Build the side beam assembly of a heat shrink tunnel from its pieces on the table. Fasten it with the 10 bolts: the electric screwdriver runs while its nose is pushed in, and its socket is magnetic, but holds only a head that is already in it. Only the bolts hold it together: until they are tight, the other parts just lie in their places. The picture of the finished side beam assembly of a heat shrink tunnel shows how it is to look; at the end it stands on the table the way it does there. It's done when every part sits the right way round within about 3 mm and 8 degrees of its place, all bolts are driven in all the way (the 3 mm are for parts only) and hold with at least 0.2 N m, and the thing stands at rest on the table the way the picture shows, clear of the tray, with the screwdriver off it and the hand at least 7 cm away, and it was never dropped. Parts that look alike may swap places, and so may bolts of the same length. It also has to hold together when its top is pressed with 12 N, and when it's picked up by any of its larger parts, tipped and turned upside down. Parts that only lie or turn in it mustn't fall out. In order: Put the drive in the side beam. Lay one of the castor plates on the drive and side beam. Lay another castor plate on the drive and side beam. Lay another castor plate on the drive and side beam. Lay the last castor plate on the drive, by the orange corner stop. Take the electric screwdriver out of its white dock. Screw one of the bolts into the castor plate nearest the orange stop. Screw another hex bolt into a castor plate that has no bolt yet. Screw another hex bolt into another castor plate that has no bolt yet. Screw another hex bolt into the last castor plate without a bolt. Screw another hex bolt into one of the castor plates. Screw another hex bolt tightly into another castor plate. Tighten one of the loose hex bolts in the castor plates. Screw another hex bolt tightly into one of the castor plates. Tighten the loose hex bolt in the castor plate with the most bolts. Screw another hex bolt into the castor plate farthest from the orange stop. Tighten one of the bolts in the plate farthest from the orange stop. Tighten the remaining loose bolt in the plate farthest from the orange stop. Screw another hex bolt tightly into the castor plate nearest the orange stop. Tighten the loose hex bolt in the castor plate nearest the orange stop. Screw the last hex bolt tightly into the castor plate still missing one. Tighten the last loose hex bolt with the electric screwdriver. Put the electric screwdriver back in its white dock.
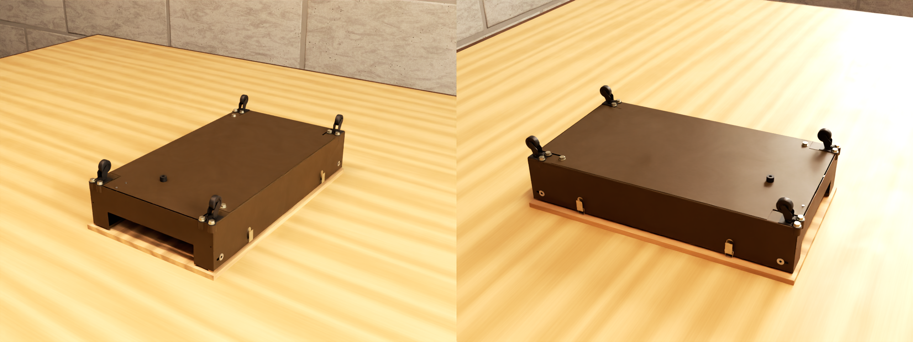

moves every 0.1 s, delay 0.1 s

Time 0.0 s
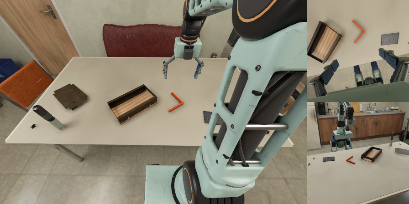C551 R533596370500600500600500499138e532503284

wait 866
B500501500
B501504500
B503508500
B505512500
B506516500
B507520500
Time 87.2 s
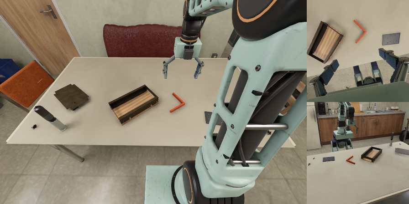C551 R533596370500600500600500499138e532503284

B508523500
B509527500
B510530500
B511532500
B512534500
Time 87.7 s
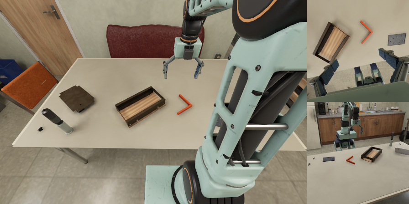C551 R533596370500600500600500499138e532503284

B513536500
B513537500
B513538500
B513538499
B513538499
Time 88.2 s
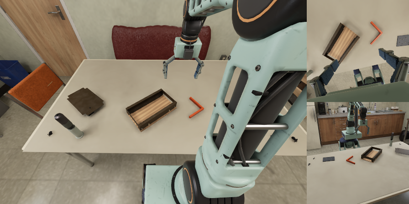C551 R533596370500600500600500499138e532503284

B513536500
B513536500
B512535500
B511533500
B511530500
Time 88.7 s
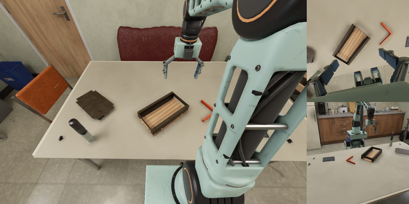C551 R533596370500600500600500499138e533503284

B510527500
B509525500
B507521500
B506518500
B505514500
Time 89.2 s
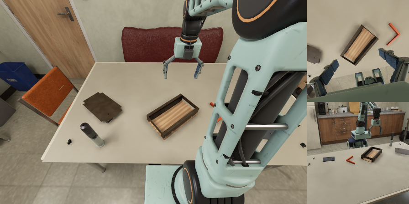C551 R533596370500600500600500499138e533503284

B504510500
B502505500
hold
hold
hold
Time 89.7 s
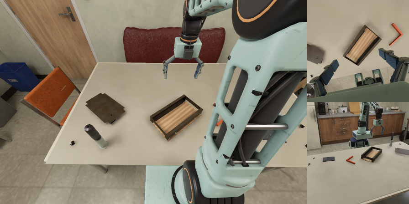C551 R533596370500600500600500499138e532503284

hold
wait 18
R497501500
R488507498
R476514497500499500494
R466519497500497500500
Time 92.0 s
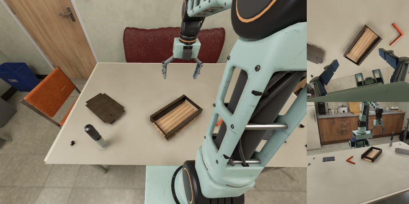C551 R530597370500600500600500499138e532503284

R460522497500495500481
R457523496500491500500
R454525494499488501483
R454526495499487501500
R455526496499487501484
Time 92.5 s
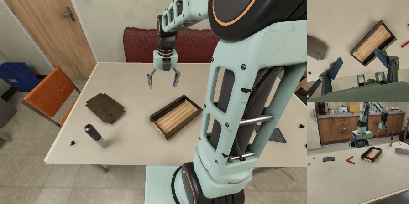C551 R509609368500600499599500512108e527505289

R455525497499487501500
R454523497499487501486
R452523497499486501500
R453524496500486500484
R454526497500487501500
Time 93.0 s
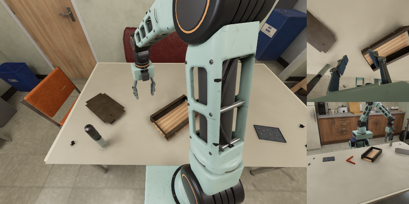C551 R483623366500600496593501537079e519510299

R456526497499487501486
R455527497499487501500
R454527496500487500485
R454524496500487500500
R454523496499487501487
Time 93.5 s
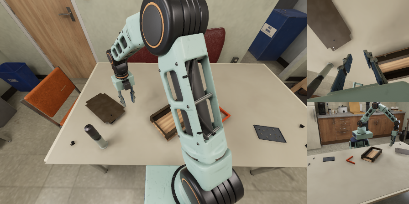C551 R458637364502600495581502559038e506521309

R455525496499487501500
R456526494500488501492
R460528495500491500500
R467528498500494500500
R480527500
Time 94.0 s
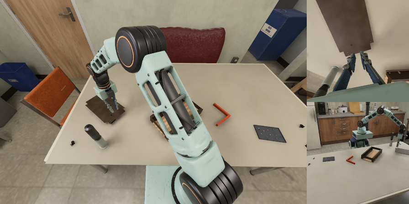C551 R434651361503600493566503575020e491536317

R491521500
R498512500
hold
hold
hold
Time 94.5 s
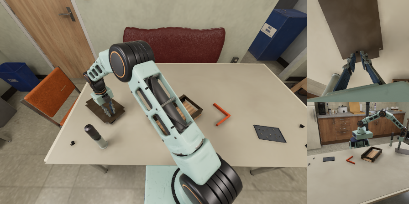C551 R428660361503600494564503576020e485543319

hold
hold
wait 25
R500502500
R500508498
R500514497500499500500
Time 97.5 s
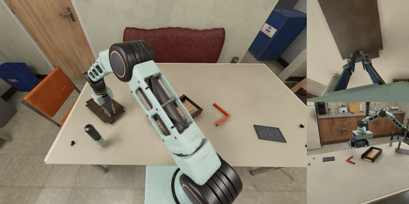C551 R428661361503600494565503576020e486543319

R500512498
R500505499
hold
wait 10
R499502500500500500490
R499503500500500500490
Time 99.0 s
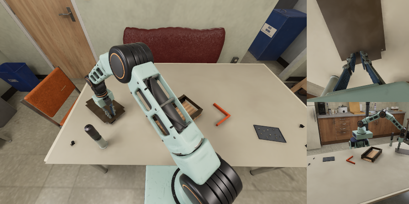C551 R428664360503600494564503577020e485545319

R500504500500500500490
R500503500500500500491
R500502500
R500500500
R500497500
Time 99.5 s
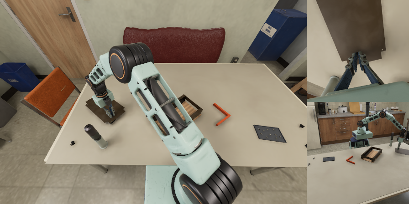C551 R428665360502600494564503577007e485545320

R500495500
R500493500
R500490500
R500488500
R500488500
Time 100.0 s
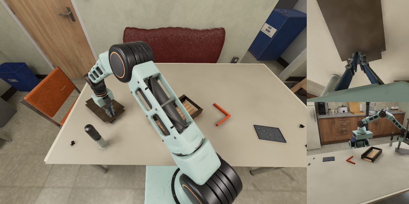C551 R429662360503600494564503577007e485544319

R500489501
R500490501
R500493501
hold
hold
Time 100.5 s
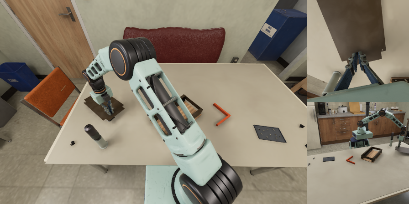C551 R429657360503600494564503577007e486541318

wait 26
R500499500
R500493500
R500484500
R500484500
R500491500
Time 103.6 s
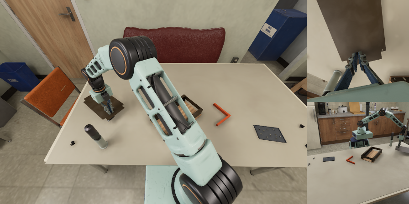C551 R429654360503600494564503577007e487540317

hold
hold
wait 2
B502500500
B503500501
hold
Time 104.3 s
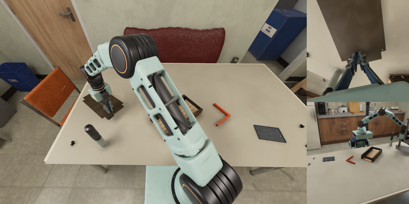C551 R429652360503600494564503577007e488539317

hold
hold
hold
hold
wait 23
R501497500
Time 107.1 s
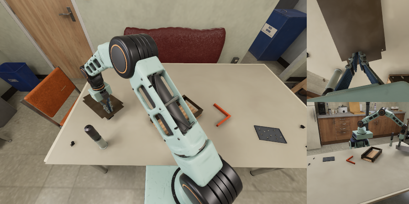C551 R429652360503600494564503577007e488539317

R504491501
R511487502
R521488503500499500500
R531491504500496500500
R538493505500492500500
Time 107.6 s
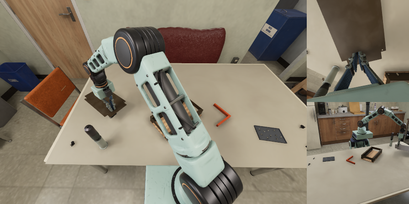C551 R435647361503600494563503578007e491535316

R542495505501489500500
R542496505501486500500
R543497504501484500500
R544498503501483501500
R544498502500483501500
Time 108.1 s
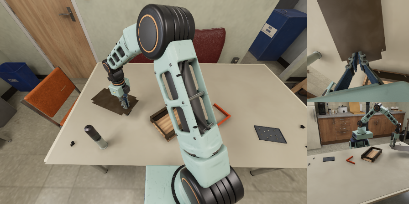C551 R458645363503600496541502591007e505525315

R542498504500484500500
R541497505501484500500
R542497505501483500500
R543496505501483501500
R544496505500484501500
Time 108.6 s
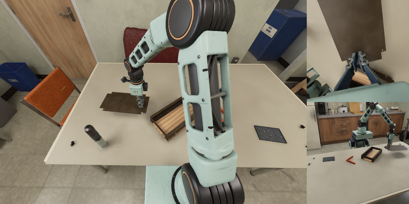C551 R481644364503600498510501600007e519519313

R543496506500484501500
R543497506500483500500
R543497506501484500500
R543497505501484501500
R543496505500484501500
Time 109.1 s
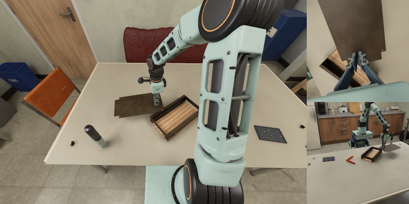C551 R505643367502600500479500598007e534516310

R544496505500484501500
R546496504500483501500
R545497503500483501500
R544499503500485501500
R539500504500489501500
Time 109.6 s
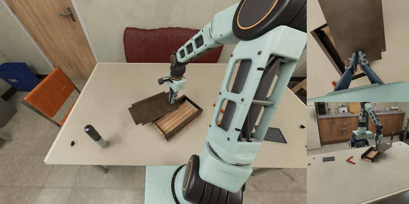C551 R529641369500600500449500586007e548515306

R536500504500492501500
R531500504500495500500
R524502502500498500500
R518505501
R511506500
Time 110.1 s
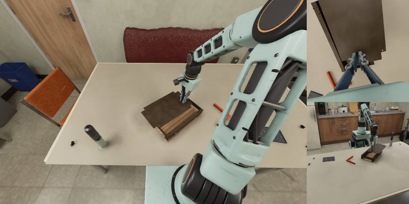C551 R546642370498600500440499580007e558516305

R505503500
R501500500500499500500
R500499500
hold
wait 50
R504503500
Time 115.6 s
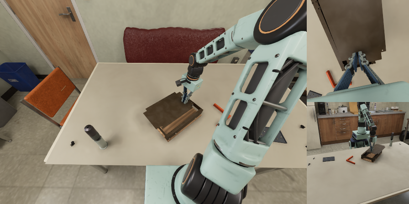C551 R548643370499600500439499579007e559517305

R518513499
R534524498499499500500
R536526496499498501500
R522516497
R508505498
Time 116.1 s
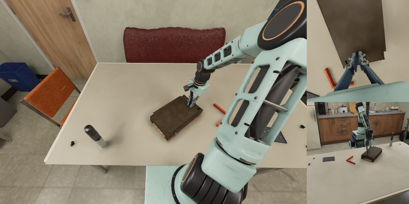C551 R561653369498600499438500578007e566522308

hold
R500499500500500499500
hold
hold
hold
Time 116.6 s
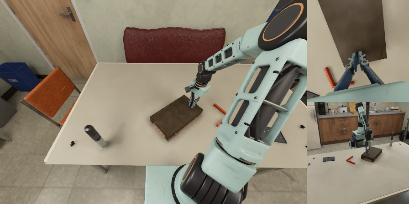C551 R562653369499600499438500578007e567523308

hold
hold
hold
hold
hold
hold
R499501499
hold
R499501500
R500500500
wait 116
R500499500
hold
hold
hold
R500500500500500500515
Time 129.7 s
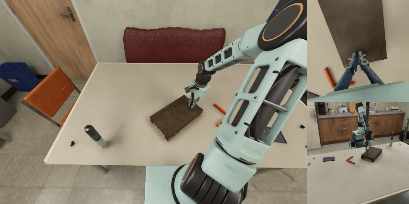C551 R561654369499600499438500578007e567523308

R500500500500500500507
hold
hold
R500500500500500500506
R500496500
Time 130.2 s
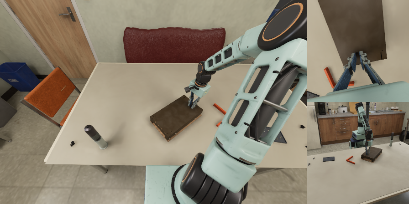C551 R561653369499600499438500578014e566523308

R500491499
R500485499
R500482500
R500482500
R500484500
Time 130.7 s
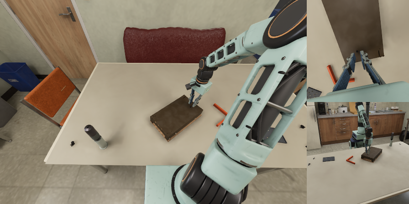C551 R561647369499600500438500578020e565520305

R500489499
hold
R500500500
hold
hold
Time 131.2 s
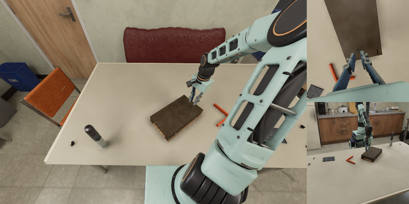C551 R561643369499600499438500578020e565518303

hold
B500499500
B500496500
B500494500
B500492500
B500490500
B500487500
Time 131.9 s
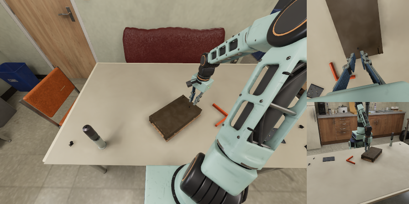C551 R561643369499600499438500578020e565518303

B500485500
B500483501
B500482501
B500480500
B500478500
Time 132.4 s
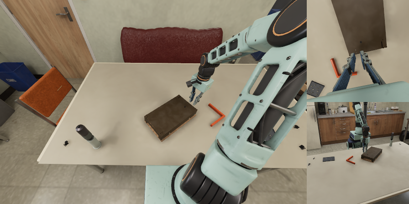C551 R561643369499600499438500578020e565518303

B500475500
B500474500
B500472500
B500471501
B500469501
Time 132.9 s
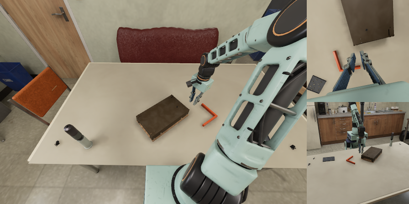C551 R561643369499600499438500578020e565518303

B500468501
B500466500
B500465500
B500465500
B500464501
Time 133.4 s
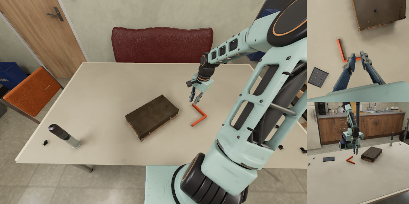C551 R561643369499600499438500578020e565518303

B500462501
B500461501
B500461500
B500460500
B500460500
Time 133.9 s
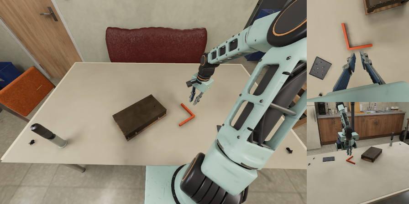C551 R561643369499600499438500578020e565518303

B500459501
B500460501
B500459501
B500459500
B500460500
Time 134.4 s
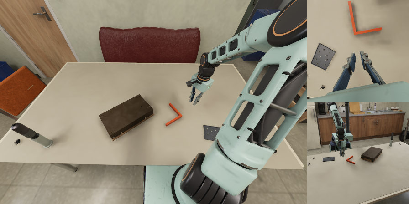C551 R561643369499600499438500578020e565518303

B500460501
B500461501
B500461501
B500462500
B500463500
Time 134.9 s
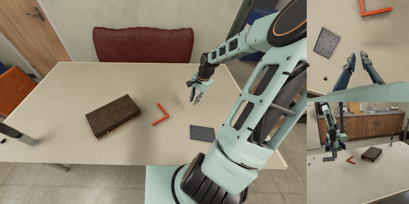C551 R561643369499600499438500578020e565518303

B501464500
B501465501
B500466501
B499466501
B500468500
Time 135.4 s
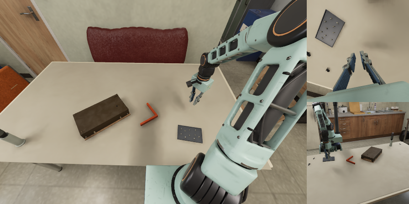C551 R561643369499600499438500578020e565518303

B500470500
B500472500
B500473501
B500475501
B500477500
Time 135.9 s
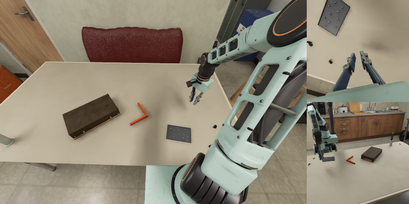C551 R561643369499600499438500578020e565518303

B500479500
B500481500
B500483500
B500485500
B500487500
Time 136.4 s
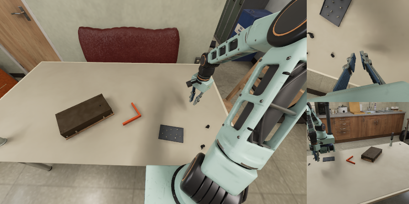C551 R561643369499600499438500578020e565518303

B500489500
B500491501
B500493501
B500495500
hold
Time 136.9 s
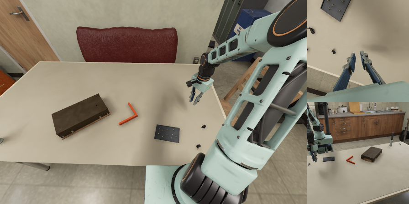C551 R561643369499600499438500578020e565518303

hold
hold
hold
hold
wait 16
R502495498500501500500
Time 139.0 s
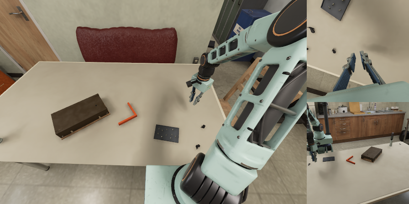C551 R561643369499600499438500578020e565518303

R505487495501503499500
R508487492502510496504
R510496489504521493500
R510504489505528490500
R509505490504531488500
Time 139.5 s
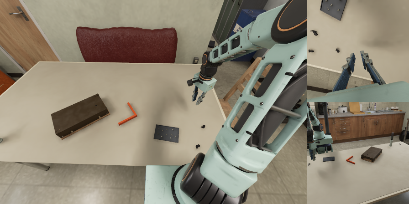C551 R564639365505600502452500588024e560513298

R507504490502532487500
R506505491501531487500
R506506493500531487500
R505507493498532487500
R506507494496532488505
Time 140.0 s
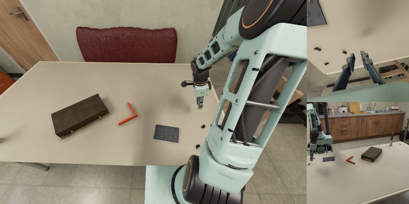C551 R568643361528596497508501600024e546513303

R507506495495531488500
R508507496494531489500
R507507495493531490500
R509508495492531490500
R509508495491531491500
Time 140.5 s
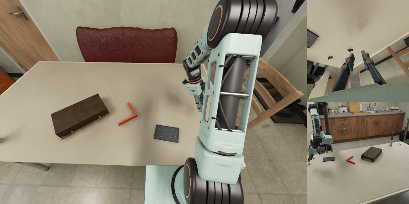C551 R571647359538587467563502578029e541524319

R509509495490531493500
R510509495489531494500
R510509494488530496504
R509510494488530497500
R509510494488531498500
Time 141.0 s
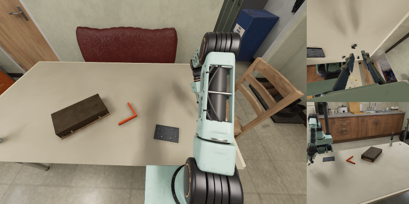C551 R577651358519572434595502530030e547547335

R509510494488530500500
R509510492489528501500
R509511489491525502500
R507513488493520502500
R503516488496512501503
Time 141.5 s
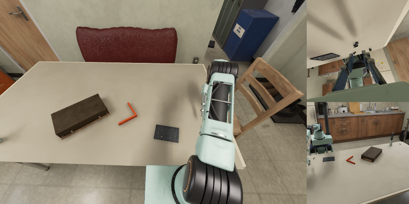C551 R583657354479556420597502476033e565572340

R499514491498505501500
R499507495
R500502499500500500496
hold
hold
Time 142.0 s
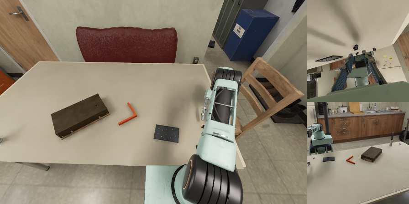C551 R583662350469552421593502465033e569578339

hold
hold
hold
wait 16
R500502499
R498510494
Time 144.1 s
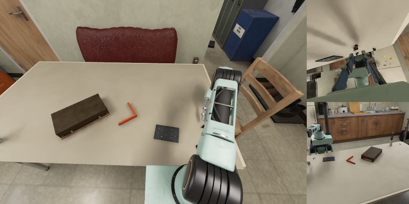C551 R583662350469553421594502465031e569578339

R496520488
R496521488500500501500
R498512494
hold
hold
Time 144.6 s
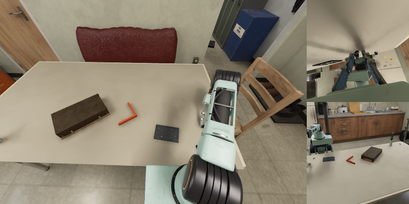C551 R582670346468552421594503465031e569580339

hold
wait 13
R500500500500500500469
hold
hold
hold
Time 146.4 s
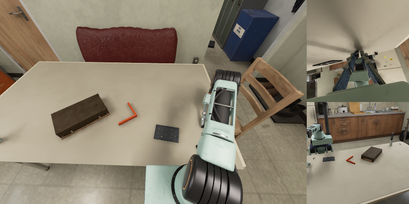C551 R582670346468552421594503465015e569579339

hold
hold
hold
hold
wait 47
R500491500
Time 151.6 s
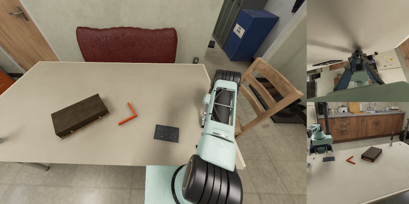C551 R582670346468552421594503465013e569579339

R501478500
R501464500
R501453500
R500449499
R499450499
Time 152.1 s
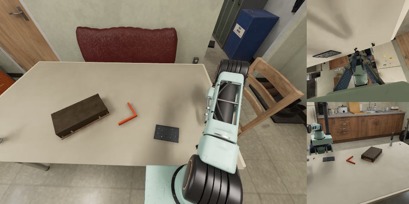C551 R582653346469553421594503465013e568567337

R499457500
R499466502
R499480502
R500493501
hold
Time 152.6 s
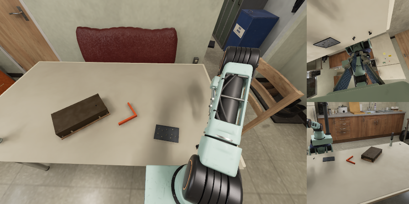C551 R582635346468553421594503465013e566554334

R500500500
hold
hold
B500501500
B500502500
B500504500
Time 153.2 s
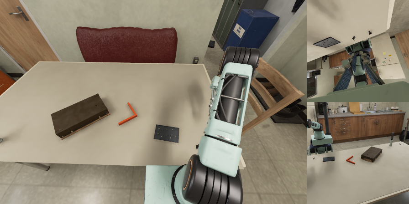C551 R582635346468552421593503465013e566554334

B499506500
B499508500
B499509500
B499511500
B499513500
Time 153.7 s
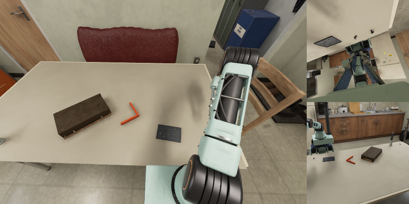C551 R582635346468552421593503465013e567554334

B499514500
B499515499
B498517499
B498519500
B498520500
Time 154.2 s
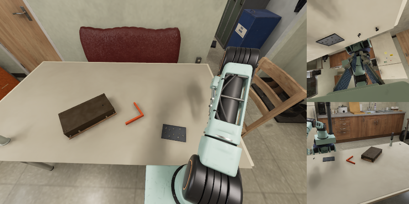C551 R582635346468552421593503465013e567554334

B498521500
B498523500
B498524500
B497526499
B497527499
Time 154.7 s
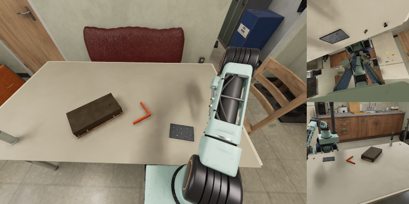C551 R582635346468552421593503465013e567554334

B497528500
B498529500
B497531500
B497532499
B497533499
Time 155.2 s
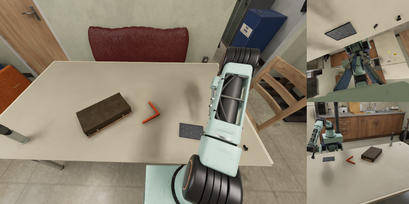C551 R582635346468552421593503465013e568554334

B497534499
B497535500
B496535500
B496536500
B497537499
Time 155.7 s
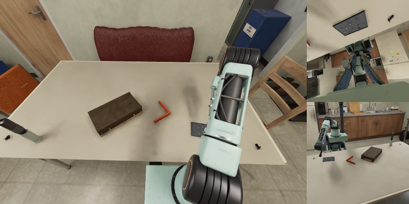C551 R582635346468552421594503465013e568554334

B497538499
B496538500
B496539500
B496539499
B497540499
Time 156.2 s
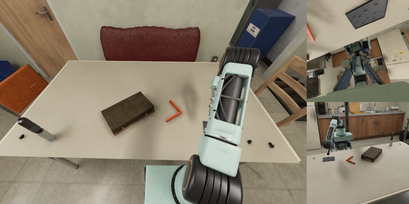C551 R582635346468552421594503465013e568555334

B496541500
B496541500
B496540499
B496541499
B496541499
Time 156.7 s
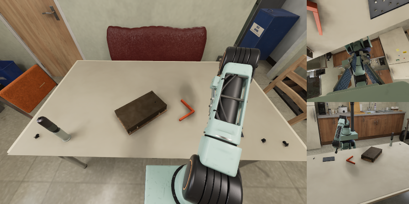C551 R582635346468552421593503465013e568554334

B496542500
B496541500
B497540499
B497540499
B496541499
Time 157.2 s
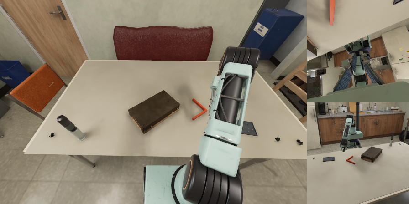C551 R582635346468552421594503465013e568555334

B496541500
B496540500
B496539500
B496539499
B497538499
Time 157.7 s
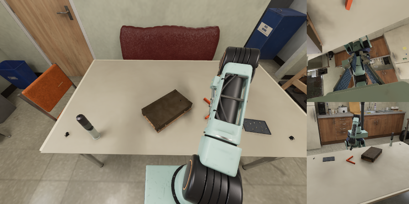C551 R582635346468552421594503465013e568554334

B497537499
B496537500
B496537500
B497536500
B497535499
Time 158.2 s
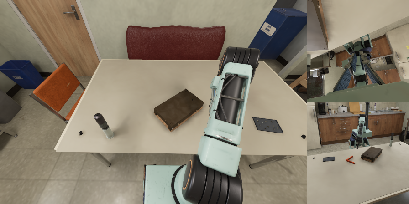C551 R582635346468552421594503465013e568554334

B497534499
B497532499
B497532500
B497531500
B497529500
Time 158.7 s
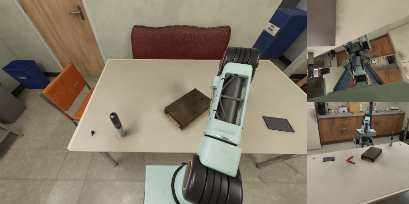C551 R582635346468552421593503465013e568554334

B497528499
B497527499
B498527500
B498525500
B498523500
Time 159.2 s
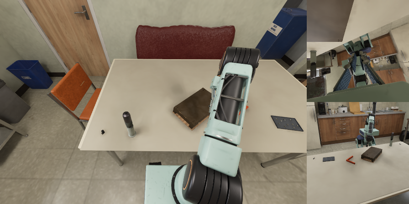C551 R582635346468552421593503465013e568554334

B498521500
B498521500
B498519499
B498517499
B498516500
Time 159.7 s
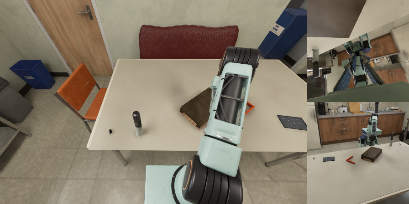C551 R582635346468552421594503465013e567554334

B499514500
B499513500
B499511500
B499510500
B499508500
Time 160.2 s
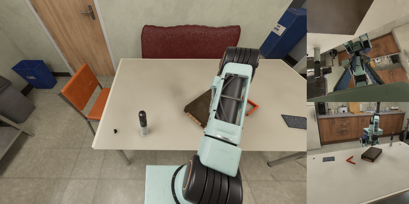C551 R582635346468552421594503465013e567554334

B499506500
B500505500
hold
hold
hold
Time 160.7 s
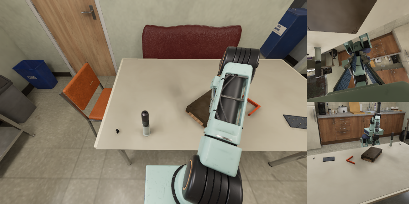C551 R582635346468552421594503465013e566554333

hold
hold
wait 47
R497501504500501497500
R492503510499503490500
R488505514498506482500
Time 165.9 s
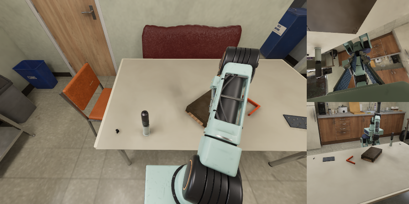C551 R581635347469553421593502464013e565554334

R488505514497509475500
R489503512497512470500
R489503512499513469500
R488503512500513469500
R488502513500514469500
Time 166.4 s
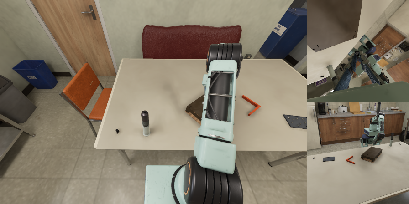C551 R576637354481561423576459449013e553553337

R488503513501514469500
R489504513502514469500
R489504512503515470500
R489504511503516470500
R489504510504516470500
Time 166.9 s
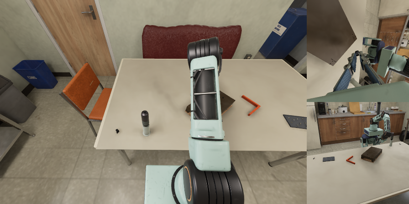C551 R570638360499568427526430434013e537551339

R490504511506515470500
R490504511507516470500
R489505511508516471500
R489506511508516472500
R489506511510516471500
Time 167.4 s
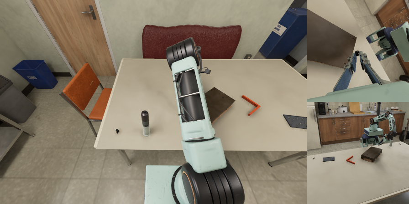C551 R565640366517572432467440428013e522552339

R489507511511516472500
R490507510511516473500
R490509510512515474500
R489510512512514475500
R490514511510512480500
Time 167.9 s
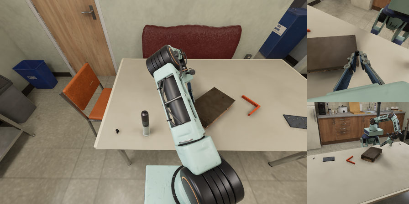C551 R558643371535571439424483437013e506559338

R493519507506507488500
R496517503503503495500
R498508501
R500501500501500500500
R500500500
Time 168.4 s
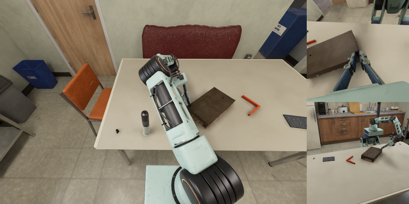C551 R555650374543569441416506446013e501567338

hold
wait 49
R500501500
R500505500
R500509501501500501500
R500507501
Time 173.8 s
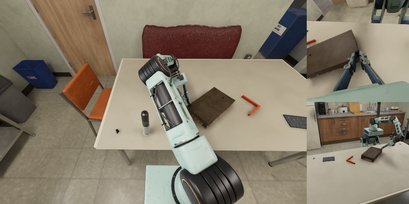C551 R555651374543569442416506446013e501568339

R500503500
hold
hold
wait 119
R500500500500500500514
R500500500500500500506
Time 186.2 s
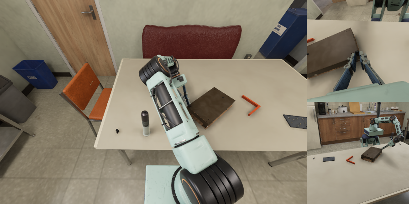C551 R555653374542570442416506446013e501568339

hold
hold
R499498501500500500505
R497495503
R496492504500500500505
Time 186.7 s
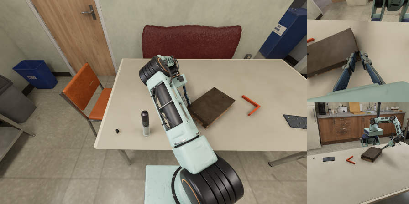C551 R554652374542570442416506446025e501568339

R497490505
R498487504
R499483502
R500478500
R501474499
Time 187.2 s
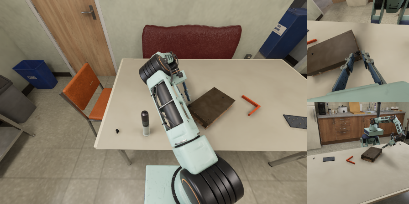C551 R553646376542570442416506446030e501566338

R500474498
R500478499
R500486500
R500494500
hold
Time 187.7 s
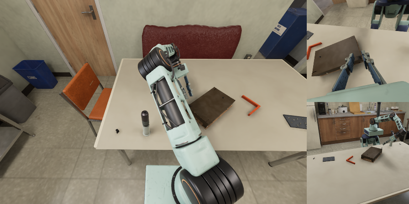C551 R553634376542570442416506446030e501559336

hold
hold
hold
B501503500
B502509500
B504515500
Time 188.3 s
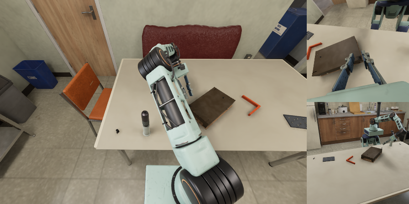C551 R553634376542570442416506446030e501559336

B506521501
B508526501
B509531501
B509534500
B509534500
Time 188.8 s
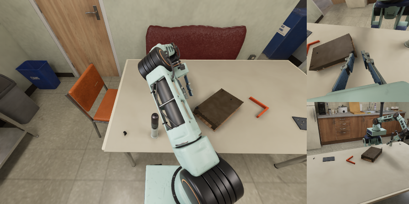C551 R553634376542570442416506446030e503559335

B509534501
B509533501
B509531501
B508526500
B506521500
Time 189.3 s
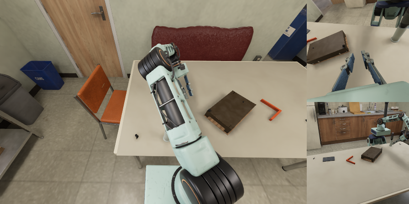C551 R553634376542570442416506446030e503559335

R501499500 B504516500
B502510500
hold
hold
hold
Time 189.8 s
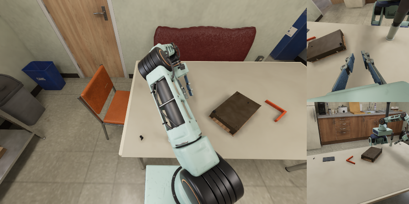C551 R553634376542570442416506446030e501559336

hold
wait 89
R499500499
R491503494499498501500
R482506489496494504500
R473507484491486508500
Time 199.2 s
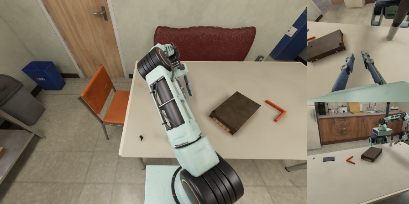C551 R552634375542570442417505445030e500558335

R470507482487480512500
R471507484485476515500
R475505486484476516500
R478505487483477515500
R477506487483477515504
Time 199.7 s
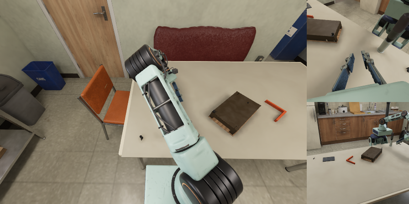C551 R538638367548567443444473422030e492553329

R477506487483477515500
R476505487482477515500
R476504486481477515497
R476505485480478515500
R477505485481479514500
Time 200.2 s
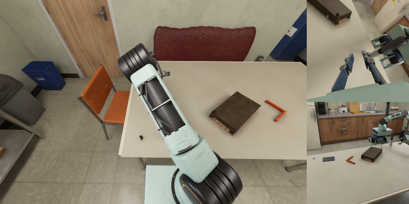C551 R525642361555562444493437423033e488551325

R477505485480479514500
R478505485479479515500
R480506486480480515500
R480506487479480515500
R478506488478480514504
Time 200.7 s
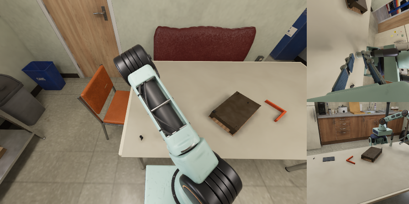C551 R512645353561557445539418458030e485551323

R477506489478481514500
R476506487478481514500
R476506485478481514497
R477507484477481514500
R478506486476482514500
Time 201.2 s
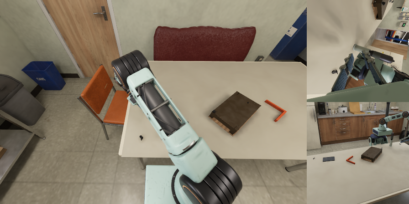C551 R499649346567551447566426512032e483554324

R478505487475483514500
R478506488475483514500
R479508488475483514500
R479509487475484514500
R478509486476485513500
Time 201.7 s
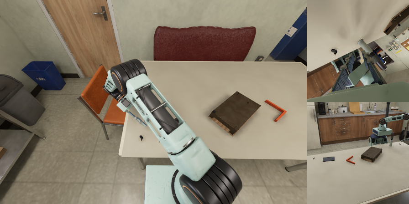C551 R486653339572545448569462562032e480562325

R475514484478486512500
R473519483481489510500
R481521487489494505500
R491520493495498502500
R498512497
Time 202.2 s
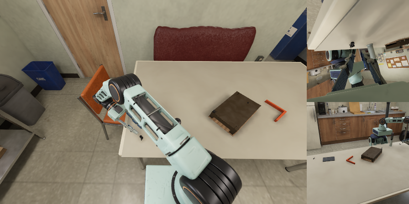C551 R473661330576540449556501583032e475575324

hold
hold
hold
hold
hold
hold
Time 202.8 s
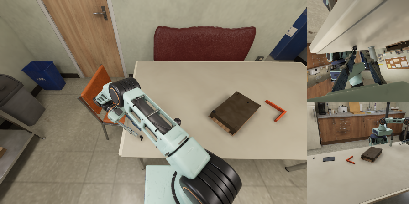C551 R473664329576540448556502583032e474578324

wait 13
R500501500
R503508497
R507517492e497503498
R509518491
R505510495500500501500
hold
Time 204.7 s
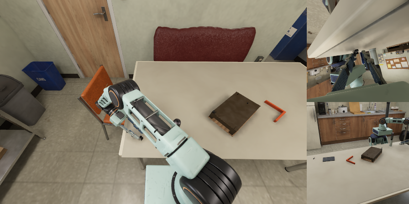C551 R475671327576540448555502583032e473581324

hold
R500500500
hold
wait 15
R500500500500500500468
hold
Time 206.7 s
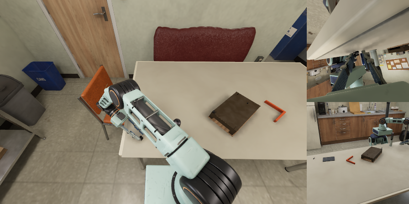C551 R475672326575541448556503583032e473580324

hold
hold
hold
hold
hold
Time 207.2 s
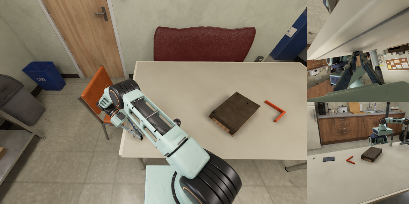C551 R475672326575541448556503583014e473580324

hold
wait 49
R501496501
R505486503
R512478509504502498500
R523477519512507494500
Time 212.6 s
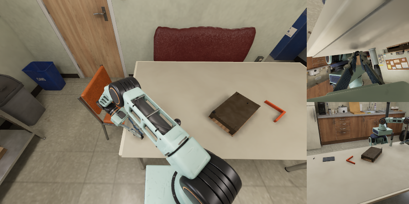C551 R477668327575541448556502583013e474577324

R530480525519512491500
R530486524523515489500
R526490521526516487500
R525493520527517486500
R526493519526518487500
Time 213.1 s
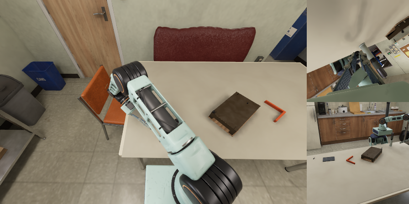C551 R492660340571548448570460559013e481564326

R526492519525518487500
R526492519525519487500
R525493518524519487500
R525493519524520487500
R525493518524521487500
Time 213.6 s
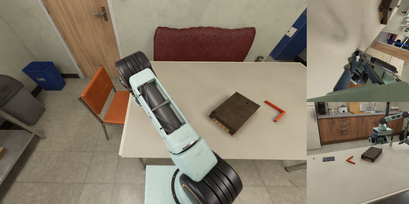C551 R507655351564556448568427505013e485556326

R525493518524521487500
R526494518523522487500
R526494518522522487500
R525493518522523487500
R523492518521523487500
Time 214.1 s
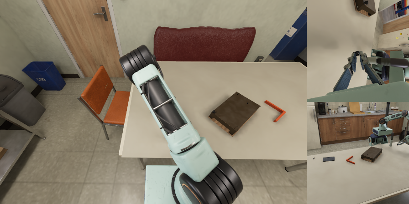C551 R522651360557564448538423448013e489552326

R524492518520524487500
R525492517520524487500
R526493517520524488500
R525493517519525488500
R526493518518526487500
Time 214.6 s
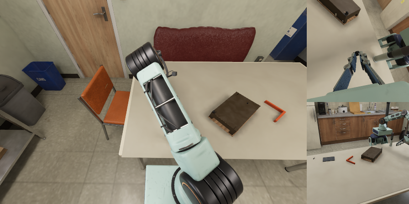C551 R536646369549571449490447416013e493552329

R526492519517526487500
R526492518517526488500
R527492519517527488500
R527492519516528488500
R528492521514527488500
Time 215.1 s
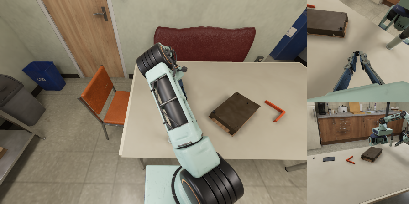C551 R550641379540576450438482423013e501555334

R531492523512523490500
R531492523509517493500
R527494519505508496500
R520497513501502499500
R510498507
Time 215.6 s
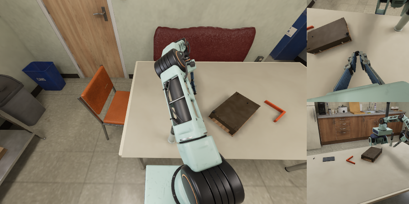C551 R565637389535579450416503446013e515563341

R503500502500500500500
hold
hold
hold
B500498500
B501495500
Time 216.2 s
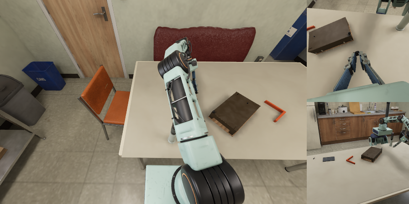C551 R567637390535579450416503446013e518565343

B501491500
B501488500
B502484500
B503480500
B503476499
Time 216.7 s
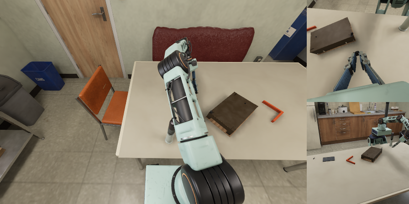C551 R567637390535579450416503446013e518565343

B503473499
B504471500
B504469500
B504467500
B504465499
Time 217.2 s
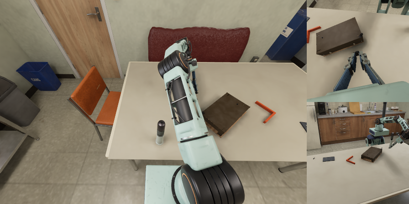C551 R567637390535579450416503446013e518565343

B505463499
B505462500
B505462500
B505462500
B505462499
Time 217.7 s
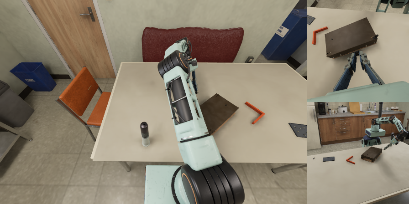C551 R567637390535579450416503446013e518565343

B505462499
B504464500
B504465500
B504467500
B504469499
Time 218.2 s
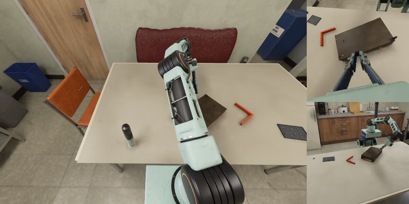C551 R567637390535579450416503446013e518565343

B504471499
B503474500
B503477500
B502481500
B502484500
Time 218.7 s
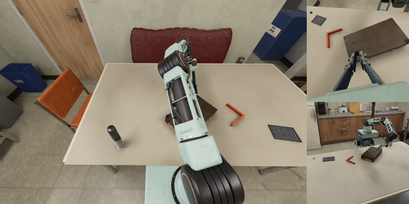C551 R567637390535579450416503446013e518565343

B502488500
B501492500
B500496500
hold
hold
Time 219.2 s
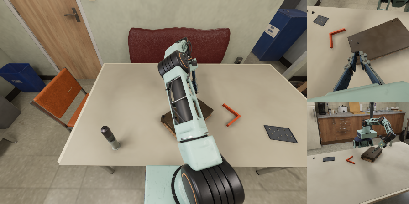C551 R567637390535579450416503446013e518565343

hold
hold
hold
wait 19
R500501501
R501507506
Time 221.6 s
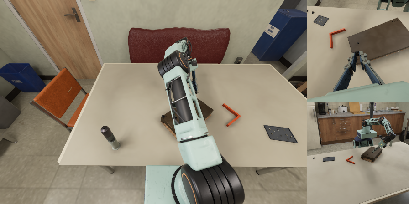C551 R567637390535579450416503446013e518565343

R502515511
R502522515
R501523515
R501523510
R501518505
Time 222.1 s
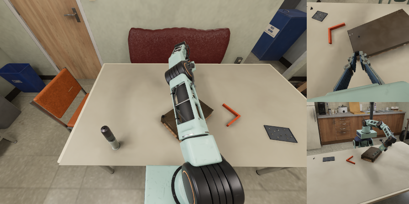C551 R567646396535579450416503446013e525577346

R500509502
hold
R500500500501500500500
hold
R500500500
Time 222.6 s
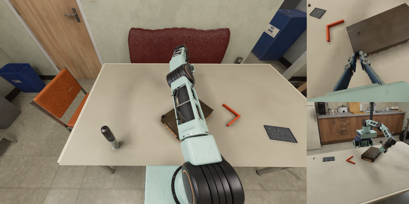C551 R568650397535579450416503446013e527581347

hold
hold
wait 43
R500504500500499500500
R500509500
R500510499
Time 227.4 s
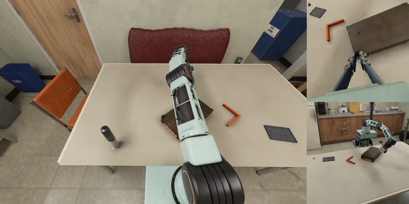C551 R568651397535579451416503445013e527581347

R500506500
R500502500
hold
hold
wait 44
R500500500500500500515
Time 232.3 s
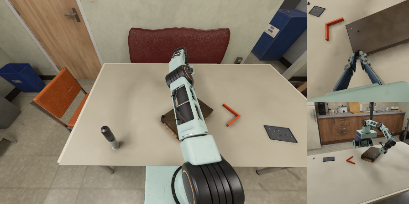C551 R568653397536579451416503445013e527582347

R500500500500500500506
R500500500500500500508
R499497501
R498493502500500500512
R498491503
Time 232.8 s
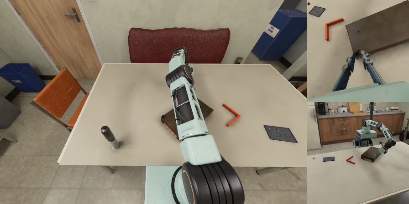C551 R567652397536579451416503445027e527582347

R497490503
R498487502
R499483502
R500478501
R500474500
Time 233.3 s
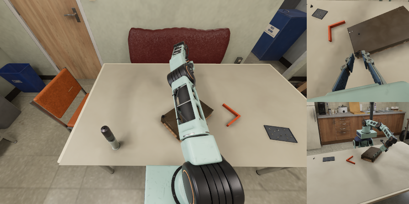C551 R566645399536579451417503445030e528581347

R500473499
R501477500
R501485500
hold
hold
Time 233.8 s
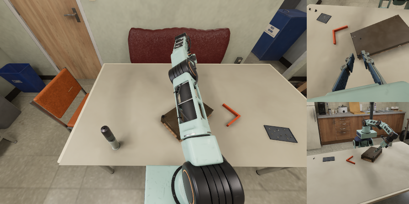C551 R567634399535580451416503445030e529575346

hold
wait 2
B500498500
B500496500
B500493500
B500490500
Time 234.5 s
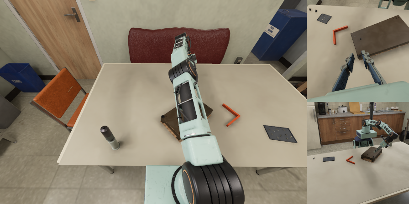C551 R567634399536579451416503445030e529576346

B500487500
B500484500
B500481500
B500479500
B500477500
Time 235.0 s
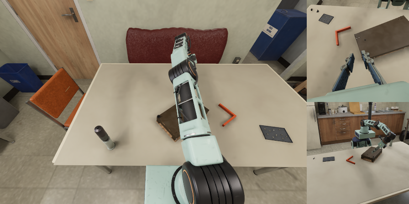C551 R567634399536579451416503445030e529576346

B500474499
B501472499
B501470500
B500468500
B500466500
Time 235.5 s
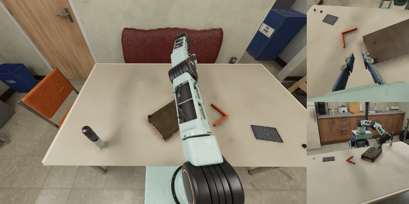C551 R567634399536579451416503445030e529576346

B500466500
B500464500
B500462500
B501462499
B501461499
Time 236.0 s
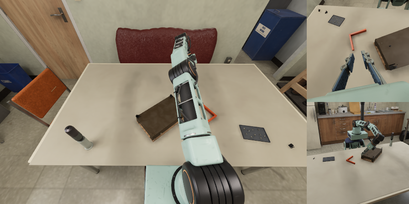C551 R567634399536579451416503445030e529576346

B500461500
B500461500
B500460500
B500460500
B500460500
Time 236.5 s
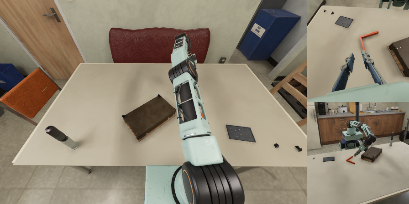C551 R567634399536579451416503445030e529576346

B501461499
B501462499
B500464500
B500465500
B500466500
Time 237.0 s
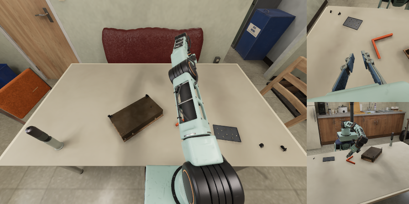C551 R567634399535579451416503445030e529576346

B500467500
B500469500
B500472500
B500473499
B501475499
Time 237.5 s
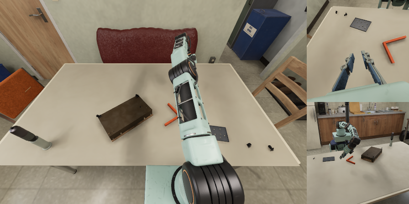C551 R567634399536579451416503445030e529576346

B501478500
B500481500
B500483500
B500485500
B500488500
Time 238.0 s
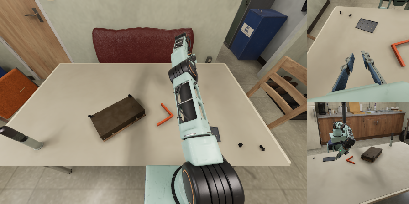C551 R567634399535579451416503445030e529576346

B500491500
B500494500
hold
hold
hold
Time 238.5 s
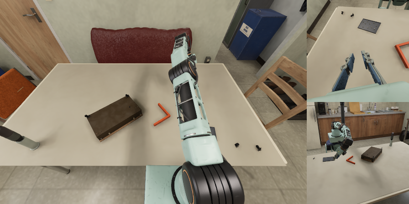C551 R567634399535579451416503445030e529576346

hold
hold
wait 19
R501499499
R504491496
R510484491499499501500
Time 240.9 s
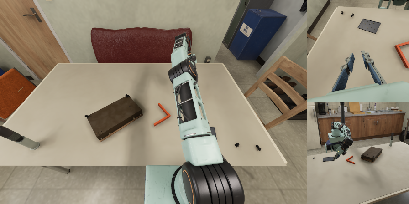C551 R567634398536579451416503445030e529575346

R521489480496494503500
R530500471493489506500
R532507468488483510500
R533510469484478513500
R530511472483477515500
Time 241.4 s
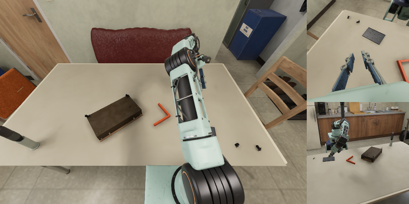C551 R579631387536577448426489433030e524561343

R527510473482478516500
R527511474482478517500
R528512476482479518500
R528513475481480519500
R527513475482481520500
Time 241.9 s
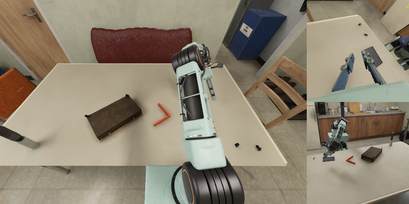C551 R595637374536570438468447421030e531560342

R527512475482482520500
R527509477483482521503
R527509476483483523503
R526507475483484523503
R526508475483485523496
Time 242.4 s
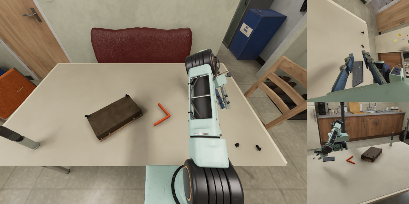C551 R609644361533561428520421442033e543563343

R527510476483486524500
R528511475484487526500
R527510474484487527500
R526510474485488527500
R526511475486489527500
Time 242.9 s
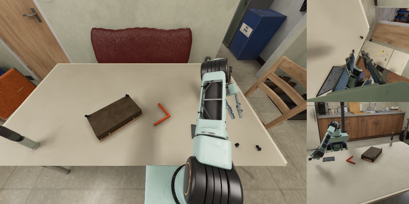C551 R623650347526551418567430477028e558571342

R528510475487490528500
R528510474487491529503
R528512473488492529500
R528514472489492528497
R527515472491494523500
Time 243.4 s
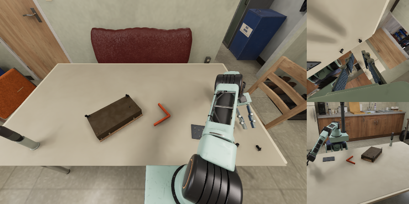C551 R637657333516541410596473505032e576584336

R524516474494496517500
R516517477497498510500
R508517482
R503510491499499500500
hold
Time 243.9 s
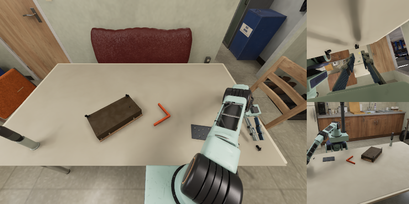C551 R647665320510536407599501512027e586595330

hold
hold
hold
hold
hold
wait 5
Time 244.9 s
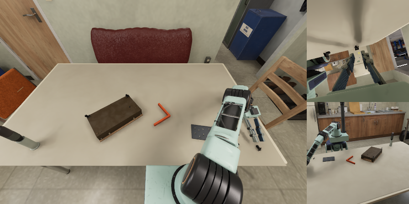C551 R647666319511536407599501512027e585596330

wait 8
R500504497
R501513490
R502520484500500499500
R502515488
R501506495
hold
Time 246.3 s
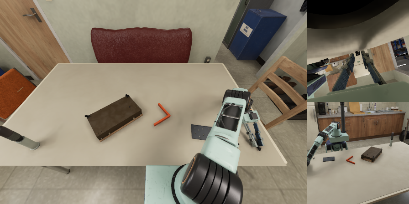C551 R648672314512535407599500512027e586598330

hold
hold
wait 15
R500500500500499500473
hold
R500500501500500500500
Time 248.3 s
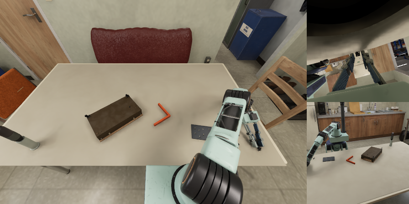C551 R648673314512535407599500513026e586597330

R500500500
hold
hold
hold
hold
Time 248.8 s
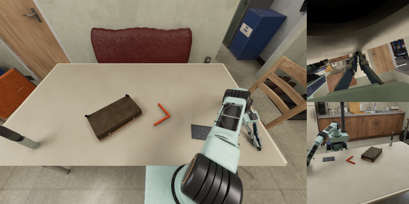C551 R648672314512535407599500513006e586597330

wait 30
R497492501
R493480501
R480476501501500499500
R464480500502500498500
R452485500504500497500
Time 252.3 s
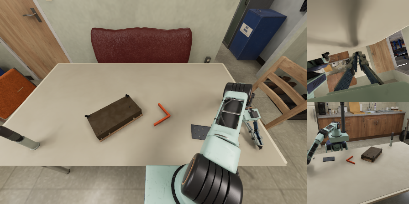C551 R644666314513536408599499513006e582586332

R447489502507501496500
R445493503510501494500
R445496504511501493500
R445497504513501491500
R446496502515502491500
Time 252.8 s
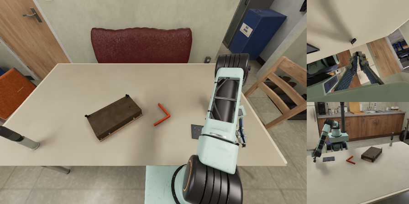C551 R617660315518547414598487513006e563559337

R446494501515502491500
R444492501515502491500
R445493501515503491500
R446495500515503492500
R448495500515503492500
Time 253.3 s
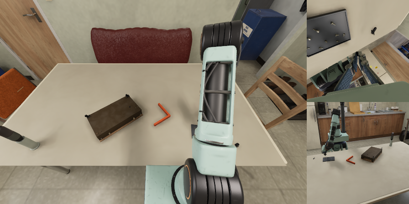C551 R587657316527566430594467505006e541535329

R448494501515503492500
R447494502515503492500
R446497503515503493500
R445498502516503493500
R446497500516503493500
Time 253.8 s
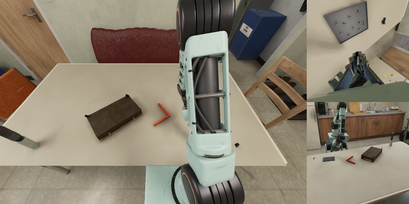C551 R559654317536579450588453489006e521520314

R446496500516503494500
R445496501516503494500
R446496500516503494500
R445496498516504494500
R446496498516504495500
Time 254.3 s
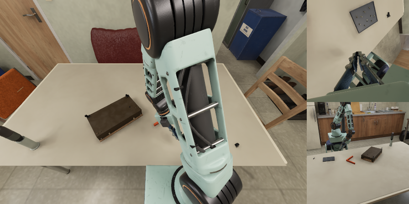C551 R529651317545585474580448469006e504513296

R448497501516503495500
R448498502517503495500
R447500502517504496500
R447500500517503496500
R447498500517503496500
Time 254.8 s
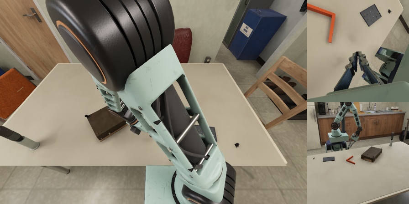C551 R500649317553585498572454449006e488515282

R447497501518503496500
R448496504518503497500
R447497504518502497500
R446498501518502497500
R448498499518502497500
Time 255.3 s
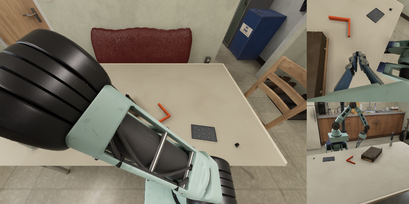C551 R471647318559577522566469432006e471524269

R449497500518502498500
R449498502517501499500
R449499501516501498500
R449499500514501498500
R448499499512500499500
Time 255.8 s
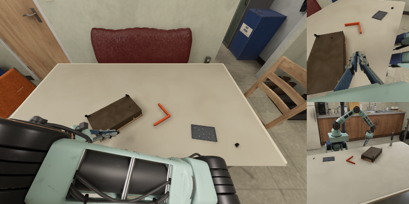C551 R442646317564564543562490422006e455543258

R450502500508499500500
R453506502505499500500
R466512504503500500500
R480518503
R492515502
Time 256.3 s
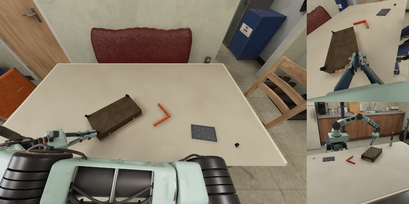C551 R417648317565556551561500421006e445568258

hold
hold
hold
hold
hold
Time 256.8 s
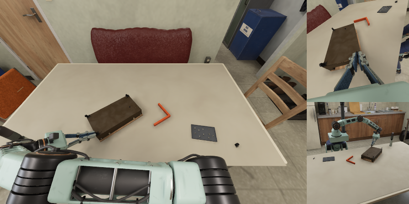C551 R415651318565556551562500421006e444572259

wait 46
R500501500
R499505500
R498509499499500500500
R499507499
R499502500
hold
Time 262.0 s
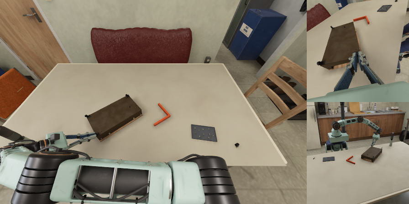C551 R415654317565556551562500421006e444575260

R500500500
hold
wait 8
R500501500
hold
hold
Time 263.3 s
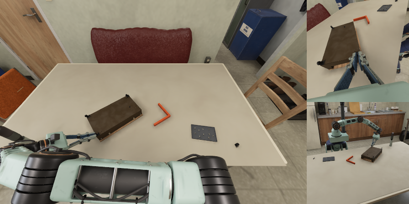C551 R414654317565557551562500421006e444575260

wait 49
R500501500500500501515
R500501500500500501510
hold
hold
R499499500500500500513
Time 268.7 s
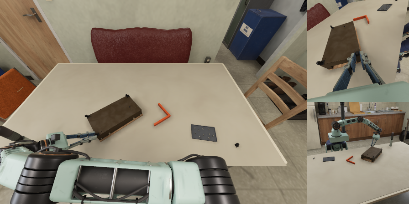C551 R414654317565557551562500421016e444574259

R496494497
R493488494
R495483495
R498481498
R500477500
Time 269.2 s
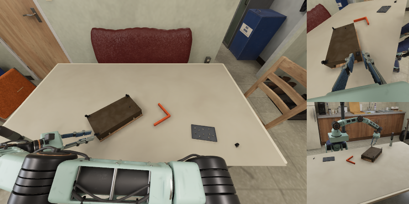C551 R412649316565557551562500421030e444573259

R499473500
R499475500
R500480501
R500489501
hold
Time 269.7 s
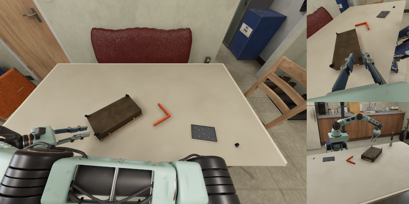C551 R412637316564557551562500421030e446565258

hold
hold
hold
hold
B498497500
B496493500
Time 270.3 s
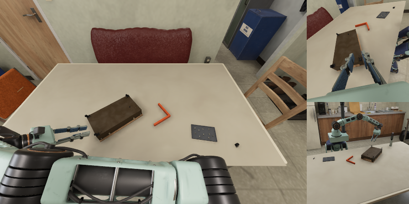C551 R412636316565557551562500421030e446565258

B495488500
B493484501
B491481501
B489478501
B488475500
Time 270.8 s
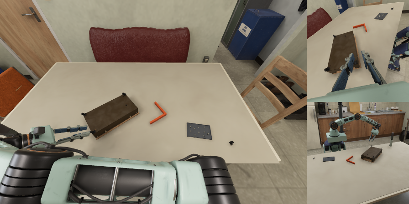C551 R412636316565557551562500421030e445565259

B486471500
B485469501
B484467501
B483465501
B483464501
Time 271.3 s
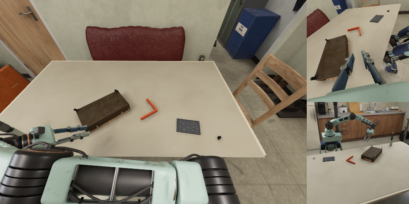C551 R412636316565557551562500421030e444565259

B482462501
B482462501
B482462501
B482461501
B482462501
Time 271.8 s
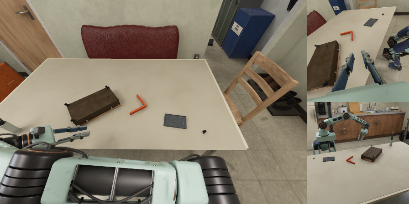C551 R412636316565557551562500421030e444565259

B483463501
B483465501
B484468501
B485470501
B487472501
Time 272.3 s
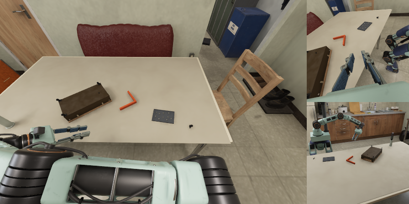C551 R412636316565557551562500421030e444565259

B489475501
B490478501
B491482501
R500500500 B493485500
B495489500
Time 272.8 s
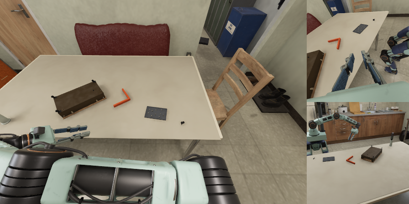C551 R412636316565557551562500421030e445565259

B497493500
hold
hold
hold
hold
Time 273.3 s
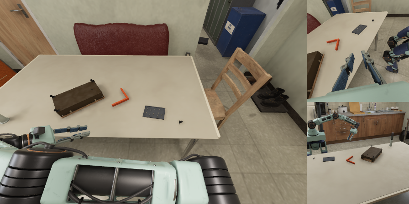C551 R412636316565557551562500421030e446565258

hold
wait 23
R501499500
R506491502
R513484505499500501500
R528486510497501504500
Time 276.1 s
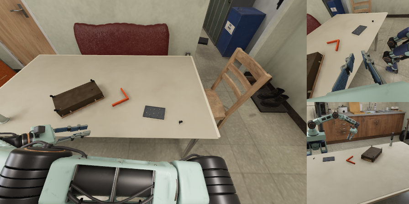C551 R414634316565557551562500421030e447563258

R541494512495502506500
R546499512493504510500
R542502509490505513500
R540504509489505514500
R537505509489505515500
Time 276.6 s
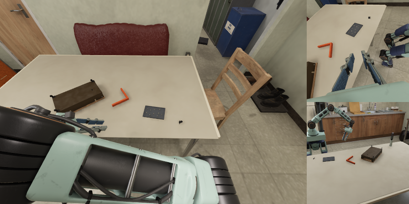C551 R436632322556573539557500418030e460536260

R535505509490505515500
R535503510490505515500
R534504510490505515500
R534505510491505515500
R534505510492505515500
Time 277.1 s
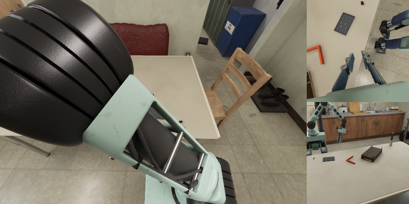C551 R456635328534592519550500413030e480517270

R533504510492505515500
R534505510492504515500
R533506509492504514500
R533507508492504515500
R533506507493504515500
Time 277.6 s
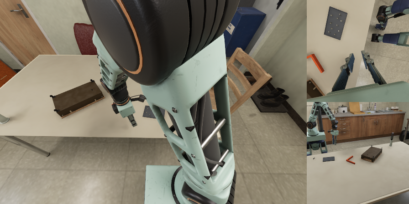C551 R474639333508600503542499409030e500508279

R533506507493505515500
R533506508493505515500
R533506509494504515500
R534507508494504515500
R534507507494504515500
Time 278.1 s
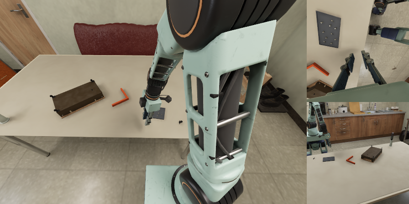C551 R493643337479597491535499406030e516506288

R534507507494504516504
R534507507495504516500
R534508507496504515500
R533509508496504515500
R533509508495504515497
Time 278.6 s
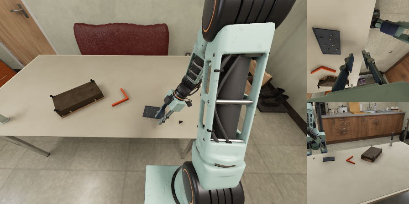C551 R511647341450585485527499404034e531512304

R535509508496504516500
R536509508496504517500
R535509508496505517500
R534510508496505516500
R533509508497505517500
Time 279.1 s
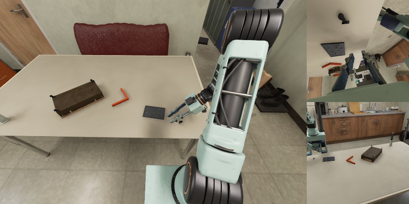C551 R530653345425564484519498402031e552528321

R533508508497504517500
R536509509498504517500
R537511509498505515504
R538513509498504512500
R536515509499503509500e527544502
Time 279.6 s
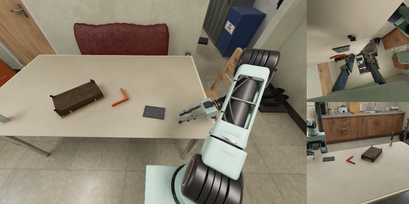C551 R549659350408538488512498401036e575553328

R520517506
R504518503500501501497
R497512501
R498505501
hold
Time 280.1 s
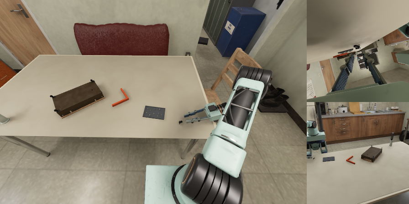C551 R556667352406532489511498401032e583569329

hold
hold
hold
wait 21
R497504499
R489513499
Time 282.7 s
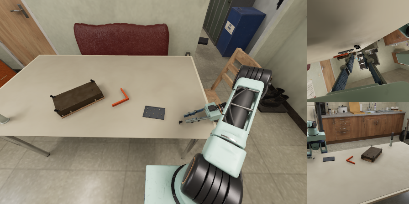C551 R556667352406533489510498401032e583569329

R483519499
R488515499e494510506
R496506499
R500501500500500500500
R500499500
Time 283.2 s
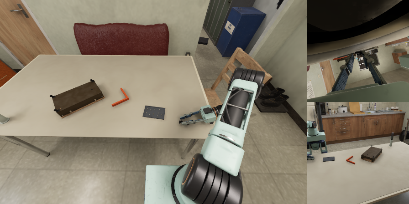C551 R551672351406532489511498401032e581572331

hold
hold
hold
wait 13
R500500500500500500468
hold
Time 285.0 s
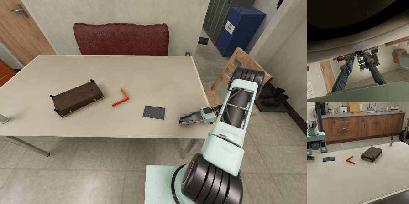C551 R551672351406532489511498401031e581572331

hold
hold
hold
hold
hold
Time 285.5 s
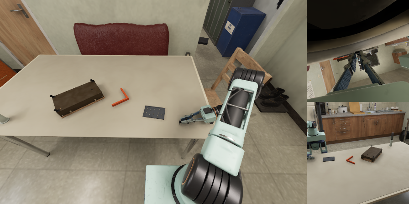C551 R551672351406532489511498401013e581572331

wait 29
R499497500
R497487501
R491478504
R476477508503498498500
R462481512507496496500
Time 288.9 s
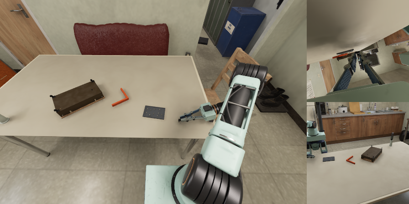C551 R548666353406533490511499401013e580567331

R455486515511493493500
R453489517514491491500
R454492517517489490500
R453492517519488490500
R454493518520487489500
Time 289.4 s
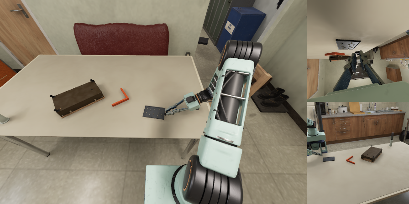C551 R524659361415550485528520406013e563549332

R453493518520487489500
R452493517520486490500e460475492
R452494516520485490500
R453495516520485490500
R455496515521485491500
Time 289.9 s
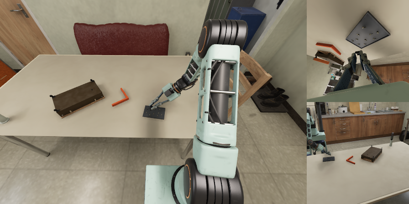C551 R497655371430570487557544430013e542535329

R454495514521484491500
R452494514521483490500
R451494514521482490500
R451494514521482491500
R451494515521482491500
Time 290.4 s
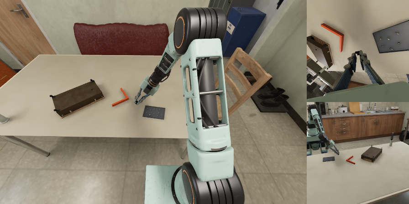C551 R471651379447585497582550472013e524528323

R449493516522481491500
R449492516522481491500
R451492515521481491500
R452494515521481491500
R452496514522481491500
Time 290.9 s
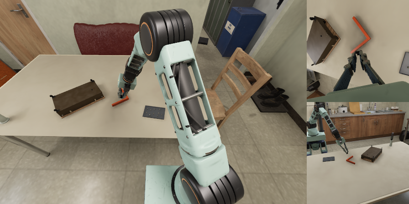C551 R443647387460590515590537523013e505528317

R452496515522480490500
R451495515521481491500
R450498516519483492500
R452501517517486493500
R454504517513490495500
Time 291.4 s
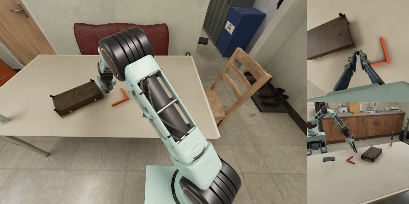C551 R415645395466587536579506561013e485535311

R461508514508494497500
R475514510
R487517506
R497512503
R500504501
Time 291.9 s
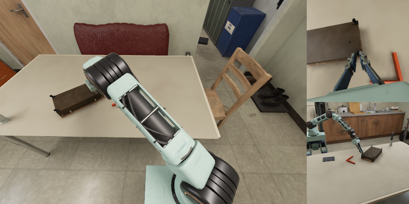C551 R400651400466584542574496568013e472549310

R501500500500500500500
hold
hold
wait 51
R501502501
R502504501499500498500
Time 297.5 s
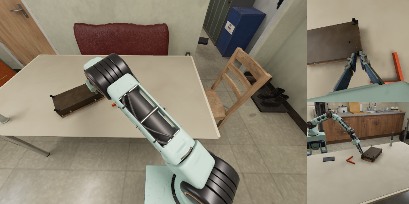C551 R400651400466584542574496568013e472550311

R502505501
hold
hold
hold
hold
hold
hold
hold
hold
hold
hold
hold
hold
hold
R500501500
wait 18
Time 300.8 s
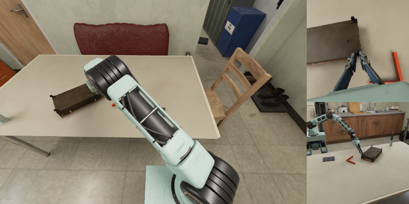C551 R401652401468585541574495568013e471551311

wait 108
R500501500499500500515
R500501500499500500506
R500501501
hold
hold
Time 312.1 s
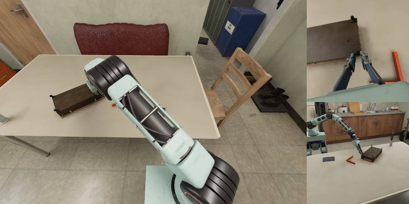C551 R401653401468586540574496568020e471552312

hold
R500498499500500500505
R501494498
R503490497500500500510
R503488497
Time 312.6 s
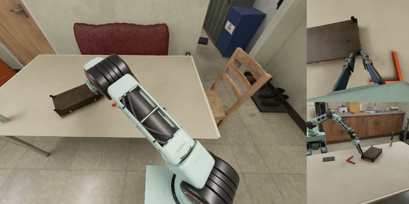C551 R401651400468586540574496568027e472551311

R502487497
R502484498
R501479499
R500474499
R498473500
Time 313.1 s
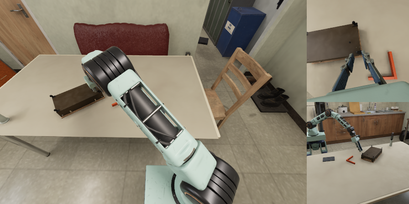C551 R402642399468585540574496568030e474545309

R499477500
R499483501
hold
hold
hold
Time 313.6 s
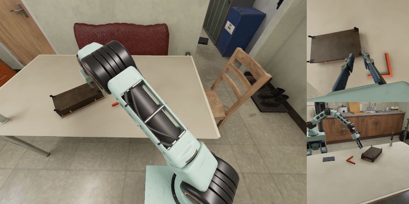C551 R402633399468586540574496568030e475541307

R500500500
hold
B500501500
B501503500
B502506500
B503509500
B504512500
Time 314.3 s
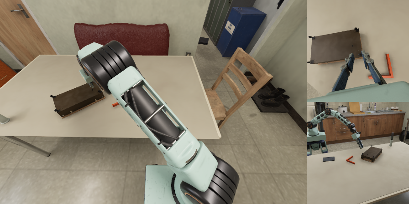C551 R402633399468586540574496568030e476541307

B505515500
B505517500
B506519499
B506521499
B507524500
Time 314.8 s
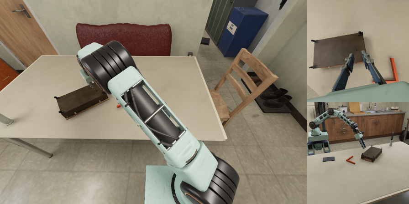C551 R402633399468586540574496568030e476541306

B508526500
B509528500
B509530499
B510532499
B511533500
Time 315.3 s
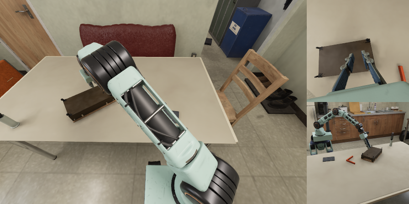C551 R402633399468586540574496568030e477541306

B511534500
B511536500
B511538499
B512538499
B512538499
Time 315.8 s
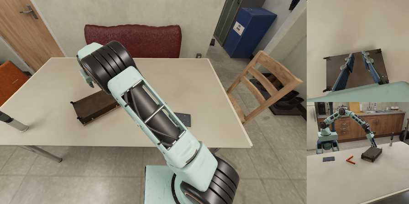C551 R402633399468586540574496568030e477541306

B512539500
B512540500
B512540500
B513540499
B513540499
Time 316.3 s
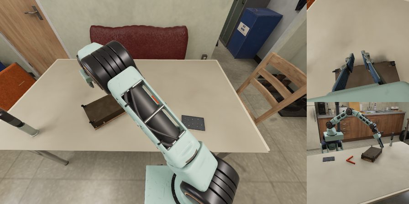C551 R402633399468586540574496568030e477541306

B512539499
B511539500
B512539500
B512537500
B511536499
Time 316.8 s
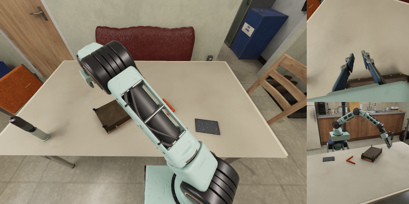C551 R402633399468586540574496568030e477541306

B511535499
B510533500
B510532500
B510531499
B509529499
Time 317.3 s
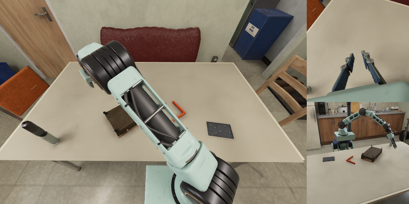C551 R402633399468586540574496568030e477541306

B508527500
B508525500
B507523500
B506520500
B505517500
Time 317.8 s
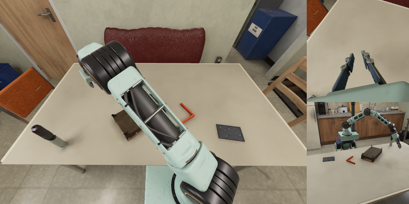C551 R402633399468586540574496568030e476541306

B505515499
B504513499
B503511500
B502508500
B502504500
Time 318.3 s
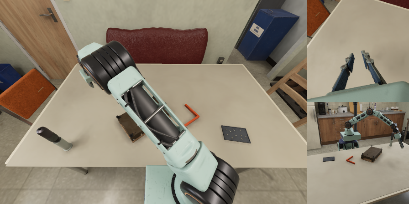C551 R402633399468586540574496568030e476541307

hold
hold
hold
hold
hold
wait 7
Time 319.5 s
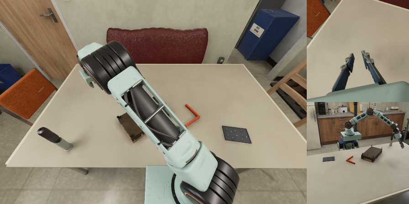C551 R402633399468586540574496568030e475541307

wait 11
R500498499
R499488494
R498479485500497500505
R496478469501489502500
R495484457502481503513
R494489452502473504500
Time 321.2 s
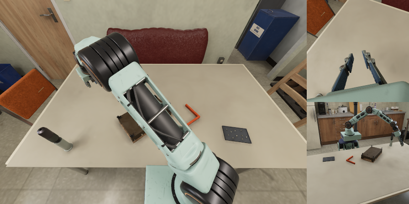C551 R401626392464585538569496573034e479533303

R493493450502468505507
R494494451501466506500
R493493450500465506507
R493492451499464507500
R492492453498464507507
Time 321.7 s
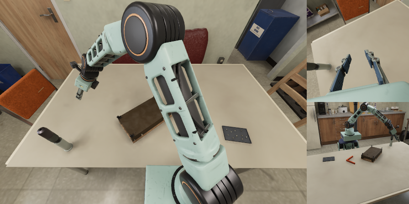C551 R398622364441579514519497598060e501524311

R492492454497465507500
R491493452497465507507
R491493451496464506500e498527523
R489493453495466505503
R486497456495473504500
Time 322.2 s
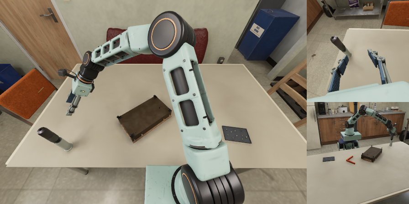C551 R394617338437572469455498589076e510533324

R485502460496480503500
R485508468498489502500
R487511479499496501500
R493508490
hold
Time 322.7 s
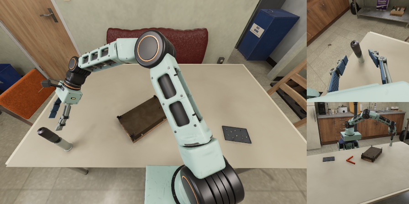C551 R387619319448567447429500571080e500543328

R500500500
hold
hold
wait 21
R498504497500500500492
R492510491
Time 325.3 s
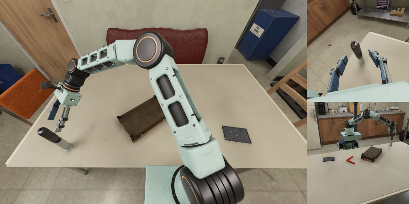C551 R386620319447567447429500571080e500544328

R487517485500500500483
R485521484501500500500
R486519486
R488514488
R491509491
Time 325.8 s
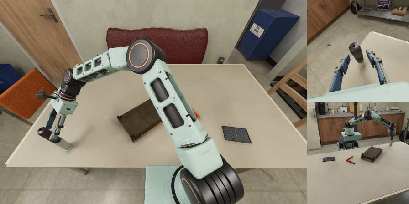C551 R380628312448567448429500570062e494548327

hold
hold
hold
R500500500500500500460
R500500500500500499460
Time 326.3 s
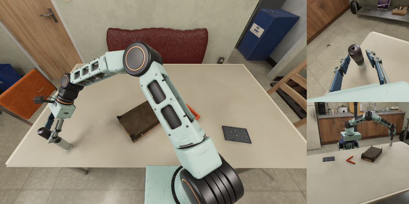C551 R377631309447567448429499571062e492549327

R500500500500500499460
R500500499500500500460
R500500500500500501490
R500500500500500500490
R499500500500500500490
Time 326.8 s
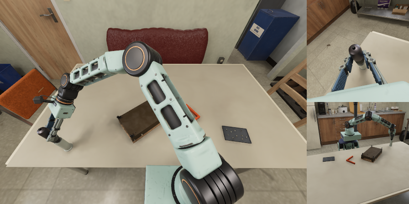C551 R378631309448567448429500571037e492549327

hold
hold
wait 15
R500493499
R499481498
R501464498
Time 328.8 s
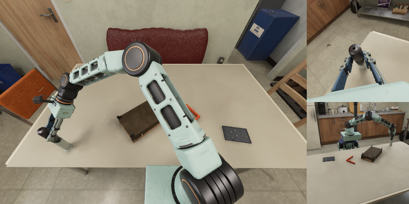C551 R378630309448568448429500571037e492549326

R503451500
R502447501
R500447501
R499456500
R500470499
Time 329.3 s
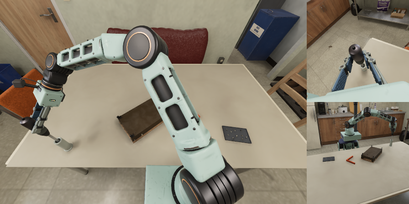C551 R378606309448568448429500571037e496537321

R501480500
R501484501
R501488501
R500494500
R500498500
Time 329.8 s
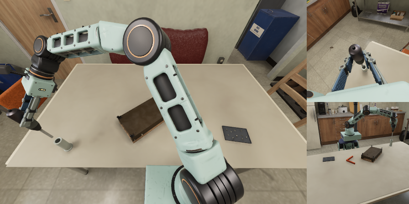C551 R378595309448568448429500571037e497533318

hold
hold
hold
B498501502
B495501505
R500499499 B495501504
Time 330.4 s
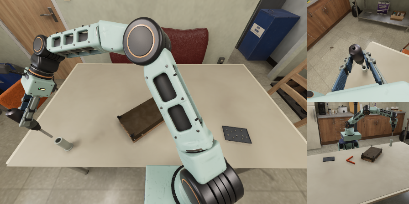C551 R378595309448567448429500571037e497533318

hold
hold
hold
hold
hold
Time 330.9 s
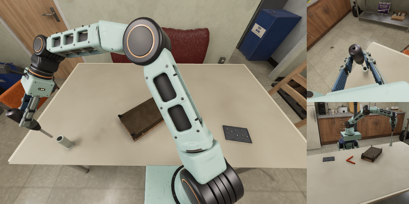C551 R378595309448568448429500571037e497533318

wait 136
R504496501
R512489503
R523486505500500500500
R535491507501500498500
R541498508501499496500
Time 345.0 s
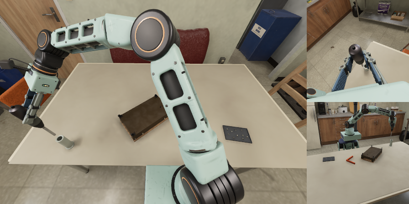C551 R385591310448568448429500571037e501530318

R542500510502498494500
R541502509503498492500
R538505505503498490500
R536507503504498489500
R536508503504498489500
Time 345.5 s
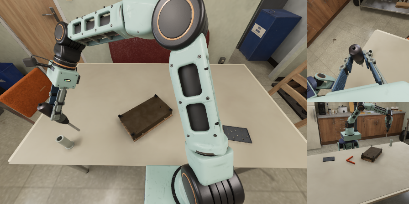C551 R406593314459577451428506569037e513522314

R536508503504498489500
R535507504504498489500
R535508505504498488500
R536509505504498489500
R538511504504498489500
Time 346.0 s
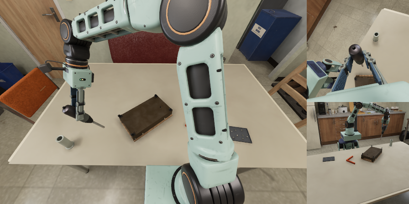C551 R425597316477587456428515568037e516516307

R539511505504498489500
R538511505504498489500
R537511505504498488500
R537512505504498488500
R537512504504498489500
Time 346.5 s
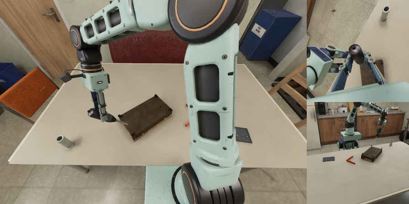C551 R445604319497593463430524567037e519512302

R538513504504498489500
R540512505504498489500
R541513506504498489500
R542515506504498488500
R541516506504498488500
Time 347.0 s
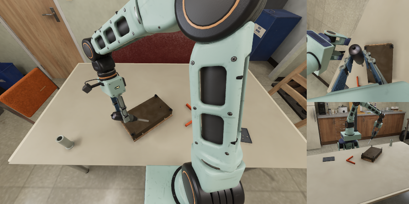C551 R467612321517594470433533567037e521510298

R540516507504498489500
R541516507505498489500
R543516506505498489500
R544517505504498489500
R543518506504499489500
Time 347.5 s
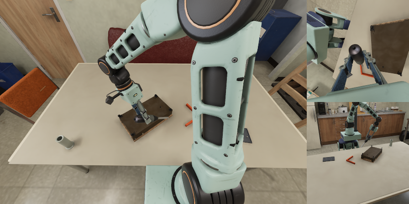C551 R490622324537590479439541568037e522509297

R543518506503499489500
R545515506503498491500
R547511506503498493500
R545507507502500495500
R539504507501500497500
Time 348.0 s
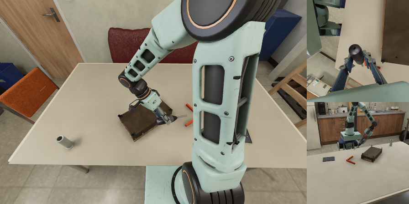C551 R514631327552584485444547568037e523509298

R532502506
R521500503
R509499501
R502499501
hold
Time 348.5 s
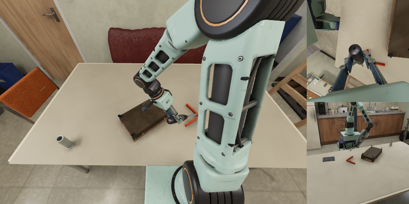C551 R526633330553584485445547569037e527508297

R499499500500500499500
hold
hold
hold
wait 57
R501497500
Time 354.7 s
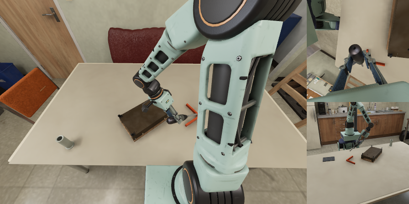C551 R526633330553583485445548569037e527508297

R506492500502502499500
R511489502504507499500
R511495510509516499500
R508505520514524499500
R504509528516529498500
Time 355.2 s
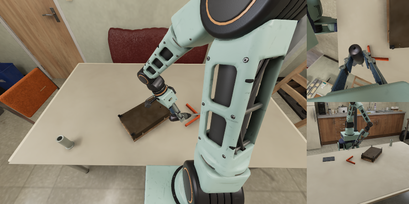C551 R530631333551584484458540581037e528507295

R503508530516530498500
R506507532516530498500
R510506532516529498500
R514502533516530497500
R518499533515531497500
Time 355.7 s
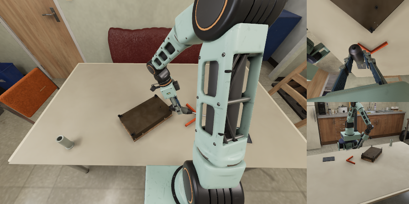C551 R533635350545588482512514598037e529512305

R522497531514530497500
R527496530514530497500
R531495528513531497500
R535493527513531497500
R538492524512531497500
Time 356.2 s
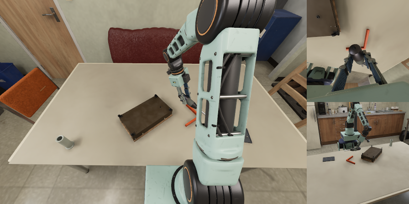C551 R548634368537590480566489574037e532517311

R542490520512531496500
R544492514511531496500
R545493510511532496500
R546493507510532496500
R546493503509531496500
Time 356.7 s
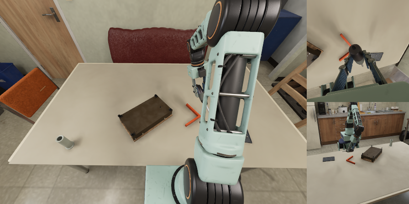C551 R572630377530593479594474520037e539521315

R546493498508531496500
R548493493508532495500
R547493488508532495500
R546491484507532495500
R543490480506533495500
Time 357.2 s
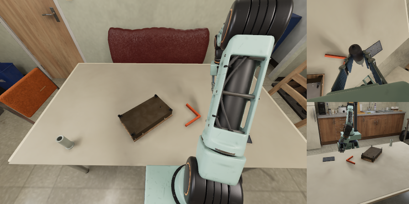C551 R598627374524594477585468459037e548523317

R539491476506533495500
R536493473506532495500
R534494470505533495500
R529496468504533495500
R524498466503532495500
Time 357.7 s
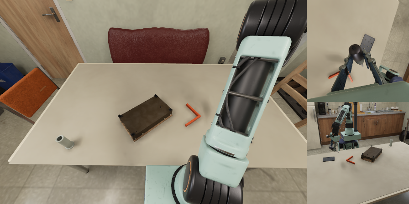C551 R620623359516595475541470414037e555523314

R520497464503533495500
R516496462503533495500
R511496462502533495500
R505496463501533495500
R500496465501533495500
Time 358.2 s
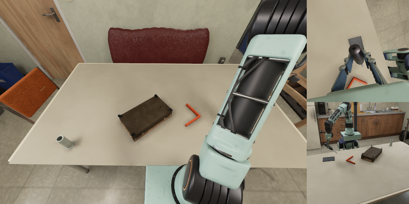C551 R629622339509596472479475406037e558520309

R497495467500533494500
R494495468500533494500
R492497471499533494500
R489498474499533494500
R485499479498533494500
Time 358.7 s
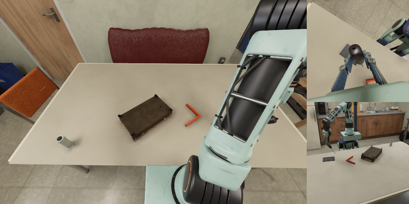C551 R626620320502595470425482437037e555516305

R481499483498533494500e492495495
R478499487498533494500
R477500492497533494500
R479502497497533494500
R482506501496531494500
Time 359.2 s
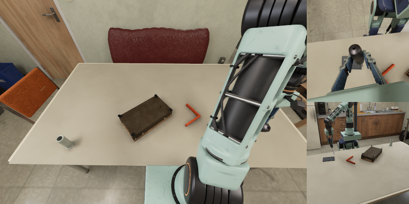C551 R615621313494595468401492494037e549513303

R486509502496527494500
R492515504498518496500
R497518505500510499500
R500512503500504500500
hold
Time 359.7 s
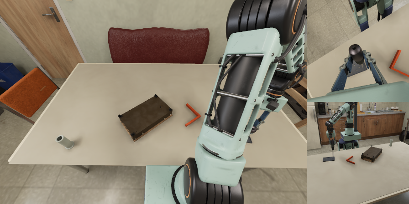C551 R609628314489594467405499530037e547517310

R500498500
hold
hold
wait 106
R501503503
R503512507
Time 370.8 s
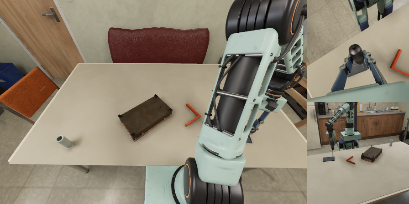C551 R609628314489594467405499530037e547518311

R504518510
R503515508
hold
R500500500
hold
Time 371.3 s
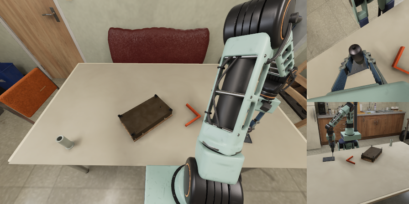C551 R611634318489594467405499530037e550522315

hold
hold
hold
R502500499499496500500
R504501499500490500500
R507500499500485500500
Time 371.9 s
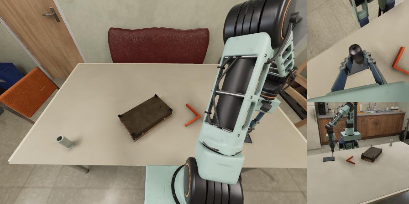C551 R611634317490594467404500528037e550522315

R510500500499482500500
R512500501499479500500
R514500502500477500500
R515500503500476500500
R515500505499475500500
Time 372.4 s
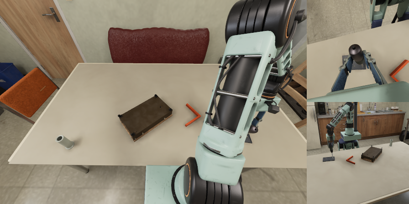C551 R617634318502594466400500493037e549520313

R514500507499475499500
R513500509500476499500
R511500509500478499500
R510500509500480499500
R505500509500486499500
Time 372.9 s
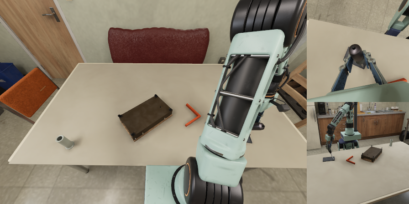C551 R625635322517594471413500450037e549518311

R500500507
R499498503500499500500
R502496498501500501500
R508500490506502506500
R514506481512504512500
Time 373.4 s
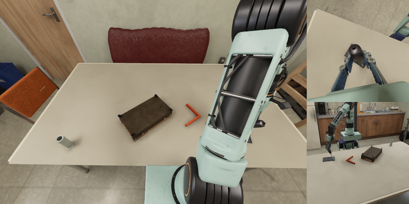C551 R626634324520594474421500439037e549517309

R518512477514506515500
R517516479514507516500
R515519483513507516500
R515520484512506516500
R513521485511505516500
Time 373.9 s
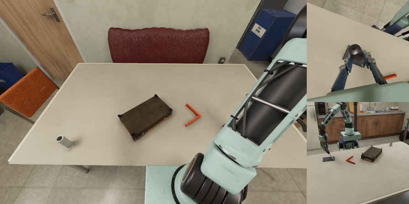C551 R634642314492600496416491447037e572520299

R511524486511505516500
R510525487511504515500
R509524489511503514500
R505514493507502509500
R501504497503501503500
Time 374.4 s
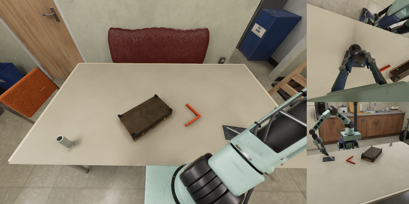C551 R640656306463591517417476450037e598536291

hold
hold
hold
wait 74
R500499500
R500499500501499499500
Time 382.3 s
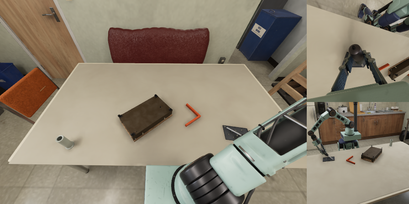C551 R641658306461590520417475450037e600538289

R499499501503498496500
R498499502504497495500
R498499501503498496500
hold
hold
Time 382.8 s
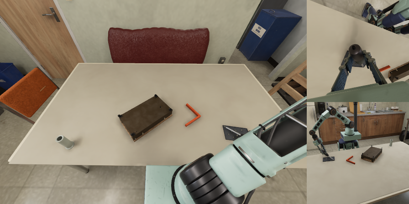C551 R640658306466591523417483447037e598535288

hold
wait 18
R499499500
R498499501
R498499501
hold
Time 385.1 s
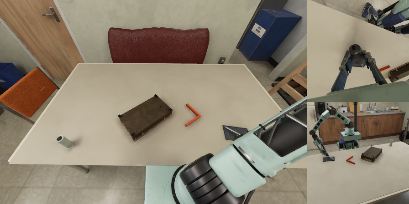C551 R640658307466591523417483447037e598535288

hold
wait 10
R499499501
R497500504
R496500505
hold
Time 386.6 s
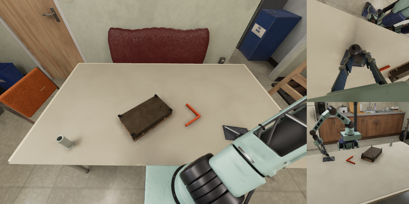C551 R639658308466591523417483446037e598534289

hold
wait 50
R500499500
R502493497
R504485494
R499479497
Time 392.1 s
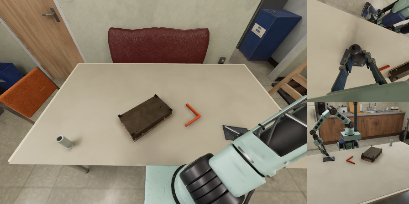C551 R639656307466591522417482446037e597534288

R492478504501498500500
R489483516504488499500
R490489526507477498500
R495494533509471497500
R501497536510470497500
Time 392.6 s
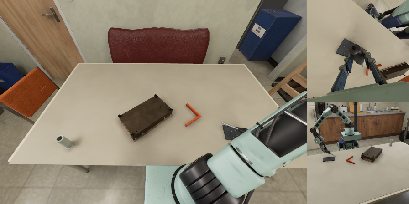C551 R635648315463591520432489428037e593529289

R500498540511469497500
R497499542512469497500
R492498543513470498500
R489497544513470499500
R485496544513470499500
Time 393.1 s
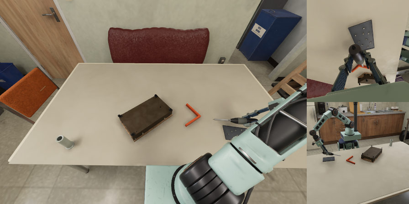C551 R634647338457589516484509402037e596536295

R481494544513469498500
R478493542514470499500
R475492541515471500500
R470491538515471501500
R465488537515471501500
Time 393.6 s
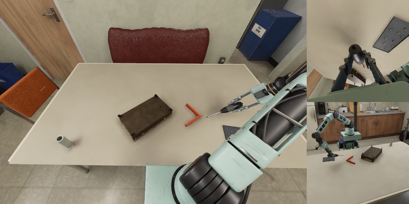C551 R622644362451586511540533415037e595543303

R463486534515472501500
R461484532515472501500
R459483527515472502500
R458483522516472502500
R457481519517472503500
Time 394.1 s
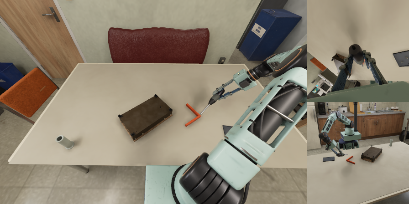C551 R600637380445583506575553460037e591543309

R456479516517472503500
R454480512517472503500
R451481508518472503500
R453481503518473504500
R456480499518473504500
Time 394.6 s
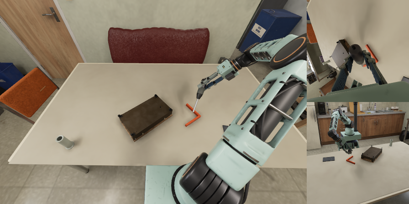C551 R574626387439579502578559521037e585538310

R458477496518473505500
R459475492518473505500
R462477487519474505500
R465479484520474505500
R469481481520474506500
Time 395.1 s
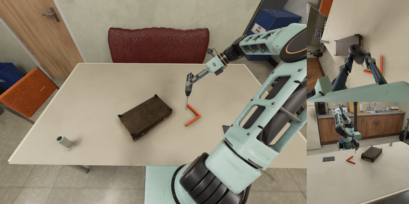C551 R551614382434575498549546574037e582530305

R472483478520474506500
R475485476520474507500
R478487476520475507500
R478491481519478506500
R476496486517481505500
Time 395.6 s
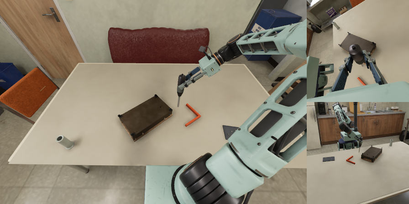C551 R537607369428569493503513599037e582524295

R480504493511487504500
R488511500504494502500
R495509502
hold
hold
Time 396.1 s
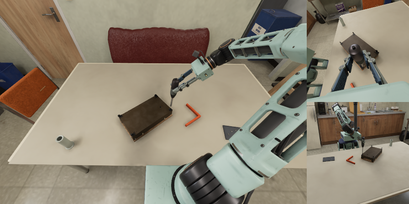C551 R529610367426567490486500599037e584525295

hold
hold
hold
hold
hold
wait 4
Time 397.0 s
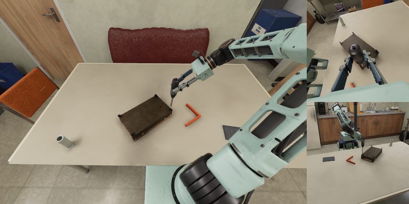C551 R529610367427567490487500599037e584525295

hold
hold
hold
hold
hold
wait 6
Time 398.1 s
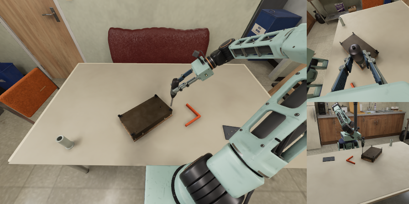C551 R529610367427567490487500599037e584525295

hold
hold
hold
hold
hold
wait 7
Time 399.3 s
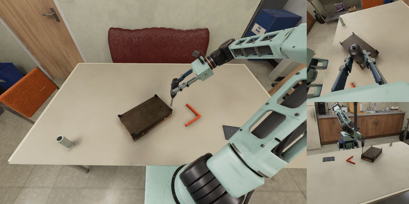C551 R529610367427567490487500599037e584525295

hold
hold
hold
hold
hold
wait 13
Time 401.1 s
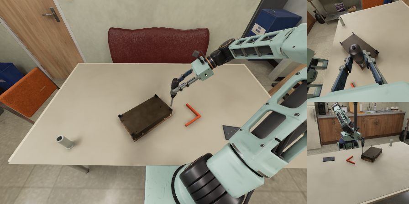C551 R529610367427567490487500599037e584525295

hold
hold
hold
hold
hold
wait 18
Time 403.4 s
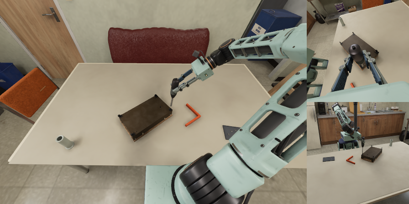C551 R529610367427567490487500599037e584525295

hold
hold
hold
hold
hold
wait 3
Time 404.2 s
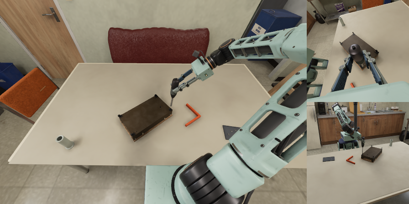C551 R529610367427567490487500599037e584525295

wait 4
R500501499
R500506499
R501511499
R501510500
hold
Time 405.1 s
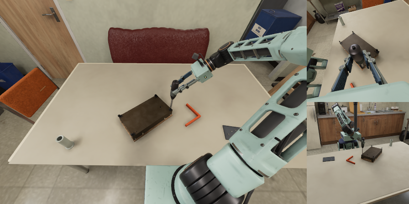C551 R530613366427567490487500599037e585526296

hold
hold
hold
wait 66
R500501499
R500503499
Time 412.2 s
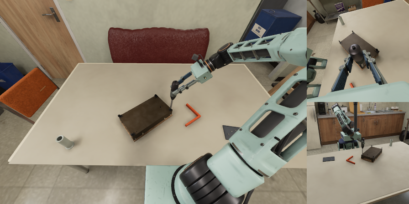C551 R529614367427567490487500599037e585527296

hold
R501500500
hold
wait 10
R501500500
R502500500
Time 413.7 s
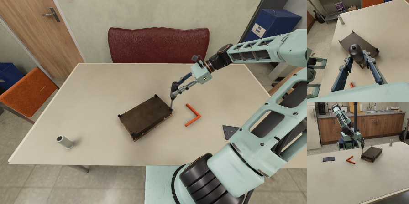C551 R530615366427567490487500599037e586527296

R502501500
R501501500
R500501500
hold
hold
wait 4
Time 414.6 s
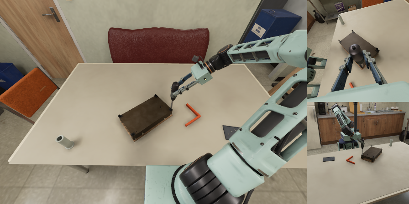C551 R530615367427567490487500599037e586528297

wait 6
R499500500
R497500500
R497499499
R499499498
R501499498
R500499501
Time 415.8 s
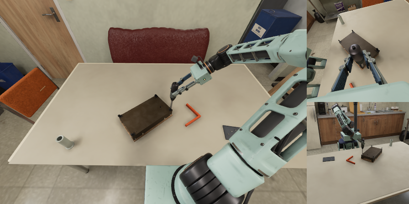C551 R529615366427567491487499599037e586527296

hold
R499499500499500500500
hold
R501498500
hold
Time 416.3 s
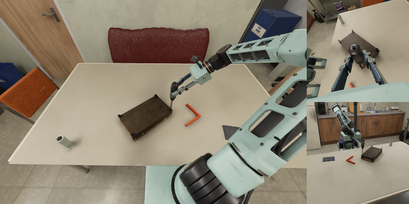C551 R529615366427568491487500599037e586527297

hold
hold
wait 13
R498500499
hold
R501499498
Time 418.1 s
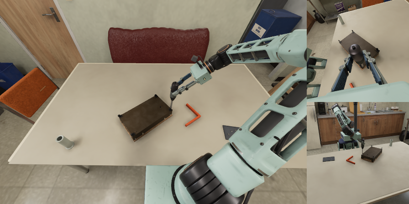C551 R529615366427567490487500599037e586527297

R504499499
R502499500
R498499502
R498500499
R501500497
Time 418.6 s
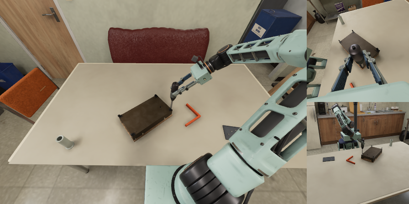C551 R529615366427567490487500599037e586528297

R502500499
R501500503
R499500502
R498500499
R500500498
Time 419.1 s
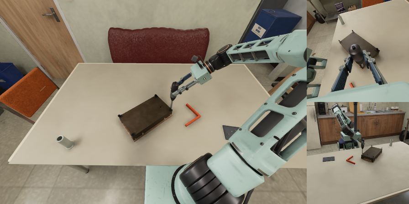C551 R530615366427567490487500599037e586528297

R503500500
R502499501
R498499501
R497499499
R500499498
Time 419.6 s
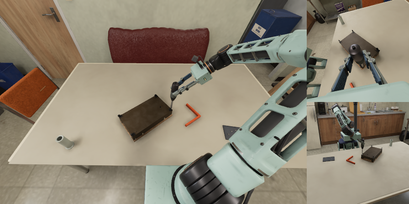C551 R530615366427567490487500599037e586528297

R502499499
R501500501
hold
hold
hold
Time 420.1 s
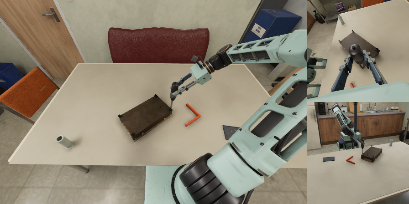C551 R530615366427567490487500599037e586528297

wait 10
R500499500
R500498500
hold
hold
hold
hold
hold
hold
R501499501
hold
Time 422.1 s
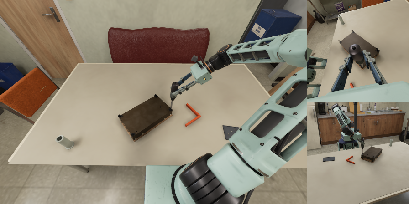C551 R530615366427567490487500599037e586527297

hold
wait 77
R501498500
hold
R501499500
R500501500
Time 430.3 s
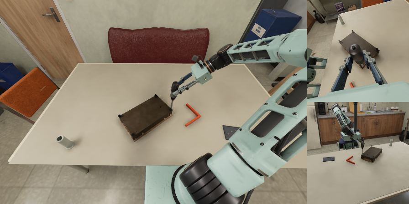C551 R530615367427567490487500599037e586527297

hold
R500500499
hold
hold
hold
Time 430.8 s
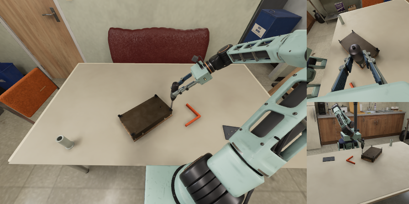C551 R530615366427567490487500599037e586528297

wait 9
R498500500
R497500500
R499500499
R502500499
R501500501
R499500502
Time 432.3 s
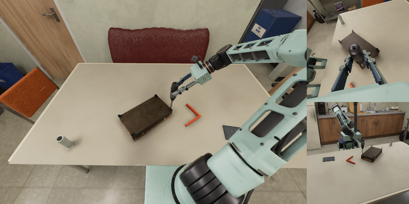C551 R530615366427567490487500599037e586528297

R499500500
hold
R502500500
R502500502
R501500501
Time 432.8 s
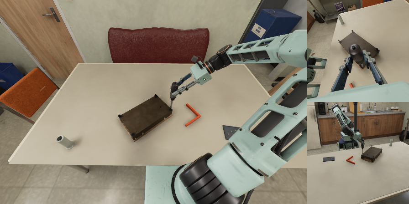C551 R530616367426567490487500599037e586528297

R499500499
hold
hold
hold
hold
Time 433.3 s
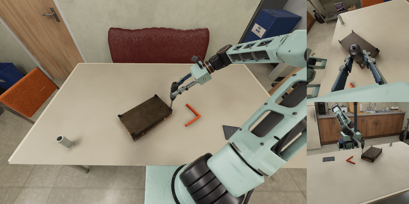C551 R529616367427567490487500599037e586528297

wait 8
R500501500
R500503500
R500505500
hold
hold
hold
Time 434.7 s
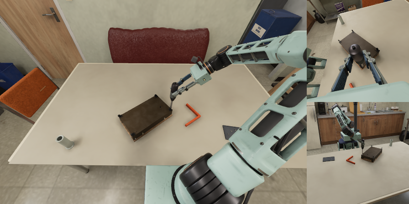C551 R529616367427567490487500599037e586528298

hold
hold
hold
hold
hold
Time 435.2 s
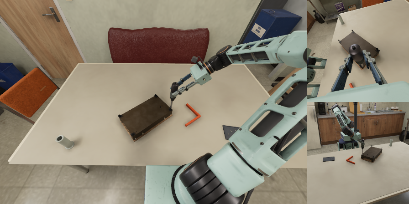C551 R529616367427567490487500599037e586528298

hold
hold
hold
hold
hold
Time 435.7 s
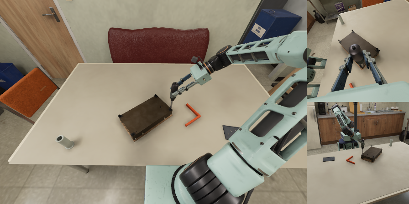C551 R529616367427567490487500599037e586528298

hold
hold
hold
hold
hold
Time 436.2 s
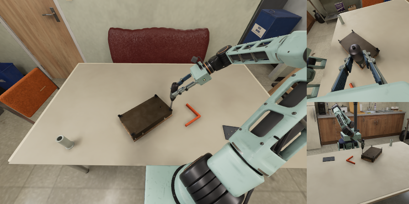C551 R529616367427567490487500599037e586528297

hold
hold
hold
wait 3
R501501500500499500500
R501501500500497500500
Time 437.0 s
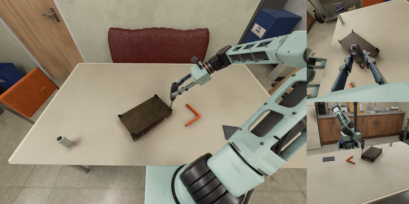C551 R530616367427567490487500599037e586528297

R500500500500496500500
R500499501500497499500
R500498501
R501497501500499500500
R501496500
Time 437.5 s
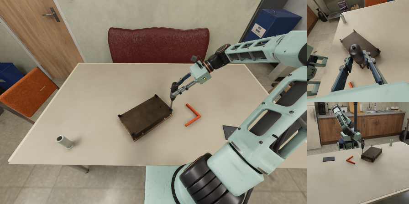C551 R530616367427567486482500598037e586529299

R501495500
R500494500
R500494500
R500491500
R500488499
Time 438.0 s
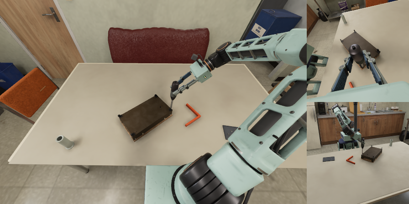C551 R530614367427567486481500598037e586529299

R500491499
hold
hold
hold
hold
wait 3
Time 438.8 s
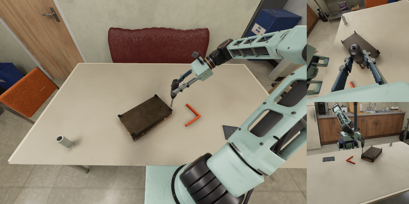C551 R530611367427567486481500598037e585527298

hold
R500499500
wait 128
R505492498
R512484496500501500500
R523485492499505498500
R533492489497510496500
R538499490495517494500
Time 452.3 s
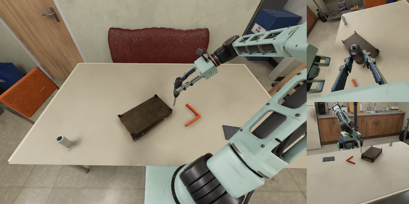C551 R535607365428568488485501599037e584524293

R538503494493523492500
R537505496492527491500
R538505497492529491500
R542506496493531491500
R545507496493531491500
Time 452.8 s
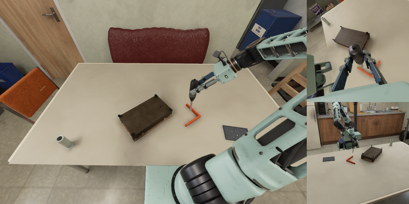C551 R555608362438578510529512595037e578514280

R548506497493531492500
R551505499493531493500
R553506499494530494500
R554507498494530495500
R552506496495529495500
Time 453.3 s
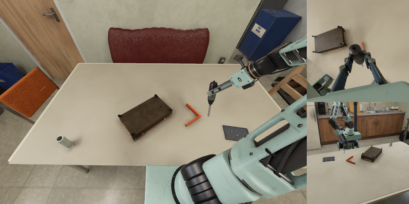C551 R581613361461587529579515560037e571509275

R550504494495529495500
R549504491496528495500
R550503490496528495500
R550504488497527496500
R550504486497527496500
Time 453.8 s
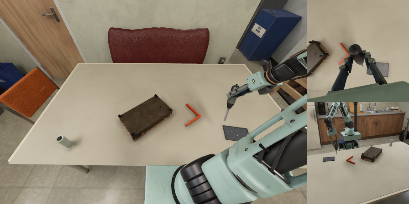C551 R609616358487593536599510509037e569508275

R549505484497527496500
R549504483498528496500
R548505481498526496500
R547505479498524496500
R542508481499519496500
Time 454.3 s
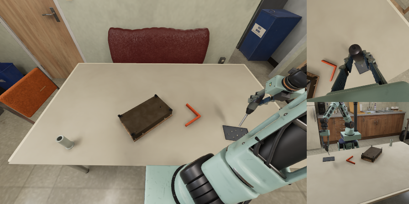C551 R637619349511594532591503459037e571510278

R538512482500513497500
R526517487500507499500
R512520492500503500500
R503514497
R500504499499500499500
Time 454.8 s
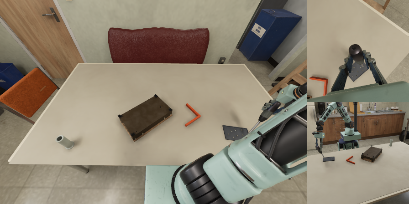C551 R653627342520594528580500440037e578514281

hold
R499498500500500500500
hold
hold
hold
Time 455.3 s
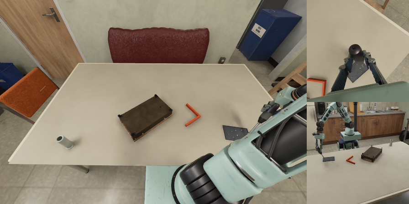C551 R654629341521594527580499440037e578515281

R500499500
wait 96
R499502498
R496511494
R494517491
R496514492
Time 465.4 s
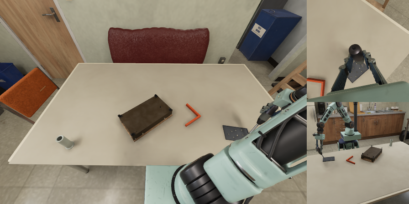C551 R653632340521594527580499440037e579515281

R498505496
R499500499
hold
hold
hold
R499500500500499500500
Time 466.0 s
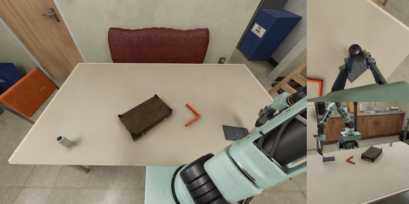C551 R652634338521594527580499440037e580515281

R497500501500494500500
R495500502501489499500
R493500503501486499500
R490500503501482500500
R488501504500479500500
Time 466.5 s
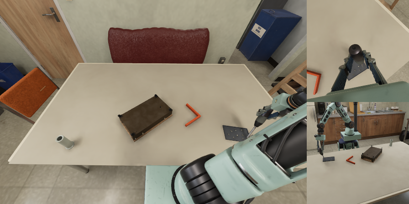C551 R649634339516594530589499455037e581516278

R488501503501478500500
R486500502501477500500
R485501500501476500500
R484502499501475500500
R484502497501474501500
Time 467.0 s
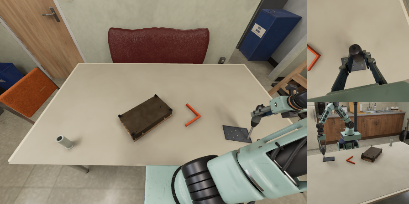C551 R641635340502594533600499497037e586517272

R484502495501474501500
R485501494501476501500
R485501493501477501500
R487501492501478501500
R489500491501480501500
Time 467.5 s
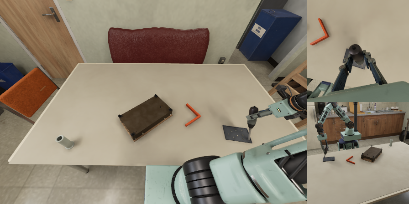C551 R633635337487594530591499542037e590519267

R492500492501484501500
R497500493500491501500
R501500495
R501498498499500500500
R497497504497500498500
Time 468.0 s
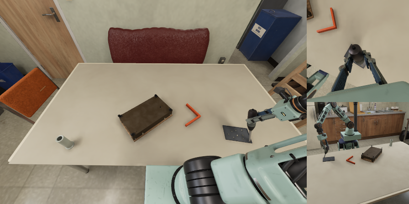C551 R630635333480594527581500559037e591520265

R490502514490498494500
R485510522483496491500
R482520526478495489500
R482528527475494487500
R482533527474494487500
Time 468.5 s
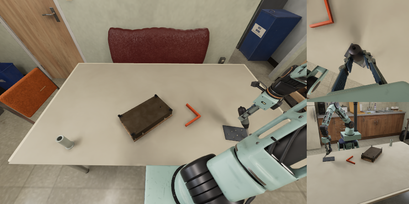C551 R623641342493600498578507563037e587521282

R484533523475495488500
R487530516480497489500
R490524511485498491500
R495512505
hold
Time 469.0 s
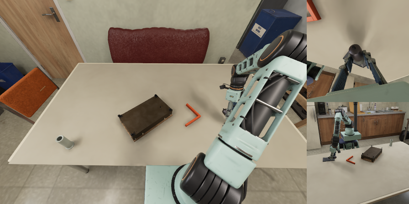C551 R616658352512592462575517564037e580538314

hold
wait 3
R500499500
hold
hold
hold
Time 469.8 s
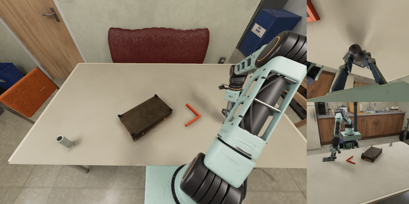C551 R616658352512592462575516564037e579539316

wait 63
R499499499500499500500
R497499496500497500500
R496498493500495500500
R496498494500496499500e492492499
hold
hold
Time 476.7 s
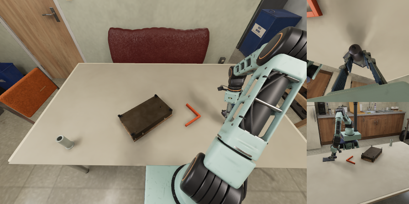C551 R615658350515592463572516568037e578536315

R501498500
hold
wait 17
R500499500
R501500499
R502500499
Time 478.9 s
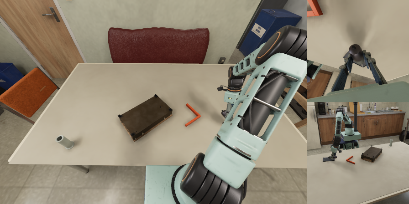C551 R615658350515592463572516568037e577536315

hold
hold
hold
hold
R500499500
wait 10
R500499499
hold
R500499500
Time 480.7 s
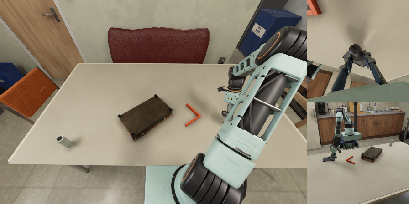C551 R615658349515591463572516568037e577536315

hold
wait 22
R500499499
R501500498
R503500497
R503500497
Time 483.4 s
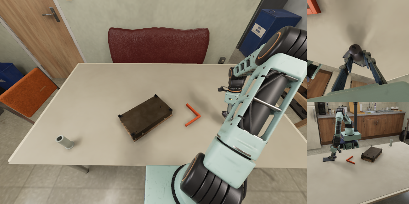C551 R616658349516591462572516568037e578536315

hold
hold
hold
hold
hold
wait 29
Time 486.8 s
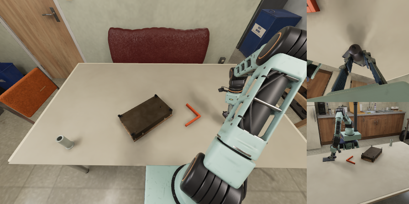C551 R616658348516591462572516568037e578536315

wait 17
R500498500
R498492503
R495485507
R489480509
R482480510
R471482513502499500500
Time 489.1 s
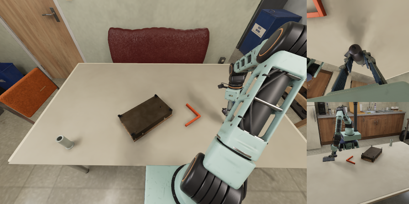C551 R613652351515592463572516568037e576534314

R461482517505497500500
R454480517507495501500
R451478514510494502500
R450478509512493504500
R450477506513492505500
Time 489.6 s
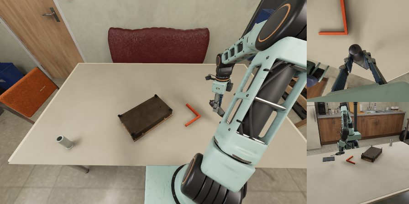C551 R590642358516596477566507575037e565522308

R451477507513492506500
R455477508512492507500
R457477508511492508500
R458477507511492510500
R460479508511492510500
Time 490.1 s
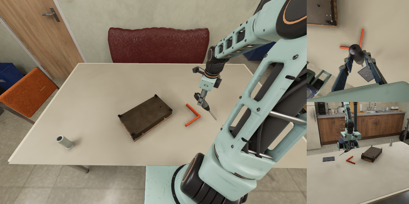C551 R565630362505600503553495584037e554508292

R462480509510492511500
R465480509509492512500
R467480509508491513500
R468480511508491513500
R470481513507491514500
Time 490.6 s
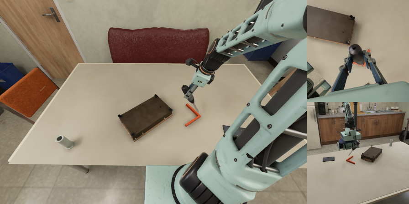C551 R545619366482596520541489590037e551504280

R471481515505491515500
R474483516504491515500e524508507
R475485519504491516500
R476486521503491516500
R477487523501491516500
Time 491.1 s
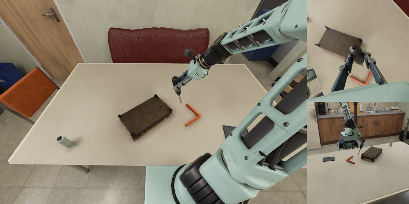C551 R530610374453585522528491595037e560507282

R476488524500491516500
R475491526500492515500
R472494527500493513500
R469498526499494509500
R470501522500497505500
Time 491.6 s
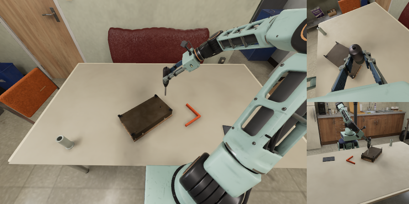C551 R517606387430570512514498599037e574520298

R477508515500499503500
R487513507
R496509503
R499502500
hold
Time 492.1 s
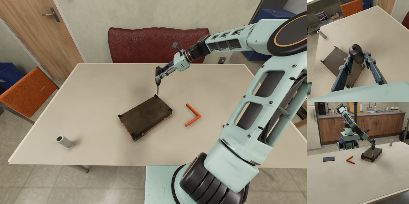C551 R508611393427567510512499599037e574528309

hold
hold
hold
hold
hold
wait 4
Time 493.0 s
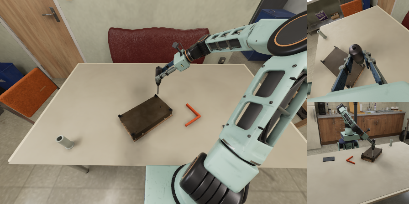C551 R508610393427568510512499599037e574527308

hold
hold
hold
hold
hold
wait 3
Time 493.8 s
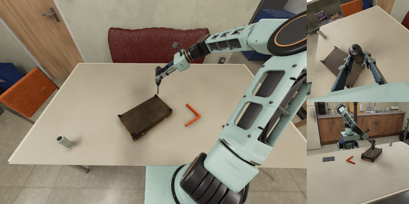C551 R508610393427568510512499599037e574527308

hold
hold
hold
hold
hold
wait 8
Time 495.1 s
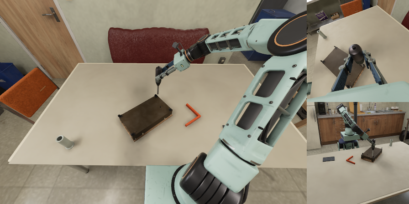C551 R508610393427568510512499599037e574527308

hold
hold
hold
hold
hold
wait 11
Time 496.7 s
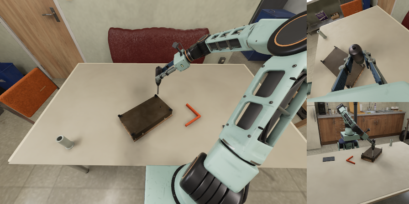C551 R508610393427568510512499599037e574527308

hold
hold
hold
hold
hold
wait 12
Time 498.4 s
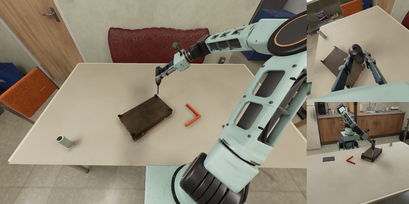C551 R508610393427568510512499599037e574527308

hold
hold
hold
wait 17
R500501500
R500505501
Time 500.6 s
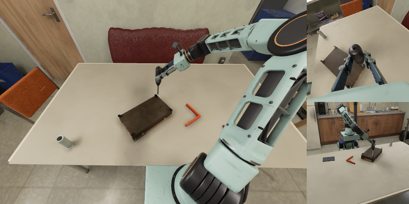C551 R508610393427568510512499599037e574527308

R499509502
R499507501
R500502500
hold
hold
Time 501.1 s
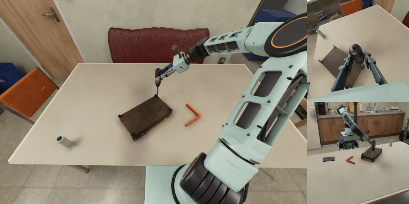C551 R508614394427568510512499599037e575529310

hold
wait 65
R500501500
R500503500
hold
hold
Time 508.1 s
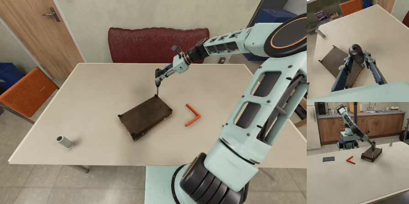C551 R508615394427568510512499599037e575530310

R500499499
hold
R501499500
hold
hold
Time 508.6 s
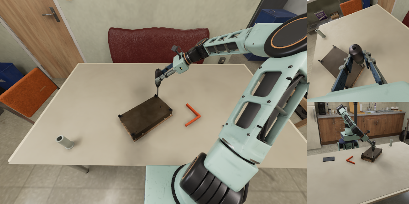C551 R508615394427568510512499599037e575530310

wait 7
R500500499
R500500498
R501501498
R501501499
hold
hold
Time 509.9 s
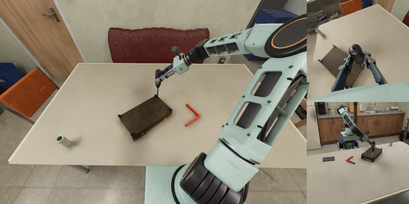C551 R508615393427568510512499599037e575530310

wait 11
R500500501
R501500503
R500500502
R498500500
R498500499
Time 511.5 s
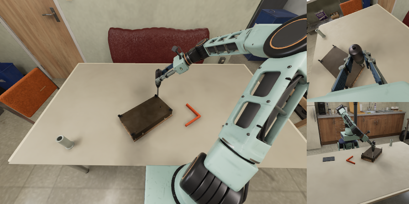C551 R508615394427568510512499599037e575530311

R502500499
R502499500
R499499502
R498499501
R500499498
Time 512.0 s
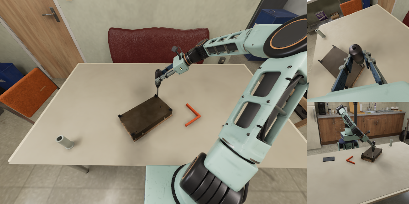C551 R508616394427568509512499599037e575530311

hold
R501499500
hold
hold
hold
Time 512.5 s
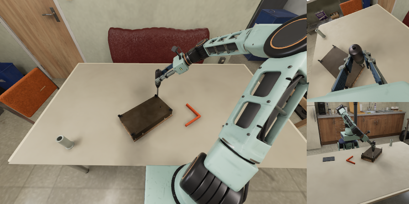C551 R508616394427568510512499599037e575530311

hold
hold
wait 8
R500501500
R500504500
R500506500
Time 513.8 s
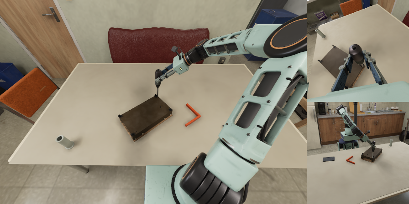C551 R508616394427568510512499599037e575530311

hold
hold
hold
hold
hold
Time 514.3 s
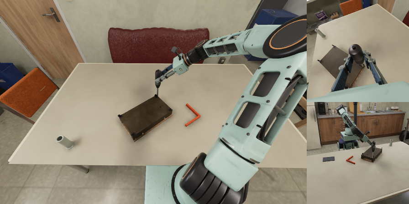C551 R508616394427567510512499599037e576531311

hold
hold
hold
hold
hold
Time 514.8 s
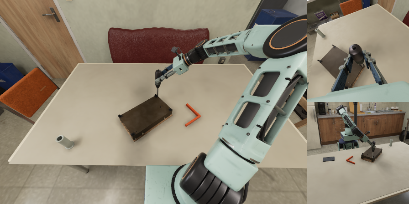C551 R508616394427567510512499599037e576531311

hold
hold
hold
hold
hold
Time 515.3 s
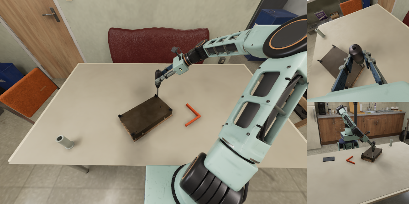C551 R508616394427567510512499599037e576531311

hold
hold
hold
hold
hold
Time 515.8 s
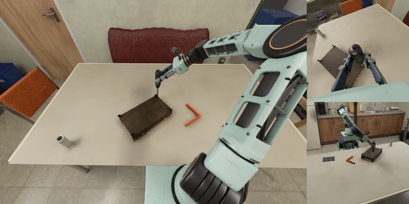C551 R508616394427567510512499599037e576531311

hold
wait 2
R500502500500499500500
R500501500500497500500
R500500500500496500500
R500499500500497500500
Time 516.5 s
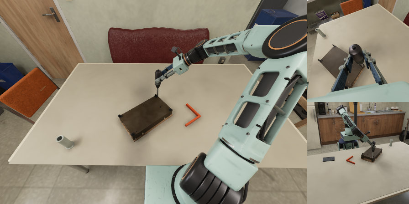C551 R508616394427567508510499599037e576531312

R500498499500498500500
R500497499
R500495499
R500494500
R500495500
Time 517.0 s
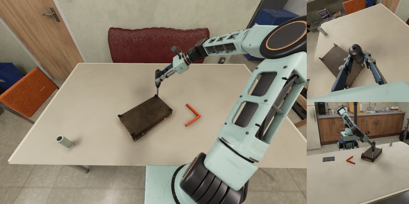C551 R508616394426568506507499600037e575532312

R500496500
R501492500
R502488500
R501491499
R500496499
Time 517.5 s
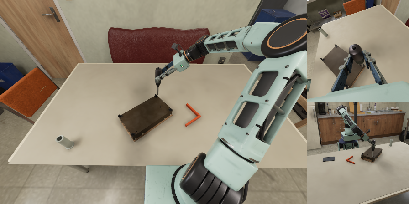C551 R508612394427568506507499600037e575530311

hold
hold
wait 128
R503494498
R509486495
R520484489500501499500
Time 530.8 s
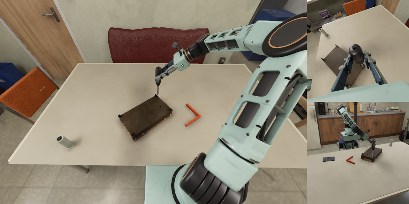C551 R508611393426568506507499600037e575529311

R533490482498502498500
R540497477497504497500
R539501477496507496500
R538503479495509494500
R537504482494509493500
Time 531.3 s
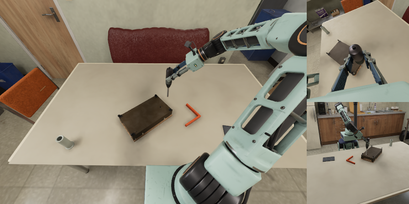C551 R525607384430571508514502599037e577522299

R538505483494509493500
R538505483495510493500
R540504483496511493500
R540505482496511493500
R540506482496511494500
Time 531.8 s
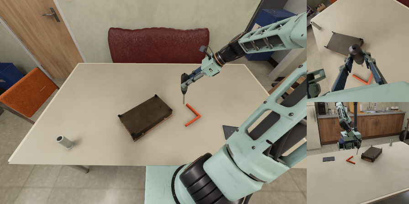C551 R545610375442580514533508594037e574515288

R540506483496511494500
R540505483496511494500
R541504482497512494500
R542504481497512494500
R544505481498512493500
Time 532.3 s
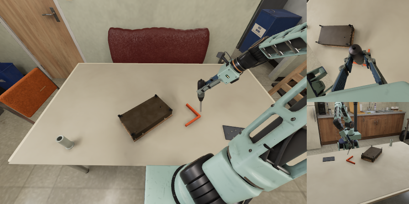C551 R567613366455587519554509584037e571510281

R546505481498512494500
R544505481498512495500
R545504480499512494500
R545503478499512494500
R547503476499512495500
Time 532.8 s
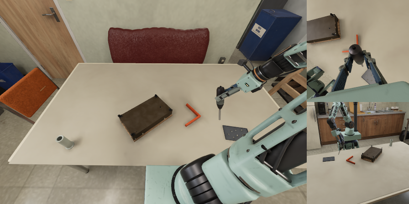C551 R591617355470592525572505569037e570509275

R549505474500511495500
R548509474500509496500
R541512476500507498500
R531516482500504498500
R518520489
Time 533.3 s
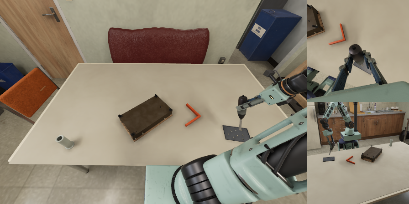C551 R616621342481594529584500554037e575510271

R508517494
R502508498
hold
hold
hold
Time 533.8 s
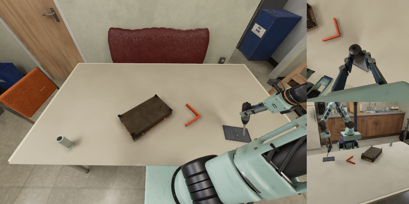C551 R621628339483594530584498554037e579513271

R500499500
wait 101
R501503498
R504514494
R506521491
R504515493
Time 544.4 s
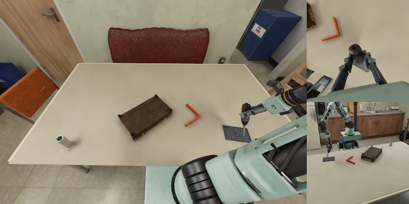C551 R622631338483594530584498554037e581514271

hold
R500500499
hold
hold
hold
R501500499
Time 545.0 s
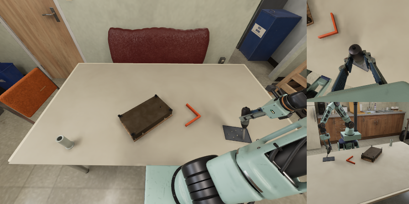C551 R623635336483594529584498554037e583515271

R504500498500499500500
R508500497500497500500
R510500497500496501500
R511500495501496500500
R510500494501496500500
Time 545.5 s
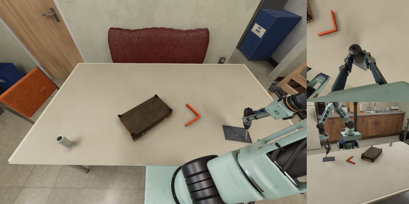C551 R626635335481594528582499557037e585517271

R509499494501497500500
R508499495500498501500
R505498497500499500500
R501496500499500499500
R495497507495500496500
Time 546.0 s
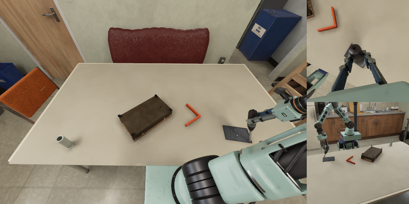C551 R630634332480594527580499561037e588518270

R488502516489500492500
R482511524483499489500
R479521527479499486500
R479529527477499484500
R481532525476499483500
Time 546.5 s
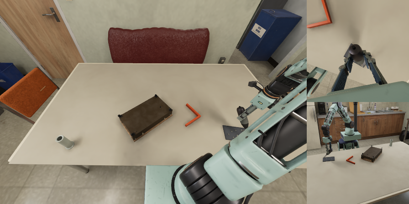C551 R622642343498600499579502561037e580518287

R485531522478500484500
R490529517483500487500
R495521511489499491500
R498509504
R499501501499500498500
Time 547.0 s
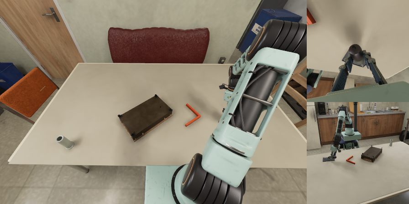C551 R616657352520593468579504561037e570533317

hold
hold
hold
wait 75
R500499499
R500500497501499499500
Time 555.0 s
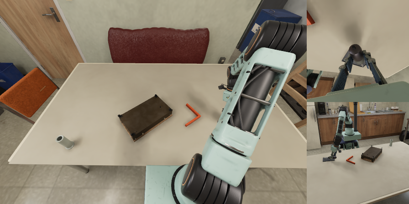C551 R616657352521592468579503561037e569533318

R500500495
R499500496
hold
hold
hold
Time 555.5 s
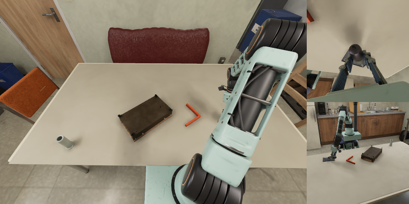C551 R616658351522593469579502561037e569532317

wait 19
R501499500
R502500499
hold
hold
hold
hold
R500499500
hold
hold
hold
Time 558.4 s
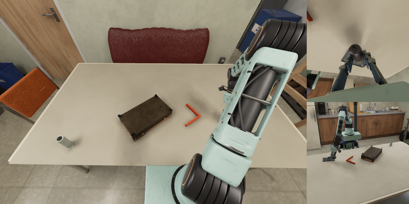C551 R617658350522593469579502561037e569533317

hold
hold
hold
hold
hold
hold
hold
R500499499
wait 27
R500499499
R502499497
R503499496
hold
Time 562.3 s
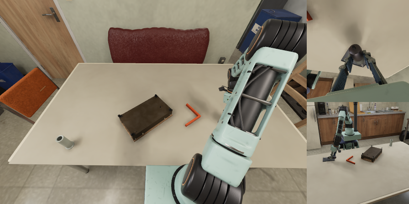C551 R617658350522592469579502561037e569532317

R501499499
hold
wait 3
R500500500
hold
hold
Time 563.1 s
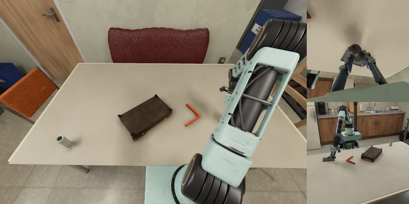C551 R617658349522592469579502561037e570532317

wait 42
R500497501
R498491504
R494484506
R487480505
R479480502499499500500
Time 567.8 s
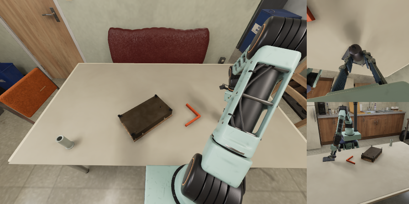C551 R616654351522593469579502561037e568531316

R466484500498497502500
R455488499498495504500
R448489496496493506500
R446489494495491508500
R448490494495489510500
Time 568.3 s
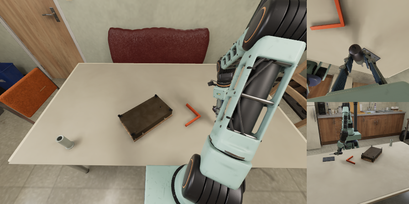C551 R594647350519593467573510568037e560523312

R449489494494487512500
R449488493494486513500
R448488491494486514500
R449486489495485514500
R451484489495485514500
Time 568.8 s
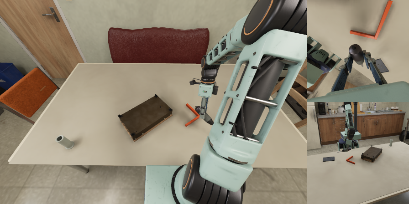C551 R566641345506592462549531582037e554518308

R450482489496485515500
R450481488496485515500
R451480488496485515500
R452479488497485517500
R455479489497485517500
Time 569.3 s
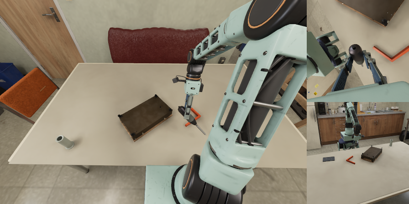C551 R539630338494589456513545589037e550513302

R457479490498485517500
R457481490498485517500
R457481490499485517500
R460481492500486518500
R463481492500486518500
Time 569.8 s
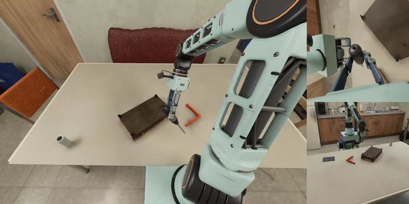C551 R516620332479584450473544585037e548510299

R466482492500486518500
R467482492501486518500
R469483492502487518500
R471485492502487518500
R470486492503487519500
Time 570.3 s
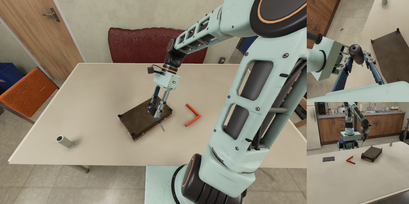C551 R498610328466576445439527575037e549510298

R471488494503488518500
R469490494503490516500
R467494495502492513500
R465498497502494509500
R467502500501497505500
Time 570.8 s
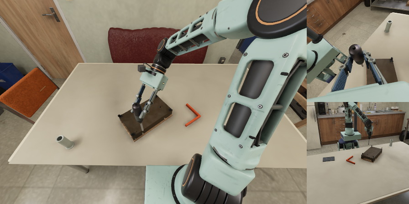C551 R482606324456568441421503561037e550512301

R475510500501499503500
R486514500
R495509500
hold
hold
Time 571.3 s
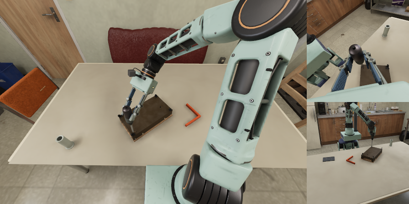C551 R472610324455567441420499560037e549516308

hold
hold
hold
hold
hold
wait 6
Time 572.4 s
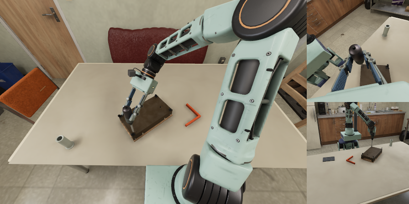C551 R472610324455567441420499560037e549516308

hold
hold
hold
hold
hold
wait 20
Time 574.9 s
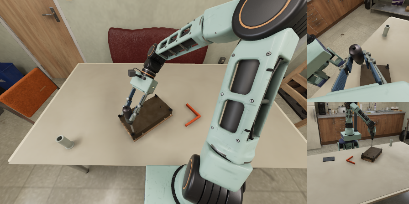C551 R472610324455567441420499560037e549516308

hold
hold
hold
hold
hold
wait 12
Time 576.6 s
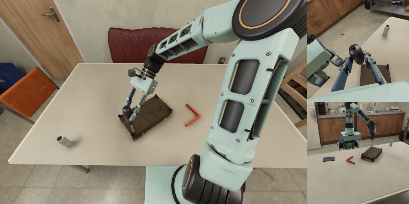C551 R472610324455567441420499560037e549516308

hold
hold
hold
hold
hold
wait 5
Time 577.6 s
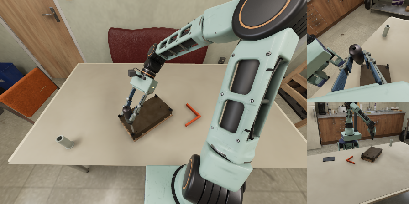C551 R472610324455567441420499560037e549516308

hold
hold
hold
hold
hold
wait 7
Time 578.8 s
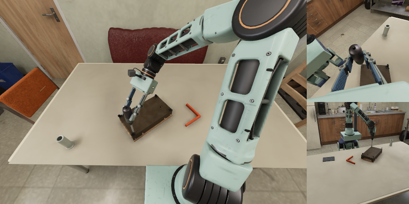C551 R472610324455567441420499560037e549516308

R500503500
R500508501
R500509502
hold
hold
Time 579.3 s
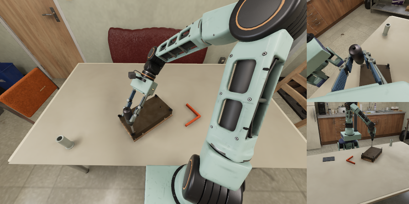C551 R472614324455567441420499560037e549518310

hold
hold
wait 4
R500500500
hold
hold
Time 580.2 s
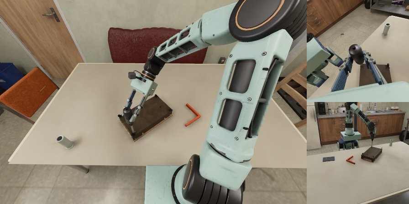C551 R472614325455567441420499560037e549518310

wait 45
R501500500
R501502500
R500502500
R500501500
hold
hold
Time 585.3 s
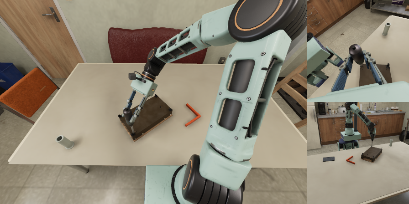C551 R472615324455567441420499560037e549518311

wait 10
R500499499
hold
R499500499
R499501500
R500501500
hold
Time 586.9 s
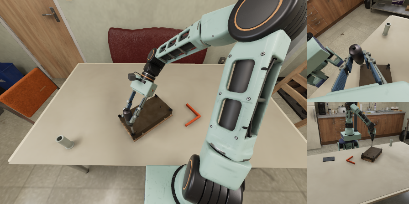C551 R472615324455567441420499560037e549518311

hold
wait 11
R499500500
hold
R500500501
hold
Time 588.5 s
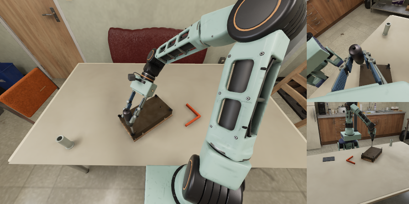C551 R472615324455567441420499560037e549518311

hold
hold
hold
hold
hold
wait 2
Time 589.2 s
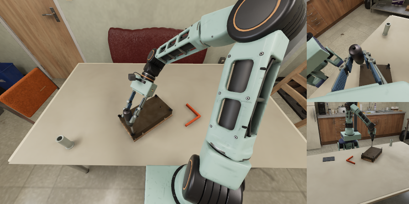C551 R472615324455567441420499560037e549519311

hold
hold
hold
R502500501
hold
R500500500
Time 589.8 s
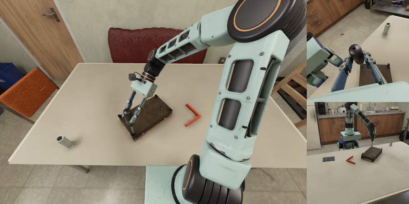C551 R472615325455567441420499560037e549519311

R498500499
R500500498
R503500498
R502500500
R499499501
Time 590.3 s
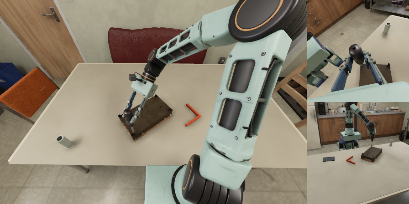C551 R473616324455567441420498560037e549518311

R499499500
R501499498
hold
R500500500
hold
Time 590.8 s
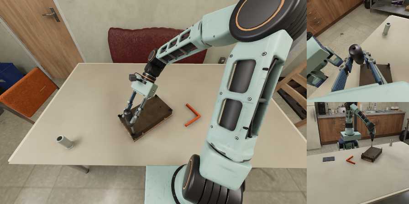C551 R472615324455567442420498560037e549518310

hold
hold
hold
hold
hold
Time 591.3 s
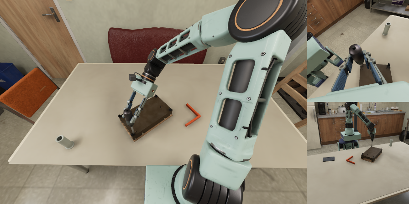C551 R472616324455567441420499560037e549518311

hold
hold
hold
hold
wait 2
R500501500
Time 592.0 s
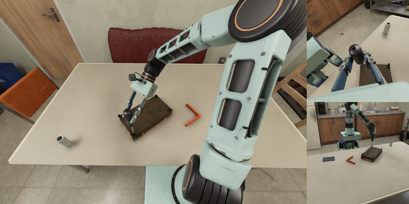C551 R472616324455567441420499560037e549518311

R500503500
R500505500
hold
hold
hold
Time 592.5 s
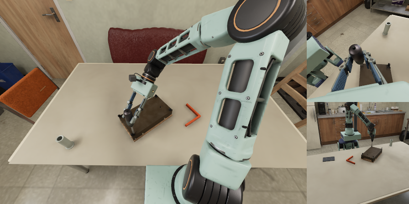C551 R472616324455567441420499560037e549519312

hold
hold
hold
hold
hold
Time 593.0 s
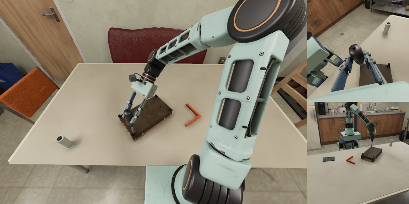C551 R472616324455567441420499560037e549519312

hold
hold
hold
hold
hold
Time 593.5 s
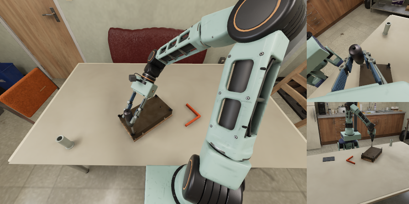C551 R472616324455567441420499560037e549519312

hold
hold
hold
hold
hold
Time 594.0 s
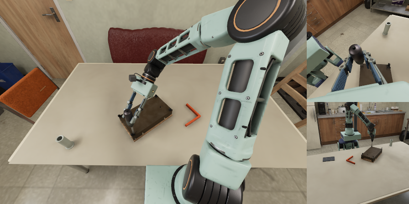C551 R472616324455567441420499560037e549519312

hold
hold
hold
hold
hold
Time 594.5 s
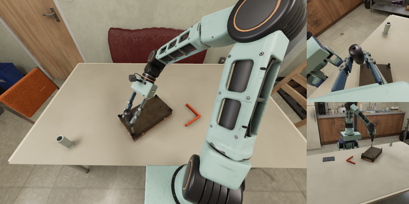C551 R472616324455567441420499560037e549519312

hold
R501501500500498500500
R501500500500497500500
R500499500500496499500
R499498499500497499500
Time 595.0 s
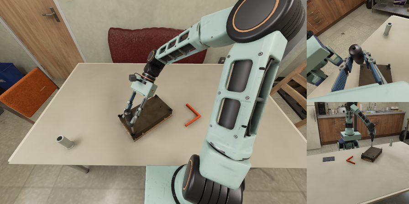C551 R472616324456567440418498558037e549519312

R499497499
R500496499
R500495499
R501495500
R501495501
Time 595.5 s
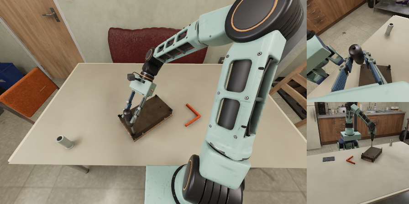C551 R472615324458567439417499556037e548519312

R501493500
R501490499
R501489499
R500493500
hold
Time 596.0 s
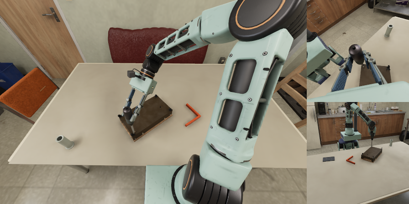C551 R473611324458568439417499556037e548517310

hold
hold
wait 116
R503495500
R510487500
R521484501500501500500
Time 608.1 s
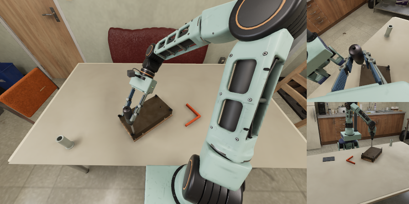C551 R473610324458567439417499556037e548517309

R536489501501504499500
R546496500501507499500
R549499500502511498500
R547501499502514497500
R548503498502517496500
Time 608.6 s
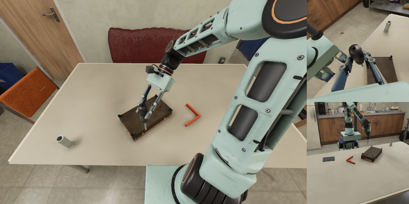C551 R492606324453570446424498565037e553510295

R548505498502518495500
R547505499503519495500
R545505500502519495500
R544505501502519495500
R544505502501518494500
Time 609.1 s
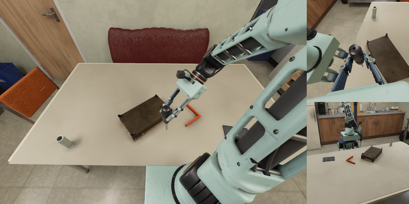C551 R517609323443576468451499587037e551503277

R543503502501518494500
R544502503501519494500
R543502504501519495500
R544503506500519494500
R544505507500519494500
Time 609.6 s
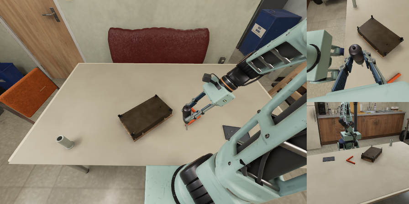C551 R540611324443582491485500599037e549501270

R544505508500519494500
R546504510500519494500
R548504512499519494500
R550505512498520495500
R549506513498519495500
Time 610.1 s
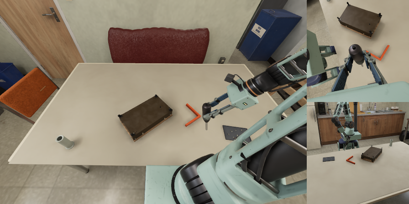C551 R565614329453587510521500598037e553502269

R550505515499519494500
R550504516498520494500e519506503
R552505516498520495500
R552506515498518495500
R552508513498515496500
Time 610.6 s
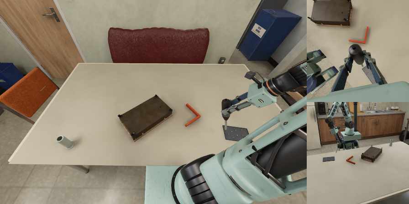C551 R592617338466592521555501583037e565506272

R549509510498512496500
R545512507499508497500
R535515504500505498500
R521520501
R509518499500501499500
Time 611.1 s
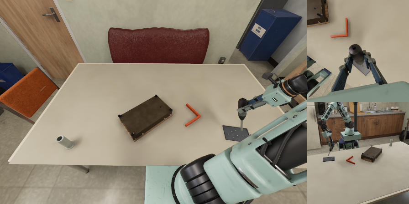C551 R616624343475594524570501571037e578513277

R502508499
hold
hold
hold
hold
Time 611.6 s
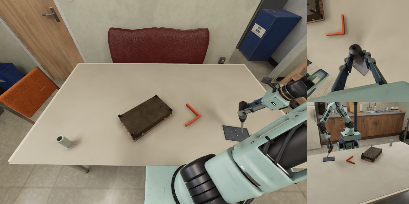C551 R619629342476594524571500570037e581516278

hold
hold
R500499500
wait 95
R502502498
R507510495
R510516492
R508513493
R504505497
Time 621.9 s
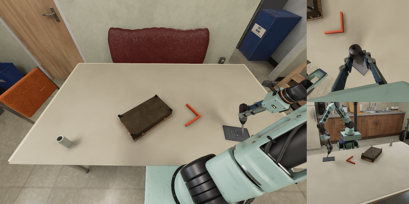C551 R621634340476594524571500570037e584518278

hold
R500500500
hold
hold
R500500499
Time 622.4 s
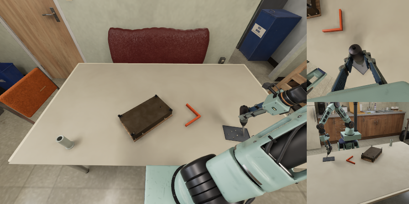C551 R622635340476594524571500570037e585518278

R502500498500502500500
R505499496500504500500
R508499494501506500500
R510500493501507500500
R511500493500507500500
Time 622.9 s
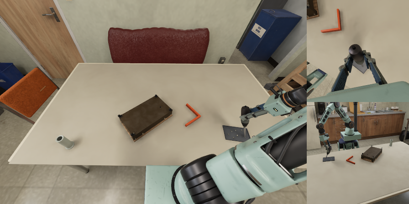C551 R624635338478594525575500567037e585518277

R510500493500507500500
R510500493500507500500
R509499493501506500500
R507500494
R504499495500501500500
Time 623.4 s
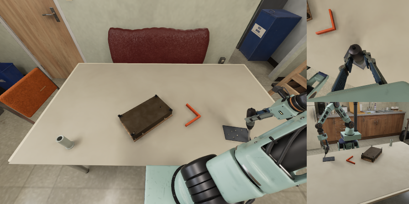C551 R630635335482594528583499556037e585518276

R501497498499500499500
R496496504497500498500
R489501512490498494500
R482510521483496490500
R478519527479496487500
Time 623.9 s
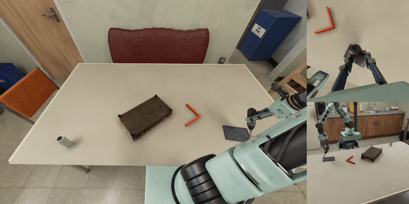C551 R629635336486597521582500557037e582517279

R478525528477497485500
R480531526476497484500
R482533523477497484500
R487530517482498486500
R492523511487499489500
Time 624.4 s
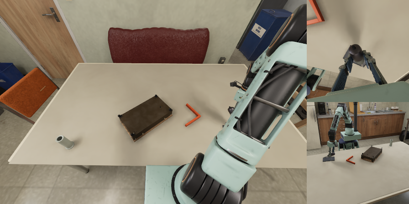C551 R618650349511597479579504561037e570526310

R497512505
hold
R500498499500500500500
hold
hold
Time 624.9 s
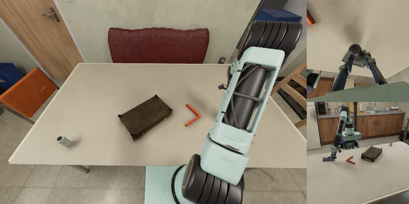C551 R616657352521593468579503561037e565534321

hold
hold
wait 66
R502499500500501499500
R505500499500503499500
R508501499500503500500
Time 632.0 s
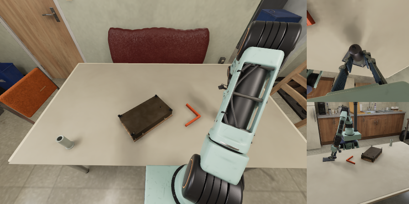C551 R616657352521592468580503560037e565534321

R506501499500502500500
hold
hold
hold
hold
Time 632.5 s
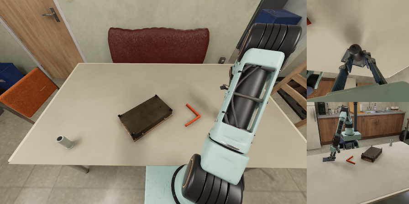C551 R618658352520592468581503558037e566535321

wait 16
R500499500
R500500499
R501500498
hold
R500499500
hold
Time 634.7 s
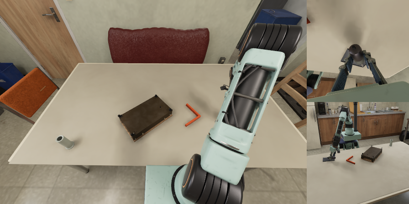C551 R618658351520592468581503558037e567535321

hold
hold
hold
hold
hold
hold
hold
hold
hold
hold
R500499499
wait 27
R500499499
R502499497
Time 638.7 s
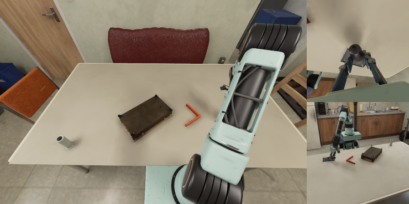C551 R618658351520592467581503558037e567535321

R503500496
hold
hold
hold
hold
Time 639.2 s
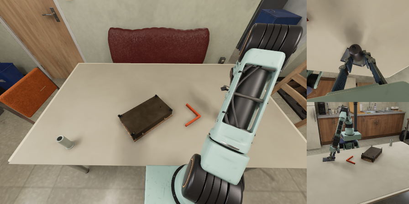C551 R619658350520592467581503558037e567535321

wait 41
Re491502506
Re482503511
Re479505513
Re479506513
Re479507513
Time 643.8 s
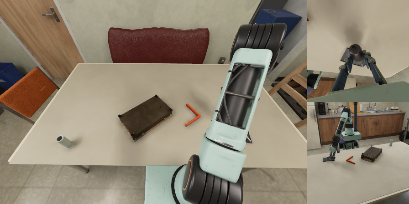C551 R619658350520592467581503558037e561536324

Re479508513
R499497501e481507511
R497491504
R494484506
R488479506
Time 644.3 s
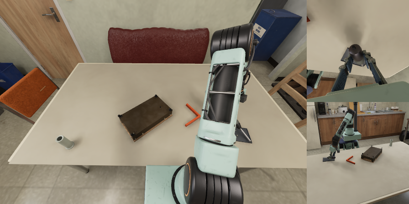C551 R618657351520593468581503558037e551539330

R477479504500499500500
R463482504501498500500
R452485504502496501500
R448486501503494502500
R449486497505492503500e474472473
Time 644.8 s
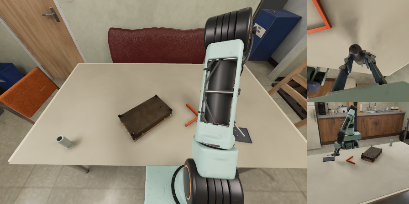C551 R603648353520593470579502561037e541529324

R449485493506490505500
R449483490506489505500
R449481489506488506500
R448481489506488507500
R448482490506487507500
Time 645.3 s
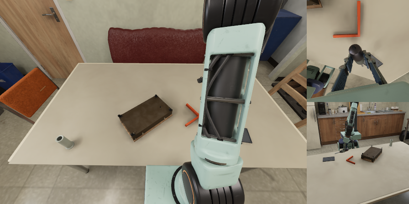C551 R575639349518597486566499575037e531512303

R448483490506487508500
R449483490506486509500
R452482490505486509500
R454481490505485510500
R455481490504485511500
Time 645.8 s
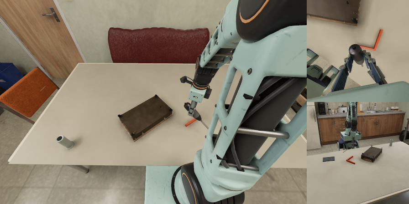C551 R547630343505600502545497589037e531501279

R455482490504485511500
R456483490503485511500
R457483491503484512500
R460483494502485512500
R461484496501485512500
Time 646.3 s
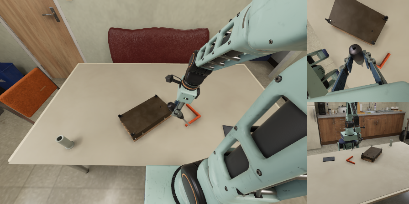C551 R523620337483598508518495598037e534499263

R462485499501484512500
R464487501500484512500
R464488502499484512500
R464489503498485512500
R465489506498485511500
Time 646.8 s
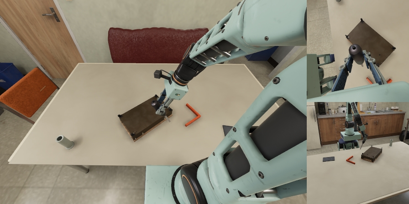C551 R503613335461592500489496599037e533499265

R465489509497485511500
R464490512496485512500
R464491514496485512500e482511541
R464492516495485511500
R462494517495485510500
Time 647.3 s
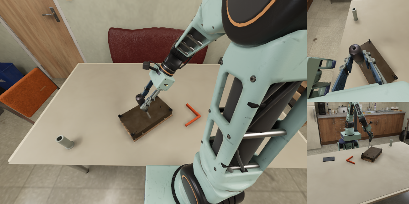C551 R485608340445581480462497593037e526503282

R462495518495486509500
R460494516495488508500
R458495514496491506500
R457499512497494504500
R463505510498497503500
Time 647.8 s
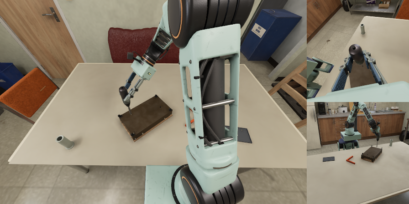C551 R463605349442569458441499580037e516514304

R475512506
R488513502
R496508500
hold
hold
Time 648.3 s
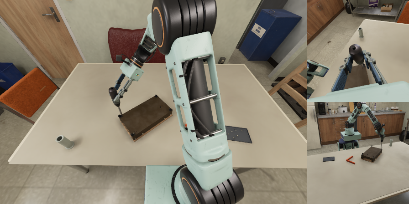C551 R451610352441567455438499579037e512520311

hold
hold
hold
hold
hold
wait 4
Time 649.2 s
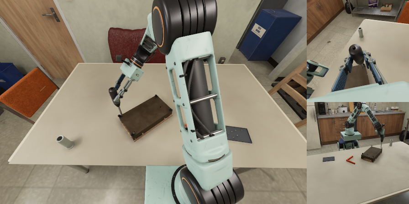C551 R452610352441567455439499579037e512520311

hold
hold
hold
hold
hold
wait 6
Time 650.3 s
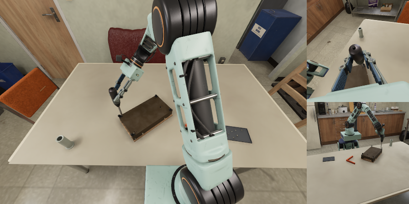C551 R452610352441567455439499579037e512520311

hold
hold
hold
hold
hold
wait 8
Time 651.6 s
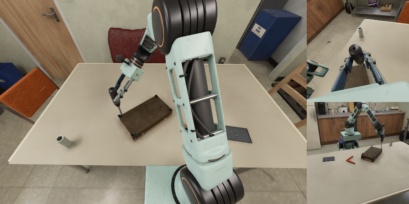C551 R452610352441567455439499579037e512520311

hold
hold
hold
hold
hold
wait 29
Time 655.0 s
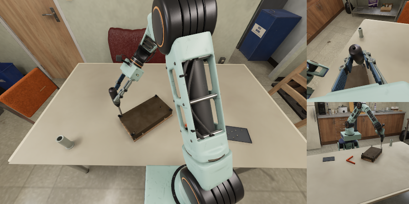C551 R452610352441567455439499579037e512520311

hold
hold
hold
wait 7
R500502500
R499508501
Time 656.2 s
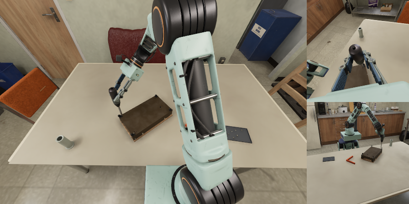C551 R452610352441567455439499579037e512520311

R499510501
hold
hold
hold
hold
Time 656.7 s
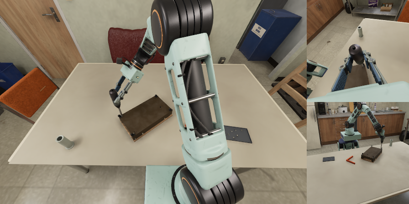C551 R451614352441567455439499579037e511521312

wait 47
R500500500
R500502500
R500503500
hold
R501500500
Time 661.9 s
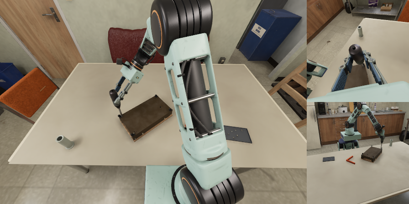C551 R451615352441567455439499579037e511521312

hold
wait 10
R500499499
R500500498
R500500498
R501501499
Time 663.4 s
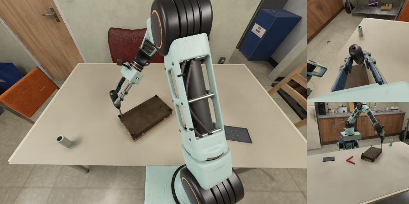C551 R451615352441567455439499579037e511521312

hold
hold
hold
hold
hold
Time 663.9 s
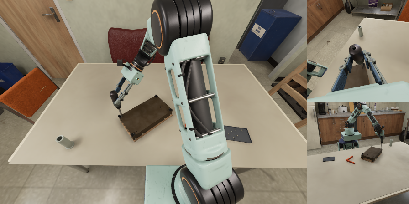C551 R451615351441567455439499579037e511521313

R500500500
hold
hold
hold
hold
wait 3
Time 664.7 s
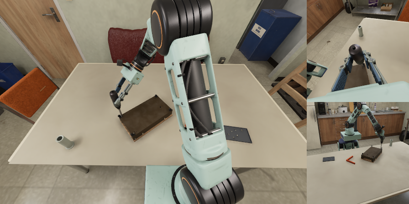C551 R451615352441567455439499579037e511521313

hold
R501500502
R500501502
R498501500
R498501498
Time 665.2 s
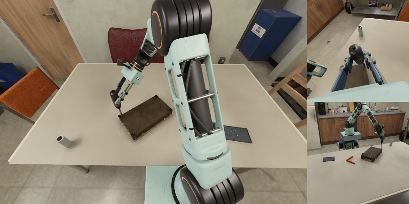C551 R451615352441567455439499579037e511522313

R501501499500500500500
hold
R500500501
hold
R499500499
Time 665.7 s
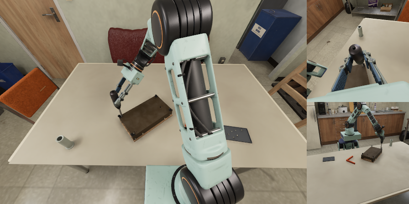C551 R451616352441567455439499579037e511522313

R501500499
R500500499
hold
hold
hold
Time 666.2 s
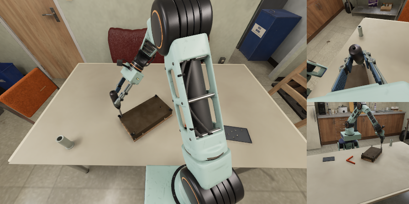C551 R451616352441567455439499579037e511521313

R500500500
hold
hold
hold
hold
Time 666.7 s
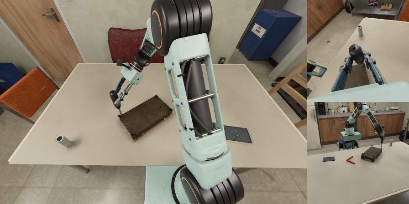C551 R451616352441567455439499579037e511521313

hold
hold
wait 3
R500502500
R500504500
R500505500
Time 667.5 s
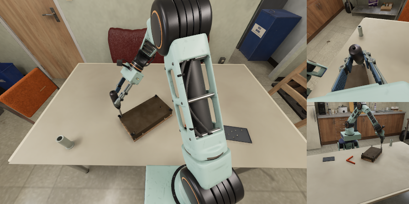C551 R451616352441567455439499579037e511522313

R500504500
hold
R500503500
hold
hold
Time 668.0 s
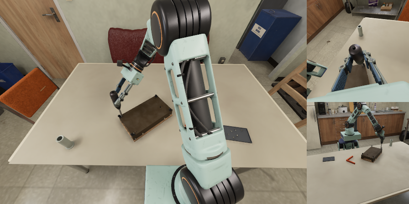C551 R451616352441567455439499579037e511522313

hold
hold
hold
hold
hold
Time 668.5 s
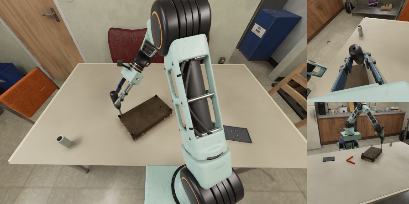C551 R451616352441567455439499579037e511522313

hold
hold
hold
hold
hold
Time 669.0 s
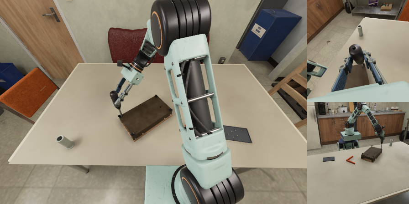C551 R451616352441567455439499579037e511522313

hold
hold
hold
hold
hold
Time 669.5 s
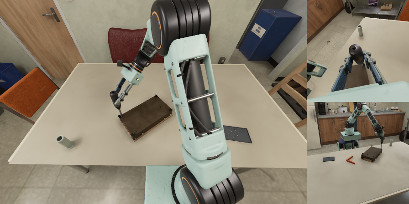C551 R451617352441567455439499579037e511522313

hold
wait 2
R500502500500499500500
R500501500500498500500
R500500500500497500500
R500499500500496499500
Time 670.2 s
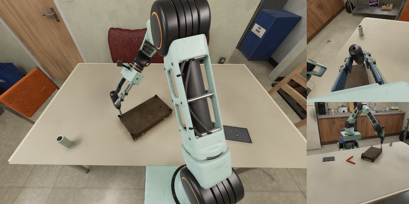C551 R451616352442567454437499578037e511522314

R500499500
R500498500500499500500
R501497500
R500496500
R500494500
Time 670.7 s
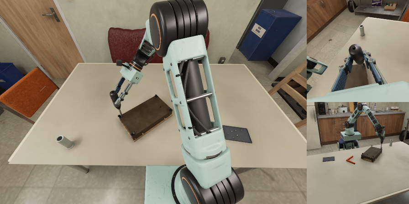C551 R451616352444567452435499576037e510523314

R500493500
R500492500
R500489500
R500490500
hold
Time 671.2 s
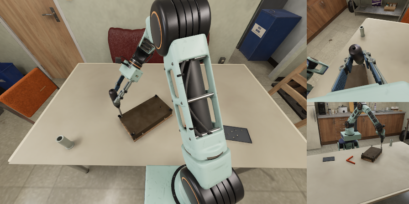C551 R451612352444567452435499576037e511522313

hold
hold
hold
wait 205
R506492499
R514483499
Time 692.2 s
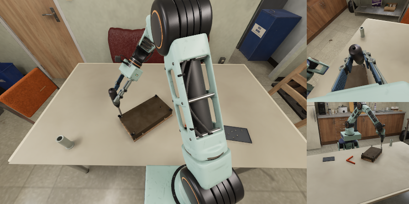C551 R451611352444567452435499576037e511521313

R529483497500502500500
R543490495500504499500
R551496494501507498500
R553499493501509498500
R551501492501512497500
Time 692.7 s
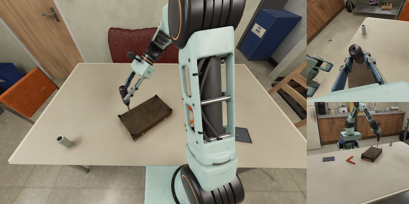C551 R468606350441569457440499580037e519514306

R550503493502514496500
R547503494502515495500
R545504495501516495500
R546505496501516495500
R546504496501516495500
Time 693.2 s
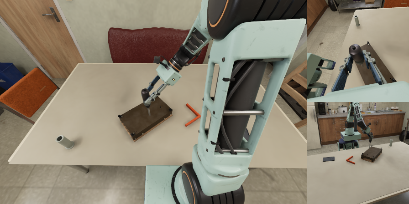C551 R494608346437574476464499593037e530506293

R545503497501516495500
R545503498501516495500
R545503499500516495500
R547502500499516495500
R547501500499516495500
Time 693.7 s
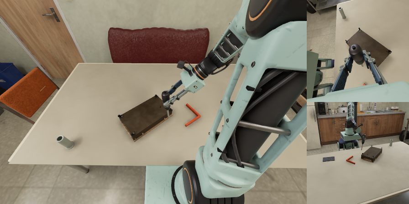C551 R518610345439580497494499600037e535502283

R546501500500516495500
R547502502500516495500
R549502504499516495500
R550503506498517495500e503502506
R549503505498517495500
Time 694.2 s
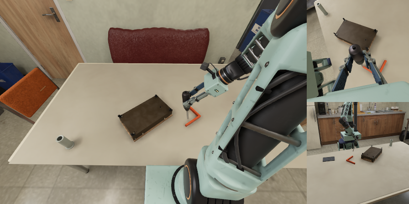C551 R544612346448585513524499597037e539502279

R548503504498516495500
R552503504498516495500
R552504505498517496500
R551504506498517496500
R551505506498516496500
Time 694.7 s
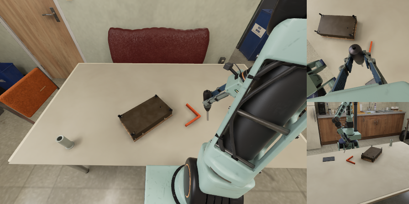C551 R571614349461589524553500585037e543504286

R551505506497516496500
R553506506497516496500
R553507506497515496500e514514525
R552506505498513497500
R551504505498511497500
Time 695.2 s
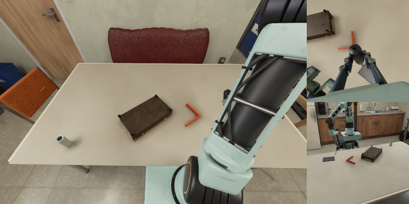C551 R599618352475593529576500565037e550510298

R550507503498508498500
R544513501499505498500
R531518499500503499500e519518514
R516519498
R505513498
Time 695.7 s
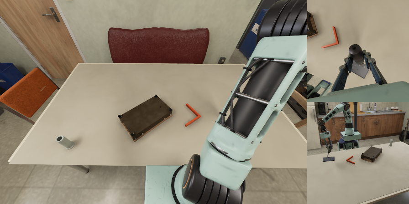C551 R623624354481594529584500555037e563521308

R501504499
R500499499500500499500
hold
hold
hold
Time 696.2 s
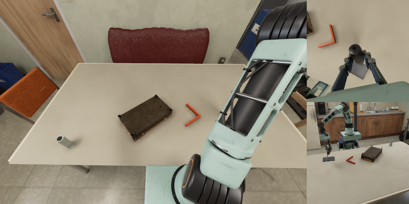C551 R625628353482594529584499555037e565523309

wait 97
R500499500
R502505498
R505515493
R507519491e513505498
R505513493
hold
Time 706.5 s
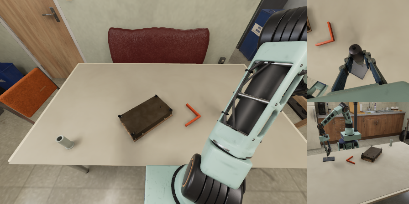C551 R627634351482594529584499555037e568524309

hold
hold
hold
hold
R500500499
R501500496
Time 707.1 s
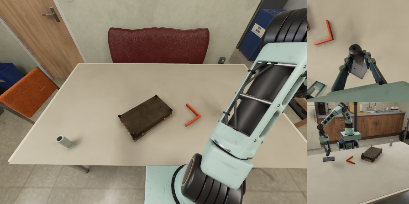C551 R627635350482594529584499555037e569524309

R501500492500499500500
R501500489500498500500
R501499487501497501500
R501499485501497501500
R501500484500497500500
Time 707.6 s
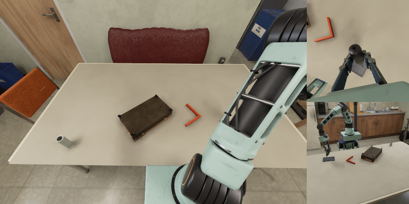C551 R628635346482594528582499557037e570524307

R501500484500497500500
R502500484500497500500
R501500484500497501500
R500499486500497501500
R500500488
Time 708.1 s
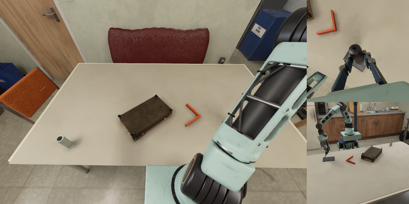C551 R628635337480594527579499562037e571522304

R502500490500499500500
R503500491
R502499495500499500500
R500497500499499500500
R496498507495500497500
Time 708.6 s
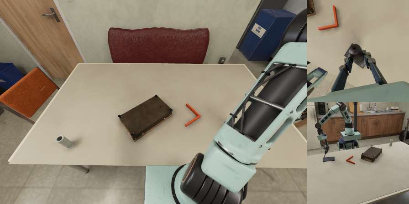C551 R629635332480594526577499564037e572521302

R490503515489502492500
R484512522484502488500
R482523527480502485500e455516543
R482530529477501483500
R482533528476501482500
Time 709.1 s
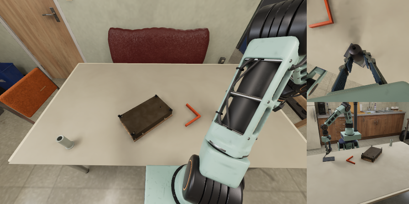C551 R623640341495600504579501562037e558524314

R485532523479500484500
R488530517483500487500
R492521511489500491500
R496510505
hold
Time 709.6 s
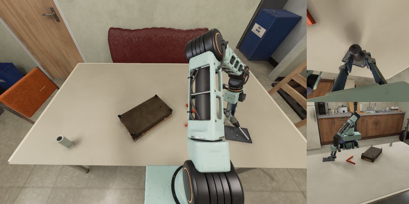C551 R616657352521593469580502560037e537547336

hold
hold
R500499500499500500500
hold
hold
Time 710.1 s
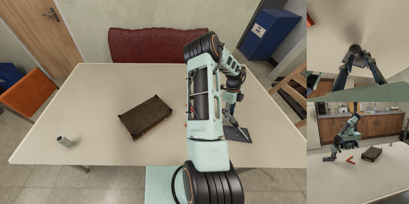C551 R616658353521593469580502560037e537548337

hold
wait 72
R501498499500501499500
R503498498500502499500e504497498
R505498498501502499500
hold
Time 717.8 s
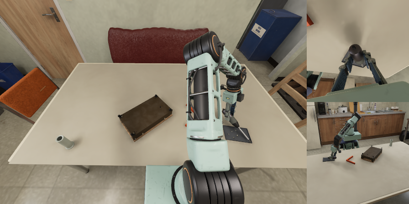C551 R616658352521592468581502559037e538547337

hold
hold
hold
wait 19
R500499499
R501500498
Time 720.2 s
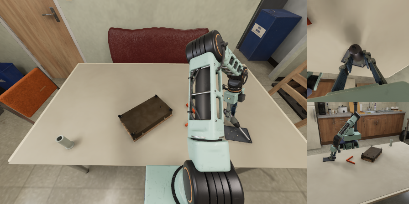C551 R617658352521593469581501559037e539547336

hold
hold
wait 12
R500499499
hold
hold
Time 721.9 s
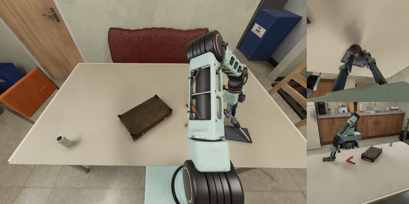C551 R618658351522593469581501559037e539547336

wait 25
R500499499
R502499497
R503500496
R502499497
hold
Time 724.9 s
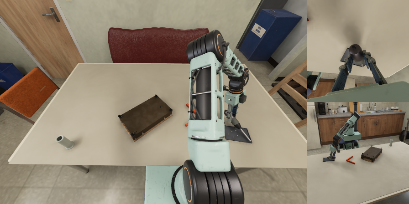C551 R618658350522593469581501559037e539546336

hold
hold
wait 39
R499495502
R497488505
R492482508
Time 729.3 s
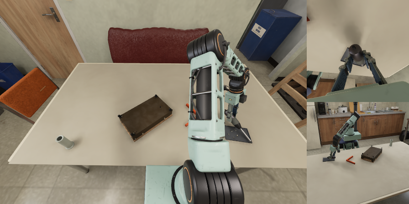C551 R618657350521593469581501559037e539546336

R487479509
R475480513500499501500
R462483518500498503500
R454485520499496506500
R453485518499494509500e486487491
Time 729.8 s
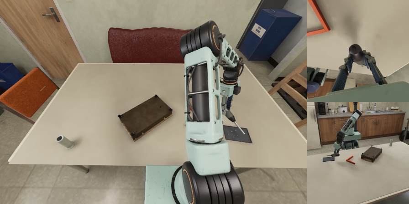C551 R605647358519593470580503560037e532540333

R454482515500492513500
R455480512501491515500
R458480512502491515500e500483487
R459481512502490515500
R459481512502490515500
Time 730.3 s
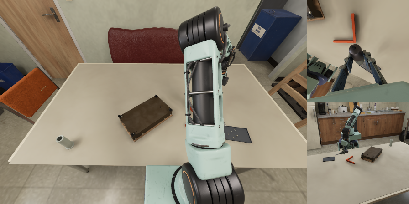C551 R581638365501596473566519572037e529531326

R459479512503490515500
R460479511503490514500
R460481511504490514500
R462481512504490515500e503494493
R464479512505490514500
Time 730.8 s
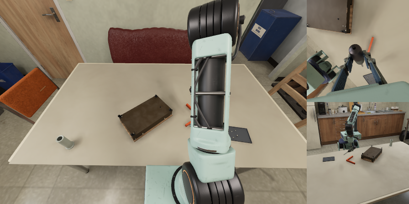C551 R559627371479595478544529585037e531524320

R465479512505491514500
R465479511506491514500
R467481510506491514500
R469483509507491514500
R470485509507491514500
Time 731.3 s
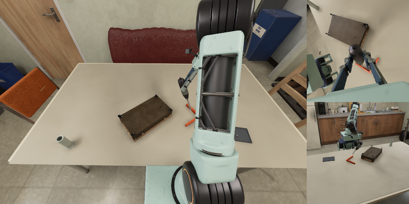C551 R540616377459589482520528594037e533521317

R470484509507491514500e502499499
R469485509508491513500
R470486508509492513500
R471487507509492513500
R473489507509493513500
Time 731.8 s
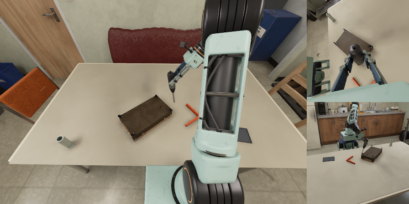C551 R524609381440579487498515599037e535521316

R471491508508494512500
R469493510508494510500
R467496511506496507500
R467500512504498505500
R474506510502499503500e491507507
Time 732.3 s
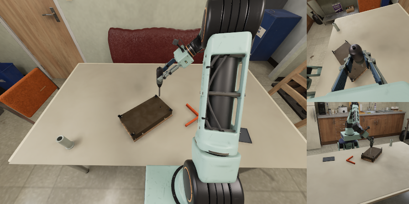C551 R508606386428568490487500599037e536522317

R483512507
R492511503
hold
hold
hold
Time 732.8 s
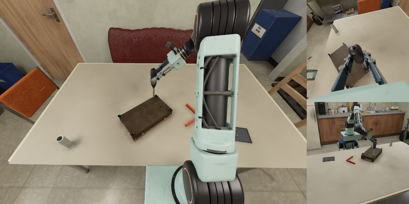C551 R501610389427567490486499599037e533524320

hold
R500499499501500501500
hold
hold
hold
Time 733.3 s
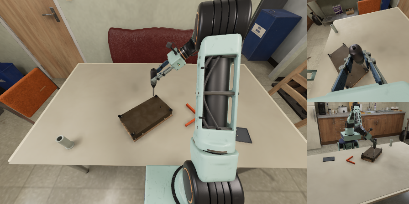C551 R501610388426567491486498599037e533524320

hold
hold
hold
hold
hold
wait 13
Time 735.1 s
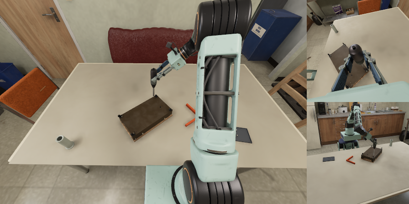C551 R501610388426567491486498599037e533524320

hold
hold
hold
hold
hold
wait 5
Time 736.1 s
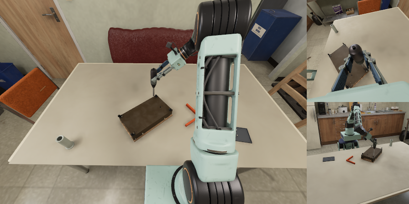C551 R501610388426567491486498599037e533524320

hold
hold
hold
hold
hold
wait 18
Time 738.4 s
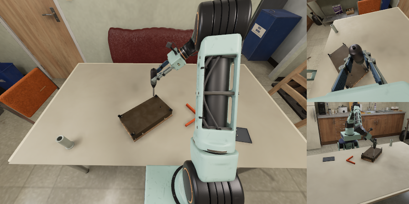C551 R501610388426567491486498599037e533524320

hold
hold
hold
hold
hold
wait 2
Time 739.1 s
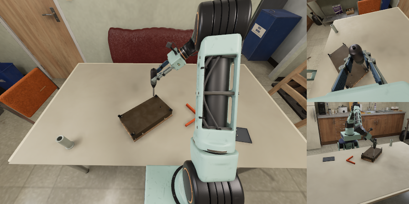C551 R501610388426567491486498599037e533524320

hold
hold
hold
hold
hold
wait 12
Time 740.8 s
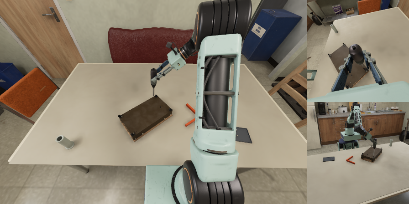C551 R501610388426567491486498599037e533524320

R500501500
R501507501
R501512501
R501510501
hold
hold
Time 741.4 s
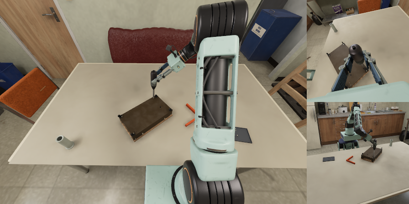C551 R501614389426567491486498599037e534526321

hold
hold
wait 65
R501501500
R501503500
hold
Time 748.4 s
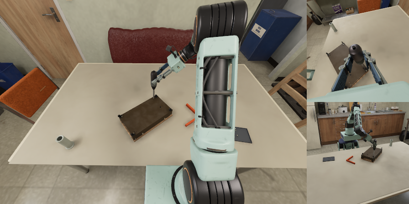C551 R502614389426567491486498599037e534526321

R500500499
hold
hold
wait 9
R500499501
R499499501
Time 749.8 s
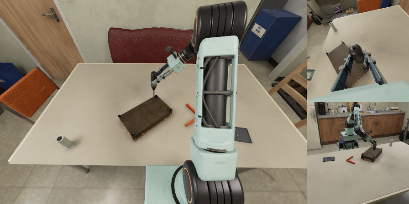C551 R501615389426567491486498599037e534526322

R499500501
hold
R500500500
R500500500
hold
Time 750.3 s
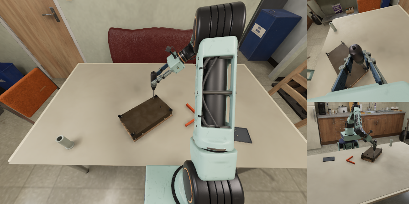C551 R501616389426567491486498599037e533527322

hold
hold
hold
hold
hold
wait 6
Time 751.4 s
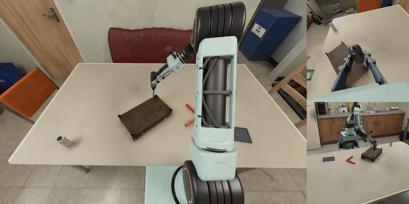C551 R501616389426567491486498599037e533527322

R500500500
hold
hold
hold
hold
hold
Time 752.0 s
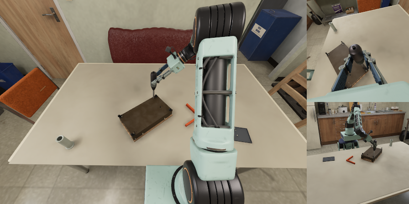C551 R501616389426567491486498599037e533527322

hold
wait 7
R500500499
R501500498
hold
R500499501
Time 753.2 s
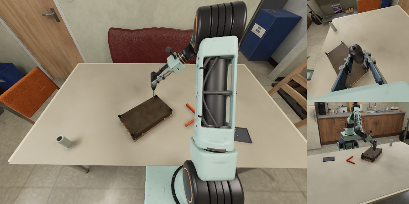C551 R501616389426567492486497599037e534526322

hold
R499500500
R500500499
R502499500
hold
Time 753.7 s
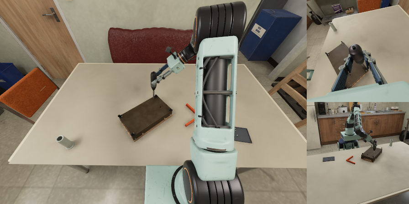C551 R501616389426567491486498599037e534526322

R500500500
R498500500
R499500500
hold
R501501500
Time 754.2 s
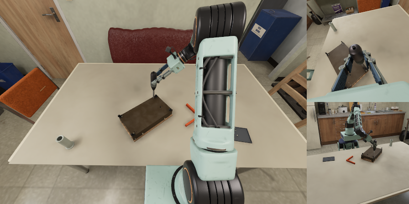C551 R501616389426567491486498599037e534526322

hold
hold
hold
hold
hold
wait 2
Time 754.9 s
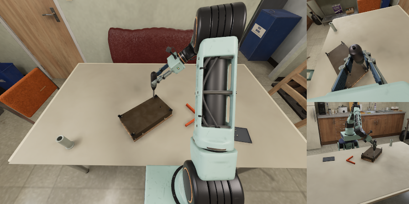C551 R501616389426567491486498599037e534527322

hold
hold
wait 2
R500500500
R501500499
R502500500
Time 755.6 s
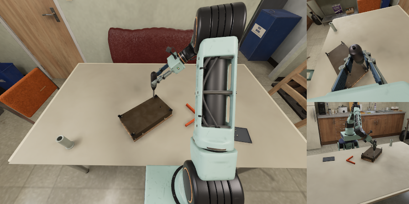C551 R501616389426567491486498599037e534527322

R500500502
R498500503
R498500500
R500500498
R501500500
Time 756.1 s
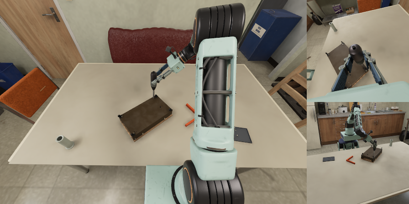C551 R501616389426567491486499599037e534527323

R501500502
R499500501
R498500499
R501500498
R502500500
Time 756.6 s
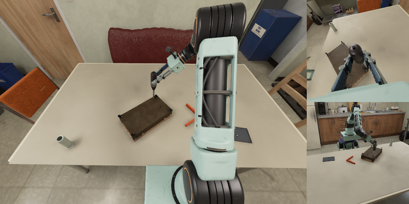C551 R501616389426567491486498599037e534527322

R500500501
R498500501
R498499498
R500499498
R501499500
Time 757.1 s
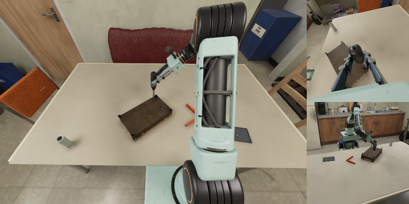C551 R501616389426567491486498599037e534526322

R500499502
R500499500
hold
hold
hold
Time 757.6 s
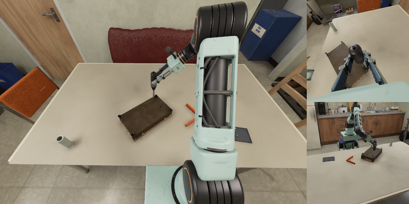C551 R501616389426567491486498599037e534526322

hold
hold
hold
hold
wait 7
R500498500
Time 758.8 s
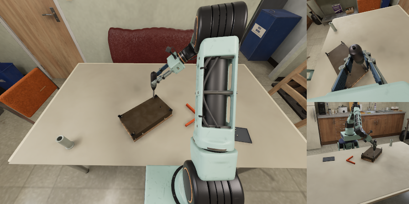C551 R501616389426567491486498599037e534526322

hold
hold
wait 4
R500499500
R499498500
hold
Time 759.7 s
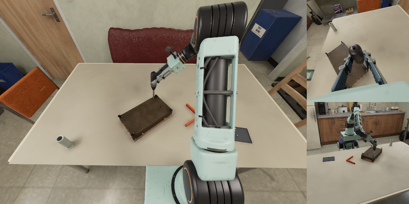C551 R501615389426567491486498599037e534526322

hold
hold
hold
hold
hold
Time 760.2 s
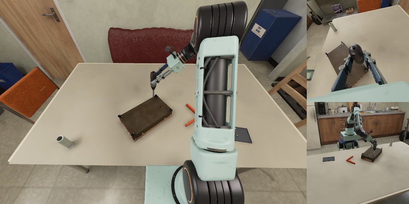C551 R501615389426567491486498599037e534526322

R500500500
R501501500
R501501500
hold
hold
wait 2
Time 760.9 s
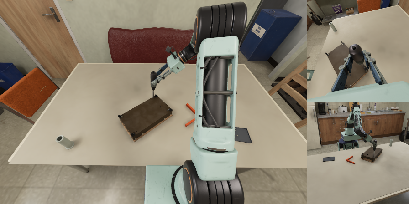C551 R501616389426567491486498599037e534527322

hold
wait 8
R502500499
hold
R500500501
R498500501
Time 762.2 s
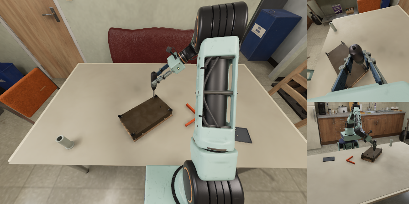C551 R502616389426566491486498599037e534526322

R498500498
R500500498
R501500501
R500500502
R498500500
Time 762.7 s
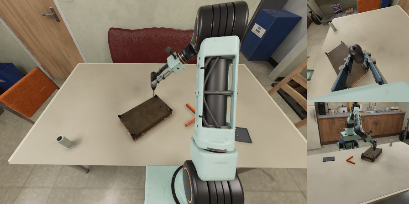C551 R501616389426567491486498599037e534526322

hold
hold
R500500501
hold
hold
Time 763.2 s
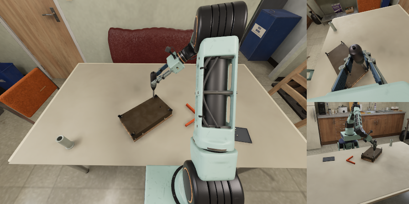C551 R501616389427567491486498599037e534526322

hold
hold
hold
hold
hold
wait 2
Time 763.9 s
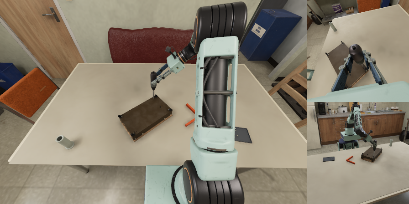C551 R501616389426567491486498599037e534526322

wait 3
R500501500
R500504500500500500500
R500505500
R500505500
hold
hold
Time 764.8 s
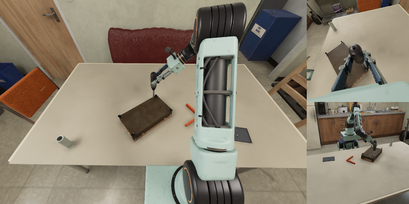C551 R501616389426567491486498599037e534527323

R500503500
hold
hold
hold
hold
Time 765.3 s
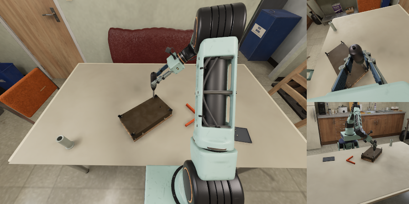C551 R501616389426567491486498599037e534527323

hold
hold
hold
hold
hold
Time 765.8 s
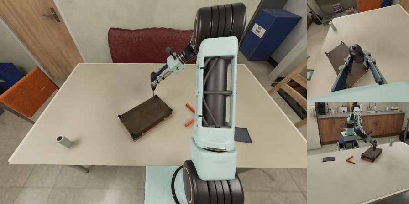C551 R501617389426567491486498599037e534527323

hold
hold
hold
hold
hold
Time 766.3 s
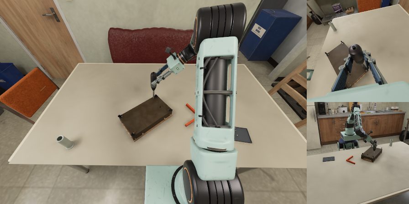C551 R501617389426567491486498599037e534527323

hold
hold
hold
hold
hold
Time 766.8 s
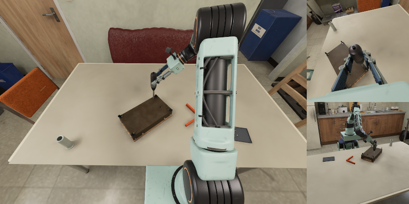C551 R501617389426567491486498599037e534527323

hold
R501501500500498500500
R501500500500497500500
R500499500500496500500
R500498500
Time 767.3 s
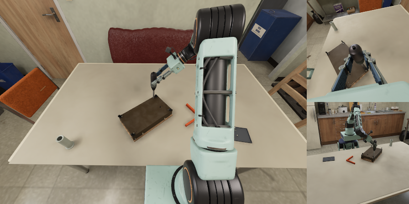C551 R501616389426567489484498599037e534528323

R500497500
R500496500500500500500
R500495500e495500500
R500494500
R500494500
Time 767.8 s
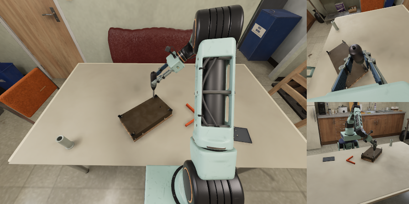C551 R501615389427567487481498598037e533528323

R501493500
R500490500
R500490500
R500494500
hold
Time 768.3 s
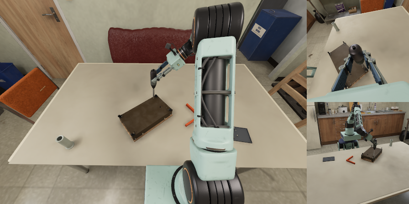C551 R501611389427567487481498598037e533527322

hold
hold
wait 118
R502495499
R508486496
R517482491500501499500
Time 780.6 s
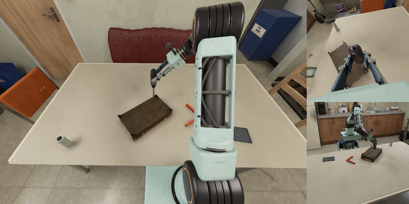C551 R501611389427567487481498598037e533526322

R530488483500503499500
R537496477500506498500
R539501475500510497500
R537503475500513495500
R536503476499514494500
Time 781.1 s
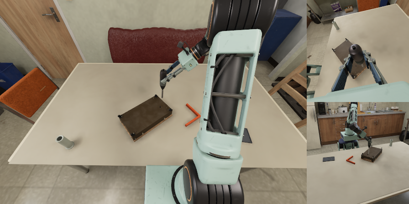C551 R516607380428570495491498600037e538518312

R537502478499515493500
R536501480499515494500
R536500481498516494500
R536503482498516494500e499489479
R537505482498515494500
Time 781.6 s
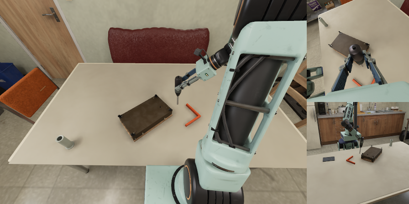C551 R536608368438577514520499598037e540508297

R538506482497515494500
R540505484497516494500
R539506486497516494500
R540507486496516494500
R542506487496516495500
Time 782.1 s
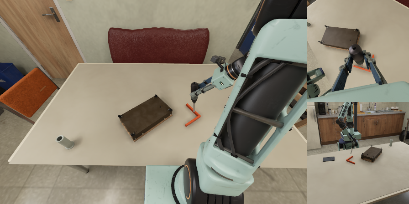C551 R556612360453584527548499588037e541505288

R544506486496516495500
R544506486496516495500
R545506486496517495500
R546505487495516495500
R546504489495515496500e505505512
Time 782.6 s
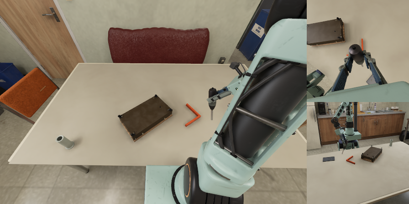C551 R579616353470590532573500569037e544504287

R546506490496515497500
R544510488496513497500
R540514485497508497500
R533517485498505498500
R521520488
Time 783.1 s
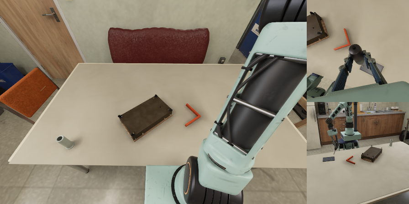C551 R603621346483594530587500550037e549509295

R509517493
R502509497
hold
hold
hold
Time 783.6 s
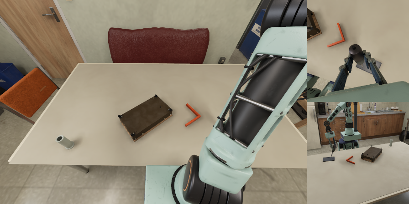C551 R609629343484594530588500548037e554512299

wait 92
R501501498
R503507495
R505516491
R505517490
R503510493
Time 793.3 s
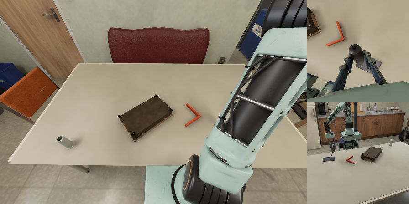C551 R610632341484594530588500548037e557513300

hold
hold
R500500500
hold
hold
hold
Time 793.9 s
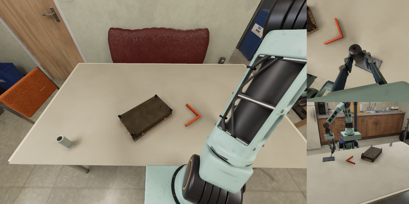C551 R611635339484594530588500548037e558514301

R503501499
R506501498500499500500
R508502497501498500500
R509501497501498500500
R510501497501498500500
R511501497501497500500
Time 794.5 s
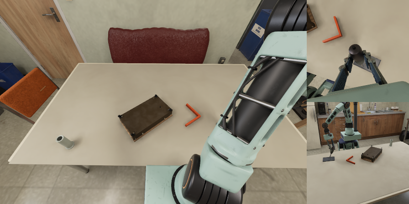C551 R614635338484594529587500549037e560515302

R511500496501497500500
R512499497502497500500
R513499498502497500500
R513500498501497500500
R513500496500497500500
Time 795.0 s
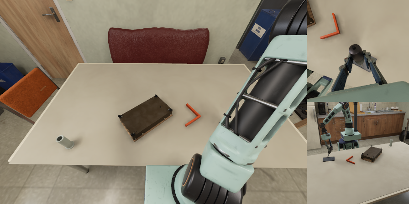C551 R621635336482594529584499554037e565518302

R513500496501497500500
R513500496501497500500
R512500496
R510500496501498500500
R508500496
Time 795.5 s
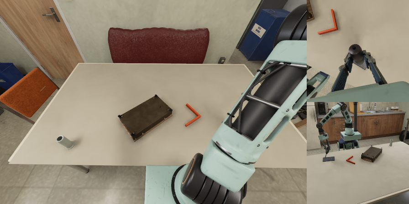C551 R627635334481594527581500558037e570521303

R507501496501499500500
R505500497
R501498500500500500500
R496497506497499498500
R489501514490498494500
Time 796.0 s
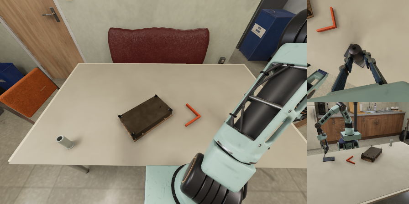C551 R630635333481594527580499559037e572522303

R483509521483496491500
R480520526477494489500
R481527527474493489500
R482534526473494489500e464548556
R484536522474495490500
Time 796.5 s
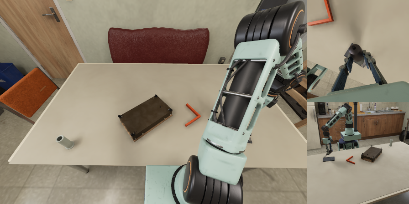C551 R622643344495600493576508565037e557529320

R488530517478496491500
R493521511485497493500
R496510505493499496500
hold
R500498500
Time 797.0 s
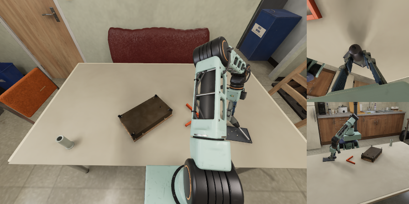C551 R616657352510591459574521564037e545552338

hold
hold
hold
hold
R500499500
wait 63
R502499500
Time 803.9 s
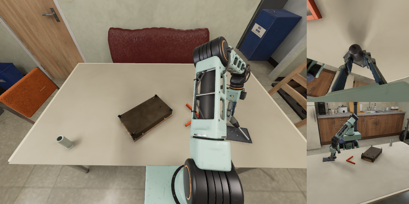C551 R616657352510591460574520564037e546551338

R505499500500502500500
R506500500500503500500
R504500500
hold
hold
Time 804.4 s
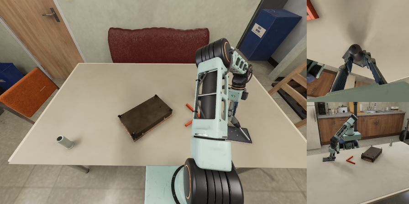C551 R618657352509591460576520562037e548553338

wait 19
R500499499
R501500498
R501500498
hold
hold
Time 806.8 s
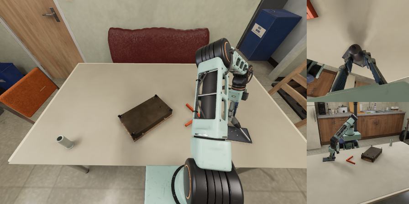C551 R619658351509591460576520562037e548553338

hold
hold
hold
hold
hold
hold
hold
hold
hold
hold
hold
R500499499
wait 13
R501500499
R502500497
R502500497
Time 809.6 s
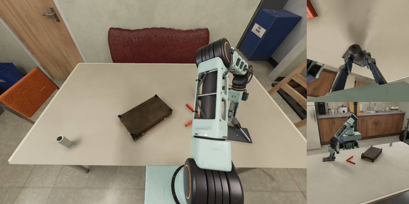C551 R619658351509591460576520562037e548553338

hold
hold
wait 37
R500498500
R498492503
R495485505
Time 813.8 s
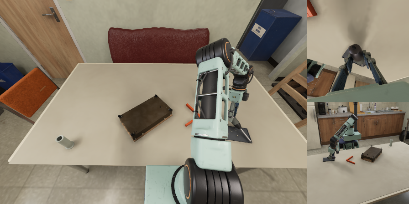C551 R619658350509591460576520562037e548552338

R489480505
R482479502
R469483500499498501500
R457487499498496504500e471483493
R450489499497493506500
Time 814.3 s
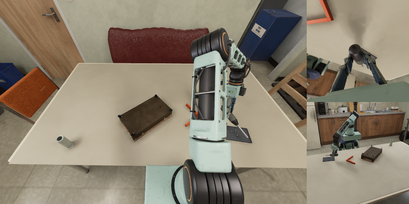C551 R608649352508591460574521564037e541545335

R448488497497491508500
R447488494497489510500
R448488492497488512500e482481485
R450487491497487513500
R450486491497486514500
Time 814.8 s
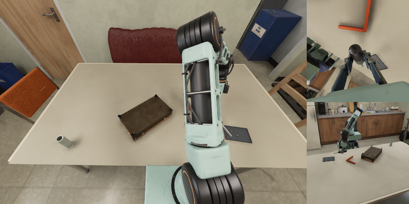C551 R580642349501590457555535576037e528534328

R451484491497486513500
R450482492497487514500e489483483
R451481491498487514500
R453481490498486515500
R454480489499485515500
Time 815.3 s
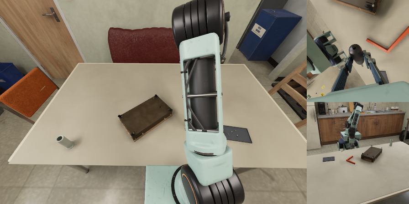C551 R554633343490588453523548585037e522523318

R453480489499485515500
R454479489499486516500e497486482
R456478490500486516500
R458478491501486516500
R461480492501486516500
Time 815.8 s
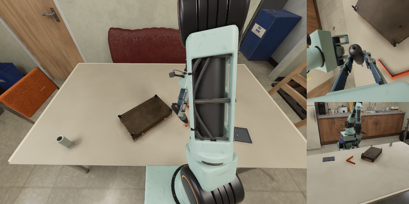C551 R529622337479583449484549586037e521515307

R463482492501487517500
R463483491501487517500
R465484491502487516500e498495490
R466485491503487516500
R467485491503487516500
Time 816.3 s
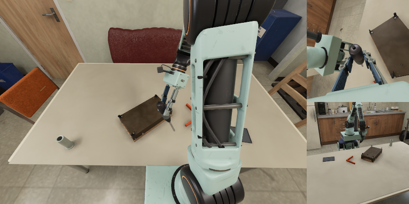C551 R509613332468577445449535579037e522510300

R468486492503488517500
R469487492504488517500
R471488493504489516500
R469490494504490515500
R467494496503492512500
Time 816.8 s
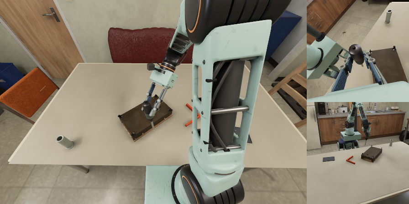C551 R493606327458570442426510566037e522508296

R465498499502494508500
R466503501501497506500
R476511500501499503500e489505507
R486515499
R494510499
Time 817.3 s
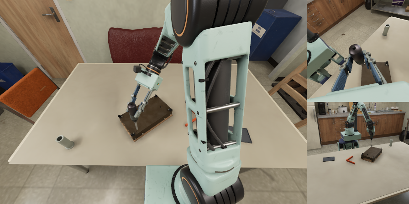C551 R477609327455567441420499560037e518510298

R499502500500500500500
hold
hold
hold
hold
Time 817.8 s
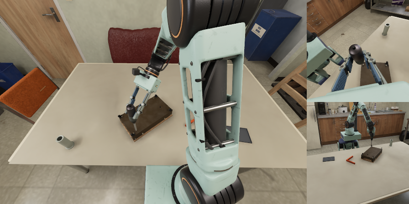C551 R476611326455567441420499560037e517511300

hold
hold
hold
hold
hold
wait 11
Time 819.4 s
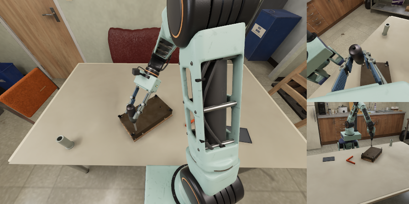C551 R476611326455567441420499560037e517511300

hold
hold
hold
hold
hold
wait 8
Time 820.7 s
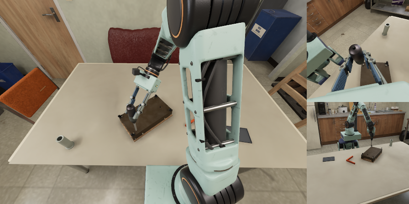C551 R476611326455567441420499560037e517511300

hold
hold
hold
hold
hold
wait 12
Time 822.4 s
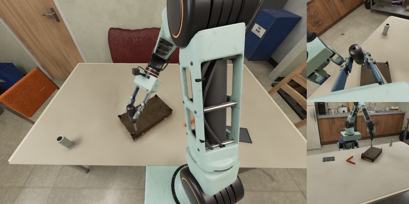C551 R476611326455567441420499560037e517511300

hold
hold
hold
hold
hold
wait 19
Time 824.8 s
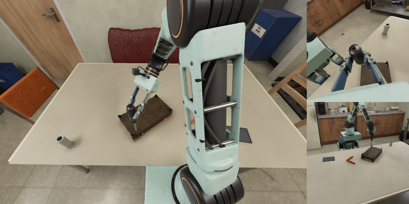C551 R476611326455567441420499560037e517511300

hold
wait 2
R500503501
R500507502
R500509502
hold
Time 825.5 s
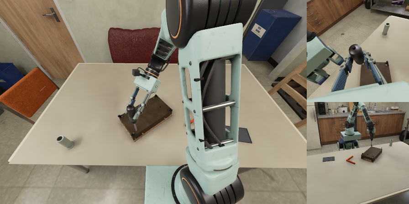C551 R476612327455567441420499560037e516512301

R500501500
hold
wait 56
R501500500
R501502500
R501503500
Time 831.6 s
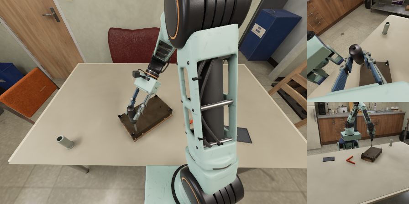C551 R476614327455567441420499560037e516512302

hold
hold
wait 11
R501499500
R502500499
R502501499
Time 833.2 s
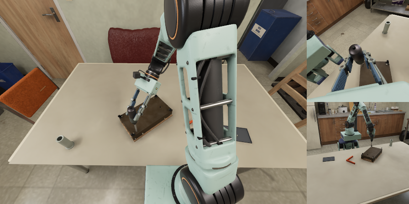C551 R476615327455567441420499560037e516513302

R502501500
hold
hold
hold
hold
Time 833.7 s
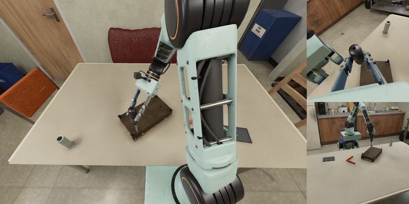C551 R477616327455567441420499560037e516513303

hold
hold
hold
hold
hold
hold
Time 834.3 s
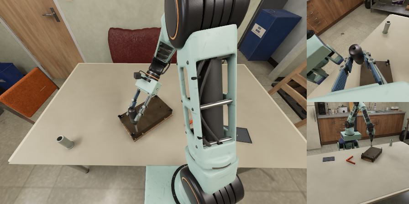C551 R477616327455567441420499560037e516513303

hold
hold
hold
R499500500
R497500501
R498499500
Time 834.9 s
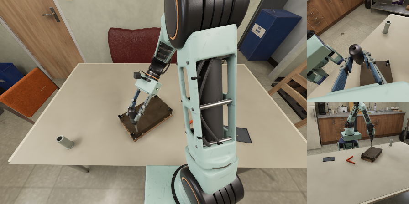C551 R477616327455567441420499560037e516513303

R501499498
R502498499500500500500
R501498502
R499499502
R498500499
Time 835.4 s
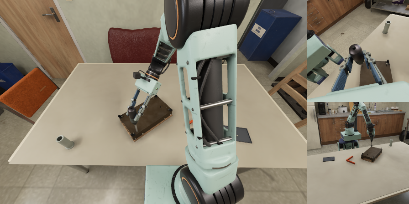C551 R477615327455567441420499560037e516513302

hold
R502499501
R502499501
hold
R499499500
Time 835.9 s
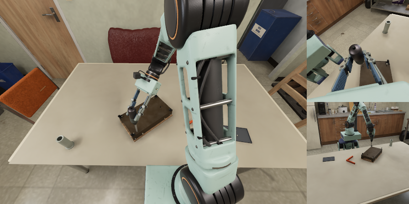C551 R477616327455567441420499560037e516513303

R499499500
hold
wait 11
R499499500
hold
R502499499
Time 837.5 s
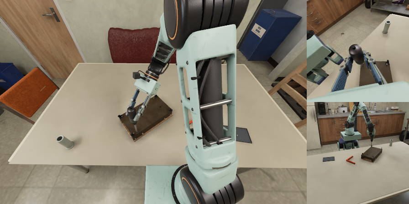C551 R476616327455567441420499560037e516513303

R503499500
R501499502
R499500502
R499500498
hold
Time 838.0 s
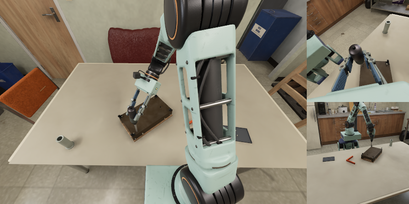C551 R476616327455567441420499560037e516513303

R502499500
R501499501
R499500500
R499500498
R502500499
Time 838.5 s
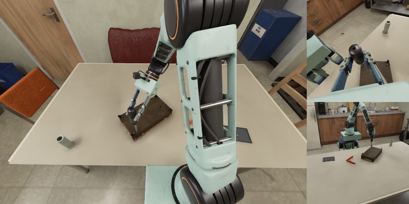C551 R476616327455567441420499560037e516513303

hold
R500499502
R498499501
R499500499
R501500498
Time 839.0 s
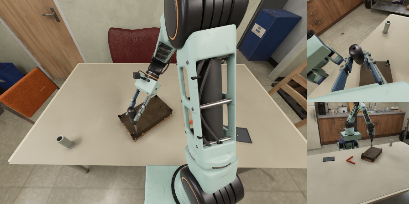C551 R476616327455567441420499560037e516513303

R501500500
hold
hold
hold
hold
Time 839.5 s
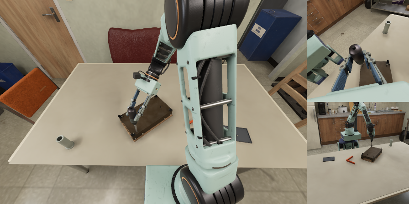C551 R476616327455567441420499560037e516513303

hold
hold
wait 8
R500501500
R500503500
hold
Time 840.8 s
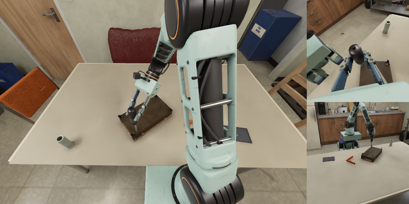C551 R476616327455567441420499560037e516513303

R500503500
hold
R500503500
R500503500
R500504500
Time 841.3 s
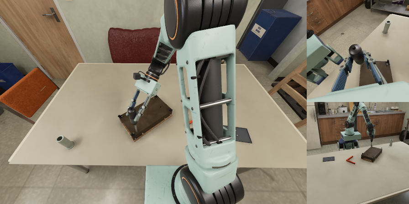C551 R476616327455567441420499560037e516513303

hold
hold
R500503499
hold
R500503500
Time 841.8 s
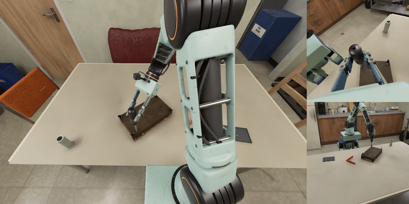C551 R476617327455567441420499560037e516514304

R500504500
hold
hold
hold
hold
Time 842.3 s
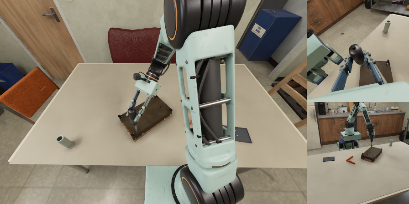C551 R476617327455567441420499560037e516514304

R500504500
hold
hold
hold
R500504499
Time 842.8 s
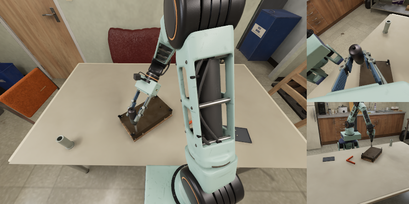C551 R476617327455567441420499560037e516514304

hold
hold
hold
R500504500
hold
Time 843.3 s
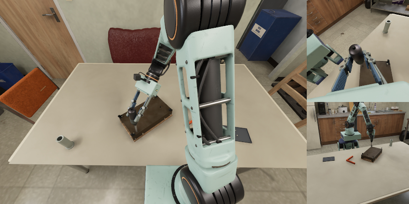C551 R476618327455567441420499560037e516514304

hold
hold
hold
hold
hold
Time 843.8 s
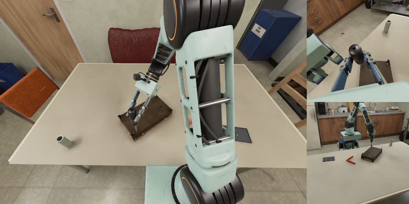C551 R476618327455567441420499559037e516514304

hold
Re553502513
hold
R501503500500500500500
R500501500499499500500
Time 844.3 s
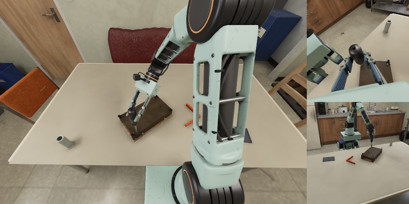C551 R476617327455567441419499559037e526514306

R499499499500497499500
R499498499500496499500
R499498499
R500498500
R500498499
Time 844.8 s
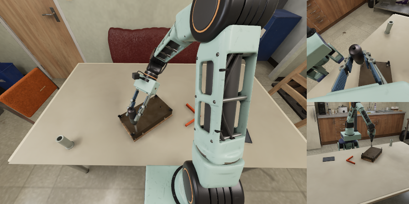C551 R476616327458567439417499556037e529514307

R501496500
R501495500
R500494500
R500493500
R500490500
R500491500
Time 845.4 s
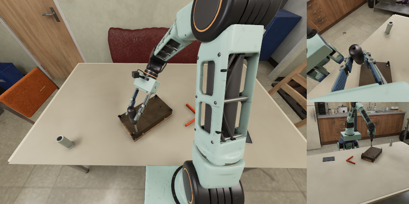C551 R476614327458567439417500556037e529513306

hold
hold
hold
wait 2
R500499500500499500500
hold
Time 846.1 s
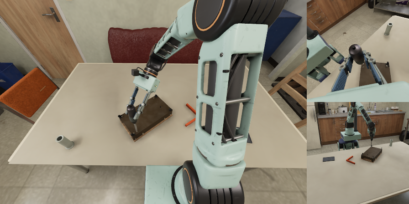C551 R476612327458567439417499556037e529513305

hold
hold
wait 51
R501495503
R504488510
R508485520500502500500
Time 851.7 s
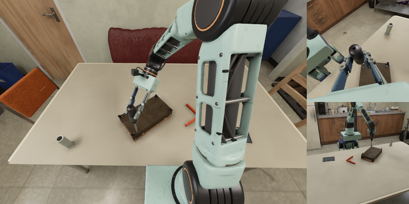C551 R476611327459567438417500555037e529513305

R513487532500506501500
R516491542500510501500
R517495547499513501500
R517496548500514500500
R517496547500515500500
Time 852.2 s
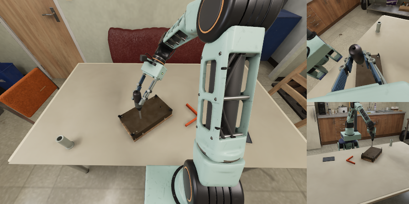C551 R483606345451567444425499566037e533516310

R517495545500515501500
R520497545501515501500
R521498544501515500500
R521499543500515500500e508513513
R519501542500514500500
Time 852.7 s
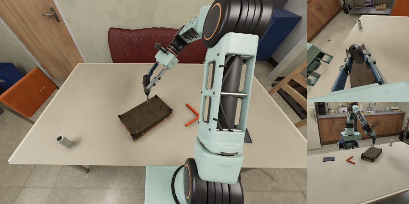C551 R493604370437567460446499584037e540523318

R517502540501511500500
R514505532501507501500
R509512520
R504514509500502500500
R501508503
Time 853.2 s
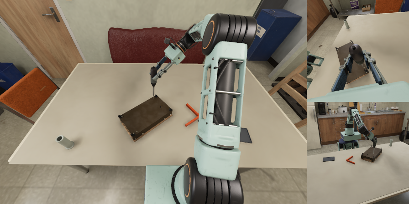C551 R502607388431566471460499592037e544533327

hold
hold
hold
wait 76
R500503500
R499510501
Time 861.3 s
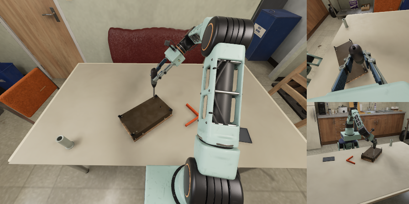C551 R502610389431567472461499592037e544534327

R499516501
R499512501
hold
hold
hold
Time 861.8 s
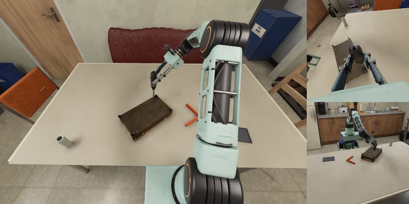C551 R501615390431567472461499592037e544536329

hold
R501499500
R501501500
R500504500
R500505500
R500507500
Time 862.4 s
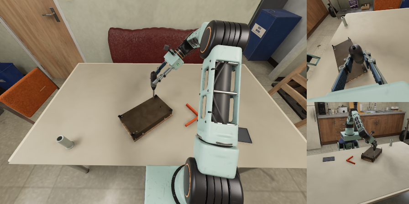C551 R501616390431567472461499592037e544536329

hold
hold
R500503500
R500505500
hold
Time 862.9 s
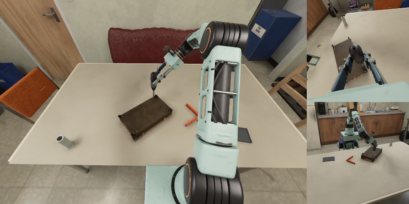C551 R501617390431567472461499592037e544537330

R500505500
hold
R500505500
R500505500
R500506500
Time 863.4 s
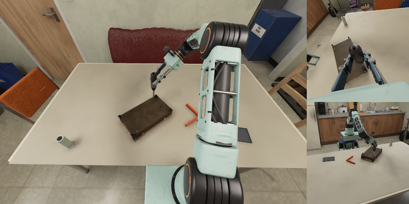C551 R501617390431567471461498592037e544537330

hold
hold
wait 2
R500506500
hold
hold
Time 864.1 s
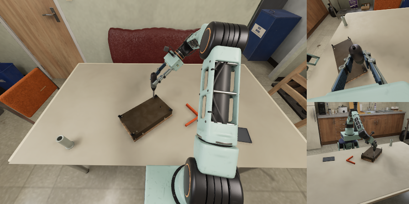C551 R501617390431566472461499592037e544537330

hold
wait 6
Re534508498
hold
R502505500
R501503500499499500500
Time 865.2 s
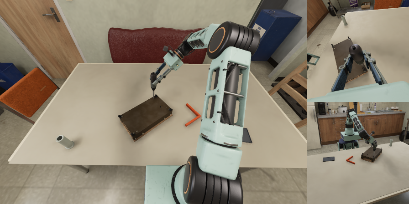C551 R501617390431567472461499592037e552538330

R500501500500497499500
R500501500500496499500
R500501500500497499500
R499500500
hold
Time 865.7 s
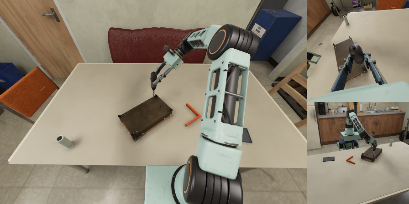C551 R501616390432566469457499590037e552540330

R500499500
R500498500
R500496500
R500492500
R501487500
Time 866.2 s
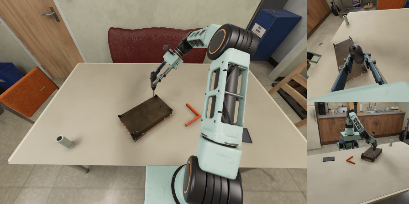C551 R501616390433567468457499590037e552540330

R501488500
R500493500
hold
R500499500
hold
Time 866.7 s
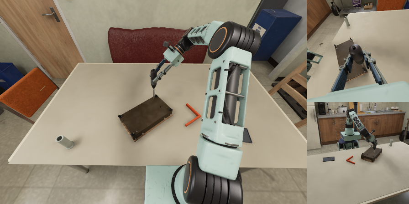C551 R501612390433567468457499590037e551538329

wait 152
R502497499
R507489498
R513483495499502499500
R523486492496508495500
R529494491492514492500
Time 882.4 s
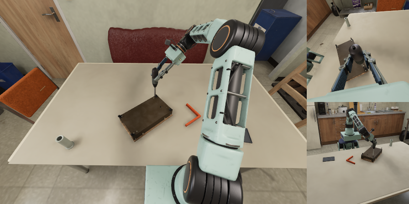C551 R504608389433567469458500591037e553536327

R527501498489520489500
R522505505487525486500
R519508509486527485500
R519509509486527486500
R522510510487528487500
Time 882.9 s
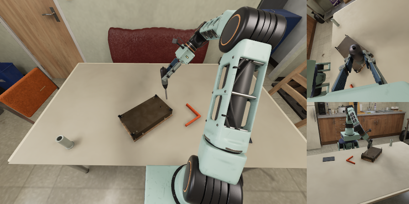C551 R517609389439576480499525597037e552528321

R526512510488529487500
R530512507488529488500
R534511505488529489500
R538510505489529489500
R543512504489530489500
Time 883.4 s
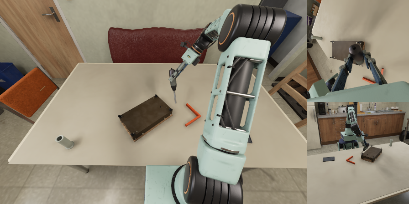C551 R531616395449586491554540574037e550527320

R546513502489530490500
R548514500489531490500
R550513497490531490500
R551510493491530490500e500500501
R553507488491530491500
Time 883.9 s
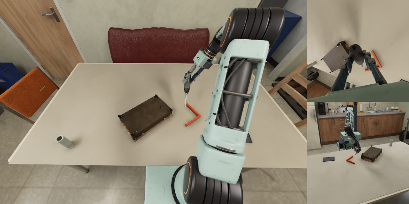C551 R556624396464593498590536523037e551528321

R551505485492530491500
R551503481492530491500
R550501478493529492500
R548502476493529492500
R545502476494529492500
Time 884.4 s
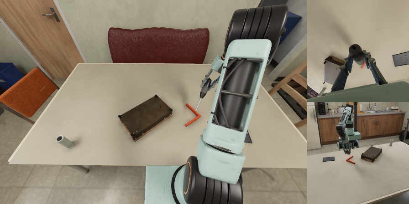C551 R585628387479598500591520465037e553527319

R541500474494529492500
R541497468494530492500
R538495463495531492500
R535494459495531491500e492492495
R532493458495531491500
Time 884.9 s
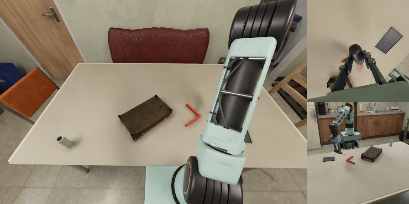C551 R609628371493600498559503419037e553524316

R529493458495531491500
R526494456496532491500
R521494457497532491500
R517493458496531491500
R515492460496531490500
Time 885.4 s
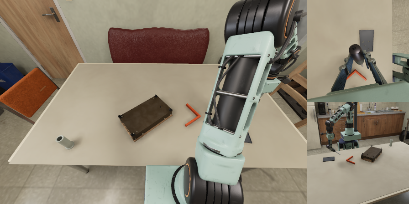C551 R625625347507599491501491400037e548520313

R511491463497531490500
R508490464498532489500e482502505
R507493465498531489500
R508497464498531489500
R512504468499525491500
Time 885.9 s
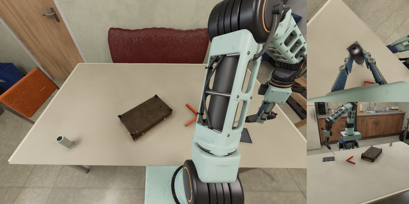C551 R630621325518596480443493418037e540520315

R515510475499518493500
R511517487499510496500
R505518496
R501512500
hold
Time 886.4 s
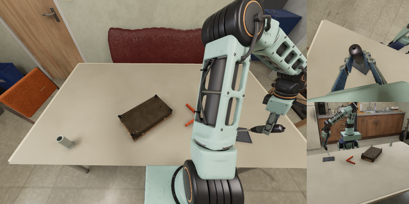C551 R636627314522594472422500438037e541526321

hold
hold
hold
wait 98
R499501502
R496509506
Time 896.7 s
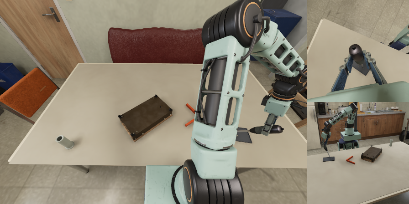C551 R636629314522594473422500437037e542526321

R494516510
R494515509
R496507505
R499500501
R500500500
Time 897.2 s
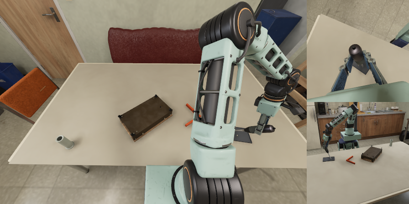C551 R633634318522594473422500437037e541529324

hold
hold
R499500501
R498500502
R497501504500499500500
R495502507500497500500
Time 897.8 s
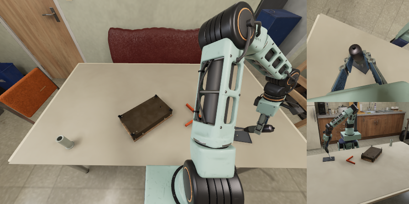C551 R633634318522594473422500437037e541529324

R493502509
R491501510499497500500
R491501510499497500500
R492500510499497500500
R493500509
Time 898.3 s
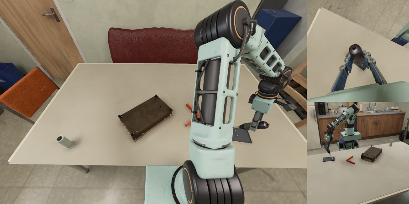C551 R629635323522594475426500433037e538528324

R494500507
R497499504
R500497500501500500500
R504498494503502504500
R510501484507508510500
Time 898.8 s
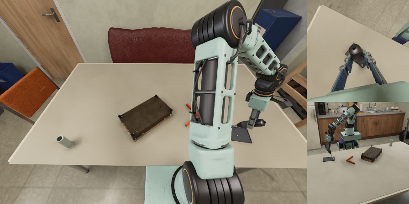C551 R627634325522594475426499432037e536528323

R516507478510513516500
R517514477511515519500
R515519479510515520500
R513521483509513521500
R512521484508512521500
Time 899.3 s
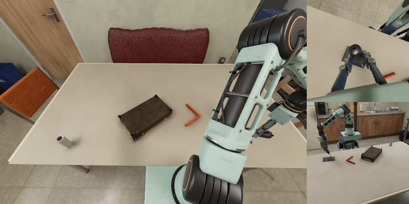C551 R635642314486598491415483451037e564530318

R511522483508512522500
R510523484508510521500
R509524486508507519500
R506521490506504515500
R503512495503502507500
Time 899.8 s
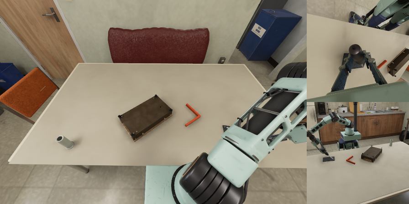C551 R640656306449585509419456461037e597550308

hold
hold
hold
R501499499501500501500
hold
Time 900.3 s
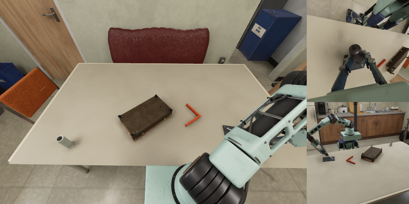C551 R641658305446584511420454461037e601555305

R500499500
hold
hold
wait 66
R499499501501500499500
R497500502502500497500
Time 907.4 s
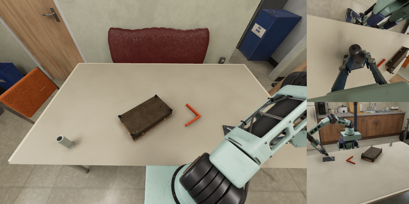C551 R641658305446583511420454461037e602555305

R496501502502499497500e495489499
hold
R500499500501500500500
hold
hold
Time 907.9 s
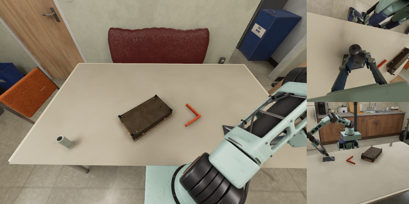C551 R640658306449585513419458459037e600552305

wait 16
R499499500
R499500501
R499500502
Re500497498
hold
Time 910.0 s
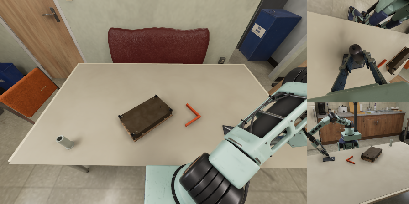C551 R639659306449585513419458459037e600552305

hold
hold
hold
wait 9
R499500500
hold
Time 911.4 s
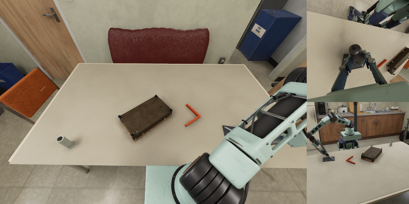C551 R639659306449585514419458459037e601552304

hold
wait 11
R498500502
R497501504
hold
R500500501
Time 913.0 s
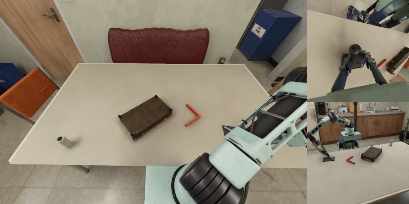C551 R638659307448584514419458459037e600552304

hold
hold
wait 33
R501495499
R503488496
R499481498
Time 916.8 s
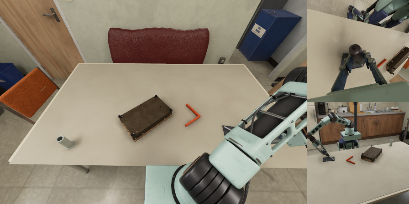C551 R638659307449585514419458459037e600552304

R492479502501500500500
R484484514504494500500
R479492526509485500500
R482500536513478499500
R492505538516475498500
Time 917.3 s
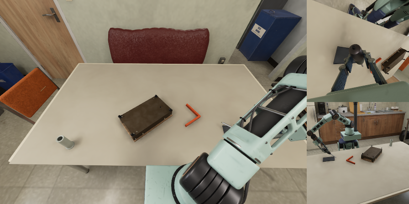C551 R633651313448584513424461448037e595544306

R497506540518473498500
R496505541519472498500
R492503545519472498500
R490501548519473498500
R486500549520473498500
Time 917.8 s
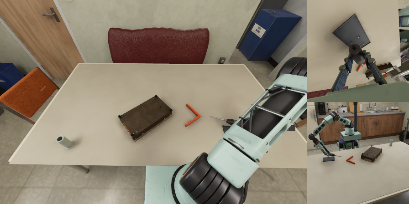C551 R630654336445582512461487409037e595549309

R482499548520474498500
R479496546519474498500
R477493545519475498500
R474491543519476499500
R472491543518476499500
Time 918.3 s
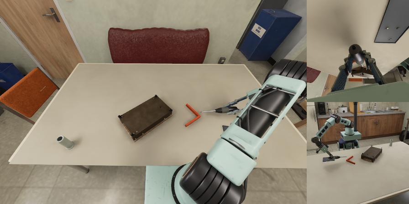C551 R619653363442580512511523403037e593554314

R469489543518477499500
R468486540518477499500
R467484534518478499500
R464483532518478499500
R462481530519478499500
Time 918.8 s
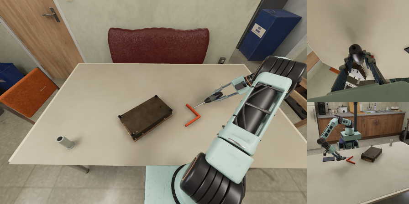C551 R602647385438578512550550430037e588555320

R461480527518478499500e484493508
R459478525518478500500
R457476523519478500500
R456474519519478499500
R456474516519478499500
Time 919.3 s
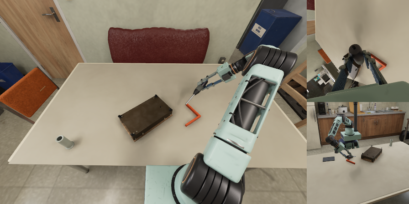C551 R580635400435575512572566478037e579549323

R455474513520478500500
R454475508520477500500
R454476502520477499500
R452475497521476499500
R452476494523476499500
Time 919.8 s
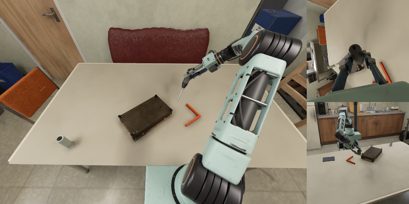C551 R554622406432573511571561534037e571539322

R455478492523476499500
R458479489522476500500
R460480487523476500500
R461481485524476499500
R462483484524476499500
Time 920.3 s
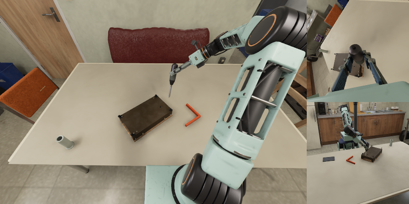C551 R530610401429569511545533583037e565527314

R462488488521479499500
R461494494517483500500e489494498
R467502499511488500500
R478511502505494500500
R491511502
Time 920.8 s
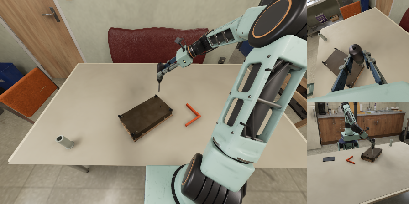C551 R509606395426567510513499599037e561521310

R498505501
hold
hold
hold
hold
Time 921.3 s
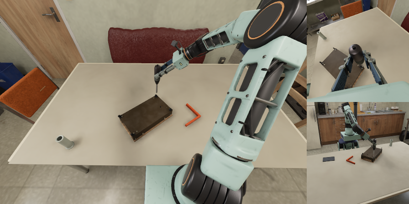C551 R507609396426567510512498599037e561523312

hold
hold
hold
hold
hold
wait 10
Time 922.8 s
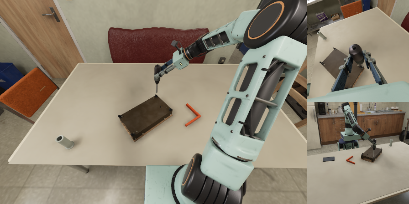C551 R507609396426567510512498599037e561523312

hold
hold
hold
hold
hold
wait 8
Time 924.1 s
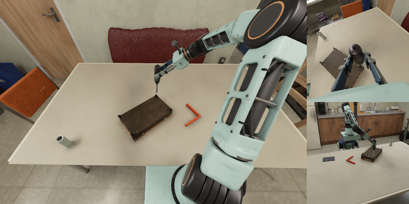C551 R507609396426567510512498599037e561523312

hold
hold
hold
hold
hold
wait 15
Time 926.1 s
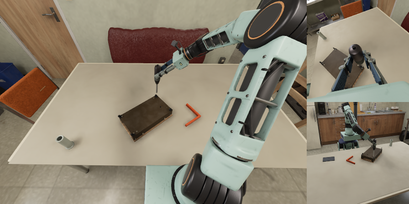C551 R507609396426567510512498599037e561523312

hold
hold
hold
hold
hold
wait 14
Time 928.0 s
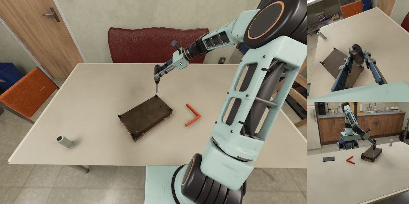C551 R507609396426567510512498599037e561523312

hold
hold
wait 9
R500501500
R499506500
R499511500
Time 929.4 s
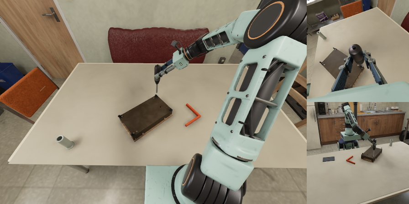C551 R507609396426567510512498599037e561523312

R499510500
R499505499
R500500499
hold
hold
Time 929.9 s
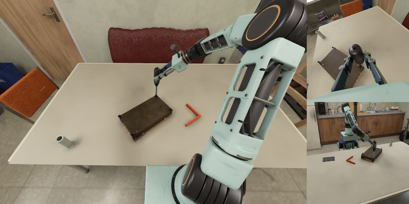C551 R506614396426567510512498599037e561524313

hold
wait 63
R500501500
R500503500
hold
hold
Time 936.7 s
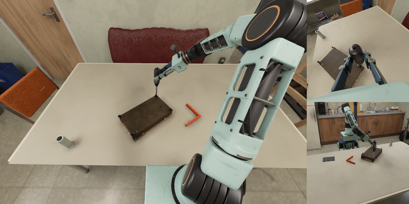C551 R506614396426567510512498599037e562525313

hold
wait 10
R501500500
R502500501
R502500501
R502501501
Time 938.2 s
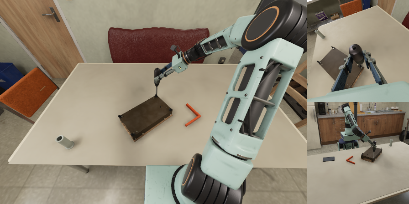C551 R507615396426567510512498599037e562525314

R501501500
hold
hold
R500500500
hold
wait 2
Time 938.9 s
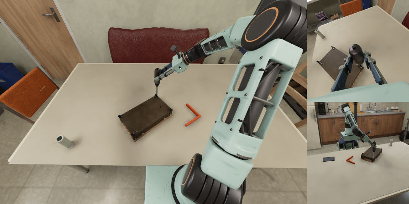C551 R507615396426567510512498599037e562525314

hold
hold
hold
hold
hold
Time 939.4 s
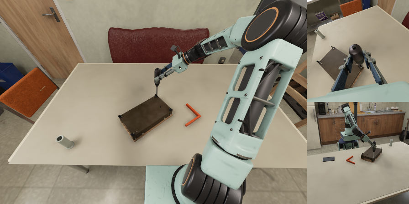C551 R507615396426567510512498599037e562525314

hold
R499500499
R497501499
R498501499
R501501499
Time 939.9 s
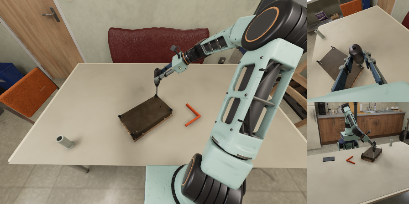C551 R506615396426567510512498599037e562525314

hold
R499500501
R498499501
R499499499
R501499499
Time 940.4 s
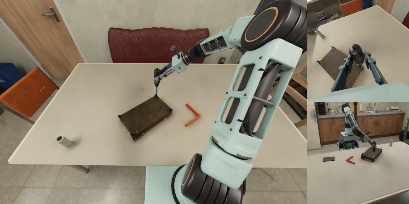C551 R506615396426567510512499599037e562525314

R501499501
R501499502
R500499501
hold
R499499499
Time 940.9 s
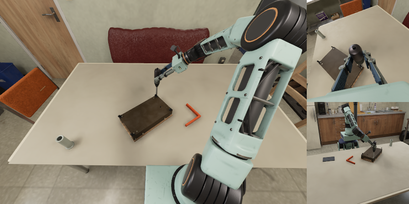C551 R507615396426567509512499599037e562526314

hold
hold
hold
hold
hold
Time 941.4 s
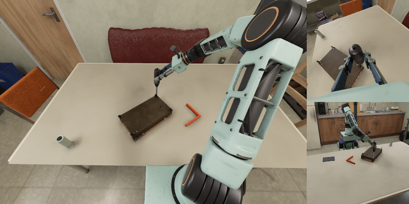C551 R506615396426567510512498599037e562525314

hold
hold
hold
hold
hold
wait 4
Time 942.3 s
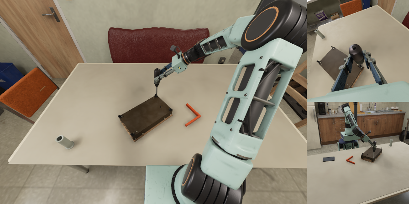C551 R506615396426567510512498599037e562525314

hold
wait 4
R500500500
R501502500
R501504500
R500505500
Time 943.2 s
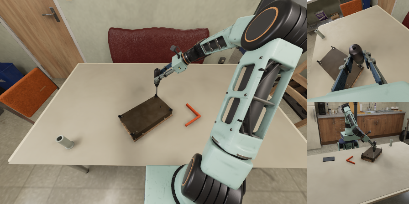C551 R506615396426567510512498599037e562525314

R500505500
hold
R500504500
R500505500
hold
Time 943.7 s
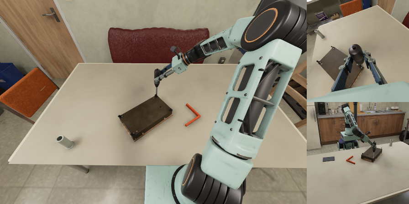C551 R506616396426567510512498599037e562526315

hold
hold
R500505500
hold
hold
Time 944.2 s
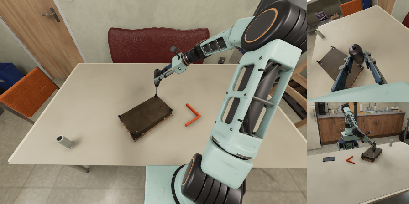C551 R506616396426567510512498599037e562526315

R499505500
hold
R500505500
hold
hold
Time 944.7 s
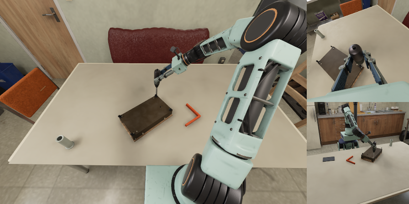C551 R506617396426567510512498599037e562526315

hold
R499505500
hold
R500505500
hold
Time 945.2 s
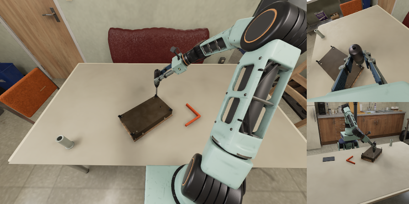C551 R506617396426567510512498599037e562526315

R500505500
hold
hold
R500505500
hold
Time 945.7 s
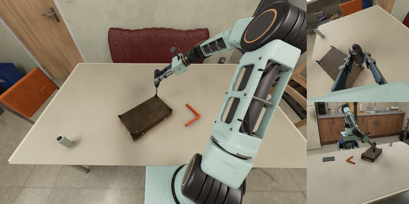C551 R506617396426567510512498599037e562526315

R500505500
hold
hold
hold
hold
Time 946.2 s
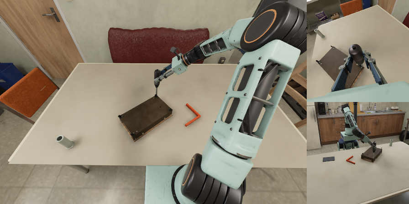C551 R506617396426567510512498599037e562526315

hold
Re526511498
hold
hold
R500503501500498500500
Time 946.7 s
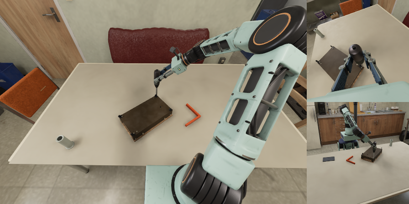C551 R506617396426567510512498599037e568529314

R499501500500497500500
R500501500500496500500
R500501500
R500500500
R500499499
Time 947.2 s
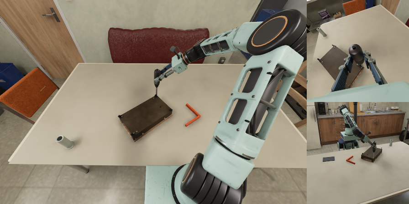C551 R506617396426567506507498600037e568530316

R500499499
R500497500
R501496500
R501492500
R501487499
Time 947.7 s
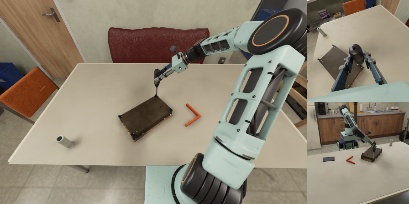C551 R506616396426567506507498600037e568529315

R500489499
hold
hold
R500499500
hold
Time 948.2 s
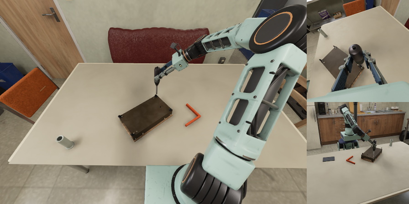C551 R506612396426567506507498600037e568528314

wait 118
R502499498
R504501494
R505503493
R504505496
R502505499
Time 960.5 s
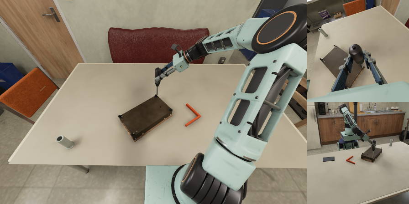C551 R508613394426567507507498600037e568527313

hold
hold
hold
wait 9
R500500500
R500502500
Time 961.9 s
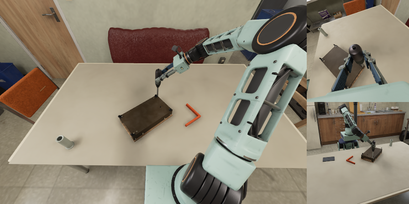C551 R508615394426567506507498600037e569528313

R500504500
R501505499
R501506499
hold
R500504500
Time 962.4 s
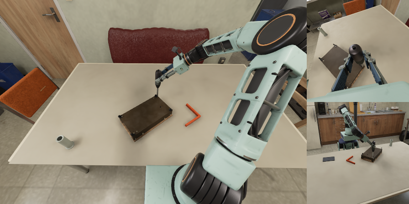C551 R508616394426567507507498600037e569529314

hold
R499505499
hold
R500504500
hold
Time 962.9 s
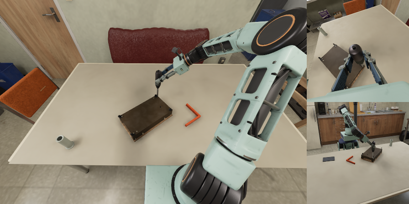C551 R508617394426567506507498600037e569529314

R500505500
R500505500
hold
hold
R500505500
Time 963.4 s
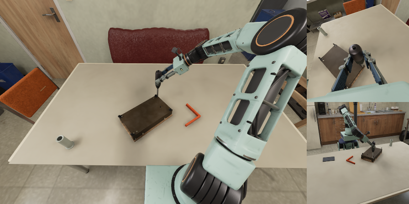C551 R508617394426567506507498600037e569529314

hold
R500505500
hold
R500505500
hold
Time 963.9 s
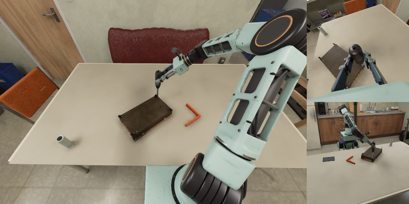C551 R508617394426567506507498600037e569529314

hold
hold
hold
hold
hold
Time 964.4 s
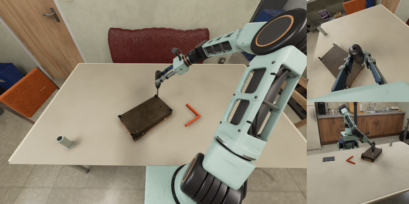C551 R508617394426567506507498600037e569529314

hold
hold
Re514509500
hold
R501504501500499500500
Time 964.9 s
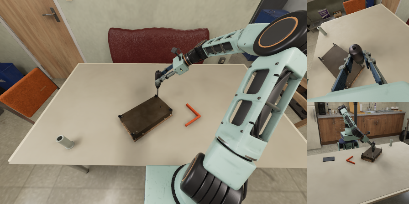C551 R508617394426567506507498600037e571530314

R500502501500498500500
R500501501500497500500
R500500500500497500500
R500500500500498500500
R500499500
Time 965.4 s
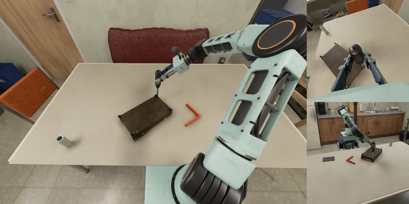C551 R508616394426567503502499600037e572532315

R500498499
R500498500
R500496499
R501494500
R501490500
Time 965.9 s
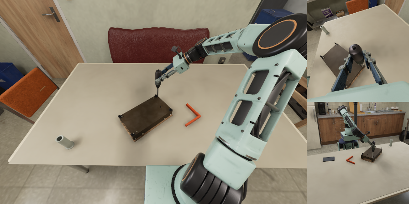C551 R508616394426567503502499600037e572532314

R500488500
R499491500
hold
hold
hold
hold
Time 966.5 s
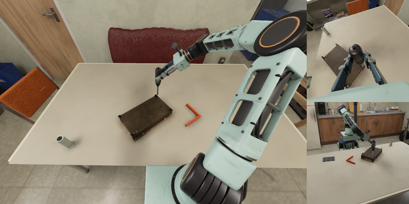C551 R508612394426567503502499600037e571530313

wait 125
R504494498
R510485495
R520481489500501499500
R532487483499505498500
R538495479498510498500
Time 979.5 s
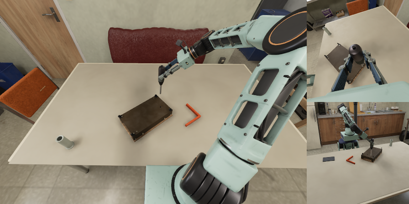C551 R514607391427568504504499600037e572527309

R539500480497515496500
R538502481495518494500
R539503482494520494500
R542504483495522494500
R544504485495522494500
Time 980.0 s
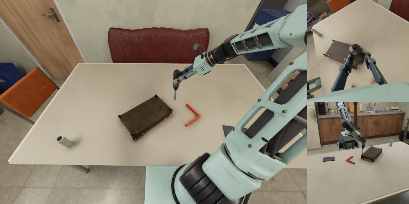C551 R535608380437575521536504593037e571515292

R544504486494522495500
R545505487494522495500
R546505486495522495500
R548505484495523495500
R550506484494524496500
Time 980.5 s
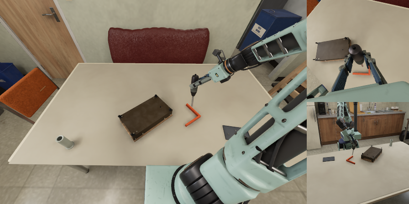C551 R560611373457583537572506569037e564507280

R552506485494523496500
R552505485495523496500
R550504485495523496500
R549504485495522496500
R550504484495522496500
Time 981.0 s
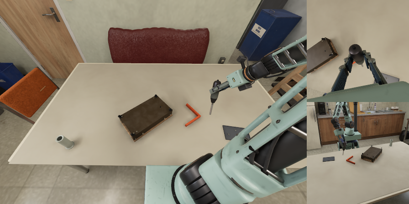C551 R587615365481589542595506531037e560505276

R552504482495522497500
R550505483496521497500
R551507482496521497500
R550508481496519497500
R547508480497516498500
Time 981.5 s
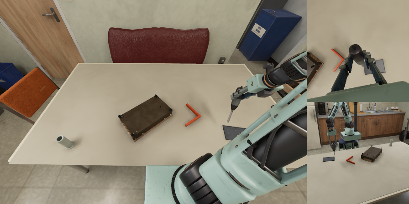C551 R615618356502593537600502491037e563506277

R542511481498512498500
R532515483499507499500
R517519489499503499500
R505517494
R499509498
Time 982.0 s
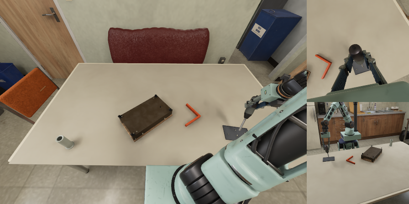C551 R632627348509594534597500475037e571510279

hold
hold
hold
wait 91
R500501498
R499510493
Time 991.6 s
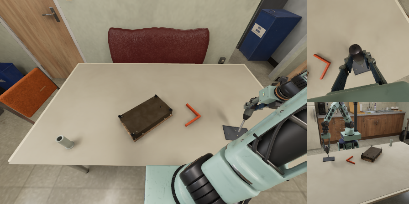C551 R632628348509594534597499475037e572511280

R498518488
R499516489
R500506494
hold
hold
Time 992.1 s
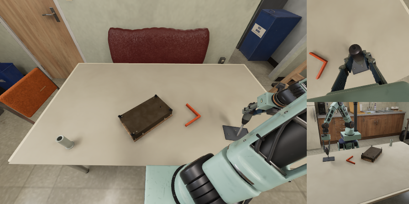C551 R632634344509594533597499476037e574512279

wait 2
R499500500500498500500
R499500499500493500500
R499500498500488500500
R499500498501484500500
R498499497501481500500
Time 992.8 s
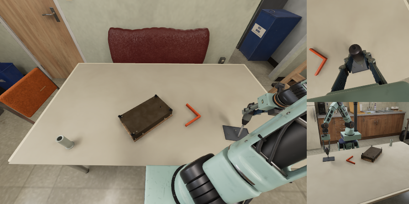C551 R631635343506594533599499485037e576512278

R497499495501479499500
R497499493501477499500
R497500491500475500500
R498500490500476501500
R498500489500477500500
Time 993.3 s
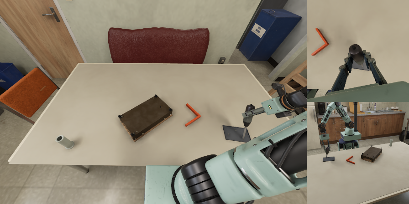C551 R629635340492594533596499526037e582515273

R499500488500477500500
R500500487500479500500
R501500489500483500500
R502500491500491500500
R502499495500497500500
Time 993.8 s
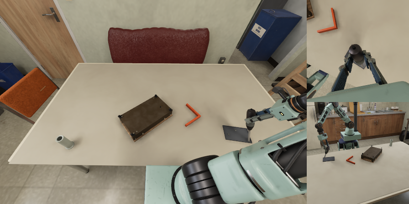C551 R629635333480594527579499562037e588518271

R500496499
R496497506496500498500
R490502515489500494500
R485511524482499490500
R482521527477497488500
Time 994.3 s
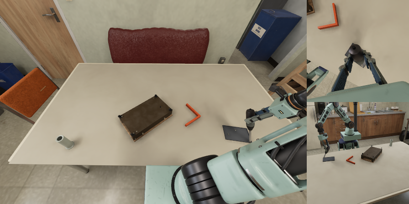C551 R627635335483597519577501564037e585518275

R481529528474495488500
R484534527473495488500
R486534525474496489500
R489530518480497491500
R492522510486498493500
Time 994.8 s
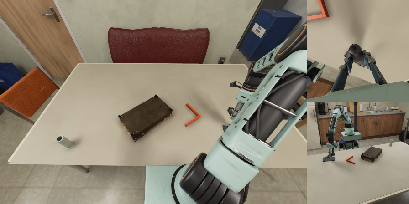C551 R618651349503596471574517565037e578532310

R497510503
R499501501
R500498499500500499500
R500499500
hold
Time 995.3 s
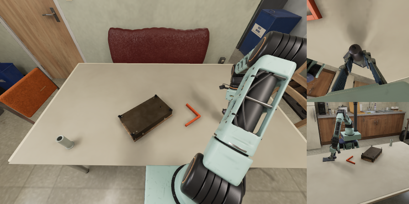C551 R616657352510591460574520564037e576540319

hold
hold
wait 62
R499499499499499501500
R497499496499496502500
R496499493498493502500
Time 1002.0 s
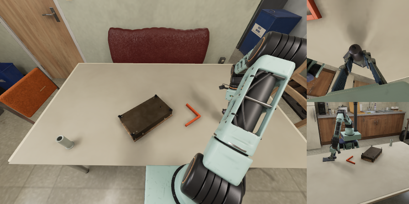C551 R616658352510591459573521565037e576540320

R496498494498494502500
hold
R499499499
hold
hold
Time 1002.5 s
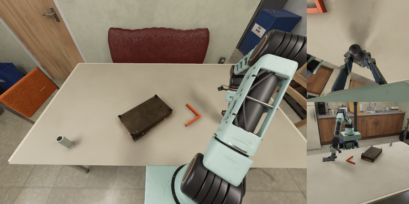C551 R615658349510590458568524569037e576539319

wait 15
R501499500
R502500500
R502500499
hold
hold
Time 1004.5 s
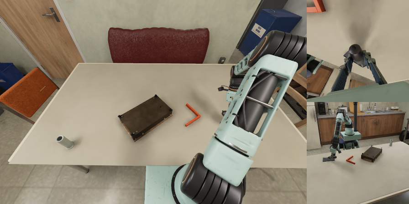C551 R615658349510590458568524569037e576539319

hold
hold
hold
hold
hold
hold
hold
R500499500
hold
hold
hold
hold
hold
R500499499
hold
R500499500
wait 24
R501500499
R502500497
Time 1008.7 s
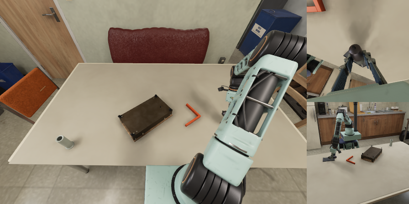C551 R615658349510590458568524569037e576539319

R503500497
hold
hold
hold
hold
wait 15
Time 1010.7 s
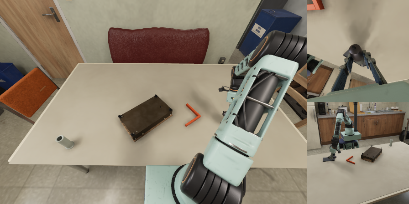C551 R616658348510590458568524569037e576539319

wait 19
R499493502
R496485506
R490480507
R484480506
R471482503500499500500
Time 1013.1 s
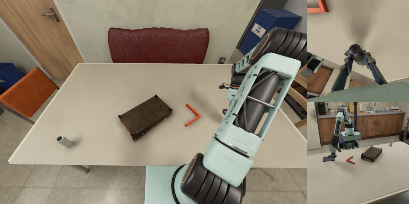C551 R614653350510591459568524569037e575537318

R457485502502497500500
R448488501504495501500
R448489498504494502500
R448487496505493503500
R448483495507492504500
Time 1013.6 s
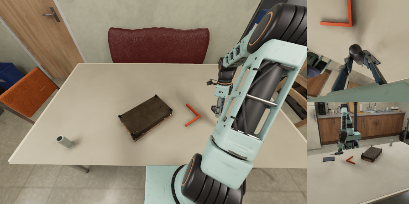C551 R592646350512593465562521575037e563524312

R448480492508490505500
R449479490508489505500
R450480490508489506500
R451481491507489507500
R452482492507488508500
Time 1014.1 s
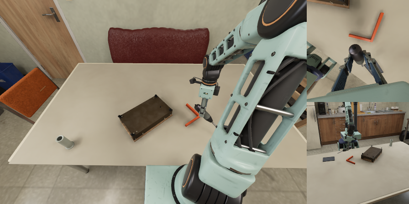C551 R564636346509598482545512588037e550509294

R450482491507488509500
R450483490506488509500
R452484489506487509500
R454483490505487511500
R459481493504487511500
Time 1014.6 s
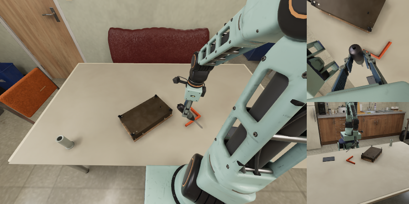C551 R537627340496600496522505597037e540501276

R460482496504487511500
R459484496503487512500
R460485496502487512500
R462485499502487512500
R463485501501487512500
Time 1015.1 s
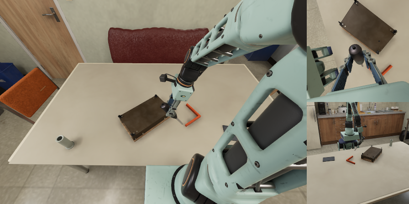C551 R515619336476597500498500600037e534499267

R463486503500487512500
R464487505499487513500
R466488507498487512500
R466488509497487512500
R466489510497488512500
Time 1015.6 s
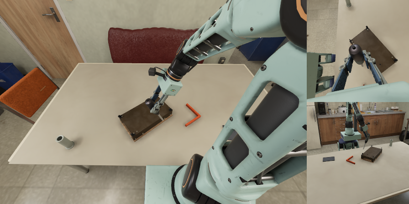C551 R496612337456589490474498596037e536500273

R465490513496487512500
R465491516495487511500
R465492518495487511500
R464493517494488511500
R462494516494489509500
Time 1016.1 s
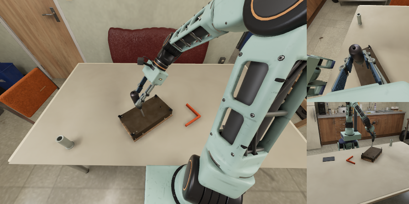C551 R478607344444577470451498587037e543508296

R460496515496491507500
R457499513497494505500
R457502512498497503500
R465508509499498502500
R478515505
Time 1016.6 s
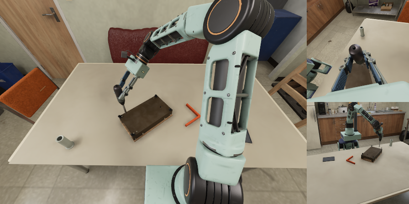C551 R456606353442568455438499579037e538522317

R490512502
hold
hold
R501499500
hold
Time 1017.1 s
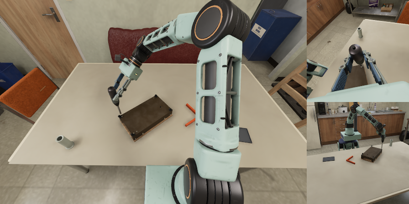C551 R450611354442567454438499578037e536526322

hold
hold
hold
hold
hold
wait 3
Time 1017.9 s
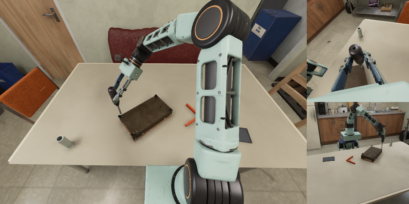C551 R450611354442567455438499578037e536526322

hold
hold
hold
hold
hold
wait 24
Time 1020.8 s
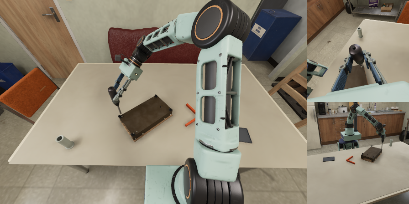C551 R450611354442567455438499578037e536526322

hold
hold
hold
hold
hold
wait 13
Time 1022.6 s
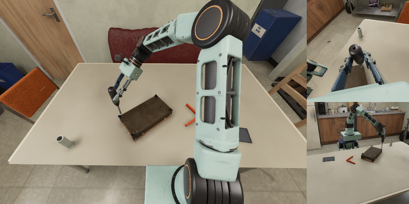C551 R450611354442567455438499578037e536526322

hold
hold
hold
hold
hold
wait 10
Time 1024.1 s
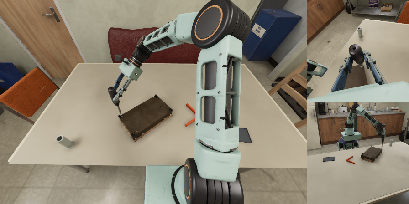C551 R450611354442567455438499578037e536526322

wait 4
R500502500
R499506500
R499506500
R499503499
R500500499
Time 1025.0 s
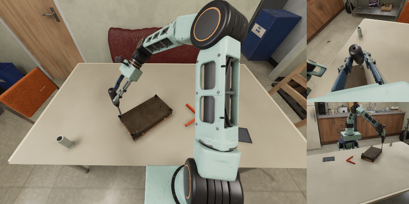C551 R449613354441567455438499578037e536527323

hold
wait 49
R500500500
R500502500
R501503500
hold
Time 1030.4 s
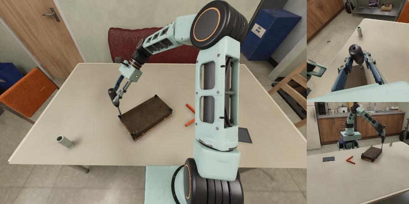C551 R449614354442567455438499578037e535527323

hold
hold
hold
R500499500
hold
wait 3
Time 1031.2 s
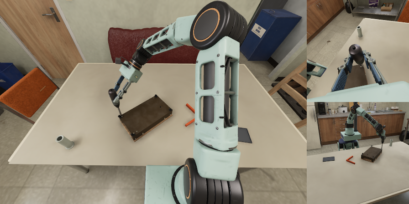C551 R449615354442567455438499578037e535528323

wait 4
R501499501
R501500502
R501502501
R501502500
hold
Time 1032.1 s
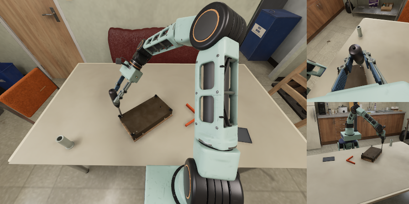C551 R450615354441567454438499578037e535528324

hold
hold
hold
hold
hold
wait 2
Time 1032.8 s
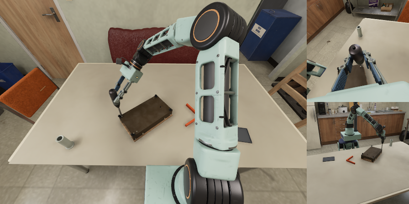C551 R450615354441567454438499578037e536528324

hold
hold
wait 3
R499500499
R498500498
R500500498
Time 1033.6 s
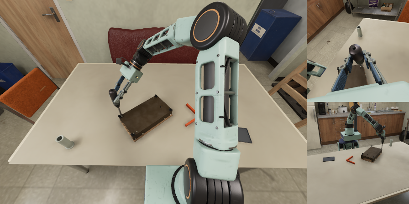C551 R450615354441567455438499578037e536528324

R502500500
R501500501
R498500501
R498500500
R501499499
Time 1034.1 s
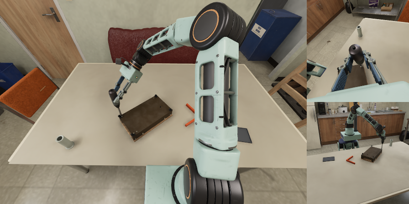C551 R449615354442567454438499578037e535528324

R502499501
R501499503
R499499502
R499499500
hold
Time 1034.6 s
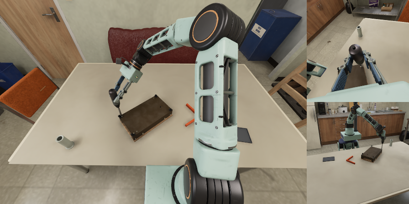C551 R449615354442567454438499578037e535529324

hold
R500499500
hold
hold
hold
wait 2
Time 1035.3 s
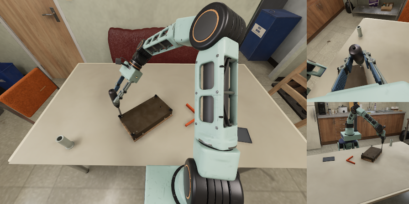C551 R449615354442567454438499578037e535528324

hold
hold
hold
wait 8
R500501500
R500503500
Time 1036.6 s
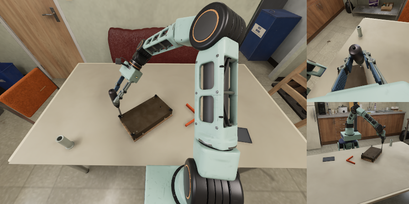C551 R449615354442567454438499578037e535528324

R500505500500500500500
R500505500
hold
hold
hold
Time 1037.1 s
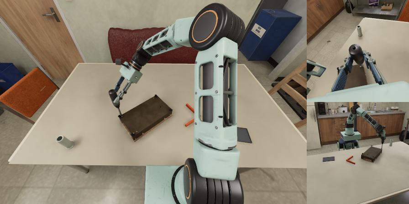C551 R449616354442567454438499578037e535529324

hold
hold
hold
hold
hold
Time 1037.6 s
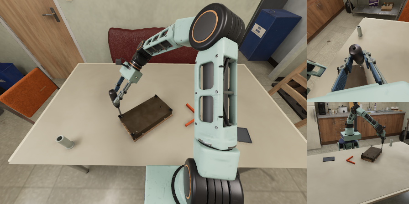C551 R449616354442567454438499578037e535529324

hold
hold
hold
hold
hold
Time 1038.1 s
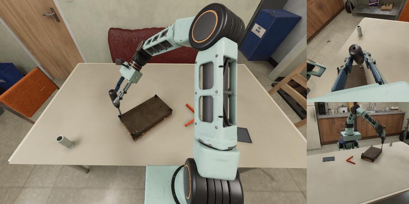C551 R449616354442567454438499578037e535529324

hold
hold
hold
hold
hold
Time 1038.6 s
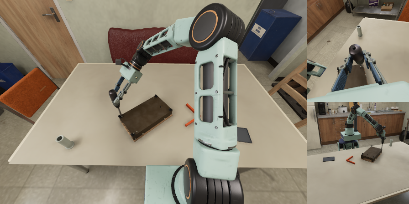C551 R449616354442567454438499578037e535529324

hold
hold
hold
hold
hold
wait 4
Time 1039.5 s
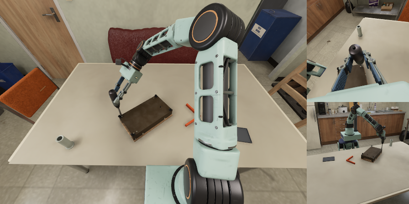C551 R449616354442567454438499578037e535529324

hold
R500502500500499500500
R500502501500498500500
R501502501500497500500
R501500501500496500500
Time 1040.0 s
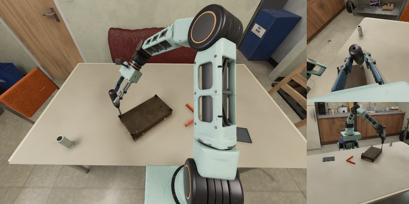C551 R449616354443567453436500577037e535529325

R501499500
R501498500
R501497499
R500496499
R500494500
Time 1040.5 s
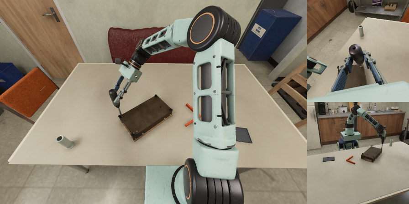C551 R450616354444567451434499575037e535530325

R500493500
R501492500
R501490500
R501491500
hold
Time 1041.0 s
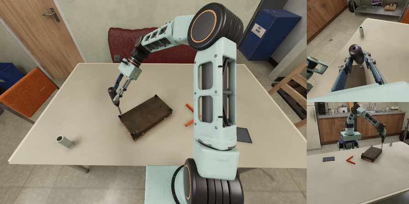C551 R450612354444567452434499575037e534529324

hold
R501499500
hold
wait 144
R500498499
R499494494
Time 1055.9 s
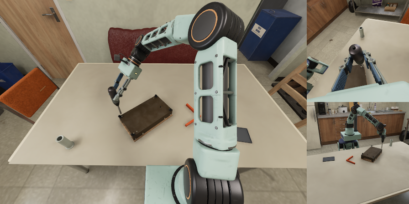C551 R450611354444567451434499575037e535528324

R498492489
R497496484
R497503484
R498510491
R500512497
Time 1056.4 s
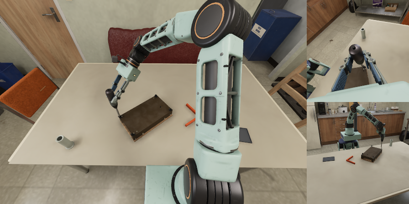C551 R448610348444567452434499575037e535525320

R501508500
hold
hold
hold
hold
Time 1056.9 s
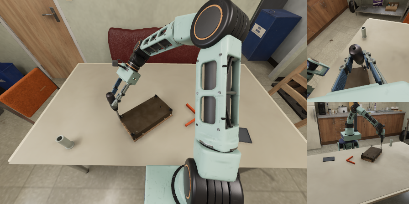C551 R448614347444567451434499575037e535526321

R499498501
R498498502
R498498503
hold
hold
R500499500
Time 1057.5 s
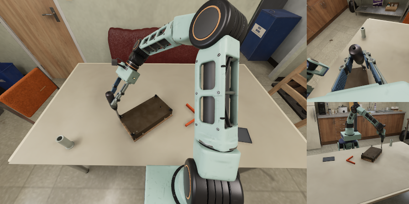C551 R448614348444567451434499575037e534526322

R500499500
hold
R501498499
R502494498
R503490499
R504489503
R504490508
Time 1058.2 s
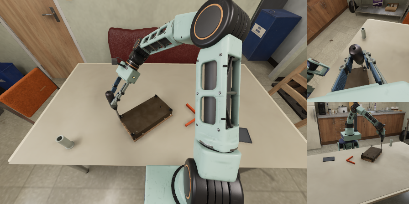C551 R448612348444567451434499575037e535525321

R504494513
R503497513
hold
hold
hold
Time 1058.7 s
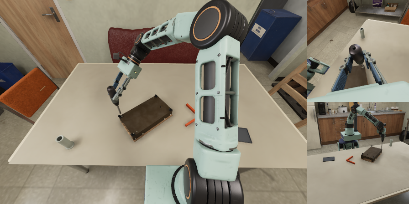C551 R450609353444567451434500575037e535527322

R501499501
hold
hold
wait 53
R501501499
R502506498
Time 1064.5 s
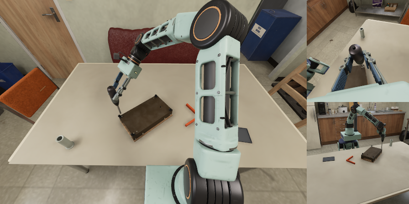C551 R450609353444567451434499575037e535527322

R503510497
R503512497
R502510498
R501505499
hold
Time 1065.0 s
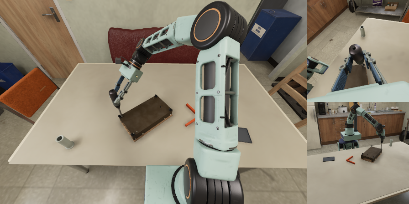C551 R451614352444567451434499575037e536528323

R500499500
hold
hold
hold
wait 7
R500501500
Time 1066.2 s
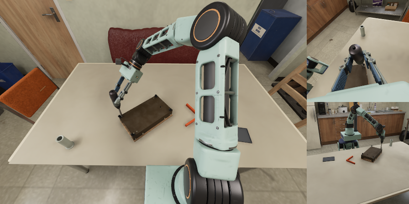C551 R451615352444567451434499575037e536528324

R500503500
R500505500
R501506500
R500506500
hold
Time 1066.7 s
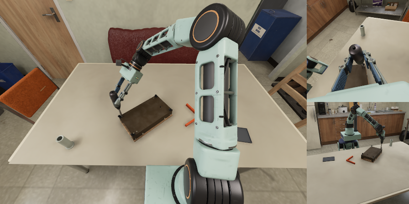C551 R451616352444567451434499575037e536529324

R500504500
R501505499
hold
hold
R500505500
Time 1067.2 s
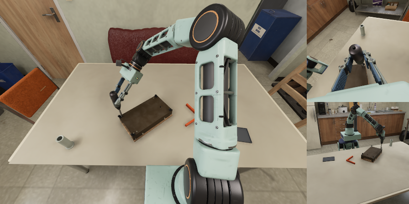C551 R451617352444567451434499575037e536529325

hold
hold
R499505500
hold
hold
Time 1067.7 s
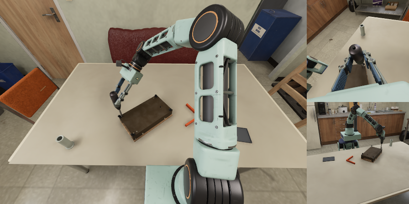C551 R451617352444567451434500575037e535529325

R500504499
R500505499
hold
R499505500
hold
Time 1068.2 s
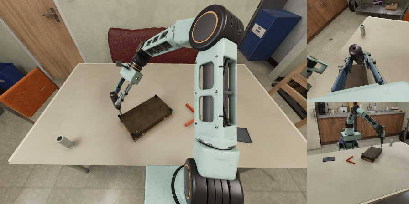C551 R451617352444567451434499575037e535530325

hold
hold
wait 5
Re520514510
hold
R501505501499500501500
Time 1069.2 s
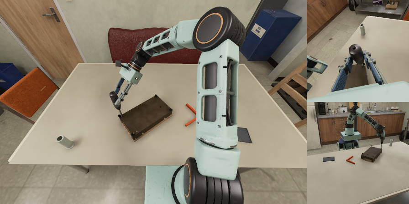C551 R450617352445568452433500575037e538531326

R500503500499499500500
R500502500500497500500
R500501499500496500500
R500500499500497500500
R500500499
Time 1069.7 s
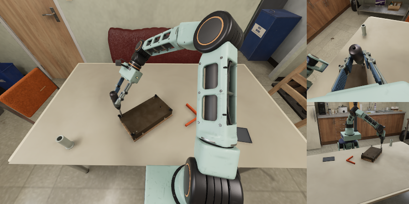C551 R451617352447567449430500572037e540533328

R500499500
R500499500
R500497500
R500495500
R500492500
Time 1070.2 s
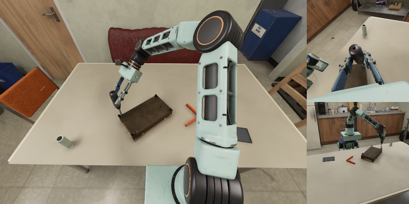C551 R451616352447568449430500571037e540533327

R500489500
R500490500
R500494500
hold
hold
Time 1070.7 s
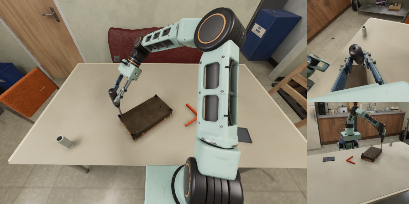C551 R451612352447568449430500572037e539531326

R500499500
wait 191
R500499501
R497501505
R495503507
R496505506
R498506503
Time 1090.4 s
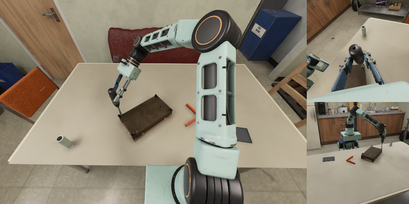C551 R449613354447568448430500571037e538533328

hold
hold
hold
hold
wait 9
R500501500
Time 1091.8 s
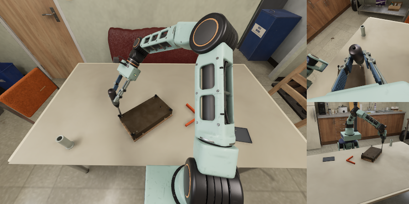C551 R449615354447568449430500571037e538534329

R500504500
R500505500
R501507500
hold
hold
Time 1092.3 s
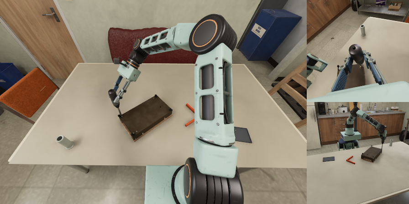C551 R449616355447567448430500571037e537535330

hold
R499504500
hold
R499504500
R500505500
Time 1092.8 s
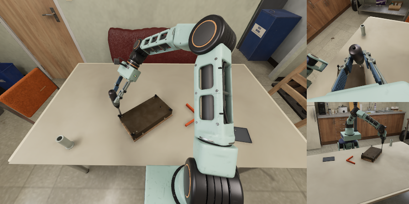C551 R449617355447567448430500571037e537536330

R500505500
hold
hold
R500505500
hold
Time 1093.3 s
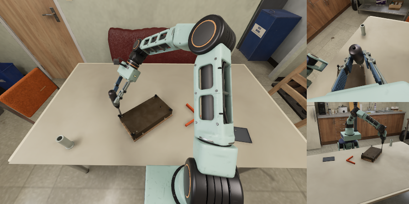C551 R449617355448568448430500571037e537536330

hold
R498505500
R499505500
hold
hold
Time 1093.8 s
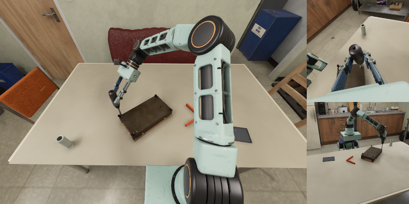C551 R449617355448567448429500571037e537536330

R500506500
hold
hold
hold
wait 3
Re511510506
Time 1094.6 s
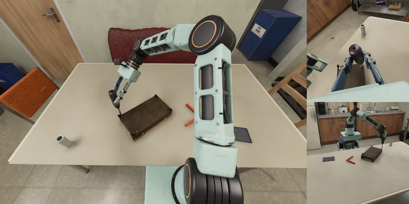C551 R449617355447567448430500571037e537536330

hold
R500505501
R499503500500498500500
R499501500500497500500
R500501500500497500500
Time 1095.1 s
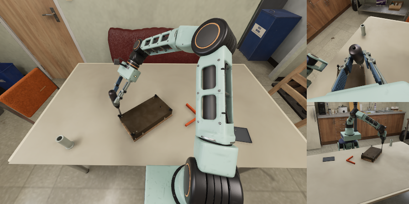C551 R449617355448567448429500571037e539538331

R500500499500497501500
R500499500
R499499500
R499498500
R500497500
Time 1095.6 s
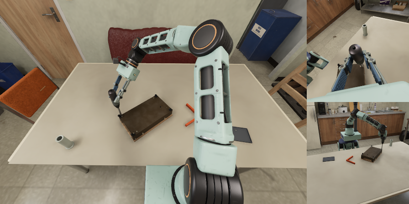C551 R449616354450567446426500568037e538539332

R500495500
R500492500
R500489499
R501490499
R501493500
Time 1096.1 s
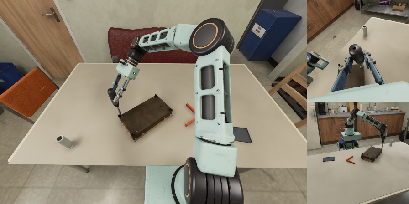C551 R449613354450567446426500568037e539538331

hold
hold
hold
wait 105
R502497500
R508489499
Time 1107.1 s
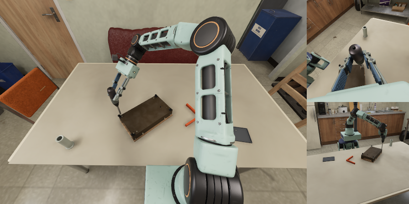C551 R449612354450567446426500568037e539537331

R516483498500502499500
R528486498499505496500
R537494500497510493500
R537501503495517489500
R534504505494523486500
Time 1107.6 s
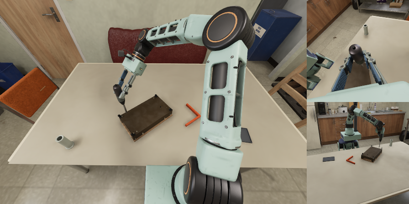C551 R460607354449569449432505574037e545530324

R528506508493527484500
R524507512493528483500
R524508516493529483500
R527509518493529485500
R533510520493529486500
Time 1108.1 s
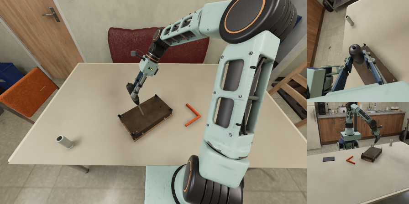C551 R474611359449579465481529594037e547519313

R539511520492530486500
R543511518492531487500
R546510516493530487500
R549510514493530488500
R550510513493530488500
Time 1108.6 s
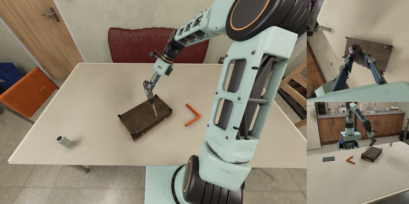C551 R495617370455587481541539582037e546516308

R550509511493529489500
R552509509493529490500
R552507505494528491500
R552505502494527491500
R554505499494527491500
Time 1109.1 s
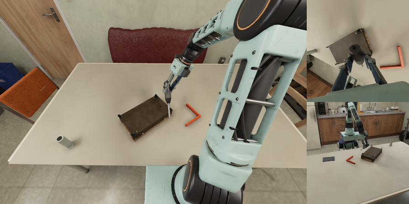C551 R523623376465593492584535541037e548514305

R555505497495527492500
R554504495495527492500
R551502493495527492500
R549502491495526493500
R552502487495526493500
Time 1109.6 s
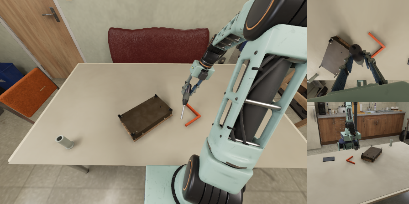C551 R552626374476597498597523490037e550513302

R553500485496527493500
R551499484496527493500
R548499481496527493500
R547499479496527493500
R546497475496528492500
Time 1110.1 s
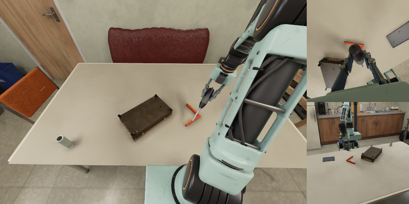C551 R581627366488599499581509442037e552512300

R545496473496529492500
R543495469496530492500
R541494467496531492500
R538494468497532492500
R536494468497532492500
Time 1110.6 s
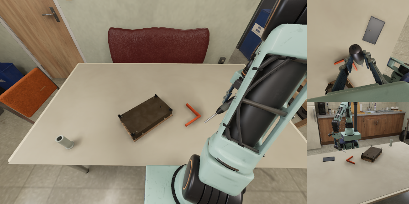C551 R605625350501600495538495408037e553511297

R533494466497533491500
R529494466497532491500
R524492467497532491500
R521491470498533491500
R517492473498533490500
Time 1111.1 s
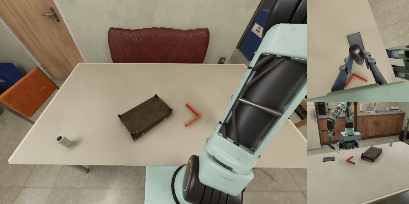C551 R623622331512598486476490403037e551510296

R516494475498531490500
R519496478498530490500
R523499481498528491500
R527505486498521493500
R527511491499513495500
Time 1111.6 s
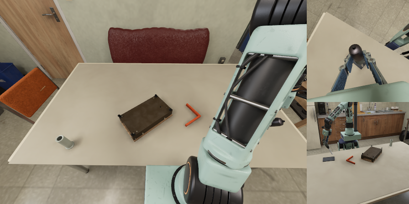C551 R633620318519595474426497433037e550512301

R518517495500506497500
R508519498
R501512501
R500502501500500500500
hold
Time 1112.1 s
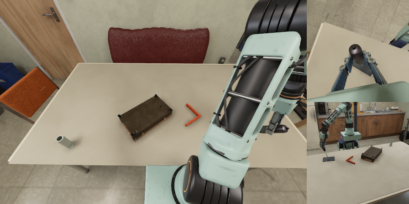C551 R641628315520594471418500443037e556519309

hold
hold
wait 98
R499501501
R497508505
R495517511
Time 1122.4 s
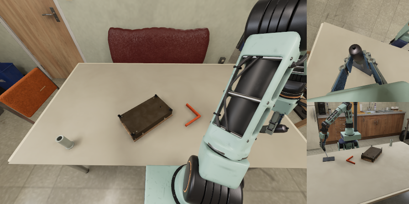C551 R641628315520594471418500443037e556519309

R495517511e503507509
R497509507
hold
hold
hold
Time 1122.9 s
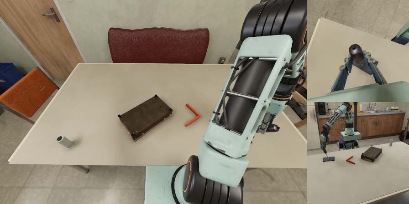C551 R639634319519594471418500443037e557522312

hold
R499500500
R498500501
R495501502
R493500503499499500500
R491500503499498500500
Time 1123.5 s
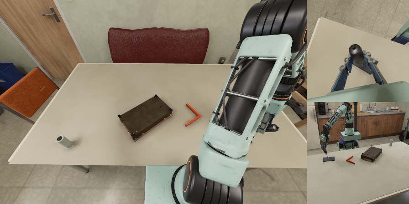C551 R639634319520594471418500443037e557521312

R491500504499497500500
R490500505
R489500506499498500500
R488499506500498500500
R488499504500498500500
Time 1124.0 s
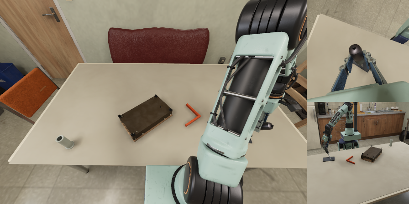C551 R633634322521594472420500440037e553520312

R490499503499498500500
R490499504499498500500
R491499505500498500500
R494500505
R497499504500500501500
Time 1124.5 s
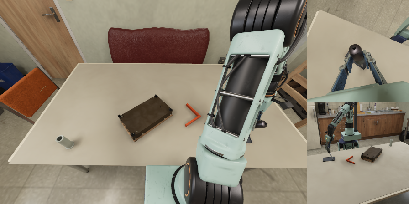C551 R628634324522594473422500437037e549518311

R499497501
R502496497502500502500
R507500489507503507500
R513506481512506512500
R516513478514507515500
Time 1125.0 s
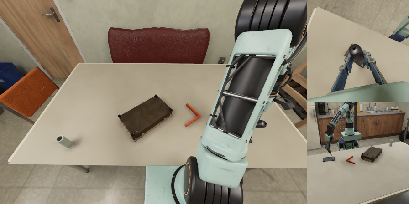C551 R628634323517596476422498438037e552517308

R515517480513507516500
R514519482512507516500
R513521483511507516500
R512522482511507517500
R511523484511506517500
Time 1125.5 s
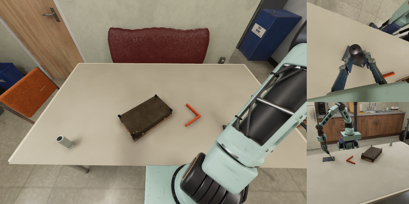C551 R636645312485599499416487447037e577523299

R510524485511504516500
R508523488510503514500
R505515493507502508500
hold
hold
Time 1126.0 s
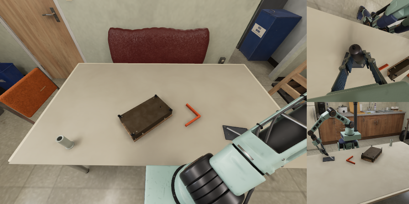C551 R641657305460590518418473450037e600539290

hold
hold
hold
hold
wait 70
R501499501500499500500
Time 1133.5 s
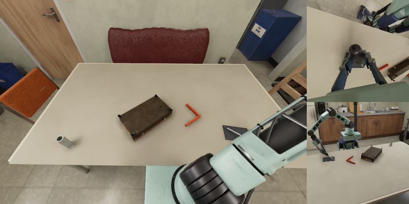C551 R641657305460590518418474450037e600538290

R503500505501496499500
R504501508502494499500
R503501506501496499500
hold
R500498500
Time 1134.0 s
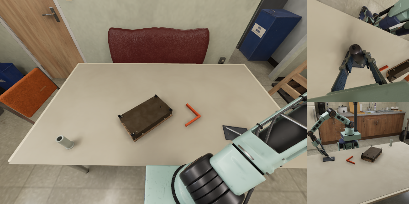C551 R642658307460590517420475445037e600540291

hold
hold
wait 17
R499499500
R498499501
R498499502
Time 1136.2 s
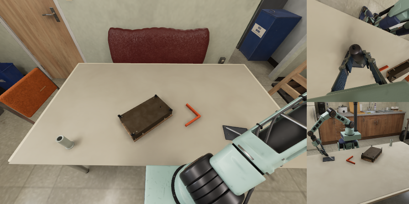C551 R642658307461590517420476445037e600539291

hold
hold
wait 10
R499499501
R497500504
R496500505
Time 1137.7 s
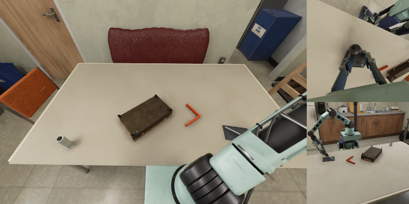C551 R641658308461590517420476445037e600539292

R497500503
hold
hold
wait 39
R500499500
R501494498
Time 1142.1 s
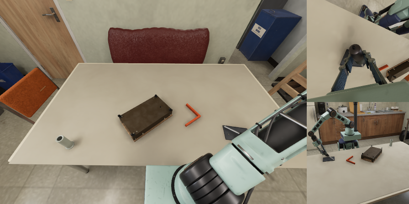C551 R640658309460590517420476445037e599539292

R502488495
R498481496
R492479501501498500500
R488483514504489499500
R489491526508478499500
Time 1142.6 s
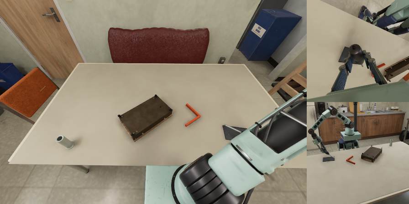C551 R638651309461591517422477442037e596534291

R495497534510472499500
R501500537512470499500
R500501538513470499500
R497501541514470499500
R493500542515470499500
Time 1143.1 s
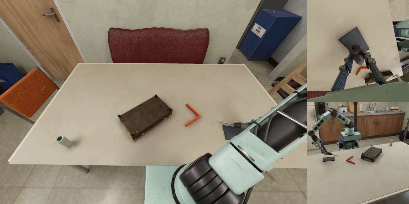C551 R637650329455588512464494407037e597539296

R490499542515470499500
R486497543515471500500
R482496545515471500500
R477493544515471500500
R473491541516472501500
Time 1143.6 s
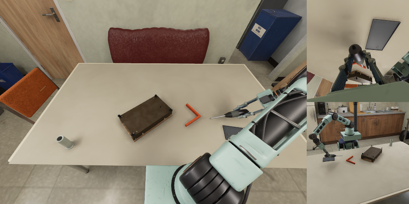C551 R629649354450586508520521404037e599548303

R469488538516472502500
R466487536517471502500
R464486532516472501500
R461485529516473502500
R459484526517473503500
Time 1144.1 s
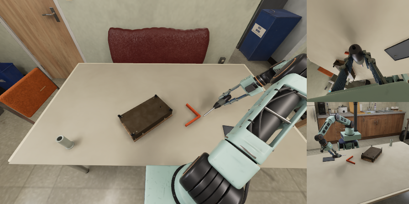C551 R611643374445583505564546438037e595550310

R456483524518473504500
R455481519517473503500
R454477517518473503500
R453475512518473504500
R454474507518473504500
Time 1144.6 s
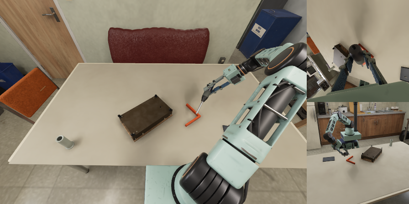C551 R586632386439580502579561495037e589545313

R454473503519473504500
R455474499519473504500
R459476494519474505500
R461477490520474506500
R465477486520474506500
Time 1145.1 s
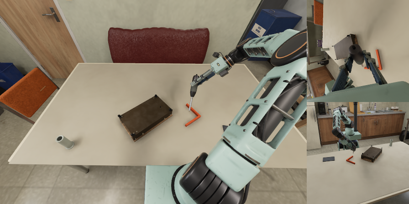C551 R561619385434575498562556555037e583535309

R467478483520474505500
R471480480521475505500
R474483477521475506500
R476485475521475506500
R476487475521475506500
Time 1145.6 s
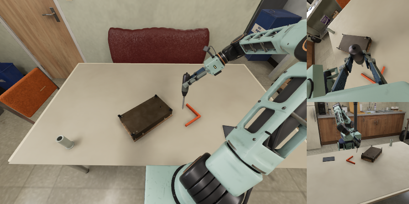C551 R544609374430571494521529593037e582526299

R476490478520477506500e506495484
R476493482518480506500
R481502489512486504500
R486512496505494502500
R493512500501498501500
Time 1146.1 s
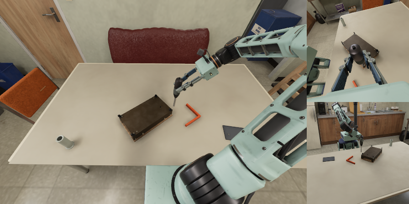C551 R532607364427567491486499599037e584523292

hold
hold
hold
hold
hold
R500499500
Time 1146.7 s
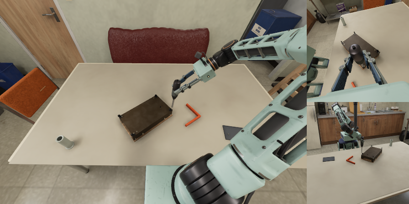C551 R531609364426567490485498599037e585524293

hold
hold
hold
hold
hold
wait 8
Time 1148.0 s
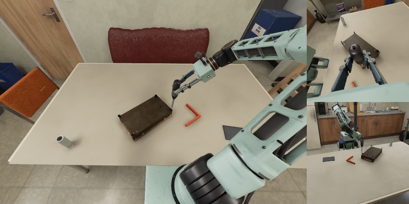C551 R531609364426567490485498599037e585524293

hold
hold
hold
hold
hold
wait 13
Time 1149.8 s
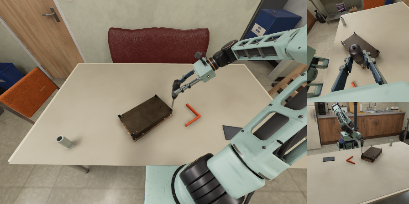C551 R531609364426567490485498599037e585524293

hold
hold
hold
hold
hold
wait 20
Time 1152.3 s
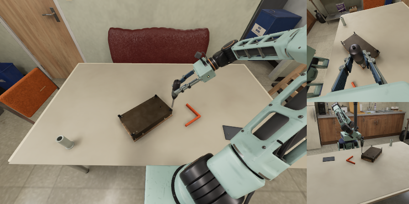C551 R531609364426567490485498599037e585524293

hold
hold
hold
hold
hold
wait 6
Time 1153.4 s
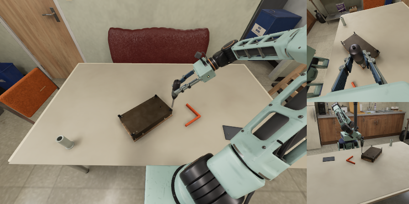C551 R531609364426567490485498599037e585524293

hold
hold
hold
hold
hold
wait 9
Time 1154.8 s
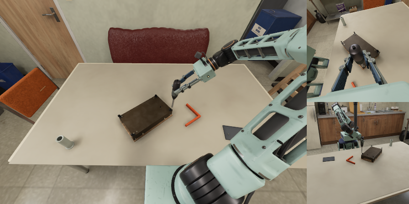C551 R531609364426567490485498599037e585524293

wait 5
R501504499
R502511499
R502512498
R501506499
R500501499
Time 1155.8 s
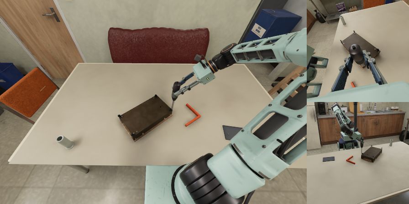C551 R531613364426567490485498599037e586526294

hold
hold
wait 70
R500500500
R501502500
R501503500
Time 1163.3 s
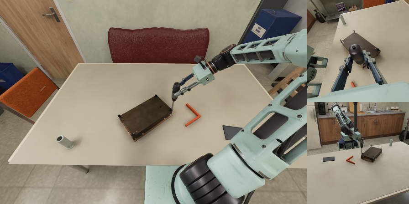C551 R531614364426567490485498599037e586526294

hold
hold
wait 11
R500500500
R500500501
R501501501
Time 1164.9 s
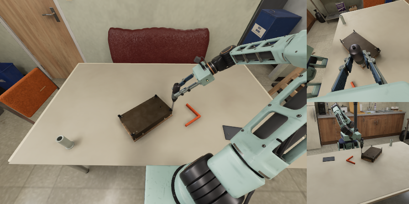C551 R531615364426567490485498599037e587527294

R501502501
hold
hold
hold
hold
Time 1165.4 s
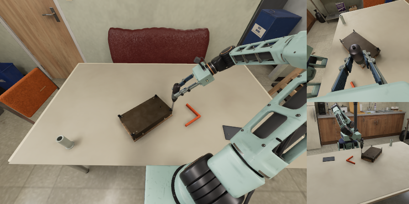C551 R532615364426567490485498599037e587527295

hold
hold
hold
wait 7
R498500498
R499500498
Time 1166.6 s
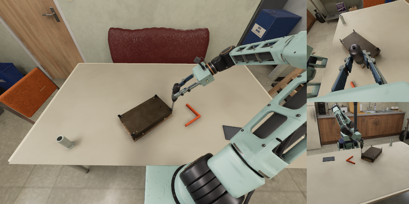C551 R532615364426567490485498599037e587527295

R501500499
R502499501
R499499501
hold
R500498499
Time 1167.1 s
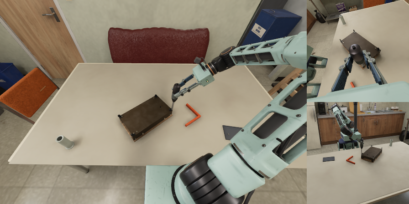C551 R531616364426566490485498599037e587527295

hold
R501499501
R499500502
hold
R500499499
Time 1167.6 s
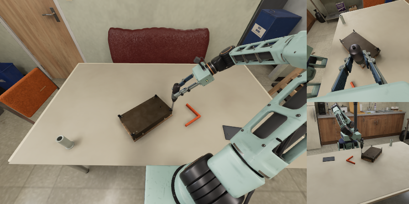C551 R531615364426567490485498599037e587527295

hold
hold
hold
hold
hold
hold
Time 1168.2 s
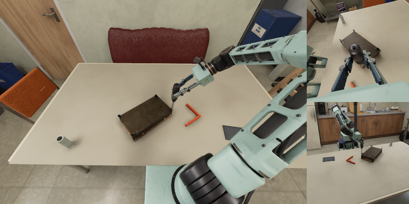C551 R531615364426567490485498599037e587527295

hold
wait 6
R501499499
R501500498
R501500500
R502500502
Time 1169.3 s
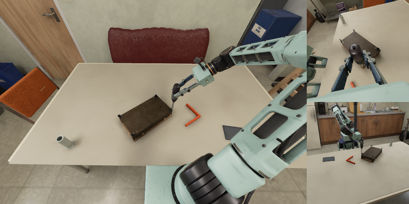C551 R531616364426567491485498599037e587527294

R500500502
R498500500500500499500
R499500498
R502500499
R502500500
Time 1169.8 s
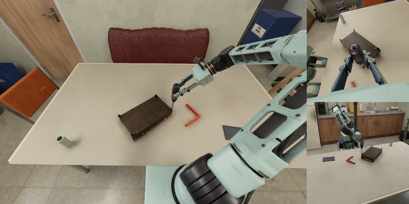C551 R531616364426567490485498599037e587527295

R499500502
R498500500
R500500498
R502500499
R501500502
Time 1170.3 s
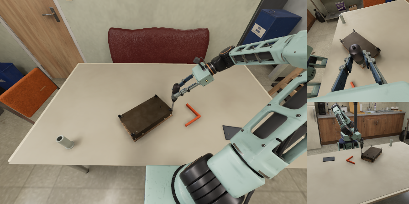C551 R531616364426567490485498599037e587527295

R500500502
R499500499
R501499499
R502499500
hold
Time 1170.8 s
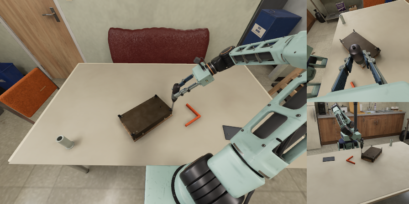C551 R532616364426567490485498599037e587527295

hold
hold
hold
hold
hold
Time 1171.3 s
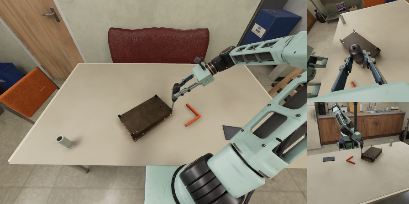C551 R532616364426567490485499599037e587527295

hold
hold
hold
hold
hold
hold
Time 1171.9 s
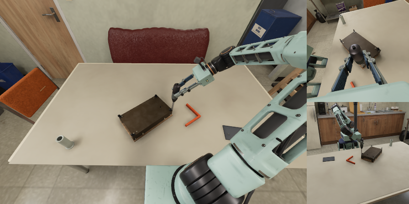C551 R532615364426567490485499599037e587527295

hold
hold
hold
hold
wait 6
R500501500
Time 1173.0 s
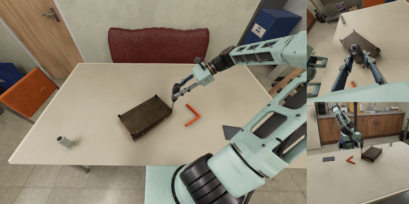C551 R532615364426567490485499599037e587527295

R500503500
R501505500
R501504500500500500500
hold
hold
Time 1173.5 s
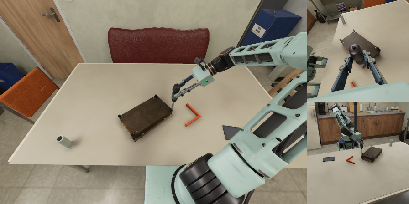C551 R532616364426566490485499599037e587528296

hold
hold
hold
hold
hold
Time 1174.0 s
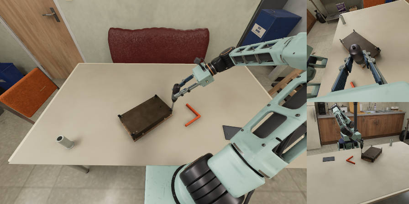C551 R532616364426566490485499599037e587528295

hold
hold
hold
hold
hold
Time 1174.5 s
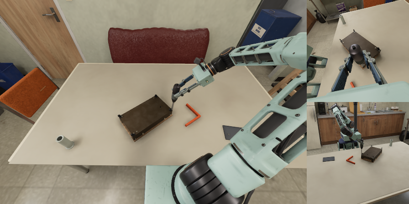C551 R532616364426566490485499599037e587528295

hold
hold
R500502500
hold
hold
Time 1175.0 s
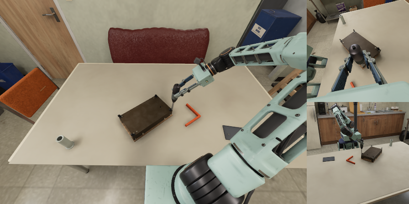C551 R532616364426566490485499599037e587528296

hold
hold
hold
hold
hold
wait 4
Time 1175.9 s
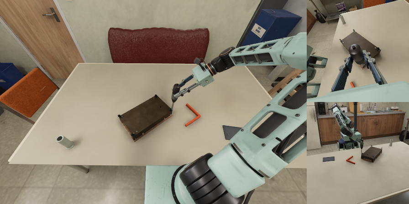C551 R532616364426566490485499599037e587528296

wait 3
R500503500
hold
R500504500
hold
hold
R500503500
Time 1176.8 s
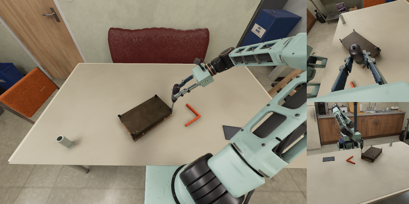C551 R532617364426566490485499599037e588528296

R500504500
hold
hold
R500504500
hold
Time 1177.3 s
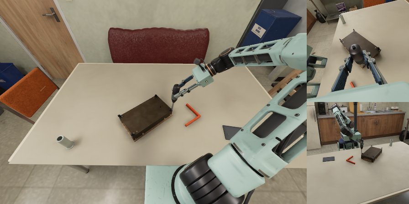C551 R532617364426566490485499599037e588528296

hold
R500504500
hold
hold
hold
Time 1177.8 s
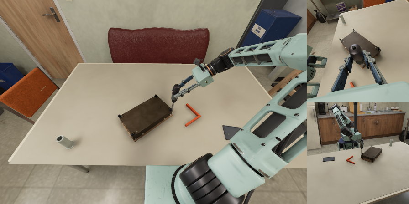C551 R532617364426566490485499599037e588529296

R500504500
hold
hold
hold
hold
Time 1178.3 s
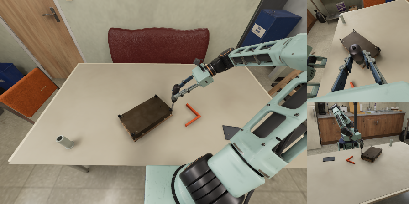C551 R532617364426566490485499599037e588528296

hold
hold
hold
hold
R500502500500498499500
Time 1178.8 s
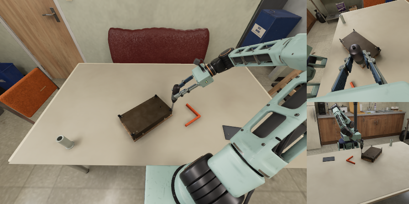C551 R532617364426566490485499599037e588528296

R500500500500497499500
R501499501500497500500
R501499501500497500500
R500499501
R500498500
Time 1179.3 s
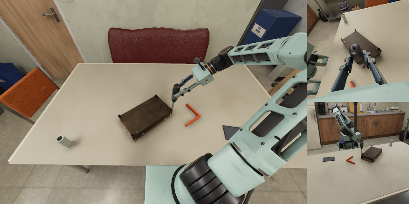C551 R532616364426566486481499598037e587529298

hold
R500496500
R500494500
R500492500
R500490500
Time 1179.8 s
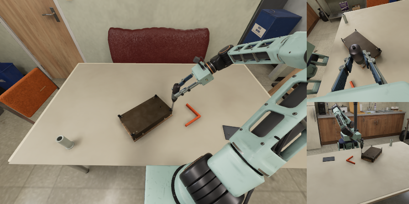C551 R532615364427567486480499598037e587529297

R500489500
R500493499
hold
hold
R501499500
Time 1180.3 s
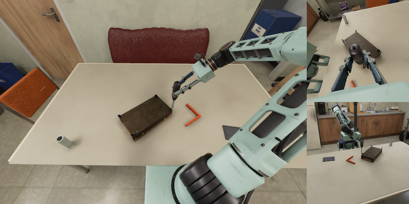C551 R531612364427567486480499598037e586527296

hold
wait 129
R500500501
R497501504
R495503507
R495506506
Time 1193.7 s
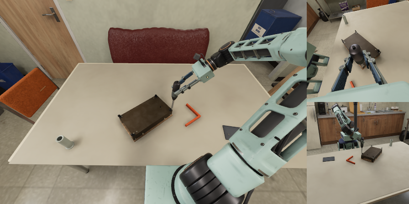C551 R531612365427567486480499598037e586527297

R498508503
hold
R500500500
hold
hold
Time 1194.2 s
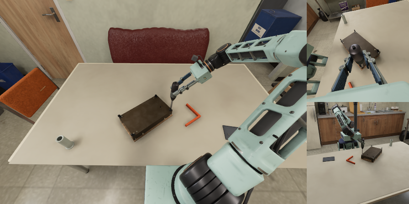C551 R530615367427567486480499598037e586529299

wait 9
R500501500
R500503500
R500504500
R501505500
hold
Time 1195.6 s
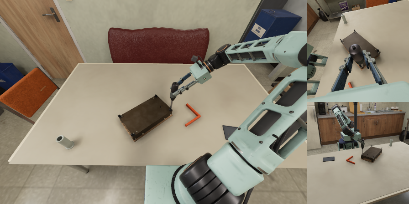C551 R530616367427567486480499598037e587530300

R500504500
hold
hold
R500503500
R500504500
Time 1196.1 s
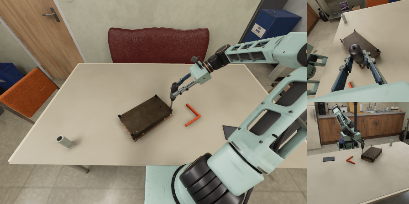C551 R530617367427566486480499598037e587530300

hold
R501504500
hold
hold
R500504500
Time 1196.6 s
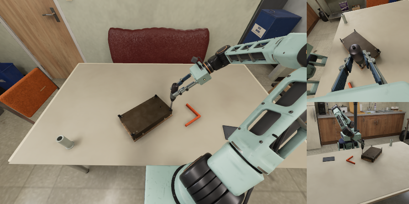C551 R530617367426566486480499598037e587531300

hold
R500504500
R500504500
hold
R500504501
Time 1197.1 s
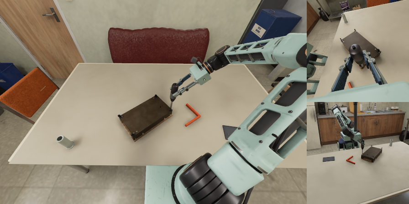C551 R530617367427566485480499598037e587531300

hold
hold
R500505500
hold
hold
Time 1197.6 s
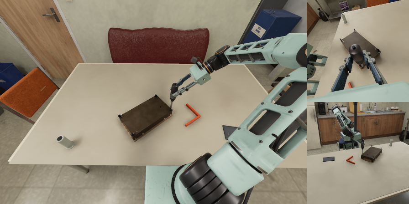C551 R530617367427566486480499598037e587531300

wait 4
Re505505499
R500504500
R501503501500499500500
R501501501500497500500
R500500501500496499500
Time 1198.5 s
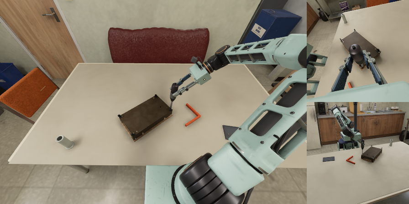C551 R530617367427566485479499598037e588532300

R500500500501497499500
R501499500
R501499500
R501498500500500500500
R501497500
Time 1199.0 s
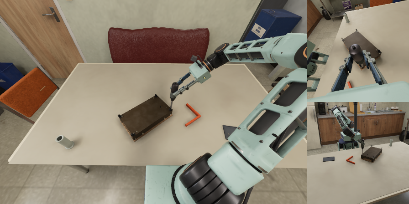C551 R530616367427566482475499597037e588532301

R501495500
R501492500
R501489500
R500488501
R500492501
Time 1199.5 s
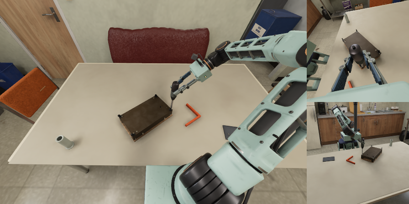C551 R530613367428567482475499597037e587531300

R500497500
hold
hold
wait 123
R501498499
R506490497
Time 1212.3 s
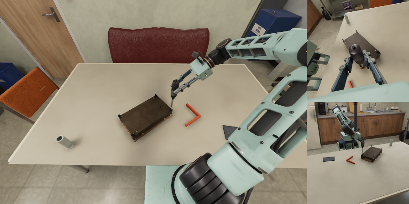C551 R530612367428567482475499597037e586530300

R512483494500501499500
R522487490499504496500
R530496487497507494500
R533502487496511491500
R533505487495515488500
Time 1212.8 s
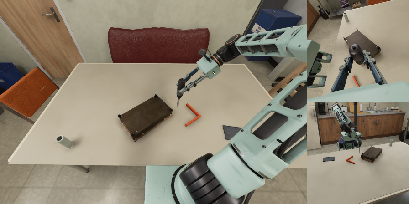C551 R539607363430570485481502598037e585525293

R532507488495518487500
R533508490496518488500
R535507491496518489500
R537507490497519489500
R539509488498520489500
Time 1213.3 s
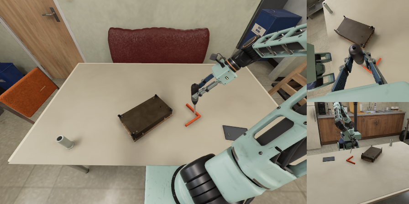C551 R556611357445583499515510598037e578514282

R542510487499520490500
R542509487499520491500
R544509488500520491500
R545509487501520492500
R545509486501520493500
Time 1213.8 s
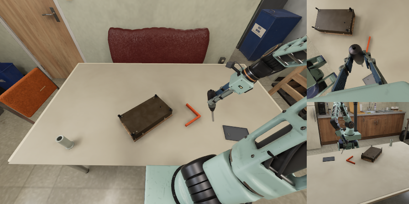C551 R578617351463592516552506585037e571508273

R542512486502516495500
R537515486502511496500
R524519489500506498500
R511519494
R503512498
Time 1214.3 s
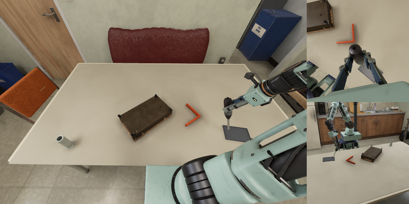C551 R598625344476594526572499569037e573509270

hold
hold
hold
hold
hold
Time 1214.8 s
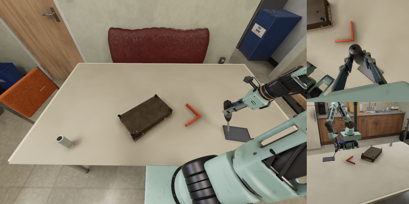C551 R599629344476594526572499569037e575510270

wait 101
R501501499
R504509496
R507517492
R506515493
hold
R500500499
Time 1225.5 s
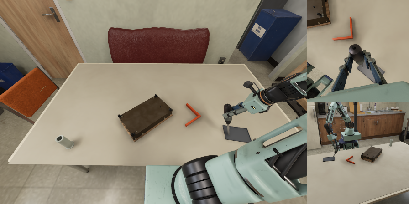C551 R601634341476594526572499569037e579512270

hold
hold
hold
R501500500
R503500499
R506500498500501500500
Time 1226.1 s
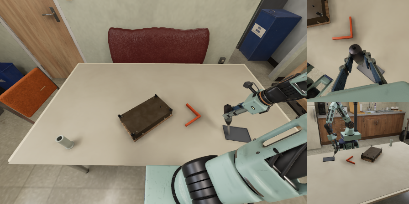C551 R601634341477594525572499569037e579512271

R508500498
R509499498501501500500
R510499498501501500500
R510499497500502500500
R511499496500502500500
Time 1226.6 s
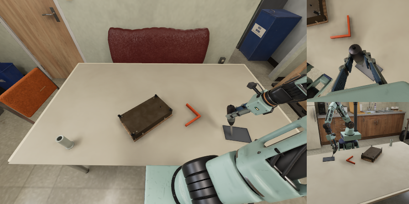C551 R605634340477594526573499568037e580513270

R513499496
R515499495500502500500
R515500496500502500500
R515500496500502500500
R514500496
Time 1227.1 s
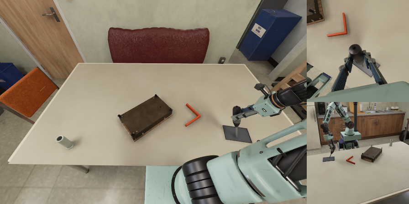C551 R613634338478594526576499565037e583515269

R515500497501502500500
R515500497501502500500
R514500497500502500500
R514499496500502500500
R513499496501502500500
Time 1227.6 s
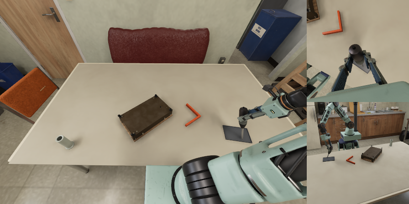C551 R620634336479594527578500563037e586517269

R512498495501502500500
R511499496
R511500497500501500500
R510500497
R509500497500501500500
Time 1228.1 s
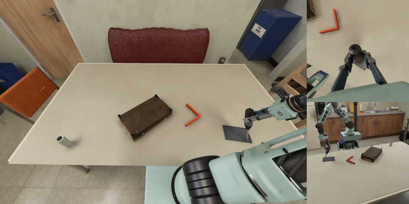C551 R627634334480594528580499561037e588518268

R506500496
R504499496500501499500
R500497499
R496496504498501498500
R490502513492503492500
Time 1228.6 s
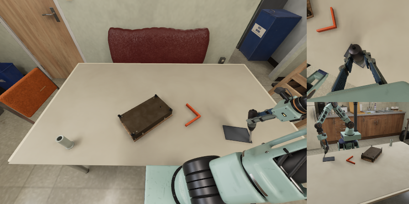C551 R630634333481594528580499559037e589519267

R485509520488506486500
R483514522488509482500
R484516519489510480500
R486518518490510480500e468498544
R487519518491509480500e471504545
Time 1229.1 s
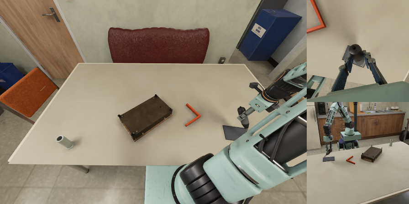C551 R623641342508599510586488550037e575514285

R488522517492508480500e470511549
R488524516493507479500
R490523513493505480500e462523553
R491519510493504483500
R495511506495502489500
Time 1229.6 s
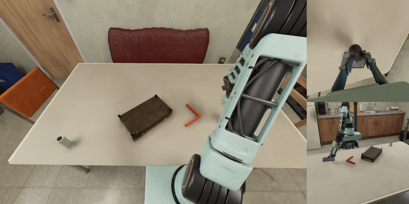C551 R616654350543590492583464542037e558521311

R499503502
hold
hold
hold
hold
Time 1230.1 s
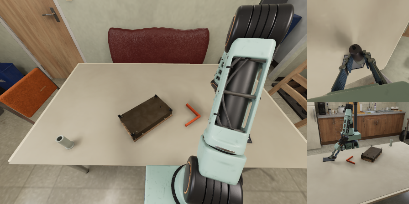C551 R615657352551585488580458542037e552526318

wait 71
R500499499
R502500497499500500500
R502501496
hold
R500499499500500500500
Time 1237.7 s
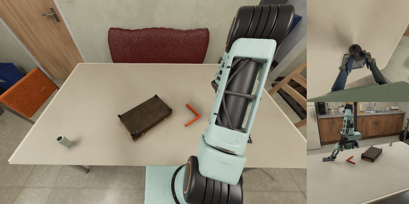C551 R616658351551585487581458542037e553526319

hold
hold
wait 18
R500500499
R501500498
hold
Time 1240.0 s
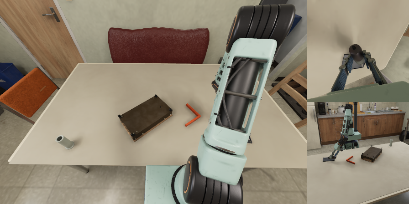C551 R616658351551585487581458542037e553526318

R500499499
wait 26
R500499499
hold
hold
hold
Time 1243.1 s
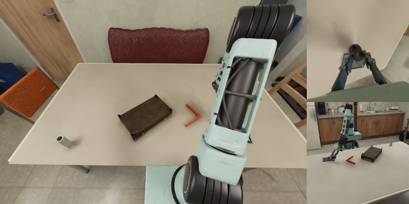C551 R616658350551585487581458542037e553526318

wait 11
R501499498
R503500496
hold
hold
hold
hold
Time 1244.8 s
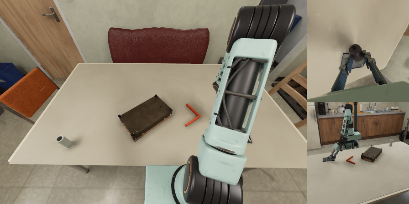C551 R617659349551585487581458542037e553526319

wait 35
R500497500
R498491503
R494484506
R487480506
R479481502499499500500
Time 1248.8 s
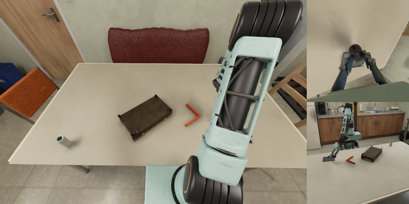C551 R615654351551585487581458542037e553524317

R465487499497497502500
R453493498495495504500
R447495498492492506500
R447495496490490509500
R447495495489488511500
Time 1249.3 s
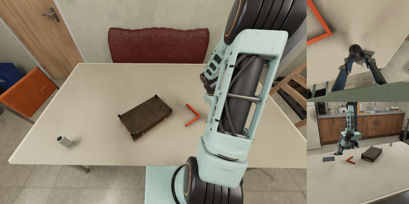C551 R593649350546587484579468553037e546518311

R446496494488486513500
R446496492488485513500
R447494490488484514500
R448491488489484515500
R449488488490484515500
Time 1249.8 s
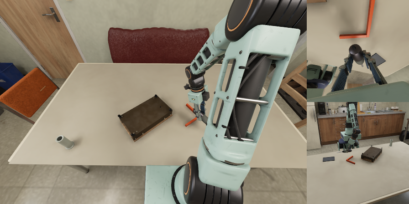C551 R564646345530592476564499576037e544514307

R448486488490483516500
R449484488490483516500
R450481488491483517500
R451479488491483517500
R452477487492482519500
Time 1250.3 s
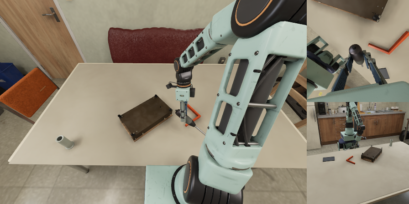C551 R537637338511593466533528590037e543511301

R454477487493482520500
R456475488493482520500
R457474489494482521500
R461475489495482521500
R464476488496482521500
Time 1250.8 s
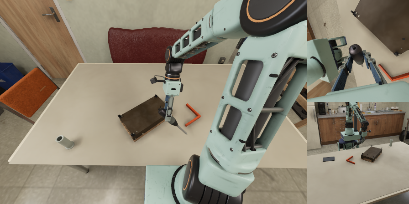C551 R513624331491589456488543590037e544509297

R467477488497483522500
R469478489498483523500
R472478491499484523500
R474479492500484523500
R477482493501484523500
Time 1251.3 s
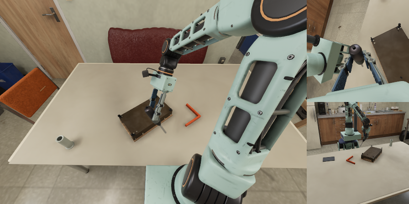C551 R497612325471580448445531577037e547508295

R478486494501486522500
R476489495501488520500
R472492497501490517500
R467497498502493512500
R466502499501496508500
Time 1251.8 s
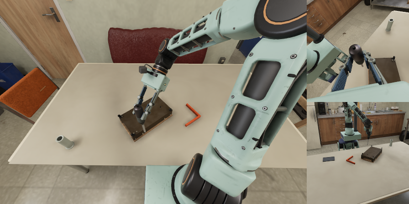C551 R484606322457568441421503562037e552512300

R476510500
R486514500500500501500
R495509500
hold
hold
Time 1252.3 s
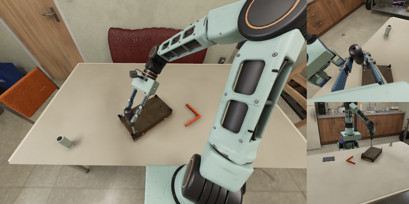C551 R474610322455567440420499560037e551516307

R501499500
hold
R500499500500500501500
hold
hold
hold
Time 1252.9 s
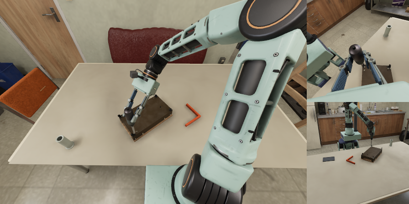C551 R474610322455567441420499560037e551516307

hold
R501499500
hold
hold
hold
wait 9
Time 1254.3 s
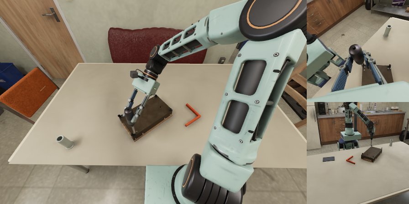C551 R474610322455567441420499560037e551516307

hold
hold
hold
hold
hold
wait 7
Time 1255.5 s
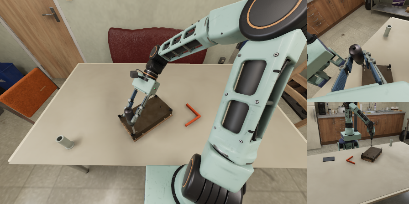C551 R474610322455567441420499560037e551516307

hold
hold
hold
hold
hold
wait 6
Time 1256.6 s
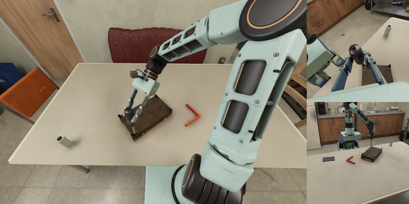C551 R474610322455567441420499560037e551516307

hold
hold
hold
hold
hold
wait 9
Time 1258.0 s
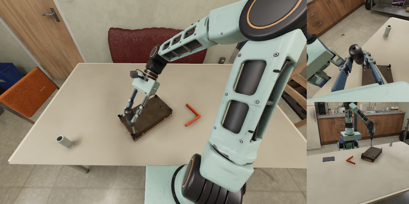C551 R474610322455567441420499560037e551516307

hold
hold
hold
hold
hold
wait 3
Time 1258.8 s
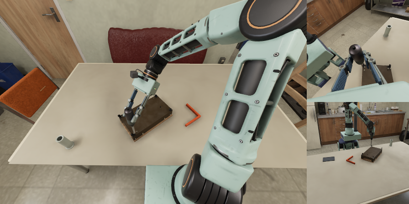C551 R474610322455567441420499560037e551516307

hold
hold
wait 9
R500500500
R500505500
R500509500
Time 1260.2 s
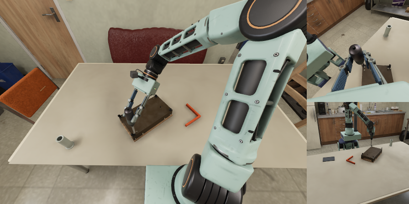C551 R474610322455567441420499560037e551516307

R500507500
hold
hold
hold
hold
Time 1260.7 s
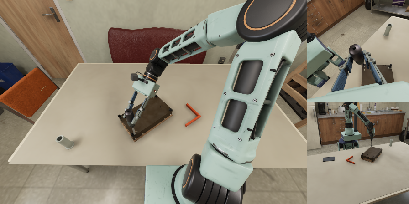C551 R474613322455567441420499560037e552517309

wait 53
R501501500
R501503500
R500503500
R500501500
hold
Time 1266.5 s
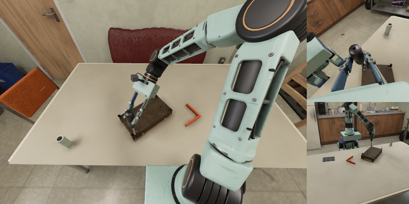C551 R474615322455566441420499560037e552518309

hold
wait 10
R499499501
R498500501
R499501501
R500501500
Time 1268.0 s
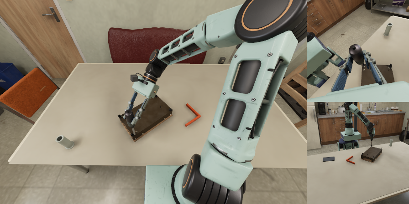C551 R474615322455566441420499560037e552518310

hold
R500500500
hold
hold
hold
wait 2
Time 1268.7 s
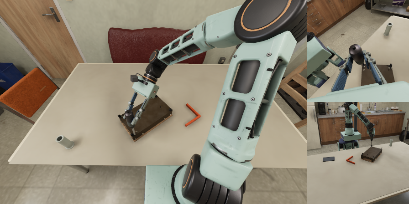C551 R474615322455566441420499560037e552519310

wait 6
R501499499
R502499498
R501499499
R499499502
hold
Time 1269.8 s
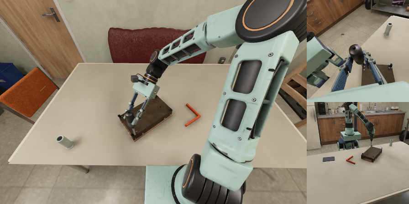C551 R474615322455567441420498560037e552518310

R499499499
R500500499
R502500501
R501500502
R498500500
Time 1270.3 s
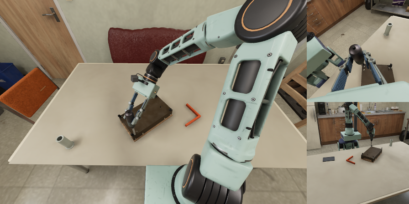C551 R474615322454566440420499560037e552519310

R498499499
R500499500
hold
hold
hold
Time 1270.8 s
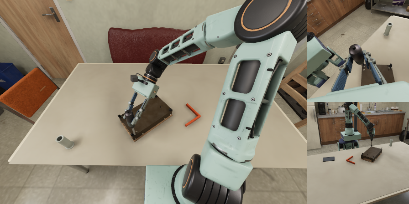C551 R474615322455566441420499560037e552519310

hold
hold
hold
hold
hold
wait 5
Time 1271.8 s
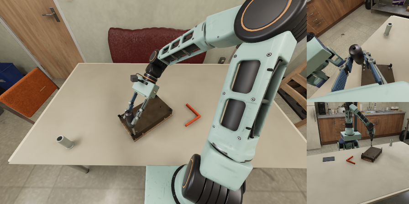C551 R474615322455566441420499560037e552519310

R501499500
R503500499
R502500500
R499500502
R497500501
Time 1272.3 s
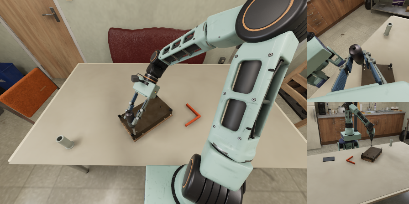C551 R475615322454566441420498560037e552518310

R499501498
R501501498
R502500501
R500500502
R498500499
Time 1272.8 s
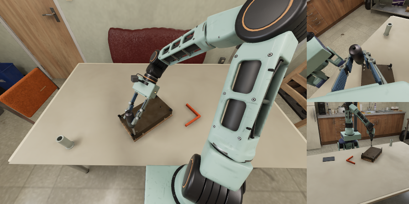C551 R474615322454566441420498560037e552519310

R499501498
R502501499
R502501501
R499501501
R497500500
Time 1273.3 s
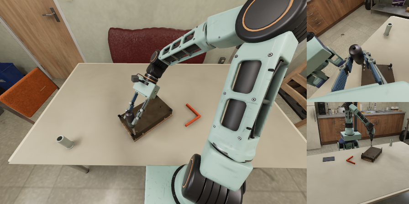C551 R474616322454566441420498560037e552519310

R500500498
R502500499
R501500501
R499500502
R499500501
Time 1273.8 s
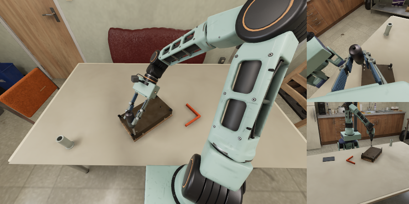C551 R474615322454566441420498560037e552519310

R500500500
hold
hold
hold
hold
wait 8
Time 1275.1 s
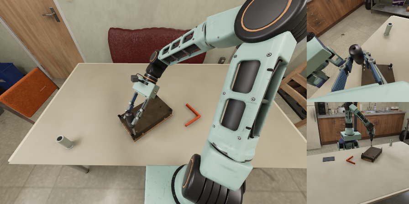C551 R474616322455566440420499560037e552519311

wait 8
R500502500
R500504500500500500500
R500505500
hold
hold
R500502500
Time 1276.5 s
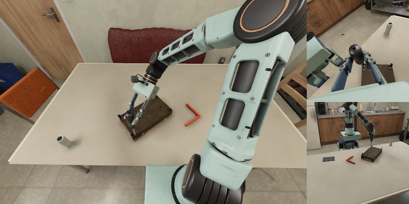C551 R474616322455566440420499560037e552519311

hold
hold
hold
hold
hold
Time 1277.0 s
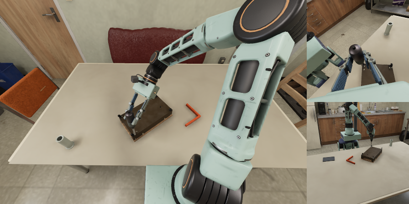C551 R474616322455566440420499560037e552519311

hold
hold
hold
hold
hold
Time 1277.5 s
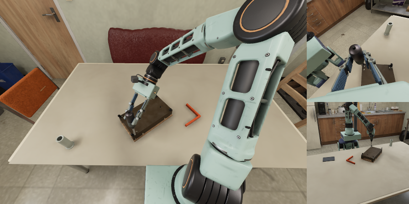C551 R474616322455566440420499560037e552519311

hold
hold
hold
hold
hold
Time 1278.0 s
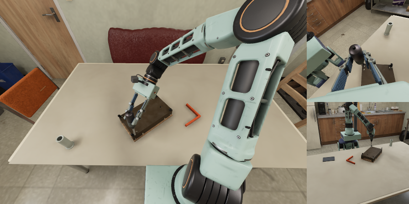C551 R474617322455566440420499560037e552519311

hold
hold
hold
hold
hold
hold
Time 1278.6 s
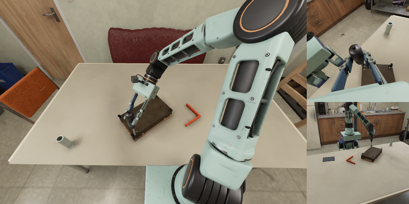C551 R474617322455566440420499560037e552519311

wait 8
R500503500
hold
R500503500
hold
R500503500
R500503500
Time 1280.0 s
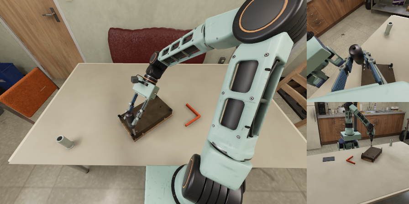C551 R474617322455566440420499560037e552520312

R500504500
hold
hold
hold
hold
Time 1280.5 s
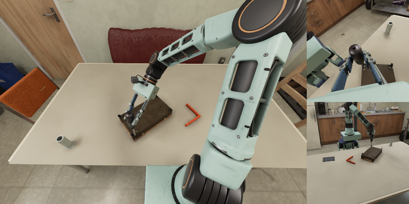C551 R474617322455566440420499560037e552520312

R500504500
hold
hold
hold
hold
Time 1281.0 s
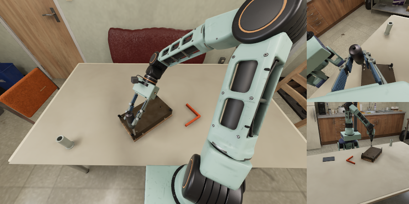C551 R474617322455566440420499560037e552520312

hold
hold
hold
hold
hold
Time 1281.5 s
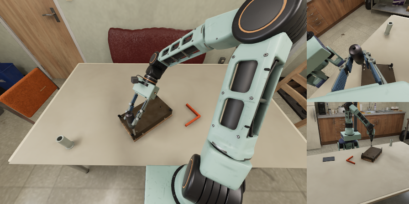C551 R474617322455566440420499560037e552520312

hold
Re517511507
hold
R501502500500499501500
R500500500500498500500
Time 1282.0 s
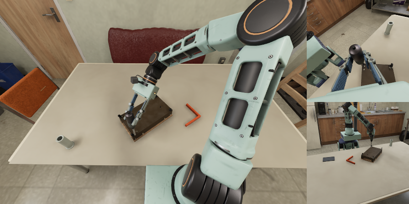C551 R474617322455566440420499559037e556522314

R500499500500497500500
R500499500500497500500
R501499500500497500500
R501498499
R501498500
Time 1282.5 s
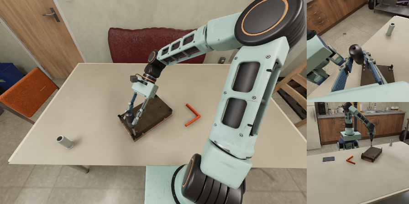C551 R474616322458566438417499555037e556523315

R500496500
R500495500
R499494500
R500492500
R500489501
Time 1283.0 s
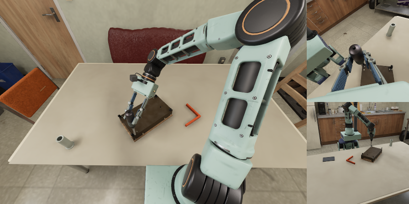C551 R474615322458566438417499555037e555522314

R500491501
hold
hold
hold
hold
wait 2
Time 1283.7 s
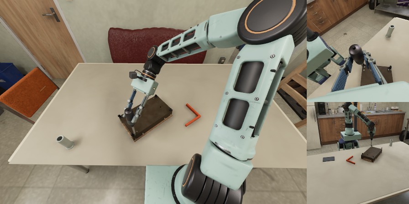C551 R474612322458566438417499555037e555521312

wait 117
R500500501
R497502505
R495504507
R496506505
R498505503
R500503501
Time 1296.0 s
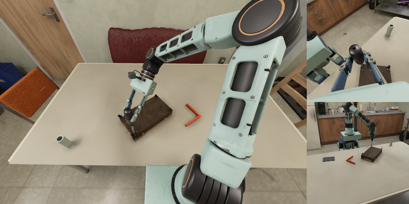C551 R473614324458566438416499555037e554523315

hold
hold
R500499500
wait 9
R500499499
hold
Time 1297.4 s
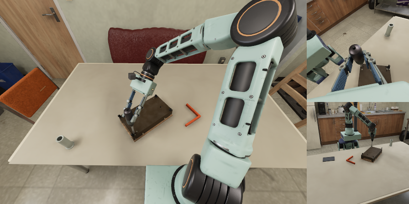C551 R473615325458566438417499555037e554524316

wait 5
R500500500
R500501500
R501503500
R501504500
R500505500
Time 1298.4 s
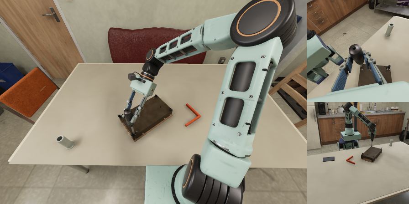C551 R473616325458566438417499555037e554524316

R500504500
R500503500
hold
R500503500
hold
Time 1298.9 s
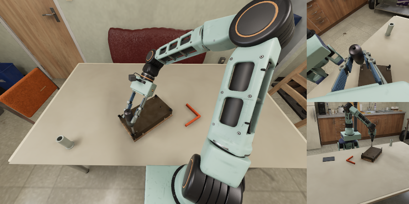C551 R473617325458566438417499555037e554525317

R500503500
R500503500
R500503500
R500503500
R500504500
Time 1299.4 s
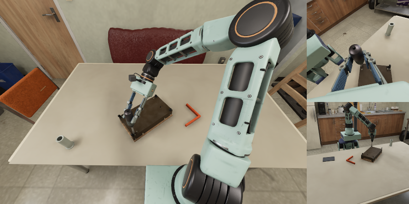C551 R473617325458566438417499555037e554525317

hold
hold
hold
hold
hold
hold
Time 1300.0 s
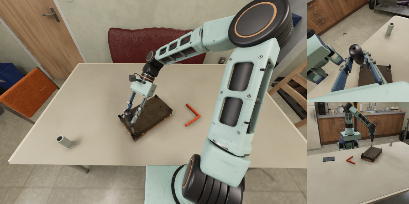C551 R473617325458566438417499555037e554525317

R500504500
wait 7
Re515513507
hold
R501503500500500500500
R500501500500498500500
R499500500500497499500
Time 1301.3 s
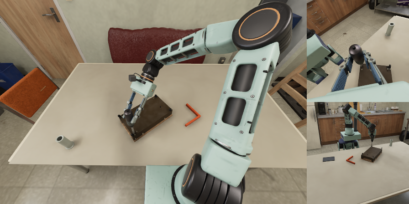C551 R472617325458566437416499555037e558528319

R499500501500497499500
R500499500500497500500
R501499500
R501499500
R500498500
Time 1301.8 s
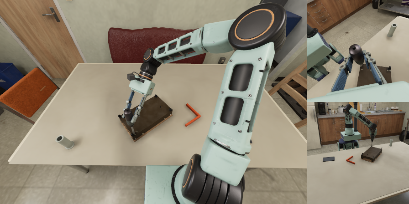C551 R472616325462566435414499551037e557529320

R500496499
R500494499
R501491499
R500488500
R500489500
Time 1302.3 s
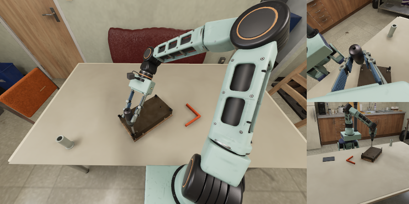C551 R473614324462566436414499551037e557527319

hold
hold
R500499500
hold
hold
hold
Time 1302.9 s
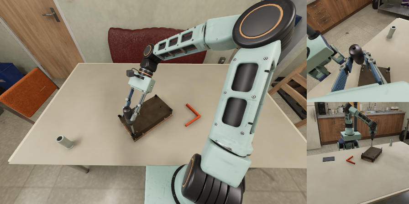C551 R473612324462566435414499551037e557526317

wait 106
R496492500
R490483499
R477481497
R461485495
R451491493
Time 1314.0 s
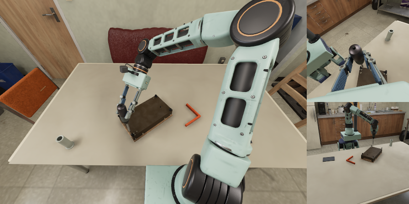C551 R465606324462566436414500551037e554525317

R449494492
R450495492
R450494493
R449494494501500501500
R448495494
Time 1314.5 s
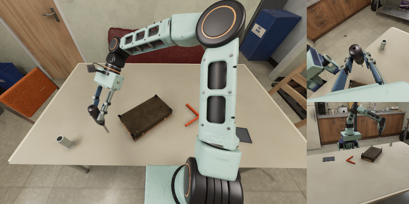C551 R438603320463566435413500550037e538528323

R447495494
R448495495500501501500
R448495496
R448495496
R448495494
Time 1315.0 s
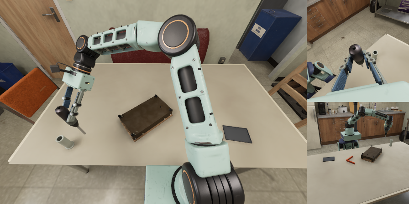C551 R409601317463567435413500549037e516535328

R449495493
R453497494
R454499495
R465506497
R479513499
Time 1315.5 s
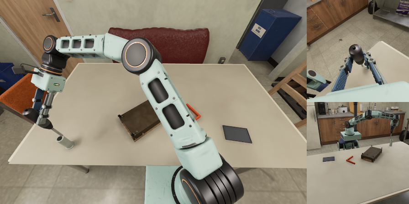C551 R383600313463567435413499549037e492546325

R492511501
R498504501500500501500
R501499500
hold
hold
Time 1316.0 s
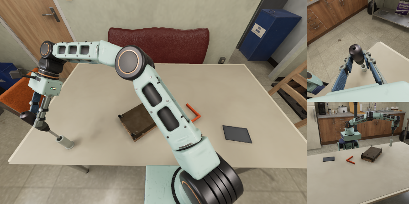C551 R380604313462566436413499550037e487551324

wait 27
R500499500
R500508500
R499521500
R499531501
R499535500
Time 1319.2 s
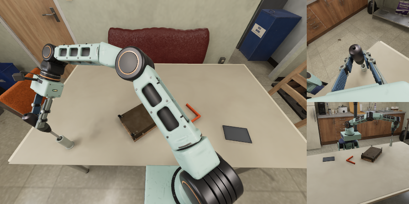C551 R379608313462567436413498549037e486553325

R499536500
R498534500
R499529500
R500521500
R501511500
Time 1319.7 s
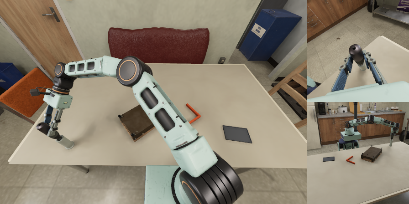C551 R378627313462566435413499549037e485562328

hold
hold
hold
hold
R500500500500500500525
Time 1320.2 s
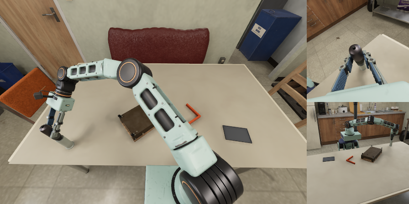C551 R379630313462566435413499549037e485563328

hold
hold
hold
R501500500
R504494506500500500503
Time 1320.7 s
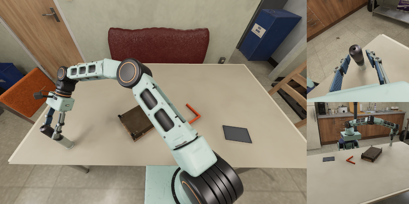C551 R378630313462566435413499549062e484563328

R509486515500500500510
R513474522
R516464526500500500504
R515458525
R512457523
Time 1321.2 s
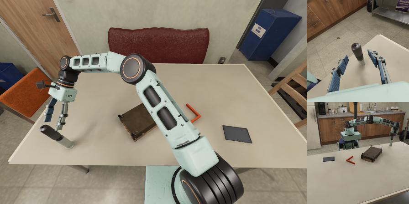C551 R384619321462567436413498550078e488559329

R509463519500500500503
R508473514
R506484508
hold
hold
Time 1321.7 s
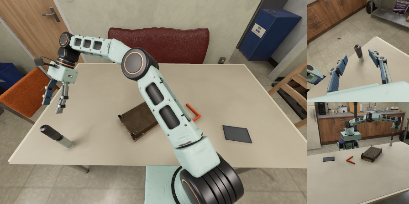C551 R389602330462567436413498550080e490555328

hold
R500500500
hold
hold
hold
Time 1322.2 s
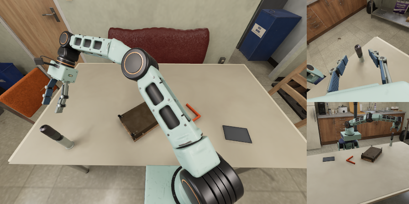C551 R389602330462567436413498550080e490555328

hold
hold
hold
hold
hold
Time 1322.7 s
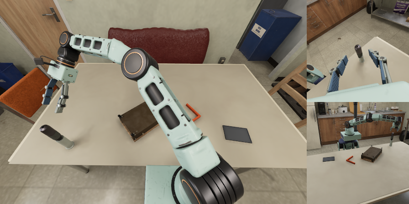C551 R389602330462567436413498550080e490555328

done
